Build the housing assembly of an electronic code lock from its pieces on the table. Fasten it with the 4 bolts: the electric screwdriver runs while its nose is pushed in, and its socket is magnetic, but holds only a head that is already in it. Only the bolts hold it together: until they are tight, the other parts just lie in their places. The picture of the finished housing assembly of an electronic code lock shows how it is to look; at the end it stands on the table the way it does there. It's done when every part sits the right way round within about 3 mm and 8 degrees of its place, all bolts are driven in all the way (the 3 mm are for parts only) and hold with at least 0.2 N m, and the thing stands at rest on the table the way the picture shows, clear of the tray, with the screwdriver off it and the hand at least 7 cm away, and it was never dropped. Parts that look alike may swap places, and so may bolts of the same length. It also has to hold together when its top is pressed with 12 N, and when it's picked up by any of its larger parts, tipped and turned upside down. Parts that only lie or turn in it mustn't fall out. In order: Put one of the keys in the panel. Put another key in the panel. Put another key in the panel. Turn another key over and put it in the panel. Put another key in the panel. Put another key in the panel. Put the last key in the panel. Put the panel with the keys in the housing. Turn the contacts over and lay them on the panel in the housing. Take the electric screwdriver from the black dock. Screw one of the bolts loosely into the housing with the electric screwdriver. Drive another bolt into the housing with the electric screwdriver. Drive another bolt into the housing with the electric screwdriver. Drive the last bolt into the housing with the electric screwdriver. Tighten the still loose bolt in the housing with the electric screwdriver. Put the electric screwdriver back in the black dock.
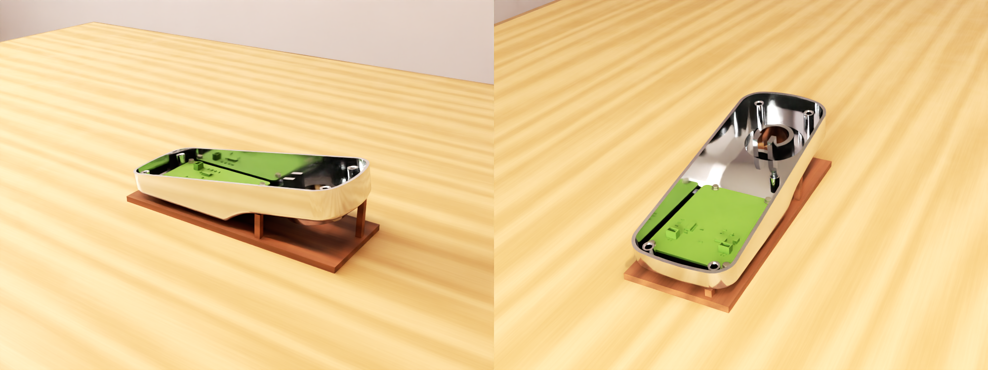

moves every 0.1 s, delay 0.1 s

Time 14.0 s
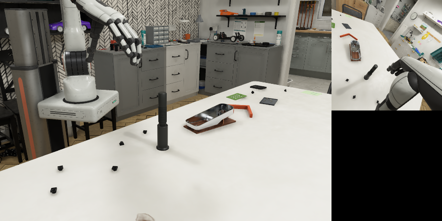C519 R459530472500600500597500477136t521485675i530648677m506649678r482650673l460647646e399461575

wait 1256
Ri499500500m500491500r500498500
Ri496500500m500463493r500472500l501489505
Ri493500499m501428466r501427480l505450508
Ri493500499m503426436r503412438l510414480
Rm503454443r503441426l509423439
Rr502479449l506459436
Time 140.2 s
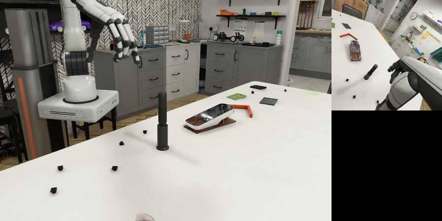C519 R459530472500600500597500477103t521484675i523648676m508568630r484563633l466574643e399461575

Rm501497490l501495459
Rm500499492r501500497l500502491
Rr501500497l501500497
Rm500500496l500500498
Rr500500497l500500497
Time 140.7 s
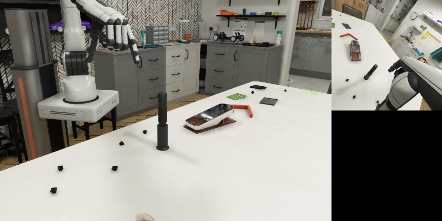C519 R459530472500600500597500477100t521484675i522648676m508562606r486556598l470554588e399461575

Rr500500497
Rl500501499
Rr500501498
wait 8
B502503500
B506510500
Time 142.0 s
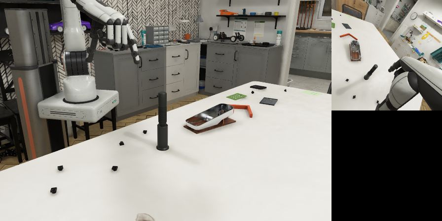C519 R459530472500600500597500477100t521484675i522648676m509562606r486557594l470556585e399461575

B511517500
B516524500
B520530500
B524536500
B527541500
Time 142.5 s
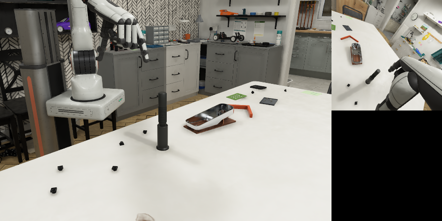C519 R469530481501600500597499477100t521484675i522648676m509562606r486557594l470556585e411461586

B531546500
B533551501
B535554501
B537556500
B539558500
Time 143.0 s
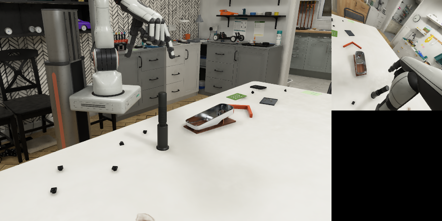C519 R490530501500600500597499477100t521484675i522648676m509562606r486557594l470556585e430461604

B540559500
B540560500
B539559500
B537557501
B536555501
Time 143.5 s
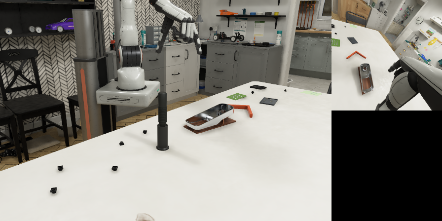C519 R518530527500600500597500477100t521484675i522648676m509562606r486557594l470556585e458461630

B534552500
B532549500
B529544500
B526538500
R499500499 B522533500
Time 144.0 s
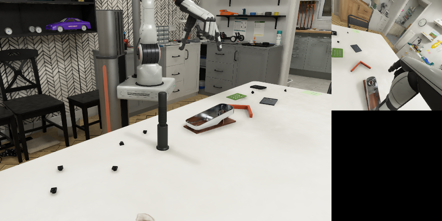C519 R542530550500600499597500477100t521484675i522648676m509562606r486557594l470556585e481461653

B518527500
B513520500
B509514500
B504507500
hold
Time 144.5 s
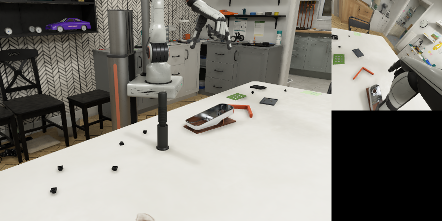C519 R554530561500600499597500477100t521484675i522648676m509562606r486557594l470556585e493461664

hold
hold
hold
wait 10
Rt500501500i500495501
R503500504500498500500t500506501i500486502
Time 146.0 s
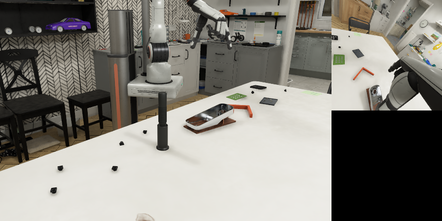C519 R554530561500600500597500477100t521484675i522648676m509562606r486557594l470556585e494461664

R507500508500496500500t500512502i500482502
R513501515500492500500t500515501i500485501
R517502521500487500500t500513500i500487500
R522503526500483500500t500510500i500488500
R525504529500481500500t500511500i500488500
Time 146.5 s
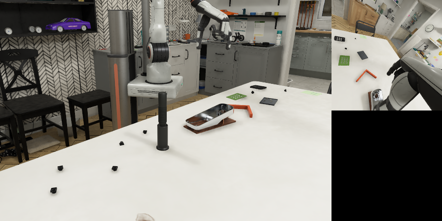C519 R560531568500600499600500492070t522502677i522625678m509562606r486557594l470556585e493461664

R527504531501481500500t500512500i500488495
R528505531501481499500t500511500i500488489
R528506531501481499500t500510499i501488481
R528507533501481500500t500509495i502489483
R529508533501481500500t500510488i502490490
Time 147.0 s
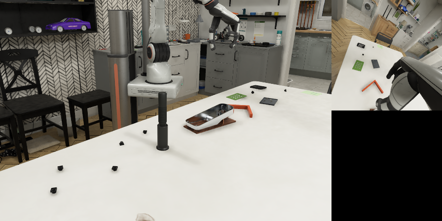C519 R574533583500600499597500525046t522516677i522605667m509562606r486557594l470556585e494461661

R530509534501481499500t501510483i502490497
R530510534501481499500t500506489i501489500
R530510534502481499500t501507489i501488500
R531511534502481499500t502510494i501489500
R531512534501482499500t502510495i501494500
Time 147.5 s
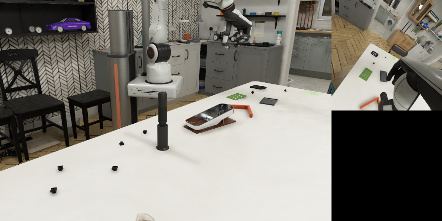C519 R591538601500600499582501557024t522530660i525589657m509562606r486557594l470556585e499461656

R530513534501482499500t501508498i500496499
R529515534501481499500t500507500i500499500
R529518534501481499500t500510500
R529520534501482499500t500504500i500499500
R529521534501481499500t501504497i501493496m500500498r500500498l501500498
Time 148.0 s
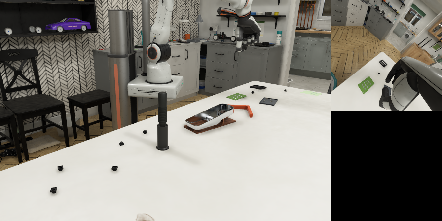C519 R609547621499600500554501584005t524546655i526583657m509562605r486557594l470556585e514464649

R528522533501481499500t502510494i503486492m500499495r500500496l501500496
R529525532501482499500t502515492i503483490r500500496l501501496
R530528532501482499500t501512495i502490495m500500495r500500496l501501496
R529532532501482499500t499495504i498510506m500500499r500500499l501500500
R527535530501482499500t499497504m500502505r500500503l500500503
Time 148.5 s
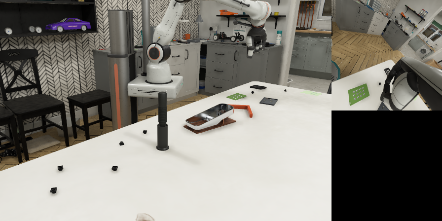C519 R624559637499600500525500597000t526555650i528571651m509561600r486557590l470556581e530470646

R525539527501483499500t499497504m500502505r500500503l500499504
R523542525501484499500m500500503r499500503
R519545522500485499500m500500502r499500502l500499502
R514547518500487499500t500502500i500499500l500500501
R510549513501491499500t500506500i500495500
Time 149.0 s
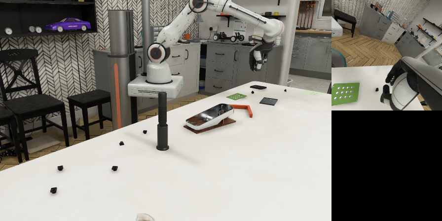C519 R639584653499600500491500600000t524552655i526581657m509562604r486556593l470555585e554487646

R506548508501495498500t500505500
R503539503500498498500t500504500i501495500
R500528501t500504500i501496500
R500514500t500503498i501496498m499500499r500501499l500500499
R499505500t501510495i502489494m500500496r500501496l501500496
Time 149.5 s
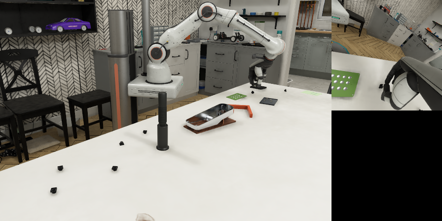C519 R642604656499600500484500599000t525557655i527576657m509562605r486557594l470556585e561494646

Rt502518490i503482489m500499495r500500496
Rt503521488i504480487m500500495r500500496l501501496
Rm500500495r500500496l501501496
Rm500500496r500501496
Rm500500496r500501496l501501497
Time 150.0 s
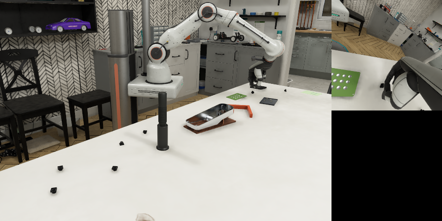C519 R642605656500600500484500599000t524560653i527574656m509562599r486557588l470556580e561494646

Rm500500496r500501496l500501497
Rm500500496r500501496l500501497
Rm500500496r500501496l500501497
Rm500501496r500501497l500501497
Rr499502498
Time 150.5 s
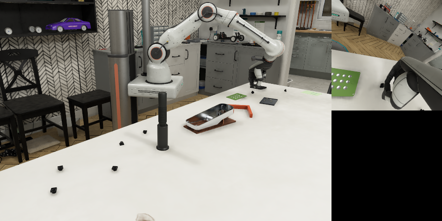C519 R642605656500600500484500599000t524560653i527574656m509562593r486558582l469558575e561494646

Rm500502498r499502498l500501498
hold
Rr500502499
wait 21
R497500501t504517491i504483490m500500499
R493502503t503513494i503487493r500500499
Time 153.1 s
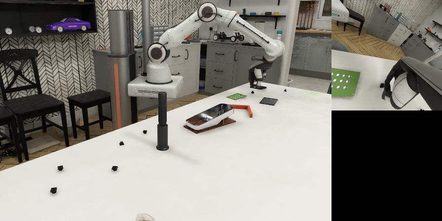C519 R642605656500600500484500599000t524560653i527574656m509564589r486561579l469559572e561494646

R490506505500499500500t502509496i502491495
R492513504t502507497i502493496
R497516501t501505498i501494497
R500512500t501504498i501495497
R503506500t501504498
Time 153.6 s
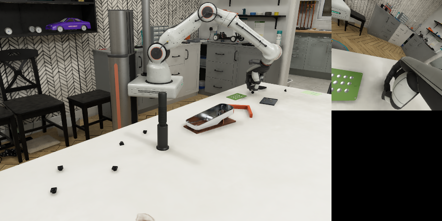C519 R639611658499600500483500599000t524559654i527575657m509564588r486561579l469559572e562494646

R505501501t501504498i501496497m500500501
R506500501t501503498i500496498r499500500
R506499501r499500501l501500501
R506498501t501503499m500499502l501499502
R506498501i501497498r500499502
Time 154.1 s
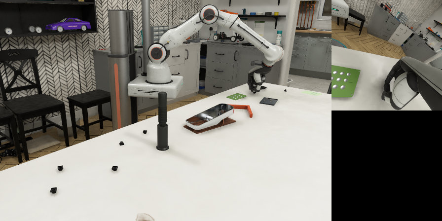C519 R642612659500600500483500599000t524558654i526575657m509564589r485561580l469559572e564497646

R505495501t501503499m500499503r500499502l501499502
R502489500t501498499i500502499m500499506r501497504l501499504
R501485498t501492500i499508500r501496506l501499504
R502486494t500489501i498511500m499499511r500500507l501498508
R503491493r500499505l500499505
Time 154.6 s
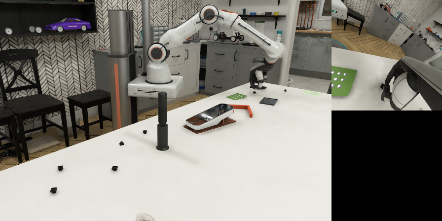C519 R644608659500600500483500599000t525554654i526580656m510562596r486557586l470557577e564497646

Rm499500507l500500504
R500498499t500499500i500501500m500500503r500500503l500500503
R499499500r500500503
Rr500500503
Rm500501501r500500502l501499501
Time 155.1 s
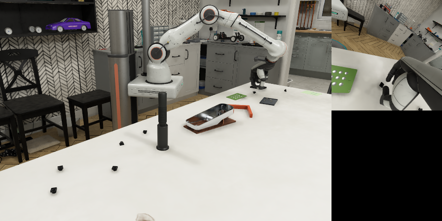C519 R645606657500600500483500599005t524547655i525587657m509561604r486557592l470556584e564498646

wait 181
R499498500
R499494500500501501500
R500490500499503502500
R501490500497507505500
R501493501496511509500
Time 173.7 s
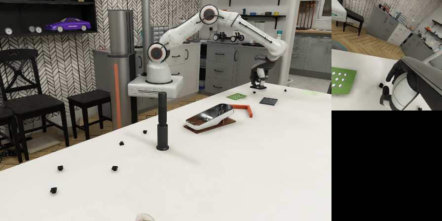C519 R645604657498600500485500599006t524547655i525587657m509562605r486557593l470555585e564497646

R501495502496513511500
R501495501496513511500
R502495501495513511500
R502496501495514510500
R502497501495514510500
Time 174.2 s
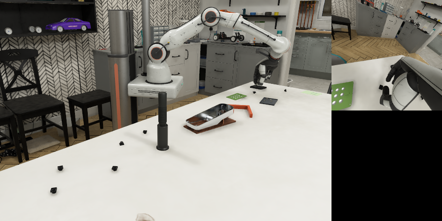C519 R645601657478597495508507599006t524547655i525587657m509562605r486557593l470555585e567501647

R502497500495514510500
R501498501495514510500
R501497501494514510500
R501497500494514510500
R501498500495514510500
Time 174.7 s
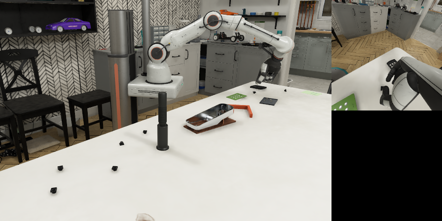C519 R645600658457590494531520593006t524547655i525587657m509562605r486557593l470555585e570505647

R501499499495514509500
R501499500494514509500
R501499499494514509500
R501499500495514509500
R500499499494515509500
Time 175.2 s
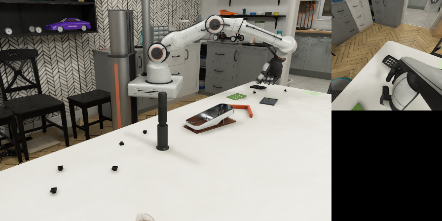C519 R645599658440580500549537579006t524547655i525587657m509562605r486557593l470555585e572510647

R500499499494514509500
R500499499494514509500
R501500499494515509500
R501499499494515509500
R500500499494514509500
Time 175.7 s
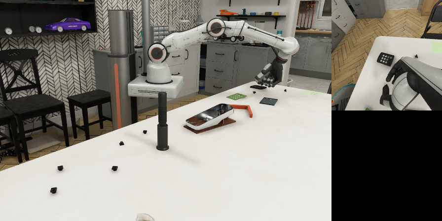C519 R645598658427567512561556556006t524547655i525587657m509562605r486557593l470555585e575516646

R499500498494514509500
R499499499494515508500
R500500499494515508500
R500500499494514509500
R499500498494514509500
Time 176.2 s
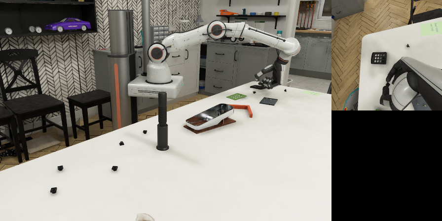C519 R645598658422558525563570534006t524547655i525587657m509562605r486557593l470555585e575517646

R499499498494514508500
R499499499493514508500
R499500499493514509500
R499500499493514509500
R498500498493514509500
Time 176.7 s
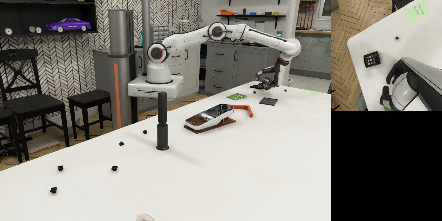C519 R645598658423547542554584506006t524547655i525587657m509562605r486557593l470555585e576520645

R498499499493514508500
R498500499493514508500
R498499499493514508500
R498500499493514509500
R498499499493514509500
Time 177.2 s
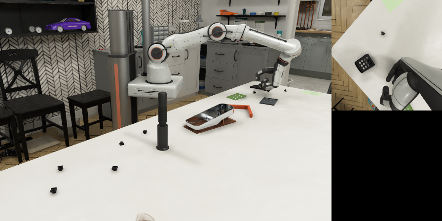C519 R645597658429542557538591481006t524547655i525587657m509562605r486557593l470555585e576520645

R498500499492514508500
R497499499492514508500
R497499499492513508500
R498499499492513508500
R498499499492513508500
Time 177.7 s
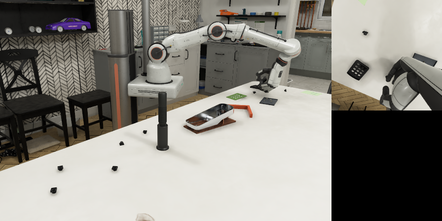C519 R645597659440540569515591460006t524547655i525587657m509562605r486557593l470555585e575518645

R497499499492513508500
R497499500491513508500
R497499500491514508500
R497500500491514508500
R497500499491513508500
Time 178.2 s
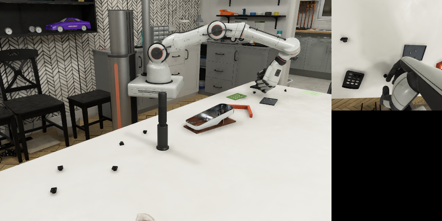C519 R644597659454544577489583446006t524547655i525587657m509562605r486557593l470555585e575517646

R498499500491512508500
R498498500490513507500
R497499501490513507500
R497499501490513507500
R497499501490513507500
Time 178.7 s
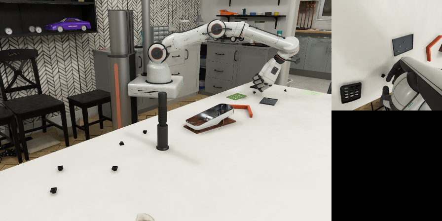C519 R645597659466552578465571438006t524547655i525587657m509562605r486557593l470555585e575516647

R497499501489512506500
R497499501489512506500
R497499501489513506500
R497499500489513506500
R498499501489512506500
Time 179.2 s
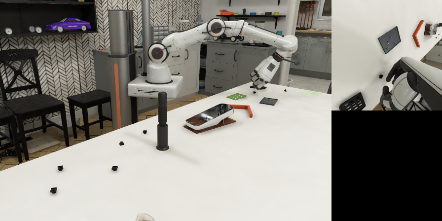C519 R645598660480565573440550438006t524547655i525587657m509562605r486557593l470555585e574514650

R498499502489513506500
R497500503489513505500
R497499502488512505500
R498499501488512505500
R498500501488513505500
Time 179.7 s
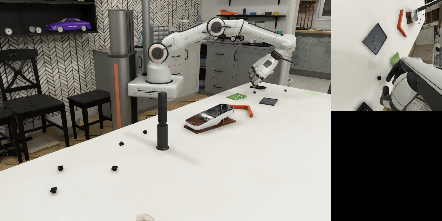C519 R645599660488577563423532445006t524547655i525587657m509562605r486557593l470555585e575514652

R497501502488513505500
R498500503487512504500
R498500503487512504500
R498500503488512503500
R498501502487512503500
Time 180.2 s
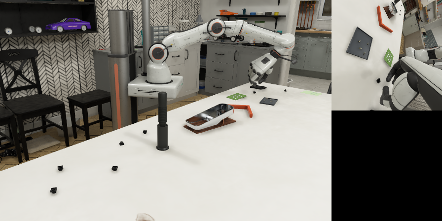C519 R645600661494589545409514460006t524547655i525587657m509562605r486557593l470555585e576515656

R498501502487512503500
R498502502487513503500
R498502503488513502500
R498503503487512502500
R499503502487512502500
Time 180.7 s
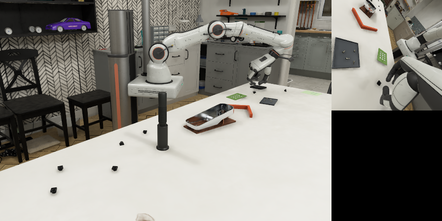C519 R645602661497597523402501482006t524547655i525587657m509562605r486557593l470555585e577518660

R499503502488512501500
R499504502489511501500
R498506502492507501500
R499508501496504501500
R499505499498502500500
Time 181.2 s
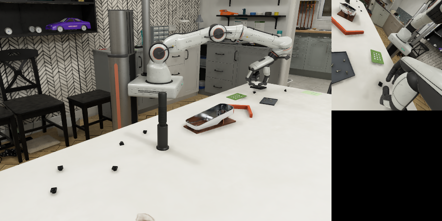C519 R645605661496600501400496502006t524547655i525587657m509562605r486557593l470555585e579524663

R499501499
hold
hold
hold
hold
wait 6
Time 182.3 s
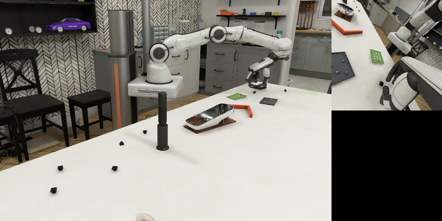C519 R645606661496600500400496504006t524547655i525587657m509562605r486557593l470555585e579524663

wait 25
R498500499
R495503496
R493507492
R493510492
R495512495
R497510498
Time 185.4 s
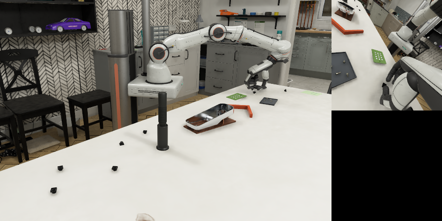C519 R643611659496600500400496503006t524547655i525587657m509562605r486557593l470555585e578522662

R498508499
hold
hold
R499499500
hold
hold
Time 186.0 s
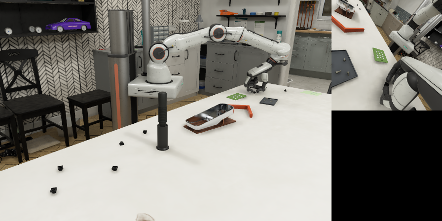C519 R642613659496600500400496504006t524547655i525587657m509562605r486557593l470555585e579522662

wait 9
R498499498
Rt500502500i500498500
R498499498t500505500i500495500
hold
Rt500504500i500495500
Rt500503500i501495500
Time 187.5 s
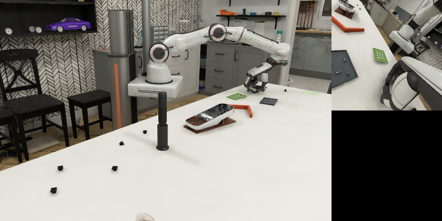C519 R642613658496600500400496504000t524551655i525583657m509562605r486557593l470555585e578522662

Rt500499499i500498499m500500499l500500499
Rm500500497r500500498l500500498
Rt500500498m500500496r500500497l500501497
Rt500503499i500498499r500500496l500501497
Rm500500498
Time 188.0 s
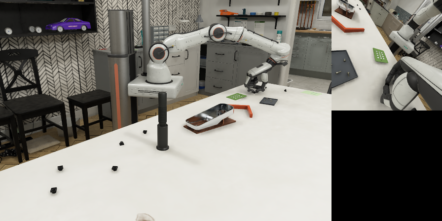C519 R642613658496600500400496504000t524550654i526581657m509562602r486557591l470556582e578522662

Rm500500498
Rl500500499
Rt501502499
hold
hold
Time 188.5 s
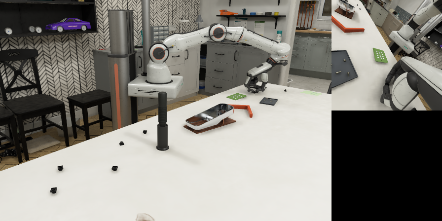C519 R642613658496600500400496504000t524551655i526581657m509562600r486557589l470556580e578522662

Rr500501499
hold
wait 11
R499498500
R499493500500499500500
R500487501500498500500
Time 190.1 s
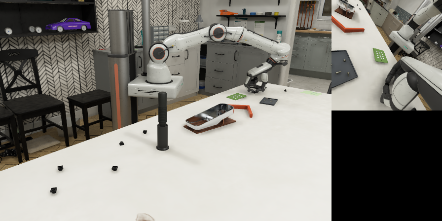C519 R642613658496600500400496503000t524551655i526581657m509562600r486558588l470556580e578521662

R502484503500493500500
R503484505500488500500
R504486507499484500500
R505488508499482501500
R505490508499482501500
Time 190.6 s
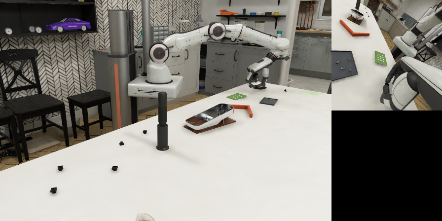C519 R644605661496600499401496483000t525551655i526581657m509562600r486558588l470556580e578520667

R505492507499482501500
R505493507499482501500
R506494508499482501500
R506494509499482500500
R506494508499482500500
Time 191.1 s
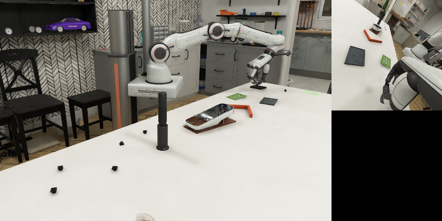C519 R647601664495600497411494454000t525551655i526581657m509562600r486558588l470556580e577520672

R506495508499483500500
R507496509500483500500
R507496509500482500500
R507496509499482500500
R506496509499482500500
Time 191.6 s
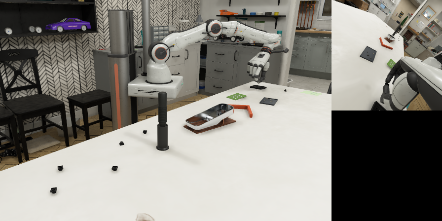C519 R652599669495600495434493425000t525551655i526581657m509562600r486558588l470556580e574515680

R506497508500482500500
R506498508500482500500
R506498509500482500500
R506498509499482500500
R506498509499482499500
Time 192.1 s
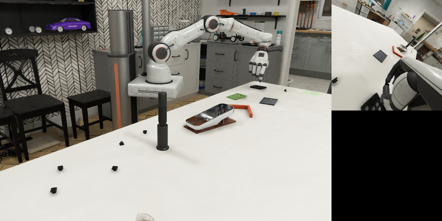C519 R655599673496600493460492409000t525551655i526581657m509562600r486558588l470556580e571510683

R506500509500482499500
R506500509500482500500
R505500509500482500500
R505500508500483500500
R505500508500483500500
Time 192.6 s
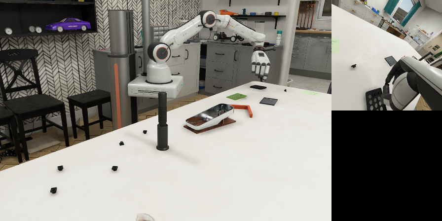C519 R660599678498600491496491400000t525551655i526581657m509562600r486558588l470556580e565502686

R506502508500482500500
R506503508500482499500
R506504508500482499500
R505504507500483500500
R505506507500482500500
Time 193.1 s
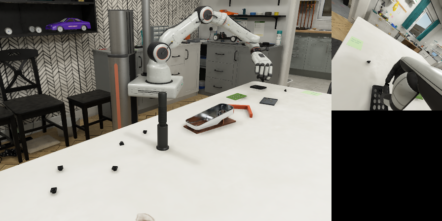C519 R663601682500599490527490404000t525551655i526581657m509562600r486558588l470556580e561497687

R504507507500483500500
R503508506500484500500
R502510504501488499500
R501512502501494499500
R500508501
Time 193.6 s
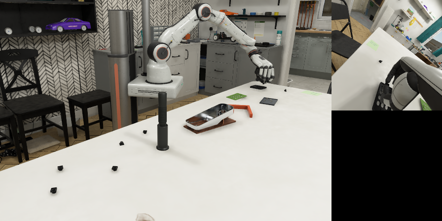C519 R666607686502599490555491417000t525551655i526581657m509562600r486558588l470556580e559494686

hold
hold
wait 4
R499499499
hold
hold
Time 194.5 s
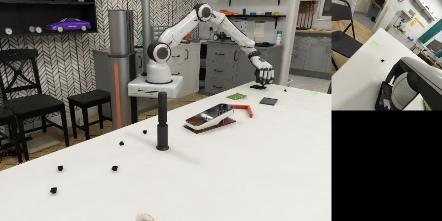C519 R667609686502599490555491417000t525551655i526581657m509562600r486558588l470556580e559495686

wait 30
R499499499501499499500
R499501498503499497500
R498503497504500495500
R498503496504500494500
R498502497504499496500
R499500498502500498500
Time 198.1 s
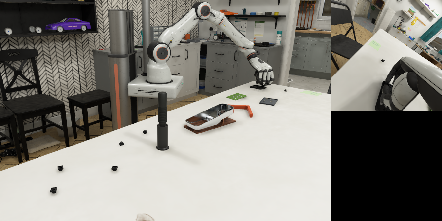C519 R667610686509600495555491417000t525551655i526581657m509562600r486558588l470556580e558492685

hold
hold
hold
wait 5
R498500499
hold
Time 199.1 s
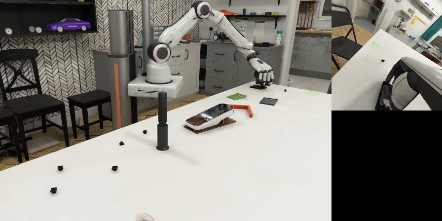C519 R667611685510599497555492417000t525551655i526581657m509562600r486558588l470556580e557491684

R498501500
R499501500
R499502499
R499502499
R499501499
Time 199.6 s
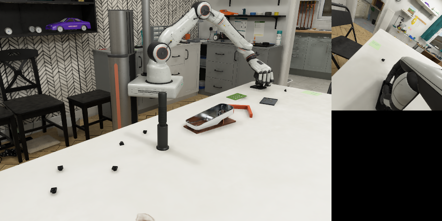C519 R666612685510599497555491417000t525551655i526581657m509562600r486558588l470556580e557492684

hold
Rt500501500i500499500
Rt500499500i500501500
Rt500498500i500502500
hold
Rt500499500
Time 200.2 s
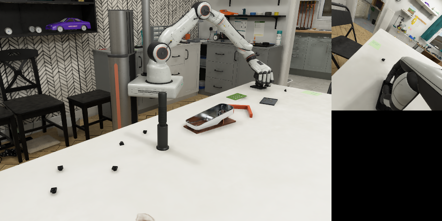C519 R666612685510599497555491417001t524550655i526582657m509562600r486558588l470556580e558492684

hold
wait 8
R499498499
R499495499
R497492499
R493490499i500501500m500500502r500500502l500500501
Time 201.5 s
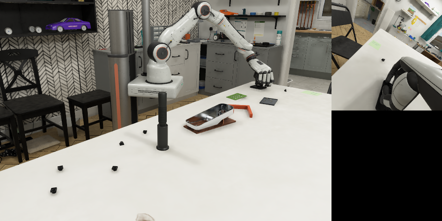C519 R666611685510599497555491417003t524549655i526583657m509562600r486558588l470556580e557491684

R490490499m500500503r500500503l500500502
R489490499
R490492499m500500503r499500503l500500502
R494495499m500500503l500500502
Rr500499502
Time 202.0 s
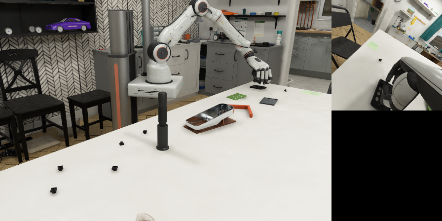C519 R662607685511599497555491417003t524549655i526584657m509562603r486558592l469556583e553487683

Rl501499501
Rl501499501
hold
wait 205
R498498498 B501501500
R497498497 B502503500
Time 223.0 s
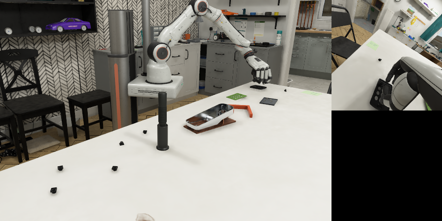C519 R662607685510599497555491417003t524549655i526584657m509562605r486557594l470555585e553487683

R496499496 B502504500
R495500496 B502504500
R495499495 B503505500
R495498494 B504506500
R494499494 B504506500
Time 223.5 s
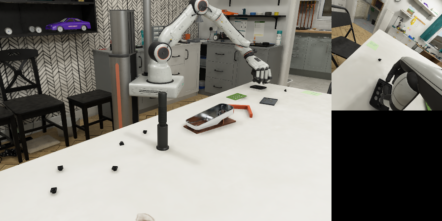C519 R662607685510599497555491417003t524549655i526584657m509562605r486557594l470555585e554485684

R492499493 B505507500
R492498493 B505508500
R492499493 B506509500
R491499491 B506510500
R491499490 B506510500
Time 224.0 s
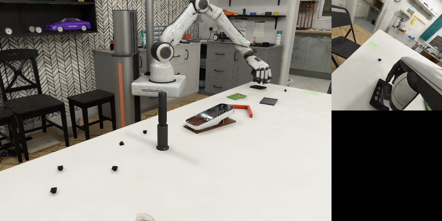C519 R662607685510599497555491417003t524549655i526584657m509562605r486557594l470555585e555483686

R490499490 B507511500
R489498490 B507512500
R490499490 B508512500
R488499489 B508512500
R488499488 B508513500
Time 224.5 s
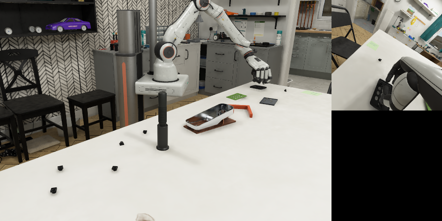C519 R662607685510599497555491417003t524549655i526584657m509562605r486557594l470555585e557479689

R488499488 B508513500
R488498488 B509514500
R487499487 B509514500
R488499487 B509514500
R487499487 B509514500
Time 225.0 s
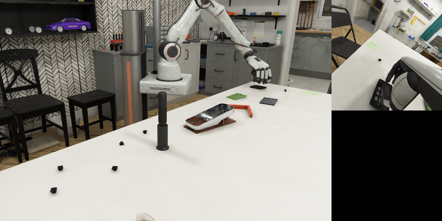C519 R662607685510599497555492417003t524549655i526584657m509562605r486557594l470555585e559477691

R487499487 B509515500
R487499487 B509515500
R487499487500500500500 B509515500
R487499487 B510515500
R487499488 B510515500
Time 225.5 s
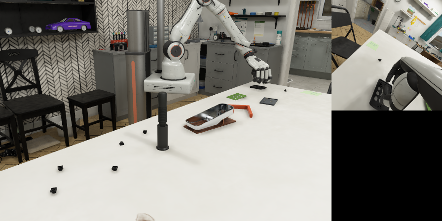C519 R662607685511599497555491417003t524549655i526584657m509562605r486557594l470555585e561473695

R488499488 B509514500
R487499487 B509514500
R487499487 B509514500
R488499488 B508514500
R488499489 B508513499
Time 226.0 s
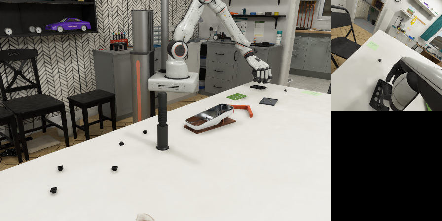C519 R662607685511599497555492417003t524549655i526584657m509562605r486557594l470555585e563471698

R489499489 B508513499
R489500489 B508512500
R489500490 B507511500
R490499490 B507511500
R491498490 B507511500
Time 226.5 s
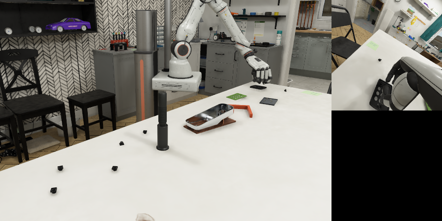C519 R662607685511599497555491417003t524549655i526584657m509562605r486557594l470555585e565469702

R491499492 B506510500
R492499492 B506509500
R492499492 B506509500
R493500493 B505508500
R494500494 B504507500
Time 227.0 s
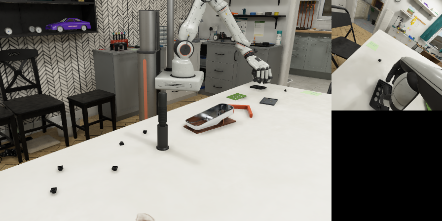C519 R662607685510599497555492417003t524549655i526584657m509562605r486557594l470555585e566467705

R494499494 B504506500
R495499495 B503505500
R496499496 B503504500
R496499497 B502504500
R497499498 B502503500
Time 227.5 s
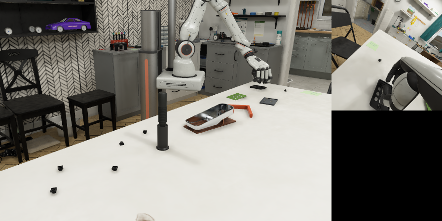C519 R662607685511599497555491417003t524549655i526584657m509562605r486557594l470555585e567467706

R497500498
hold
hold
hold
hold
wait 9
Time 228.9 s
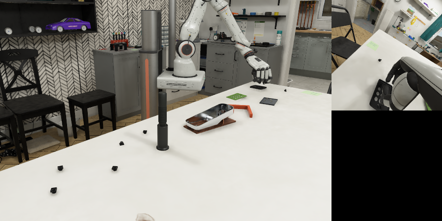C519 R662607685510599497555491417003t524549655i526584657m509562605r486557594l470555585e567466706

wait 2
Rt500502500i500497500
R501493499500501500500t500505500i500495500
R503486498500503500500i500495500
R508483496501507500500t500504500i501495500
R512483493501512501500t500503500i501495500
R516485491501516502500t500503500i501494500
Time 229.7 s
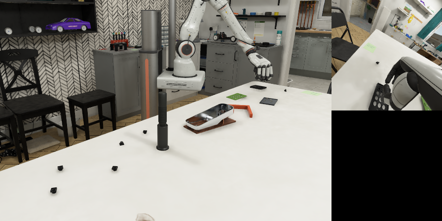C519 R665601684510599497548492413000t524554655i526579657m509562605r486557594l470555585e566466706

R518488492501517502500t500504500
R520492491501517501500t500504500
R520494491501517501500t500502499i500497498
R520496491501517501500t501508495i501491494m500500497r500500497l500501498
R520497491501517501500t502515491i503484490m500499495r500500496l501500496
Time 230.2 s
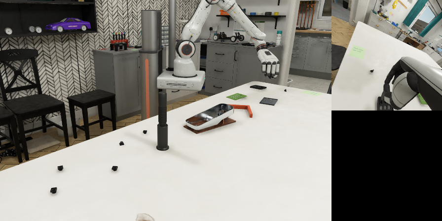C519 R676596679506600497515496401000t524557655i527574657m509562604r486557593l470556584e579472707

R520498490501518501500t503521487i504479486r500500496l501501496
R520499490502518501500t503521488m500500495r500500496l501501496
R520501490502517501500i504480487m500500495r500500496l501501496
R520502491501516501500r500500496
R520504491501517501500m500500496r500501496l500501497
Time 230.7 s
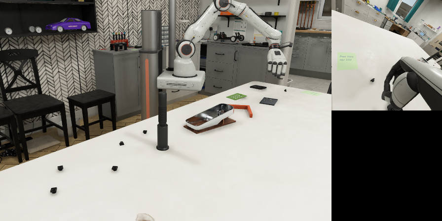C519 R687597674503600498482499402000t524559653i527573656m509561596r486557586l471557578e596483706

R519506491501517501500m500500496r500501496l500501497
R517509491501516501500m500500496r499501496l500501497
R515511492501514501500m500501496r499501497l500501497
R510514494501510500500r499501497
R505514496501505500500m500502498r500502498l500501498
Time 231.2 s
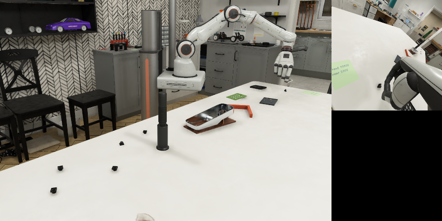C519 R695601670500600500457499410000t524559653i527573656m510562591r486558581l470559574e608496704

R501508498500502500500m500502498l500501499
Rr500502499
Rr499502499
hold
hold
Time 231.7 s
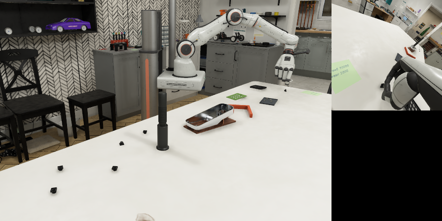C519 R696604670500600500454500411000t524559653i527573656m510564589r485561579l469560572e611501703

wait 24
R500501497t503516492i503484490
R502504492t502512494i502488493r500501499l500500499
R503509490t502508496i502491495
R502514494t501506497i499493496
R499515498t500505498i496495497l501500500
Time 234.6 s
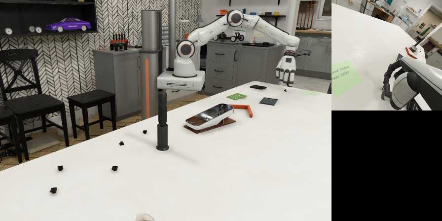C519 R697607667499600500454500411000t525558654i531572656m510564589r486561579l468560572e613503702

R497510500t501505498i499495497
R495504501t501504499i501496498
R493501502
R492499503t501503499i501496498m500500501r500500501l501499501
R493498503
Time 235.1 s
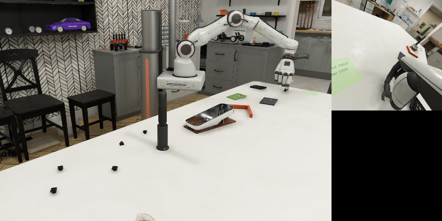C519 R695612667500600500454500411000t524557654i527573657m510564589r486561579l469560571e613504702

R493498503i500497498m500499502r500499502l501499502
R493498503m500499502
R495493502t501502499i500498498m500499503r500499502l501499502
R497487501t501497499i500504499m499501505r500499502l501498505
R498485503t500492501i499510500m499499506r500497509
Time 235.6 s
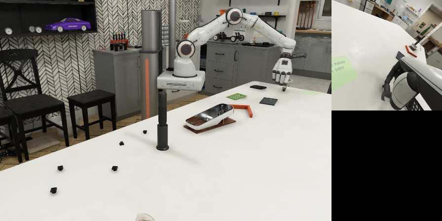C519 R692609669500600500454500411000t524557654i527575656m509563592r486560582l469558575e610499703

R499488506t500490501i499511500m499499511r500498506l501498509
R500491506t500493501
R500496503m500500507r500500503l500499506
Rl500500502
Rm500500502r500500503
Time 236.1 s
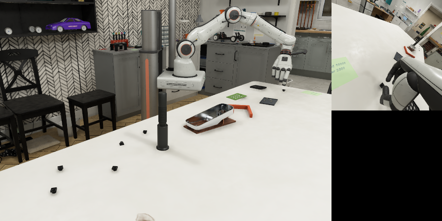C519 R692605671500600500454499411005t525547655i526586657m509562604r486558590l470555584e609498704

Rr500500503
Rm500500501
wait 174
R499496500500502500500
R499492500500505500500
R500492500500510500500
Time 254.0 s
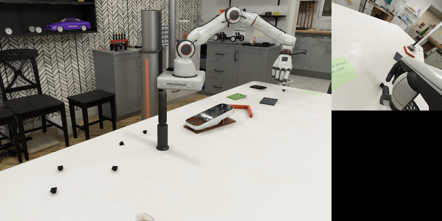C519 R692605671500600500453499412005t525547655i526586657m509562605r486557593l470556584e610499704

R500494500500514501500
R501497501500516502500
R501499501499517502500
R500503501499517502500
R500505500500517501500
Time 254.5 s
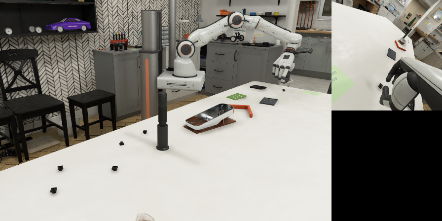C519 R693602672498600499432498426005t525547655i526586657m509562605r486557593l470556584e615507702

R500508500500513501500
R499509500500509501500
R499507501
R499502500
hold
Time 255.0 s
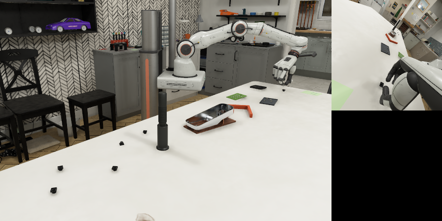C519 R693606673495600499419496442005t525547655i526586657m509562605r486557593l470556584e620519700

hold
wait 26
R499500498
R498504494
R497508491500499499500
R497511492
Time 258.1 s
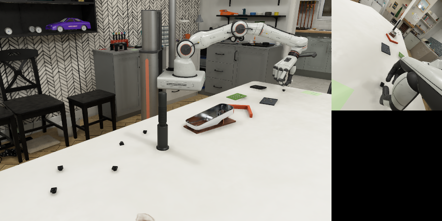C519 R693607672496600499419496442005t525547655i526586657m509562605r486557593l470556584e620519700

R498511496500499499500
R499510498
R499507499
hold
hold
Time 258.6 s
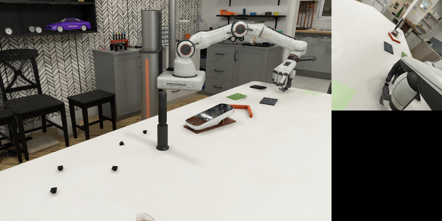C519 R693613669497600499420497441005t525547655i526586657m509562605r486557593l470556584e620519699

hold
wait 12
Rt500504500i500496500
Rt500505500i500495500
Ri500495500
Rt500504500i501495500
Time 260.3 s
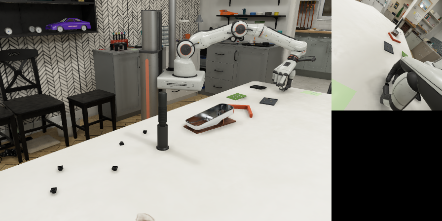C519 R693613669497600499420497441000t525551655i526583657m509562605r486557593l470556584e620519699

Rt500500499i500498499m500500499
Rm500500497r500500498l500500498
R499500500m500500496r500500497l500500497
Rt500502499i500498499r500500496
Rm500500498l501501498
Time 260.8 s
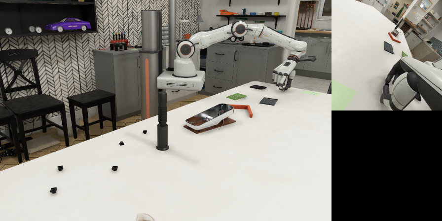C519 R693613669497600499420497441001t525550655i526582657m509562602r486557591l469556582e620519699

Rm500500498
hold
Rl500500499
hold
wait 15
R498496500
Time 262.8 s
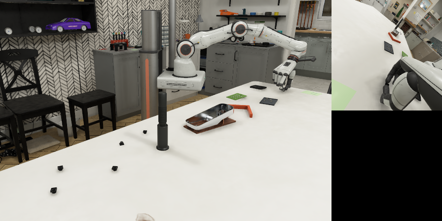C519 R693613669497600499420497441001t524550655i526582657m509562600r486557589l470556580e620519699

R496489501
R490481505
R479477512498501499500
R468479518497502498500
R460483522497502498500
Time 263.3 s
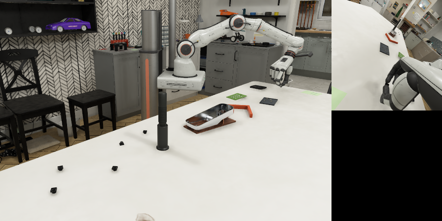C519 R685604674499600497419497442001t524550655i526582657m509562600r486557589l470556580e613504702

R456489523497502499500
R455496525497502499500
R456503525497502499500
R459509523498502500500
R467513518498502500500
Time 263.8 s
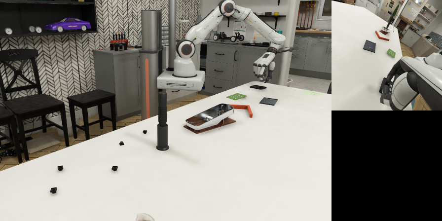C519 R663604687503600491417498444001t524550655i526582657m509562600r486557589l470556580e599486709

R479515510
R489512505
hold
hold
hold
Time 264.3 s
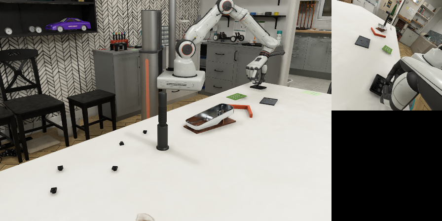C519 R658609690503599490416497445000t524550655i526582657m509562600r486557589l470556580e598485710

R499500499
hold
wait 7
Rt501502499
hold
hold
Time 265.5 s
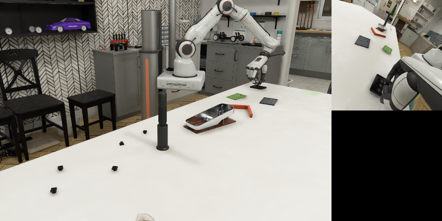C519 R658609690503599490416497445001t524550655i526582657m509562600r486557589l470556580e598485710

hold
hold
hold
hold
hold
hold
Rt500502499
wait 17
R499501500
R499503499
R499504499
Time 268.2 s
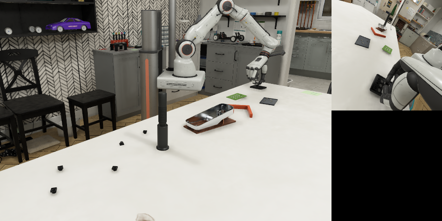C519 R658609690503599490416497445001t525550655i526582657m509562600r486557589l470556580e598486710

R499503499
hold
R499500499
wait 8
R499500500
R499501500
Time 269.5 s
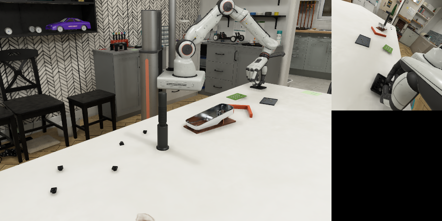C519 R658611690503599490416497445001t525550655i526582657m509562600r486557589l470556580e599486710

R499502499
R499502499
R499503499
hold
hold
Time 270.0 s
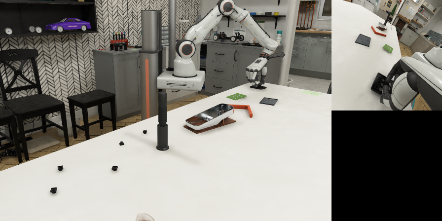C519 R658612690503599490416497445001t525550655i526582657m509562600r486557589l470556580e599487710

R499499500t500501500i500499500
Rt500499500i500501500
Rt500498500i500502500
hold
Rt500499500m500500502r500500502l500500501
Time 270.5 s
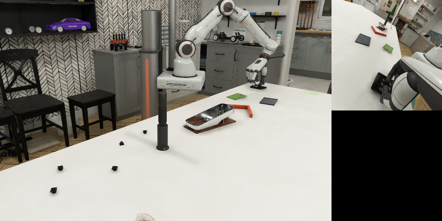C519 R658613690503599490416497445002t525549655i526583657m509562600r486557589l470556580e599487710

Rt500501500m500500503r500500503l500500502
Rm500500503
Rm500500503r500500503l500500502
Rm500500503l500500502
hold
Rl501499501
R499496499l501499501
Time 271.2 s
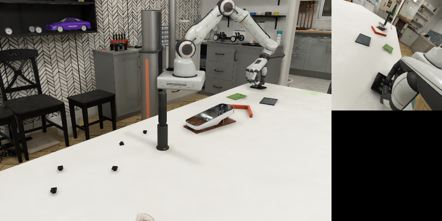C519 R658613690503599490416497445002t525549655i526584657m509562605r486557593l469556584e599487710

R499493500
R499491504
R499490509
R499489510
R499490509
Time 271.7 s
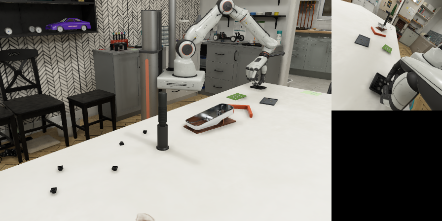C519 R658609692503599490416497445002t525549655i526584657m509562605r486557593l470555584e598486711

R499494505
R499497502
hold
hold
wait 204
R500498498t499498500i499502500
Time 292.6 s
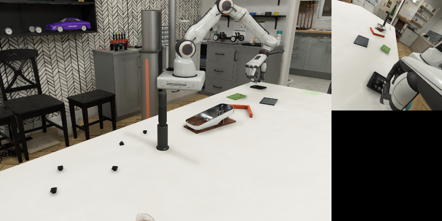C519 R658607695503599490416497445002t525549655i526584657m509562605r486557593l470555584e597485712

R501492494
R504486487500499500500
R508484474500497500500
R512485462500495500500
R512487454500495500500
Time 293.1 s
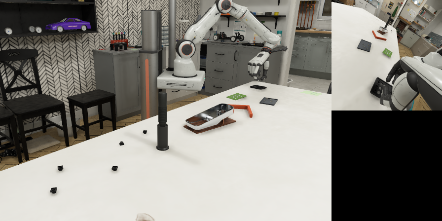C519 R661601684503599490419497442005t524547655i525586657m509562605r486557593l470555584e596483708

R509489450500495500500
R507492448500496500500
R504494447500496500500
R501496448499496500500
R497496448499496500500
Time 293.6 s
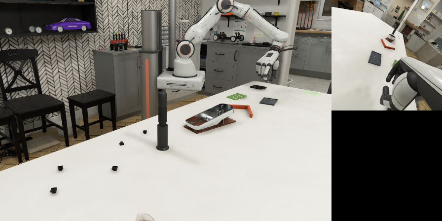C519 R664597659503600492423497436005t524547655i525586657m509562605r486557593l470555584e596483699

R495496447499496500500
R492496448499496500500
R489496449499497500500
R486496450499497500500
R484497450499497500500
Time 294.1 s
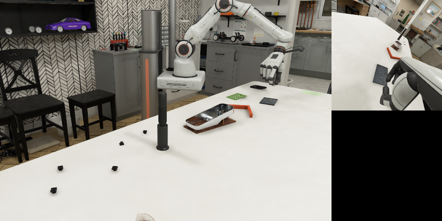C519 R660595631502600493428497431005t524547655i525586657m509562605r486557593l470555584e593482689

R481498450499497500500
R479498451499497500500
R478497452499497500500
R476497453499498500500
R474499454499498500500
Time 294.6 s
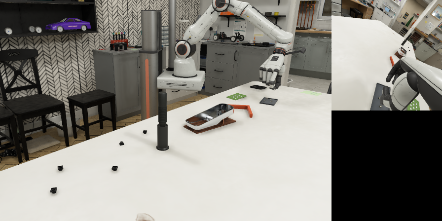C519 R648594602502600493432497426005t524547655i525586657m509562605r486557593l470555584e586481677

R473499457499497500500
R470499458499497500500
R468498459499498500500
R467498459499498500500
R466498461499497500500
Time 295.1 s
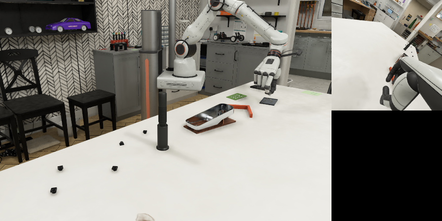C519 R634594581503600494436497423005t524547655i525586657m509562605r486557593l470555584e580480671

R464498463499497500500
R463498464499498500500
R462498465499498501500
R461498466498498501500
R459498467498497500500
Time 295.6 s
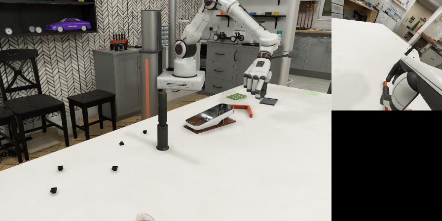C519 R612593559502600494440496420005t524547655i525586657m509562605r486557593l470555585e570479663

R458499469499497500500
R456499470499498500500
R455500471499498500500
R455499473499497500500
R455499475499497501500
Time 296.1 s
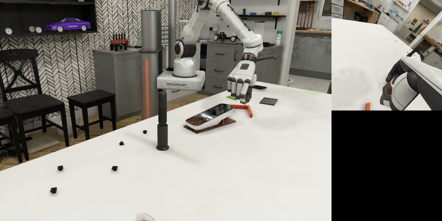C519 R591593544503600494444497417005t524547655i525586657m509562605r486557593l470555585e563478658

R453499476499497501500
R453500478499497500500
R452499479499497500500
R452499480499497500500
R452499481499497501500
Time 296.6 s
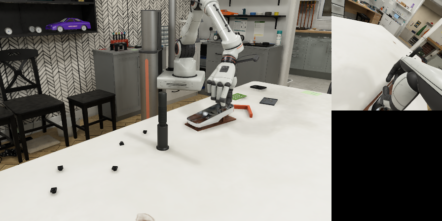C519 R563593531502600495451497413005t524547655i525586657m509562605r486557593l470555585e551479652

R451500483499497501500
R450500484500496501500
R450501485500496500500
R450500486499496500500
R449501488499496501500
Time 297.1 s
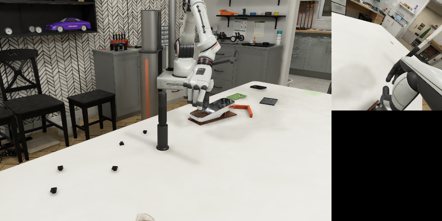C519 R538594523502600496457497410005t524547655i525586657m509562605r486557593l470555585e542481649

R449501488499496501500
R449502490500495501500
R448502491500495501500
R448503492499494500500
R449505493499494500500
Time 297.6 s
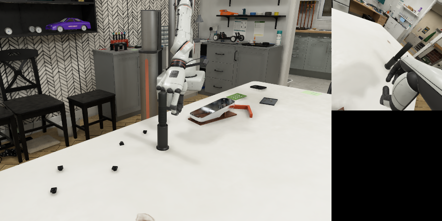C519 R508596517501600497467497406005t524547655i525586657m509562605r486557593l470555585e528486643

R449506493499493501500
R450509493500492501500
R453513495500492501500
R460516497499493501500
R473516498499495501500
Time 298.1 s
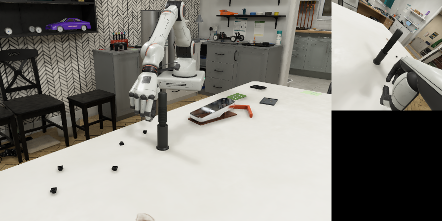C519 R484601514500600498479498402005t524547655i525586657m509562605r486557593l470555585e517493639

R486515499
R497509500
hold
hold
R501499501
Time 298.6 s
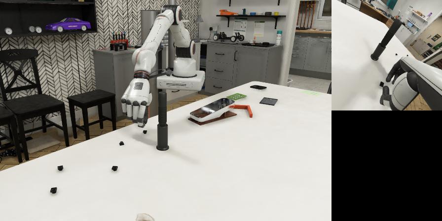C519 R478606513500600497482497402005t524547655i525586657m509562605r486557593l470555585e512498636

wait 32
R501499500
R503502497
R506506493
R506510494
R504512496
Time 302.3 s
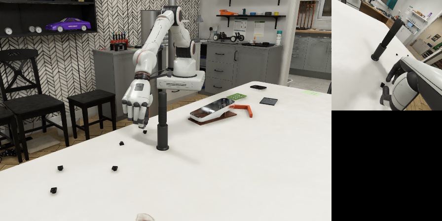C519 R479608512500600497482497402005t524547655i525586657m509562605r486557593l470555585e512499635

R501511499
R501508500
R501504501
R501501501
hold
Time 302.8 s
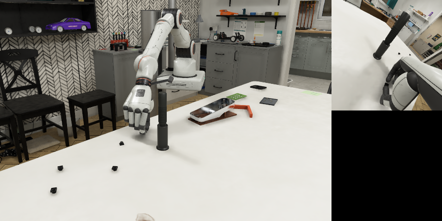C519 R480613510500600497482497402005t524547655i525586657m509562605r486557593l470555585e512502633

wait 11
R501499501
R502498501t500504500i500496500
Rt500506500i501494500
hold
Rt500504499i501494499
Rt501500498i501497498m500500499r500500499l500500499
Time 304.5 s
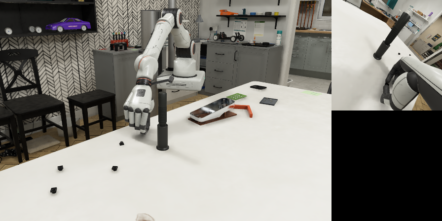C519 R480613510500600497482497402000t524551656i526582658m509562605r486557593l470555585e512502633

Ri500498498m500500497r500500498l500501498
Rm500500496r500500497l500501497
Rr499501497l500501497
Rm500500498r499501497
Rt500502500
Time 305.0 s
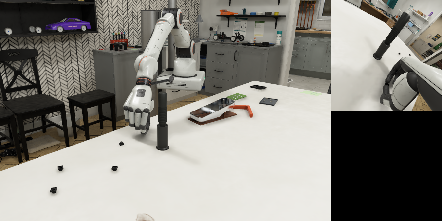C519 R480613510500600497482497402001t525549654i526581657m509562601r486557591l470556582e512502633

Rm500500499r500500499
hold
Rt500502499
hold
hold
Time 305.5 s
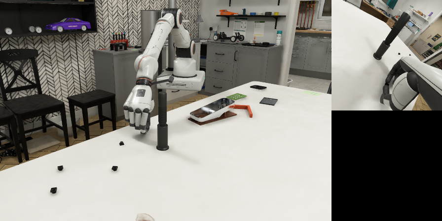C519 R480613510500600497482497402001t525550655i526581657m509562600r486558589l469557581e512502633

hold
hold
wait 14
R501497501
R504490500500501500500
R511483499500502500500
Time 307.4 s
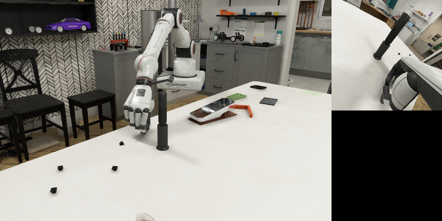C519 R481611510500600497482497402001t524550655i526582657m509562600r486558589l469557581e513501634

R525478498499504500500
R538479498499507500500
R547482498499508500500
R550486499499508500500
R553489500499507500500
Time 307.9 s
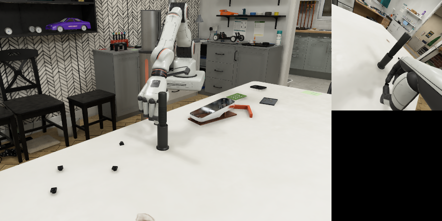C519 R500602509501600494470495405001t524550655i526582657m509562600r486558589l469557581e524493637

R553491501499506500500
R553493503500506500500
R553494506500506500500
R553495507500505500500
R553496508499505500500
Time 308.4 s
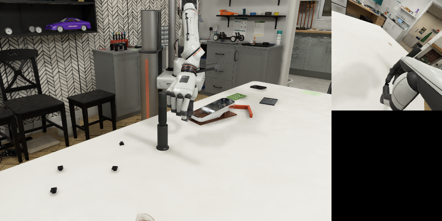C519 R526598510500600493460493408001t524550655i526582657m509562600r486558589l469557581e535490639

R552497509500505500500
R551497511500504500500
R551497514500503500500
R552498517500503500500
R551498517500504500500
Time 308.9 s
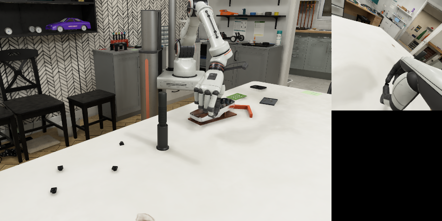C519 R557597516499600492453492412001t524550655i526582657m509562600r486558589l469557581e550487642

R550499518500504499500
R549499521500503499500
R548499523500503500500
R547499524500503500500
R547499525500503499500
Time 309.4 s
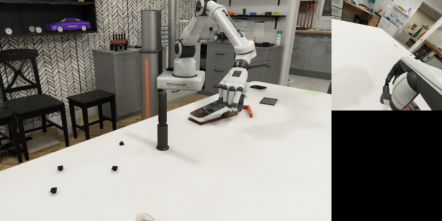C519 R584597526499600490446491416001t524550655i526582657m509562600r486558589l469557581e562487647

R545498526500502499500
R545498528500502500500
R543499529500503500500
R543499531
R542499532501502500500
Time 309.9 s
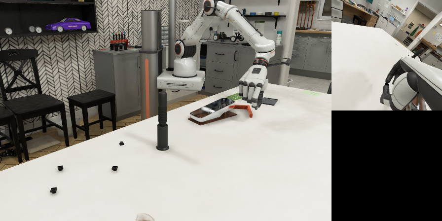C519 R606597539499599489442490419001t524550655i526582657m509562600r486558589l469557581e571486651

R541499533501503500500
R540500534500503499500
R538500536500502499500
R536500538501502500500
R536500540501502500500
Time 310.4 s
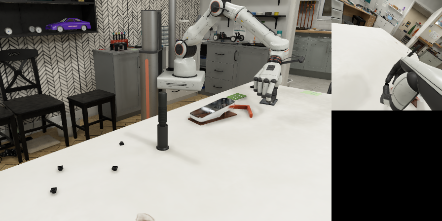C519 R628596557499599488438490422001t524550655i526582657m509562600r486558589l469557581e581487658

R534500540501502499500
R533499542501502499500
R531500543501503500500
R530500544500503500500
R528501545
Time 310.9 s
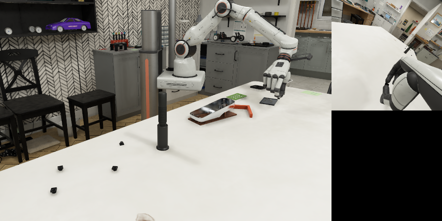C519 R646597579498599488434489425001t524550655i526582657m509562600r486558589l469557581e589489666

R527501545501502500500
R525501547501503500500
R523501548501503499500
R520500549501502499500
R518500549501502500500
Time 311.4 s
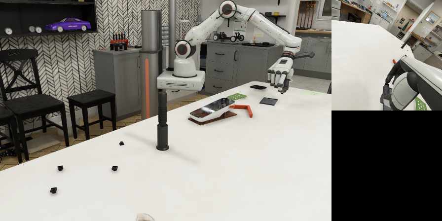C519 R661597604498599487431489429001t524550655i526582657m509562600r486558589l469557581e597490676

R516501550500503500500
R514502551500503500500
R511502551501503500500
R509502552501503500500
R506502553501503500500
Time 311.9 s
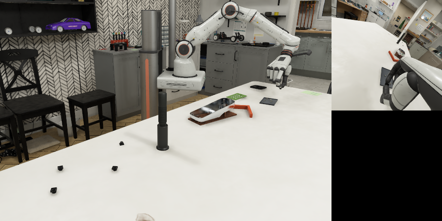C519 R669598631497599486427488433001t524550655i526582657m509562600r486558589l469557581e602492687

R503502552501503500500
R500502551501503499500
R498503553501504499500
R494504552500504500500
R492505552500504500500
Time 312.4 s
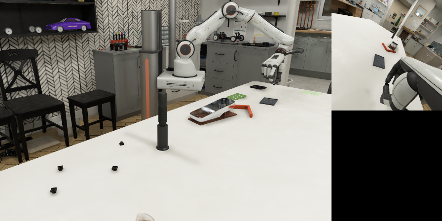C519 R670600663497599485422488438001t524550655i526582657m509562600r486558589l469557581e604491701

R488506550501504500500
R485508549501505500500
R483510545501505500500
R482512540501505500500
R486513527
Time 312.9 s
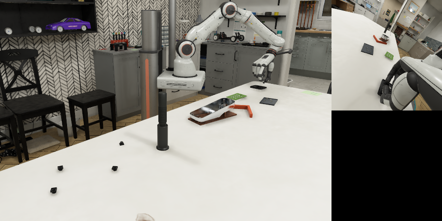C519 R664604687497599484418488445001t524550655i526582657m509562600r486558589l469557581e603491710

R491513515501501501500
R496508505
hold
R499499499
hold
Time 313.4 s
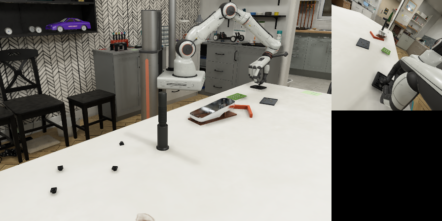C519 R661609693496599484417488446001t524550655i526582657m509562600r486558589l469557581e604492713

hold
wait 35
R499500499
R499502499
R499504500
R499504500
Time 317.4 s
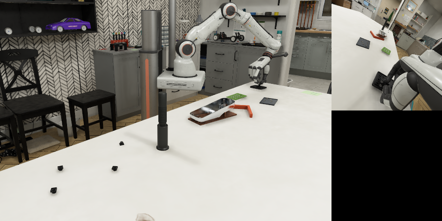C519 R661609693495599485417488446001t524550655i526582657m509562600r486558589l469557581e604492713

R499503499
R499501499
hold
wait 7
R499500499
R499501499
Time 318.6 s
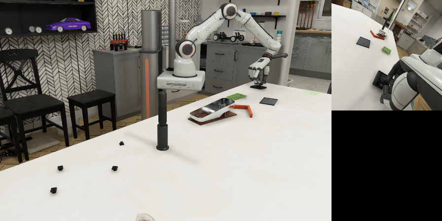C519 R661611693496599485417488446001t524550655i526582657m509562600r486558589l469557581e605493713

R499501500
R499502500
R499502499
R499502499
hold
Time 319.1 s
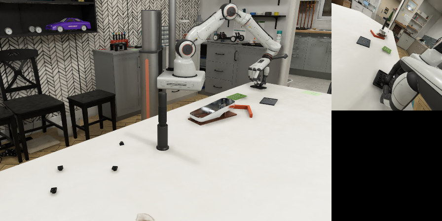C519 R661612693495599485417488446000t525550654i526582657m509562600r486558589l470557581e605494713

Rt500501500i500499500
Rt500499500i500500501
Rt500498500i500501500
hold
Ri500502499
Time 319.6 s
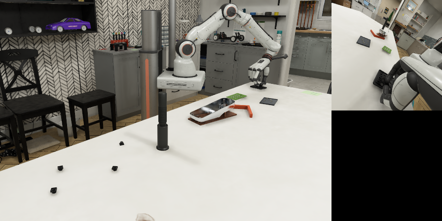C519 R661612693496599485417488446002t524549654i526582657m509562600r486558589l470557581e605494713

Ri500501500
hold
hold
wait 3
R499497499
R499495500
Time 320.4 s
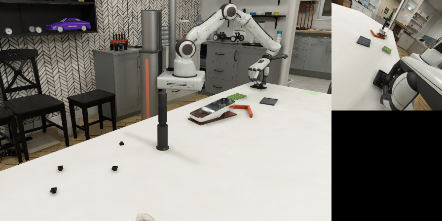C519 R661612693496599485417488446003t524549654i526583657m509562600r486558589l470557581e605494713

R499492502i500501500m500500501r500500501
R499491506t500501501m500500503r500500503l500499502
R499490508m500500504l500500502
R499490509t500501500r500499503l500499503
R499492507m499500502
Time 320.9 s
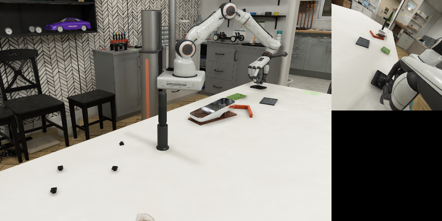C519 R661609695496599485417488446003t525549655i526584657m509562603r486558591l470556582e604492714

Rr500500502
Rm500500501r500500501l500500501
Rm500500501
hold
R499499500
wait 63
R499500498t500503500i500496499
R499503495t500504500i501494499
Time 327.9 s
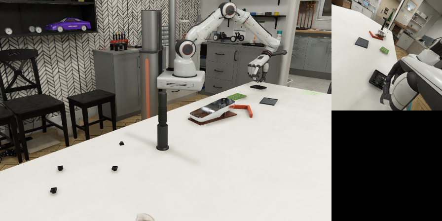C519 R661607697496599485417488446002t525550654i526584657m509562605r486557594l470555584e603492715

R499506492t500504500
R499506491t500504500i501495500
R499505492i500496500
R499504494t500503500i500496500
R499503497t500503500i500496500
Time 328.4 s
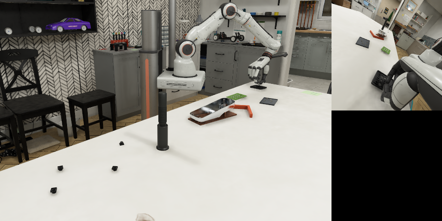C519 R661610694495599485417488446000t525555654i527577657m509562605r486557594l470555584e604493713

Rt500504500
Rt500501499i500499499m500500499r500500499
R499499500t500501499i500498499m500500497r500500498l501500498
Rt500501499m500500496r500501497l501501497
Rr500501497
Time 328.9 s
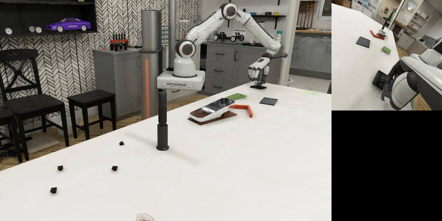C519 R661611693496599485417488446000t524557654i526575657m509562603r486557592l470556584e605493713

Rm500500498r500501497l500501498
Rm500500498
Rl500500499
hold
R499500499
R499501499
R499501499
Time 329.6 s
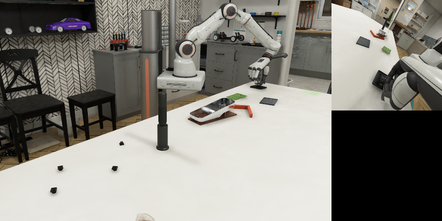C519 R661611693496599485417488446000t524557655i526575657m509562600r486558589l470557581e605493713

hold
hold
hold
R499500500
hold
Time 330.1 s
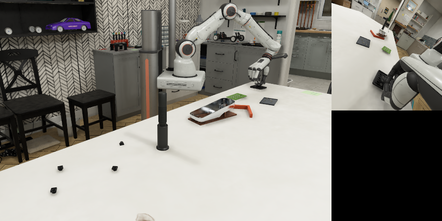C519 R661611693496599485417488446000t524557655i526575657m509562600r486558589l470557581e605493713

hold
R499499499
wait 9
R500499499
hold
R499499500
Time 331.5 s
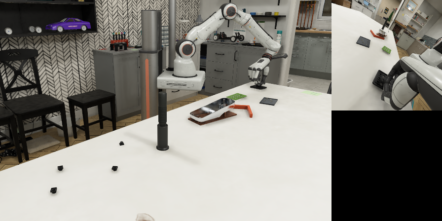C519 R661612693496599485417488446000t524557655i526575657m509562600r486558589l470557581e605493713

hold
hold
R498500500
hold
hold
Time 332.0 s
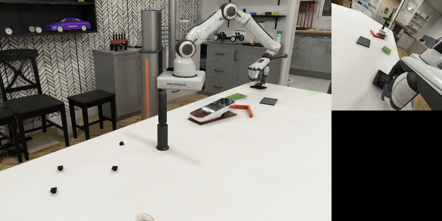C519 R661612693495599485417488446000t524557655i526575657m509562600r486558589l470557581e605493713

R499499499
R499499498
hold
hold
R500499500
hold
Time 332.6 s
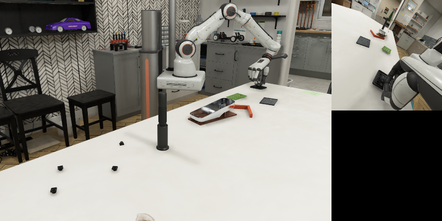C519 R661612693496599485417488446000t524557655i526575657m509562600r486558589l470557581e605493713

hold
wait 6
R499498500
R499496500
R499493501
R499492504
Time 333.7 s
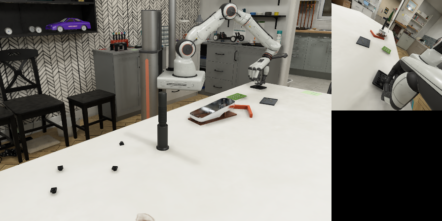C519 R661611693496599485417488446000t524557655i526575657m509562600r486558589l470557581e605493713

R499491508
R500491509
R500493507
hold
hold
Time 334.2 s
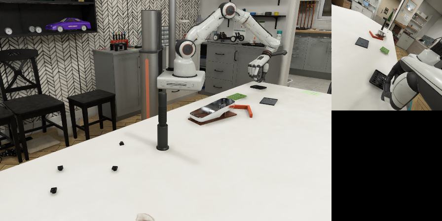C519 R661607697496599485417488446000t524557655i526575657m509562600r486558589l470557581e603492715

hold
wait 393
R499497500
R499492500
R499488499
R499488499
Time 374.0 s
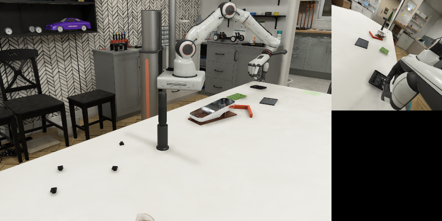C519 R661605697496599485417488446000t524557655i526575657m509562600r486558589l470557581e603491715

R499491499
hold
R499498499
hold
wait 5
B499498500
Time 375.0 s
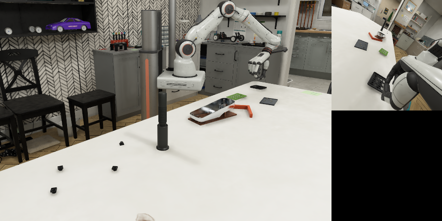C519 R661602697496599485417488446000t524557655i526575657m509562600r486558589l470557581e602490714

B495493500
B490484500
B484475500
B479466500
B475459500
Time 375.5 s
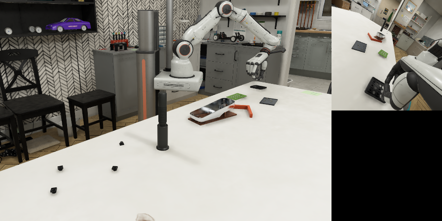C519 R655602690495599484417488446000t524557655i526575657m509562600r486558589l470557581e596490709

B471453500
B468448500
B466445500
B464443500
B464443500
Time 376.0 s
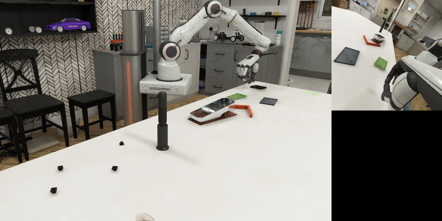C519 R629602665495599485417488446000t524557655i526575657m509562600r486558589l470557581e570490683

B465444500
B467446500
B470451500
B472455500
B476461500
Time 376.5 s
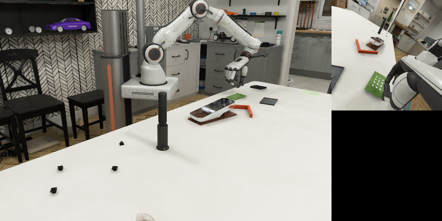C519 R606602642496599485417488446000t524557655i526575657m509562600r486558589l470557581e546490660

B481469500
B486478500
B492487500
hold
hold
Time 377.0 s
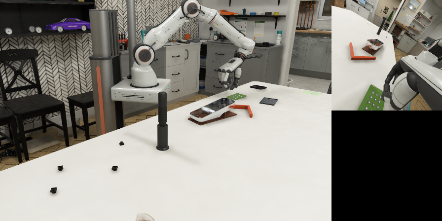C519 R597602633496599485417488446000t524557655i526575657m509562600r486558589l470557581e538490651

hold
hold
hold
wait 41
R499497499
R499489499t500499500i500501500m500500501r500500501l500499501
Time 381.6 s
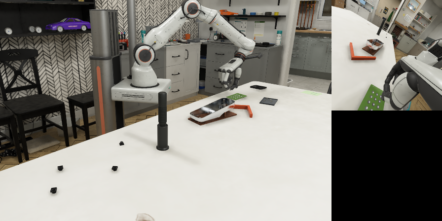C519 R597602634495599485417488446000t524557655i526575657m509562600r486558589l470557581e538490651

R498479496t500495500i499506500m500500503r500500503l500499502
R496468491500498499500t500492500i499509500l500499503
R494460483500496499500i499508500m500500503r500500503
R492457475500494498500m500500503r500499502l500500502
R490462467499492497500r500499502
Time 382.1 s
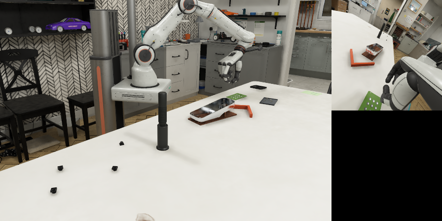C519 R596587628498599485419490442002t524549655i525584657m509561603r486558592l470555584e528480648

R487468461499491497500
R485473457499490497500
R483477455498490497500
R480480453498491497500
R478484452498491497500
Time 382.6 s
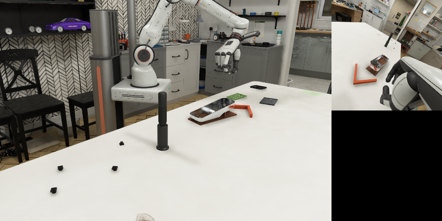C519 R590573609506599485429494430003t524548655i525584657m509561605r486557594l470556584e512470642

R477486452498491497500
R475488453499492498500
R473490453499492498500
R472491453498493497500
R471492455498493497500
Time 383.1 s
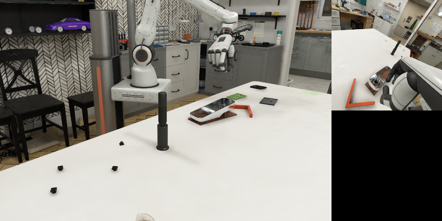C519 R576566581515598487443498418003t524548655i525584657m509561605r486557594l470556584e487462638

R470494457498493498500
R467496457498493498500
R466497458498493497500
R465497458498493497500
R464497460498493498500
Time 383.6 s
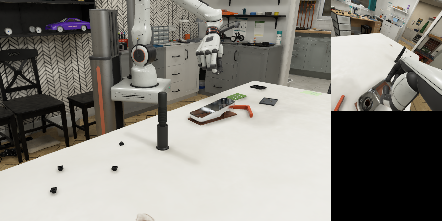C519 R562563561521597488454499411003t524549655i525584657m509561605r486557594l470556584e473461640

R463498461498494498500
R462498462498494497500
R461499464498493497500
R458500465498493498500
R459501466498494498500
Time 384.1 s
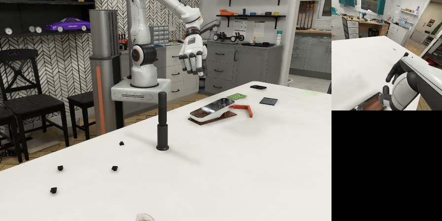C519 R542563540528596491467501406003t524548655i525584657m509561605r486557594l470556584e466462649

R461502470498494498500
R463502473498495498500
R467501477498495498500
R471502479499496499500
R473502481499497499500
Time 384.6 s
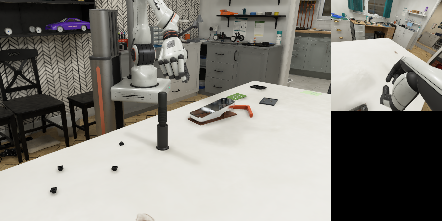C519 R522564525534594494479501402003t524549655i525584657m509561605r486557594l470556584e469462651

R474503483498496499500
R474503484498496499500
R474504484499496499500
R473505483499495498500
R472506483499495498500
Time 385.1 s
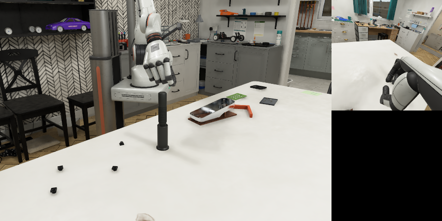C519 R508565516536593496487501401003t524549655i525584657m509561605r486557594l470556584e473461644

R469507482499494498500
R467508480499493498500
R463510477499493498500
R459513475499492497500
R456518475499490497500
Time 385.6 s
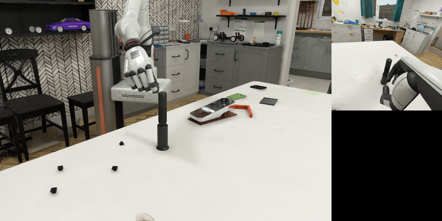C519 R491569506541591500500500400003t524549655i525584657m509561605r486557594l470556584e472462629

R457521476499490496500
R459524478499490496500
R462528479499490497500
R465534481499491497500
R469538484499492497500
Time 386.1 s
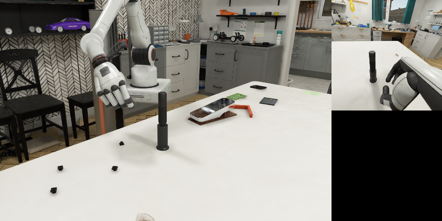C519 R468582493546588508520499402003t524549655i525584657m509561605r486557594l470556584e459471601

R475542488499493497500
R484542492499496498500
R492537496
R497527498499500500500
R499516500
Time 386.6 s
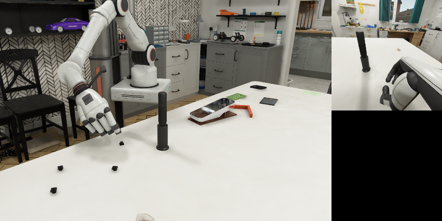C519 R456605487549586513531497405003t524549655i525584657m509561605r486557594l470556584e445489582

hold
R501500501
hold
hold
hold
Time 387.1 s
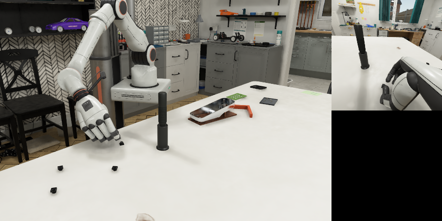C519 R456608487549586512531496405003t524549655i525584657m509561605r486557594l470556584e445490582

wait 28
R503502499
R507507497
R508509497
R507509498
R504507499
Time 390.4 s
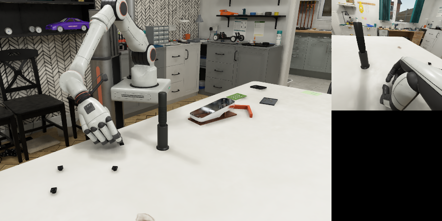C519 R458610486549586513531497405003t524549655i525584657m509561605r486557594l470556584e446491580

R502507500
R501504500
hold
hold
hold
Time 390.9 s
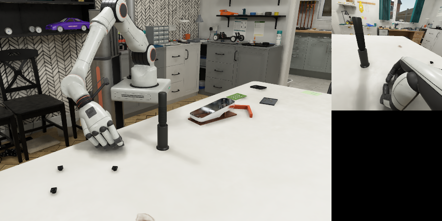C519 R459613485549586512531496405003t524549655i525584657m509561605r486557594l470556584e445493579

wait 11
Rt500505500i500496500
Rt500506500i501495500
Ri501495500
Rt500504500i501494500
Ri500495500
Rt500499499i500499499
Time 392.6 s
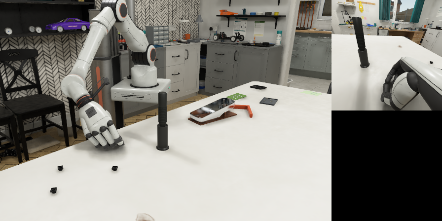C519 R459613485549586512530496405000t524554655i526579658m509561605r486557594l470556584e445492579

Rt500502498i500497497m500500498r500500498l500500498
Rm500500495r500500496l500500496
Rt501503499r500500496l501500496
Rm500500495r500500496l501501496
Rm500500495r500500496l501501497
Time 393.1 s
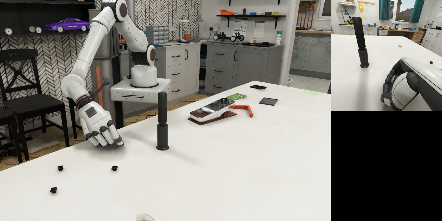C519 R459613485549586512530496405000t524553655i526578657m509562601r486557590l470556581e445493579

Rr500501496l500501497
Rm500501496r500501497l500501497
Rr500501497
Rt500504498r500502498l500501499
hold
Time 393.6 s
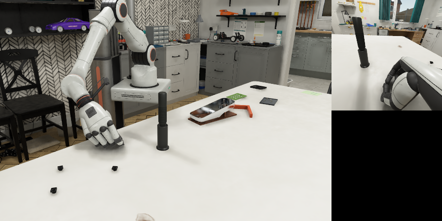C519 R459613485549586512530496405000t525553655i526578657m509563594r486558584l470558576e445493579

hold
hold
hold
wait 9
R501497502501499502500
R501493504502498503500i500497499
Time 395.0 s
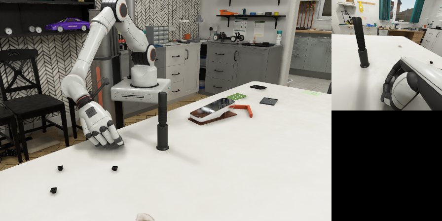C519 R459613485549586513531497405000t524553655i526578657m509563594r486559584l470558576e446492579

R502491506505497506500
R503493509509496509500
R504494510511495512500
R504494511512495513500
R503495511512495515500
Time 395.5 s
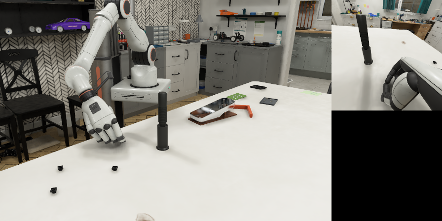C519 R459610489537589525535512407000t524554654i526579657m509563594r486559584l470558576e450489580

R504495511510496516500
R504496511509497517500
R505497511509497518500
R504497510507497518500
R504497510506497519500
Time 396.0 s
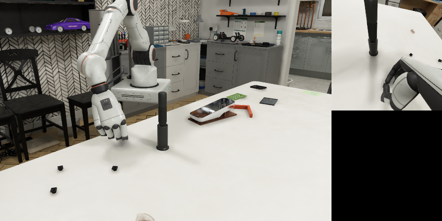C519 R459609497507589545532541415000t524554654i526579657m509563594r486559584l470558576e461484582

R504498510505497519500
R505498509503497519500
R505499508502497520500
R505499507501497520500
R505499506499497519500
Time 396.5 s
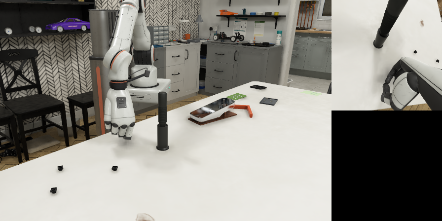C519 R459607501479584551520554419000t524554654i526579657m509563594r486559584l470558576e469482583

R504499506498496519500t500503499
R504499505496496519500
R504500503495495519500
R503500502494494518500
R503500501493494517500
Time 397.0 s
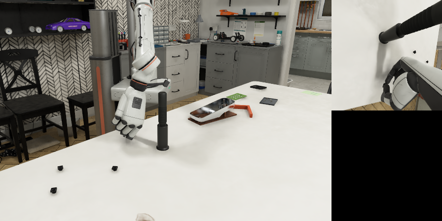C519 R459606503449573545506555417000t524554654i526579657m509563594r486559584l470558576e479480585

R503500499491493516500
R503501498490492515500
R502501496489491514500
R501501495488490512500
R501502493488490510500
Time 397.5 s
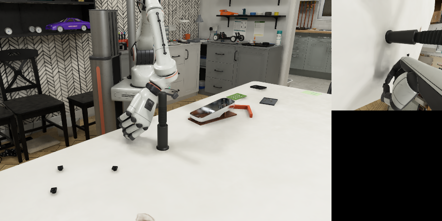C519 R459606500424561523503539408000t524554655i526579657m509563594r486559584l470558576e487480588

R501502492487489508500
R500502490486488506500
R499503489485488503500
R498503488486488500500
R498504487487487497500
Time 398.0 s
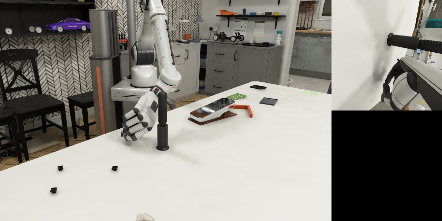C519 R459606493416554496517519403000t524554655i526579657m509563594r486559584l470558576e488480588

R498504488488488495500
R498505491491490494500
R498507495494494496500
R498508497497497498500
R499506499t500501499i500499499
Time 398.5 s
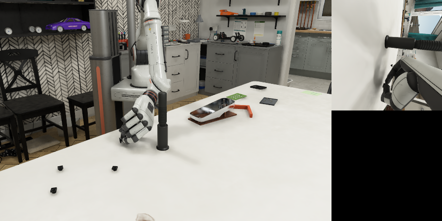C519 R458609486423557471534499406000t524554655i526579657m509563594r486559584l470558576e484480587

Rt500499500i500501500
R500499501
Rt500498500i500502500
Rt500494500i499506500m500500503r500499503l500499502
Rt500495500i499506500m499501505r500497504l499500504
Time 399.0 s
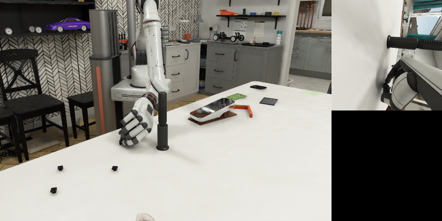C519 R458611485424557470535498406000t524553654i526580657m509563594r486559584l470558576e484481586

Rm499502505r500497505l499500504
Rm499501505r500498504l500500504
Rm500500503r500500503
Rm500500503r500501504l501498504
Ri500499499m500500503
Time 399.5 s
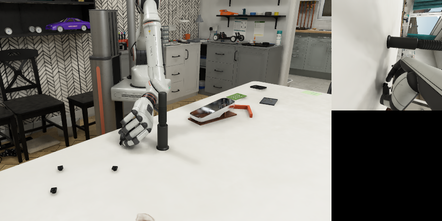C519 R458611485424557470535498406006t524548654i525586657m509563601r486556591l469557582e484481586

hold
Rm500499502
Rm500499502
hold
hold
Rm500500501
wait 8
R500496501500501500500t500499500i500501500
R500490500501502501500i500501500
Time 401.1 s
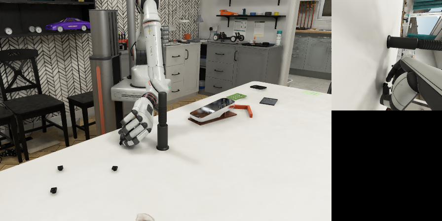C519 R458611485424557470535498406005t524548654i525586657m509562605r486557593l470556584e484481586

R500486499503504502500i499500500
R501486499507508503500i500499500
R501487498511510503500
R501489498514511500500
R500491498514510496500
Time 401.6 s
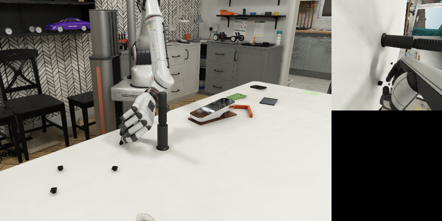C519 R458605485419557484525509404006t524547654i525586657m509562605r486557593l470556584e485479588

R501493498514509492500
R499494498513507489500
R498494498512506487500
R498494499511504485500
R498495500509503484500
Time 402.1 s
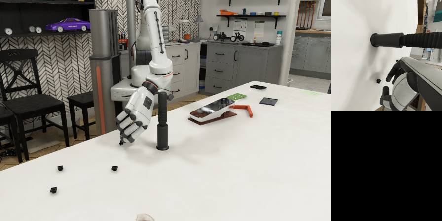C519 R458602485428568511514530406006t524547654i525586657m509562605r486557593l470556584e483480587

R497496500507502482500
R496497500506501481500
R496497500504500481500
R496497501502499481500
R496498502499499481500
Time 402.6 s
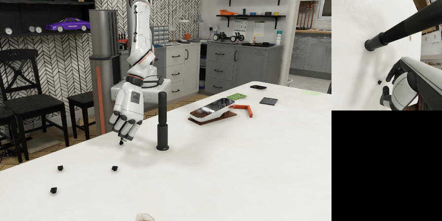C519 R458602485452585522523537410006t524547654i525586657m509562605r486557593l470556584e475479587

R496498502497499480500
R497499502495499481500
R496500503494500482500
R497500504492501484500
R497500503491502486500
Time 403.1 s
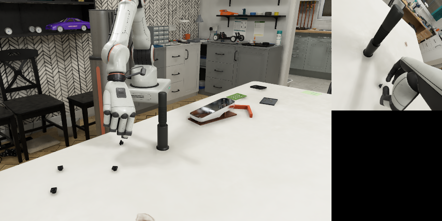C519 R459602485482597515536521409006t524547654i525586657m509562605r486557593l470556584e466477591

R497501503491502489500
R498502503492502492500
R499501503494502494500
R499501503
hold
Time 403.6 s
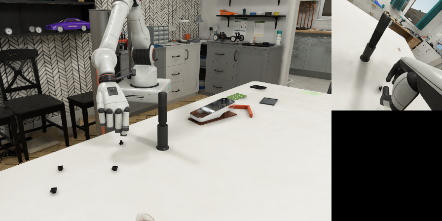C519 R458603485500600500536500407006t524547654i525586657m509562605r486557593l470556584e462475594

hold
hold
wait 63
R499500500t500504500i500496500
R493502498500501500500t500505500i500495500
R490507497500502500500i500495500
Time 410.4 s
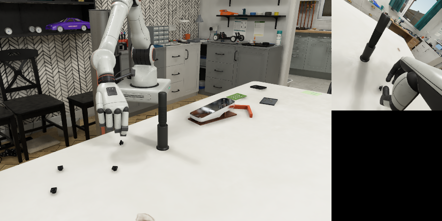C519 R458603485500600500535500406003t524549654i525585657m509562605r486557593l470556584e461475594

R492515498t501503500i501494500
R496519499t501503500i501494499
R500515501t500503500i501494499
R503508502t500503500i501495500
R506502503t499504500
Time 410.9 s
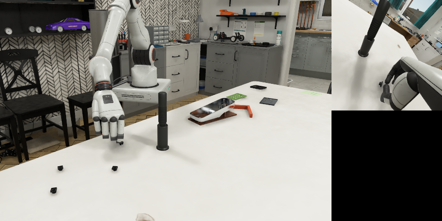C519 R455611484501600501534500406000t525554655i526577657m509562605r486557593l470556584e460478590

R507500503t500504500i500498500
R507499503t500504500
R507499503t501501499i500497499m500500499
R507498503t501502498i501496498m500500496r500501496l500500497
R506496503m500500497r500500497l501500497
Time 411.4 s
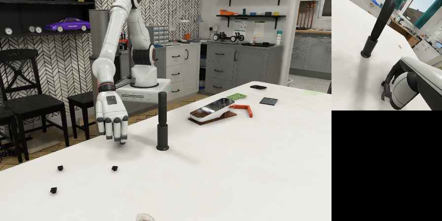C519 R458611485500600500534500406000t524557655i527575657m509562605r486557593l470556584e461478590

R504490502t500499499i500502499
R501485502t500494500i499509500m500500502r500499502l500500502
R497486505t500491501i498512500m500500503r500500503
R494491507
R496495504t500496500l500500501
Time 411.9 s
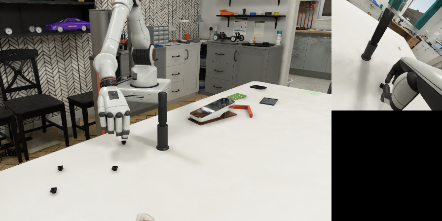C519 R459606487500600500534500406002t525550655i526583657m509562604r486557593l470556584e462475594

R499498502500500500500
hold
hold
hold
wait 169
R501497500500501499500
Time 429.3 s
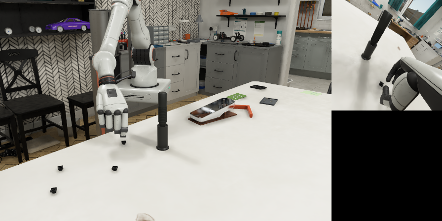C519 R458605488500600500534500406005t525548654i525586657m509562605r486557593l470556584e462475595

R500492500500502498500
R499490500502504495500
R499491500505507492500
R499493499507509489500
R499494498508510488500
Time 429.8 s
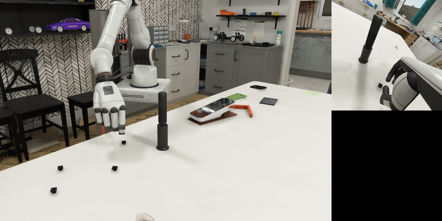C519 R458602487510599504526501403005t525548654i525586657m509562605r486557593l470556584e461474595

R499495498509510488500
R499496499511511488500
R499497499511511489500
R500497498511511490500
R500497498512510491500
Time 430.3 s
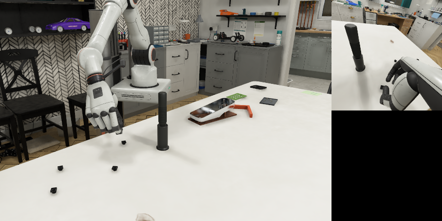C519 R459600487534592517508516402005t525548654i525586657m509562605r486557593l470556584e457478591

R499498498513510492500
R500499499513511493500
R500499499513511494500
R501499499513511494500
R500499499513511495500
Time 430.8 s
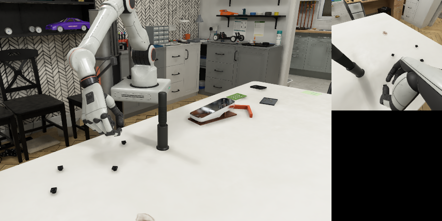C519 R460599487552580529492539408005t525548654i525586657m509562605r486557593l470556584e454483585

R500499499514511496500
R501499499514511497500
R501500500514512498500
R501500500514512499500
R501499500513511500500
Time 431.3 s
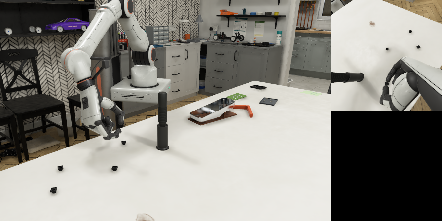C519 R460598487565567535476562425005t525548654i525586657m509562605r486557593l470556584e453488580

R501500500513511500500
R501500500514512501500
R500500500514512502500
R501500500513512503500
R502500500513512503500
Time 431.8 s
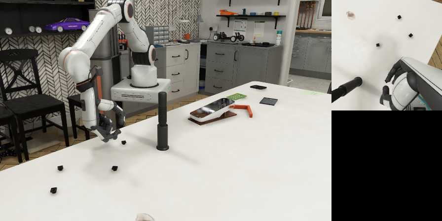C519 R461597487573559535459579454005t525548654i525586657m509562605r486557593l470556584e453494575

R502500501513512504500
R501500501512513504500
R501499501512513505500
R502500501512512505500
R502500500511512506500
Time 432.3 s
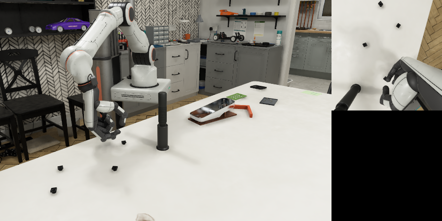C519 R462597487577557529445582485005t525548654i525586657m509562605r486557593l470556584e454497571

R502500501511513507500
R502499501511513507500
R502499501510512507500
R502499501509512508500
R503500502509513509500
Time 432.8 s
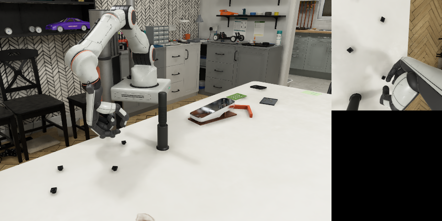C519 R462598486575562521434574516005t525548654i525586657m509562605r486557593l470556584e457500569

R503500502509513509500
R503500501509513509500
R502499501508513509500
R502499502508513510500
R503500502508513510500
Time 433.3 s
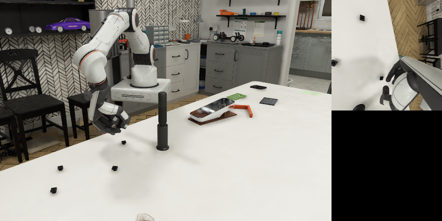C519 R463598486569571513431559542005t525548654i525586657m509562605r486557593l470556584e460502567

R504501501507513511500
R503500501506512511500
R503499501506512511500
R504501501506513512500
R504501501505513512500
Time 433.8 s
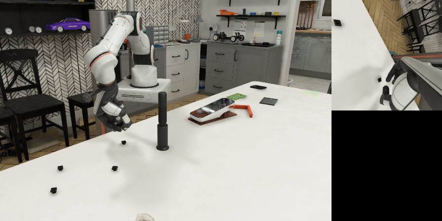C519 R463599486555583507434538565005t525548654i525586657m509562605r486557593l470556584e464506564

R504501502504513512500
R503501502504513512500
R503501501504513512500
R503501501503513512500
R504502501503513512500
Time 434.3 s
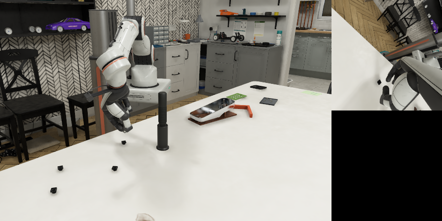C519 R464600486536593503447518583005t525548654i525586657m509562605r486557593l470556584e468511561

R504502501502513513500
R504503501502513513500
R504503501501513513500
R504504502501512512500
R504504502501512512500
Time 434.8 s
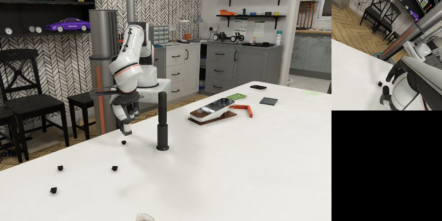C519 R465602485512599500466504594005t525548654i525586657m509562605r486557593l470556584e473517558

R502506501501510510500
R502508500500506506500
R501507501500503503500
R500503501
hold
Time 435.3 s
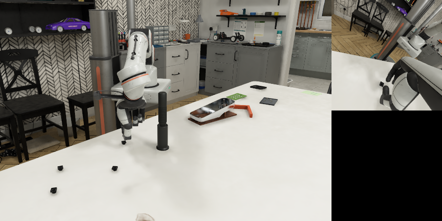C519 R465606485499600501479499598005t525548654i525586657m509562605r486557593l470556584e475524556

hold
hold
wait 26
R497502503
R493506506501499500500
R492510506
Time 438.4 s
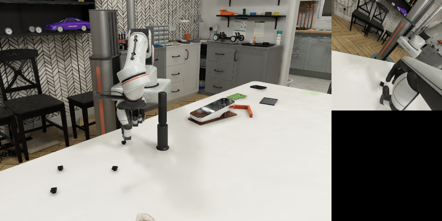C519 R464607486499600501478499598005t525548654i525586657m509562605r486557593l470556584e475523556

R495512504501499500500
R498511503
R500509502
R500504501
R500501501
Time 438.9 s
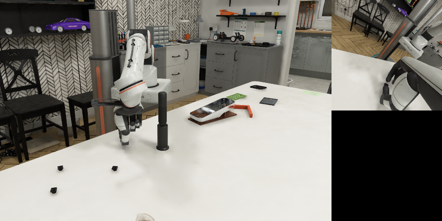C519 R462613487499600502477498597005t525548654i525586657m509562605r486557593l470556584e474524555

hold
hold
R501499501
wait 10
Rt500503500i500499500
Rt500507500i501495500
Rt500506500
Ri500495500
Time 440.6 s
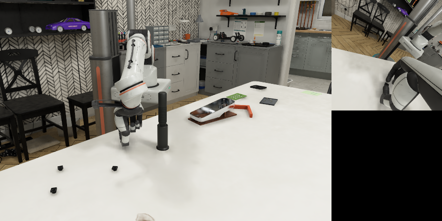C519 R462613487499600502477498597002t525550654i526585657m509562605r486557593l470556584e474524555

Rt500499499i500499499
R500500501i500498499m500500498r500500498l501500498
Rt500501499m500500497r500500497l501500497
Rm500500496
Rm500500497r499501498l500501498
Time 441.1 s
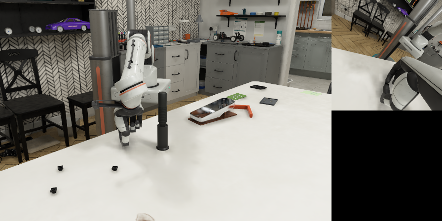C519 R462613487499600502477498597000t524551654i526582657m509562603r486557591l470556582e474524555

Rr499501498
Rm500500499
Rr500500499l500500499
Rm500500499
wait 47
R500499501
R500493501
R500484501499500500500
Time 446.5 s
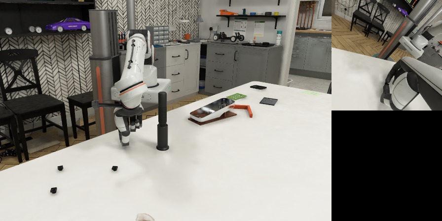C519 R462613487499600502477498597000t524551655i526582657m509562600r486558589l469557580e474524555

R501471502497500500500
R503459502496499500500
R508451502495497500500
R513449503494494500500
R518450504494492501500
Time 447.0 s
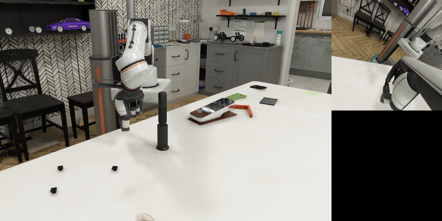C519 R465593487499600494474505596000t524551655i526582657m509562600r486558589l469557580e476506563

R521451505494490501500
R526453505494487501500
R530456506494486502500
R535461508494485502500
R539465509494484501500
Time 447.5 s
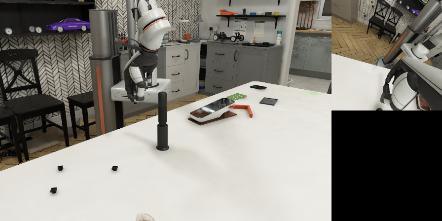C519 R478568488500598482453516587000t524551655i526582657m509562600r486558589l469557580e484488577

R542468510495483501500
R545470511495482502500
R546474512495483502500
R546476513496483501500
R545479514496483500500
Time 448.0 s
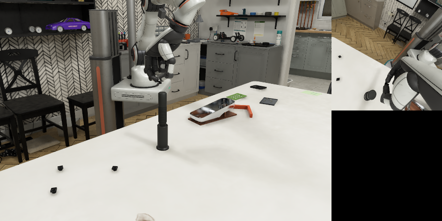C519 R500554492504596473429522567000t524551655i526582657m509562600r486558589l469557580e491480588

R547482516496482500500
R548484518496482501500t501502499
R548486520497483501500
R548488523497484500500
R547490525497483500500
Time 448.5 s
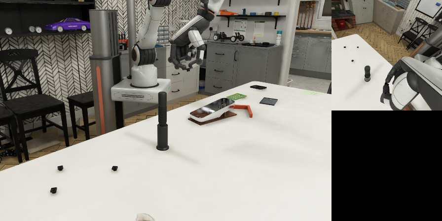C519 R528544501512594469410523536000t525552654i526582657m509562600r486558589l469557580e498474602

R546490525497483500500
R546491526497484500500
R544492527498484499500i500498499
R544493529498484499500
R544492530498484500500
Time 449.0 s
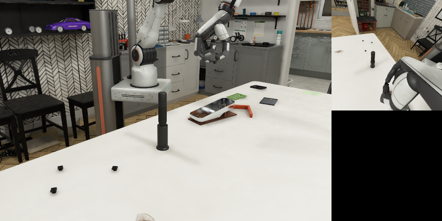C519 R554540515521593470403524506000t525551654i526582657m509562600r486558589l469557580e502471612

R542493532498484500500t500501500
R540494532498484500500
R539494533498484499500
R539495535498484499500t500502499
R537496537498485500500
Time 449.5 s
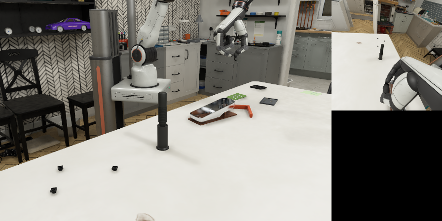C519 R575537530527592473405522479000t525551655i526582657m509562600r486558589l469557580e504470619

R536497538498485500500
R535496539498484499500
R533496540498484499500
R532497542498485500500
R531499544499485500500
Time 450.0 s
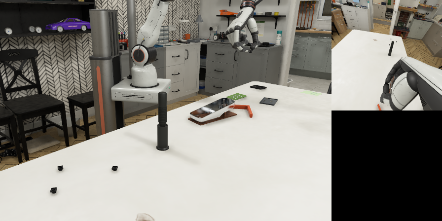C519 R597535553534591478416519449000t525551655i526582657m509562600r486558589l469557580e506468628

R530499544499484500500
R528499543498484499500
R527499545498485499500
R525499546498485500500
R523501546498484500500t499502499
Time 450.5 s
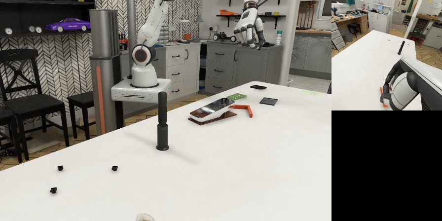C519 R614535577538591484433516427000t525551655i526582657m509562600r486558589l469557580e507468635

R522502546499484500500
R521503546499484500500
R520503547498484500500
R520505549498484500500
R518505549498485500500
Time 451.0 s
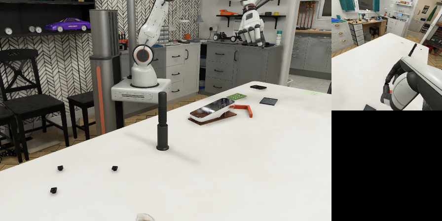C519 R626537600540591491455511412000t524551655i526582657m509562600r486558589l469557580e508468640

R517506549498484500500
R516507549498484500500
R515509549498484500500
R515511549498484500500
R514512549497484501500t501502499
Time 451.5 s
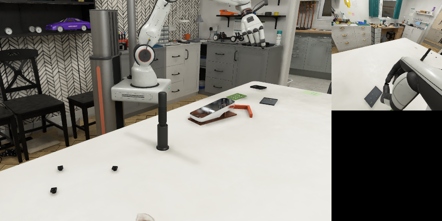C519 R637542630540592499485505401000t524551655i526582657m509562600r486558589l469557580e511470648

R514515548497484501500
R512517546497484501500
R512520545497484501500
R512522544497484501500
R513527543497485502500t500502499
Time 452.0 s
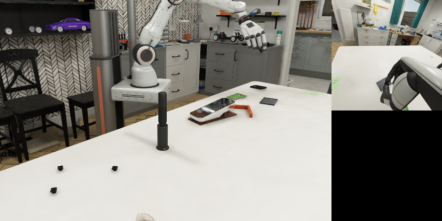C519 R645552656536593503514498401000t525551655i526582657m509562600r486558589l469557580e517474655

R512531541497485503500
R511535537497486503500
R509538533497487503500
R508542529497488503500
R507545525497489503500
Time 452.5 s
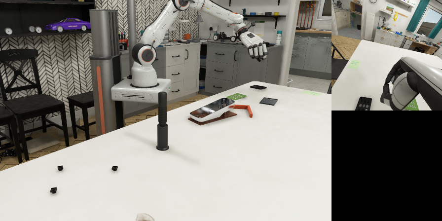C519 R651568675529596504537493407000t524551655i526582657m509562600r486558589l469557580e524481662

R506548520497491504500
R505549516497493504500
R504550511497495504500
R503549507498497504500
R502541504499499503500
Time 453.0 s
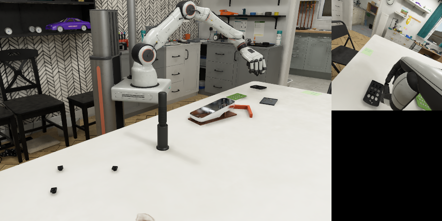C519 R654597687519598501552491415000t524551655i526582657m509562600r486558589l469557580e537496671

R501531501499500502500
R500517499
R500506499
hold
hold
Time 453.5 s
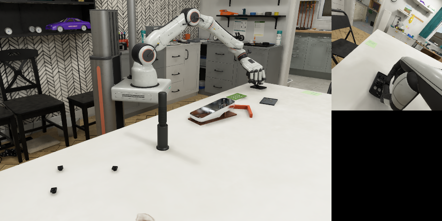C519 R655609688516599500553491415000t524551655i526582657m509562600r486558589l469557580e540501673

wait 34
R499499499
R498500498501500499500
R498502498503500498500
R498503498504500497500
R497503498503500497500
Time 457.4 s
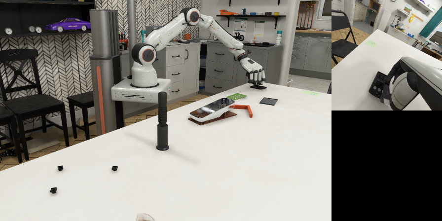C519 R655610687518598503552492415000t524551655i526582657m509562600r486558589l469557580e539499672

R498500498
hold
hold
hold
hold
hold
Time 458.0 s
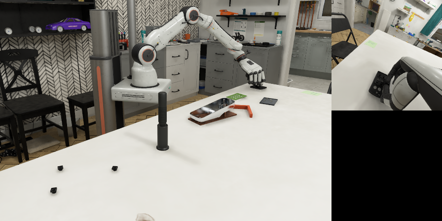C519 R654611687520598504552493415000t524551655i526582657m509562600r486558589l469557580e539499672

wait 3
R499500499
R499501499
R499501499
R499501499
R499502499
R499503499
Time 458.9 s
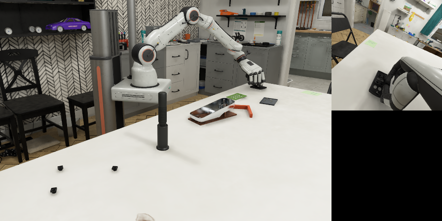C519 R654612687520598504552493415000t524551655i526582657m509562600r486558589l469557580e539499672

hold
Rt500501500i500499500
Rt500501500i500499500
Rt500499500i500501500
Rt500498500i500502500
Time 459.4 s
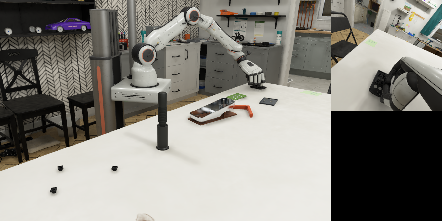C519 R654613687520598504552493415000t524551655i526582657m509562600r486558589l469557580e539499672

hold
Rm500500502r500500502l500500502
Rm500500503r500500503
Rl500500502
Rm500500503r500500503l501500502
Ri500500499m499500503
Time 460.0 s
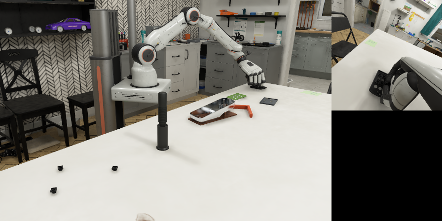C519 R654613687520598504552493415002t524549655i526584657m509562604r486558593l470556583e539499672

Rl501499502
hold
Rm500500501
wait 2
R499498499
R499495499
R498493499
R494491500
R491490500
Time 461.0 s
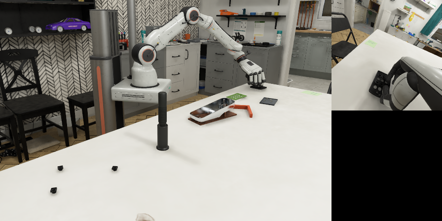C519 R654611687520598504552493415002t524549655i526584656m509561605r486557593l470556584e539499671

R490489500
R491491500
R494495500
hold
hold
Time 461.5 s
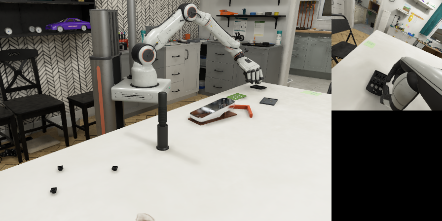C519 R650607687521598504552493415002t524549655i526584656m509561605r486557593l470556584e536494671

hold
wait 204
R499497498t500498500i499502500
R502492495500501500500
R506486489
R513483478500502500500
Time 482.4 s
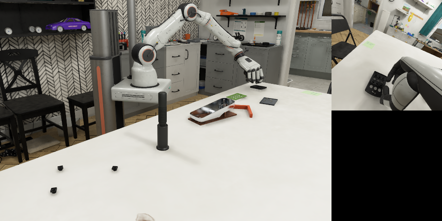C519 R651605686520598504552493415005t524548655i525586656m509562605r486557593l470556584e536494671

R520483467500504501500
R523487458500505502500
R522490454500505501500
R520491452500505501500
R518492450500505501500
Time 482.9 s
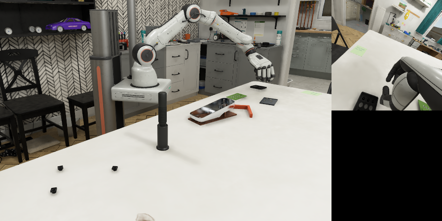C519 R662599666518598503545494411005t524547655i525586657m509562605r486557593l470556584e540496663

R515493450500504500500
R513494449500503500500
R511495448500503500500
R509495448499504500500
R508495448499503500500
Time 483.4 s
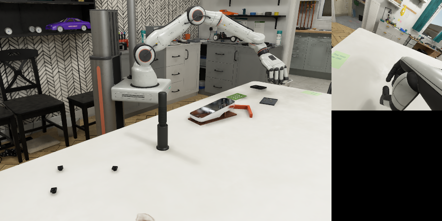C519 R669596638516599502539496408005t524547655i525586657m509562605r486557593l470556584e545499652

R506496448499503500500
R503497447500503500500
R501498446500503500500
R500497446500503500500
R498497448499502500500
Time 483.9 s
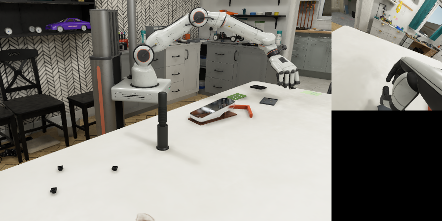C519 R671595609515599501534496406005t524547655i525586657m509562605r486557593l470556584e547501641

R495496447499502500500
R493496448499503500500
R491496448
R489498449500502500500
R487498448500503500500
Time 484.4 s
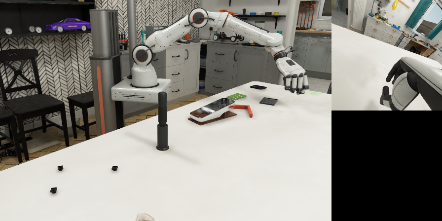C519 R668594581514599500531496405005t524547655i525586657m509562605r486557593l470556584e547501629

R486498448
R484498450499502500500
R483499452499502500500
R482499451499502500500
R481498451500503500500
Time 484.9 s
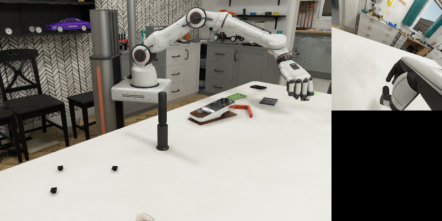C519 R658594551513599500527496404005t524547655i525586657m509562605r486557593l470556584e543501615

R479498452
R476498453499502501500
R474498453499502501500
R474498455499502500500
R472499455500502500500
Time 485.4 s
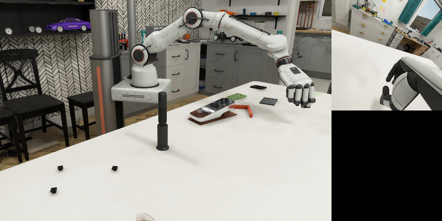C519 R647593528512599499524496403005t524547655i525586657m509562605r486557593l470556584e540501607

R472499457500502500500
R471498456499502500500
R470498458499502501500
R467498459
R466499460499502500500
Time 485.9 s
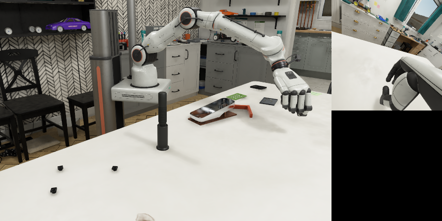C519 R631593505511599499520497402005t524547655i525586657m509562605r486557593l470556584e534501597

R465499461499503500500
R465499463
R463498463500502501500
R461498465
R460498467499502500500
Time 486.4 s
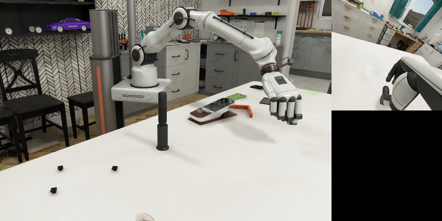C519 R612593484510599499517497402005t524547655i525586657m509562605r486557593l470556584e526501588

R458498467499502500500
R458498468500502501500
R458499469500502501500
R458499471499503500500
R456499472499503500500
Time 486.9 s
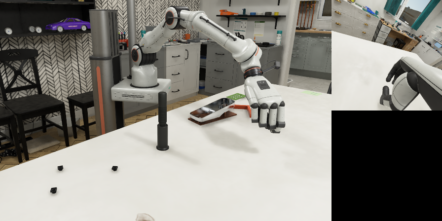C519 R586593465509600498513497401005t524547655i525586657m509562605r486557593l470556584e515500580

R455499474499502501500
R454499476500502501500
R453499477500502501500
R452499478499502501500
R450500479499503501500
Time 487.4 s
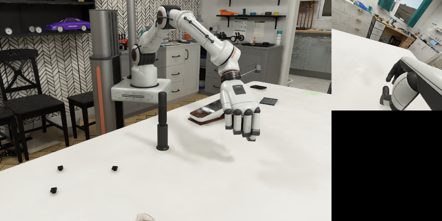C519 R561593451508600498510497401005t524547655i525586657m509562605r486557593l470556584e505500575

R450499481500503501500
R450499482500503501500
R451499484
R450499486499502501500
R449499487499503501500
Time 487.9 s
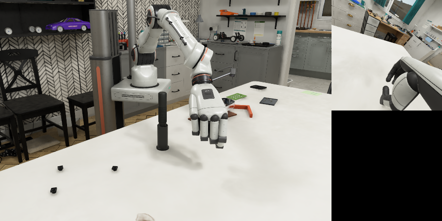C519 R537594443507600497506497400005t524547655i525586657m509562605r486557593l470556584e497499572

R448500489500504501500
R447501491500503501500
R448501493500503501500
R449502495500504501500
R449503497500504501500
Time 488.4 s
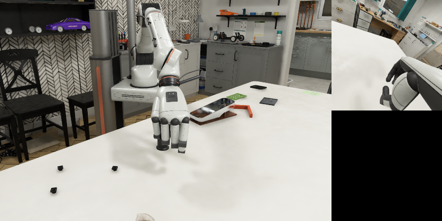C519 R509595437505600497500497400005t524547655i525586657m509562605r486557593l470556584e486498570

R448503499500504502500
R447503501500504502500
R447504503500504502500
R449506506499505502500
R451507507499505502500
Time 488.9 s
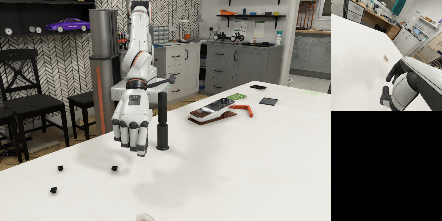C519 R478598438503600496491497400005t524547655i525586657m509562605r486557593l470556584e474495570

R453511509500505502500
R457514510500505502500
R471514508500504502500
R483513506
R494508503
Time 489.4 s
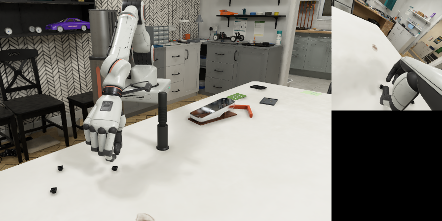C519 R458605443500600496484496401005t524547655i525586657m509562605r486557593l470556584e467495571

hold
hold
hold
hold
hold
hold
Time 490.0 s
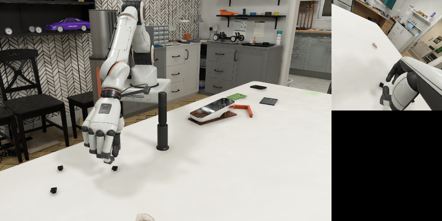C519 R458606443500600496484496401005t524547655i525586657m509562605r486557593l470556584e467495571

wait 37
R500500499
R500500492
R500500484
R501501479
R502503482
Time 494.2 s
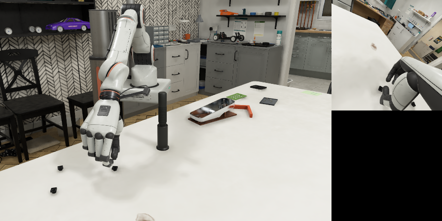C519 R458606436500600497484497401005t524547655i525586657m509562605r486557593l470556584e467501567

R504505498
R505506514
R504507518
R503509514
R502511508
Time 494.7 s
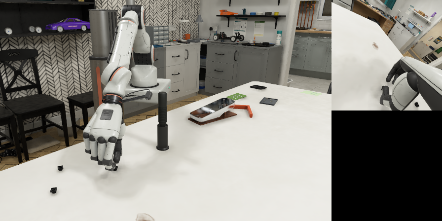C519 R460610440499600496484496401005t524547655i525586657m509562605r486557593l470556584e468499568

R501508503
R500504501
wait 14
Rt500502500i500499500
Rt500506500i501495500
hold
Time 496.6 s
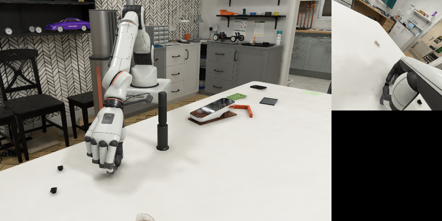C519 R460613440500600496484496401004t524548655i525586657m509562605r486557593l470556584e468500567

Ri500495500
Rt500499500i500498500
Rt500500499i500498499m500500499r500500499l500500499
R500499501m500500497r500500497l500500498
Rt500502499i500498499m500500496l500501497
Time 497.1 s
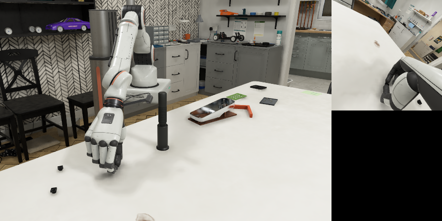C519 R460613440500600496484496401000t524551655i526582657m509561605r486557593l470556584e468500567

Rr500500497
Rm500500497l501501498
hold
Rr500500499
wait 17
R501498500
R504492498499500500500
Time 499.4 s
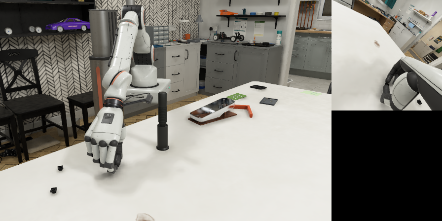C519 R460613441500600496484496401000t524551655i526582657m509562600r486557589l470557580e468500567

R509485496498499499500
R521481490498500499500
R534481485498501498500
R544485482
R547488481499500498500
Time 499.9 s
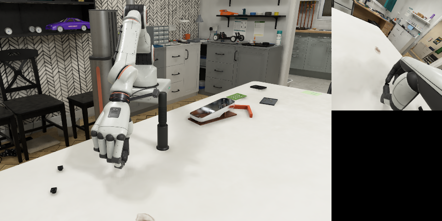C519 R469606436502600494484494401000t524551655i526582657m509562600r486557589l470557580e471499567

R550491483498499498500
R551491487498499498500
R553492490498499498500
R552494492498498498500
R552495495498498499500
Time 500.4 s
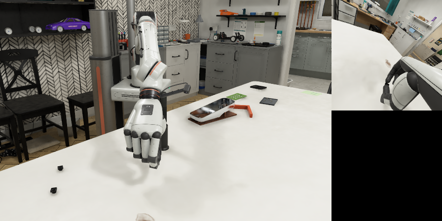C519 R499601426505600492485493401000t524551655i526582657m509562600r486557589l470557580e484508563

R553495498498498499500
R554495500498498498500
R553496503498497498500
R553497505498497498500
R552498508499497498500
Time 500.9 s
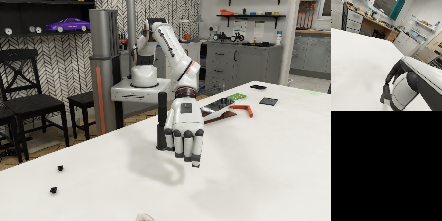C519 R528599425508599489489490401000t524551655i526582657m509562600r486557589l470557580e496514562

R552497510499497498500t501502499
R552497511499497498500
R552497513499497498500
R551497514499497498500
R550497517499496499500t500502499
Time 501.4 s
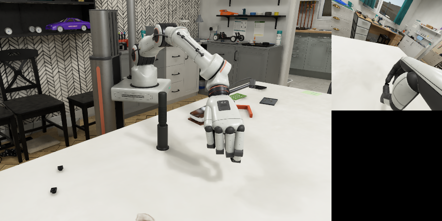C519 R554598429511599489494489401000t525551655i526582657m509562600r486557589l470557580e505519564

R549497519499496498500
R549498522499496498500
R548497523499497498500
R548497525500497498500
R547498526500496499500
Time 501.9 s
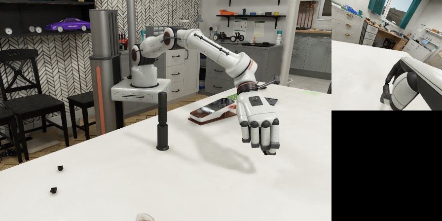C519 R584598440515598488500488401000t525551655i526582657m509562600r486557589l470557580e518522569

R545499527499496499500
R545499529500496499500
R543497530500496499500
R543497531500496498500
R542498534500496498500
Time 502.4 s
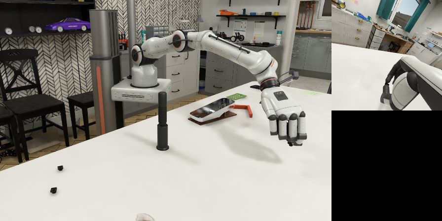C519 R606597453516598489506488401000t525551655i526582657m509562600r486557589l470557580e526525573

R540498534500496499500
R540497536500496499500
R539497537501496499500
R538498538501496499500
R536498539500496499500
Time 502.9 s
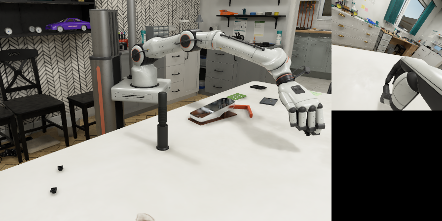C519 R632597473519598491514488402000t525551655i526582657m509562600r486557589l470557580e536526582

R536498541500496499500
R535497541500496499500
R533500542501496500500
R532500543501496500500
R531498545501496499500
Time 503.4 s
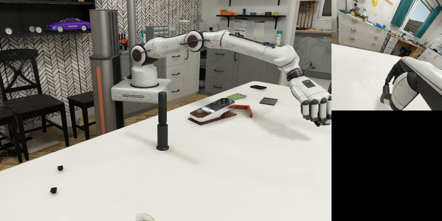C519 R649597492520598492520488403000t525551655i526582657m509562600r486557589l470557580e542527590

R529498546501496499500
R528498547500495500500
R526498547500496500500
R524498547501496499500
R523498548501496500500
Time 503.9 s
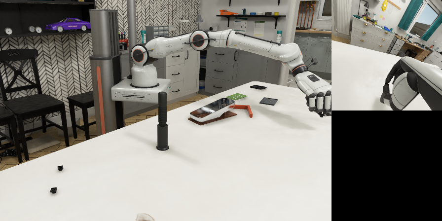C519 R666597516521598494527488404000t525551655i526582657m509562600r486557589l470557580e549526600

R522499549501496500500
R522500550501496500500
R519499548501496500500
R517499550501496500500
R515499551501496500500
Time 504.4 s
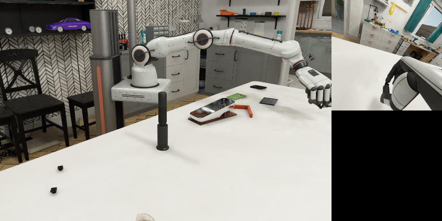C519 R679597542521598497534489406000t525551655i526582657m509562600r486557589l470557580e553526610

R513500552501496500500
R512500552500496501500
R511499552500497501500
R509499553501497500500
R506500553501496500500
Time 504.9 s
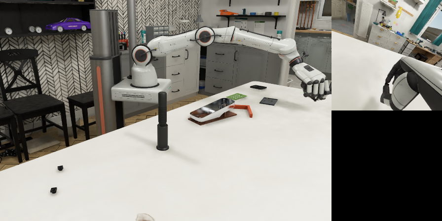C519 R687597570521598498540490409000t525551655i526582657m509562600r486557589l470557580e556524622

R505499553501496501500
R504499554501497501500
R502499554500497501500
R499498553500497501500
R497499553500497501500
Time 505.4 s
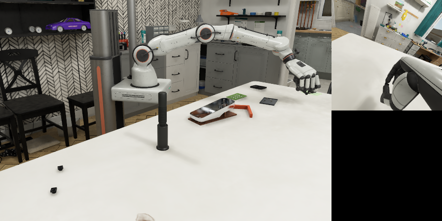C519 R691597603520598500546491412000t525551655i526582657m509562600r486557589l470557580e557520637

R495500553500497501500
R493501553500497502500
R491500553500497502500
R489500553
R487501552500498501500
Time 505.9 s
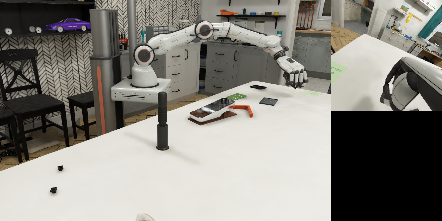C519 R688598632518598500550491414000t525551655i526582657m509562600r486557589l470557580e555516650

R485501551500497502500t499502499
R483501550499498502500
R480502549499499501500
R477503549499499501500
R475503548498499502500t501501499
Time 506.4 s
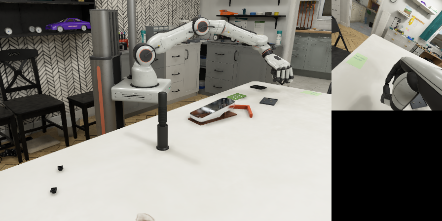C519 R680599659516599499553490416000t523551655i526582657m509562600r486557589l470557580e550512662

R473504546497499502500
R470506543497499501500
R467507542497500501500
R467510538497501500500
R468513534496502500500
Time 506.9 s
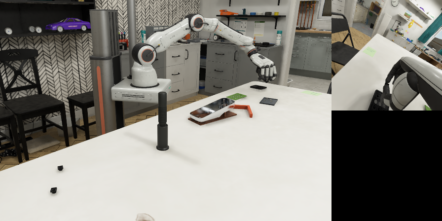C519 R665603684515599493554486417000t524551654i526582657m509562600r486557589l470557580e544508674

R475514524497501501500
R484514515498499502500
R493508505499499502500
hold
R499499499
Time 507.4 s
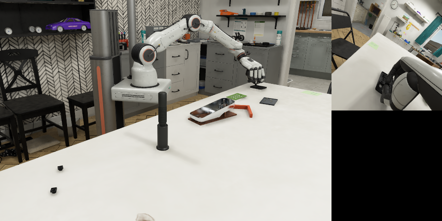C519 R656609693514598488553482417000t524551654i526582657m509562600r486557589l470557580e542510679

hold
hold
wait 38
R499500499
R499502499
R499503498
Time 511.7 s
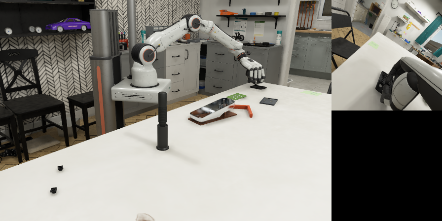C519 R656609693514598489554483417000t524551654i526582657m509562600r486557589l470557580e543510679

R499503498
R498502499
R498500499
hold
hold
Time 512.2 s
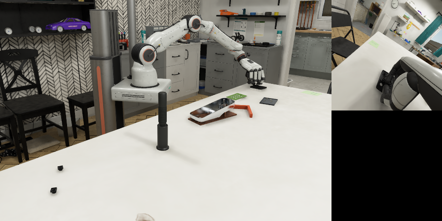C519 R656611693514598489554483417000t524551654i526582657m509562600r486557589l470557580e543510679

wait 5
R499500500
hold
R499500499
R499500499
R499501499
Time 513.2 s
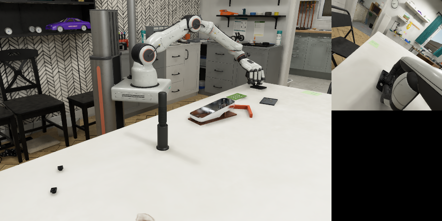C519 R656611693514598489554483417000t524551654i526582657m509562600r486557589l470557580e543510679

R499501499
hold
Rt500501500
R499499500i500499500
Rt500499500i500501500
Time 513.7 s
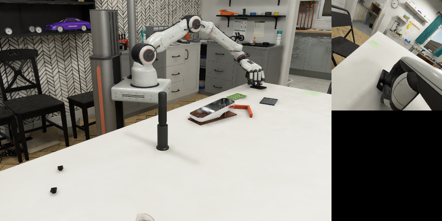C519 R656612693514598489554483417000t524551654i526582657m509562600r486557589l470557580e543511679

Rt500498500i500502500
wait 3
R499499499
Rt500499500
Rt500498500
hold
hold
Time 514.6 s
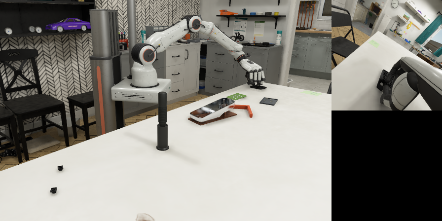C519 R656612693514598489554483417003t524549654i526583657m509562600r486557589l470557580e543511679

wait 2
Rt500499501
R499498499
R499496500
R498493500
R495490500t500501500m500500502r500500501l500500501
R491489499i500501500m500500503r500500503l500499502
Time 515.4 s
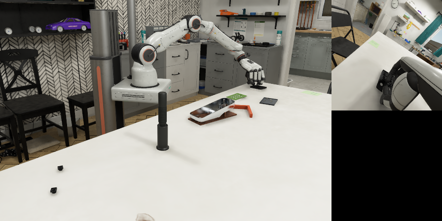C519 R655611693514598489554483417004t524548655i526583657m509562600r486557589l470557580e542509679

R489489498m500500503
R490490498t500501500m500500503r500500503l500500502
R494494499m500500503l500500502
Rr500500502
R499499500
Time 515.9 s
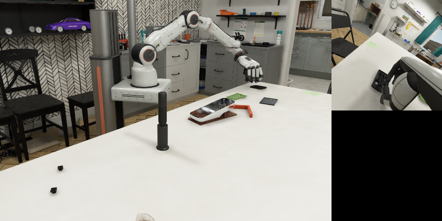C519 R652607693514598489554483417002t524549655i526585657m509561604r486557593l470556584e540504678

Rm500501501
hold
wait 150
R499497498t500498500i499501500
R501492494500501500500
R504485488501501501500
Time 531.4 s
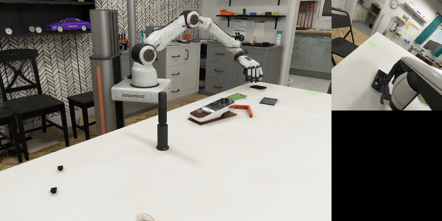C519 R652606692514598488553483417005t524548655i525585657m509562606r486557594l470556584e540504678

R510482475503499505500
R515482461505498509500
R517486451505497510500
R516489449505497509500
R514491448505498508500
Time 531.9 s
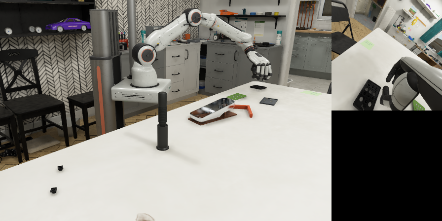C519 R658598672499600496558497418005t524547655i525586657m509562606r486557594l470556584e543501666

R512491446505499506500
R510493445504500505500
R508494445504500504500
R506496446503500503500
R504497446503501503500
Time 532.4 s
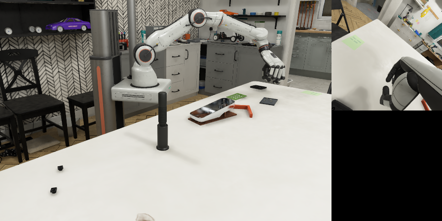C519 R663596643489599504558509419005t524547655i525586657m509562606r486557594l470556584e547502651

R502497445503501502500
R501497445503501502500
R499497445503502501500
R496498446502502501500
R494498446502502501500
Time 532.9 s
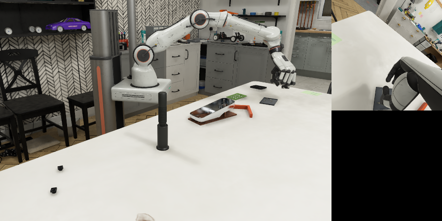C519 R663595617485598510556516419005t524547655i525586657m509562606r486557594l470556584e549503639

R493497445502502501500
R492497445502502500500
R490497447502503500500
R488497447502503500500
R486498447501503500500
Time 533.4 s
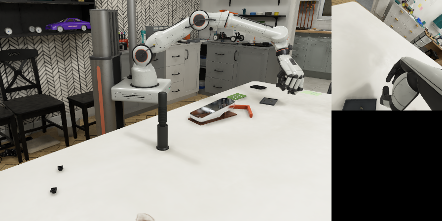C519 R658594585484598515552521417005t524547655i525586657m509562606r486557594l470556584e547504623

R484498448501503500500
R483498448501503500500
R482499449501503500500
R480499450501503500500
R478499450501503500500
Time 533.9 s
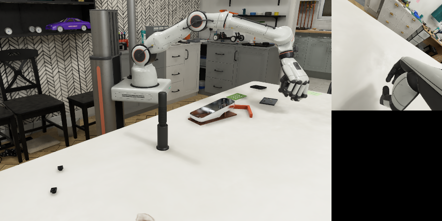C519 R649594560485597519548524415005t524547655i525586657m509562606r486557594l470556584e545505613

R477498451501503499500
R475499452501504499500
R474499453501504500500
R473499453501503500500
R472498454501503499500
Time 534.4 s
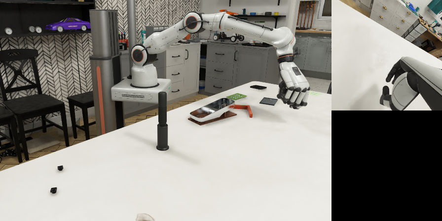C519 R636594534486596523542526413005t524547655i525586657m509562606r486557594l470556584e540506601

R470498454500504499500
R468499456500504499500
R467500458500503499500
R466499458500503499500
R465498459500504500500
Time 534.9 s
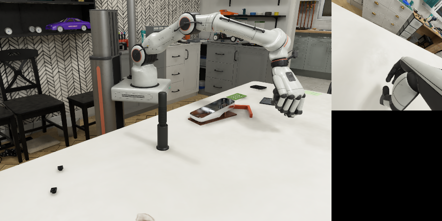C519 R617593508490596525537527411005t524547655i525586657m509562606r486557594l470556584e531507588

R464498461501504500500
R462499463500504499500
R460498463500503499500
R459497465500503499500
R458498466500504499500
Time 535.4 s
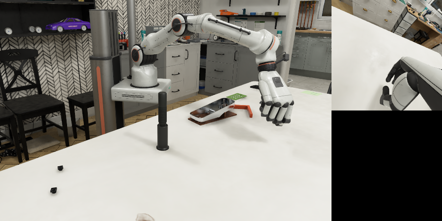C519 R597593488493596527532528409005t524547655i525586657m509562606r486557594l470556584e522508579

R457499467500504499500
R457498468499503499500
R456499469499503499500
R455499471500503499500
R454499471500503500500
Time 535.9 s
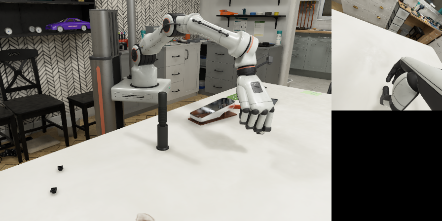C519 R573593470497596527527527408005t524547655i525586657m509562606r486557594l470556584e512509572

R454498473499503499500
R453499474499503499500
R451499475499503499500
R451500477499503499500
R450499479499503499500
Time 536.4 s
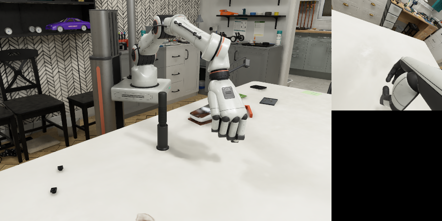C519 R550593458500596527523526406005t524547655i525586657m509562606r486557594l470556584e503510567

R451499480
R450499481499502499500
R449499483499502499500
R447498484499502499500
R448498486498502499500
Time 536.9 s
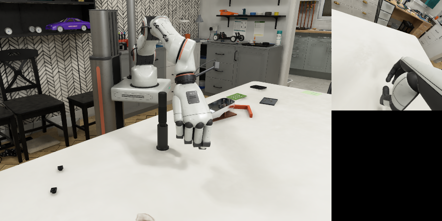C519 R523593447503597526519525405005t524547655i525586657m509562606r486557594l470556584e491511563

R448500488498502499500
R447499489498501499500
R447499490498501499500
R446500491498501499500
R446501492498500499500
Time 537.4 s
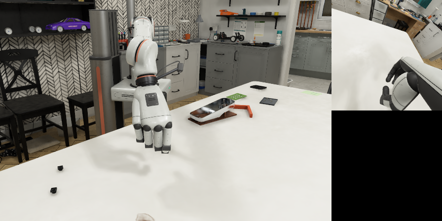C519 R492594440506597522518521404005t524547655i525586657m509562606r486557594l470556584e475512560

R447501495497500499500
R446501497497500500500
R446500498496499500500
R447502499496498499500
R446502501496498499500
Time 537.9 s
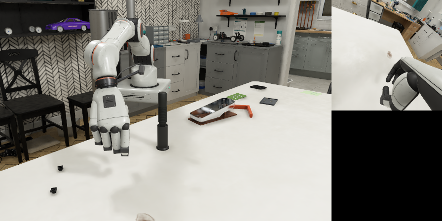C519 R463595438507598517520515403005t524547655i525586657m509562606r486557594l470556584e462513560

R447502502496498500500
R447503503495497500500
R447505504494496500500
R448506506493495501500
R449508508492494502500
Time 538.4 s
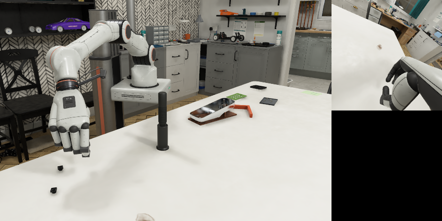C519 R436597439506599508526507404005t524547655i525586657m509562606r486557594l470556584e451514562

R452510509492493502500
R457514509492493502500
R470516506495495501500
R484515503
R494509501
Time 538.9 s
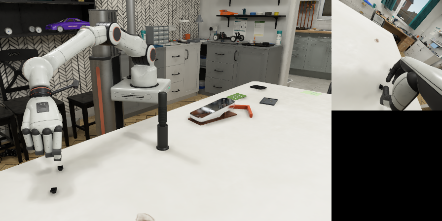C519 R415604442503600497536496407005t524547655i525586657m509562606r486557594l470556584e439517565

hold
R501498501499500501500
hold
hold
hold
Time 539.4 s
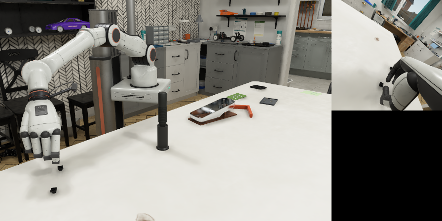C519 R413606442502600497536496407005t524547655i525586657m509562606r486557594l470556584e438518565

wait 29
R502500500
R507504499
R510509498
R508512499
R505512500
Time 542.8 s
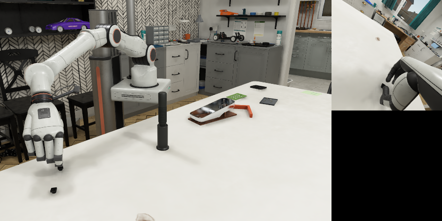C519 R416609441502600497536496407005t524547655i525586657m509562606r486557594l470556584e439519565

R503510501500500500500
R502507501
R500503501
hold
hold
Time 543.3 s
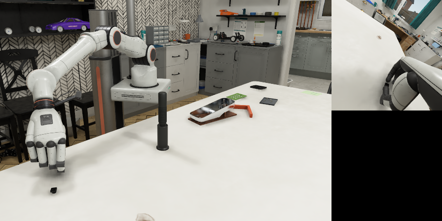C519 R417613441502600497536496407005t524547655i525586657m509562606r486557594l470556584e439521564

R501499500
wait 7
R501499501
hold
hold
hold
hold
hold
R501499502t500503500i500497500
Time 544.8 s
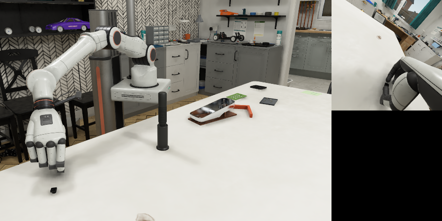C519 R417613441502600497536496407005t524547655i525586657m509562606r486557594l470556584e439521564

Rt500506500i501494500
hold
Rt500504500i501494499
Rt500500499i500498498
Ri500498498m500500497r500500498l501500499
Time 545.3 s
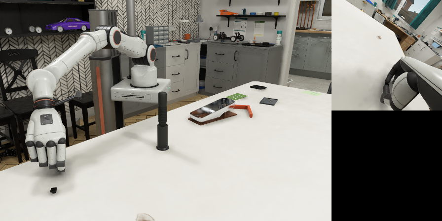C519 R417613441502600497536496407000t524551656i526581658m509562606r486557594l470556584e439520564

Rm500500496r500500496l501500497
Rm500500496
Ri500499500m500500497r500501497
Rl500500499
Rt501502499
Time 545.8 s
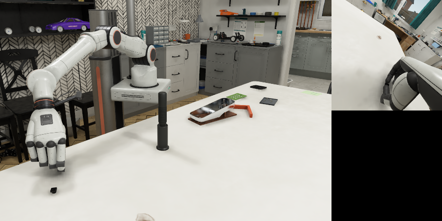C519 R417613441502600497536496407000t524550655i526581657m509562601r486558590l470556581e439520564

hold
Ri500498499
Rm500500499r500500499
hold
hold
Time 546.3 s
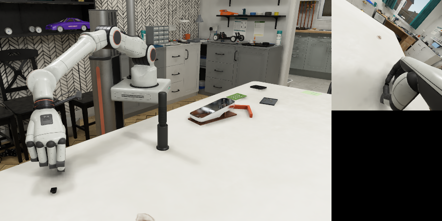C519 R417613441502600497536496407000t525550655i526581657m509562600r486558589l470556581e439520564

hold
hold
Rt500502499
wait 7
R502497501
R506490500
R514483498
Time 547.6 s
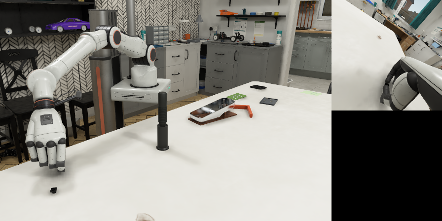C519 R417613441502600497536496407000t524550655i526581657m509562600r486558589l470556581e439520564

R527479495503502500500
R539479493507504499500
R549484492508504499500
R552488492507504499500
R553491493506503499500
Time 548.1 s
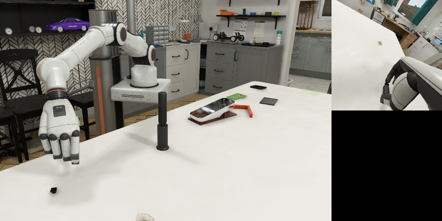C519 R432604439504600504532503405000t524550655i526581657m509562600r486558589l470556581e447517562

R553492495505502500500
R554494497505501500500
R554494498504501501500
R554496501504501501500
R553495502503500501500
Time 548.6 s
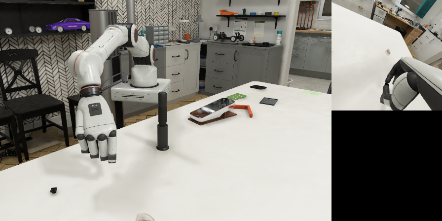C519 R464600436505599515528513405000t524550655i526581657m509562600r486558589l470556581e463518558

R554496503503499501500
R554497504503499501500
R554498506
R553496507502499501500
R553496510502499501500
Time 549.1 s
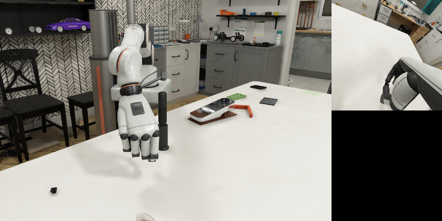C519 R490599437503598520528518406000t524550655i526581657m509562600r486558589l470556581e474518558

R553498511502499501500
R552498513502498501500
R552498514
R551499515501498501500
R551497517501498501500
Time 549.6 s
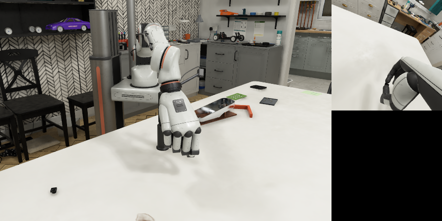C519 R519598443501597524530522407000t524550655i526581657m509562600r486558589l470556581e487518559

R550497519501498501500
R549497520501497501500
R549498521501497501500
R548498521501497501500
R548498523501497500500
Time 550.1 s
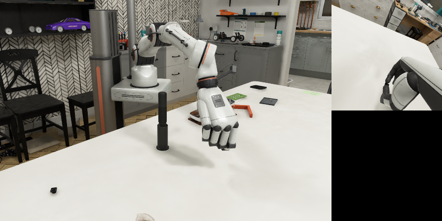C519 R546597452497597525533525409000t524550655i526581657m509562600r486558589l470556581e500517562

R547499524500497501500
R546498526500497501500
R545498528500497501500
R544498529500497500500
R544498531500497500500
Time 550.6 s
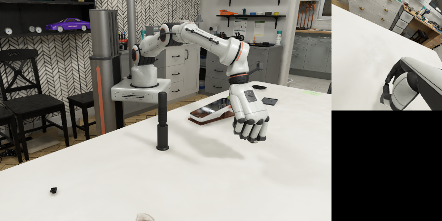C519 R575597466493596526538526411000t524550655i526581657m509562600r486558589l470556581e514517569

R543498531500497501500
R544498532500497501500
R543499534500497501500
R541499536500497501500
R539499536500497501500
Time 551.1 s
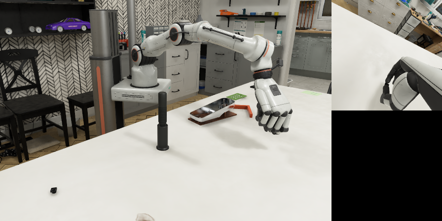C519 R596597481490596525542527413000t524550655i526581657m509562600r486558589l470556581e523518574

R538498537500496500500
R537498538500496501500
R536497539500497501500
R535499541500497500500
R533499541499497500500
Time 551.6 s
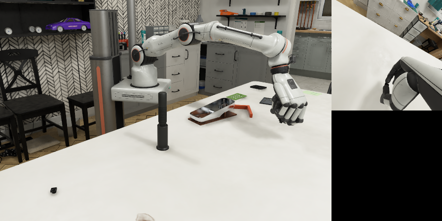C519 R619597503486596524547528416000t524550655i526581657m509562599r486558589l470556581e534518584

R532498543499497501500
R531498544500496501500
R530499545500496500500
R529498546499497500500
R527498547499497501500
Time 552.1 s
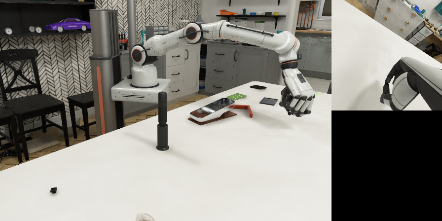C519 R637597525484596522552527419000t524551654i526580657m509562599r486558589l470556581e542517595

R526498547499497501500
R524499548499497500500
R523499549499497500500
R522499550499497500500t500501500
R521499550499497500500
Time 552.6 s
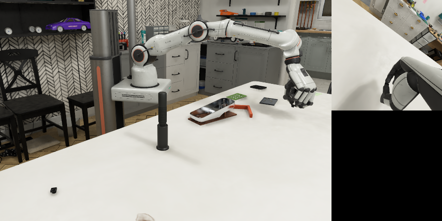C519 R650597548481596519556526421000t524551654i526580656m509562599r486558589l470556581e547516605

R518500550499497500500
R516500550499497500500
R515500551499498500500i500498500
R514500552499498500500
R513500553498498500500
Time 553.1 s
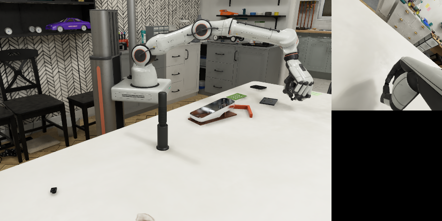C519 R661597575480597515559524423000t525551654i526580656m509562599r486558589l470556581e552515617

R511499552498498500500t500502499
R510499552498498500500
R508499552498498500500
R506500554498498499500
R505500554498498499500
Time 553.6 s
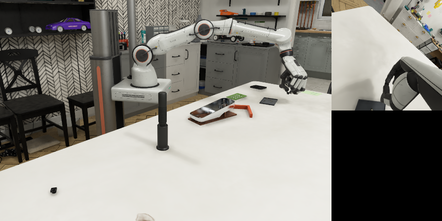C519 R668597603480597510562521424000t524552654i526579657m509562599r486558589l470556581e555516631

R504501553498499499500
R502502552498499499500
R499500553497500498500i500498499
R498499553497500498500
R496500553497500498500
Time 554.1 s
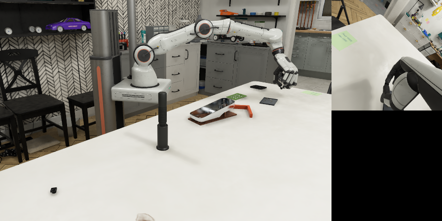C519 R671598632482598505564516424000t524552654i526579657m509562599r486558589l470556581e555515645

R494502552497501498500t500501500
R492502554496501497500
R491502553496501496500
R489503553496502495500t500502500
R487503553495503494500
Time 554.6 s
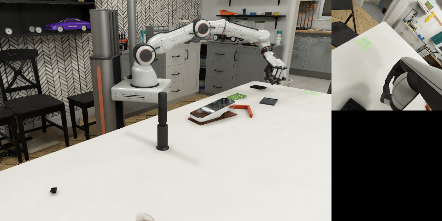C519 R668599664489599497563505422000t524552655i526579657m509562599r486558589l470556581e552516663

R485505552494503493500
R484507550494504491500
R482511547494505490500
R483514540495505490500
R488516526497503494500
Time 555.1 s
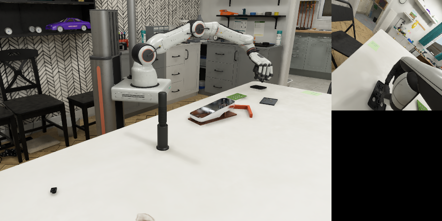C519 R662603688502599487557488418000t524552655i526579657m509562599r486558589l470556581e548518677

R494514512498500498500
R497507503
R498501501
hold
hold
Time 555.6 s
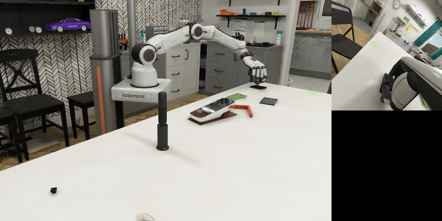C519 R660609696508598483554482418000t524552655i526579657m509562599r486558589l470556581e546522682

hold
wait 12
Rt501502499
hold
hold
hold
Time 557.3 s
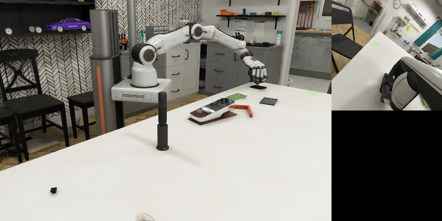C519 R660609696507598484554482418000t525552655i526579657m509562599r486558589l470556581e546521682

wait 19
R499499499501501500500
R498501498502502500500
R498503498504502500500
R498503498504502500500
R498501498503502500500
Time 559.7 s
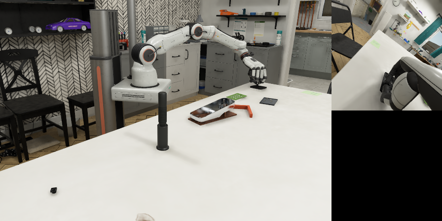C519 R659610696507599487552486416000t525552655i526579657m509562599r486558589l470556581e547521681

hold
hold
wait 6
R499499499
R499500498
R499501498
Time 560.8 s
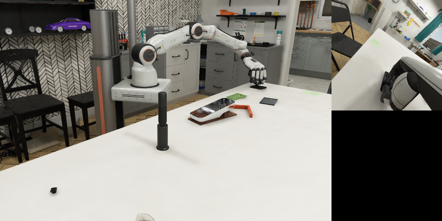C519 R659611695507599489551487415000t525552655i526579657m509562599r486558589l470556581e547521681

R499501499
R499502499
R499502499
R499502499
Rt500502499i500499500
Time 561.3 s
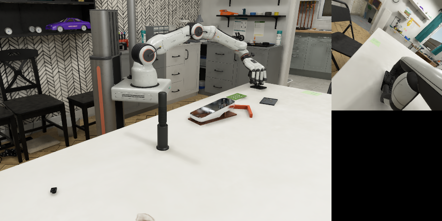C519 R659612695507599489551487415000t525552655i526579657m509562599r486558589l470556581e547521681

Rt500501500
Rt500499500i500500499
Ri500501499
Rt500497500i500502500
Rt500496500i500503500
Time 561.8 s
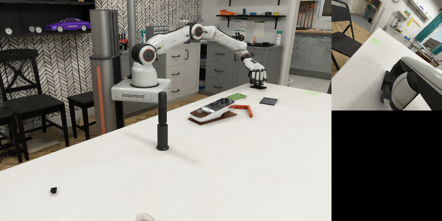C519 R659612695507599489551487415000t525551654i526580656m509562599r486558589l470556581e547521681

Rt500496501i499503501
Rt500496501i499503500
hold
Rt500496501i499502500
hold
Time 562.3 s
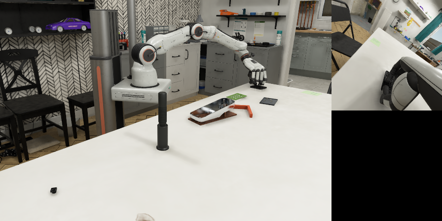C519 R659612695507599489551487415003t525549654i525583656m509562599r486558589l470556581e547521681

Rt500497502
hold
Ri500499500
hold
hold
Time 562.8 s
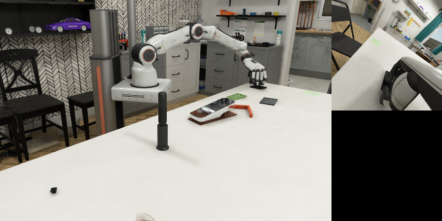C519 R659612695507599489551487415004t525547655i525583657m509562599r486558589l470556581e547521681

hold
hold
R499498500
R498495500
R495491500
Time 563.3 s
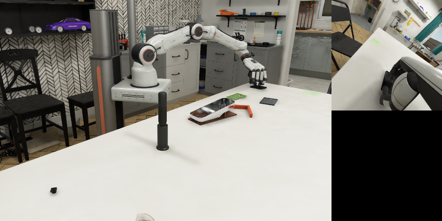C519 R659612695507599489551487415006t525546656i525583657m509562599r486558589l470556581e547521681

R492488499t500501500i500501500m500500501r500500501l500500501
R490488499t500503499m500500503r500500503l500500502
R490489499
R493492499m499500503r499500503l500500503
Rt500501499m499500503
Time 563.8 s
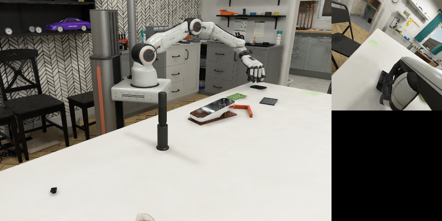C519 R655607695507599489551487415004t525548655i525584657m509562602r486558591l470556582e544515680

R498499499r500499502
Rm500500502
hold
Rm500500501
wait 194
R499497499
R499492499
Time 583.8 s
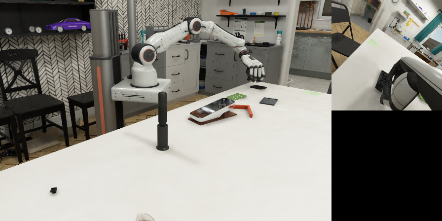C519 R655607695507599489551487415003t525549654i525585657m509561605r486557594l469556584e544514680

R499487499
R499487500
R500490500
hold
R499498499
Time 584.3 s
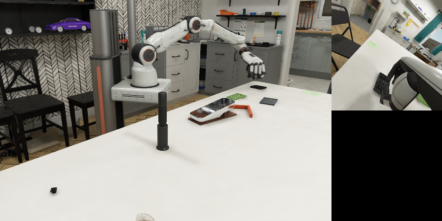C519 R655602695507599489551487415003t525549654i525585657m509561605r486557594l469556584e543512680

hold
R499498499
hold
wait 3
B498497500
B493489500
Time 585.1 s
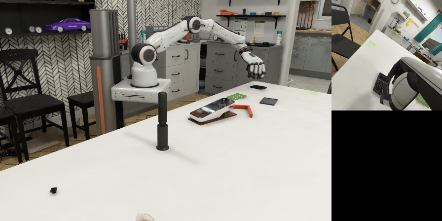C519 R655602695507599489551487415003t525549654i525585657m509561605r486557594l469556584e543512679

B485477500
B478466500
B473458500
B469452500
B467448500
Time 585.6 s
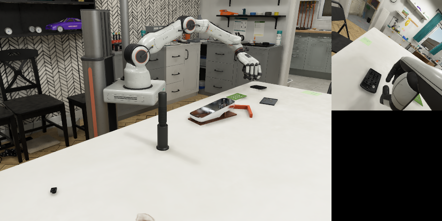C519 R641601682507599489551487415003t525549654i525585657m509561605r486557594l469556584e527512664

B466447500
B468450500
B470454500
B474460500
B480469500
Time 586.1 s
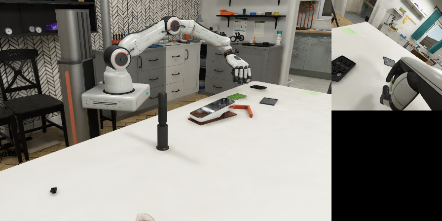C519 R620601662507599489551487415003t525549654i525585657m509561605r486557594l469556584e508512646

B487480500
B495491500
hold
hold
hold
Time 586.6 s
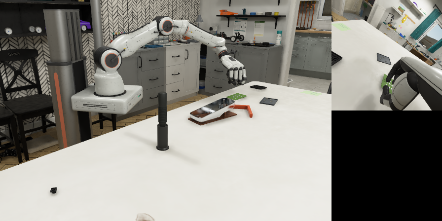C519 R612602654507599489551487415003t525549654i525585657m509561605r486557594l469556584e501512638

hold
hold
hold
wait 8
R499497498t500498500i500501500
R500491494500501500500
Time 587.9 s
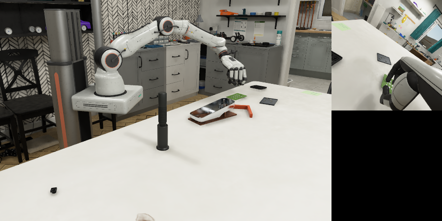C519 R612601654507599489551487415003t525549654i525585657m509561605r486557594l469556584e500512638

R502485488500503500500
R506483475501508500500
R509484462501513499500
R510487453501515500500
R509489448501515500500
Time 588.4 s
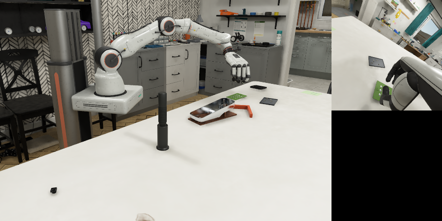C519 R615595641506599489538488408005t525547654i526586657m509562605r486557594l469556584e502512634

R507493447500514500500
R505494447500513500500
R504495446500512500500
R503496445500510499500
R501497446500510499500
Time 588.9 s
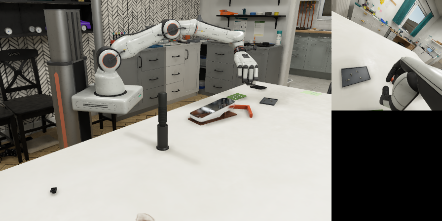C519 R619592610503599490513489401005t525547654i526586657m509562605r486557594l469556584e509515621

R500496446500510500500
R499496447500509500500
R496497447500508500500
R495497448500508500500
R494498448500508500500
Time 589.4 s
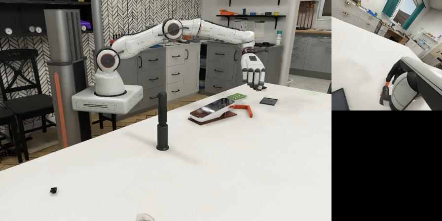C519 R618590582502600491497491400006t525547654i526586657m509562605r486557594l469556584e511514609

R492498448499507499500
R490498448499507499500
R490497447500507500500
R489498448500507500500
R486499448500507500500
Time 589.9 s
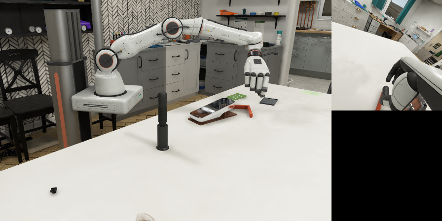C519 R613590553501600491483491402006t525547654i526586657m509562605r486557594l469556584e511512596

R484498448500506500500
R483498449500506500500
R482498451499506499500
R481499453499506499500
R478499452500506500500
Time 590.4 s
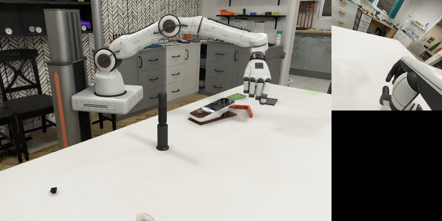C519 R604590529501600491473492404006t525547654i526586657m509562605r486557594l469556584e508509587

R477498452500506500500
R475498451500506500500
R474498453500506500500
R473499454499505500500
R472499456499505500500
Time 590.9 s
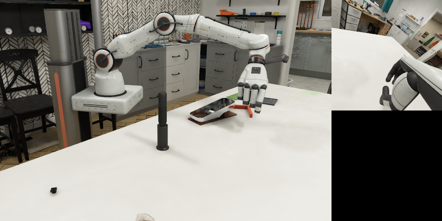C519 R590590501500600492462492408006t525547654i526586657m509562605r486557594l469556584e503506573

R470499456500506500500
R469499457500506500500
R468499458499505500500
R466498459499505500500
R465499461500506500500
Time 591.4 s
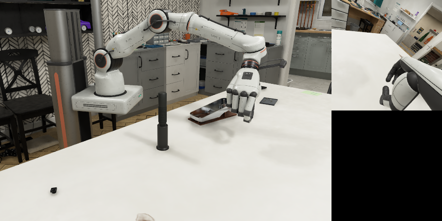C519 R573590478499600492453493412006t525547654i526586657m509562605r486557594l469556584e496503563

R464499462500506500500
R463500463500505500500
R461500463499505500500
R460499464499506500500
R459499466500506500500
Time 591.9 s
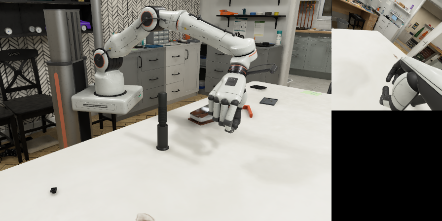C519 R554590460499600493445494417006t525547654i526586657m509562605r486557594l469556584e490501555

R458499467500506500500
R457500469500506501500
R457500471500506501500
R455500472499506500500
R455500473499506500500
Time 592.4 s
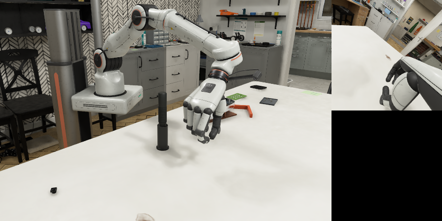C519 R531590442498600494436494423006t525547654i526586657m509562605r486557594l469556584e482499547

R454500474500507500500
R453500475500507500500
R452500478500507500500
R452500480500507500500
R451501481500507501500
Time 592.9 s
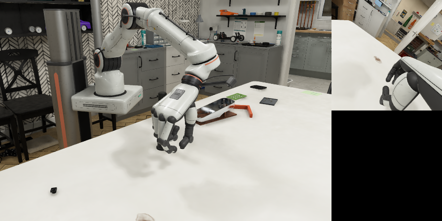C519 R506591429498600495427496432006t525547654i526586657m509562605r486557594l469556584e472498541

R450501482500508501500
R450502484499508500500
R449502485499508500500
R448502486500509500500
R449502487500509501500
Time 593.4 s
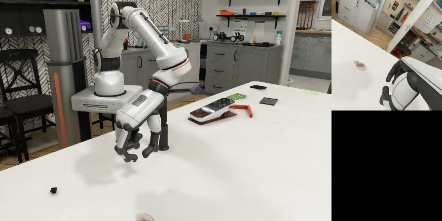C519 R479593420498600496418496443006t525547654i526586657m509562605r486557594l469556584e463497535

R449503490500510501500
R448504492500510500500
R447505493501511500500
R448506495501512500500
R448507497500513501500
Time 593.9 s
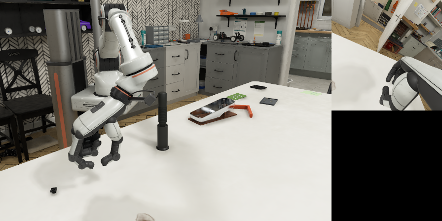C519 R448596415498600498408497462006t525547654i526586657m509562605r486557594l469556584e451500528

R448509499500514501500
R453513501501515500500
R459516501501514500500
R473517501500508501500
R485515502500503501500
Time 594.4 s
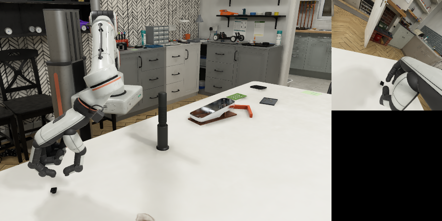C519 R425604415498600499401498485006t525547654i526586657m509562605r486557594l469556584e443507522

R495508502
hold
hold
hold
hold
hold
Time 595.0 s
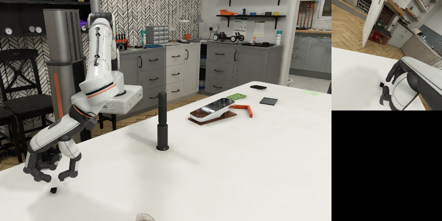C519 R424606415498600500401498485006t525547654i526586657m509562605r486557594l469556584e442507522

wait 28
R499501499
R496505495
R495510494
R497512496
R499511499
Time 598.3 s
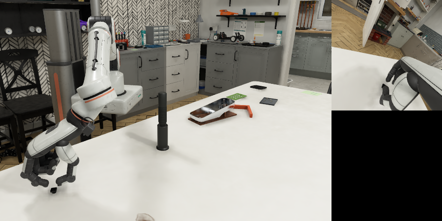C519 R422610413498600500401498485006t525547654i526586657m509562605r486557594l469556584e442511520

R500508500
R500505501
hold
R500500501
hold
hold
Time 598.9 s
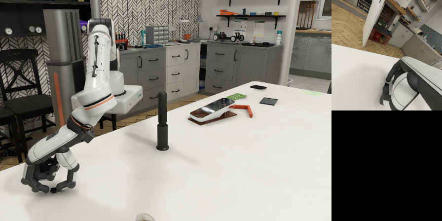C519 R422613413498600500401498485006t525547654i526586657m509562605r486557594l469556584e442513519

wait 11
Rt499506500i500495500
hold
Rt500505500i500495500
Rt500503500i500494500
Rt501499499i501498498m500500499r500500499l501500499
Rm500500497r500500497l501500498
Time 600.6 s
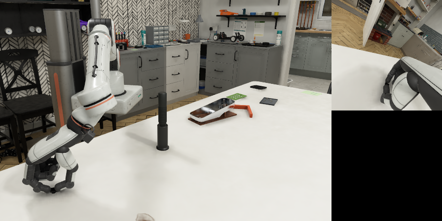C519 R422613413498600500401497485000t524551655i525582658m509561605r486557594l469556584e442513519

Rr500501496l501500497
Rt500502499i500499500m500500497
Rm500500498l500500498
Rr499500499
Rm500500499
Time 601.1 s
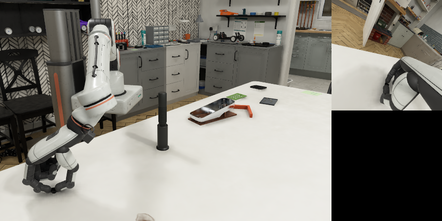C519 R422613413498600500401498485000t524550654i526581657m509562601r486558590l470556581e442513519

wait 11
Rm500500499
R500496501
R500491501
R500485500
R500480500
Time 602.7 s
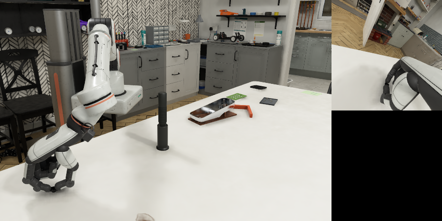C519 R422611413498600500401498485000t524551654i526581657m509562599r486557589l470556581e442511520

R500479500
R500483501
R500490501
hold
hold
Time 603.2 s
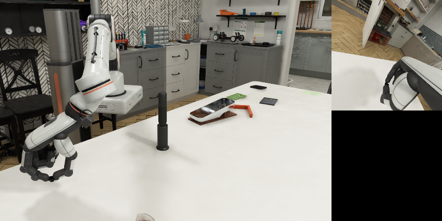C519 R422603413498600499401498485000t524551654i526581657m509562599r486557589l470556581e442509521

hold
hold
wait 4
B503505500
B509515500
B517527500
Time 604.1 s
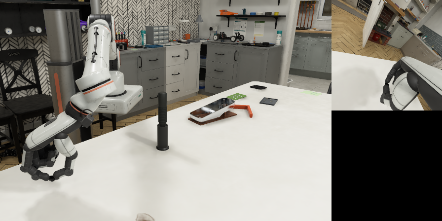C519 R423603414498600500401498485000t524551654i526581657m509562599r486557589l470556581e442509522

B524538500
B528546500
B531550500
R500499501 B532551500
B531549500
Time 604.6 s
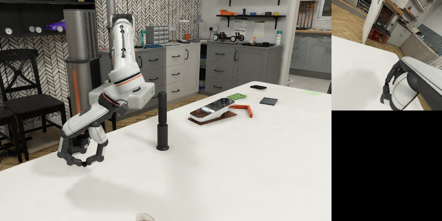C519 R445603435498600500401498485000t524551654i526581657m509562599r486557589l470556581e464509543

B526543500
B521534500
B514523500
B507511500
hold
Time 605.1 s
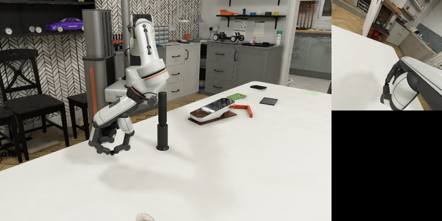C519 R458603449497600499401497485000t524551654i526581657m509562599r486557589l470556581e478509557

hold
hold
hold
hold
hold
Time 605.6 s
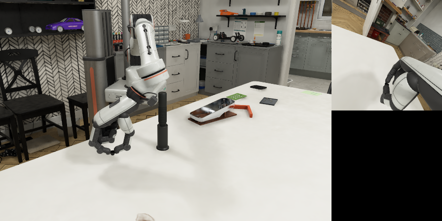C519 R458603448498600500401498485000t524551654i526581657m509562599r486557589l470556581e477509557

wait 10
R501498501
R505492500500499500500
R513486498500497500500
R527483496499492500500t501502500
R539485495498488500500
R547487496498486499500
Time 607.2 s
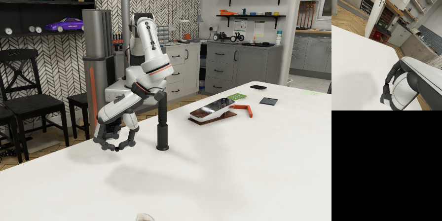C519 R464598447498600499402498479000t524551654i526581657m509562599r486557589l470556581e480507558

R551490497498486499500
R551492498498487499500
R553494501499488499500
R552495503499489499500
R552496505498490499500
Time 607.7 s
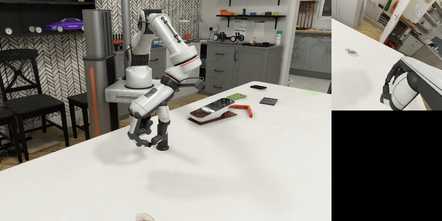C519 R490594445499600496410497456000t525551655i526581657m509562599r486557589l470556581e489504562

R551496507498491499500
R551496509499491499500
R551496511499491499500
R551497513499492499500
R549497515499492499500
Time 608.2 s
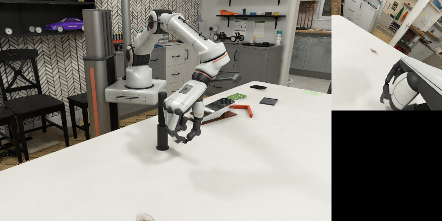C519 R522592448500600494420496440000t525551655i526581657m509562599r486557589l470556581e501505567

R549498516499492499500
R549498518499493499500t500502499
R548499519499494499500
R548498521499493498500
R548498523500493498500
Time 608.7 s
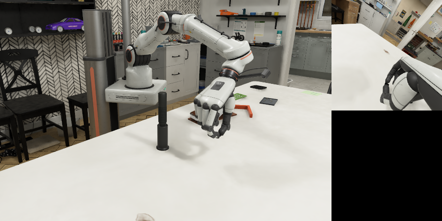C519 R549592457502600492429495430000t525551655i526581657m509562599r486557589l470556581e511506572

R547497524500494499500
R546498525499494499500
R545498527499494499500
R543499529500494499500
R543499531500494499500
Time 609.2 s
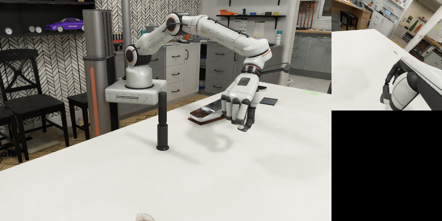C519 R574591469504600491437495422000t525551655i526581657m509562599r486557589l470556581e521508578

R542499532499494499500
R542499533499494499500
R540499534500495500500
R539499534500495500500
R538499535500494499500
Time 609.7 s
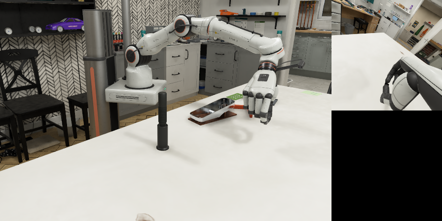C519 R595591484504599490445494417000t525551655i526581657m509562599r486557589l470556581e528510585

R536499537500494499500
R535498538499495499500
R535499539499495499500
R534499541500495499500
R532499542500495500500
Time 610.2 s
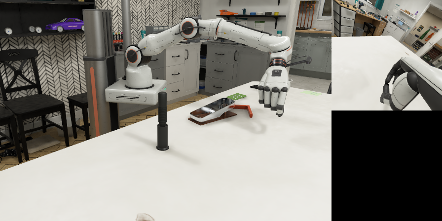C519 R616591504506599489453493412000t525551655i526581657m509562599r486557589l470556581e535512594

R531499543500495500500
R529500544500495499500
R528499544500494499500
R527500545500494499500
R525500545500495500500
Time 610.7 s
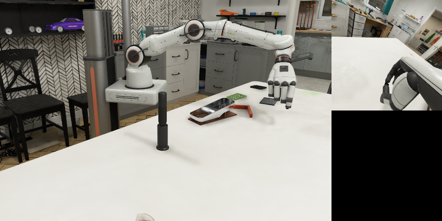C519 R634591527507599489462493408000t525551655i526581657m509562599r486557589l470556581e542515604

R524500546500495500500
R524499547500495499500
R522499547500494499500
R520500548500494499500
R518499548500494499500
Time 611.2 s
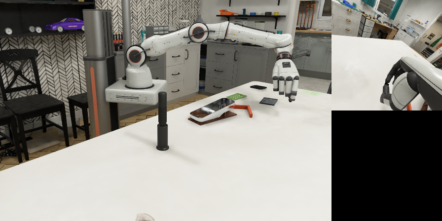C519 R648592552509599489471492405000t525551655i526581657m509562599r486557589l470556581e547519615

R517500549500494500500
R515500550500494500500
R514501551500494500500
R512500550500494499500
R510501551500494499500
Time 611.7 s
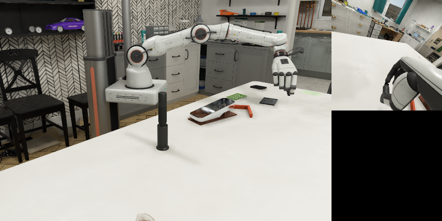C519 R658592581510599489483491402000t525551655i526581657m509562599r486557589l470556581e550521630

R508500550500494499500
R507500551500493500500
R506500552500493500500
R504501552500493500500
R502502551500493499500
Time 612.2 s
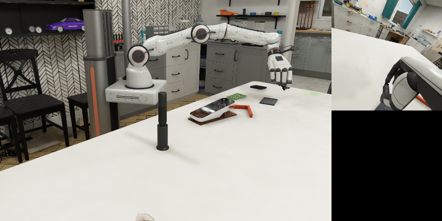C519 R663593609512599489495489401000t525551655i526581657m509562599r486557589l470556581e550522642

R500502552500492499500
R498502552499492500500
R497502552499491500500
R496503552500491499500
R494501551500491499500
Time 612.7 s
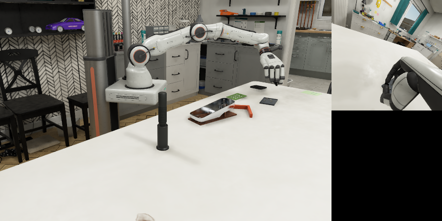C519 R664595638514598489510487401000t525551655i526581657m509562599r486557589l470556581e547519655

R492502551500490500500
R491503551500489500500
R489505550499488499500
R487506549499488499500
R485507548499487499500
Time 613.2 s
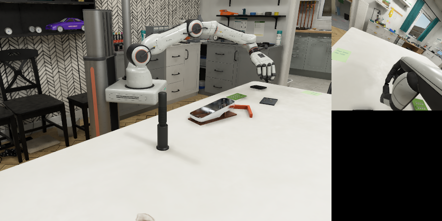C519 R661597663517598490527485405000t525551655i526581657m509562599r486557589l470556581e542515664

R484510546499486500500
R483514542499485500500
R485518535500486499500
R489518523500491499500t499502499
R493515511
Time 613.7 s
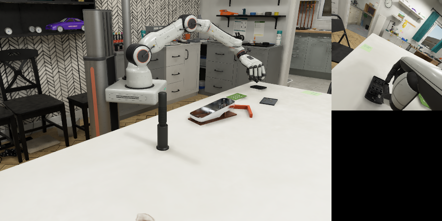C519 R653605689521598492552482416000t525551655i526581657m509562599r486557589l470556581e535509673

R497509503
hold
hold
hold
hold
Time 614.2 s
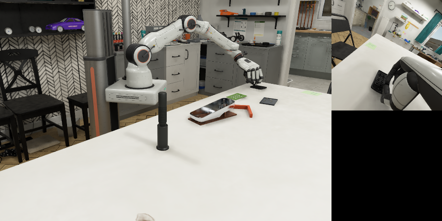C519 R652609690521597492552482417000t524551655i526581657m509562599r486557589l470556581e535510674

hold
hold
Rt501502499
hold
hold
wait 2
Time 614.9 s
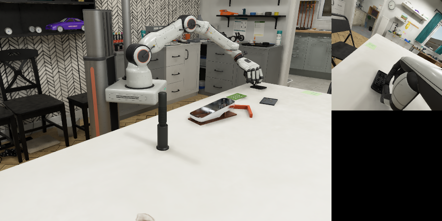C519 R653609690521598492552482417000t524551655i526581657m509562599r486557589l470556581e535510674

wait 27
R498500500
R498502500
R498504499
R498504499
hold
hold
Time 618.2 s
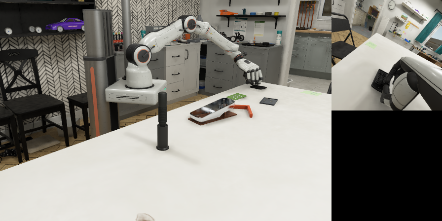C519 R652611690521598492552482417000t524551655i526581657m509562599r486557589l470556581e535511674

hold
R499499499
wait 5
R499499500
R499501499
R499502499
R499502499
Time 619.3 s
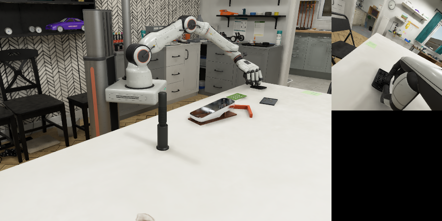C519 R652612690521598492552482417000t524551655i526581657m509562599r486557589l470556581e536511674

R499501499
R499501499t500501500i500498499
hold
hold
Rt500501500i500499500
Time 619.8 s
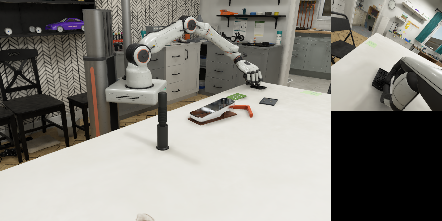C519 R652612690521598492552482417000t524551654i526581657m509561599r486557589l470556581e536512674

Rt500499500i500501500
Rt500498500i500502500
Ri500502500
Ri500502500
Rt500498501
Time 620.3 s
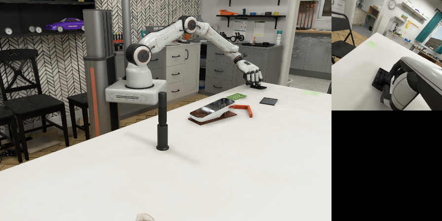C519 R652612690521598492552482417000t524551654i526583657m509561599r486557589l470556581e536512674

Rt500497501
hold
hold
Rt500497501
hold
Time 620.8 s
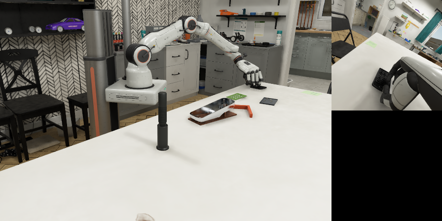C519 R652612690521598492552482417001t525550654i526584657m509561599r486557589l470556581e536512674

Rt500497501
Rt500497501
hold
Rt499496502
R499497500
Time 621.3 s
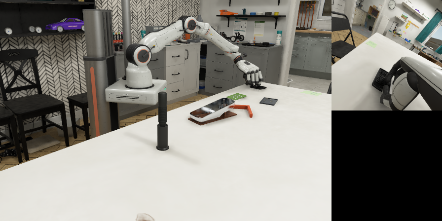C519 R652612690521598492552482417002t525549654i526584657m509561599r486557589l470556581e536512674

R499494500
R496492500
R492490499t499500500
R490489499t500503499m500500503r500500502l500500502
R490490499r500500503
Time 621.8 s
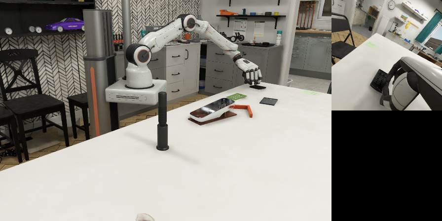C519 R650609690521597492552482417005t524547655i526584657m509561600r486557589l470556581e534508674

R493493499m500500503l500500503
R496496499i499500500m500500503r500500503
Rm500500503l501500502
hold
hold
Rm500501501
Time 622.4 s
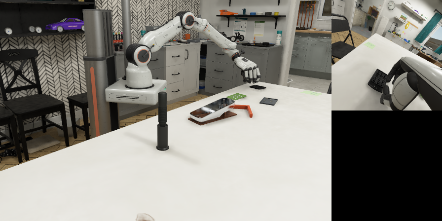C519 R648607690521598492552482417002t524549655i525584657m509561605r486557594l470556585e533506673

hold
hold
R499499499
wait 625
R500497499502499499500
R500496499504499498500
R501495498506498496500
R502496498508497494500t500501500i500498500
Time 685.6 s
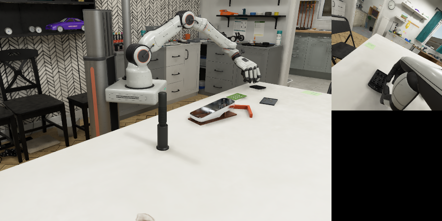C519 R648607690522597495553484417003t524549655i525584657m509562605r486557594l470556585e532504672

R503496498510497492500t501505500i501495500
R502498498512497491500
R502501498512497491500t500501500i500498499
R502504499511497492500t500505498i501494497m500500498r500500498l500500498
R501507499508498494500t501509496i502490495m500499495r500500496l501500496
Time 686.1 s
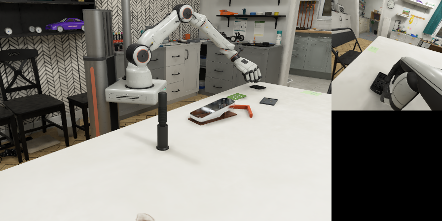C519 R651606691537592516556492418000t525553655i526580657m509562605r486557594l470556585e528495666

R500508498505499496500t501511495i502489495r500500496
R500506499503499498500t500498502i499503502m500500499r500500499l501500500
Rm500500503r500500503l500500503
hold
Rm499500503r500500503
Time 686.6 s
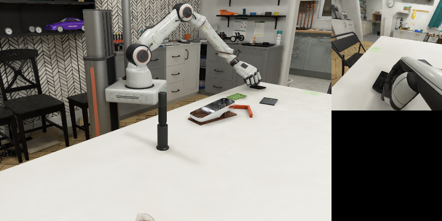C519 R652610691541588523557495418000t525556654i526577656m509561602r486557591l470556582e529495665

Rr500500501
Ri500501500
Rm500501501
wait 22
R498502500
R498505500
hold
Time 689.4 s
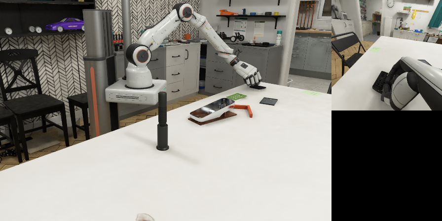C519 R652611691541588523557495418000t525555655i526580657m509562606r486557594l470556584e529495665

hold
R499498499
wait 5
R499499499
R499500499
R499501499
R499502499
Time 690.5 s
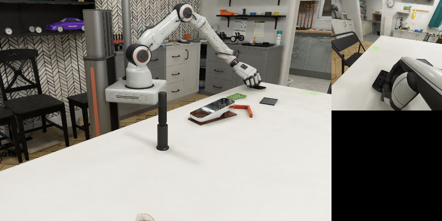C519 R652611691541588523557495418000t525555655i526580657m509562606r486557594l470556584e529495665

hold
hold
R499500500t499501500i500498500
Rt499505500i500495500
hold
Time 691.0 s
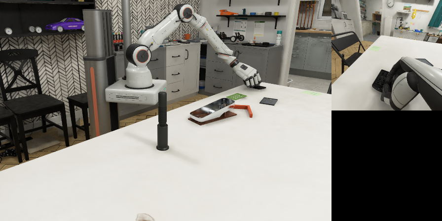C519 R652612691541588523557495418000t525555654i526579657m509562606r486557594l470556584e529496665

R499500499t500499500i500499500
Rt500500499i501498499m500500498r500500498l500500499
Rm500500496r500500497l500500498
Ri500498499m500500496r500500496l501500497
Rm500500497r500501497
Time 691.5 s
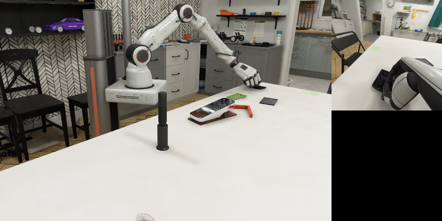C519 R652612691541588523557495418000t525558654i527576657m509562604r486557592l469556583e529496665

Rm500500498l501500498
hold
Rt500501500r500500499
hold
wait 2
R499499499500502500500
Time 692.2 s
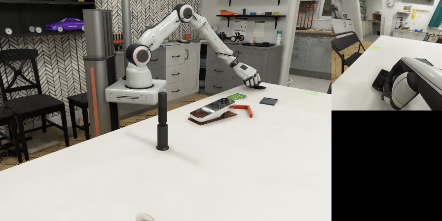C519 R652612691541588523557495418000t525558654i526576657m509562600r486558589l470556580e529496665

R499499499500504500500
R499499500500506500500
R499499500500509500500
R499499500500508500500
R499499500500506500500
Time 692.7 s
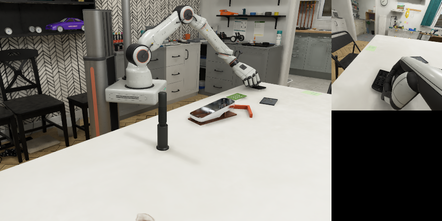C519 R652612691543588518548495412000t525558654i526576656m509562600r486558589l470556580e530498667

R499499500500504499500
hold
R499499500500500500500
Rt500498501i500502500m500500503r500500503l500500502
Rt499496501i499503500
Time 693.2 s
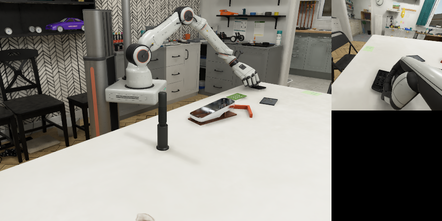C519 R652612691544588516544495410000t525558654i526576656m509562601r486558589l470556581e530499669

Ri499503500m500500503r500500503l500500503
Rt499496501m500500503r500500503l500500503
Ri500502501
R499498499
R499495499t500498501
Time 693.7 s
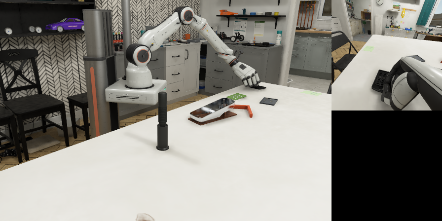C519 R652612691544588516544495410000t524554654i526580657m509562605r486558594l470556585e530499669

R497492499t500498501
R493490499t500500501
R490489500t500501500
R489489500
R493492499
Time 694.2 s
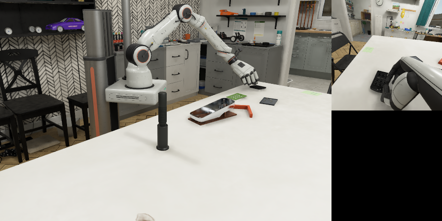C519 R649608691544588517544495410000t524553655i526580657m509562605r486558594l470556585e528496668

hold
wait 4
R499498500
hold
hold
hold
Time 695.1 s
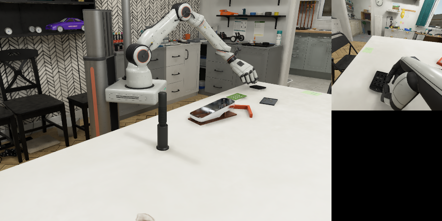C519 R648607691544588516544495410000t524553655i526580657m509562605r486558594l470556585e527494668

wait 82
R499498499
R499494499
R499489500
R498490500
hold
hold
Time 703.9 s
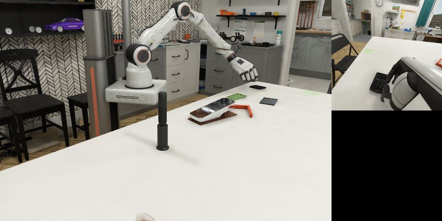C519 R648604691544588516544495410000t524553655i526580657m509562605r486558594l470556585e526493667

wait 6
Rt500493507i497510510
Rt499471520i495533521
Rt500450522i495551520
Rt498446513i497554508
Rt499460502i500533500
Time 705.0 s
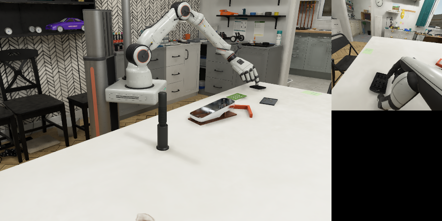C519 R648604691544588516544495410055t524516677i521622680m509562605r486558594l470556585e526493667

Rt498480498i501517497
Rt499490497
Rt499496499
hold
hold
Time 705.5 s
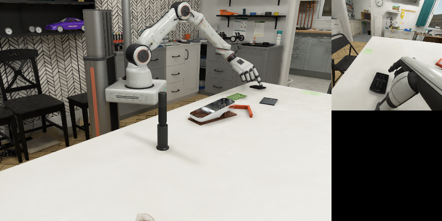C519 R648604691544588516544495410099t521485675i521648676m509562605r486558594l470556585e526493667

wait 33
Rt500504501i500493502
R500495499t500509501i500486502
R502490499499500501500t500515502i500482502
R504487499499499502500t500512501i500487500
R506487499499498503500i500489500
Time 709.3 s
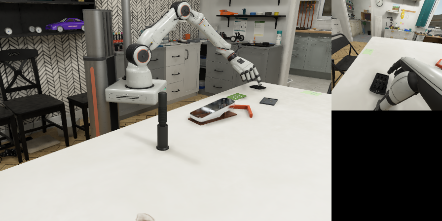C519 R648602691543589516544494411081t521495677i521632678m509562605r486558594l470556585e525492667

R508489498498498503500i500489500
R511490498497498504500t500502498i500488500
R512494498497498505500t500508499i500489500
R513496498497498505500t500510500i500495500
R512499498497498505500t500511500i500496500
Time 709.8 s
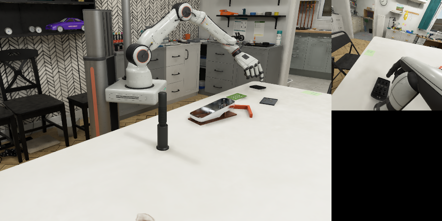C519 R653598690536592514548494412065t522503677i521616678m509562605r486558594l470556585e528495666

R512501498497497505500t500512500
R509505498498498504500t500511500
R506508499499499502500t500504500i500493500m500500499r500500499l501500499
R502506500499499500500t500514499i501482498m500500496r500500496l501500497
Rt501524496i502474495m500499495l501500496
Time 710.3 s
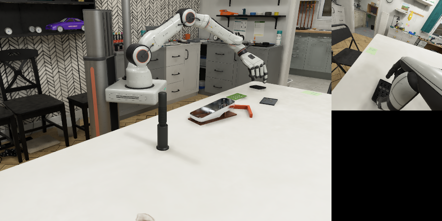C519 R658600689527596510551495414046t522519677i521611678m509562605r486558594l470556585e533502667

Rt500501500i500507500m500500501r500500501l500500501
R499498499500500500500t500491501
hold
hold
hold
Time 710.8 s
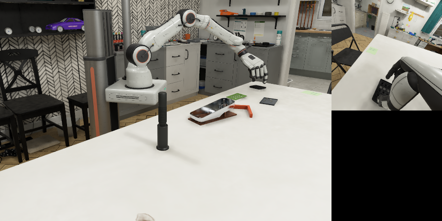C519 R659601689527596510552494415043t522522677i522611678m509562605r486557593l470556584e534502667

hold
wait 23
R499502499
R499508499
R499512499
R499512500
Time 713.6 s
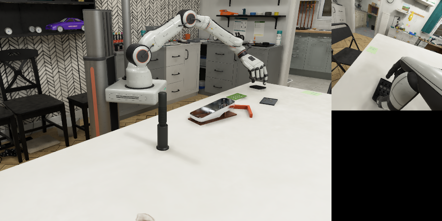C519 R658604689527596510552494415045t522521677i522612678m509562605r486558594l470556585e534503667

R499507500
R498503499
hold
hold
hold
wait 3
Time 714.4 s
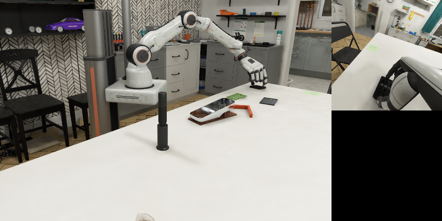C519 R658607689527596510552494415045t522521677i522612678m509562605r486558594l470556585e535505668

hold
R499499500
R499500500
hold
R499500499
R499500499
R499501499
hold
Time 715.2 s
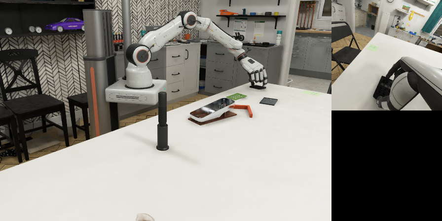C519 R658607689527596510552494415045t522521677i522612678m509562605r486558594l470556585e535505668

R499498499t499500500
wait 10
Rt500501499
hold
R499500500t500502499i500499500
Rt500505500i500495500
hold
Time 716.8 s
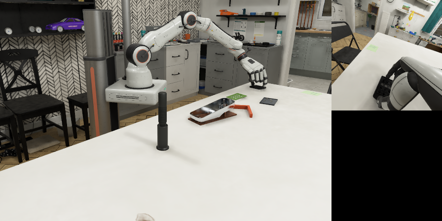C519 R658607689527596510552494415044t522522676i522612678m509562605r486558594l470556585e535505668

Ri500495500
R499499499t500501500i500498500
Rt500505500i500495500m500500498r500500498l500500498
Rt500506500i500494500m500499495r500500496l501500496
Ri500494499
Rm500500495r500500496l501501496
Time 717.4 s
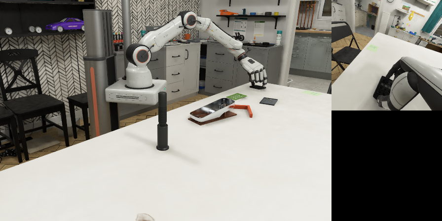C519 R658607689527596510552494415041t522524677i521610678m509562603r486558592l470556583e535505668

Rm500500495r500500496l501501496
Rr500500496
Rm500500496r499501496l500501497
Rm500501496r499501496l500501497
hold
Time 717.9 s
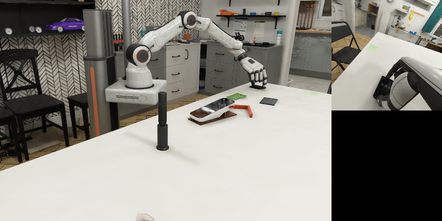C519 R658607689527596510552494415041t522524677i521610678m509562595r486558585l470557577e535505668

Rm500501497r500501497l500501498
Rr500502498
Rm500501499
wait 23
R499498499t500507499i501493499
R499496499t500508499i501492499m500500499r499501499l500500499
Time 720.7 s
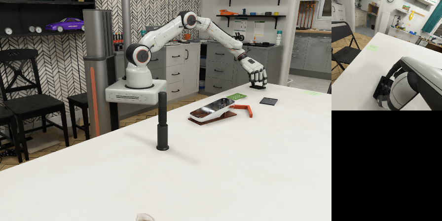C519 R658607689527596510552494415042t522524677i521610678m509563591r486560581l469559574e535505668

R499494500i501491499m500500498r499501498
R499492500
R499492500l500501499
R499494499500498500500m500501499r500501499
R499496499500496500500
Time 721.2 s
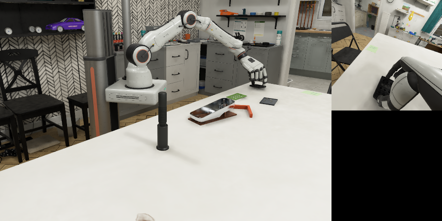C519 R658605689527596510552494415042t522524677i521610678m509563589r485560580l468559573e534504667

R499497498500495500500
R500497499500493500500
R500499499500492500500
R499499498501492499500
R499498498501492499500
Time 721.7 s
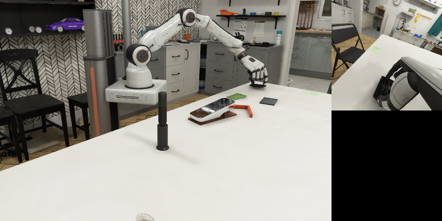C519 R659605689526596513562494422042t521524677i521610678m509564589r485561580l468560572e533500665

R499497499500492500500
R499498499500492500500
R499498499500492500500
R499498498501492500500
R499498498501492500500
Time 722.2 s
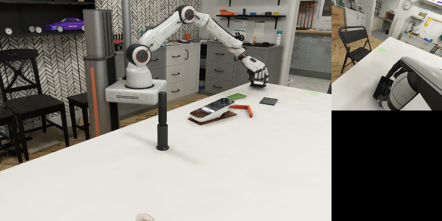C519 R659604689523596517573494432042t521524677i521610678m509564589r485561580l468560572e532497662

R500498498500491500500
R500498499500491500500
R499499499501492499500
R499498499501492499500
R499498499500492500500
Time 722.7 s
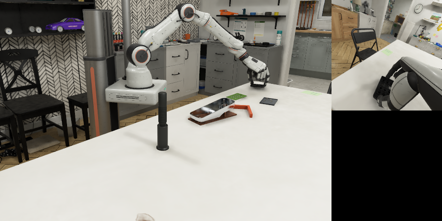C519 R659605689521596521583494445042t521524677i521610678m509564589r485561580l468560572e531494658

R500498499500492500500
R500499498500492500500
R500499498501492500500
R499498499501492500500
R499498499500492500500
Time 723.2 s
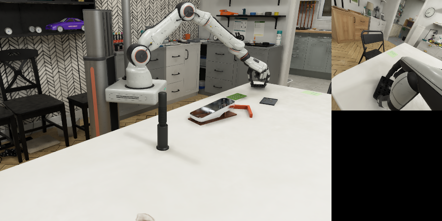C519 R659604689518596523590494457042t521524677i521610678m509564589r485561580l468560572e531493656

R500498499500492500500
R500498499501493500500
R499498499501494500500
R499498499500495500500
R499499499500495500500
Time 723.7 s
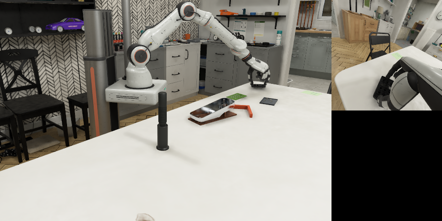C519 R659604689514596525595494470042t521524677i521610678m509564589r485561580l468560572e532493653

R500499499501495500500
R500498499501496499500
R499498499500496499500
R499498500500496500500
R499498499500497500500
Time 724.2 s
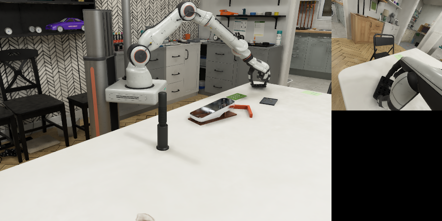C519 R659604689512596526597494479042t521524677i521610678m509564589r485561580l468560572e532493652

R499499499500497500500
R499499499501497500500
R500499499501497500500
R499499499500497500500
R499498500500497500500
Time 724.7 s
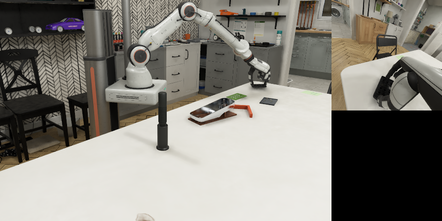C519 R660605689510596527599494484042t521524677i521610678m509564589r485561580l468560572e533493651

R499498500501497500500
R499498499500497500500
R499499499500497500500
R499498500
R499498499501498500500
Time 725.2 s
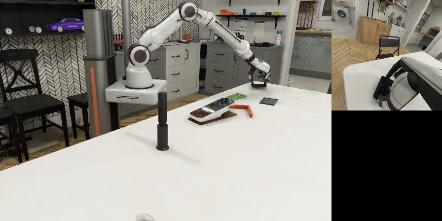C519 R660604689508596528599494490042t521524677i521610678m509564589r485561580l468560572e533494650

R499498500500497499500
R499498499500497500500
R499499499500497500500
R500498499501497500500
R499498499501497500500
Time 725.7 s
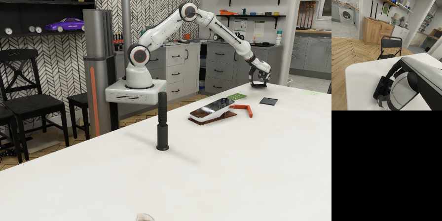C519 R660604689507596528600494494042t521524677i521610678m509564589r485561580l468560572e534494649

R499498499500497500500
R499498500500497500500
R500498500500497500500
R499498499500497500500
R499499499501496500500
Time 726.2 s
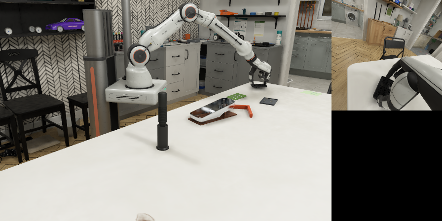C519 R660604689506596528600494500042t521524677i521610678m509564589r485561580l468560572e534495648

R499499499501496499500
R499498499500496499500
R499498499500496500500
R500498499500496500500
R500499499501495500500
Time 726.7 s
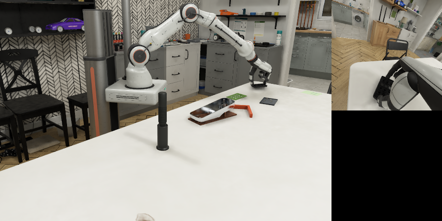C519 R660604689504596529600494507042t521524677i521610678m509564589r485561580l468560572e535496647

R499499500501495500500
R499499499500495500500
R500498500500494500500
R500498499500493500500
R500499499501493500500
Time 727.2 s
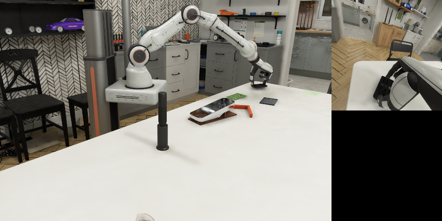C519 R660604689500596529598494519042t521524677i521610678m509564589r485561580l468560572e537498645

R500498499501493500500
R499498499501492500500
R499498500500492500500
R499499499500493500500
R499498499501496500500
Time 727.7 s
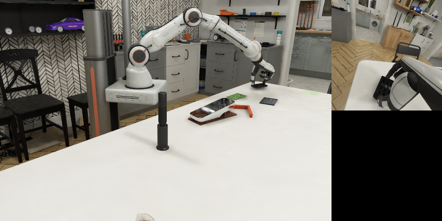C519 R660604689496596529595494531042t521524677i521610678m509564589r485561580l468560572e539501644

hold
hold
hold
hold
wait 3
R500498500500498499500
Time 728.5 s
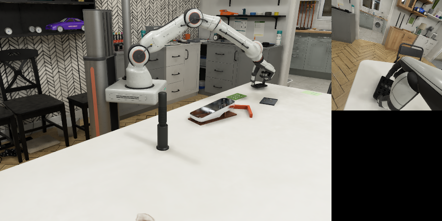C519 R660604689495595529594494535042t521524677i521610678m509564589r485561580l468560572e540502643

R500498499500495499500
R500499499500493500500
R499499499500492501500
R499498500500492500500
R500498500500492500500
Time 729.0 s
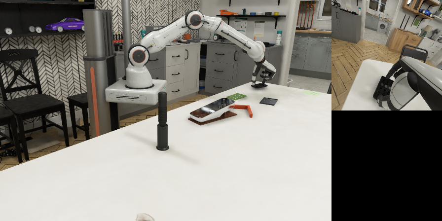C519 R660604689492596528589494545042t521524677i521610678m509564589r485561580l468560572e543506642

R500498500500492500500
R499495499501493500500
R497490496501495500500
R496485493
R493483491
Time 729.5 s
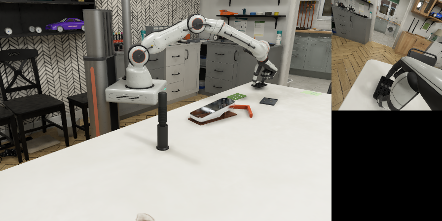C519 R660602689489596527583494555042t521524677i521610678m509564589r485561580l468560572e544508641

R490483488
R488484485
R486485482500500501500
R485487480
R485488480
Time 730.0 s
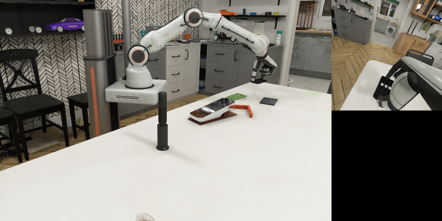C519 R655595682489596527583493555042t521524677i521610678m509564589r485561580l468560572e539500638

R484489479
R483490478
R482490478501500502500
R482491478
R482491478
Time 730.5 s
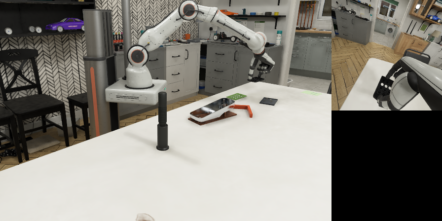C519 R646590671489595528584494554042t521524677i521610678m509564589r485561580l468560572e533491633

R482492477500499501500
R482492477
R481493476500499502500
R481493476
R481494475
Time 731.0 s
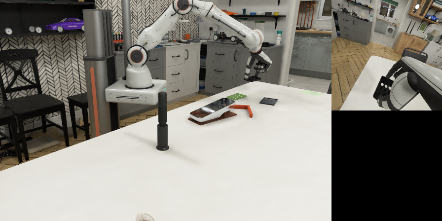C519 R635586658488595529583494555042t521524677i521610678m509564589r485561580l468560572e524483627

R481494476
R481494476
R481494476500500502500
R481494476
R481495475
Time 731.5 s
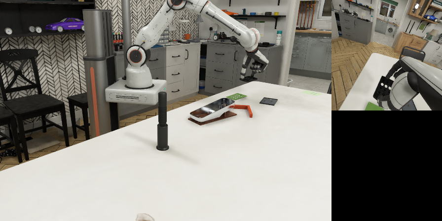C519 R625583645487595529584495554042t521524677i521610678m509564589r485561580l468560572e517478623

R481495476500499501500
R481495476
R481496476501499502500
R481496475
R481497475
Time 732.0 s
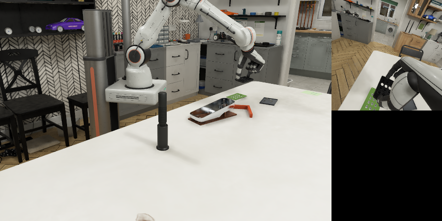C519 R615581633486594530583495555042t521524677i521610678m509564589r485561580l468560572e511475619

R480497476500500501500
R480498475
R481498475
R481499475500499502500
R481498475
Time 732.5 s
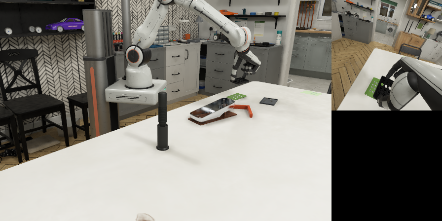C519 R606580621486594530583495555042t521524677i521610678m509564589r485561580l468560572e506473616

R482498475
R482498476500500501500
R480498475
R480498475
R480498475500500502500
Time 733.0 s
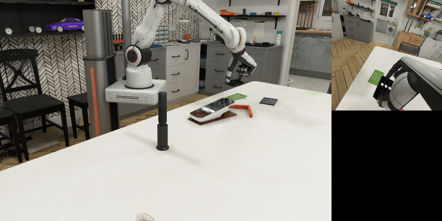C519 R594579606485594531584496555042t521524677i521610678m509564589r485561580l468560572e501472612

R480499476
R480500476500499501500
R480500475500499501500
R481499475
R482499476
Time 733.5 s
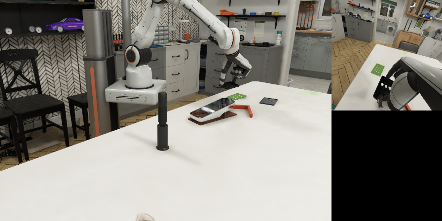C519 R584579593484594531583496555042t521524677i521610678m509564589r485561580l468560572e498472608

R481500476500500502500
R481501476
R481501475
R481502476500499501500
R481502477
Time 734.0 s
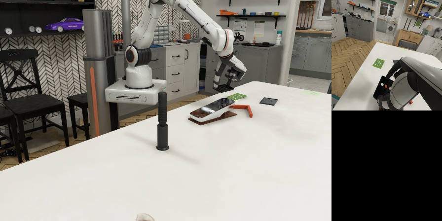C519 R575580581483593531584497555042t521524677i521610678m509564589r485561580l468560572e496472604

R481502477
R482502476500500501500
R482504476501500502500
R482505477
R482505478
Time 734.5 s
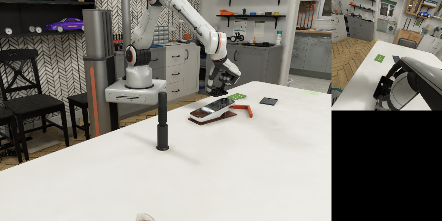C519 R564582568482593532583497555042t521524677i521610678m509564589r485561580l468560572e495475597

R482506479
R483507479
R483509479
R485511481500499501500
R487513484
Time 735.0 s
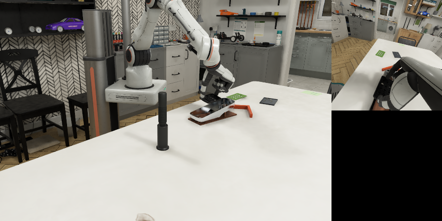C519 R555586556482593533583497555042t521524677i521610678m509564589r485561580l468560572e494478590

R490514488500500501500
R492514492
R495512496
R498506499
hold
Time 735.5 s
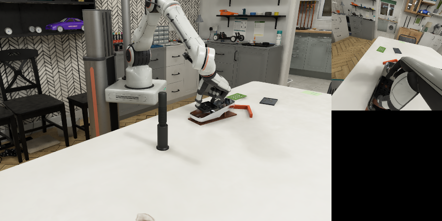C519 R550594550480592533583498555042t521524677i521610678m509564589r485561580l468560572e494483584

hold
R499499501
hold
hold
hold
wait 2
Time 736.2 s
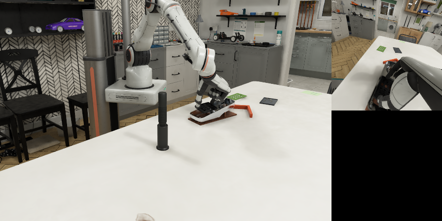C519 R550594550480592533583498555042t521524677i521610678m509564589r485561580l468560572e494483584

hold
hold
hold
hold
hold
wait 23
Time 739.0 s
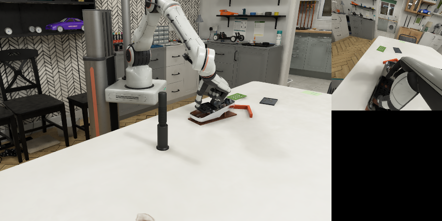C519 R550594550480592533583498555042t521524677i521610678m509564589r485561580l468560572e494483584

hold
hold
hold
hold
hold
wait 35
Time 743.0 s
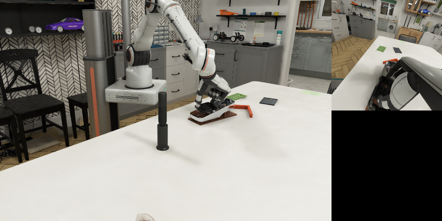C519 R550594550480592533583498555042t521524677i521610678m509564589r485561580l468560572e494483584

hold
hold
hold
hold
hold
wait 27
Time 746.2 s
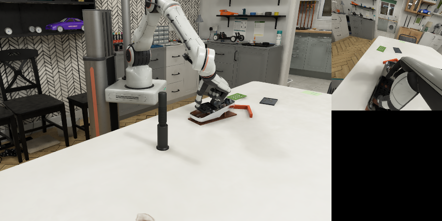C519 R550594550480592533583498555042t521524677i521610678m509564589r485561580l468560572e494483584

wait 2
R499504502499500500500
R498510503497500499500
R497514503496500498500
R497514503495500497500
R498510502496500498500
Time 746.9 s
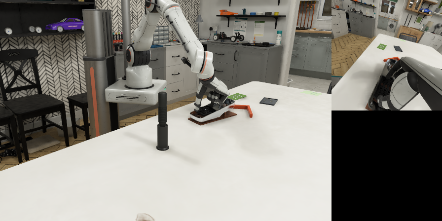C519 R549599550482594529583499555042t521524677i521610678m509564589r485561580l468560572e494482584

hold
R499499501
R499499501
hold
hold
hold
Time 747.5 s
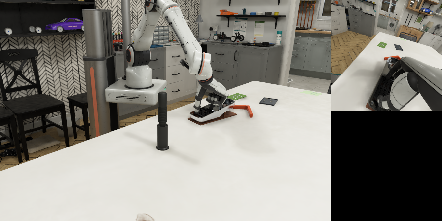C519 R549601551483595527583500555042t521524677i521610678m509564589r485561580l468560572e494481585

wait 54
R500500501
R500502501
R500504501
R499503501
R499502501
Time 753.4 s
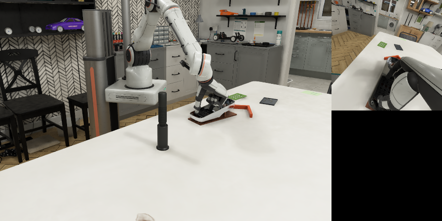C519 R549602551483595527583500555042t521524677i521610678m509564589r485561580l468560572e494482585

R500501501
hold
R501500501
hold
R500500500
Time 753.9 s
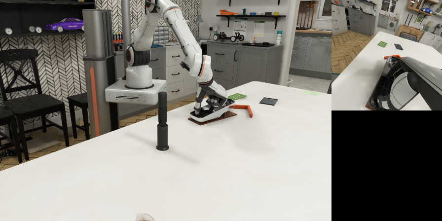C519 R549603551483595527583500555042t521523677i521610678m509564589r485561580l468560572e494482584

R500500499
hold
R500499500
R500500500
R500501500
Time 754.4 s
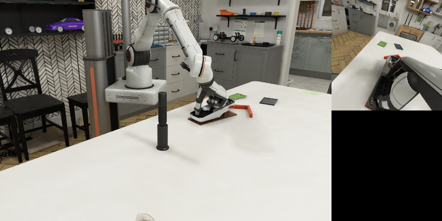C519 R550603550483595527583500555042t522523677i521609678m509564589r485561580l468560572e495483584

R500501500t500509499
hold
R500500500
R500501500
hold
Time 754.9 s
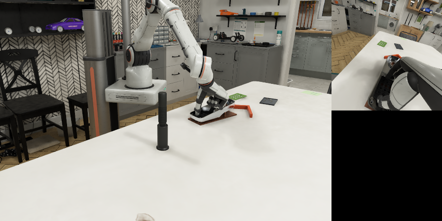C519 R550604550483595527583500555042t522523677i522609678m509564589r485561580l468560572e495483583

R499500501
R499500501
R499500501
hold
R499500501
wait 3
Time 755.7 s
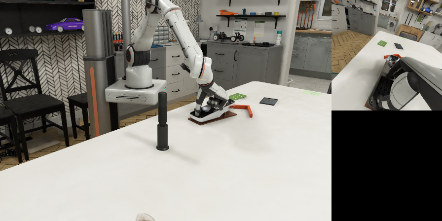C519 R550605550483595526583500555042t522523677i522610678m509564589r485561580l468560572e495483583

hold
hold
hold
hold
hold
hold
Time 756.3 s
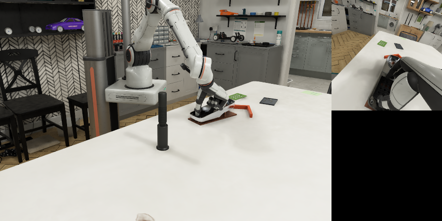C519 R550605550483595526583500555042t522524677i521609678m509564589r485561580l468560572e495483583

hold
hold
hold
hold
hold
hold
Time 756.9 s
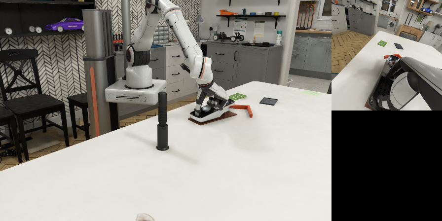C519 R550605550483595527583500555042t522524677i521609678m509564589r485561580l468560572e495483583

hold
hold
hold
hold
hold
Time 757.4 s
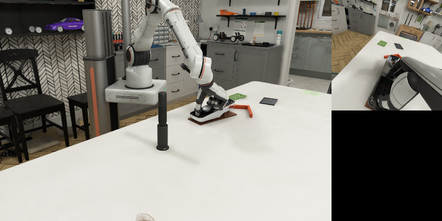C519 R550605550483595527583500555041t522524677i521609678m509564589r485561580l468560572e495483583

hold
hold
hold
hold
hold
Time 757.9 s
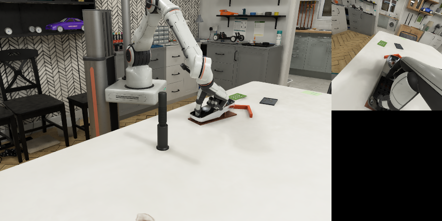C519 R550605550483595527583500555041t522525677i521609678m509564589r485561580l468560572e495483583

hold
hold
hold
hold
hold
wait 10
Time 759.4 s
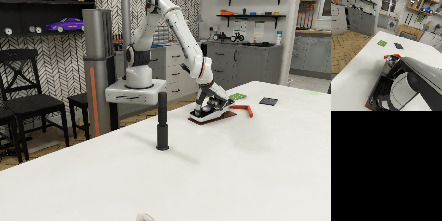C519 R550605550483595527583500555041t522525677i521609678m509564589r485561580l468560572e495483583

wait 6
Rt500507499m500500501l501499500
Rt500504500i500495500m500498505r500499502l501499502
Rt500499500i500501500m500497510r500498505l501497507
Rt500496500i500503500m500499509r500497512
Rt500495500m500499511r500498511
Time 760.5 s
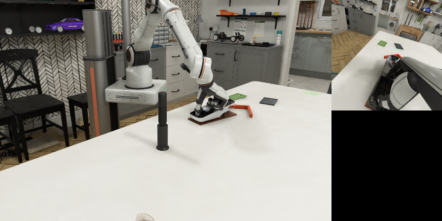C519 R550605550483595526583500555040t522525677i521610678m509562596r486559583l469557577e495483583

Rm500500508r500499507l501500502
Rr500500503l501500502
Rr500500502l500500502
Rl500500502
Rl500500502
Rl501500502
R499496501
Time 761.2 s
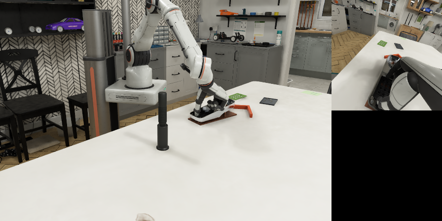C519 R550605550483595527583500555046t522520677i521612678m509562605r486558594l469557582e495483583

R499493501l501499501
R500489501l500499501
R500486501l500499501
R500484501
R499485500
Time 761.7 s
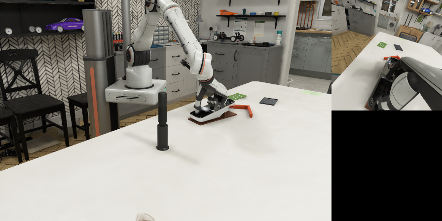C519 R550600550483595526583500555046t522520677i521612678m509562605r486557594l470556584e494482585

R499486500
R500487500
R500493501
hold
hold
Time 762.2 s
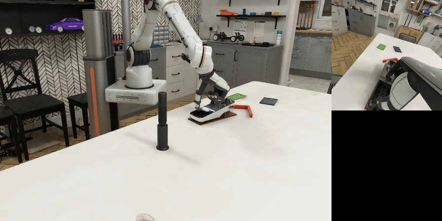C519 R550595550483595526583500555046t522520677i521612678m509562605r486557594l470555584e493479587

hold
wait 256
R499498501
R499494501
R500489501
R500483500
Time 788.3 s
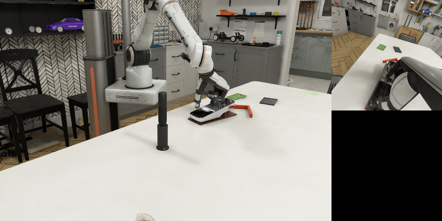C519 R549593550483595527583500555046t522520677i521612678m509562605r486557594l470555584e492479588

R500479500
R499481501
R499487501
R500492501
hold
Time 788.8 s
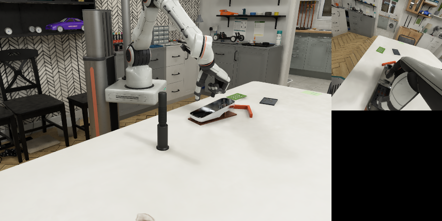C519 R550585550483595526583500555046t522520677i521612678m509562605r486557594l470555584e491477591

hold
R499500501
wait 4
B500501500
B502507500
B505516500
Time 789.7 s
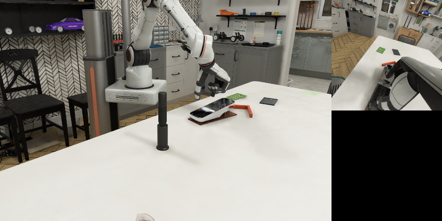C519 R550584551483595527583500555046t522520677i521612678m509562605r486557594l470555584e491477592

B507525500
B510534500
B512542500
B514549500
B516555500
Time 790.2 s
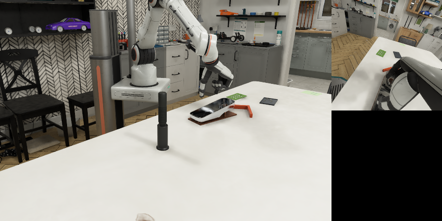C519 R557584564483595527583499555046t522520677i521612678m509562605r486557594l470555584e498476604

B517560500
B518563500
B519566500
B519567500
B519566500
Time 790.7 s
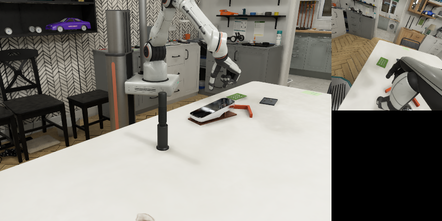C519 R574584593483595527583499555046t522520677i521612678m509562605r486557594l470555584e515477634

B519565500
B517561500
B516557500
B515552500
B513546500
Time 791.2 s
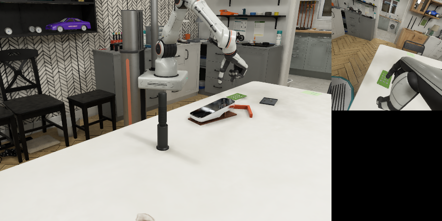C519 R592584627483595526583500555046t522520677i521612678m509562605r486557594l470555584e535477670

B511538500
B508529500
B506520500
B503511500
hold
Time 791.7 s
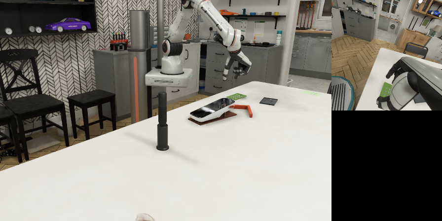C519 R601584642483595526583500555046t522520677i521612678m509562605r486557594l470555584e542476683

hold
hold
hold
hold
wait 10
R500499500501502502500
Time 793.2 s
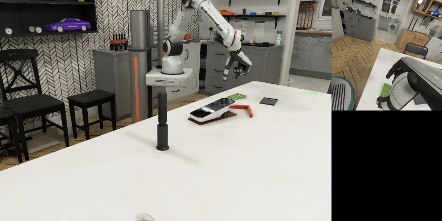C519 R601584642483595527583500555046t522520677i521612678m509562605r486557594l470555584e542477683

R501499500502504504500
R503500500503507507500
R503500499504510510500
R503500498505512511500
R503500498505513512500
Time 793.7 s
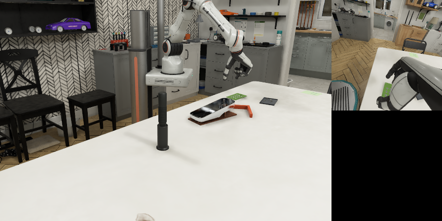C519 R602584642476591533588506547046t522520677i521612678m509562605r486557594l470555584e544478681

R503501498505513512500
R503501498505513512500
R502501499505513512500
R502500499505513512500
R502501498504513511500
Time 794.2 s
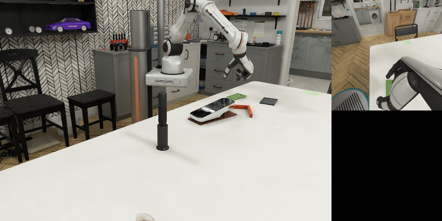C519 R603585642466579552594525524046t522520677i521612678m509562605r486557594l470555584e547483676

R501501498504513511500
R501501498504513512500
R501501498504513512500
R501501499504513512500
R500501499504513512500t500503500i500498500
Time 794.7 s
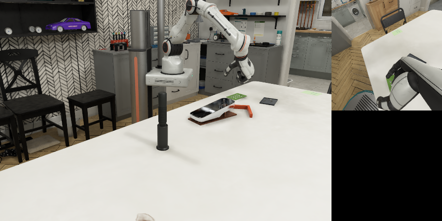C519 R603585641464567566590543506046t522520677i521612678m509562605r486557594l470555584e548485674

R501501498504513512500t500506500i500495500
R501501498504513512500
R500501499504513512500t500501500i500499500
R500501500503514512500t500508499i501493499m500500498r500500498l501500499
R500501500503513512500t501516498i502484498m500499495r500500496l501501496
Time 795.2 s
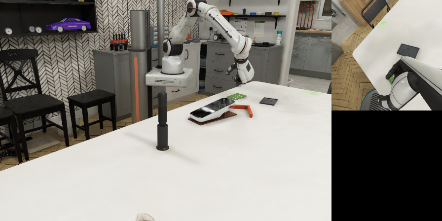C519 R604585641469552580577563489039t522525677i521608678m509562605r486557594l470555584e549488671

R500501499503513512500t501523496i502478496r500500496
R500501499503513512500t500495501i499505501m500500502r500500502l500500502
R499501500503513512500m500500503r500500503l500500503
R499501500503513512500
R499501500503513513500t499495500m499501501l500500501
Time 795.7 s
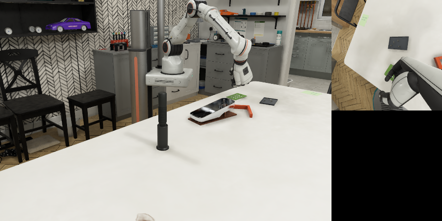C519 R605585640480540589556579476028t522532676i522602678m509561604r486557593l470556584e549489670

R499501500503513513500
R499500500503513512500m500501501
R499500500502513512500
R499500500502513513500
R499500501502513513500
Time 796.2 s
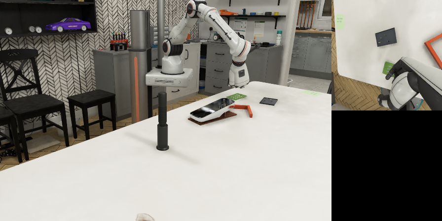C519 R605585640497531595525592470036t521527676i521607678m509562605r486557594l470556585e549489669

R499500501502513513500
R499500501502513513500
R499500501502512513500
R499500501502512513500
R500500501501513513500
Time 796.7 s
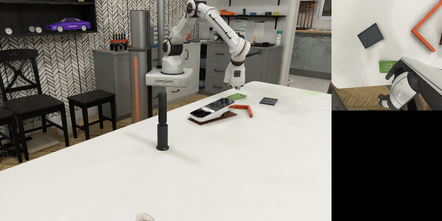C519 R606586641512528595498596472036t521527676i521607678m509562605r486557594l470556585e549489670

R499499502501513513500
R499498502501512513500
R500499502500512513500
R500499502500513513500
R499499502500513513500
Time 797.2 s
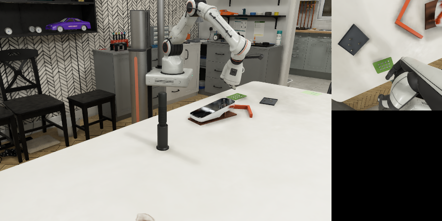C519 R607586641530532590465591479036t521527676i521607678m509562605r486557594l470556585e549487672

R499499502500512514500
R500499502500512514500
R501499502499512513500
R500498502499512513500
R501498503498512513500
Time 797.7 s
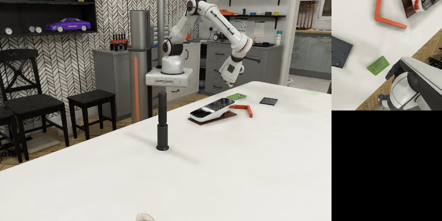C519 R608586641542542581439579491036t521527676i521607678m509562605r486557594l470556585e549485674

R501499503498512513500
R501499503498512513500
R501498502498512513500
R501498503497512514500
R501499503497512514500
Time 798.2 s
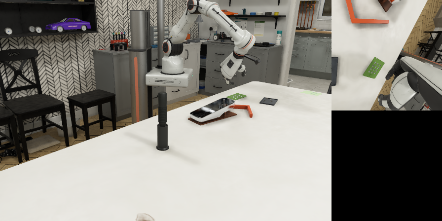C519 R609586641548554569423563504036t521527676i521607678m509562605r486557594l470556585e550484677

R502499503497512513500
R502499503496512513500
R503499504496512513500
R502499503496512513500
R503500503495512513500
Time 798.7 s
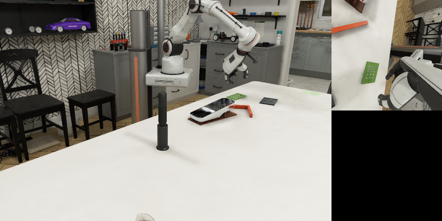C519 R610587642546571554412542520036t521527676i521607678m509562605r486557594l470556585e553483680

R503500503495512512500
R504500504495512512500
R503500504495512513500
R503501504494512513500
R503502504494512512500
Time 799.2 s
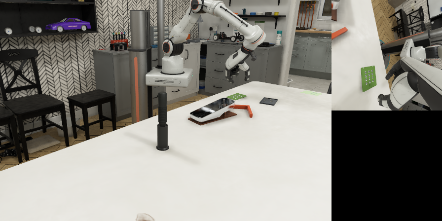C519 R612588642536587535411521540036t521527676i521607678m509562605r486557594l470556585e557484682

R504502503493512512500
R504502503493512512500
R504502504493512512500
R504503503493512511500
R504504503493512511500
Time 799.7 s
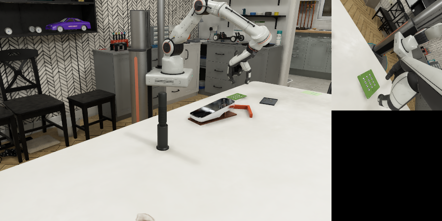C519 R614590643522596518418508557036t521527676i521607678m509562605r486557594l470556585e561486683

R504505504492512511500
R504505503492512511500
R504506503492512511500
R504507502491512511500
R504508503491512510500
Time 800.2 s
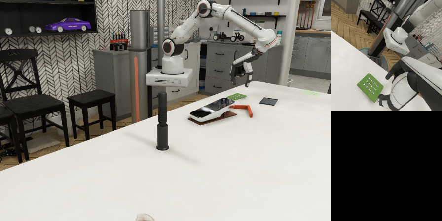C519 R615594643502600501432501574036t521527676i521607678m509562605r486557594l470556585e567490683

R504509503492511509500
R502512501496507507500
R501516501499503504500
R500511501
hold
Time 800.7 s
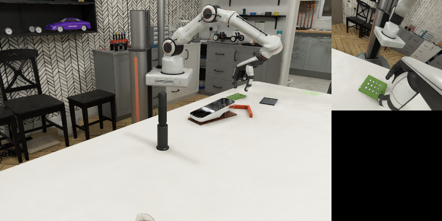C519 R616600643486599491445499583036t521527676i521607678m509562605r486557594l470556585e573497682

hold
R499499500
R499500500500500500500
hold
hold
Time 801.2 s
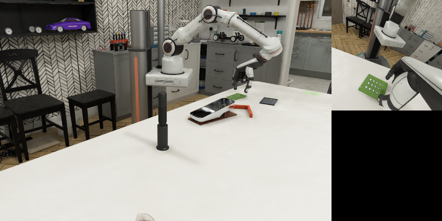C519 R616602643486599492445499583036t521527676i521607678m509562605r486557594l470556585e574497682

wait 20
R500503500
R500508500
R499512500
R499512500
R499508500
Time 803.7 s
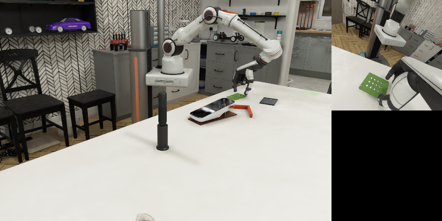C519 R616606643485599492445499583036t521527676i521607678m509562605r486557594l470556585e574499681

hold
hold
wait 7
R499500501
R499501501
R499502500
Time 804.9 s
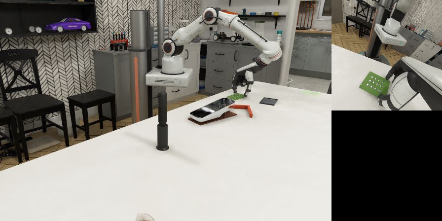C519 R616607643486599492445499583036t521527676i521607678m509562605r486557594l470556585e575500681

hold
R499499501
R499499501
hold
Rt501499500
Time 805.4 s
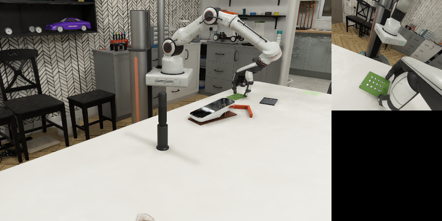C519 R616608643486599491445499583036t521527676i521607678m509562605r486557594l470556585e575499681

hold
hold
Rt500499501
hold
hold
hold
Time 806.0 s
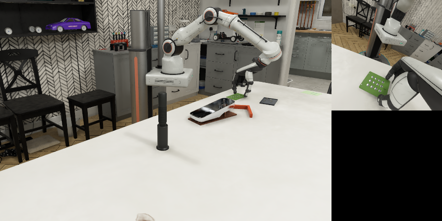C519 R616608643486599491445499583037t522526677i521607678m509562605r486557594l470556585e575500681

hold
R499500500
R499501500
Rt499500499
Rt500506499i500496500
Ri500490500
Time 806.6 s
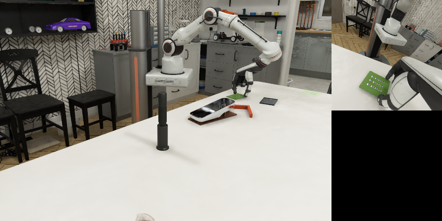C519 R616608643486599491445499583037t521527677i521607678m509562605r486557594l470556585e575500681

R499501500t500505500i500490500
Rt500504500i500494500
R500502500t500503500i500499499
Rt500504500
R499501500
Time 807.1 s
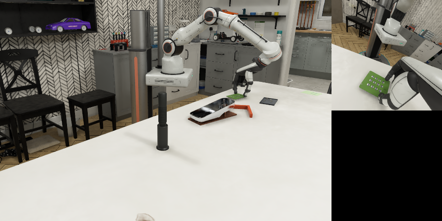C519 R616608643486599492445499583029t522531677i521602678m509562605r486557594l470556585e575500681

R499501501t499504500i499500500
R499501501t499502500i500498500
Rt500503499i501496499m500500497r500500497l501500497
Rm500499495r500500496l501500496
Rr500500496
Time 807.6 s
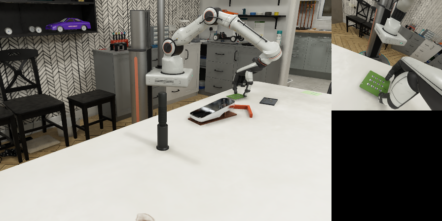C519 R617608642486599491445500583029t522533677i521603678m509562605r486557593l470556584e575500681

Rm500500495r500500496l500501497
Rr500501497l500501497
Ri500497500m500501497r500501497
hold
hold
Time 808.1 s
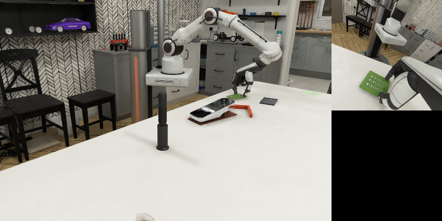C519 R617608643486599491445500583029t522532676i522603678m509562597r486558587l470557578e575500681

hold
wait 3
R499500501500499500500t500505499i500495499m500500499r500501499
R498500501501496499500t500506499i500494499m500500498r500501497l500501498
R497498501502493498500m500500496l500501497
R495496501504489496500r500501497
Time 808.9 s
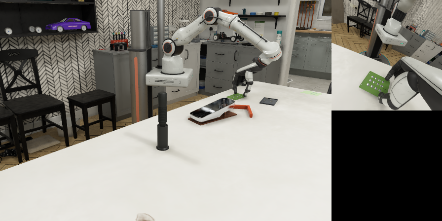C519 R616608643486599491443499582029t522532676i521602678m509562596r486559586l470557578e575499681

R494495502505486495500m500501497r499501497l500501498
R494494501505485495500
R494494501505484495500
R494495501504483497500
R495497502502483499500
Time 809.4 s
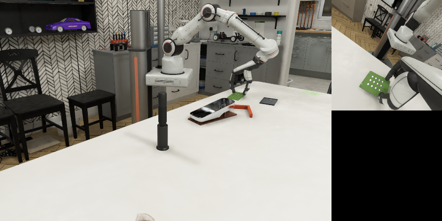C519 R614606643497600498424499565029t522532676i521602678m509563592r485560582l469559574e572494684

R496499503500482500500m500500499
R496499503500482500500
R496499502500482500500
R495499502500482500500
R495499502499482500500
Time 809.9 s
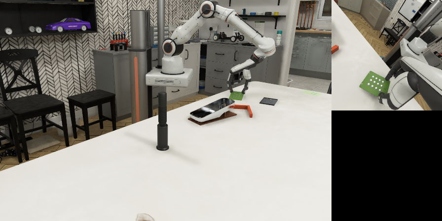C519 R612605644499600499407500536029t522532676i521602678m509563591r485560582l469559574e571490689

R495499501499482500500
R496499501500482501500
R495499501500482501500
R495499501500482500500
R495499500500482500500
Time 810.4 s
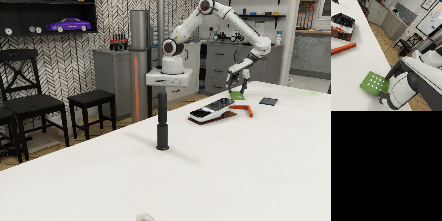C519 R609605645499600499400499499029t522532676i521602678m509563591r485560582l469559574e568483696

R495499499499482500500
R495499500499482500500
R495499500500482500500
R496499499500482500500
R495499498500482500500
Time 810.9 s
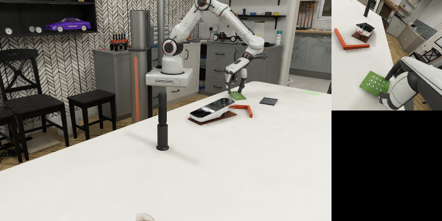C519 R607605644500600499406500465029t522532676i521602678m509563591r485560582l469559574e563478701

R495499498499482500500
R496499498499482500500
R496499499500482500500
R496499498500482500500
R496499497500482499500
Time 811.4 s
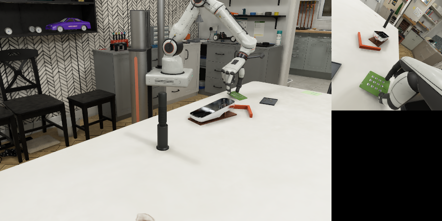C519 R605605643500600499424500435029t522532676i521602678m509563591r485560582l469559574e556473706

R496499497500482500500
R496500497499483500500
R497499497499483499500
R497499497500482499500
R497499496500482500500
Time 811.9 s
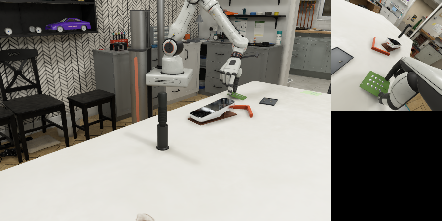C519 R603605641502600499449500414029t522532676i521602678m509563591r485560582l469559574e549469709

R498499496499482500500
R498499497499482500500
R498499497500482500500
R499498496500483501500
R500498495500483502500
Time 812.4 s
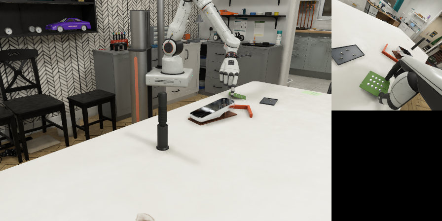C519 R602605639501600500482500402029t522532676i521602678m509563591r485560582l469559574e542466711

R501497496500483502500
R501497497500485503500
R503494498499491506500
R506492499499497509500
R507491501499499511500
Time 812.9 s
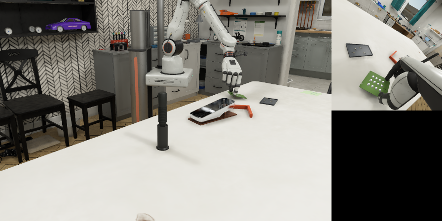C519 R603603637493600499506499400029t522532676i521602678m509563591r485560582l469559574e541466711

R508492501499500513500
R508492501499500513500
R509493501500500513500
R509492501499500514500
R510492500499500514500
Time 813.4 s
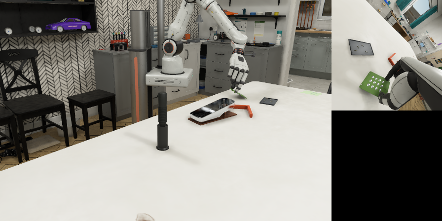C519 R606598637470595498507500400029t522533676i521602678m509563591r485560582l469559574e551469709

R509493501499500514500
R506493501499500514500
R502493501499500516500
R497492500499500517500
R493492499499500518500
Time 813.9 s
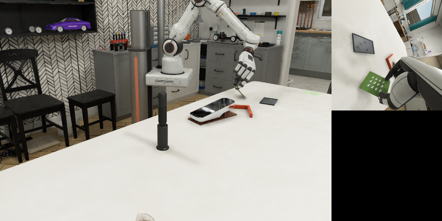C519 R608594637447585496507500400029t522533676i521602678m509563591r485560582l469559574e561475707

R489493499498500518500
R486496499498500517500
R485498499499500516500
R486500499499500515500
R489502500499500513500
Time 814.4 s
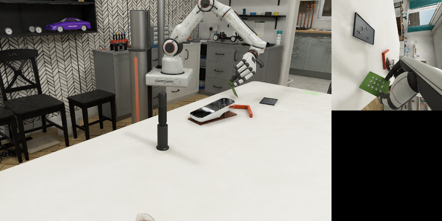C519 R601590637424565495507500400029t522533676i521602678m509563591r485560582l469559574e570481704

R491504500499500512500
R492504500499500511500
R494504500499500511500
R496503500499500510500
R499503500499500510500
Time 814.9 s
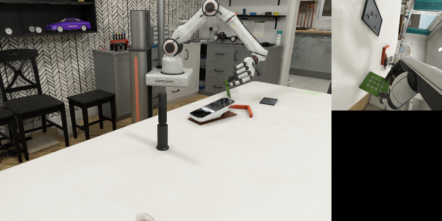C519 R596591637411545494506500400028t522533676i521601678m509563591r485560582l469559574e578490702

R500503500499500510500
R502503500500500510500
R503503500500500509500
R505503500499500509500
R505503501499500508500
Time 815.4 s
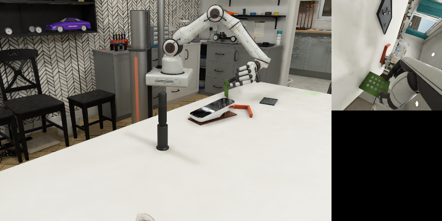C519 R597591636405530494506501400027t522534676i521601677m509563591r485560582l469559574e584497701

R506503501
R506503501500499502500
R506502501
R507502501
R508502500
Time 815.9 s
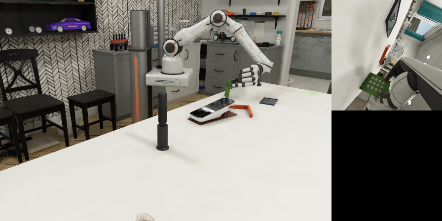C519 R601592637403522493507501400027t521534676i521601677m509563591r485560582l469559574e589503700

R508502500
R507502501
R506501501
R503500500
hold
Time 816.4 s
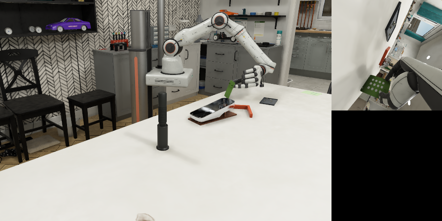C519 R605593637403522493507501400027t521534676i521601677m509563591r485560582l469559574e591507700

hold
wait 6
Rt501503500i501497500m500500502r500500501l501499501
Rt500499500i501500500m500499507r500500504l501499502
Rt500495500i500503500m500498511r500499505l501497508
Rt500494500i499504500m500498511r500498510l500498505
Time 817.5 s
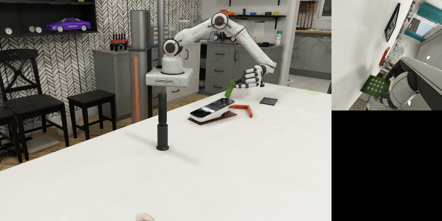C519 R605593637403522493507501400028t521533676i522601678m509562598r485559585l469557577e591507700

Ri499504500m500500508l500499503
Rm500500503r500498505l501500502
R503501501500500499500m499501502r500500502l501499503
R509504501500500498500l501499503
R513506501500500496500l500500503
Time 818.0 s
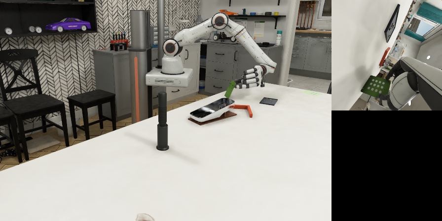C519 R607594637403524493507501400035t521528676i521605678m509562606r486557594l470555583e592508700

R514508501500500494500
R512508501501500493500
R511510501501500492500l501500500
R510510501501500490500
R508512501501500490500
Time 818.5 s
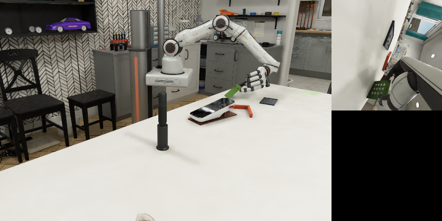C519 R614600637406534494507501400035t521528676i521606678m508562606r486557594l469555585e593510701

R506512501500500489500
R504513501500500489500
R502511500501500489500
R501509500501500491500t500498500i500501500
R500505500501500493500t500493500i500507500
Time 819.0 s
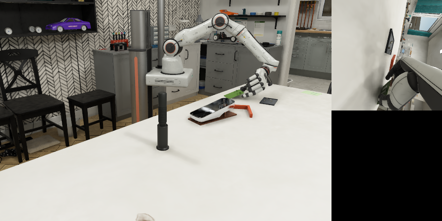C519 R617608638415552495506500400035t521527676i521606678m508562606r486557594l470555585e591507701

R500502500t500487500i500512500
Rt500484500i500516500
Rt500482500i500517500
Rt500484500i500515500
Ri500510500
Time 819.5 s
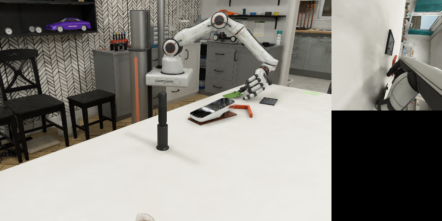C519 R617609638416554495507501400069t521505676i521628678m508562606r486557594l470555585e590506701

hold
hold
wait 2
R503499500
R508499501
R512500502
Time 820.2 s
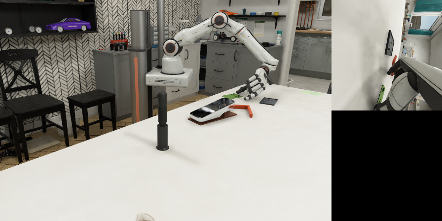C519 R619609638416554495506501400076t521500676i521633678m508562606r486557594l470555585e591507701

R514500502
R510492501500500499500
R503481500500500497500
R498474500500500492500
R496473499501500487500
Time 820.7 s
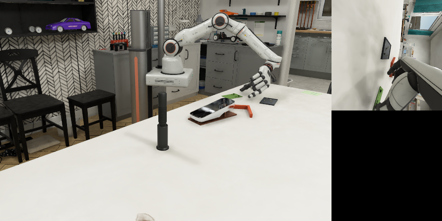C519 R624603638419559495507500400076t521500676i521633678m508562606r486557594l470555585e589504702

R496476499501500483500
R496482499501500482500
R496486500502500482500
R495489500502500482500
R495492500501500482500
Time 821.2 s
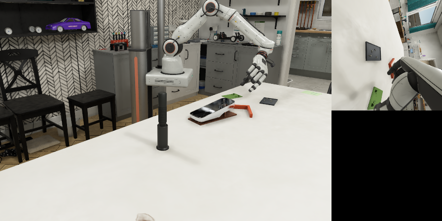C519 R623596638442581496507500400076t521500676i521633678m508562606r486557594l470555585e573484705

R495494500501500482500
R495495500501501483500
R495496500502501483500
R496498500501500486500
R496498500501500490500
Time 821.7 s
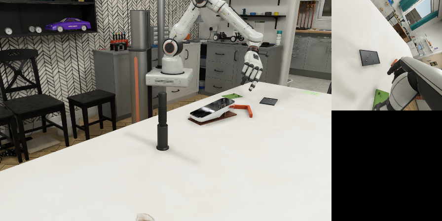C519 R622595638467594498507500400076t521500676i521633678m508562606r486557594l470555585e561475707

R498499501501500494500
hold
hold
hold
hold
hold
hold
hold
hold
hold
hold
R499499500
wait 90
Ri500501500
Rt500497500i500504500
Rt500491501i500510500
Rt500487499i500511499
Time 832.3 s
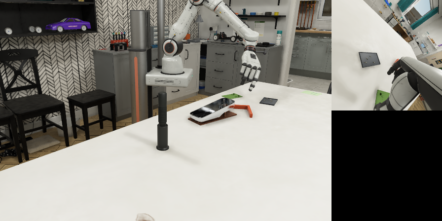C519 R622595638474597498507500400079t521498676i521636678m508562606r486557594l470555585e556472708

Rt500488498i500510498
Rt500493498
hold
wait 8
R499498500t500509502i500490502
R498495500499501500500t500515502i500484502
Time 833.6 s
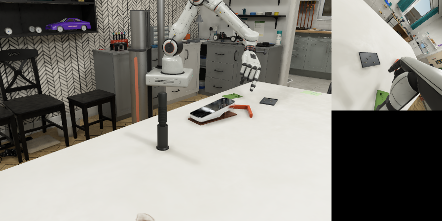C519 R622595638474596498507500400100t521484675i521648676m508562606r486557594l470555585e556472708

R498492500499503499500t500517501i500483501
R498491501499507499500t500512500i500487500
R497492501499512498500t500510500i500488500
R496494501498515497500t500512500i500487500
R494495501498517497500t500513500i500487499
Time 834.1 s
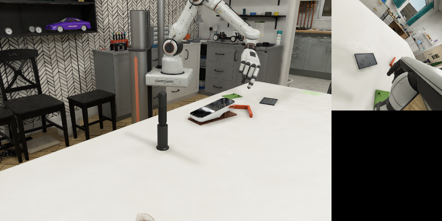C519 R622592638476597500493498400066t521505677i521623678m508562606r486557594l470555585e556472708

R494496501498518498500t500511500i500488492
R494497501498518498500t500509498i501488484
R494499502498518497500t500509492i502488480
R494500502498518497500t500510485i502490487
R494502502498518498500t501508485i502490494
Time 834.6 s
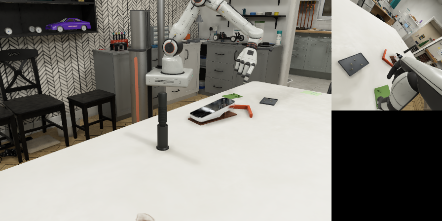C519 R619591639483598503460495408037t521524672i523601659m508562606r486557594l470555585e559474707

R494503502498518498500t500503491i501490499
R494503502498518497500t502506492i502488500
R494504502498518497500t502511494i501489500
R494505502498518497500t502511495i500495500
R494507502498518497500t501508498i500496499
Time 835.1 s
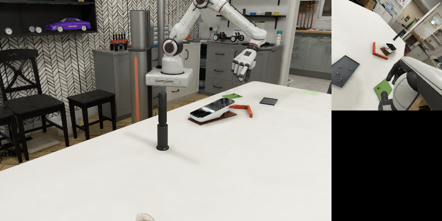C519 R617593641489599503431495427017t524536656i525586657m508562606r486557594l470555585e563477704

R494507501499518498500t500506500i500498500
R494508502499518498500t500509500
R495510502498517497500t500500499i500497499m500500499
R495511502498515497500t501507496i502490495m500500496r500500497l500501497
R495510501499513498500t502513493i503483491m500500495r500500496l501500496
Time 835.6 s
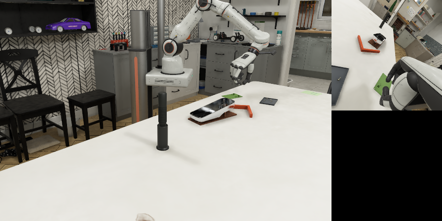C519 R615597642495600502413497452006t524546655i525585657m508562605r486557594l470555585e566480701

R496510501499511498500t502516493i503484491m500500495r500500496l501501496
R497511501499508498500t501511496i501492496m500500495r500500496l501501496
R497511502500506499500t499495504i498512506m500500503r500500503l499499503
R498510501m500499505r500500503l500499502
R498509501t499494504i498510505
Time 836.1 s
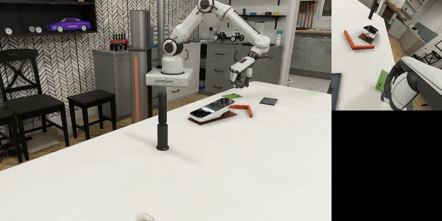C519 R614604642498600501405498470000t525554651i527577653m509561600r486557590l470556581e569484698

R499505501m500500503r500500502l500500502
R499501500m500501502r500500502
Rt500500501l500500502
hold
hold
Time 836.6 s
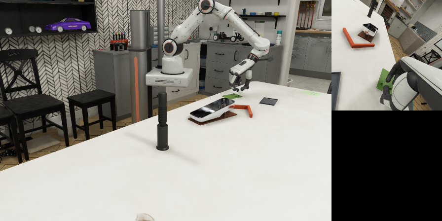C519 R613606642498600501405499470002t524550655i525584657m509561605r486557594l470555584e570484698

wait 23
R498502499
R497508495
R496512493
R496511494
R497509497
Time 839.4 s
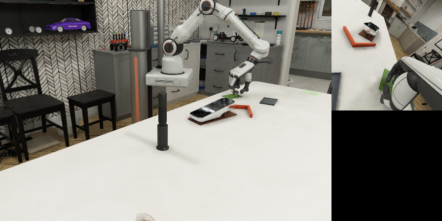C519 R613610640498600501405499470002t524550655i525584657m509561605r486557594l470555584e571485696

R498508499
R499505500
hold
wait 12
R499500500
hold
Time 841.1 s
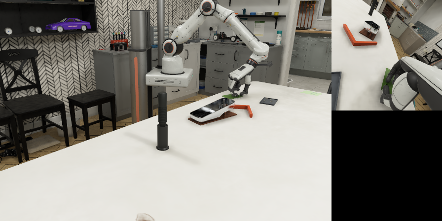C519 R612613640498600501405499470002t524550655i525584657m509561605r486557594l470555584e572487695

R499501500t500504500i500496500
Rt500505500i500495500
Rt500505500
Rt500504500i501495500
Rt500499500i501495500
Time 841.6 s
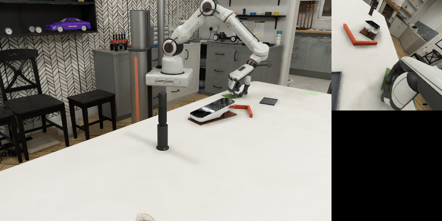C519 R612614640498600501405499470000t524555655i526579657m509561605r486557594l470555584e572487695

Ri501495500
Rt500501499i500499499r500500499
Ri500500498m500500496r500500496l500501497
Rt500504499i500499499l500500496
Ri500498499m500500495r500500496l500500496
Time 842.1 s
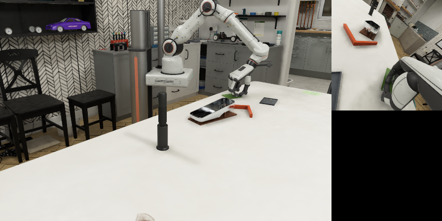C519 R612614640498600501405499470000t524555654i527577656m509562603r486557591l470556583e572487695

Rm500500496r500501496l500501497
hold
Rm500500497l500501498
hold
hold
hold
Rr500501499
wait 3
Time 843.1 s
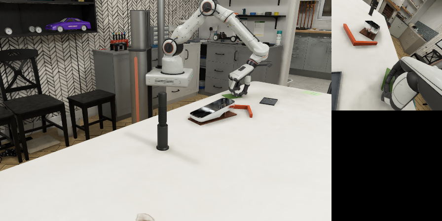C519 R612614640498600501405499470000t524555655i526577657m509562597r486559586l470557578e572487695

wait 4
R499499501
R500495501
R500489500
R500483499
R499479500
R499481500
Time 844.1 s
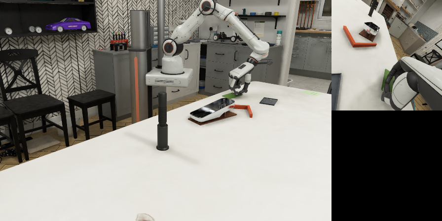C519 R612609640498600501405499470000t524555655i526577657m509562597r486559586l470557578e570484696

R499486500
R500493500
hold
R499499501
hold
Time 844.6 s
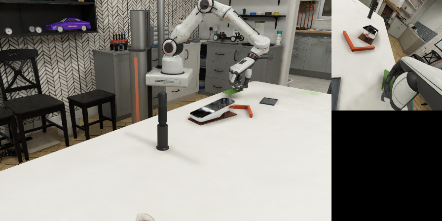C519 R612604640498600501405499470000t524555655i526577657m509562597r486559586l470557578e568483697

hold
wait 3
B499498500
B494491500
B487479500
B479466500
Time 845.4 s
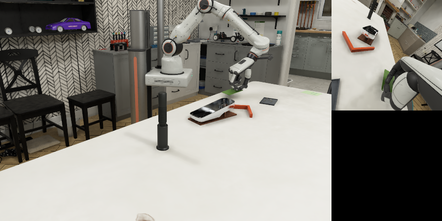C519 R610604638498600500405498470000t524555655i526577657m509562597r486559586l470557578e567483696

B474456500
B471452500
B471453500
B474457500
B479465500
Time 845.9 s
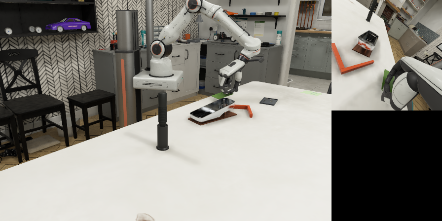C519 R590604618498600501405499470000t524555655i526577657m509562597r486559586l470557578e549483677

B486476500
R500500501499500500500
hold
hold
hold
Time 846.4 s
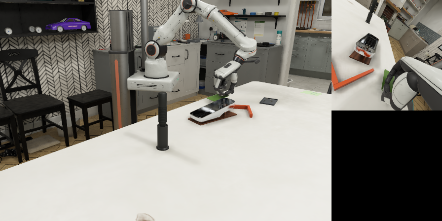C519 R584604611499600500405499470000t524555655i526577657m509562597r486559586l470557578e540483668

hold
hold
hold
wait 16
Rt501503498
R499497500t501504498m500501498r500500499l500501499
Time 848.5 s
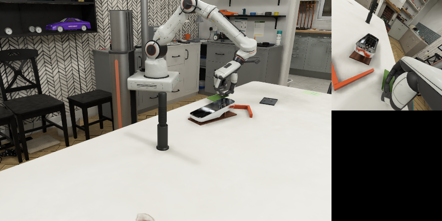C519 R584604611498600500405499470000t524555655i526577657m509562597r486559586l470557578e540483669

R499493500i501497499m500501497r500501497l500501498
R498486499499500498500m500501497l500501497
R497479498499500497500m500500497r500501497
R496474494503497496500
R495473489509493496500m500500498
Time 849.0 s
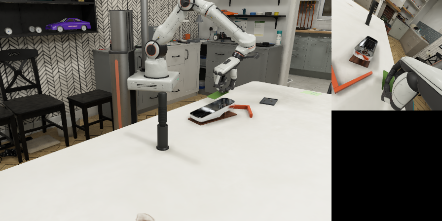C519 R584596610502600501405503468000t524556654i527577657m509563593r486560582l469558575e535479670

R493475486512491496500
R493479485513489496500i500496498r500500499l500500499
R493482485513488496500
R492484484513488495500
R492486485512488495500
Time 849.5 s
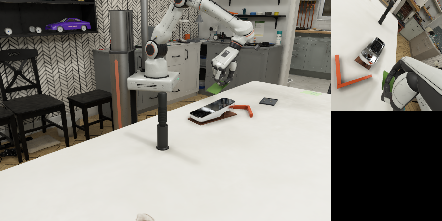C519 R580585603508596526414520452000t524556654i526577657m509563592r486560582l469558574e527476667

R492487484511487495500
R492489485511486495500
R492490485511486495500
R492492485510486494500
R492493485509486494500
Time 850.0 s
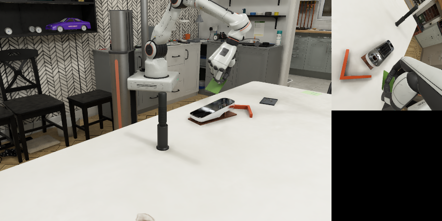C519 R577579596507589546430537439000t524556654i526577657m509563592r486560581l469558574e524476662

R491494486509486494500
R491493486508485493500
R492494486508485493500
R492495487507485493500
R492496487506485493500
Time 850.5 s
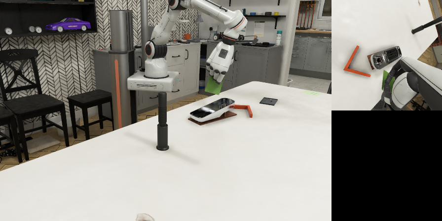C519 R572576589502579561454555431000t524556654i526577657m509563592r486560581l469558574e522479655

R492495488506485493500
R492496488505485493500
R492496489505484492500
R492497489505484492500
R492497489504485493500
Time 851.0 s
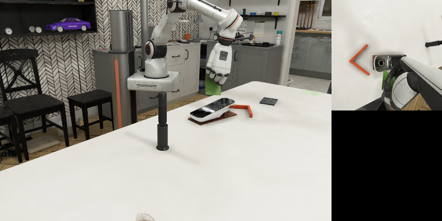C519 R567574583492572569484568428000t524556654i526577657m509563592r486560581l469558574e520482649

R493497489503485493500
R493498490503484492500
R492498490503484492500
R492498490502484492500
R491498490502484492500
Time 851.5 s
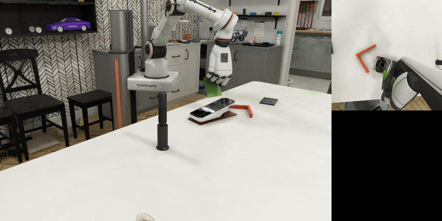C519 R563573576481569570515572432000t524556654i526577657m509563592r486560581l469558574e518486643

R492498492502484492500
R492499492501484492500
R493499493501484492500
R492499492501484492500
R492499492501484492500
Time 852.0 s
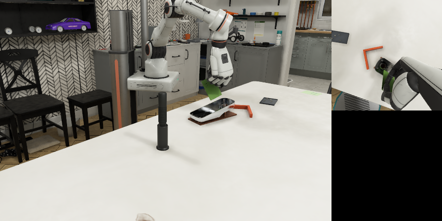C519 R558573570469571563548569446000t524556654i526577657m509563592r486560581l469558574e516490638

R492500493500484492500
R492499493500484492500
R491500493500484492500
R492501493499484492500
R492501494499484492500
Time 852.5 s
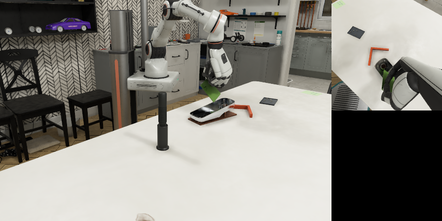C519 R553574565462577551572559465000t524556654i526577657m509563592r486560581l469558574e514492635

R492500494499485492500
R491501494499484491500
R492502494499484491500i501496497
R491503494499485492500
R491503494498485492500
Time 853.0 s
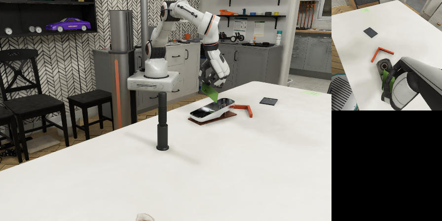C519 R550576560461583539587547486000t524556654i526577657m509563592r486560581l469558574e512493633

R491503495498484491500t500503499
R491503495498484491500
R491504495498485491500
R492505495498485491500
R491507495497485491500
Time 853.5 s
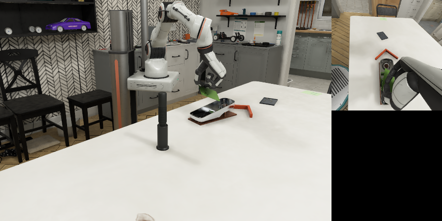C519 R546578556466591524594532511000t524556655i526577657m509563592r486560581l469558574e509494631

R491508495497485491500
R491509496497485491500
R491511496497485490500
R491513496498486491500
R492515496499487492500
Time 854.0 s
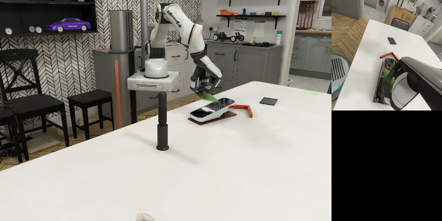C519 R542585552479597509591516539000t524556655i526577657m509563592r486560581l469558574e505497628

R494517497500492494500
R496519498501497498500
R499513500
hold
hold
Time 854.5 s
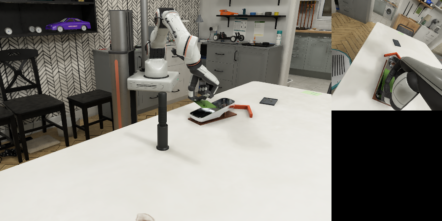C519 R540593551483598508588511546000t524556655i526577657m509563592r486560581l469558574e504501625

hold
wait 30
Rt500504498
hold
hold
hold
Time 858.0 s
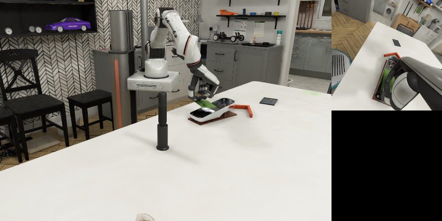C519 R540592551483598508588511546000t524556654i526577657m509563592r486560581l469558574e504501625

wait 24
Ri500496498
hold
hold
Ri501496498
hold
hold
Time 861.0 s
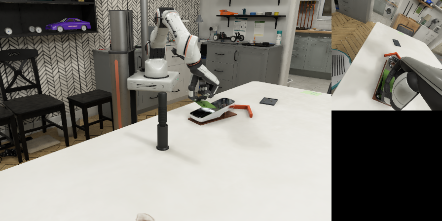C519 R540592551483598508588511546000t524556654i526577657m509563592r486560581l469558574e504501625

hold
hold
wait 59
Rt501503499
hold
hold
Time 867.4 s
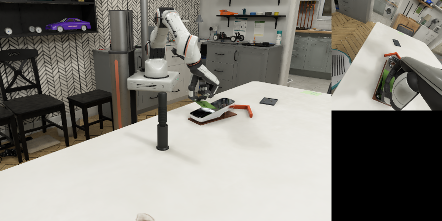C519 R540592551483598508588511546000t524556654i526577657m509563592r486560581l469558574e504501625

hold
hold
hold
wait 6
R500498501498502499500
R500497501496504498500
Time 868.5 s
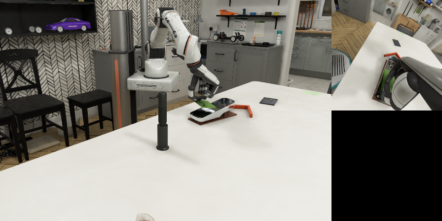C519 R540592551483598508588511546000t524556655i526577657m509563592r486560581l469558574e504501625

R499498502495504498500
R499501501496503498500
R501503500
R501505499499500499500
R501506498
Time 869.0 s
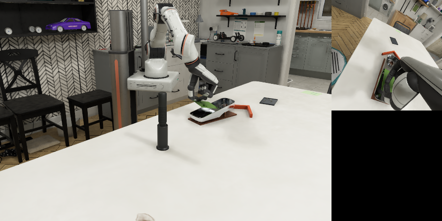C519 R541594550487599503591511540000t524556655i526577657m509563592r486560581l469558574e503496628

R501506499498499499500
R501506500497499498500
R500508502496499497500
R498509503494498496500
R497510503492497495500
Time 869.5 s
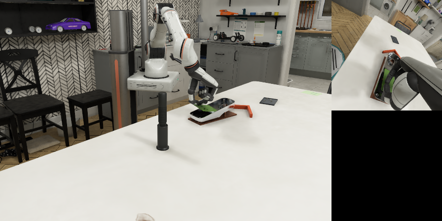C519 R541598549490599498590510541000t524556655i526577657m509563592r486560581l469558574e502496628

R498508503493497495500
R499506503494498496500
R499503503
hold
R500499501
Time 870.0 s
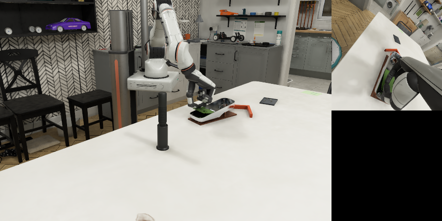C519 R541601550496599488590509544000t524556655i526577657m509563592r486560581l469558574e501491632

hold
hold
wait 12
Rt500504498
hold
hold
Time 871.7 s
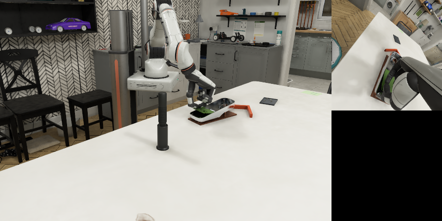C519 R541601550496599488590509544000t524556655i526577657m509563592r486560581l469558574e501491632

hold
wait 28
R500500501
R500501501
R500502500
R500502500
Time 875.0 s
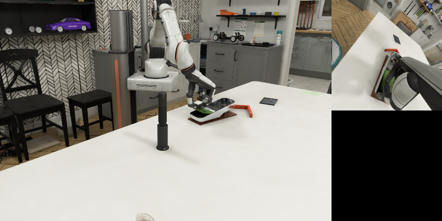C519 R541602550496599488590509544000t524556655i526577657m509563592r486560581l469558574e501491632

R499503501
R499502501
R500502501500500500500
R500503500
R500504501501500500500
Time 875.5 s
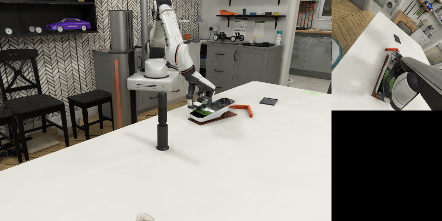C519 R541604549495599488589509544000t524556655i526577657m509563592r486560581l469558574e501492631

R500504501
R500503501501501501500t501504498
R501503501
R501503501
R500503501
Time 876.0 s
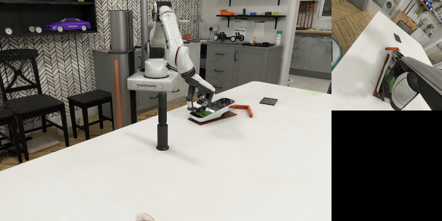C519 R541606549494599490590509543000t524555655i527576657m509563592r486560581l469558574e501494630

R499503501500501500500
R499503501501501500500
R500503501
R500502500
R500502501
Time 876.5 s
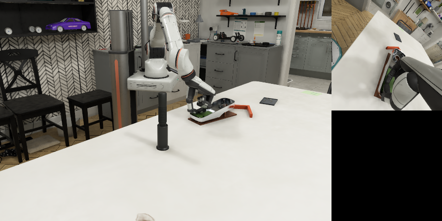C519 R541608550494599491590509542000t524555655i527576656m509563592r486560581l469558574e501495629

Ri500497499
Rt501502499i500499500m500500501l501500501
Rt500499500i500501500m500499503r500499503l500499502
Ri500502500m500500503
Rt500497500i500503500m500500502l500499502
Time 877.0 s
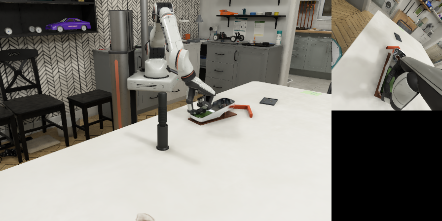C519 R541609550494599491590509542000t524556654i527576657m509563593r486560582l469558575e501495629

Rt500497500i499504500m500500501
Rt500496500i499504500
Rt500496501
Ri500501500
Rt500497501
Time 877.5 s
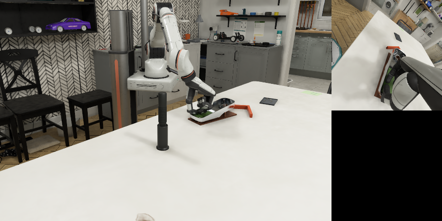C519 R541609550494599491590509542000t524551654i526581656m509562595r486559584l469557576e501495629

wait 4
Rt500497502
hold
hold
hold
R499498500
R499495500t501498502
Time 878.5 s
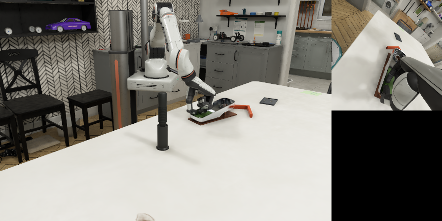C519 R541609550494599491590509542000t524551655i526581656m509562595r486559584l469557576e501495629

R499492500500500500500
R500489501t500501500m500500502r500499502l500500502
R500483500t500503498m500500503r500499503l501499505
R499477498r500501505l501499506
R497474491t500502499m500500503r499501505l501499505
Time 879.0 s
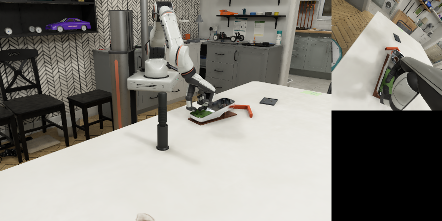C519 R541604549494599491590509542001t524550656i526581656m509562596r486558586l469557578e501493630

R495474482m500500503r500500503
R495478479m500500503r500500503l500500502
R496484483m499500503r500499502
R497491491m499500503r500499502l500500501
R499496497m500500503
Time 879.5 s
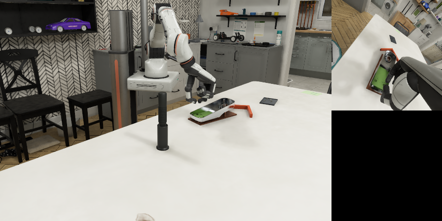C519 R539591541494599491590509542000t524552655i526581656m509562601r486558592l470556584e500497627

Rm500500503r500499501
Rm500500503
hold
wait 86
Rt504502501i500502500m500501501
Rt530514502i500509499m499501507r500501505l500500501
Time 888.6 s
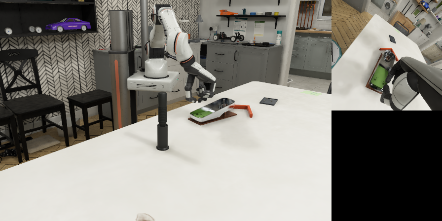C519 R538591540494599491590509542000t524552655i526581656m509561605r486557593l470556584e500497627

Rt556535493i502518497m498514527r498506522l498502511
Rt562556476i505527495m497541545r497526543l492512528
Rt540567459i506522494m497547541r496544547l488528537
Rt516551461r498543532l484533530
Rt499528478i502506498m502517508r498528511l489525516
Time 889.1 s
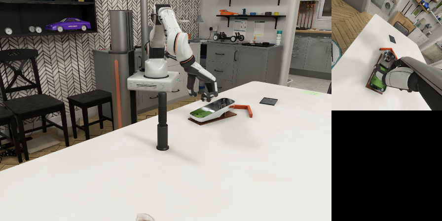C519 R538591540494599491590509542000t595605636i530608651m505596650r483579636l465569612e500497627

Rt494511493i501503499m501512503r499515504l498513506
Rt495505499l499508503
Rt497502501
Rt499501499
Rl500501500
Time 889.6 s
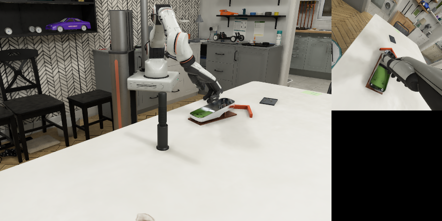C519 R538591540494599491590509542000t591635614i533614649m507619658r481611650l455596630e500497627

hold
hold
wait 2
R500495500
R500487500498500500500
R499478497497502499500
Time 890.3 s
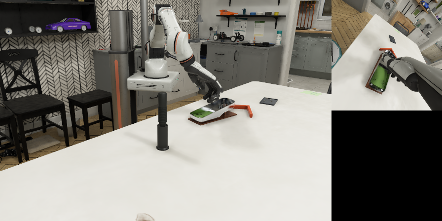C519 R538589540494599490590510542000t591636613i533614649m507619658r481611650l455597630e500496627

R497468494496506497500
R494466490497510495500
R493468488499514493500
R492474487501516492500
R492478488502516491500
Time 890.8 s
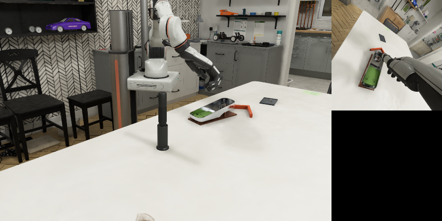C519 R536574534500599487597503526000t591636613i533614649m507619658r481611650l455597630e496491631

R491481488502516491500
R491484487503516491500
R492486487503515491500
R493488487504515491500
R493489487504515491500
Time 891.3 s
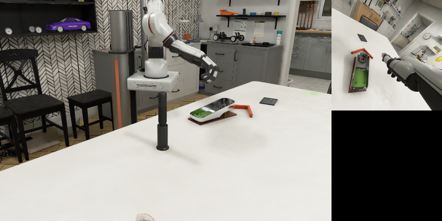C519 R532565527515599493599485493000t591636613i533614649m507619658r481611650l455597630e489490632

R492491487504515491500
R492492487505514490500
R493492487505514490500
R493493487506514490500
R494493488506513490500
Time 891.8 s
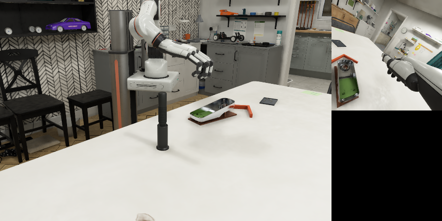C519 R529560520529596497590471467000t591636613i533614649m507619658r481611650l455597630e486491631

R494494487506513490500
R495494487507513489500
R496495488507513489500
R496495488507513489500
R496495488507512489500
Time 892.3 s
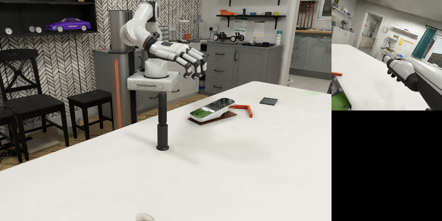C519 R527557512550587500570460440000t591636613i533614649m507619658r481611650l455597630e481494629

R496495488507512488500
R496494487507512488500
R497494487508511488500
R497495487508511488500
R497496487508511488500
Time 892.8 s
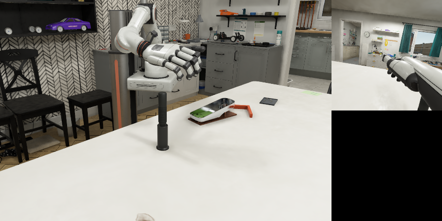C519 R525553505568573500546458421000t591636613i533614649m507619658r481611650l455597630e479497627

R497495486507511488500
R498494486508510487500
R497494486508510487500
R497494486508510487500
R497494486508510487500
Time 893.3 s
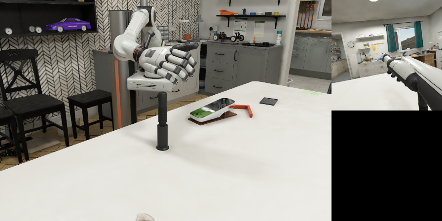C519 R524550497582557497523463410000t591636613i533614649m507619658r481611650l455597630e478499626

R498494486508509486500
R497494485508509486500
R497494485508509486500
R497493485508509486500
R497493486508508486500
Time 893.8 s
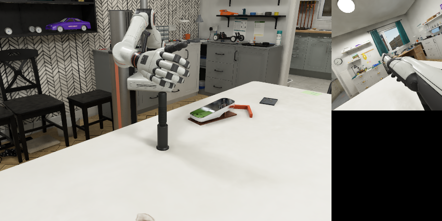C519 R523545488594532489497476403000t591636613i533614649m507619658r481611650l455597630e477503623

R497492486508508485500
R497492486508508485500
R497493487508508485500
R497493488507507486500
R498494490506505488500
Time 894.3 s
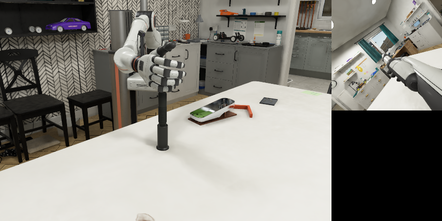C519 R521540480598510481481492402000t591636613i533614649m507619658r481611650l455597630e478505622

R499495492504504492500
R499497495502503495500
R500498498
hold
hold
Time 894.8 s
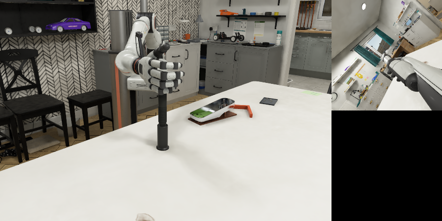C519 R520538476597500476476499403000t591636613i533614649m507619658r481611650l455597630e479507621

hold
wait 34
R500502501
R501509501
R501518501
R501525501
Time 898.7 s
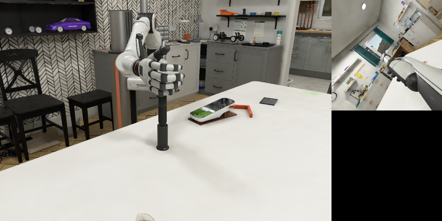C519 R520542476597500476476499403000t591636613i533614649m507619658r481611650l455597630e479509620

R500528501
R500530501
R500528502
R500528502
R501524501
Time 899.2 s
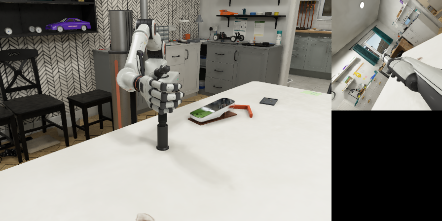C519 R520556476597500476476499403000t591636613i533614649m507619658r481611650l455597630e478515617

R502519499
R503512499
R504511499
R504509499
R502504500
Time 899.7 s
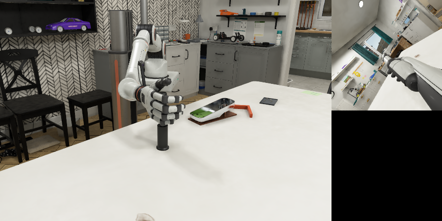C519 R522566475597500476476499403000t591636613i533614649m507619658r481611650l455597630e478522614

hold
Ri500491496m500491496r501490496l501493496
Ri499482490m500480489r501480489l502485490
Ri499482490m500480489r501481489l502485490
Ri499484488m500482487r501483487l502487489
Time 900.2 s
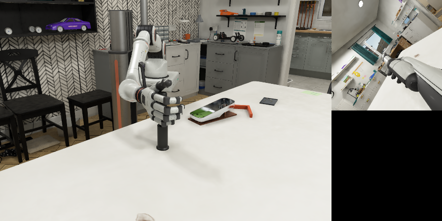C519 R521566475597500476476499403000t591636613i532598640m507601648r482594640l457584621e479522614

Ri500486487m501485486r501486486l501489488
Ri500488486m501487485r501488485l501491488
Ri500490486m500489484r500490485l500493487
Ri500492485m500491484r500492484l500494487
Ri500491485m500490484r500491484l500494487
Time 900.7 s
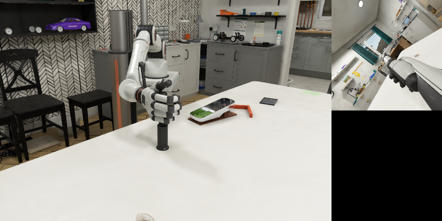C519 R521566475597500476476499403000t591636613i532580618m507581625r483575617l458570601e479522614

Ri500491485m500490483r500492484l500499499
Ri500492484m500491483r500492483l500502504
Ri500498497m500498496r500498496l501500500
Rt498501500i500501500m500501500r500500501l500500499
Ri500501500m500501500r500501500l500500499
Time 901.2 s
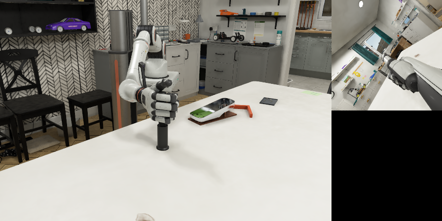C519 R522566475597500476476499403000t591636613i532571603m507572608r483567601l459568599e479522614

Ri500500499m500500499r500500499l500500499
Ri500500498m500500498
Rt501500500m500500498r500500499
Ri500500497m500499497r500500497
Rm500500497
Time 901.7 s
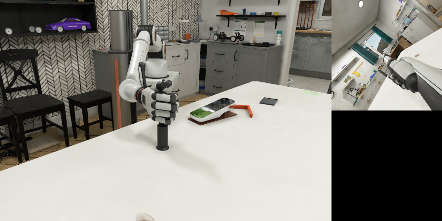C519 R522566475597500476476499403000t591636613i532571601m507572605r483567600l459568599e479522614

Rm500500497
Ri500500497m500500497r500500497
Rm500500497
Rm500500497
Ri500500497m500500497
Rm500500497
hold
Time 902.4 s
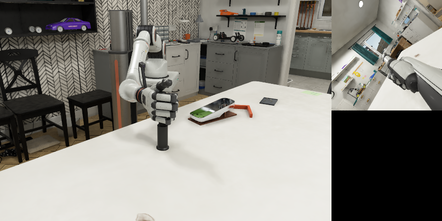C519 R522566475597500476476499403000t592636613i532571599m507572600r483566598l459568599e479522614

Rm500500497
Ri500500497r500500497l500499499
R500497500
R501494500m500500497
R501489500i501500497r500500497l500500499
R501483501m500500497l500500499
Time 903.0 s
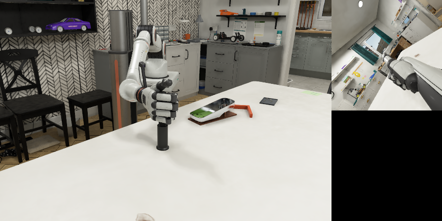C519 R522565475597500476476500403000t592636613i532570598m507571599r483565597l459567598e479522614

R501479501
R501475501i500500497r500500497
R500469501m500500497l500500499
R500463501500500502500
R500460501i500500497r500500497
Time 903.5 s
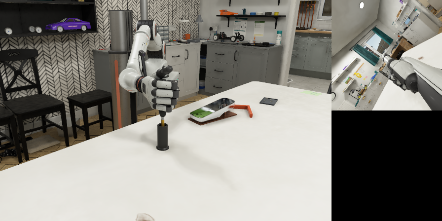C519 R522551475597500476476500403000t592636613i532569598m507570598r483565596l459567597e479514617

R500462502m500500497l500500499
R500467501
R500475501r500500497
R500487501i500500497m500500497l500500499
R500494501
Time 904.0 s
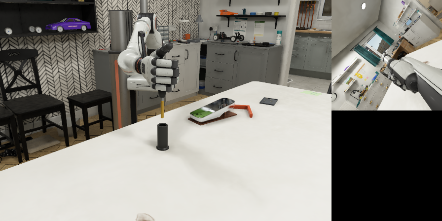C519 R522537475597500476476500403000t592636613i532569598m507569598r483564596l459567597e480508620

hold
Rr500500497l500500499
Rm500500497
hold
Rl500500499
Rm500500496
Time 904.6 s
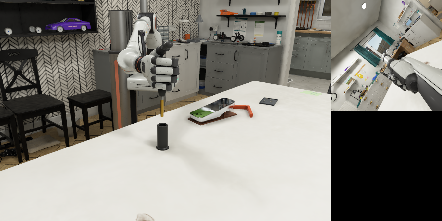C519 R522536475597500476476499403000t592636613i532568597m507569598r483563595l459566596e480507620

hold
Rl500500499
hold
hold
Rl500500499
hold
hold
hold
Rl500500499
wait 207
B503503500
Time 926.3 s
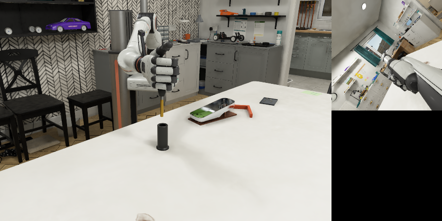C519 R522536475597500476476499403000t592636613i532568597m507568597r483563595l459565596e480507620

B507509500
B512516500
B517522500
B523528500
B527533500
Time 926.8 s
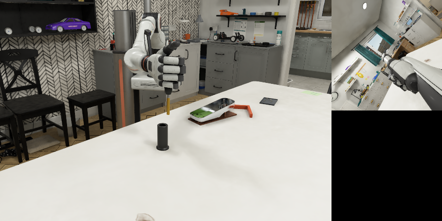C519 R531536482597500476476499403000t592636613i532568597m507568597r483563595l459565596e489507628

B531538500
B534543500
B537547500
B540550500
B542552500
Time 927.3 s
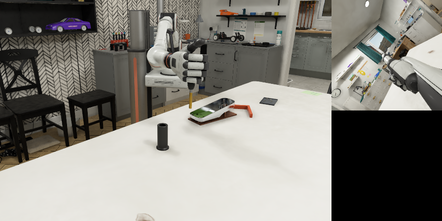C519 R555536501597500476476499403000t592636613i532568597m507568597r483563595l459565596e513507646

B544554500
B545555500
B544555500
B544555500
B544555500
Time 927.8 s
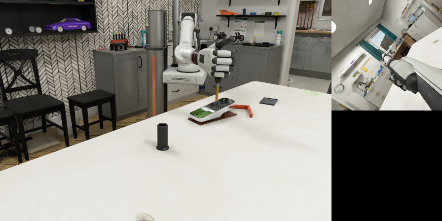C519 R585536524597500476476500403000t592636613i532568597m507568597r483563595l459565596e543508670

B542552500
B539549500
B536545500
B534542500
B530537500
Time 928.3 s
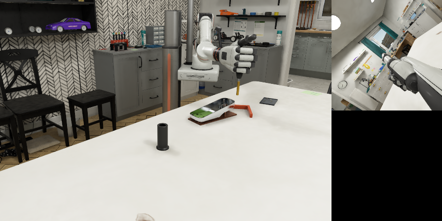C519 R612536545597500476476499403000t592636613i532568597m507568597r483563595l459565596e569508690

B525532500
B520526500
B516520500
B512514500
B506507500
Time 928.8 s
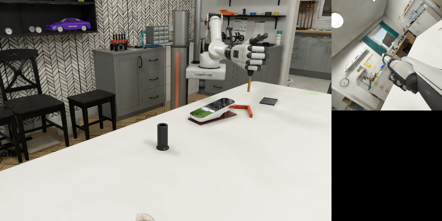C519 R624536554597500476476499403000t592636613i532568597m507568597r483563595l459565596e581508699

hold
hold
hold
hold
hold
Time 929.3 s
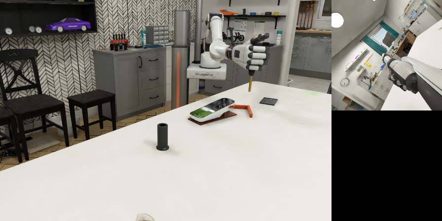C519 R625536555597500476476499403000t592636613i532568597m507568597r483563595l459565596e583508701

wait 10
R505499505500499502500
R511500510499499504500
R521501516498498508500
R530503522497496511500
R537505527497495512500
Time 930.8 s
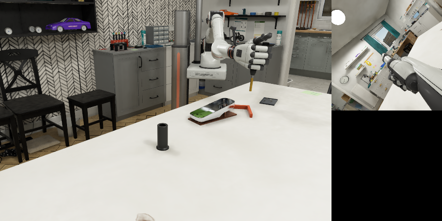C519 R630537559597505477477497403000t592636613i532568597m507568597r483563595l459565596e585504703

R539508530497495513500
R539509532497494514500
R539510533497494514500
R538512533497494514500
R538514533497494514500
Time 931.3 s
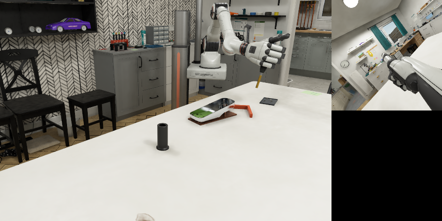C519 R650543574595526484487488402000t592636613i532568597m507568597r483563595l459565596e592492711

R536516533497494514500
R535517533497494514500
R534518534497494514500
R533519534496494514500
R532521534496494514500
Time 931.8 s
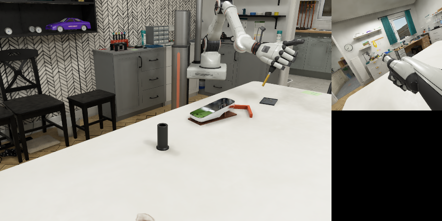C519 R670554592588547491500481402000t592636613i532568597m507568597r483563595l459565596e600484719

R532522533497494514500
R530524533497494513500
R528526533497495513500
R526530532497495514500
R525531531497495514500
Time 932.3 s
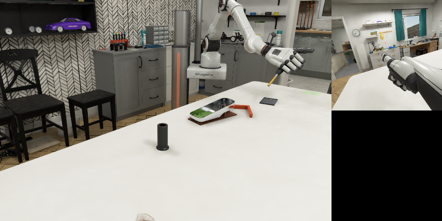C519 R686569609575566495514476404000t592636613i532568597m507568597r483563595l459565596e607479726

R524534530497495513500
R523535529497495512500
R519538528497495512500
R516539525497495512500
R512541521497496510500
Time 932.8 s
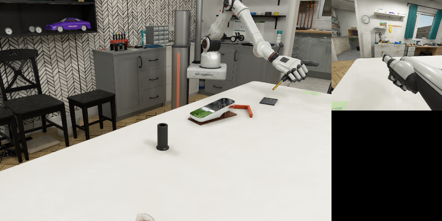C519 R698589624559581497528476407000t592636613i532568597m507568597r483563595l459565596e615480728

R509540516497497507500
R505535511498499505500
R502524505
R500511502i500500497
R499503501500500501500
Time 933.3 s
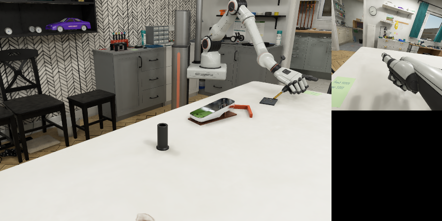C519 R702609631550587497535477409000t592636613i532568597m507568597r483563595l459565596e622486723

hold
Rl500500499
Rr500500497
hold
hold
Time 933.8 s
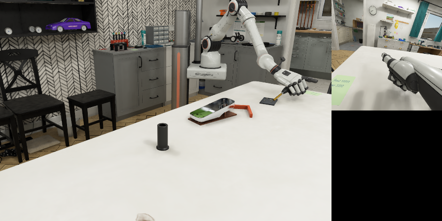C519 R702610631549587497535477409000t592636613i532568597m507568597r483563595l459565596e622487723

Rl500500499
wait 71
R498500500
R496503500
R496504501
R497502502
R497500504499499500500
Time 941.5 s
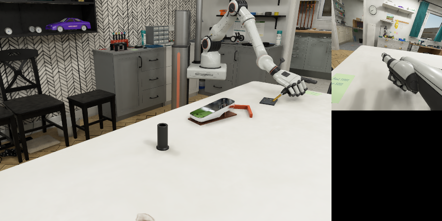C519 R701612631549587497535478409000t592636613i532568597m507568597r483563595l459565595e622488722

R496498506499498500500
R493498511499494501500
R491498517499490501500i501500497
R488498521500488500500
R486498523500486500500
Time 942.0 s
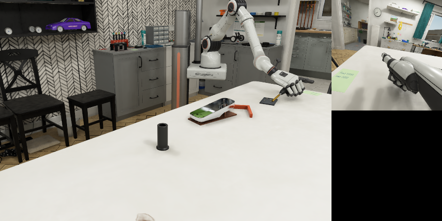C519 R698613637549587501544476414000t592636613i532567597m507568597r483563595l459565595e619486722

R483499523501485501500
R482499523501485501500l500500499
R481499522501485500500i500500496
R480499522501484500500
R478499519501484501500
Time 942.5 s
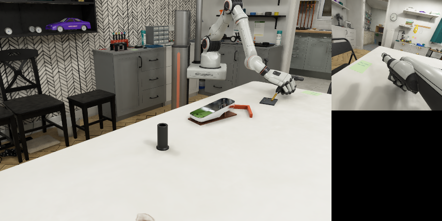C519 R690613648548587512563476427000t592636613i532567597m507568597r483563595l459565595e614485721

R477499517501484501500
R476499516501484500500
R475499516501484500500
R475499515501484501500
R474498513501484501500
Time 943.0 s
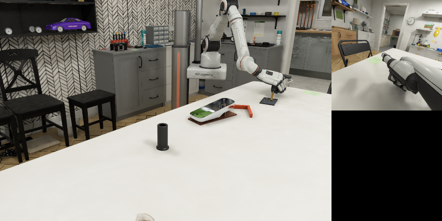C519 R678613658542587525582475448000t592636613i532567596m507568597r483562594l459565595e607486718

R474498510501485501500
R473499509501485501500
R472499508501484501500
R472499507501484501500
R472498505501484501500
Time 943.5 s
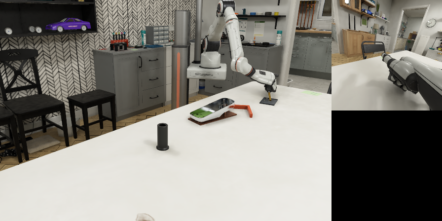C519 R664613665533587536593476472000t592636613i532567596m507568597r483562594l459565595e602489714

R472499503501485501500
R472499501501485501500
R472500500500484501500
R472499498500484501500
R474499497501485501500
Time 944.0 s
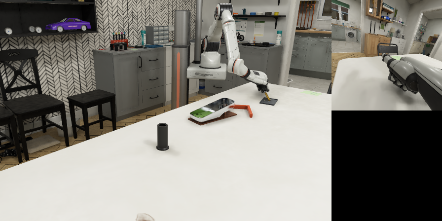C519 R649613667522587544597476499000t592636613i532567596m507568597r483562594l459565595e598494709

R479499497501488501500
R485499498500492501500
R492499499500495501500l500500499
hold
R501498501
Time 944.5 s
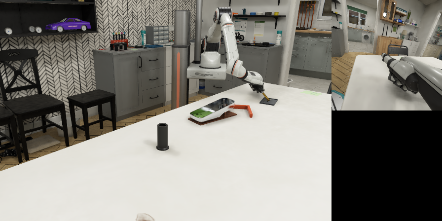C519 R638613666513587548596476517000t592636613i532567596m507568597r483562594l459565595e596500704

R502495503r500500497
R500492503
R497490504
R492493505499500499500
R490498506
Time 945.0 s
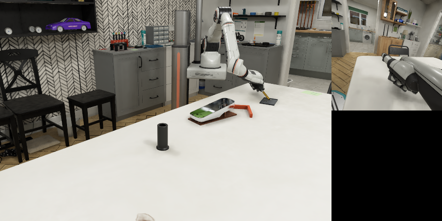C519 R638610667512587548596477517000t592636613i532567596m507568597r483562594l459564595e596498706

R493500504
Rl500500499
hold
hold
hold
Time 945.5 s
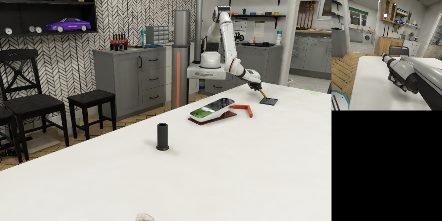C519 R636610668513587548596476517000t592636613i532567596m507568597r483562594l459564595e595497706

hold
hold
hold
R500499501498500500500
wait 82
R503499500499502500500
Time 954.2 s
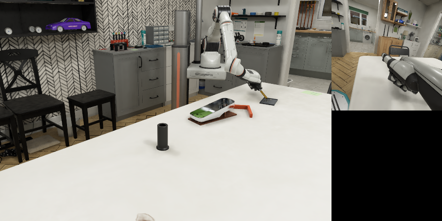C519 R636610668513587548596476517000t592636613i532567596m507568597r483562594l459564595e595497707

R510500499499505500500
R517500499499507500500
R522500499499509500500
R518501499498508500500
R511503499
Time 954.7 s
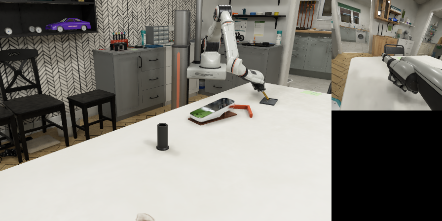C519 R644611667518586547597477506000t592636613i532567596m507568597r483562594l459564595e596496708

R503503498
R499502499
R497501499
R495499500499499500500
R489499499499495500500
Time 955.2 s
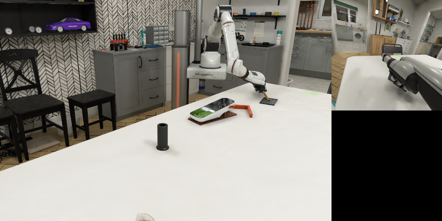C519 R645613666519587546597477505000t592636613i532567596m507568597r483562594l459564595e597496707

R483499497499491500500
R481499497500490500500
R483499497500490500500
R489499498500493501500
R495499499
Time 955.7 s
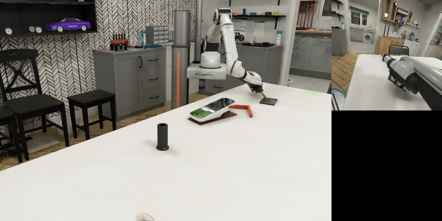C519 R636613665512587548595476520000t592636613i532567596m507568597r483562594l459564595e595501704

R500498501
R502497502
R501494503
R498490503
R494490504
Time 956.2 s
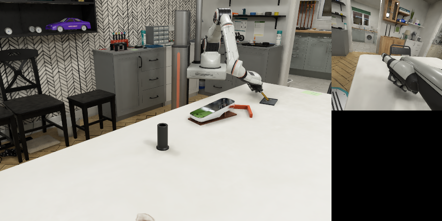C519 R636612666510587548595477521000t592636613i532567596m507568597r483562594l459564595e596501704

R490496506
R490500505
hold
hold
hold
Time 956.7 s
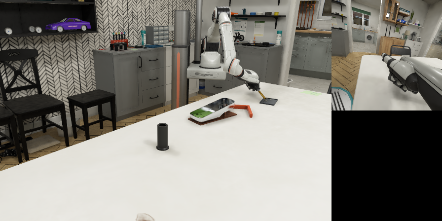C519 R632610667511587549595477520000t592636613i532567596m507568597r483562594l459564595e594499706

R500499501
hold
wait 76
R499499500499499499500
R495499498498497500500
R490500496498494500500
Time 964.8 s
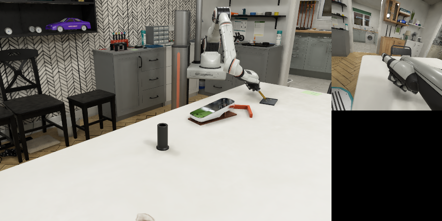C519 R632611667510587549595477522000t592636613i532567596m507568597r483562594l459564595e594499705

R485500494499491500500
R484501494499491500500
R489502495499493500500
R495503497
R500502498
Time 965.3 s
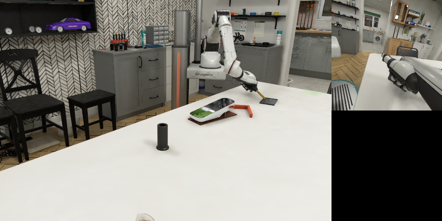C519 R625612664504587548591476534000t592636613i532567596m507568597r483562594l459564595e593504702

R501501499499499501500
R501501499
R501500499
R501499499
R501499499
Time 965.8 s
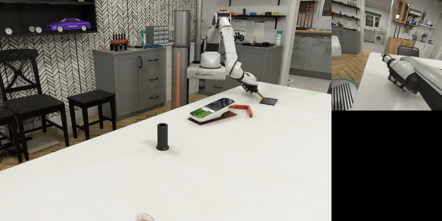C519 R625613663503587549591478535000t592636613i532567596m507568597r483562594l459564595e594506701

R501498498
R502498497
R503499496
R504499495
R505499493
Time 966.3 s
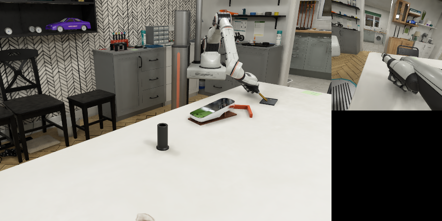C519 R626613662503587549591478535000t592636613i532567596m507568597r483562594l459564595e594507700

R505499492
R504499492
R504499492
R505498492
R504498493l500500499
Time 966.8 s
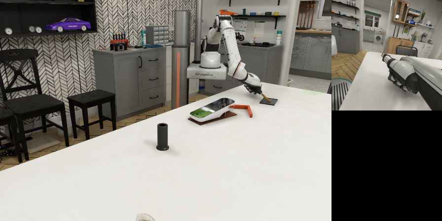C519 R629613656503587549591478535000t592636613i532567596m507568597r483562594l459564595e596512698

R503499495
R502499497
R502499498
hold
hold
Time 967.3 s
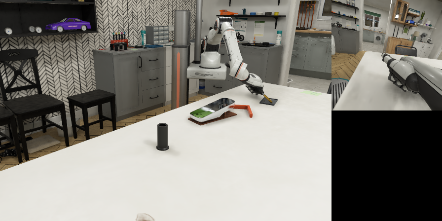C519 R630613654503587548591478535000t592636613i532567596m507568597r483562594l459564595e596514697

R500498500
R499496501
R499494502m500501496
R498491502
R497491500
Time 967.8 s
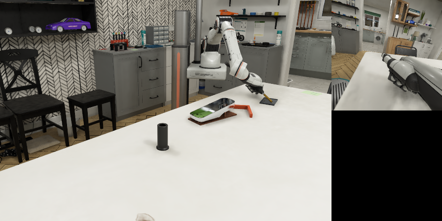C519 R630611655503587548591478535000t592636613i532567596m507568597r483562594l459564595e596512698

R496495496500500499500
R495499492
R496501494
hold
hold
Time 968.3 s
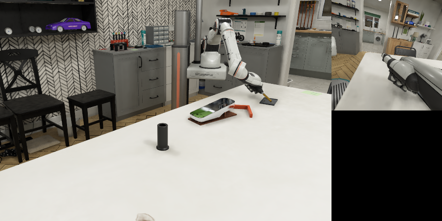C519 R628611652503587549591477535000t592636613i532567596m507568597r483562594l459564595e595515696

hold
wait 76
R503498502499502500500
R508499504499506500500
R514499506498509500500
R519499508498512500500
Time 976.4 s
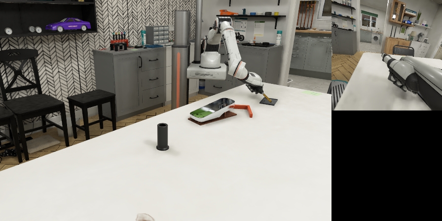C519 R630611653506587549593477530000t592636613i532567596m507568597r483562594l459564595e595513697

R520499508498512500500
R516499506498510499500
R509500503498507499500
R504503500
R502503499
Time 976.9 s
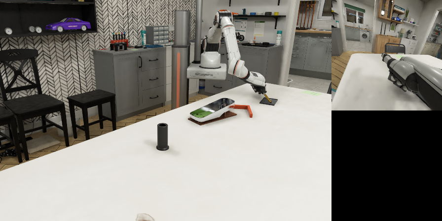C519 R639612655513587547597478514000t592636613i532567596m507568596r483562594l459564595e596506701

R502501500
R504499502498501499500m500501496
R507500503498503499500
R512502503498506499500
R516503504497509499500l500500499
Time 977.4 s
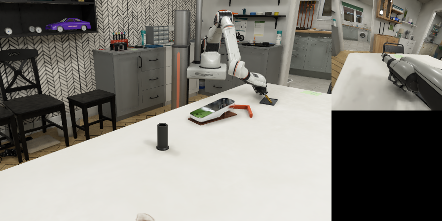C519 R641614656515588546597477511000t592636613i532567596m507568596r483562594l459564595e596505701

R519503504496510500500r500500497
R519503504496510500500
R519504503496510499500
R519503503496511499500
R520503502496511499500l500500499
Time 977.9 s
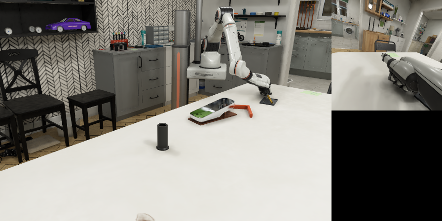C519 R653616656524590537597477492000t592636613i532567596m507567596r483561593l459564594e599497707

R520503501496511499500
R519503499496511500500
R520503498496511500500
R519503498496510499500m500501496
R515502499497508500500
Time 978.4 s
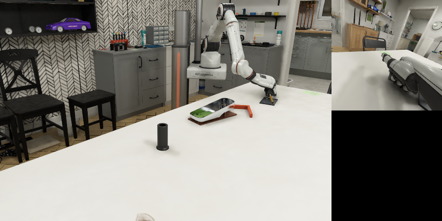C519 R664619655530591527594476475000t592636613i532567596m507567596r483561593l459564594e603493711

R509501499497505500500
Rl500500499
R499498501
R497496502
R498493503
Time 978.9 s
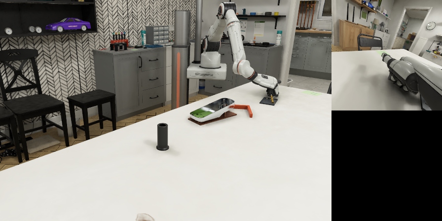C519 R666619654532592524593476471000t592636613i532567596m507567596r483561593l459564594e603492712

R501490504
R505492507
R507497509500499501500
R505499508
R502499504
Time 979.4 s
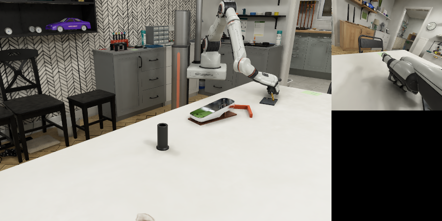C519 R668617657531592525593476472000t592636613i532567596m507567596r483561593l459564594e604489714

hold
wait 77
R500499501
R501501501
R502504501
R501504500
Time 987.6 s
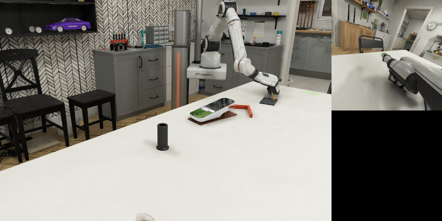C519 R669618658531592525593476472000t592636613i532567596m507567596r483561593l459564594e605490714

R500502499
R500500498
R500500498
R499500498
R498499497r500501497
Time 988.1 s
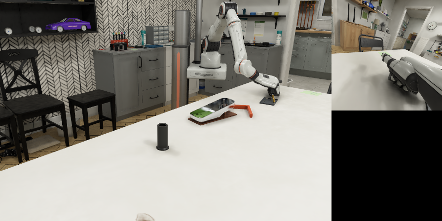C519 R669620657531592524593476472000t592636613i532567596m507567596r483561593l459563594e605491712

R497498496
R496498494
R496498493
R496498493
R496499494
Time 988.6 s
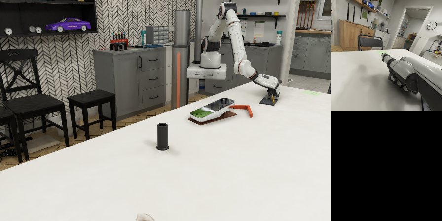C519 R667620653531592524593476472000t592636613i532567596m507567596r483561593l459563594e604493711

R497499495
R498499497
R498499498l500500499
R499498498
R499498499
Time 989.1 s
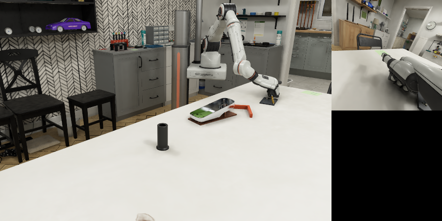C519 R666620651531592524593476471000t592636613i532567596m507567596r483561593l459563594e603494710

R499498498501500500500
R499498497
R499498497502499500500
R499498497
R499498497502500499500m500501496
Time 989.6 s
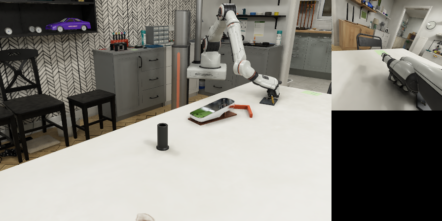C519 R666620650531592525593476471000t592636613i532567596m507567596r484561593l459563594e603494710

R499498496
R499499497502499500500
hold
hold
hold
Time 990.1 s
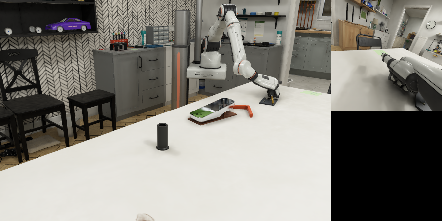C519 R666620650531592525593477471000t592636613i532567596m507567596r484561593l459563594e603495709

hold
hold
hold
hold
hold
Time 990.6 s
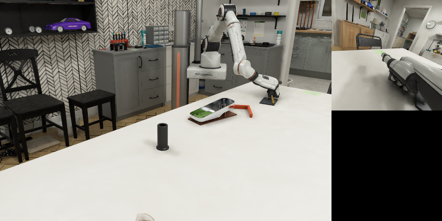C519 R666620649531592525593477471000t592635613i532567596m507567596r484561593l459563594e603495709

R500498500
R500496502m500501496
R500496503
R500496503
R500494504
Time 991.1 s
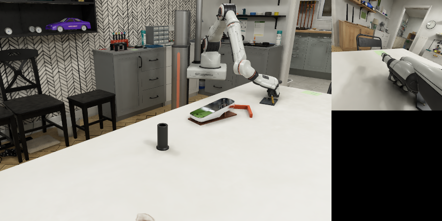C519 R666619650531591526593477471000t592635613i532567596m507567596r484561593l459563594e603494710

R501490505
R501488505
R500488504
R499491503500500500500
hold
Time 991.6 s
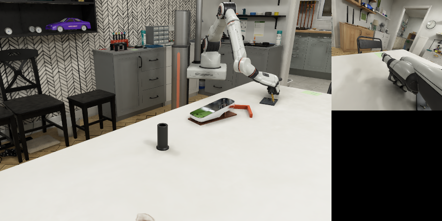C519 R666615652532591527593477471000t592635613i532567596m507567596r484561593l459563594e603492712

hold
R500499500
hold
hold
hold
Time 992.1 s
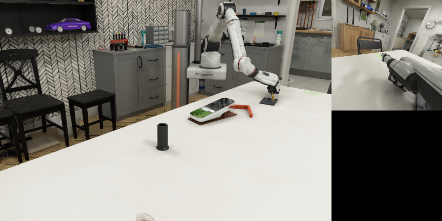C519 R666614652532591528593477471000t592635613i532567596m507567596r484561593l459563594e603491712

hold
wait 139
R499495500
R498487499
R498477495500502498500
R500469489501507495500
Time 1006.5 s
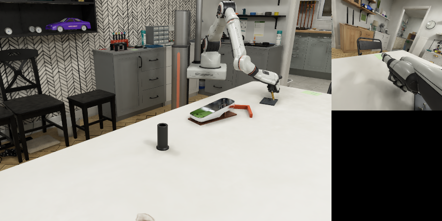C519 R666609651533590528592475469000t592635613i532567596m507567596r484561593l459563594e602490714

R501466483503512492500
R499466479504514490500
R497467475505514489500
R495469473505514489500
R493471472504514489500
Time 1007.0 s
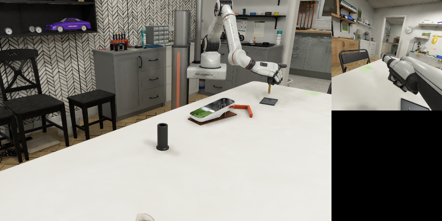C519 R666591639555580525576464446000t592635613i532567596m507567596r484561593l459563594e597487716

R490471470504515489500
R488472468504515489500
R487473466504515489500
R485475465504515490500
R483475464504515490500
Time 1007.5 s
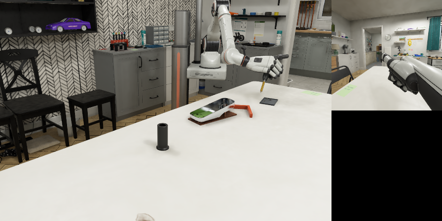C519 R660576620576564514550457425000t592635613i532567596m507567596r484561593l459563594e593488714

R480475463504515490500
R478476463504515490500
R476477462504515490500
R474478461504515490500
R473479462504515490500
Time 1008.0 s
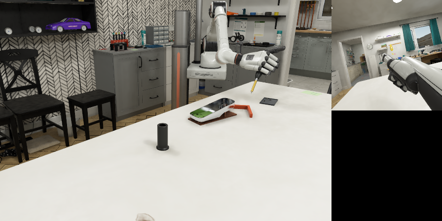C519 R650564601588548499522457412000t592636613i532567596m507567596r484561593l459563594e589490712

R470480462504516490500
R468482462504516490500
R467483462504516491500
R466485463504515491500
R467486464504515491500
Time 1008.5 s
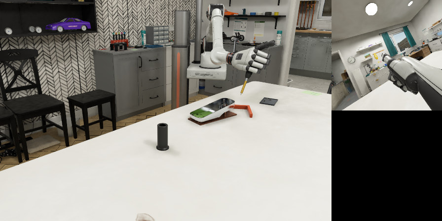C519 R631553576593528477487466407000t592636613i532567596m507567596r484561593l459563594e584495708

R466488464504515491500
R465490465504515492500
R464492466505515492500
R462493466505515491500
R460495466505515491500
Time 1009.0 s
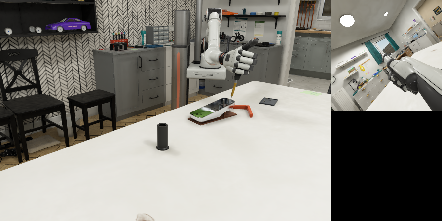C519 R611548556589514457460479411000t592636613i532566596m507567596r484561593l459563594e581502704

R459497467505515492500
R459499468505516492500
R459503469505516491500
R463507473504515492500
R469511478504512494500
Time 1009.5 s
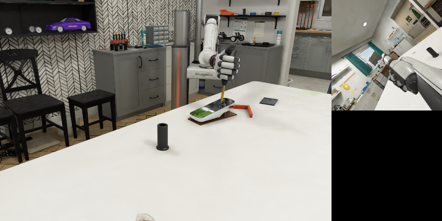C519 R588548538578503437437495422000t592636613i532566596m507567596r484561593l459563594e577513699

R478513485503509496500
R490514493
R499512499501503500500
R502506501
hold
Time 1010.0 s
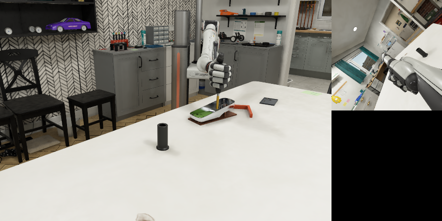C519 R581555534573501431431501427000t592636613i532566596m507567596r484561593l459563594e576519697

R501498501
hold
hold
R501499501501500501500
hold
R501498501501500501500
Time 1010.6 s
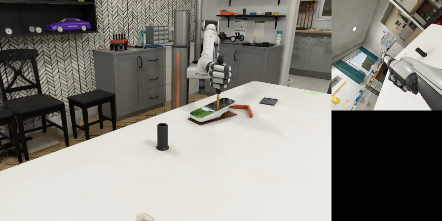C519 R582555534572501431431501428000t592636613i532566596m507567596r484561593l459563594e577518697

hold
R500498501501500501500
hold
hold
hold
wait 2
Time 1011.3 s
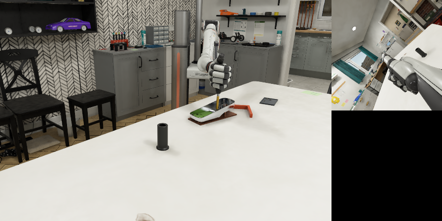C519 R581555534572502431431501428000t592636613i532566596m507567596r484561593l459563594e577518697

hold
hold
hold
hold
hold
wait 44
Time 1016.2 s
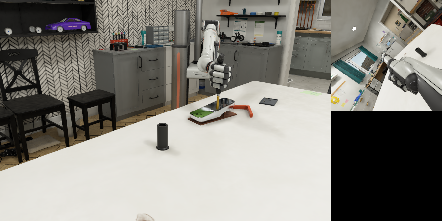C519 R581555534572502431431501428000t592636613i532566596m507567596r484561593l459563594e577518697

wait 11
R501499502
R501502502
R501504501
R501506501
R501504501
R501503501
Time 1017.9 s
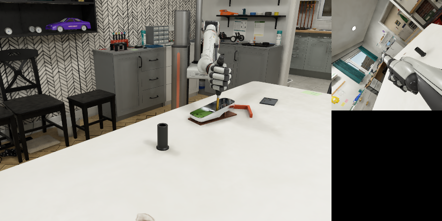C519 R582558534572502431431501428000t592636613i532566596m507567596r484561593l459563594e576519696

R501501501
R501501502
R501501502
R501501502
R502500501
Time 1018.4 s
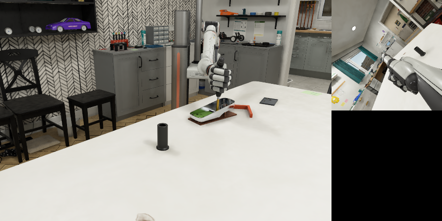C519 R582559534572502431431501428000t592636613i532566596m507567596r484561593l459563594e577520696

hold
R501499501
hold
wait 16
R500499502
R500500502
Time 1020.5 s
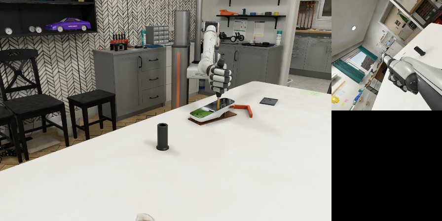C519 R582559534572502431431501428000t592636613i532566596m507567596r484561593l459563594e577520696

R500500501
R500501501
hold
R501500501
R501500501
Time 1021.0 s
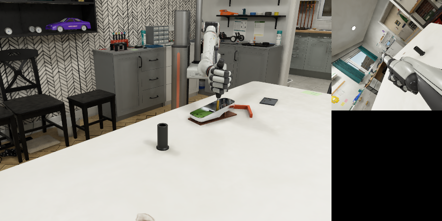C519 R582560534572502431431501428000t592636613i532566596m507567596r484561593l459563594e577520696

R501500502
hold
R501498503
R501499503
hold
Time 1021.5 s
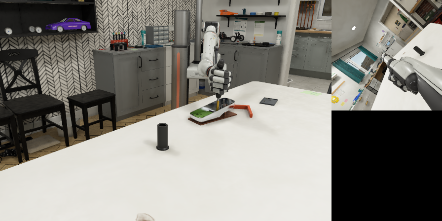C519 R582561535572502431431501428000t592636613i532566596m507567596r484561593l459563594e577520696

hold
hold
hold
hold
hold
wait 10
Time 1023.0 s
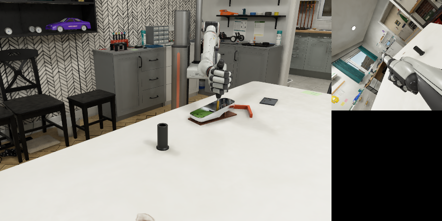C519 R582561535572502431431501428000t592636613i532566596m507567596r484561593l459563594e577520696

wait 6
R500499501
hold
R500500501
hold
R501501501
hold
R500498501
R500498501
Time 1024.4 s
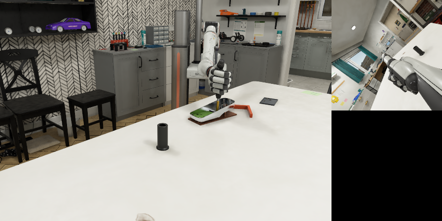C519 R582561535572503431431501428000t592636613i532566596m507567596r484561593l459563594e577520696

hold
hold
hold
hold
hold
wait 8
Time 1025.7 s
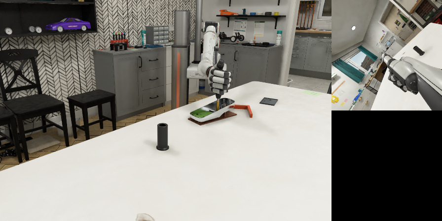C519 R582561535572502431431501428000t592636613i532566596m507567596r484561593l459563594e577520696

hold
hold
hold
hold
hold
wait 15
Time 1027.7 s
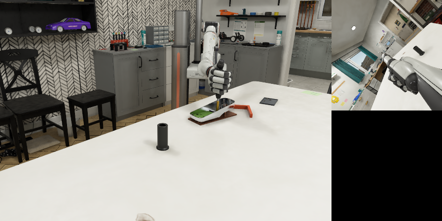C519 R582561535572502431431501428000t592636613i532566596m507567596r484561593l459563594e577520696

hold
hold
hold
hold
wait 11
R501499502
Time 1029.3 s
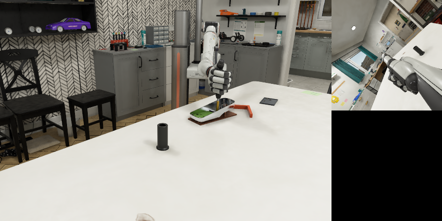C519 R582561535572502431431501428000t592636613i532566596m507567596r484561593l459563594e577520696

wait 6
R500499501
hold
R499499501
R500499501
hold
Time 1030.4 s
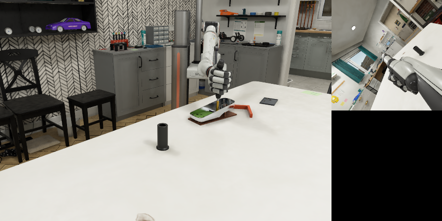C519 R582561535572502431431501428000t592636613i532566596m507567596r484561593l459563594e576520696

R502499500
hold
R502498501
R501498502
hold
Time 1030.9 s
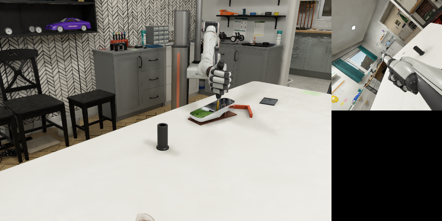C519 R582561535572503431431501428000t592636613i532566596m507567596r484561593l459563594e577520696

R500498502
hold
R499498502
R500498501
hold
hold
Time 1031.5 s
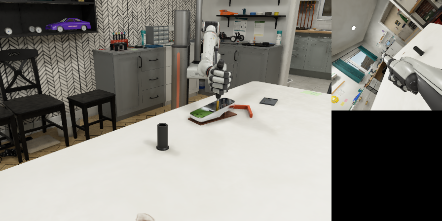C519 R582561535572502431431501428000t592636613i532566596m507567596r484561593l459563594e576520696

R501499501
hold
hold
hold
hold
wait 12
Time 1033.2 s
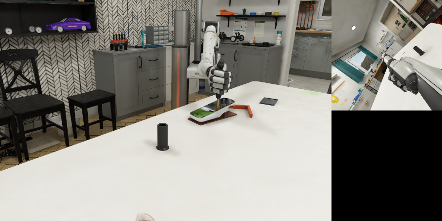C519 R582561535572502431431501428000t592636613i532566596m507567596r484561593l459563594e577520696

hold
hold
hold
hold
hold
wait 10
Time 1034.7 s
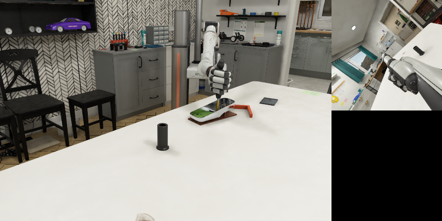C519 R582561535572502431431501428000t592636613i532566596m507567596r484561593l459563594e577520696

hold
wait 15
R500498501
hold
hold
R500499501
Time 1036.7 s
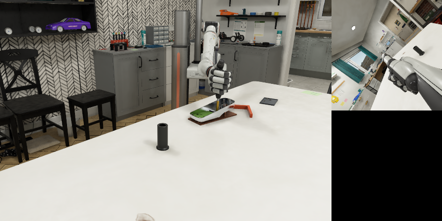C519 R582561535572502431431501428000t592636613i532566596m507567596r484561593l459563594e577520696

R500500501
hold
R500499501
R501498501
hold
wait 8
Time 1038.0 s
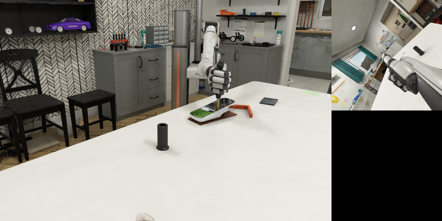C519 R582561535572502431431501428000t592636613i532566596m507567596r484561593l459563594e577520696

hold
hold
hold
hold
hold
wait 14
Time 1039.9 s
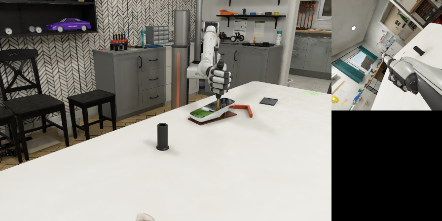C519 R582561535572502431431501428000t592636613i532566596m507567596r484561593l459563594e577520696

hold
hold
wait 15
R501499501
hold
R501500501
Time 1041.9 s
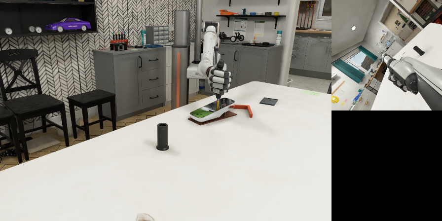C519 R582561535572502431431501428000t592636613i532566596m507567596r484561593l459563594e577520696

hold
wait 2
R500499502
hold
hold
R499498500
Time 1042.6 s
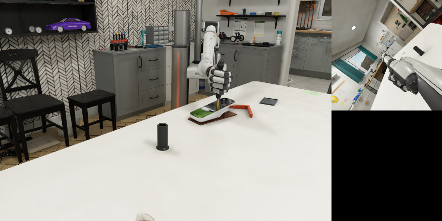C519 R582561535572503431431501428000t592636613i532566596m507567596r484561593l459563594e577520696

hold
R500498500
R502498501
hold
R502498501
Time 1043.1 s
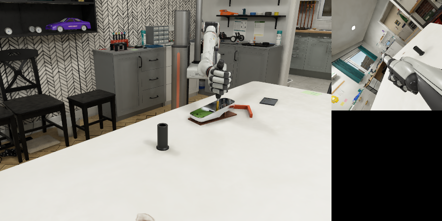C519 R582561534572502431431501428000t592636613i532566596m507567596r484561593l459563594e577520696

hold
R501499502
hold
R500499502
hold
hold
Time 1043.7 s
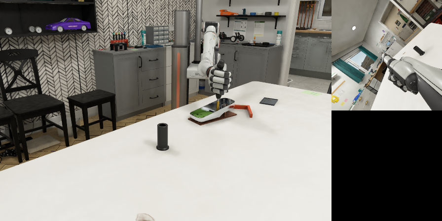C519 R582561535572502431431501428000t592636613i532566596m507567596r484561593l459563594e577520696

R500499501
hold
hold
hold
hold
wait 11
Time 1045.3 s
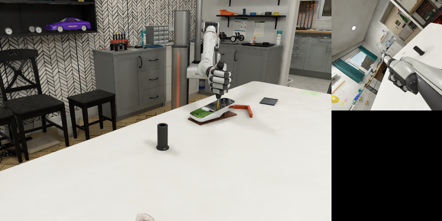C519 R582561535572502431431501428000t592636613i532566596m507567596r484561593l459563594e577521696

hold
hold
hold
hold
hold
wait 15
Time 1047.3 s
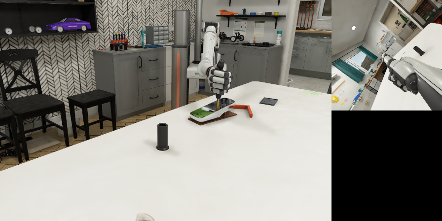C519 R582561535572502431431501428000t592636613i532566596m507567596r484561593l459563594e577521696

hold
hold
hold
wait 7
R501500500
R502500500
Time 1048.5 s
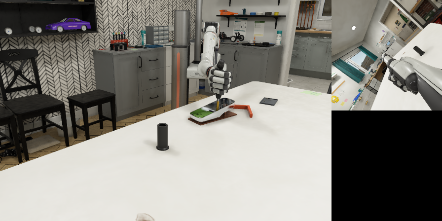C519 R582561535572502431431501428000t592636613i532566596m507567596r484561593l459563594e577520696

R502501500
R502502500
R501503500
R501503500
R501503500
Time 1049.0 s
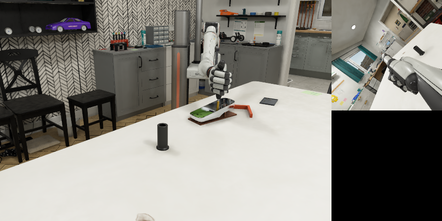C519 R583562534572504431431501428000t592636613i532566596m507567596r484561593l459563594e577521696

R502503501
R501503501
hold
hold
hold
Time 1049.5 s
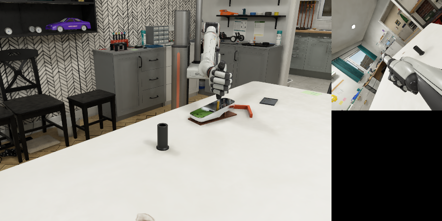C519 R583563534572504431431501428000t592636613i532566596m507567596r484561593l459563594e577521695

hold
hold
hold
hold
hold
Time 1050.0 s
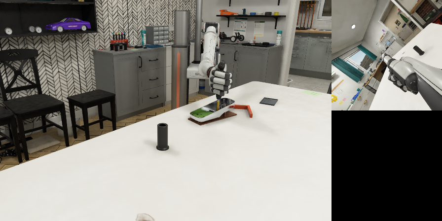C519 R583563534572504431431501428000t592636613i532566596m507567596r484561593l459563594e577521695

hold
hold
hold
hold
hold
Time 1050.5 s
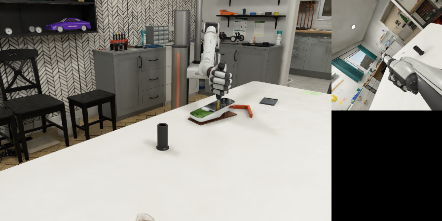C519 R583563534572504431431501428000t592636613i532566596m507567596r484561593l459563594e577521695

hold
hold
hold
hold
hold
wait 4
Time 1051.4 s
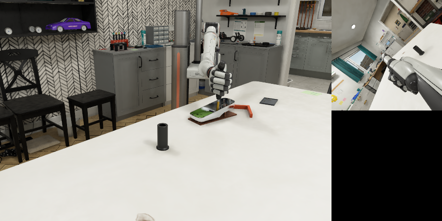C519 R583563534572504431431501428000t592636613i532566596m507567596r484561593l459563594e577521695

hold
R500500501
R500499502
R499499503
R499498502
R499498502
R499497502
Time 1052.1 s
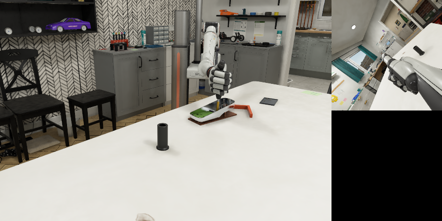C519 R582562534572503431431501428000t592636613i532566596m507567596r484561593l459563594e577521696

R499496502
R500495502
R501494502
R501493501
hold
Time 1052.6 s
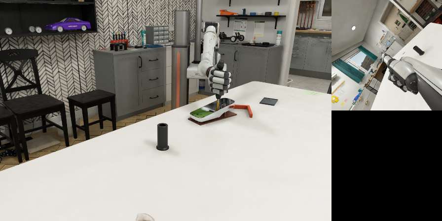C519 R582562535572502431431501428000t592636613i532566596m507567596r484561593l459563594e577520696

R501496501
R500496502
R500492502
R500489501
R501487501
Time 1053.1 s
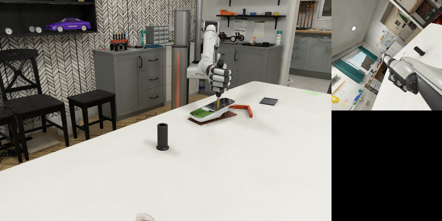C519 R582559535572502431431501428000t592636613i532566596m507567596r484561593l459563594e577519696

R501490501
hold
hold
hold
hold
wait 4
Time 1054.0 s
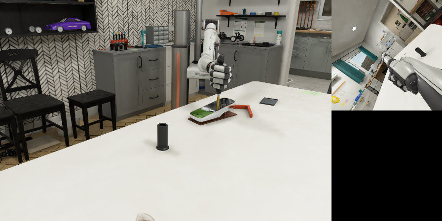C519 R582556535572502431431501428000t592636613i532566596m507567596r484561593l459563594e577517697

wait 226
R501495501
R501490501
R501483501
R500479501
R500479501
R500483502
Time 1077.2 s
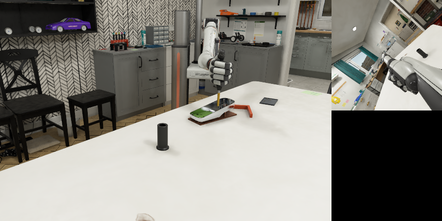C519 R582550535572502431431501428000t592636613i532566596m507567596r484561593l459563594e577515698

R501490502
hold
hold
hold
hold
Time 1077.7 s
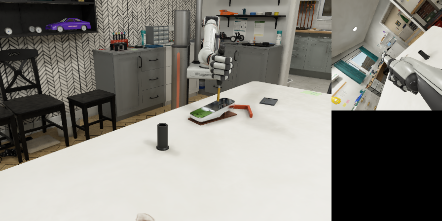C519 R582546535572502431431501428000t592636613i532566596m507567596r484561593l459563594e577512699

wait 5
R501499502 B500499500
R502499503 B499498500
R503498504 B499497500
R503498505 B498496500
R504498506 B498495500
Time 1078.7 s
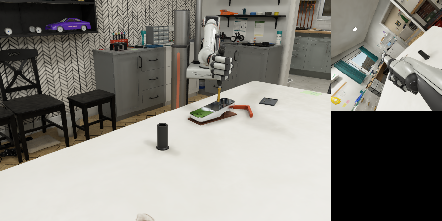C519 R582546535572502431431501428000t592636613i532566596m507567596r484561593l459563594e577512699

R504498506 B498494500
R505498507 B498493500
R505499508 B497492500
R505499508 B496492500
R506498509 B496491500
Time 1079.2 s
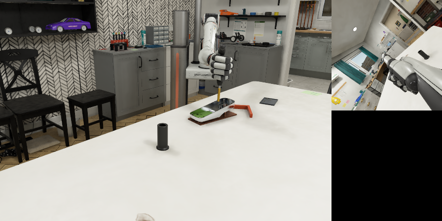C519 R582546535572502431431501428000t592636613i532566596m507567596r484561593l459563594e576508697

R508498510 B496490500
R508499510 B496489500
R508499511 B496488500
R508499512 B496488500
R508497512 B495488500
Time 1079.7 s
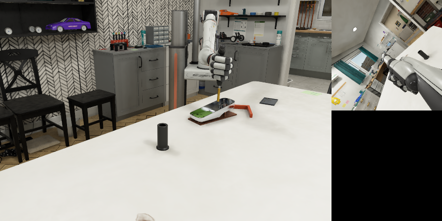C519 R582546535572502431431501428000t592636613i532566596m507567596r484561593l459563594e574502695

R508499512 B495487500
R508498513 B495486500
R509499513 B494485500
R510498514 B494485500
R510499514 B494485500
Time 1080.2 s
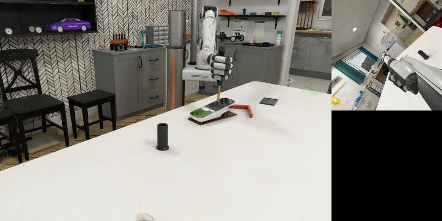C519 R582546535572502431431501428000t592636613i532566596m507567596r484561593l459563594e572496692

R511498514 B494485500
R510499515 B494485500
R510498515 B494484500
R510499515 B494484500
R510498515 B494483500
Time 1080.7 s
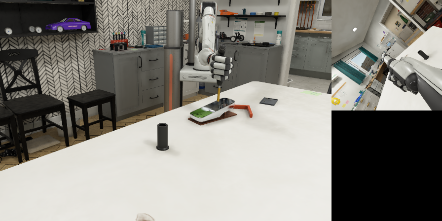C519 R582546535572502431431501428000t592636613i532566596m507567596r484561593l459563594e569491689

R510499515 B494484500
R511498515 B494484500
R511499515 B494484500
R510498515 B493483500
R509499514 B493484500
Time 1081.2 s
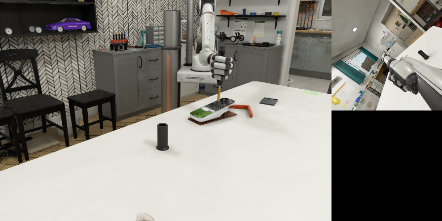C519 R583546534572502431431501428000t592636613i532566596m507567596r484561593l459563594e566486685

R509498514 B494485500
R511499515 B495485499
R510499514 B495485500
R509499513 B494485500
R509498513 B494485500
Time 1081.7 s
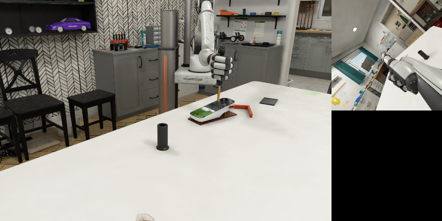C519 R582546534572502431431501428000t592636613i532566596m507567596r484561593l459563594e563482682

R508498513 B494486500
R508499512 B495487500
R508498512 B495487500
R508498511 B496488500
R507499511 B496489500
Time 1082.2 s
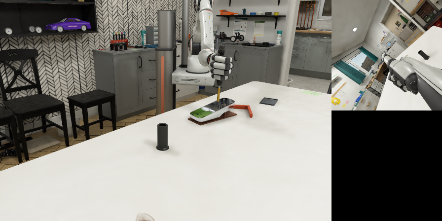C519 R582546534572502431431501428000t592636613i532566596m507567596r484561593l459563594e561479680

R507498511 B496489500
R506499509 B496489500
R506500508 B496491500
R506499508 B497492500
R505498509 B497493500
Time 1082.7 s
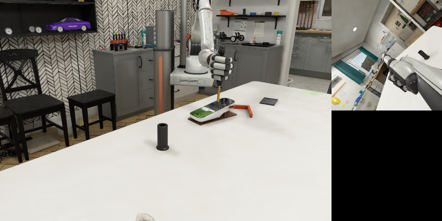C519 R582546534572502431431501428000t592636613i532566596m507567596r484561593l459563594e559477677

R504498507 B497493500
R503499506 B498494500
R503499505 B498495500
R503498504 B498496500
R502498503 B499497500
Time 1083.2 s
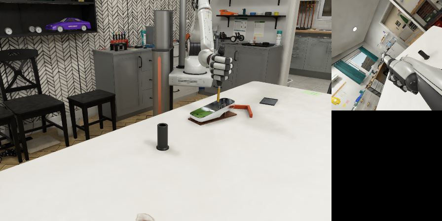C519 R582546534572502431431501428000t592636613i532566596m507567596r484561593l459563594e558476677

R502499503 B500498500
B500498500
hold
hold
hold
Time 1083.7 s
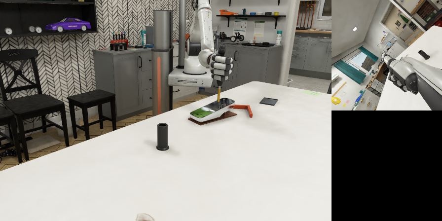C519 R582546534572502431431501428000t592636613i532566596m507567596r484561593l459563594e557476676

hold
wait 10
B498495500
B494485500
Rr499501497 B492479500
B493483500
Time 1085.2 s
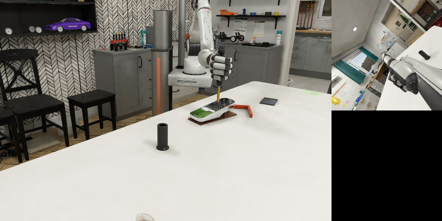C519 R580546530572502431431501428000t592636613i532566596m507567596r484561593l459563594e554476671

hold
hold
hold
hold
hold
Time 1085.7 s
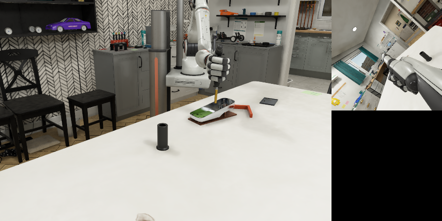C519 R578546528572502431431501428000t592636613i532566596m507567596r483560593l459563594e553476670

hold
hold
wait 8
R505498503502499501500
R510497506503497501500
R519497508505493502500
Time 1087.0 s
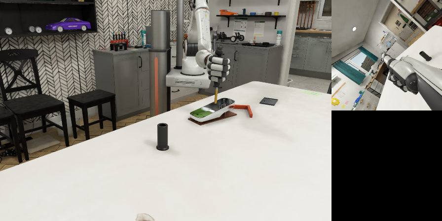C519 R579546528573503432432502427000t592636613i532566596m507567596r483560593l459563594e553475671

R526500509508489503500
R532501512510486504500
R535502515511485504500
R537502517512485504500
R538503518512485504500
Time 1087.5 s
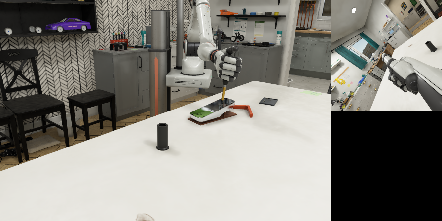C519 R594547534585513448447511416000t592636613i532566596m507567596r483560593l459563594e554473675

R538504519511485505500
R538505521511484505500
R538504523511484504500
R540506525511484504500
R541507526511485504500
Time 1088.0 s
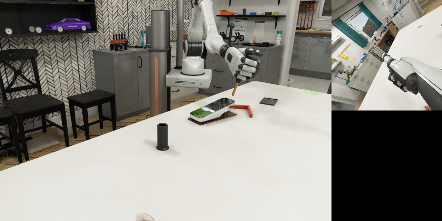C519 R616551546594525477471527408000t592636613i532566596m507567596r483560593l459563594e556471678

R540508526511485504500
R540508527511484504500r500501497
R540508528510484504500
R540509530510484505500
R539509531511484504500
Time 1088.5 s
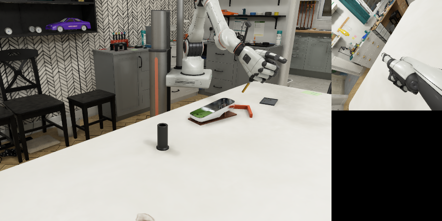C519 R638556561595531509494544411000t592636613i532566596m507567596r483560593l459563594e561473675

R539509532511484504500
R539509532511484504500
R539509533511484504500
R538510535511484504500
R536509535510485503500
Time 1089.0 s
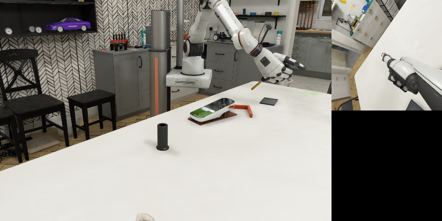C519 R659562579586531541515562423000t592636613i532566596m507567596r483560593l459563594e568478669

R535509536510485503500
R535511537511484503500
R535512537511484504500
R534513537510485504500
R532513537510485503500
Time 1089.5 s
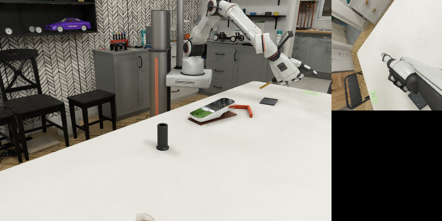C519 R678567599569523568530577443000t592636613i532566596m507567596r483560593l459563594e579487662

R530515538511485503500
R529516538511485503500
R528517537510485502500
R526519536510485502500
R522522533510486503500
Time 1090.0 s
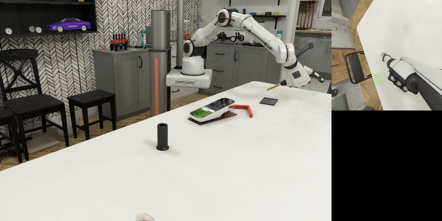C519 R695576622544509589539588472000t592636613i532566596m507567596r483560593l459563594e597508654

R518524529509488503500
R511523519505493501500
R505519509
R501510502
R500503501
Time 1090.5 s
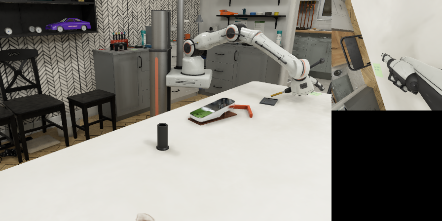C519 R701587633530499595540591488000t592636613i532566596m507567596r483560593l459563594e604522652

hold
hold
hold
R499498501498500501500
hold
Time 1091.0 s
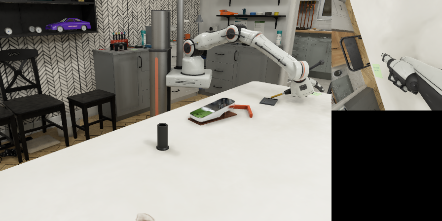C519 R701589633531500595540591487000t592636613i532566596m507567596r483560593l459563594e604522652

hold
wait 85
R499499501
R499502501
R498505501
R498505501
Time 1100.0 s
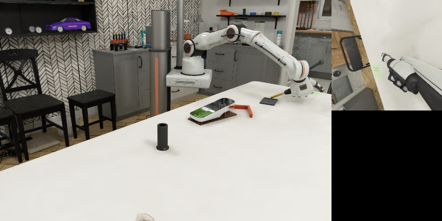C519 R701589633531500595540591487000t592636613i532566596m507567596r483560593l459563594e604522652

R498503500
R498501498499501501500
R499499495499503501500
R499498490499506500500
R499499484499510500500
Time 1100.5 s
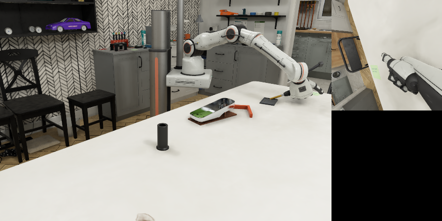C519 R701591631532501595539591486000t592636613i532566596m507567596r483560593l459563594e604523652

R499499478499514500500
R499498475499516500500l500500499
R497498474499516500500
R495498475498516500500
R494498475498516500500r500501497
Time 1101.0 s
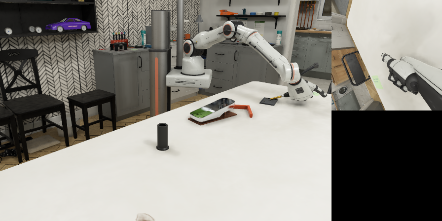C519 R701591617556500583535591476000t592636613i532566596m507567596r483560593l459563594e597515651

R492498475499516501500
R491499476499516501500m500501496
R490498478499515500500
R491498483499512500500
R494499489499509501500
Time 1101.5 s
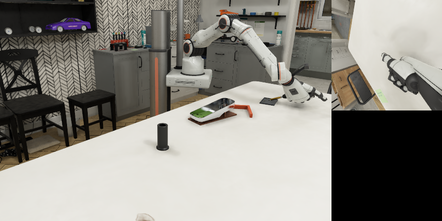C519 R699591604575501566528590467000t592636613i532566596m507567596r483560592l459563594e592508651

R496499495499505501500l500500499
R499498499
R501497501
R502495502
R501492500
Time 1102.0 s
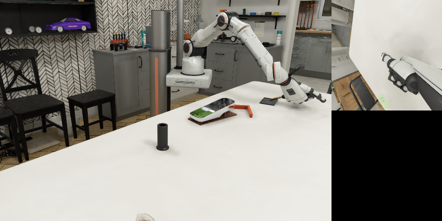C519 R698591600580501559525590465000t592636613i532566596m507567596r483560592l459563594e591505652

R500490497
R499493492500500501500
R498499489
hold
R499499498
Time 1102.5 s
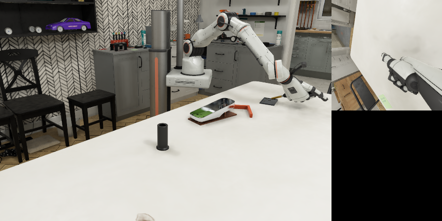C519 R698589597580501559525590465000t592636613i532566596m507567596r483560592l459563594e591507651

hold
R499498501500501501500
hold
hold
hold
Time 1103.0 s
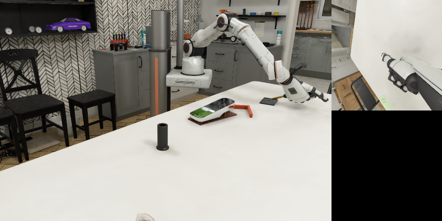C519 R698589596581501559524590465000t592636613i532566596m507567596r483560592l459563594e591507651

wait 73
R500499502
R500500507
R499501512
R499501511
R498502506
R497503502
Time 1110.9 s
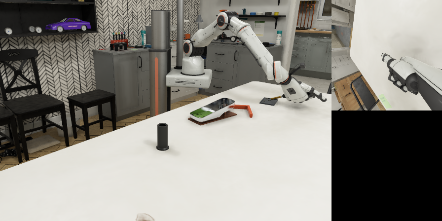C519 R698590600581501559524590465000t592636613i532566596m507567596r483560592l459563594e591505652

R496502499
R495499496500502501500
R494498493500505501500
R491498488500509500500
R488499485499512500500
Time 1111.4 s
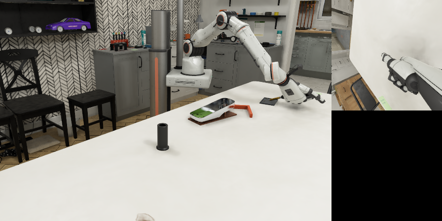C519 R696591597584501555523591464000t592636613i532566596m507567596r483560592l459563594e590505652

R488498486499511501500
R490498490499508501500
R495499495500505501500
hold
R501497502
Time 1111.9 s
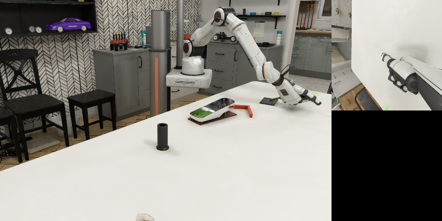C519 R692591590591501541517591461000t592636613i532566596m507567596r483560592l459563594e587500654

R502495502
R501491500
R499490497
R496493493
R496498490
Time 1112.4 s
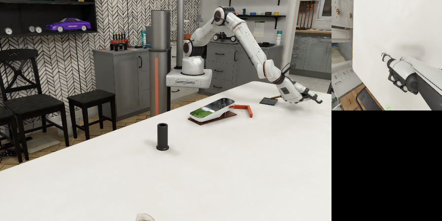C519 R692588589591501541517591461000t592636613i532566596m507567596r483560592l459563594e586499654

R497500493
hold
hold
hold
R499498501
hold
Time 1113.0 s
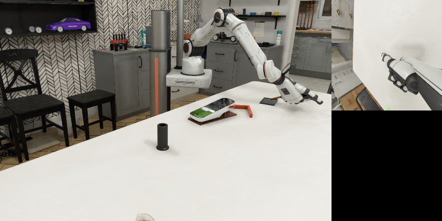C519 R691589587591501541517591461000t592636613i532566596m507567596r483560592l459563594e586501653

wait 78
R498498500
R494498497500503501500
R489498493500507501500
R483499488499512501500
R478500486499515501500
R478500487500514501500
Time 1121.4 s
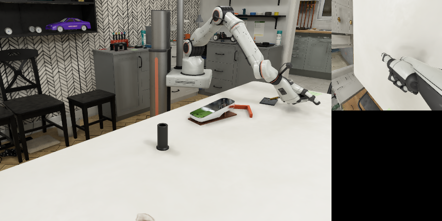C519 R686589582596501529512590458000t592636613i532566596m507567596r483560592l459563594e583496655

R482500490500512501500
R489501494500508501500
R495501499
R498502503
R499501504
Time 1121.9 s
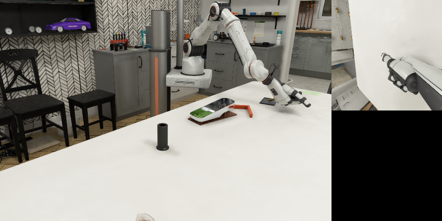C519 R680590577599501515506590457000t592636613i532566596m507567596r483560592l459563594e581493656

R499500504
R499499504
R499499504
R499499504
R499499504
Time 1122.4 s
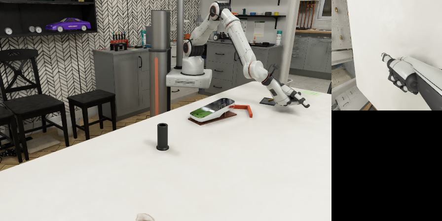C519 R679591578599501515506590457000t592636613i532566596m507567596r483560592l459563594e581493657

R499498505
R498498508500500500500
R498498510
R498498511
R498498511
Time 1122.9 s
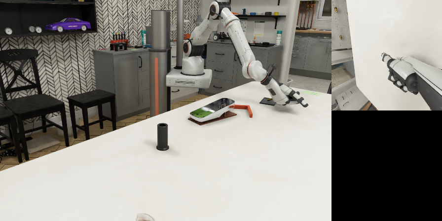C519 R679591582599501515506590457000t592636613i532566596m507567595r483560592l459563594e580491659

R498498511
R498498511
R498499509
R499499506
R499498504
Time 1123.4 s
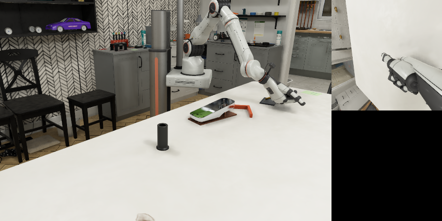C519 R678591586599501515506590457000t592636613i532566596m507567595r483560592l459563594e580489661

hold
R499499502
hold
R500497500
R500494499
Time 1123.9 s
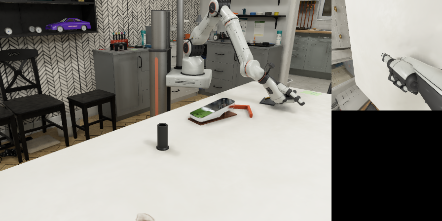C519 R678591587599501515506590458000t592636613i532566596m507567595r483560592l459563594e580488661

R501491499
R502490501
R505494505
R507499508
R505501507
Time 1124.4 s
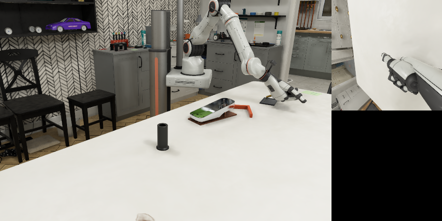C519 R680588587599500515506590457000t592636613i532566596m507567595r483560592l459563594e580487662

hold
hold
hold
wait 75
R498498500500501501500
R495499498500504501500
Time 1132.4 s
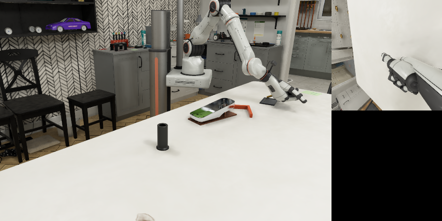C519 R681588588599500514506590457000t592636613i532566596m507567595r483560592l459563594e581487663

R491500496501506501500
R488500494501508501500
R486500494500510501500
R491501497500507501500
R496503501
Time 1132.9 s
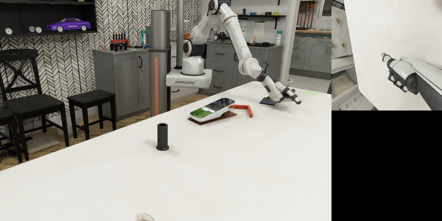C519 R675589584600501501500590457000t592636613i532566596m507567595r483560592l459563594e579485665

R498503502r500501497
R497503502500501501500
R496503500
R495502499500502500500
R492502497500504500500
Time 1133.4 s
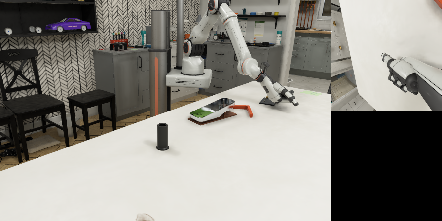C519 R674591584600502499498592460000t592636613i532566596m507567595r483560592l459562594e579485665

R489503496501506500500l500500498
R487503494501506499500
R487503494501506499500
R487503495502506500500
R488502496502507500500
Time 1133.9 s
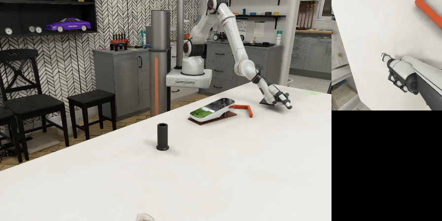C519 R668594580599502488494593464000t592636613i532566596m507566595r483560592l460562593e578484665

R488502497502507500500
R490503498503505500500
R494501499502503500500
hold
R501497501l500500499
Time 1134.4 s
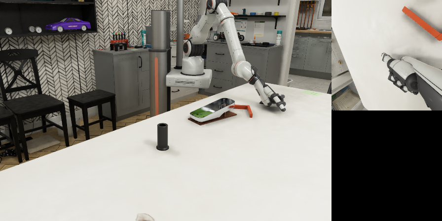C519 R663595579598501480492594467000t592636613i532566596m507566595r483560592l460562593e577484665

R502495499
R500492498
R497491497
R493494494501499501500
R492498493
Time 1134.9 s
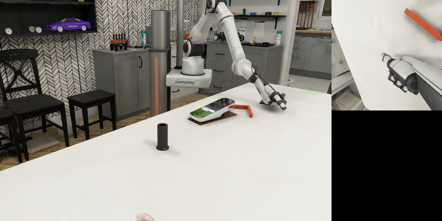C519 R663593577598501480492594468000t592636613i532566596m507566595r483560592l460562593e576483665

R495500495
hold
hold
hold
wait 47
R499493501
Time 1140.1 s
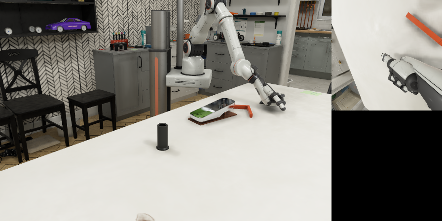C519 R662593575598501481493594468000t592636613i532566596m507566595r483560592l460562593e575483664

R500485501
R503473501
R507463500
R514461498
R522466496
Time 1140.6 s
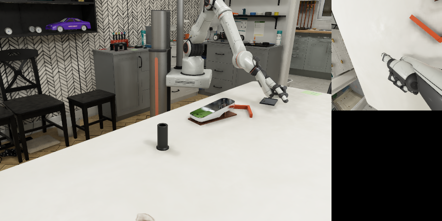C519 R664581575598501480492594468000t592636613i532566596m507566595r483560592l460562593e574479670

R525477495
R521488496
R512495499
R504497500
hold
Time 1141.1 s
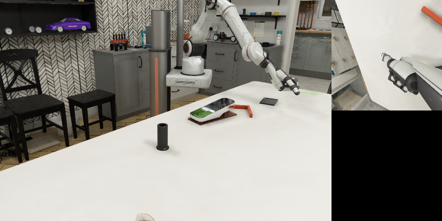C519 R674573572598501481492594468000t592636613i532566596m507566595r483560592l460562593e576478672

R499499501
hold
hold
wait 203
R497498502500500499500
R494496503500500497500
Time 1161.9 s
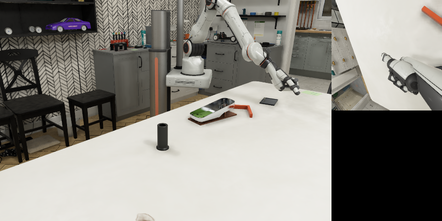C519 R673572572598500481493594467000t592636613i532566596m507566595r483560592l460562593e576478672

R488495503499500493500
R482493504498499490500
R477495505497499487500
R475496506497500485500
R473503506497500484500
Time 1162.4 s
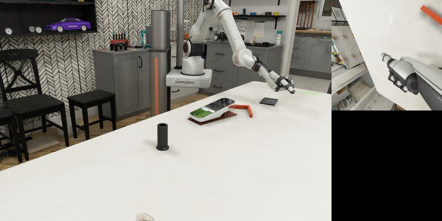C519 R664569574596480481512592463000t592636613i532566595m507566595r483560592l460562593e572479670

R472510505496499484500
R474519504496500485500
R479528504497500488500
R487528503499499492500r500501497
R495522502
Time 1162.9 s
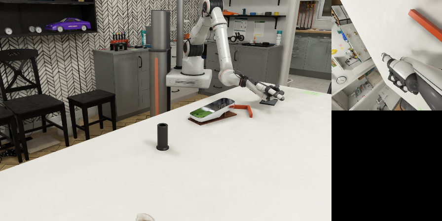C519 R652579576589457484533584457000t592636613i532566595m507566595r483560592l460562593e571491655

R498512502500500499500
R500504502
hold
R500499501
hold
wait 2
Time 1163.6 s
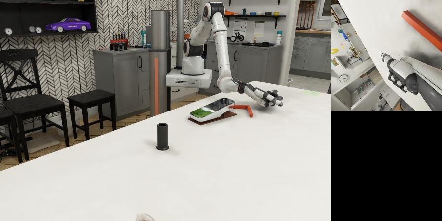C519 R652582576588456484534583457000t592636613i532566595m507566595r483560592l460562593e571494653

hold
R500498501
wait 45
R503499504501499501500
R509500508501496501500
R513501511500494501500
R514501513500494501500
R511501511500496501500
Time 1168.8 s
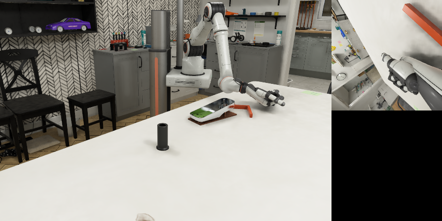C519 R656583580589456489536584459000t592636613i532566595m507566595r483560592l460562593e573495652

R506503507
R501503504
R499502504
R499501504
R499500504
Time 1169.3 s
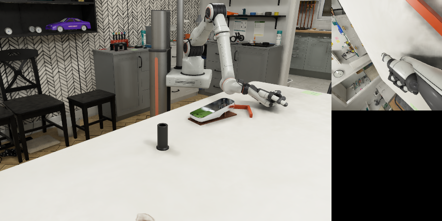C519 R658585583590456492537584459000t592636613i532566595m507566595r483560592l460562593e574495652

R500500505
R500499505
R501499504
R501500504500499500500
R501500505
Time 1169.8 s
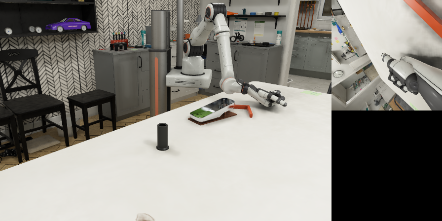C519 R658585584590457491537584460000t592636613i532566595m507566595r483560592l460562593e574495653

R501501506
R501501507
R501501507
hold
hold
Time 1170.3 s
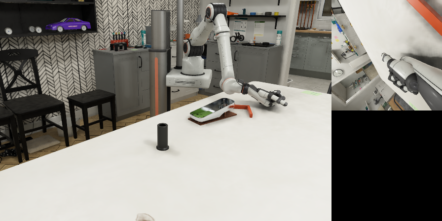C519 R659585585590456493537584460000t592636613i532566595m507566595r483560592l460562593e574495653

Rr500501496
Ri500500497
hold
R500502505
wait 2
Rm500501496
R500501502
R499500500i500501497
R499498499
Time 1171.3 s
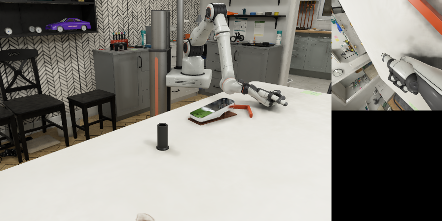C519 R659585585590456493537584460000t592636613i532566595m507566595r483559592l460562593e574495652

R499496499
R498491498
R498486497
R499487498
hold
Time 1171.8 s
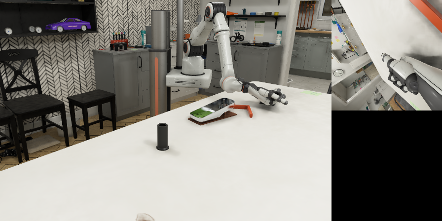C519 R658582583590456492537584460000t592636613i532566595m507566595r483559592l460562593e573493654

hold
hold
hold
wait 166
R499496500
R497489499
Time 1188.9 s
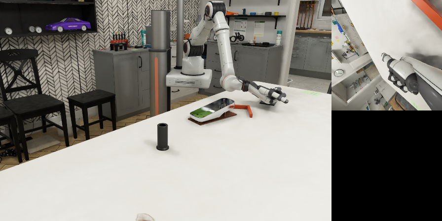C519 R658581583590456492537584460000t592636613i532566595m507566595r483559592l460562593e573493654

R492480497499501502500
R483470494495502504500
R474464491492503505500
R467463488490503506500
R462465485489504506500
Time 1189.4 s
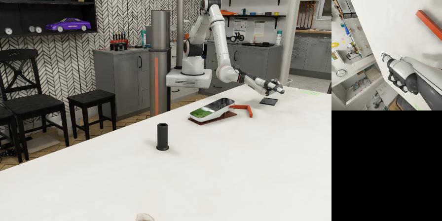C519 R650568579591460492531582452000t592636613i532566595m507566595r483559592l460562593e568485661

R461469484488504506500
R461472485488504506500
R462474485488504506500
R462476486489504506500
R463479486489504506500
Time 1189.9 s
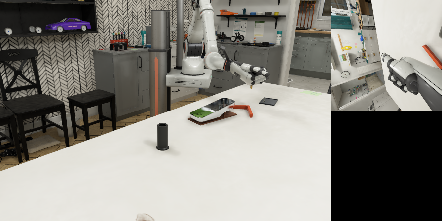C519 R626552570595471493516571431000t592636613i532566595m507566595r483559592l460562593e556475671

R462481485489504506500
R463483485489504506500
R464485486489504506500
R464487486489504506500
R465488487489504505500
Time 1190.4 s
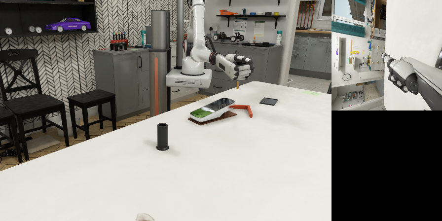C519 R608545563597480491505557418000t592636613i532566595m507566595r483559592l460562593e550473674

R465489487489504505500
R465491488489505506500
R465493488489505506500
R466496489489504506500
R467498489489504506500
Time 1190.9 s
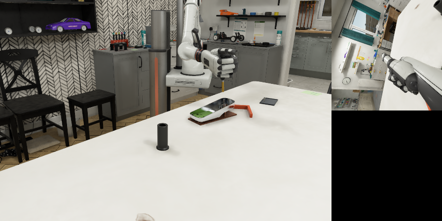C519 R589542555598488487493539408000t592636613i532566595m507566595r483559592l460562593e544474674

R467498489488505506500
R468501489488505506500
R468503489489505506500
R469507490489505507500
R471511491488505507500
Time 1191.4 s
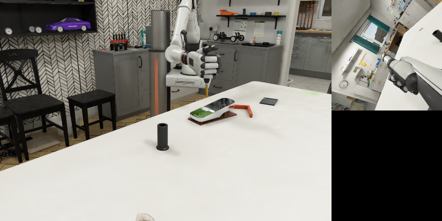C519 R570543549598496481482516403000t592636613i532566595m507566595r483559591l460562593e537477670

R477516493490504506500
R483518495492503504500
R491519497
R497518499
R501516500
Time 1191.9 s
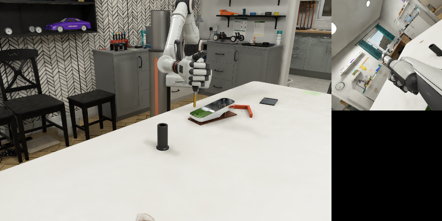C519 R560554545597500476476501403000t592636613i532566595m507566595r483559591l460562593e531485662

R501512501
R501506501
hold
hold
R501499501
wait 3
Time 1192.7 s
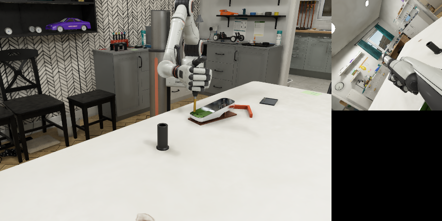C519 R560558545597500476476501403000t592636613i532566595m507566595r483559591l460562593e530487660

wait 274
R501498501
R504492503
R508486507499499501500
R517482515499495501500
R527482523500490501500
R534484530500488501500
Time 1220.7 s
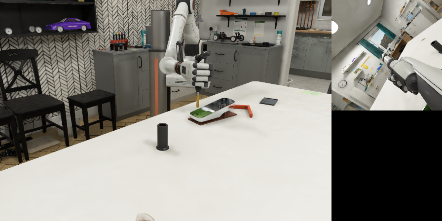C519 R567551551599500483483501401000t592636613i532566595m507566595r483559591l460562593e533483664

R537487533500487501500
R539490535500487501500
R539492535500487501500
R539493536500486501500
R538495536500486501500
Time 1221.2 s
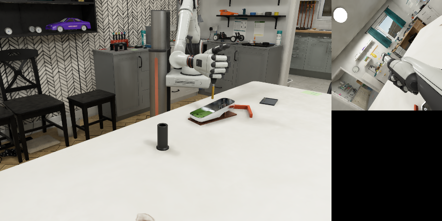C519 R588546570600500505505501400000t592636613i532566595m507566595r483559591l460562593e540476670

R539496536499486500500
R540497536499486500500
R538499536500487501500
R538500536500487501500
R538500536499487500500
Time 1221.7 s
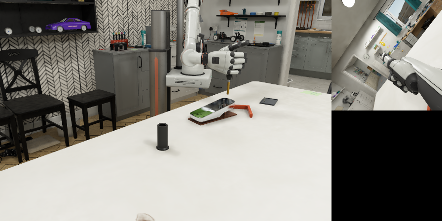C519 R609545590596500527527501404000t592636613i532566595m507566595r483559591l460562593e546473674

R538501537499487500500
R538501538500487501500
R538502539500486501500
R538502538500486501500
R538504538499487501500
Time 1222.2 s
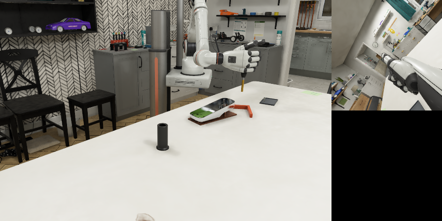C519 R629547611587500549549501413000t592636613i532566595m507566595r483559591l460562593e554473675

R538504536499487500500
R537506536500487500500
R537508536500487501500
R536509536499487501500
R535511536499486500500
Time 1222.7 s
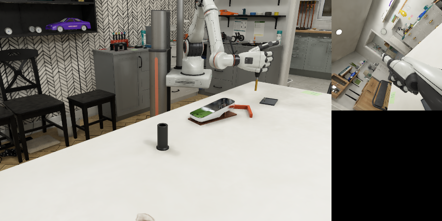C519 R647550629575499567567501425000t592636613i532566595m507566595r483559591l460562593e561474674

R534513535499486500500
R531518533499487501500
R526520528500489501500
R517521518500493501500
R509519509499497501500
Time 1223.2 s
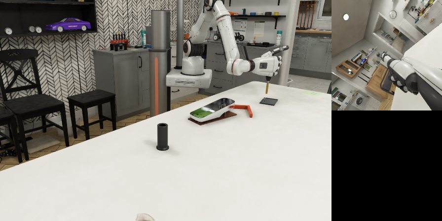C519 R663559646557499582582501443000t592636613i532566595m507566595r483559591l460562593e573480668

R503511504
hold
hold
hold
R499499500
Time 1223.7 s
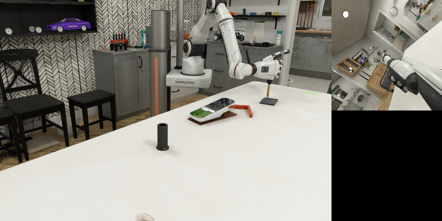C519 R664563648556499583583501444000t592636613i532566595m507566595r483559591l460562593e576483666

R499499500498500500500
hold
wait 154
R499501501
R499503502
R499505502
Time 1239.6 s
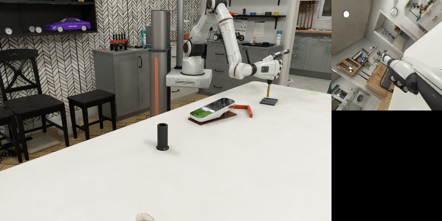C519 R664564647556500583583500444000t592636613i532566595m507566595r483559591l460562593e576483665

R499505502
R499503501
R498500502
R498499502
R497499502
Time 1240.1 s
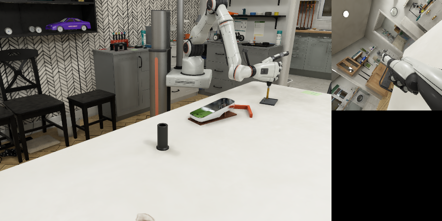C519 R664566648556500583583500444000t592636613i532566595m507566595r483559591l460562593e577484664

hold
R498499502
hold
hold
R499496500
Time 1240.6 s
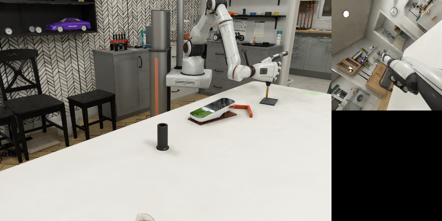C519 R663566648556500583583500444000t592636613i532566595m507566595r483559591l460562593e576484664

R499494499
R497494499
R494495499
R491497498
R490499498
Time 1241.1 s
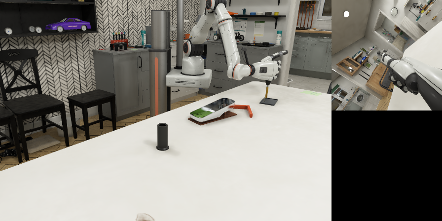C519 R662564648556500583583500444000t592636613i532566595m507566595r483559591l460562593e575483665

R493501499
R497501499
R499501498
R499500498
R499499498
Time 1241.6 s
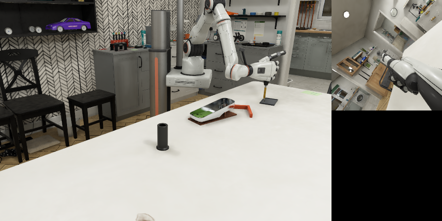C519 R659565646556500583583500444000t592636613i532566595m507566595r483559591l460562593e574483664

R498498498
R498499497499500500500
R498499498
R499499499
hold
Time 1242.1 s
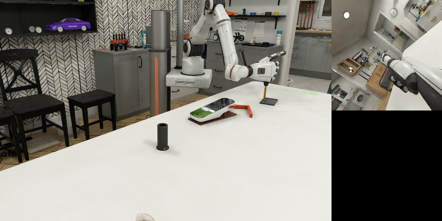C519 R658565645556500583583500444000t592636613i532566595m507566595r483559591l460562593e574484663

R500497502
R500495503
R500492502
R501489501
R501488501
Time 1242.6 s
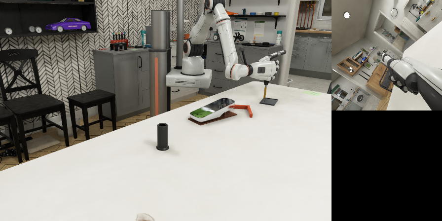C519 R659563645556500583583500444000t592636613i532566595m507566595r483559591l460562593e573482665

R501488501
R501492501
hold
hold
hold
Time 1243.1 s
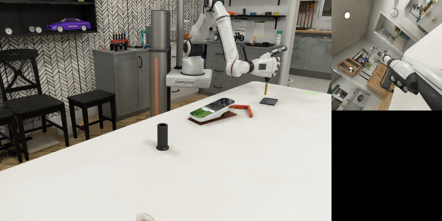C519 R659560645556500583583500444000t592636613i532566595m507566595r483559591l460562593e573481667

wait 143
R499498500
R500495498501501501500
R502491495503502501500
R505489488506504502500
R508489481509507504500
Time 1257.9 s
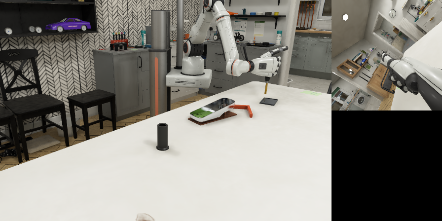C519 R660557643557497582582503443000t592636613i532566595m507566595r483559591l460562593e573481667

R509491476511509504500
R509493475513510504500
R508496473514510505500
R507497473513510505500
R506500473513510505500
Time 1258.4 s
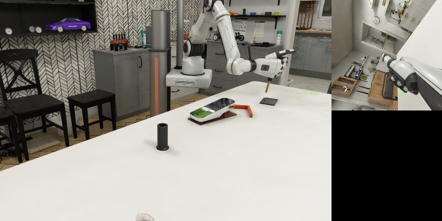C519 R665553629570482570572523434000t592636613i532566595m507566595r483559591l460562593e573481667

R506503472514511506500
R504506473514511506500
R503507474514511505500
R502509474514511505500
R501511474514510506500
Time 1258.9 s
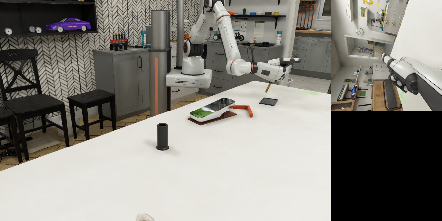C519 R669556611583471548556548433000t592636613i532566595m507566595r483559591l460562593e573482665

R499513474514510506500
R498515475514510506500
R497517476515511506500
R497519477515511506500
R496521480515510506500
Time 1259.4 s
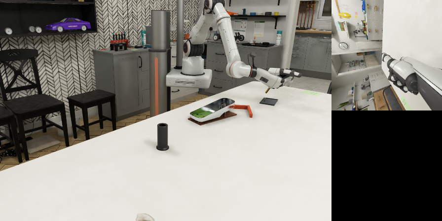C519 R668565595592468524540570441000t592636613i532566595m507566595r483559591l460562593e573484663

R494522481515510506500
R492524482514511506500
R491526482514510506500
R492527485514509506500
R491527486514509505500
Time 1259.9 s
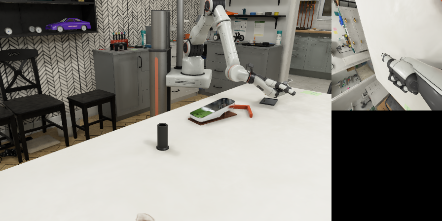C519 R665577584596471502527585454000t592636613i532566595m507566595r483559591l460562593e573486661

R493523491510507504500
R496518495506505503500
R498509498
R499503501502501502500
hold
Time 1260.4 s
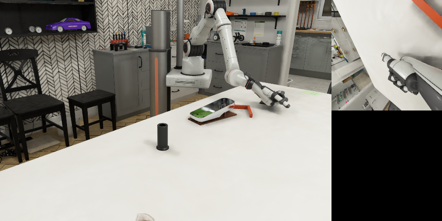C519 R662587579596475490520591464000t592636613i532566595m507566595r483559591l460562593e574489658

hold
hold
R500498501501500501500
hold
hold
R500499501501500501500
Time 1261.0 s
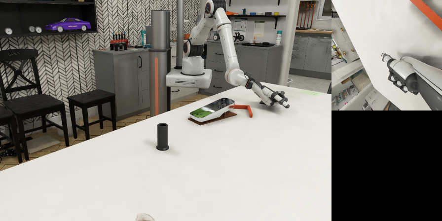C519 R662587580596476489519591464000t592636613i532566595m507566595r483559591l460562593e574489658

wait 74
R499500502
R499503504
R500505504
R500504504
R500502503
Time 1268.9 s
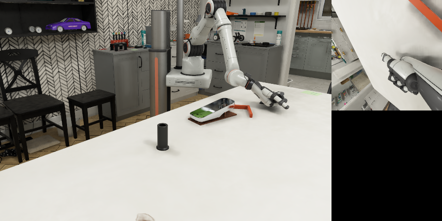C519 R663589581596476489519592465000t592636613i532566595m507566595r483559591l460562593e575490657

R499501504
R499500504
R500499504
R500499505
R500499505
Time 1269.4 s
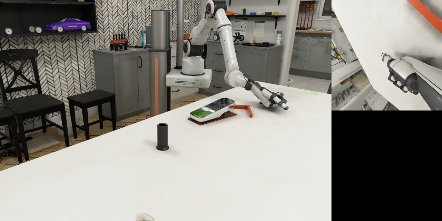C519 R663590582596476489519592465000t592636613i532566595m507566595r483559591l460562593e575489658

R500499505
R500500505
R501501505
R501501506
R500501507
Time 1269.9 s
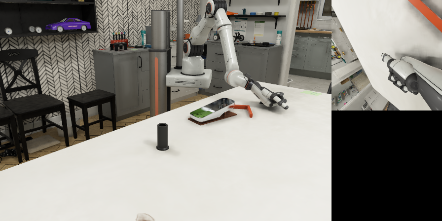C519 R663590583596476489519592465000t592636613i532566595m507566595r483559591l460562593e575489658

R500502507
hold
hold
hold
R499501504l500500498
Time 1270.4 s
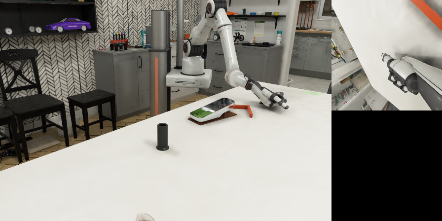C519 R663590584597476490519592465000t592636613i532566595m507566595r483559592l460562593e576489658

hold
hold
hold
hold
hold
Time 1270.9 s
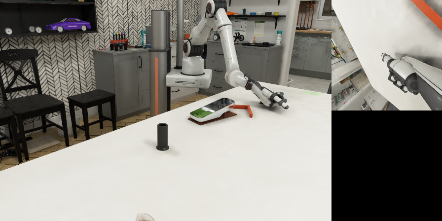C519 R663590584597476490519592465000t592636613i532566595m507566595r483559591l460561593e576489658

hold
R499501503
R499500501
R498499499
R498498499
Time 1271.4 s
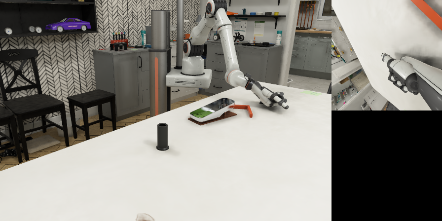C519 R663590583597476490519592465000t592636613i532566595m507566595r483559591l460561593e575489658

R498494498
R498486496
R498478497499500501500
R498472500497500501500
R498467505493500502500
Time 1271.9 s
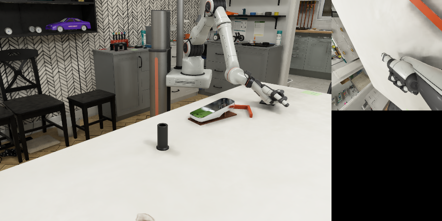C519 R663584582597476490519591464000t592636613i532566595m507566595r483559591l460561593e573485662

R498462508488499502500
R497460512484499503500
R496466514483499503500
R496471515483499503500
R497477515484499502500
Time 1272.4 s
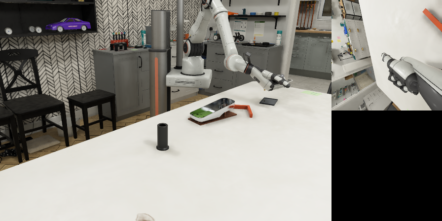C519 R661567587598479496515581444000t592636613i532566595m507566595r483559591l460561593e570476673

R497482514486499502500
R498489512489500502500
R499493508493500501500
hold
hold
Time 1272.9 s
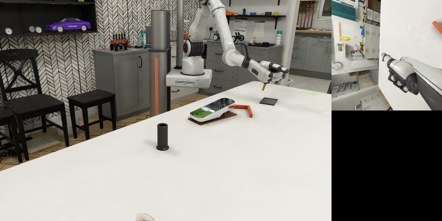C519 R660560593599483501512566426000t592636613i532566595m507566595r483559591l460561593e568471680

R500498501
hold
hold
hold
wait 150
R498496500
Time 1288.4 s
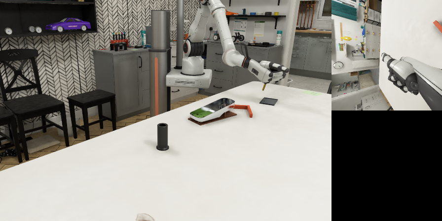C519 R660559593598482501513566426000t592636613i532566595m507566595r483559591l460561593e568472680

R495489498499500501500
R488481495498501501500
R477476491495502502500
R468476487493503504500
R463478482492503504500
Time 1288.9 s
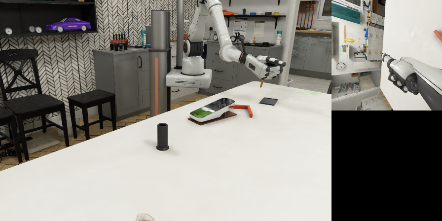C519 R651550589599485499509561421000t592636613i532566595m507566595r483559591l460561593e563468686

R461481480492503503500
R461484481492503503500
R460486481492503503500
R459488481492503503500
R460491481492503503500
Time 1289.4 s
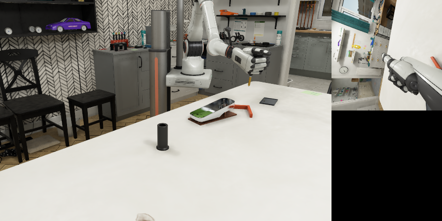C519 R629543578599490496501549413000t592636613i532566595m507566595r483559591l460561593e556467688

R461492482492504503500
R460493482492504503500
R461494482493503503500
R461495481493503503500
R461496481492504503500
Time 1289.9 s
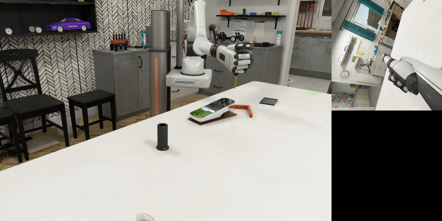C519 R607540568599494491493535407000t592636613i532566595m507566595r483559591l460561593e550468684

R461497482492504502500
R461499482493503502500
R461500482493503503500
R462502483492504504500
R464503483492504503500
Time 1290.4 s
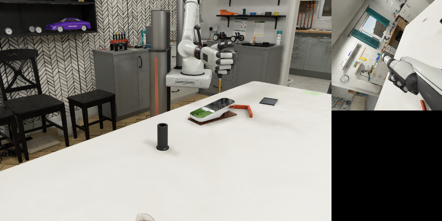C519 R588540558599497486487523403000t592636613i532566595m507566595r483559591l460561593e545471678

R464505483492504503500
R464507483492504503500
R464510484492504503500
R468514485493504503500
R473518488494504503500
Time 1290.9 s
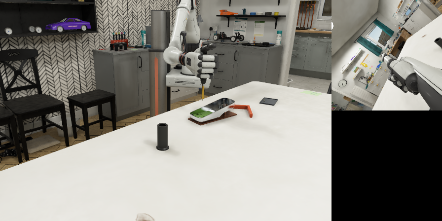C519 R568545549598500480480506402000t592636613i532566595m507566595r483559591l460561593e536478669

R481519492495503502500
R490519496
R497517499
R501515500
R501512501
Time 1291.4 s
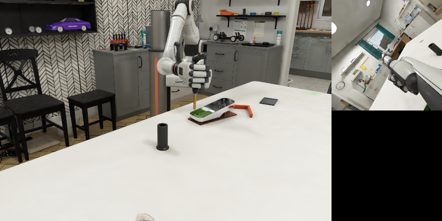C519 R560556545597500477477500403000t592636613i532566595m507566595r483559591l460561593e530487660

R501505501
hold
hold
hold
hold
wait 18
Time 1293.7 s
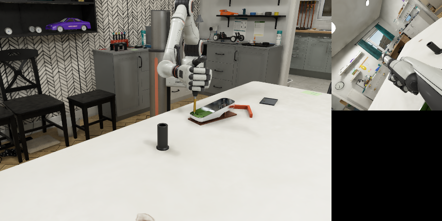C519 R560557545597500477477501403000t592636613i532566595m507566595r483559591l460561593e530487660

hold
hold
hold
hold
hold
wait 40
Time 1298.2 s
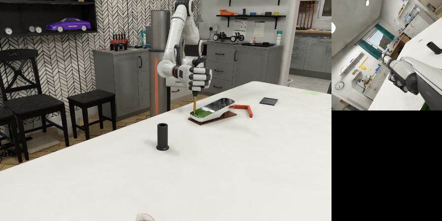C519 R560557545597500477477501403000t592636613i532566595m507566595r483559591l460561593e530487660

hold
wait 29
R500499501
R500500501
R499501501
R499501502
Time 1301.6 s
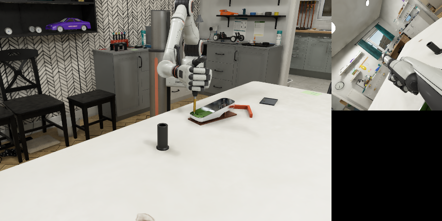C519 R560558545597500477477501403000t592636613i532566595m507566595r483559591l460561593e530487660

R499501502
R499501502
hold
R500499501
hold
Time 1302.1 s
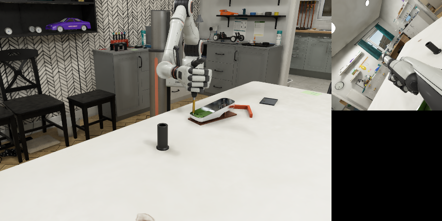C519 R559559545597500477477501403000t592636613i532566595m507566595r483559591l460561593e530488659

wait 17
R500500501
hold
R500500501
R501500501
hold
R501500500
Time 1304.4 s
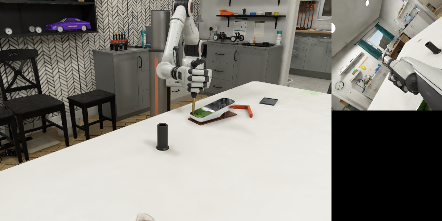C519 R559559545597500477477501403000t592636613i532566595m507566595r483559591l460561593e529488659

R501501500
R501501501
R500500502
hold
hold
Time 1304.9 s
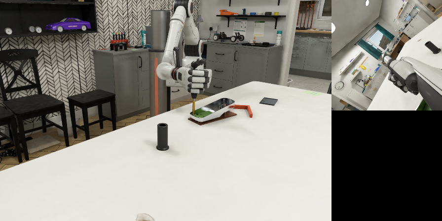C519 R559560545597500477477501403000t592636613i532566595m507566595r483559591l460561593e529489659

R501499501
hold
hold
hold
hold
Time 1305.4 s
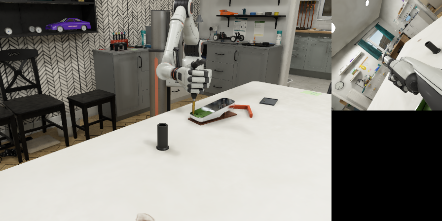C519 R559560545597500477477501403000t592636613i532566595m507566595r483559591l460561593e529489659

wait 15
R501499502
R501500502
hold
R500501501
hold
R500501501
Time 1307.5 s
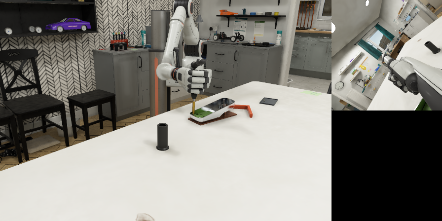C519 R559561546597500477477501403000t592636613i532566595m507566595r483559591l460561593e529489659

R501499501
hold
hold
hold
hold
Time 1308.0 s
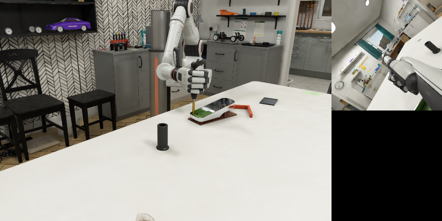C519 R559561546597500477477500403000t592636613i532566595m507566595r483559591l460561593e529489659

hold
hold
hold
hold
hold
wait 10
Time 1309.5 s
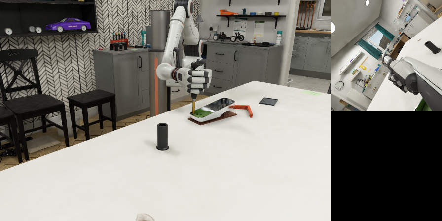C519 R559561546597500477477500403000t592636613i532566595m507566595r483559591l460561593e529489659

hold
hold
hold
hold
hold
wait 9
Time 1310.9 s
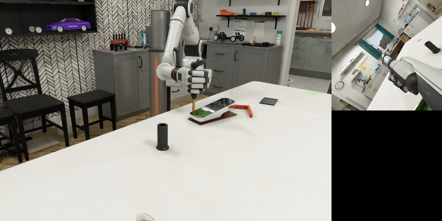C519 R559561546597500477477500403000t592636613i532566595m507566595r483559591l460561593e529489659

hold
hold
hold
hold
hold
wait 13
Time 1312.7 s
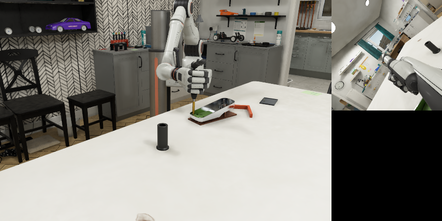C519 R559561546597500477477500403000t592636613i532566595m507566595r483559591l460561593e529489659

hold
hold
hold
hold
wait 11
R501499500
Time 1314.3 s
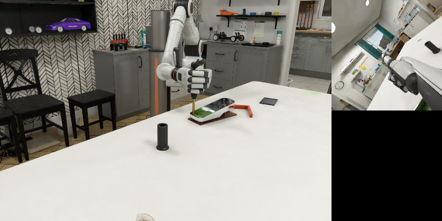C519 R559561546597500477477500403000t592636613i532566595m507566595r483559591l460561593e529489659

R502500500
R503501500
R503502501
R502502501
R502503501
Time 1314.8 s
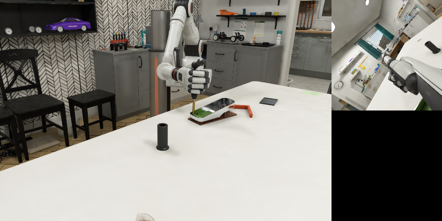C519 R560561545597501477477501403000t592636613i532566595m507566595r483559591l460561593e529489659

R502503501
R502504501
hold
R501503501
hold
R501503501
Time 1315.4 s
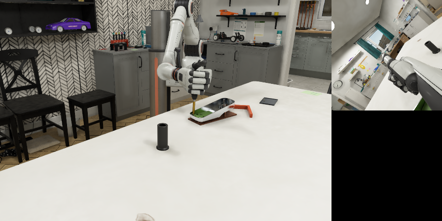C519 R560562545597502476476500403000t592636613i532566595m507566595r483559591l460561593e530489658

hold
hold
hold
hold
hold
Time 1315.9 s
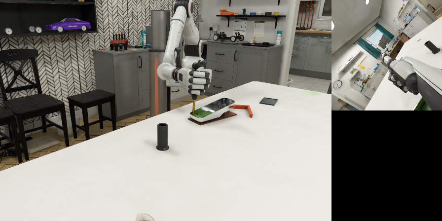C519 R560562545597502476476501403000t592636613i532566595m507566595r483559591l460561593e530489658

R500503501
hold
hold
R501503502
hold
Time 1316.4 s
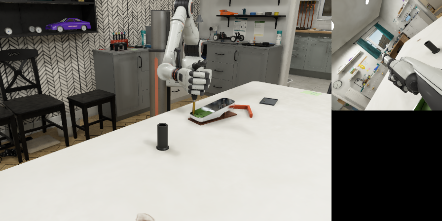C519 R560562545597502476476501403000t592636613i532566595m507566595r483559591l460561593e530489658

hold
R501503501
hold
hold
R501503502
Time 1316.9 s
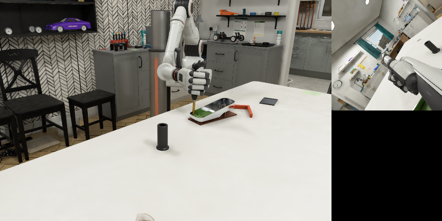C519 R560563545597502476476501403000t592636613i532566595m507566595r483559591l460561593e530489658

hold
R501503501
hold
hold
R501503502
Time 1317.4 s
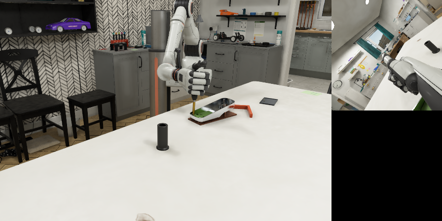C519 R560563545597503476476501403000t592636613i532566595m507566595r483559591l460561593e530489658

hold
R501503501
hold
hold
hold
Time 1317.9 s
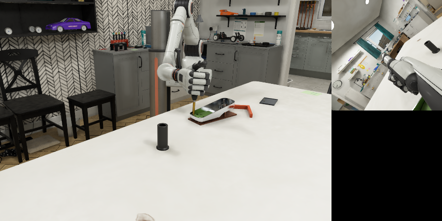C519 R560563545597503476476501403000t592636613i532566595m507566595r483559591l460561593e530489658

hold
hold
hold
hold
hold
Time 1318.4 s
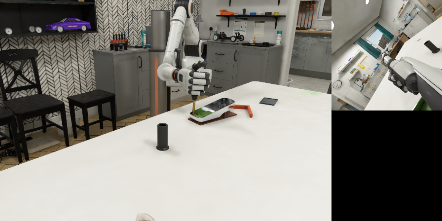C519 R560563545597503476476501403000t592636613i532566595m507566595r483559591l460561593e530489658

hold
Ri500501497m500501496r499501496l500500498
hold
hold
hold
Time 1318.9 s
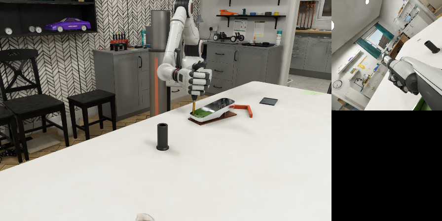C519 R560563545597503477477501403000t592636613i532566594m507566594r483558591l460561592e529489658

hold
hold
hold
hold
hold
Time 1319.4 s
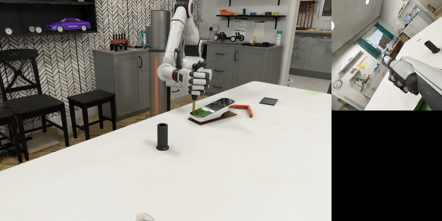C519 R560563545597503476476500403000t592636613i532566594m507566594r483558590l460561592e530489658

hold
hold
hold
hold
hold
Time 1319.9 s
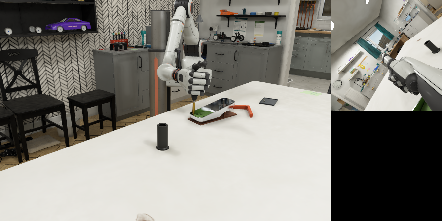C519 R560563545597503476476500403000t592636613i532566594m507566594r483558590l460561592e530489658

hold
hold
hold
hold
hold
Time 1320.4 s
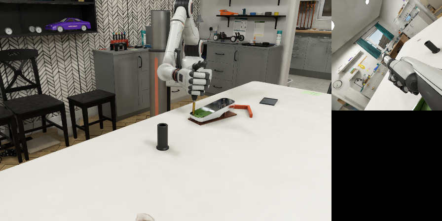C519 R560563545597503476476500403000t592636613i532566594m507566594r483558590l460561592e530489658

hold
hold
hold
hold
hold
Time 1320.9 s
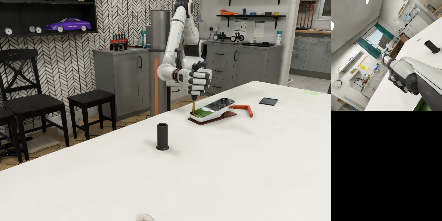C519 R560563545597503476476500403000t592636613i532566594m507566594r483558590l460561592e530489658

R500501502
R499500502
R499499502
R499499502
R498498502
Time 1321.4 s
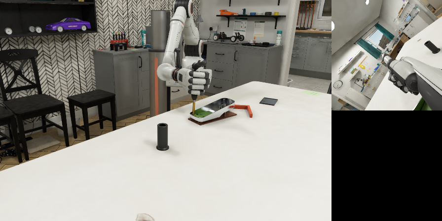C519 R560562545597502477477500403000t592636613i532566594m507566594r483558591l460561592e529489658

R498497502
R499496501
R500495501
R500494501
hold
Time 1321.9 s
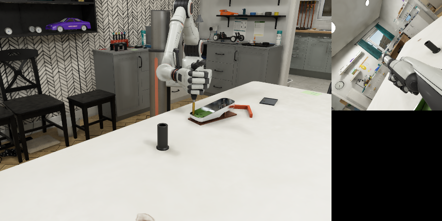C519 R559561546597500477477500403000t592636613i532566594m507566594r483558590l460561592e529489658

R501497501
R501497501
R502494501
R503492500
R504489500
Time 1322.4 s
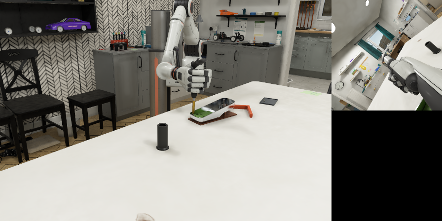C519 R559559546597500477477501403000t592636613i532566594m507566594r483558590l460561592e529488659

R504488500
R503492501
hold
hold
hold
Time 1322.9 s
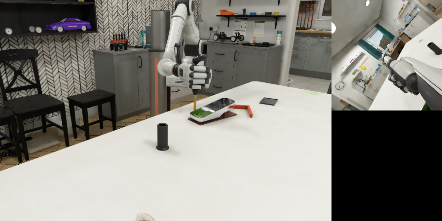C519 R560556545597500477477501403000t592636613i532566594m507566594r483558590l460561592e531486661

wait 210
R503493502
R507486503501500501500
R515481504506499499500
R523481505511498497500
R530484506513497497500
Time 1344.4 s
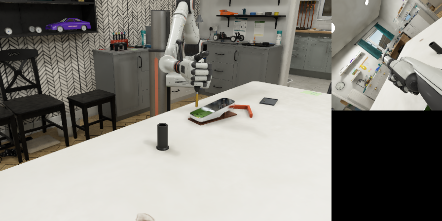C519 R565550546597499478478507403000t592636613i532566594m507566594r483558590l460561592e535481666

R535488506513497497500
R536493507513497497500
R536496509513497497500
R537499510513497497500
R538502510514497497500
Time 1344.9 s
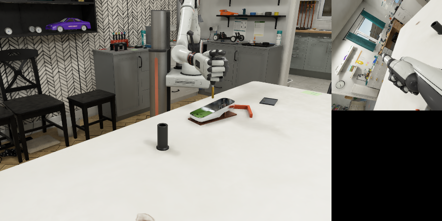C519 R584546550598495482485533407000t592636613i532566594m507566594r483558590l460561592e543475672

R538504510513497497500
R538506511513496498500
R539508512513496497500
R538508512513497497500
R538511513513497497500
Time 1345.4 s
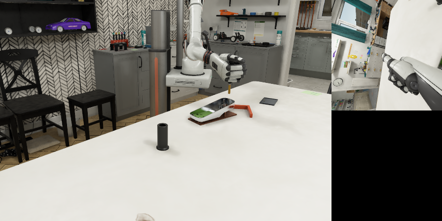C519 R603549555599491486494553416000t592636613i532566594m507566594r483558590l460561592e548474673

R539513513513497498500
R539516513513497498500
R540517514513497497500
R540519514513497497500
R540522514513497497500
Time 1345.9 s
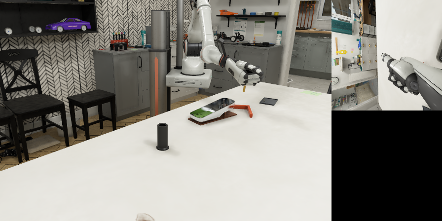C519 R626557562598485489504574433000t592636613i532566594m507566594r483558590l460561592e557476670

R539523515513497497500
R540525516513497497500
R539528516513497497500
R537531516513497497500
R532533514512497498500
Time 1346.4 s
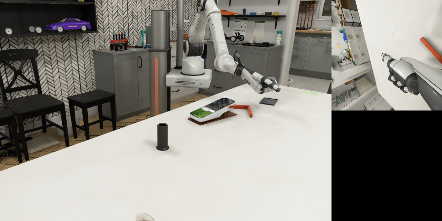C519 R646570569597479490513586450000t592636613i532566594m507566594r483558590l460561592e564481664

R527535512511498498500
R518530509508499499500
R509522506
R503511503
hold
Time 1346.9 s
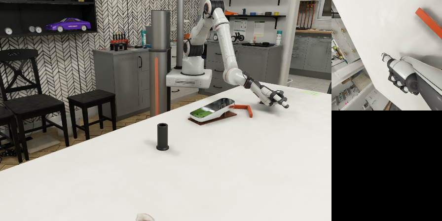C519 R659587574596476490519592465000t592636613i532566594m507566594r483558590l460561592e572491655

hold
hold
R500499501501500501500
hold
hold
hold
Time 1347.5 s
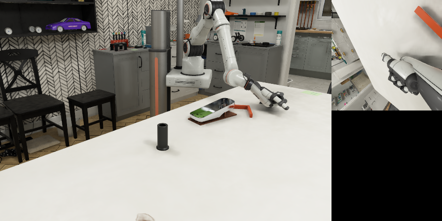C519 R659588574597476490519592465000t592636613i532566594m507566594r483558590l460561592e572491656

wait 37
R500500503
R500503505
R500504505
R500503504
R500502504
R500501504
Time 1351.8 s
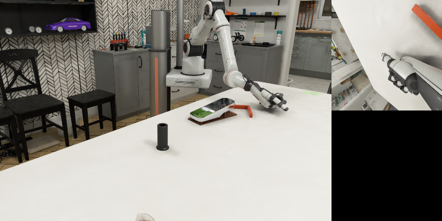C519 R659590575597476490519592465000t592636613i532566594m507566594r483558590l460561592e573491655

R501499504
R502498505
hold
R500499504
R500499504
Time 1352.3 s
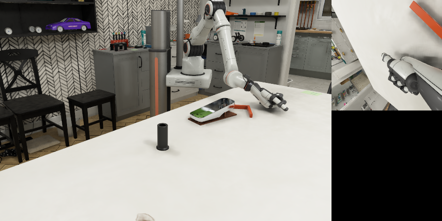C519 R660590577597476490519592465000t592636613i532566594m507566594r483558590l460561592e573491656

R500498505
R500498504
R500498504
R501499504
R501499504
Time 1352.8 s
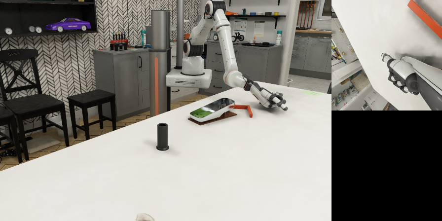C519 R660590579597476489519592465000t592636613i532566594m507566594r483558590l460561592e574490656

R501499504
R501498504
R502498506
R503498507
R503499507
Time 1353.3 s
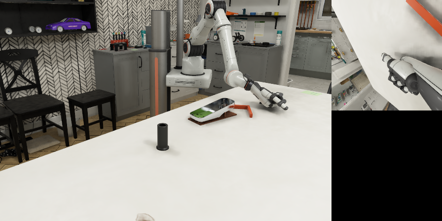C519 R662590581597476489519592465000t592636613i532566594m507566594r483558590l460561592e574490657

R502499505
R501499504
R500499504
R500499504
R501499504
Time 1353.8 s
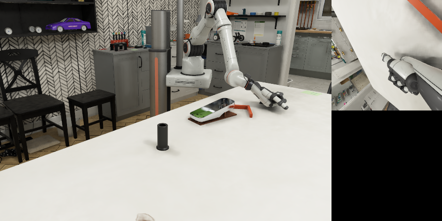C519 R663590583596476489519592465000t592636613i532566594m507566594r483558590l460561592e575489658

R501499504
R500499504
R500499504
R500500505
R500501506501499501500
R501501506
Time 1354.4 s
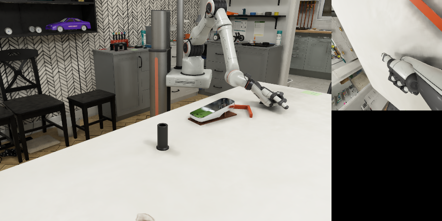C519 R663590584597476490519592465000t592636613i532566594m507566594r483558590l460561592e575489658

R500501506
hold
Ri500500497
hold
hold
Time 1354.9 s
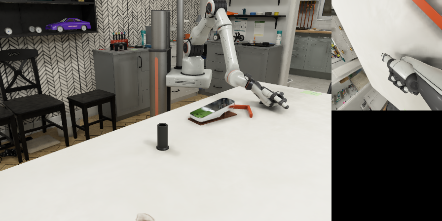C519 R664590584597476491519592465000t592636613i532566594m507565594r483558590l460560592e576489658

hold
hold
hold
hold
hold
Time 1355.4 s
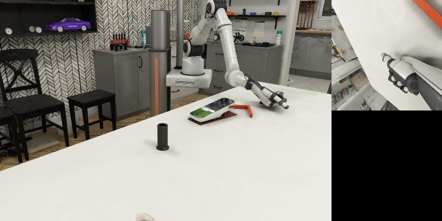C519 R664590585597476491519592465000t592636613i532565594m507565594r483558590l460560592e575489658

R499500502
R498499500
R498498498
R498496498
R498490497
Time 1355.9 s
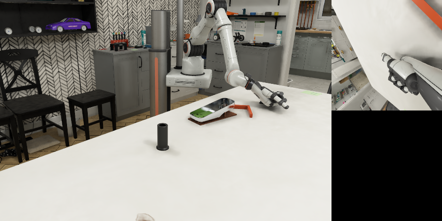C519 R663590584597476491519592465000t592636613i532565594m507565594r483558590l460560592e575489658

R499483496
R499476498499500501500
R499469501496500501500
R498464506491500502500
R497461510486499503500
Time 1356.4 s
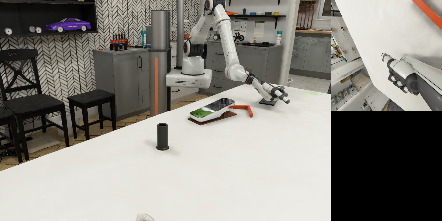C519 R663579583597477491518590461000t592636613i532565594m507565594r483558590l460560592e572482666

R496463513483499503500
R497467513482499503500
R497474514483499503500
R497479515484499502500
R498485513487500501500
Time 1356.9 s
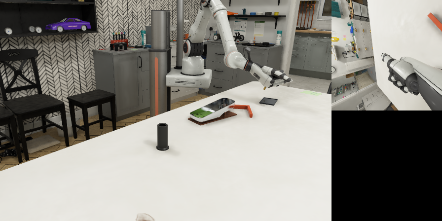C519 R661563589598481499514576437000t592636613i532565594m507565594r483558590l460560592e569474676

R500490510491500501500
R500494506
R500497503499499500500
hold
hold
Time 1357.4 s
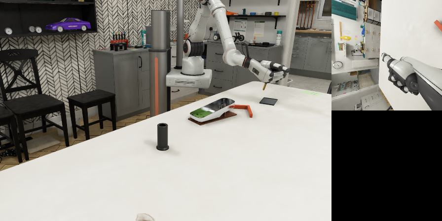C519 R661559593598482502513566426000t592636613i532565594m507565594r483558590l460560592e568472680

hold
hold
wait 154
R499498501
R497492499499501501500
R493485495
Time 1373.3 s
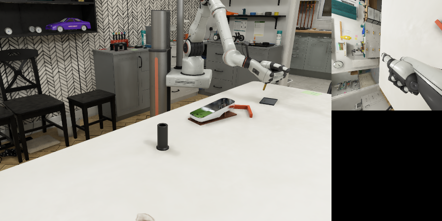C519 R661559593598482502514566426000t592636613i532565594m507565594r483558590l460560592e568471680

R483478490497501502500
R473474485494502503500
R466475481492503504500
R464479479491504504500
R464483478492504503500
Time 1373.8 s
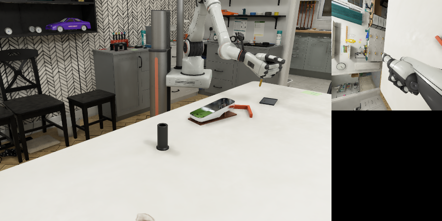C519 R650549586599485500509560421000t592636613i532565594m507565594r483558590l460560592e562468685

R464485477492504503500
R463487476492504503500
R463490476492503503500
R463492476492503503500
R463492476493504503500
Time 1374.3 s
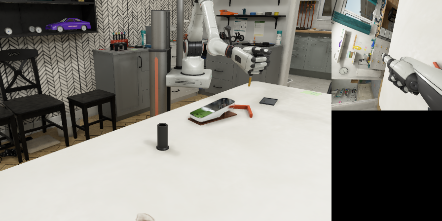C519 R630542573599491495500547412000t592636613i532565594m507565594r483558590l460560592e556468685

R464493477493504503500
R464494477493504503500
R463495477492504503500
R463496477492504503500
R464499477493503503500
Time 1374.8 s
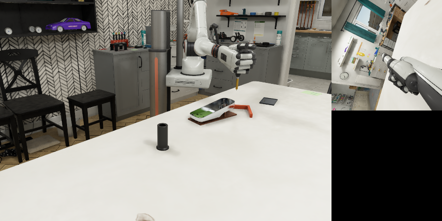C519 R609539560599495490492534406000t592636613i532565594m507565594r483558590l460560592e551470680

R465499477493504503500
R465500478492504503500
R465501479492504503500
R466504479492504503500
R466506479492504503500
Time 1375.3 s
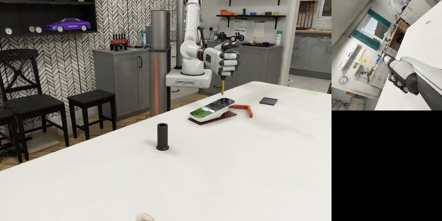C519 R588540546599499484484518403000t592636613i532565594m507565594r483558590l460560592e543477669

R467509479492505503500
R468512480492505503500
R473516483493504503500
R478520487495503502500
R486520492497503502500
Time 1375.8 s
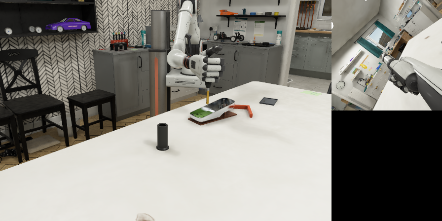C519 R572546536598501478478503402000t592636613i532565594m507565594r483558590l460560592e537485660

R494519497
R500516500
R501515501
R501508501
hold
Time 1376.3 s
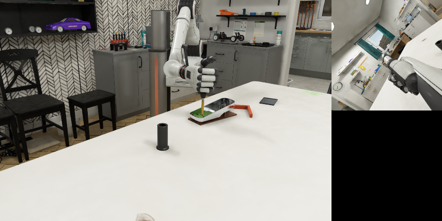C519 R568557533597501476476500403000t592636613i532565594m507565594r483558590l460560592e534491655

hold
hold
hold
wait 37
R501500501
R501501500
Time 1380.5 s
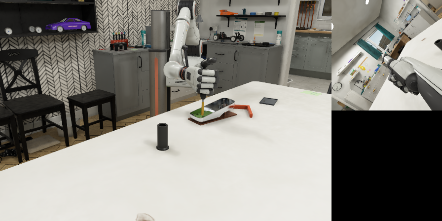C519 R568558533597501476476501403000t592636613i532565594m507565594r483558590l460560592e534491655

R501501499
R501501499
R501501499
R501501499
hold
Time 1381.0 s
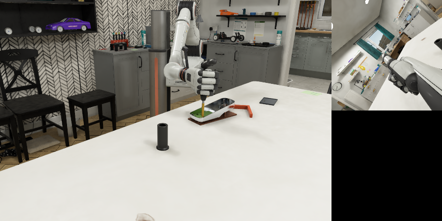C519 R568559532597501476476501403000t592636613i532565594m507565594r483558590l460560592e534492654

hold
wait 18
R500499500
R500500500
hold
R501500501
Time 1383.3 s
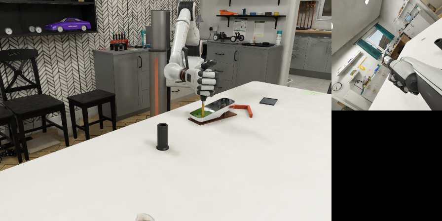C519 R568560532597501476476501403000t592636613i532565594m507565594r483558590l460560592e534493653

R501500501
R501501501
R500501501
hold
R500500501
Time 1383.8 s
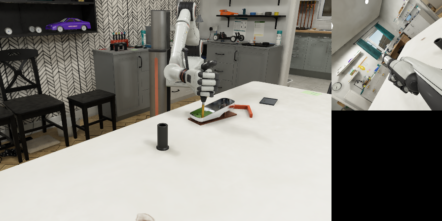C519 R568560532597501476476501403000t592636613i532565594m507565594r483558590l460560592e534493653

hold
R501500501
R501500501
hold
R500500501
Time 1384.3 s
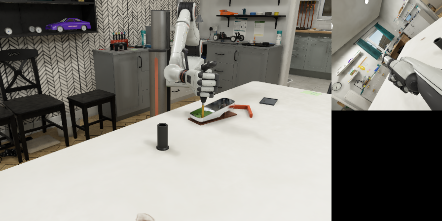C519 R568561532597501476476501403000t592636613i532565594m507565594r483558590l460560592e534494652

R500501501
hold
R501499501
hold
hold
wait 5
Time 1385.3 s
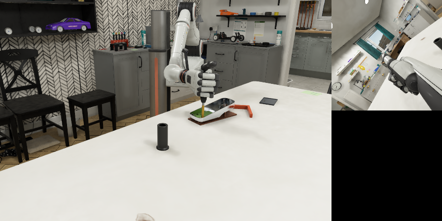C519 R568561532597501476476500403000t592636613i532565594m507565594r483558590l460560592e534494652

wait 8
R502500501
hold
R502501500
R502502500
R502503501
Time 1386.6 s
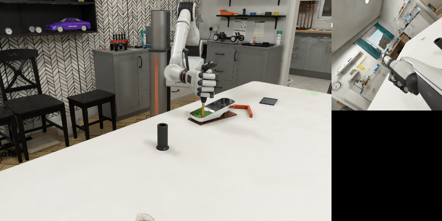C519 R569561531597502476476500403000t592636613i532565594m507565594r483558590l460560592e534494652

R502503501
R502504501
hold
R501503501
hold
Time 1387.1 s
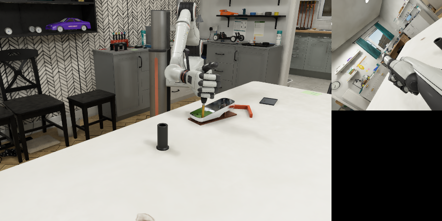C519 R569562531597503476476500403000t592636613i532565594m507565594r483558590l460560592e534494652

hold
R500503501
hold
hold
hold
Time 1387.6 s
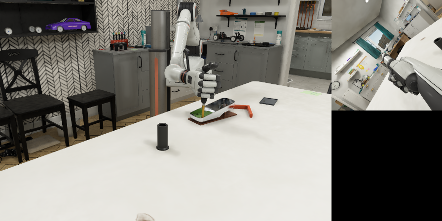C519 R569562531597503476476500403000t592636613i532565594m507565594r483558590l460560592e534494652

R501503501
hold
hold
hold
hold
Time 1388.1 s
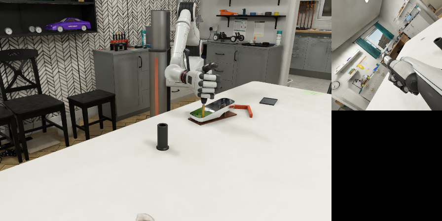C519 R569563531597504476476500403000t592636613i532565594m507565594r483558590l460560592e534494652

hold
R501503501
hold
hold
R501503501
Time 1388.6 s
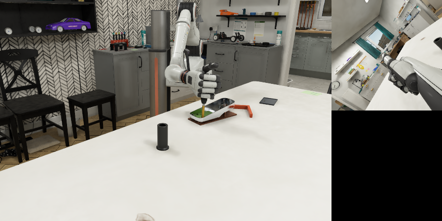C519 R569563531597504476476500403000t592636613i532565594m507565594r483558590l460560592e534494652

hold
hold
hold
R500503501
hold
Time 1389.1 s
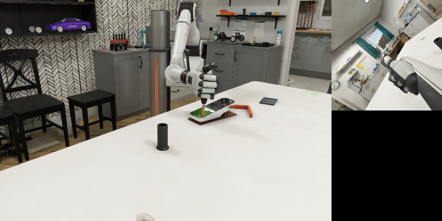C519 R569563531597504476476500403000t592636613i532565594m507565594r483558590l460560592e534494652

R501503501
hold
hold
Rl500500498
hold
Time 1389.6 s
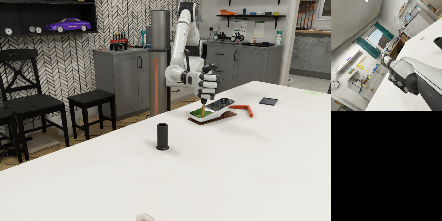C519 R569563531597504476476500403000t592636613i532565594m507565594r483558590l460560592e534494652

hold
hold
hold
Ri501501497m500501496r500502496
hold
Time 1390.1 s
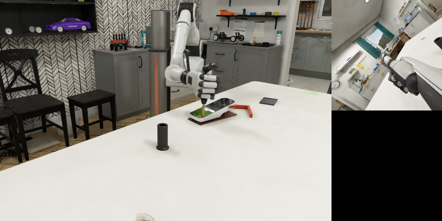C519 R569563531597504476476500403000t592636613i532565594m507565594r483557590l460560591e534494652

hold
hold
hold
hold
hold
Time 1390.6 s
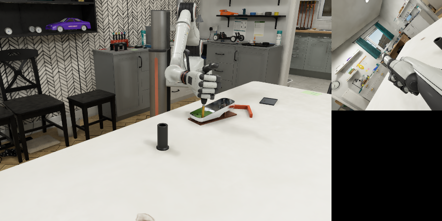C519 R569563531597504476476500403000t592635613i532565593m507565593r483557590l460560591e534494652

hold
hold
hold
hold
hold
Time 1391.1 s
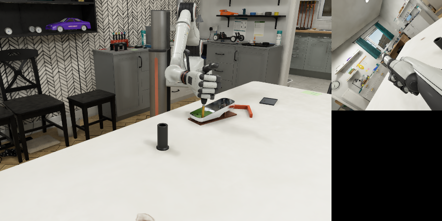C519 R569563531597504476476500403000t592635613i532565593m507565593r483557590l460560591e534494652

R500502502
R499501502
R499500502
R498499501
R498498501
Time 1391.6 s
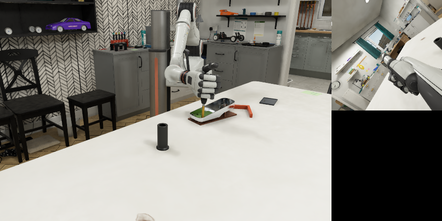C519 R569563531597503476476500403000t592635613i532565593m507565593r483557590l460560591e534494652

R498498502
R498497502
R499496502
R499495501l500500498
R500494501
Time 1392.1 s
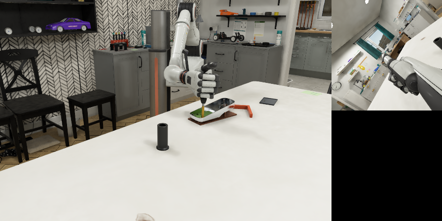C519 R568562532597501476476500403000t592636613i532565593m507565593r483557590l460560591e534494652

hold
R501496501
R501496501
R501494502
R501492504
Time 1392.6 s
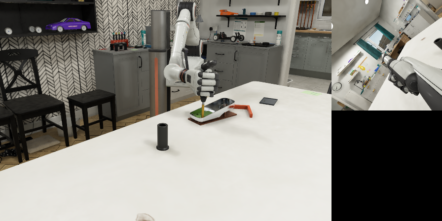C519 R568560532597501476476501403000t592636613i532565593m507565593r483557589l460559591e534493653

R501488505
R500488504
hold
R501498501
hold
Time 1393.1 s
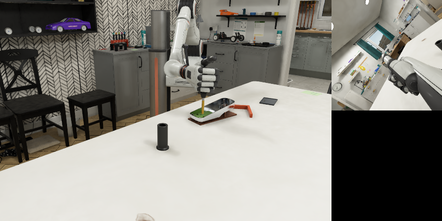C519 R568556533597501476476501403000t592636613i532565593m507565593r483557589l460559591e534490655

hold
hold
R500499501
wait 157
R502494503
R506487506500499501500
R513482513500496501500
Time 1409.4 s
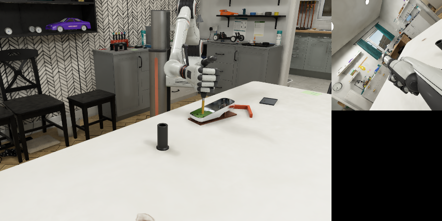C519 R569555534597501476476501403000t592636613i532565593m507565593r483557589l460559591e535489657

R522482522500492501500
R530484529500489501500
R533488533500488501500
R535490536500488501500
R536491537500488500500
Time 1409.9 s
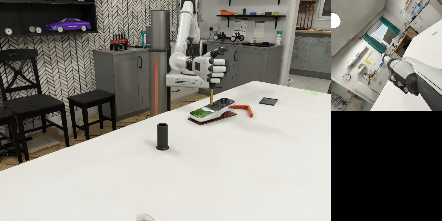C519 R581547546599501489489501401000t592636613i532565593m507565593r483557589l460559591e539483662

R536493537500487500500
R536496537500487501500
R536497537499487501500
R536497537499487500500
R535498538500487501500
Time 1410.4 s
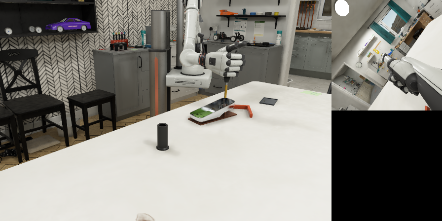C519 R601544566600501510510501400000t592636613i532565593m507565593r483557589l460559591e544478668

R535498538500487501500
R536499539500487501500
R536501538500488500500
R535502538499488500500
R535503538499487501500
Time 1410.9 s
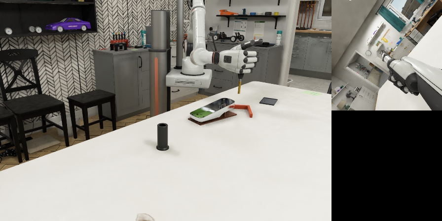C519 R622544589595501533533501405000t592636613i532565593m507565593r483557589l460559591e552474672

R534503539500487501500
R534505539500487501500
R534507538500487500500
R534509538499487500500
R533511538499487501500
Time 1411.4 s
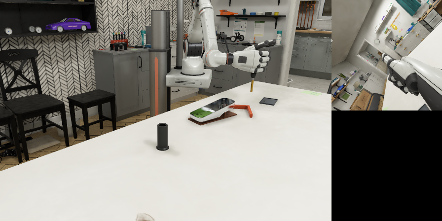C519 R639547609586500551551501414000t592636613i532565593m507565593r483557589l460559591e558474673

R533513538500487501500
R530517535500488501500
R526521531499488501500
R519522522499491500500
R511521513
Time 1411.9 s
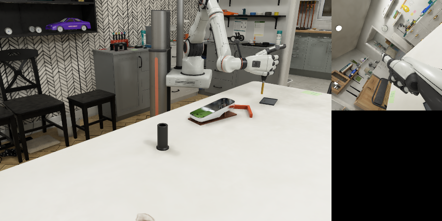C519 R655555628572501570570501428000t592636613i532565593m507565593r483557589l460559591e567478668

R504514505
R500505502
hold
hold
hold
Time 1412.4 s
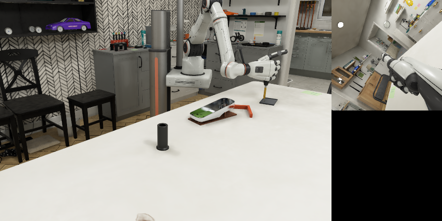C519 R658562632569500572572500431000t592636613i532565593m507565593r483557589l460559591e570482665

hold
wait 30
R499503500
R498507500
R499508500
R500505501
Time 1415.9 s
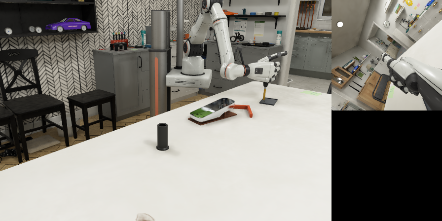C519 R657564631569500572572501431000t592636613i532565593m507565593r483557589l460559591e570483664

R501502502
R502500504498500501500
R502499504
R502498504
R502499504
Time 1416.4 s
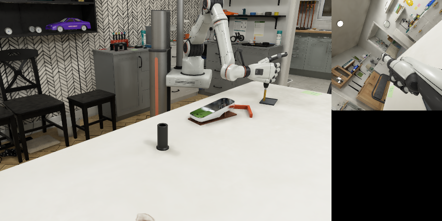C519 R658565632569501572572500431000t592636613i532565593m507565593r483557589l460559591e571483663

R503499504
R503499504
R502498504
R502498504
R502499504
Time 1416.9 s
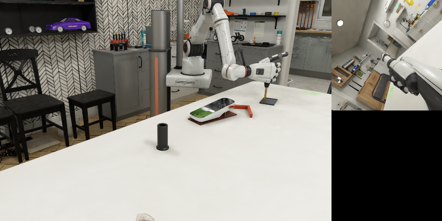C519 R660565634569501572572500431000t592636613i532565593m507565593r483557589l460559591e572483664

hold
hold
R499497500
R498495500
R498494503
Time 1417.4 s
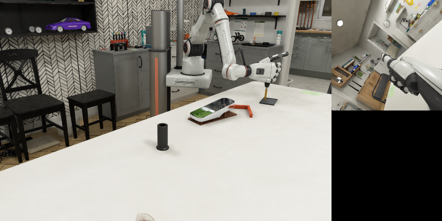C519 R660565634569501572572500431000t592636613i532565593m507565593r483557589l460559591e572482664

R498494506
R498494508
R498496509
R499497507
R500498503500499500500
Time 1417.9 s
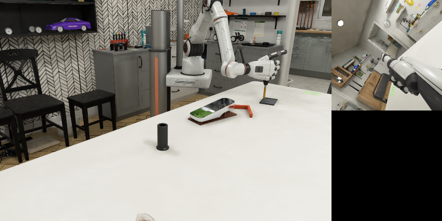C519 R660563637569501572572500431000t592636613i532565593m507565593r483557589l460559591e571480667

hold
hold
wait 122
R499499501
R498503500
R497506500
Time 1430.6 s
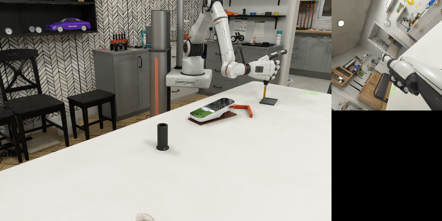C519 R660563638569501573573500431000t592636613i532565593m507565593r483557589l460559591e571480667

R497507499
R498506500
R500503500
R501500499
R502499499
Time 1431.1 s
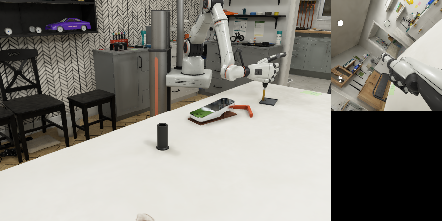C519 R659566637569500573573500431000t592636613i532565593m507565593r483557589l460559591e572483664

R502500500
R502499500
R501499500
R501499500
R502499500
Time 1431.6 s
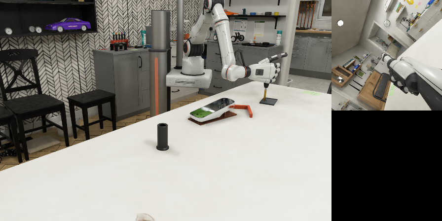C519 R660566636569500573573500431000t592636613i532565593m507565593r483557589l460559591e572483664

R502499499
R501499499
R501498499
R501498500
R501499500
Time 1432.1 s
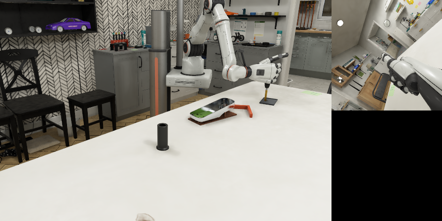C519 R661566635569500573573500431000t592636613i532565593m507565593r483557589l460559591e573484663

R501499499
R501499499
R501499499
R501499499
R501498498
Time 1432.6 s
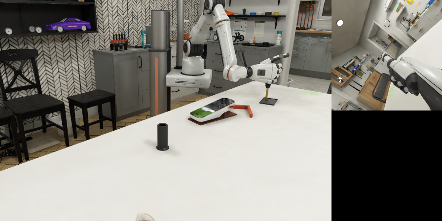C519 R662566634569500573573500431000t592636613i532565593m507565593r483557589l460559591e573484663

R500498498
R500498498
hold
R500499499
R499499498
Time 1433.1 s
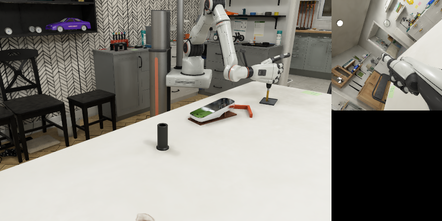C519 R662566633569500573573500431000t592636613i532565593m507565593r483557589l460559591e573484663

R499499498
R499499499
R500499499
R500499498
R499499498
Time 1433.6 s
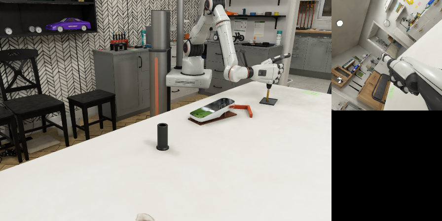C519 R662566632569500573573500431000t592636613i532565593m507565593r483557589l460559591e573485662

hold
R498498499
R499498498
R499499498
R499499500
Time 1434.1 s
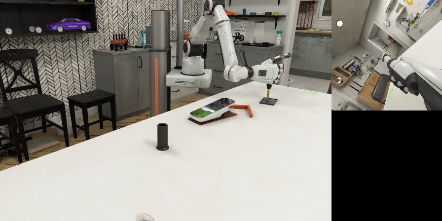C519 R662566630569501573573500431000t592636613i532565593m507565593r483557589l460559591e573485661

hold
R500497501
R502495501
R502492500
R500491497
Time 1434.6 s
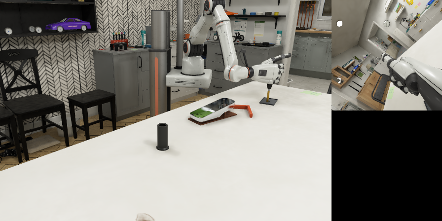C519 R662566630569500573573500431000t592636613i532565593m507565593r483557589l460559591e573485662

R498491494
R498493492
R498495494
hold
hold
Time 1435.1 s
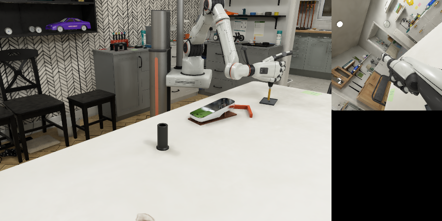C519 R662562627569501573573500431000t592636613i532565593m507565593r483557589l460559591e572485662

hold
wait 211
R500497501
R500491501
R500487501
R499487501
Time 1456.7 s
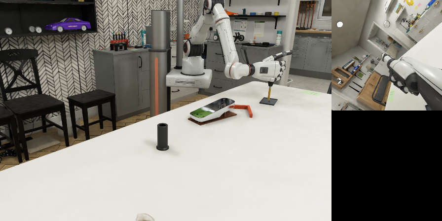C519 R662560627569500573573500431000t592636613i532565593m507565593r483557589l460559591e572483664

R499491501
R499494501
hold
hold
hold
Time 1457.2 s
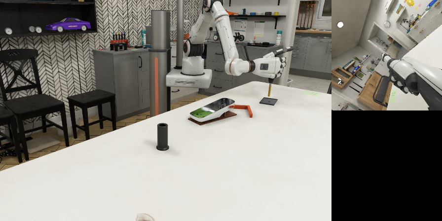C519 R662557627569501573573500431000t592636613i532565593m507565593r483557589l460559591e571482665

hold
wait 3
B497496500
B491487500
B485479500
B484478500
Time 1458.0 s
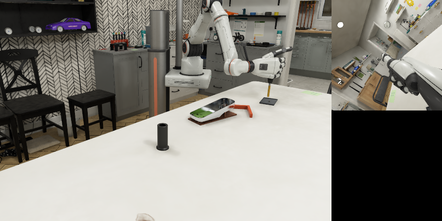C519 R658557623569501573573500431000t592636613i532565593m507565593r483557589l460559591e567482661

B490487500
hold
hold
hold
hold
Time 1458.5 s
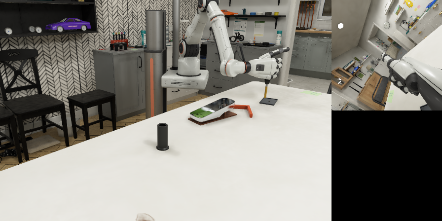C519 R655557621569501573573500431000t592636613i532565593m507565593r483557589l460559591e564482659

hold
hold
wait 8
R501497501499499501500
R503493502499498503500
R508491504499497506500
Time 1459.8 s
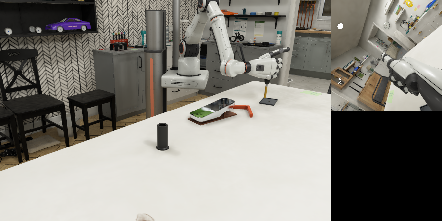C519 R655557620568501573573501432000t592636613i532565593m507565593r483557589l460559591e564481659

R514494507499494510500
R519497510499491513500
R522500511499490515500
R522503511499490516500
R521506512499490516500
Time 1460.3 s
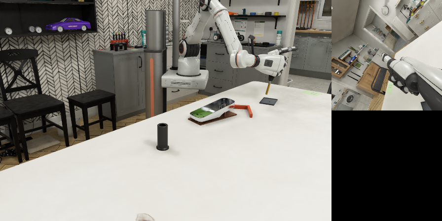C519 R662556624557511581580515442000t592636613i532565593m507565593r483557589l460559591e567480662

R520507513498491515500
R520508514498490515500
R519510515498490515500
R518513515498490515500
R517514516499490515500
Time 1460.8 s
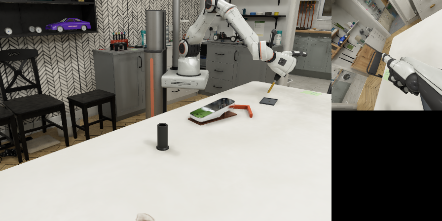C519 R673563632532524591582541460000t592636613i532565593m507565593r483557589l460559591e577485662

R516515516499490516500
R514516517499490515500
R513517517498490515500
R511519517498489515500
R510520517499489515500
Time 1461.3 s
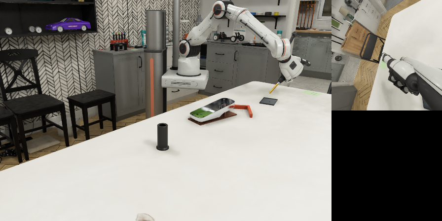C519 R679571640509529595574562474000t592636613i532565593m507565593r483557589l460559591e587492660

R509522518499489515500
R508523518499490515500
R506525517499490514500
R503527516500490513500
R502526513500492511500
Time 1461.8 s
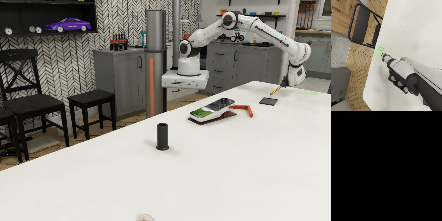C519 R682586650480527594556582489000t592636613i532565593m507565593r483557589l460559591e603511658

R501522509499494507500
R500514505499497503500
hold
R499500500
hold
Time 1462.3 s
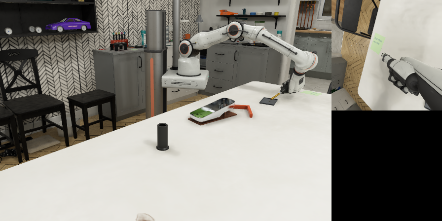C519 R682594653471523593549587494000t592636613i532565593m507565593r483557589l460559591e607518658

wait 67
R499499501
R498501500
R496503499
R496504498
R497503499
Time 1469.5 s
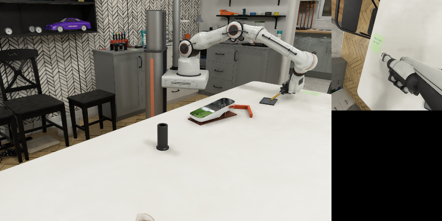C519 R681595653471524593549587493000t592636613i532565593m507565593r483557589l460559591e607518657

R498501499
R498499499
R497499499
R497499499
R497499499
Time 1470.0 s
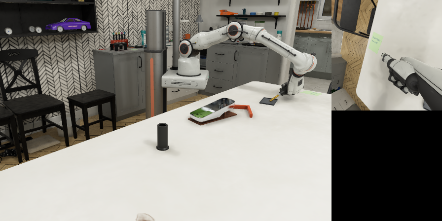C519 R680596652471524593549587493000t592636613i532565593m507565593r483557589l460559591e607518657

R496498499
R494498498
R492499497
R491499496
R491498496r500502496
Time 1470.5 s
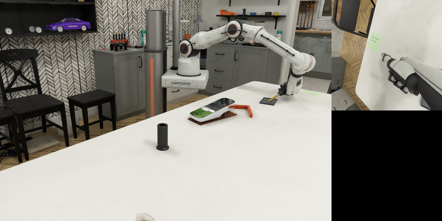C519 R678596651471524593549587493000t592636613i532565593m507565593r483557589l460559591e605517656

R490498496
R490499496
R493499496
R495499498
R496499499
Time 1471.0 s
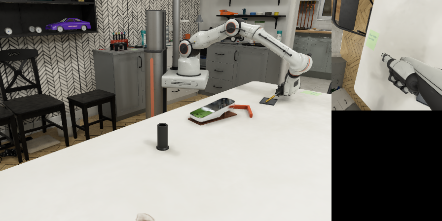C519 R673596648471524593549587493000t592636613i532565593m507565593r483557589l460559591e603515655

hold
R498499500
R499498501
R500496501
R501494502
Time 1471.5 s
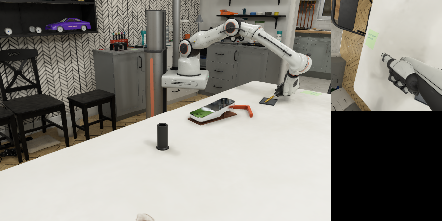C519 R672596648471524593549587493000t592636613i532565593m507565593r483557589l460559591e603514655

R499491504499499499500
R495490507499498500500
R490494509498497500500
R488500509498496500500
R491501506
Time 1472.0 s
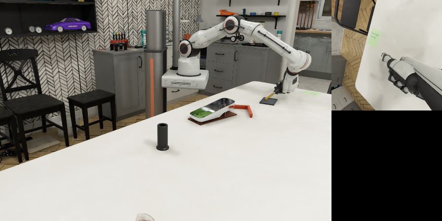C519 R670594651468524592550587494000t592636613i532565593m507565593r483557589l460559591e602509658

hold
R499498500499499500500
hold
hold
hold
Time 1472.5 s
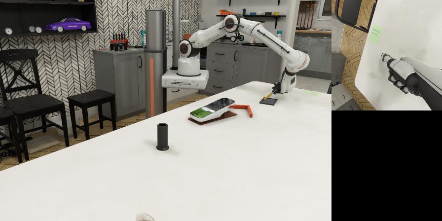C519 R668594652466524591550586495000t592636613i532565593m507565593r483557589l460559591e602509658

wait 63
R502500498499502500500
R505501495499505501500
R504502494498506501500
R502502495498504500500
R501503497
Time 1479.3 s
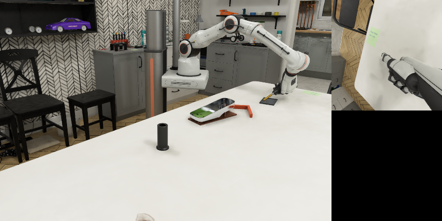C519 R670595650471524593549587493000t592636613i532565593m507565593r483557589l460559591e601510657

R500504498499501500500
R500502499
R501499498499501500500
R504499495498503500500
R507500492498506501500
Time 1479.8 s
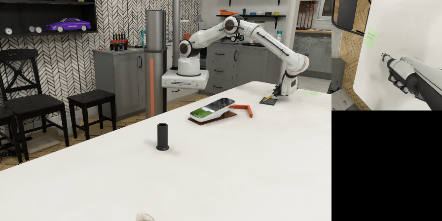C519 R671597648473524593549587491000t592636613i532565593m507565593r483557589l460559591e601511656

R511501489499509502500
R513501486499511502500
R514501484498512501500
R513501483498513501500
R512502483498513502500
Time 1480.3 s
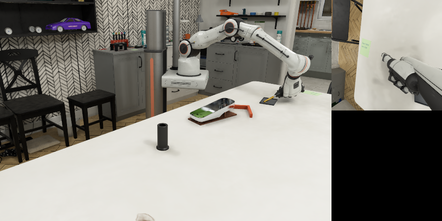C519 R678598642488525596545588483000t592636613i532565593m507565593r483557589l460559591e601515653

R512501481498513502500
R511501480499514502500
R510501480499514502500
R509501479499514502500
R508501478498514502500
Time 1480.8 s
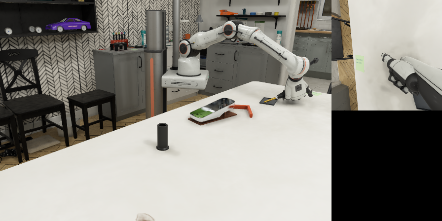C519 R686599630512525596535590473000t592636613i532565593m507565593r483557589l460559591e599518649

R506502481498512502500
R505500487499509501500
R502500493499505501500
hold
R500498501
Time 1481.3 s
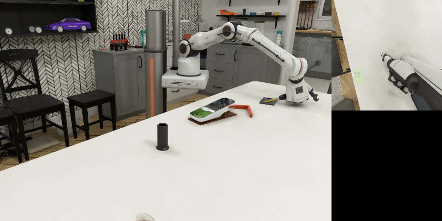C519 R690601622526525593529590468000t592636613i532565593m507565593r483557589l460559591e597519648

R500496503
R502492502
R503489500
R506492496
R508498493
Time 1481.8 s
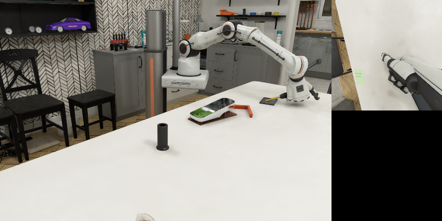C519 R691598622527525593529590467000t592636613i532565593m507565593r483557589l460559591e598519648

R506501495
hold
hold
R499499501499500501500
hold
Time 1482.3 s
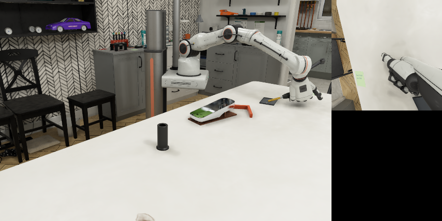C519 R693598620526525593529590467000t592636613i532565593m507565593r483557589l460559591e599523647

hold
R499498501
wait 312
R500500500
R501503499
R500505499
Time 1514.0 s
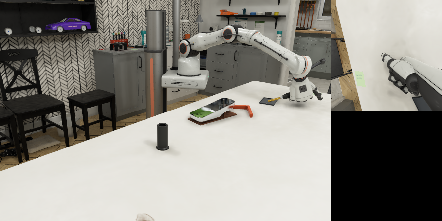C519 R693598620526526593529590467000t592636613i532565593m507565593r483557589l460559591e599523647

R498503500
R497501500
R496500500
R496500500
R496499501
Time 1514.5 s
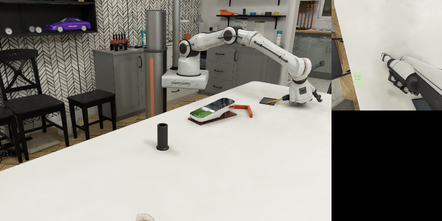C519 R692601619526525593528590468000t592636613i532565593m507565593r483557589l460559591e599524647

R495499502
R493499503
R492499504
R491499505
R491498506
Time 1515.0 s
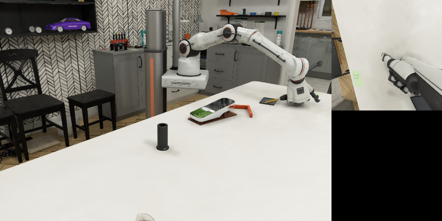C519 R690601621527526593528590467000t592636613i532565593m507565593r483557589l460559591e597519648

R491498505
R493498504
R495499503
R497498502
R497499501
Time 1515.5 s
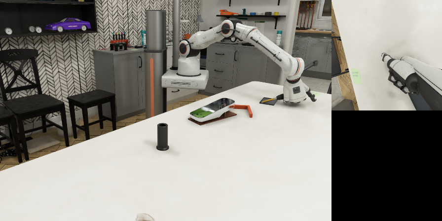C519 R686601623527526593528590467000t592636613i532565593m507565593r483557589l460559591e596515649

R497499501
R496500501
R495501501
R494501501
R494501501
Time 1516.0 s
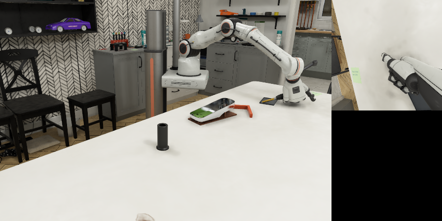C519 R686601623526526593528590467000t592636613i532565593m507565593r483557589l460559591e596514649

R494501501
R496501500500500500500
hold
R497501500
hold
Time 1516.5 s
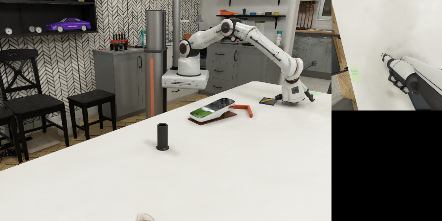C519 R685601624525526593528590468000t592636613i532565593m507565593r483557589l460559591e595514649

hold
hold
Rr500502496
hold
hold
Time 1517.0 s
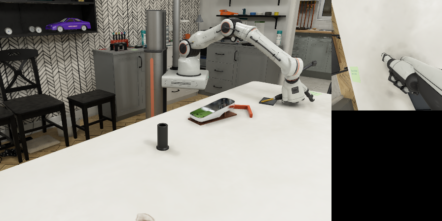C519 R685601624525526593528590468000t592636613i532565593m507565593r483557589l460559591e595514649

R498500499
R500499499
R502497499
R503495499
R504490499
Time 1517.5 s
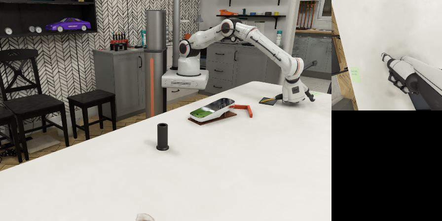C519 R685601623525526593528590468000t592636613i532565593m507565593r483557589l460559591e596515649

R504486500
R503487501
hold
hold
hold
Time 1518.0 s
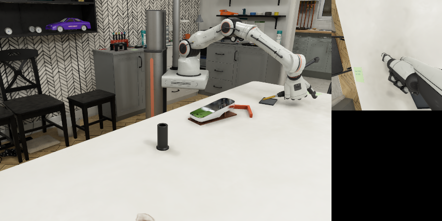C519 R687597623526525593528590468000t592636613i532565593m507565593r483557589l460559591e596514649

hold
hold
hold
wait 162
R499498501
R498492500
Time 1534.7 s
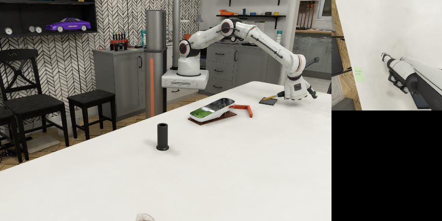C519 R687597623526525593529590468000t592636613i532565593m507565593r483557589l460559591e596514649

R495483498
R488472492496502497500
R481466485494505493500
R473462480493507491500
R467464477492508491500
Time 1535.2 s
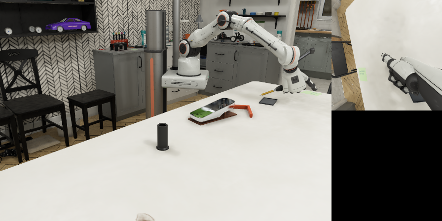C519 R680583617535528590535585460000t592636613i532565593m507565593r483557589l460559591e587500652

R464466477491508490500
R462467476491507490500
R460470476492507490500
R459473477492508490500
R457475477492508490500
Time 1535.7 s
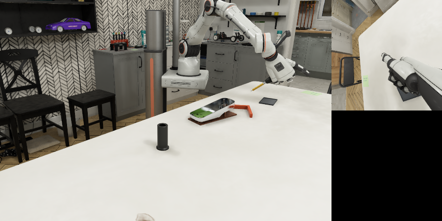C519 R663569604552531580543571444000t592636613i532565593m507565593r483557589l460559591e572486657

R456475477492508489500
R455477478492507489500
R455480479492507490500
R454482480492508490500
R452483481492508489500
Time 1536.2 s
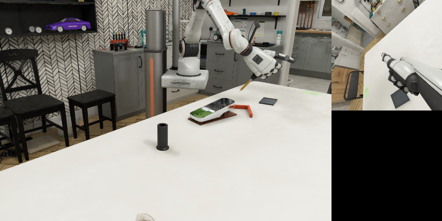C519 R640557591569530565546552428000t592636613i532565593m507565593r483557589l460559591e557477663

R452484482492508489500
R452486481492507489500
R452488483493507489500
R451489484493508489500
R450491485492508488500
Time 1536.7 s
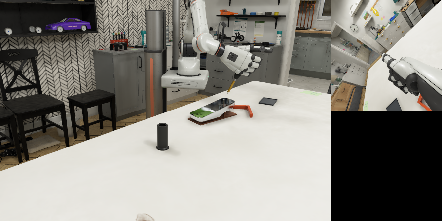C519 R614549580584522549542530414000t592636613i532565593m507565593r483557589l460559591e545475665

R450494485492508488500
R449499487492508488500
R449501489492508487500
R456507491493507488500
R465513493494506491500
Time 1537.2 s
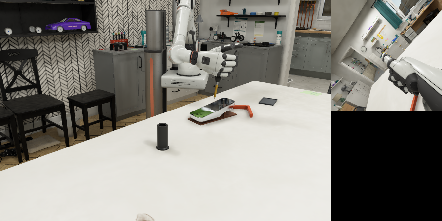C519 R587547572594508532532506405000t592636613i532565593m507565593r483557589l460559591e534478661

R479516496497503495500
R492517499499500498500
R501517501
R502516501
R501509501
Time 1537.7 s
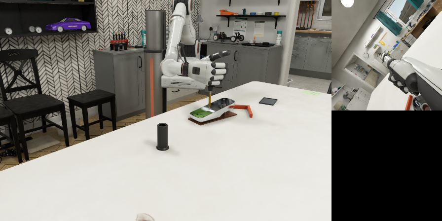C519 R579556570596502528528499404000t592636613i532565593m507565593r483557589l460559591e528485654

R500503501
R500499501500500501500
hold
R501499501
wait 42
R501501501
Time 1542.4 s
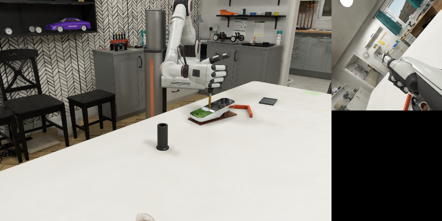C519 R579558570596502528528500404000t592636613i532565593m507565593r483557589l460559591e527487652

hold
R501501501
R501501502
R501502502
hold
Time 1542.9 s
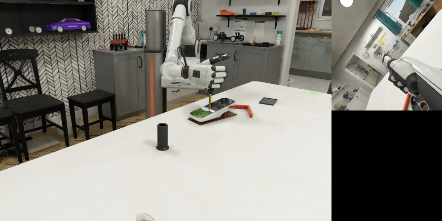C519 R580559570596502528528500404000t592636613i532565593m507565593r483557589l460559591e527487652

hold
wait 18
R501500501
hold
R501501501
hold
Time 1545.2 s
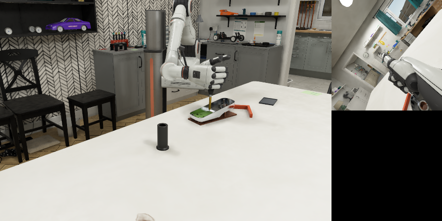C519 R580559570596502528528500404000t592636613i532565593m507565593r483557589l460559591e527487652

R500501501
R500501501
R501499501
hold
hold
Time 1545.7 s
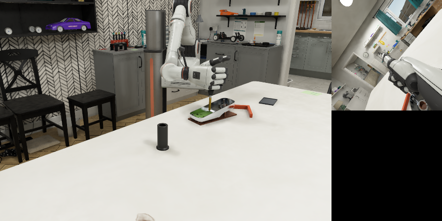C519 R580560570596502528528500404000t592636613i532565593m507565593r483557589l460559591e527488651

R500499501
hold
hold
hold
hold
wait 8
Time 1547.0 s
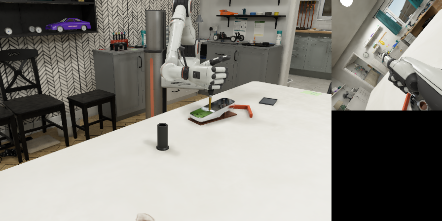C519 R580560570596502528528500404000t592636613i532565593m507565593r483557589l460559591e527488651

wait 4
R501500502
hold
hold
R500499501
R499499501
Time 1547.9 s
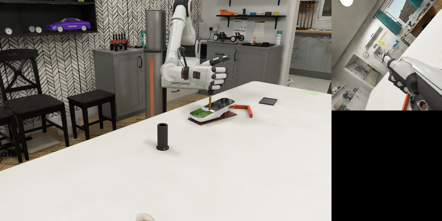C519 R580560570596502528528500404000t592636613i532565593m507565593r483557589l460559591e527488651

hold
R500500500
hold
R501499500500501501500
R502499500
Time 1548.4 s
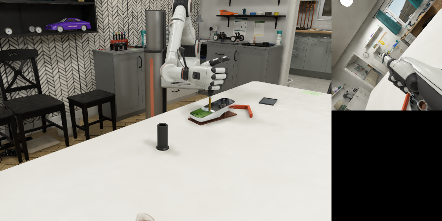C519 R580561570596502528528500404000t592636613i532565593m507565593r483557589l460559591e527488651

R502499501
R501499502
R501499503
hold
R500500502
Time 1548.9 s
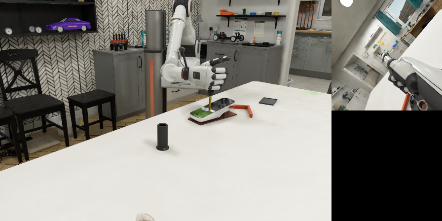C519 R580561570596502528528499404000t592636613i532565593m507565593r483557589l460559591e527488651

hold
R500499501
R500499500
hold
hold
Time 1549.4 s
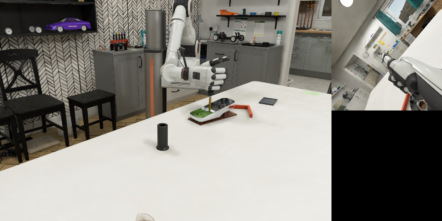C519 R580561570596502528528500404000t592636613i532565593m507565593r483557589l460559591e527488651

hold
hold
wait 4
R501499501501500501500
hold
hold
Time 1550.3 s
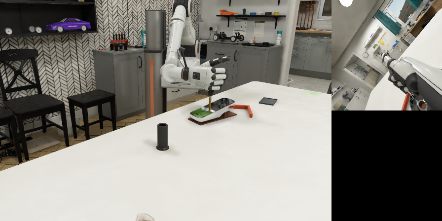C519 R580561570596502528528500404000t592636613i532565593m507565593r483557589l460559591e527488651

hold
hold
hold
R500498501
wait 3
R500500501
R501501501
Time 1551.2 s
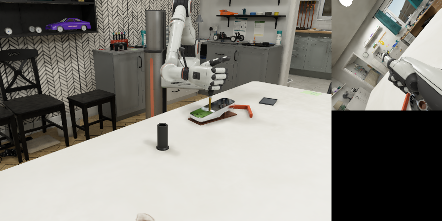C519 R580561570596502528528500404000t592636613i532565593m507565593r483557589l460559591e527488651

R501501501
hold
R500499501
hold
hold
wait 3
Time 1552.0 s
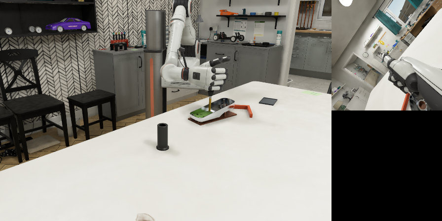C519 R580561570596502528528500404000t592636613i532565593m507565593r483557589l460559591e527488651

hold
hold
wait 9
R501499502
hold
hold
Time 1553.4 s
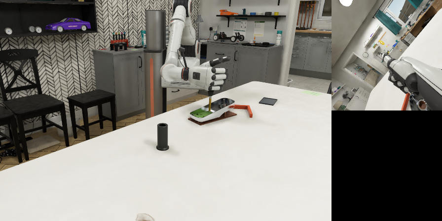C519 R580561570596502528528500404000t592636613i532565593m507565593r483557589l460559591e527488651

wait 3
R500499501
hold
hold
R500499501
R500499500
hold
R501499501
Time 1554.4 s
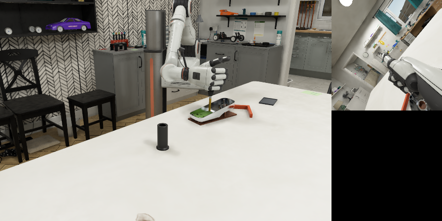C519 R580561570596502528528500404000t592636613i532565593m507565593r483557589l460559591e527488651

hold
R502499502
R501499502
hold
R500499502
hold
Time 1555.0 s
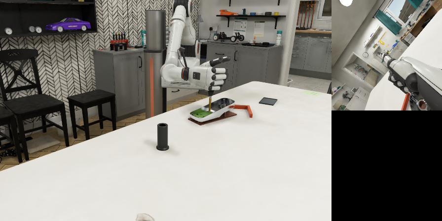C519 R580561570596502528528500404000t592636613i532565593m507565593r483557589l460559591e527488651

R500500501
hold
hold
hold
hold
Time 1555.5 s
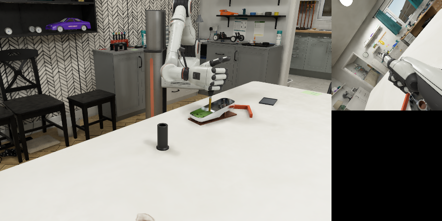C519 R580561570596502528528500404000t592636613i532565593m507565593r483557589l460559591e527488651

hold
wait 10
R501500501
R502501501
R503502502
R502502502
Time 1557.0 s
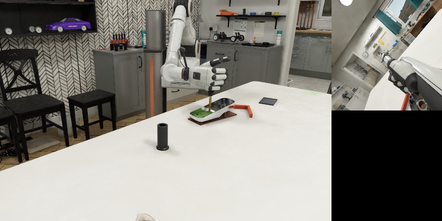C519 R580562570596503528528500404000t592636613i532565593m507565593r483557589l460559591e527488651

R502502502
R502503501
R502503501
R501503501
R501503502
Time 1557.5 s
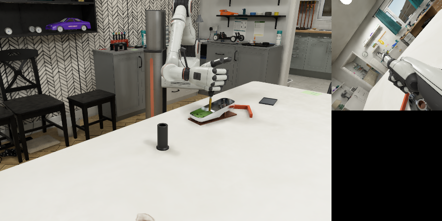C519 R581562570596504528528500404000t592636613i532565593m507565593r483557589l460559591e528488651

R501503502
hold
hold
R501503501
hold
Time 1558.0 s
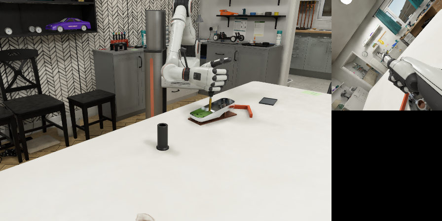C519 R581563570596504528528500404000t592636613i532565593m507565593r483557589l460559591e528488651

hold
hold
hold
hold
hold
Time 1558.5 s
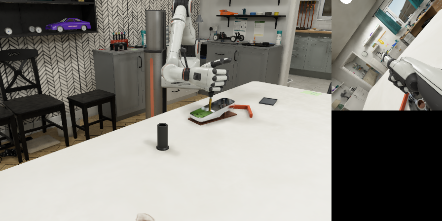C519 R581563570596505528528500404000t592636613i532565593m507565593r483557589l460559591e528488651

R501503502
hold
hold
hold
hold
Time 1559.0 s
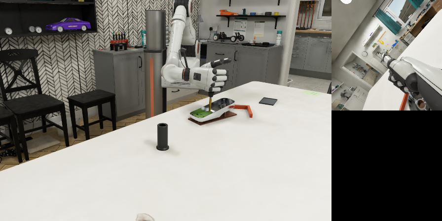C519 R581563570596505528528500404000t592636613i532565593m507565593r483557589l460559591e528488651

hold
R501503501
hold
R501503502
hold
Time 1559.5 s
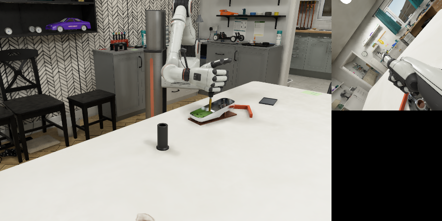C519 R581564570596505528528500404000t592636613i532565593m507565593r483557589l460559591e528488651

hold
hold
hold
hold
hold
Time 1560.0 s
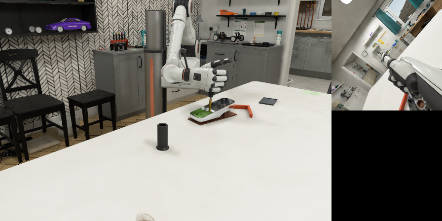C519 R581564570596505528528500404000t592636613i532565593m507565593r483557589l460559591e528488651

hold
hold
hold
hold
Ri500501497m500502496r500502496
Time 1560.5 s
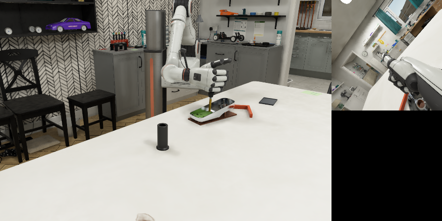C519 R581564570596505528528500404000t592636613i532565593m507564593r483556589l460559591e528488651

hold
hold
hold
hold
hold
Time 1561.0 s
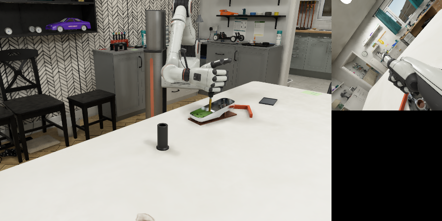C519 R581564570596505528528500404000t592636613i532564593m507564593r483556589l460559591e528488651

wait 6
R500501501
R499499501
R499498501
R499498501
R498498500
R498497500
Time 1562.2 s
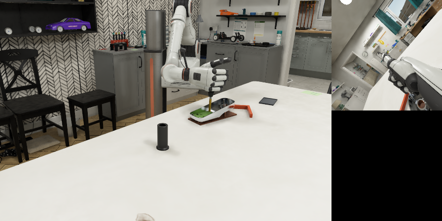C519 R580563570596504528528500404000t592636613i532564593m507564593r483556589l460559591e528488651

R499496501
R500495501
R500495501
R501495501
R501497501
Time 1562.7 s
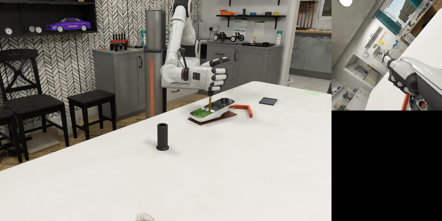C519 R580561570596502528528500404000t592636613i532564593m507564593r483556589l460559591e527488651

R500496501
R500494501
R500492501
R500490501499500501500
R500489501
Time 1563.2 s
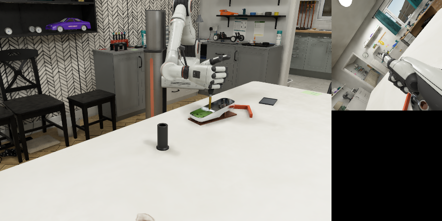C519 R580559570596502528528501404000t592636613i532564593m507564593r483556589l460559591e528487652

hold
R501497501
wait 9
R500499501
hold
hold
hold
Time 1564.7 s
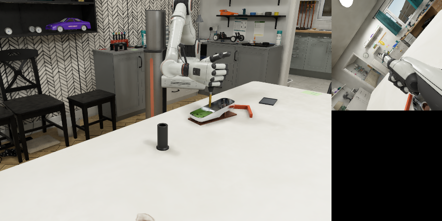C519 R580556570596502528528500404000t592636613i532564593m507564593r483556589l460559591e528485654

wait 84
R501497501
R502491499
R504484494
R511481484
R517484476
R516498478
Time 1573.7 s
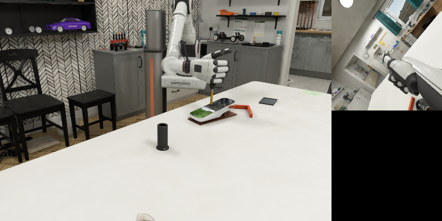C519 R582551566596501528528500404000t592636613i532564593m507564593r483556589l460559591e530484654

R511509485
R505514493
R501513498
R500508501
R500502501500501501500
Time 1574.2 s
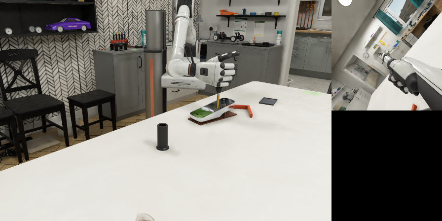C519 R587554559596502528528500404000t592636613i532564593m507564593r483556589l460559591e531489649

hold
hold
hold
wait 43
R501501501
R501505501
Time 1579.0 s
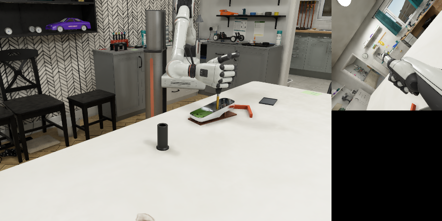C519 R587555559596502528528501404000t592636613i532564593m507564593r483556589l460559591e531490648

R500507501
R500506501
R500504501
hold
R500501500
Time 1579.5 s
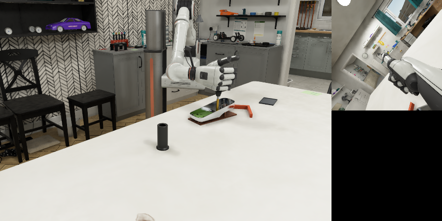C519 R587559559596501528528501404000t592636613i532564593m507564593r483556589l460559591e531491647

R501501500
R501502501
hold
R500500501
hold
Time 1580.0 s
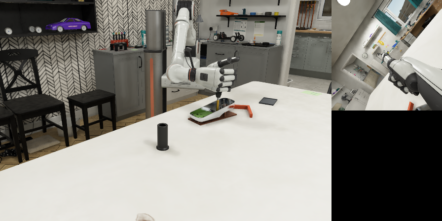C519 R587560559596501528528501404000t592636613i532564593m507564593r483556589l460559591e531492646

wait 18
R500500501
hold
R500501501
hold
R501501501
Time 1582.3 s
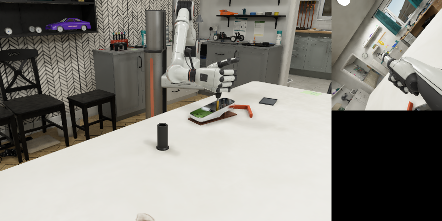C519 R587561559596502528528501404000t592636613i532564593m507564593r483556589l460559591e531492646

hold
R500501501
R500501502
R500499501
hold
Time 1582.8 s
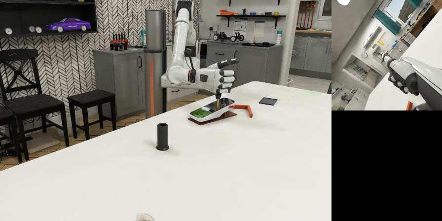C519 R587561559596502528528500404000t592636613i532564593m507564593r483556589l460559591e531493646

hold
hold
hold
hold
hold
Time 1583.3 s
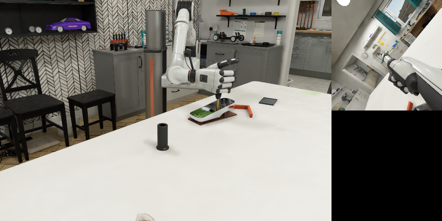C519 R587561559596501528528501404000t592636613i532564593m507564593r483556589l460559591e531493646

hold
hold
hold
hold
hold
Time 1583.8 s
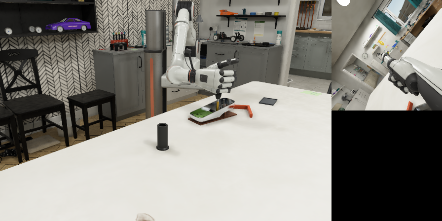C519 R587561559596501528528501404000t592636613i532564593m507564593r483556589l460559591e531493646

hold
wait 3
R501499502
R502499502
R503500502
R502501502
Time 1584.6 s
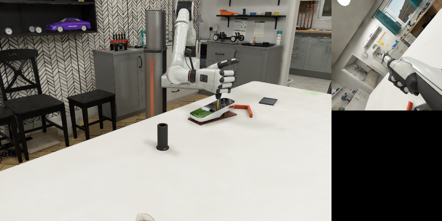C519 R587561559596502528528500404000t592636613i532564593m507564593r483556589l460559591e531493646

R502501502
R502502502
R502503502
R502503501
R501503501
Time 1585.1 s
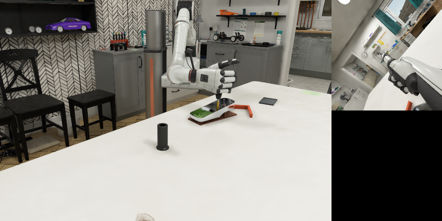C519 R588562559596503528528500404000t592636613i532564593m507564593r483556589l460559591e531492646

hold
hold
R501503501
hold
hold
hold
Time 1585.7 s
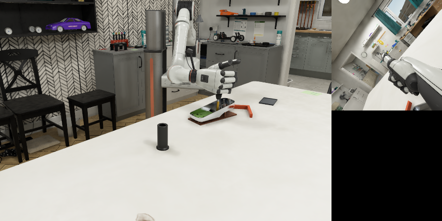C519 R588563559596504527527500404000t592636613i532564593m507564593r483556589l460559591e531492646

hold
R500503502
hold
hold
R501503501501500498500
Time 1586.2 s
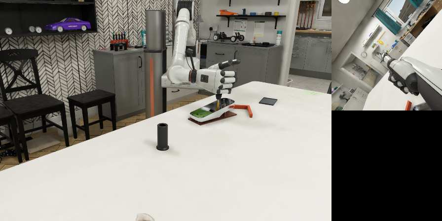C519 R588563559596504527527500404000t592636613i532564593m507564593r483556589l460559591e531492646

hold
hold
hold
hold
hold
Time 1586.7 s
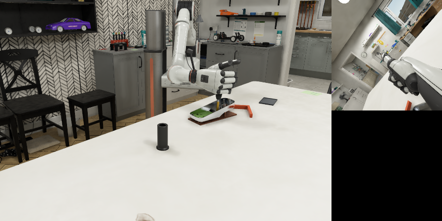C519 R588563559596504527527500404000t592636613i532564593m507564593r483556589l460559591e531493646

hold
hold
hold
hold
hold
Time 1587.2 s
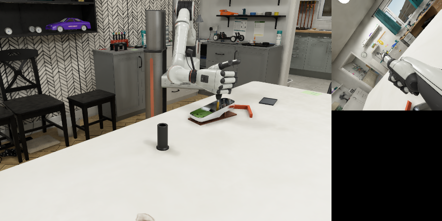C519 R588563559596504527527500404000t592636613i532564593m507564593r483556589l460559591e531493646

hold
hold
Rl499500498
hold
hold
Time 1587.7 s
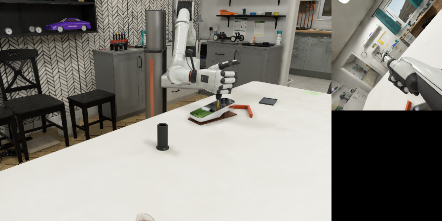C519 R588563559596504528528500404000t592636613i532564593m507564593r483556588l460558590e531493646

hold
hold
hold
hold
hold
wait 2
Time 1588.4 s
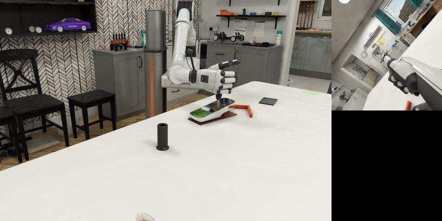C519 R588563559596504527527500404000t592636613i532564593m507564593r483556588l459558590e531493646

hold
R499501501
R499499501
R498498501
R498498501
R498497501
R498496501
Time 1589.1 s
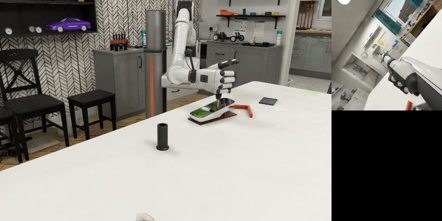C519 R587562559596502528528500404000t592636613i532564593m507564593r483556588l459558590e531493646

R499495500
R500495501r500502496
R501496501
R500497501
R500497501
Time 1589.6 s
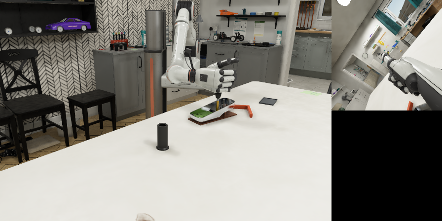C519 R587561559596501528528501404000t592636613i532564593m507564593r483556588l459558590e531492646

R500495501
R501493501
R501490501
R500488501
R500490501
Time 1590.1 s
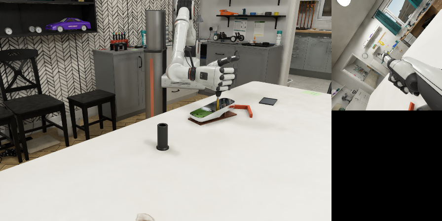C519 R587558559596501527527501404000t592636613i532564593m507564593r483556588l459558590e531491647

hold
hold
hold
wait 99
R500498501
R500493500
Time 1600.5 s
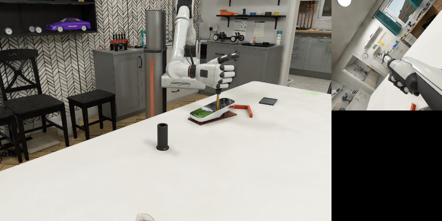C519 R587556559596501528527501404000t592636613i532564593m507564593r483556588l459558590e531490648

R499486499
R495477495
R491473489
R483474480
R477480474
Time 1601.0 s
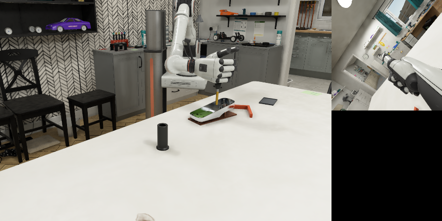C519 R584546555596501528528501404000t592636613i532564593m507564593r483556588l459558590e530488650

R475488472
R477494474
R482498480
R488500487
R495500494
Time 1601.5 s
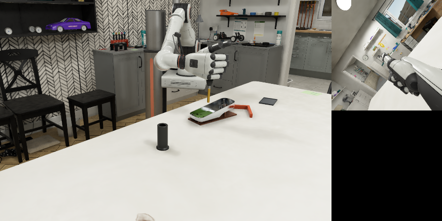C519 R571542542596501528528501404000t592636613i532564593m507564593r483556588l459558590e525497643

hold
hold
hold
hold
hold
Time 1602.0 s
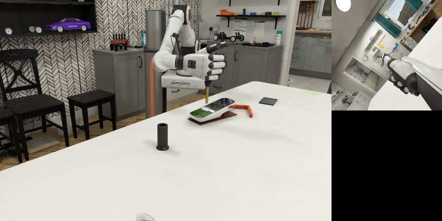C519 R571542541596501528528501404000t592636613i532564593m507564593r483556588l459558590e525498643

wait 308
R500496500
R498488497
R495481492499504501500
R490477481499510501500
R485478472500515501500
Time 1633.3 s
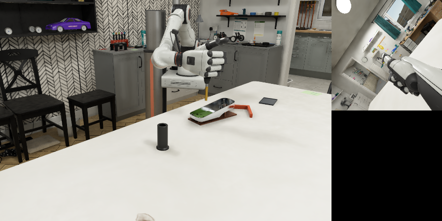C519 R569537538597501524524500403000t592636613i532564593m507564593r483556588l459558590e525497644

R481481465500518501500
R478485462500519501500
R476488461499520501500
R475491460499521501500
R475493460500521501500
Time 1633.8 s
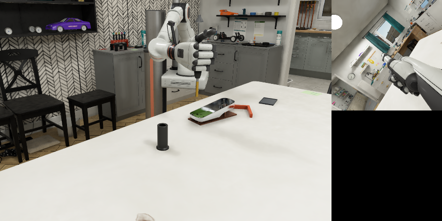C519 R556529513599501490490500401000t592636613i532564593m507564593r483556588l459558590e524495645

R474494460500520501500
R473496459500520501500
R473499460500520501500
R473500460500521501500
R472502461501521500500
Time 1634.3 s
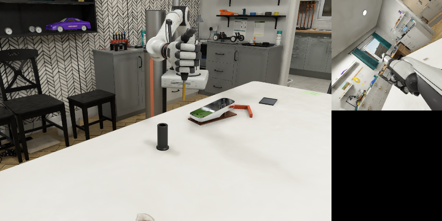C519 R541528492592501461461499408000t592636613i532564593m507564593r483556588l459558590e523499643

R472504462501521500500
R470506462500521501500
R470508463500521501500
R471511464500521500500
R473515467501520500500
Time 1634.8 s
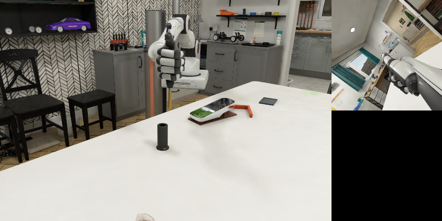C519 R522532468572501431431499428000t592636613i532564593m507564593r483556588l459558590e524513634

R478518474501517500500
R486518484500512500500
R494514492
hold
R500500500501502501500
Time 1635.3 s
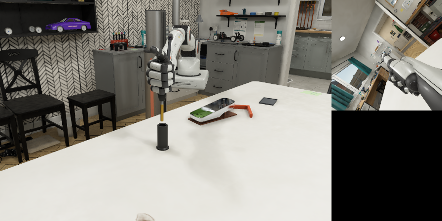C519 R514540459561500421421499439000t592636613i532564593m507564593r483556588l459558590e525523630

hold
R501499502501501500500
hold
hold
R501499501501500501500
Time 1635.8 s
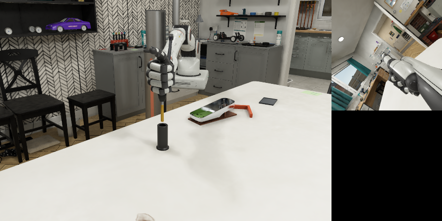C519 R514540459559501420420500441000t592636613i532564593m507564593r483556588l459558590e525523630

hold
hold
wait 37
R501502503
R502507504502500500500
R502514503
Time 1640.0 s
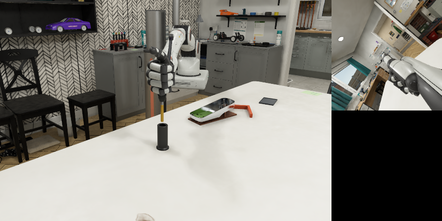C519 R514541459559501420420500441000t592636613i532564593m507564593r483556588l459558590e525523630

R502519502
R501524502
R501524502500500501500
R501524502
R501525502
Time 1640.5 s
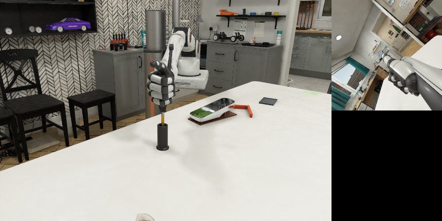C519 R514552460559502420420501441000t592636613i532564593m507564593r483556588l459558590e525526629

R501521501
R500519501
R500511501
R500503502
hold
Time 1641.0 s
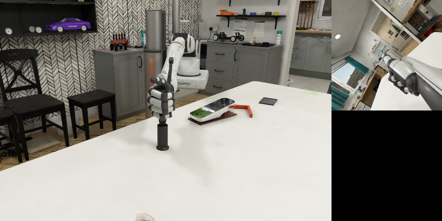C519 R514564460559502420420501441000t592636613i532564593m507564593r483556588l459558590e525533627

hold
hold
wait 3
R501499501
R501500501
R501501501
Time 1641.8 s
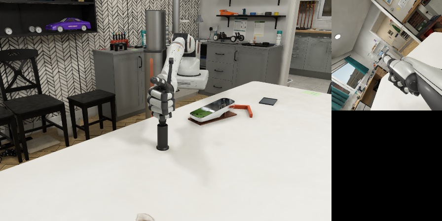C519 R514564460559502420420500441000t592636613i532564593m507564593r483556588l459558590e525533627

R501502501
R501502501
R501502501
R501501501
R501502501
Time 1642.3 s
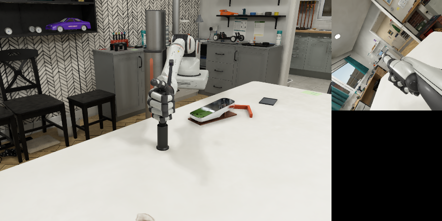C519 R514565460559502420420500441000t592636613i532564593m507564593r483556588l459558590e525534627

R501502501
hold
R501498501
hold
R500498502
hold
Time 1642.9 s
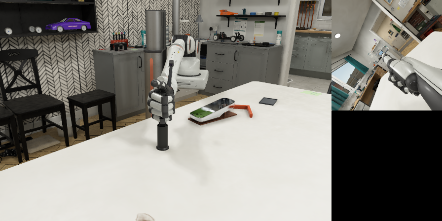C519 R514566460560502420420500440000t592636613i532564593m507564593r483556588l459558590e525535627

hold
hold
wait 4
R501499502500501500500i500501504m500501504r500502503l500501503
Ri499509528m500511534r500511531l499511517
Ri500538551m500541559r499542556l497529535
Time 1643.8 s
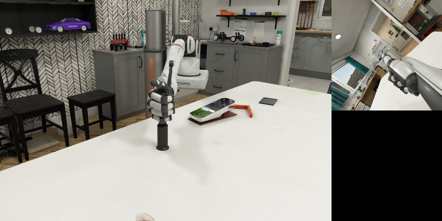C519 R514566460559501420419500441000t592636613i532565601m506564602r484557596l460560596e525535627

Ri501547548m500549554r498553554l495535533
Rm500540529r498544530l495526519
Ri501518507m499518508l500511506
R501499501500500499500t500500501i500506501m500510503r499506501l500506502
hold
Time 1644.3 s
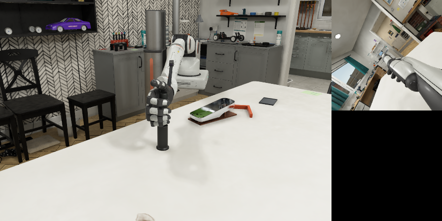C519 R514566460559502420420500441000t592636613i533612649m507615657r481610650l455594629e525535627

R499500502i500502500
R496499503t499500500
R494495503t500499500
R496488503
R499477502t500500499
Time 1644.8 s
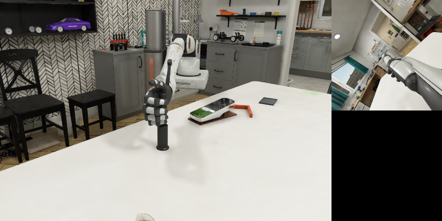C519 R512564461559502420419501441000t592635614i533614649m507619658r481611650l455598630e524532628

R501467501t500501500
R501462501
R501461501
R501462501
R501462501
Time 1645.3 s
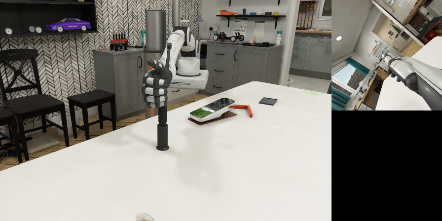C519 R512545460559501419419501441000t592636614i533614649m507619658r481611650l455598630e525523630

R501469501
R501476501
R501486501
hold
hold
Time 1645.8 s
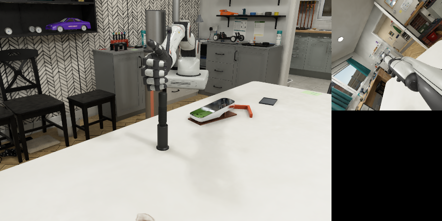C519 R512535460559502419419501441000t592636614i533614649m507619658r481611650l455598630e525519631

hold
R501498502
hold
hold
hold
hold
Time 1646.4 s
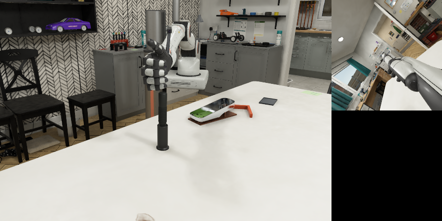C519 R512535461559501420420501441000t592636614i533614649m507619658r481611650l455598630e525518631

hold
hold
hold
hold
hold
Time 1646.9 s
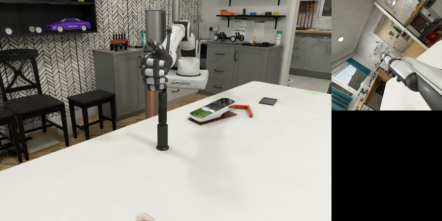C519 R512535461559501420420501441000t592636614i533614649m507619658r481611650l455598630e525518631

done
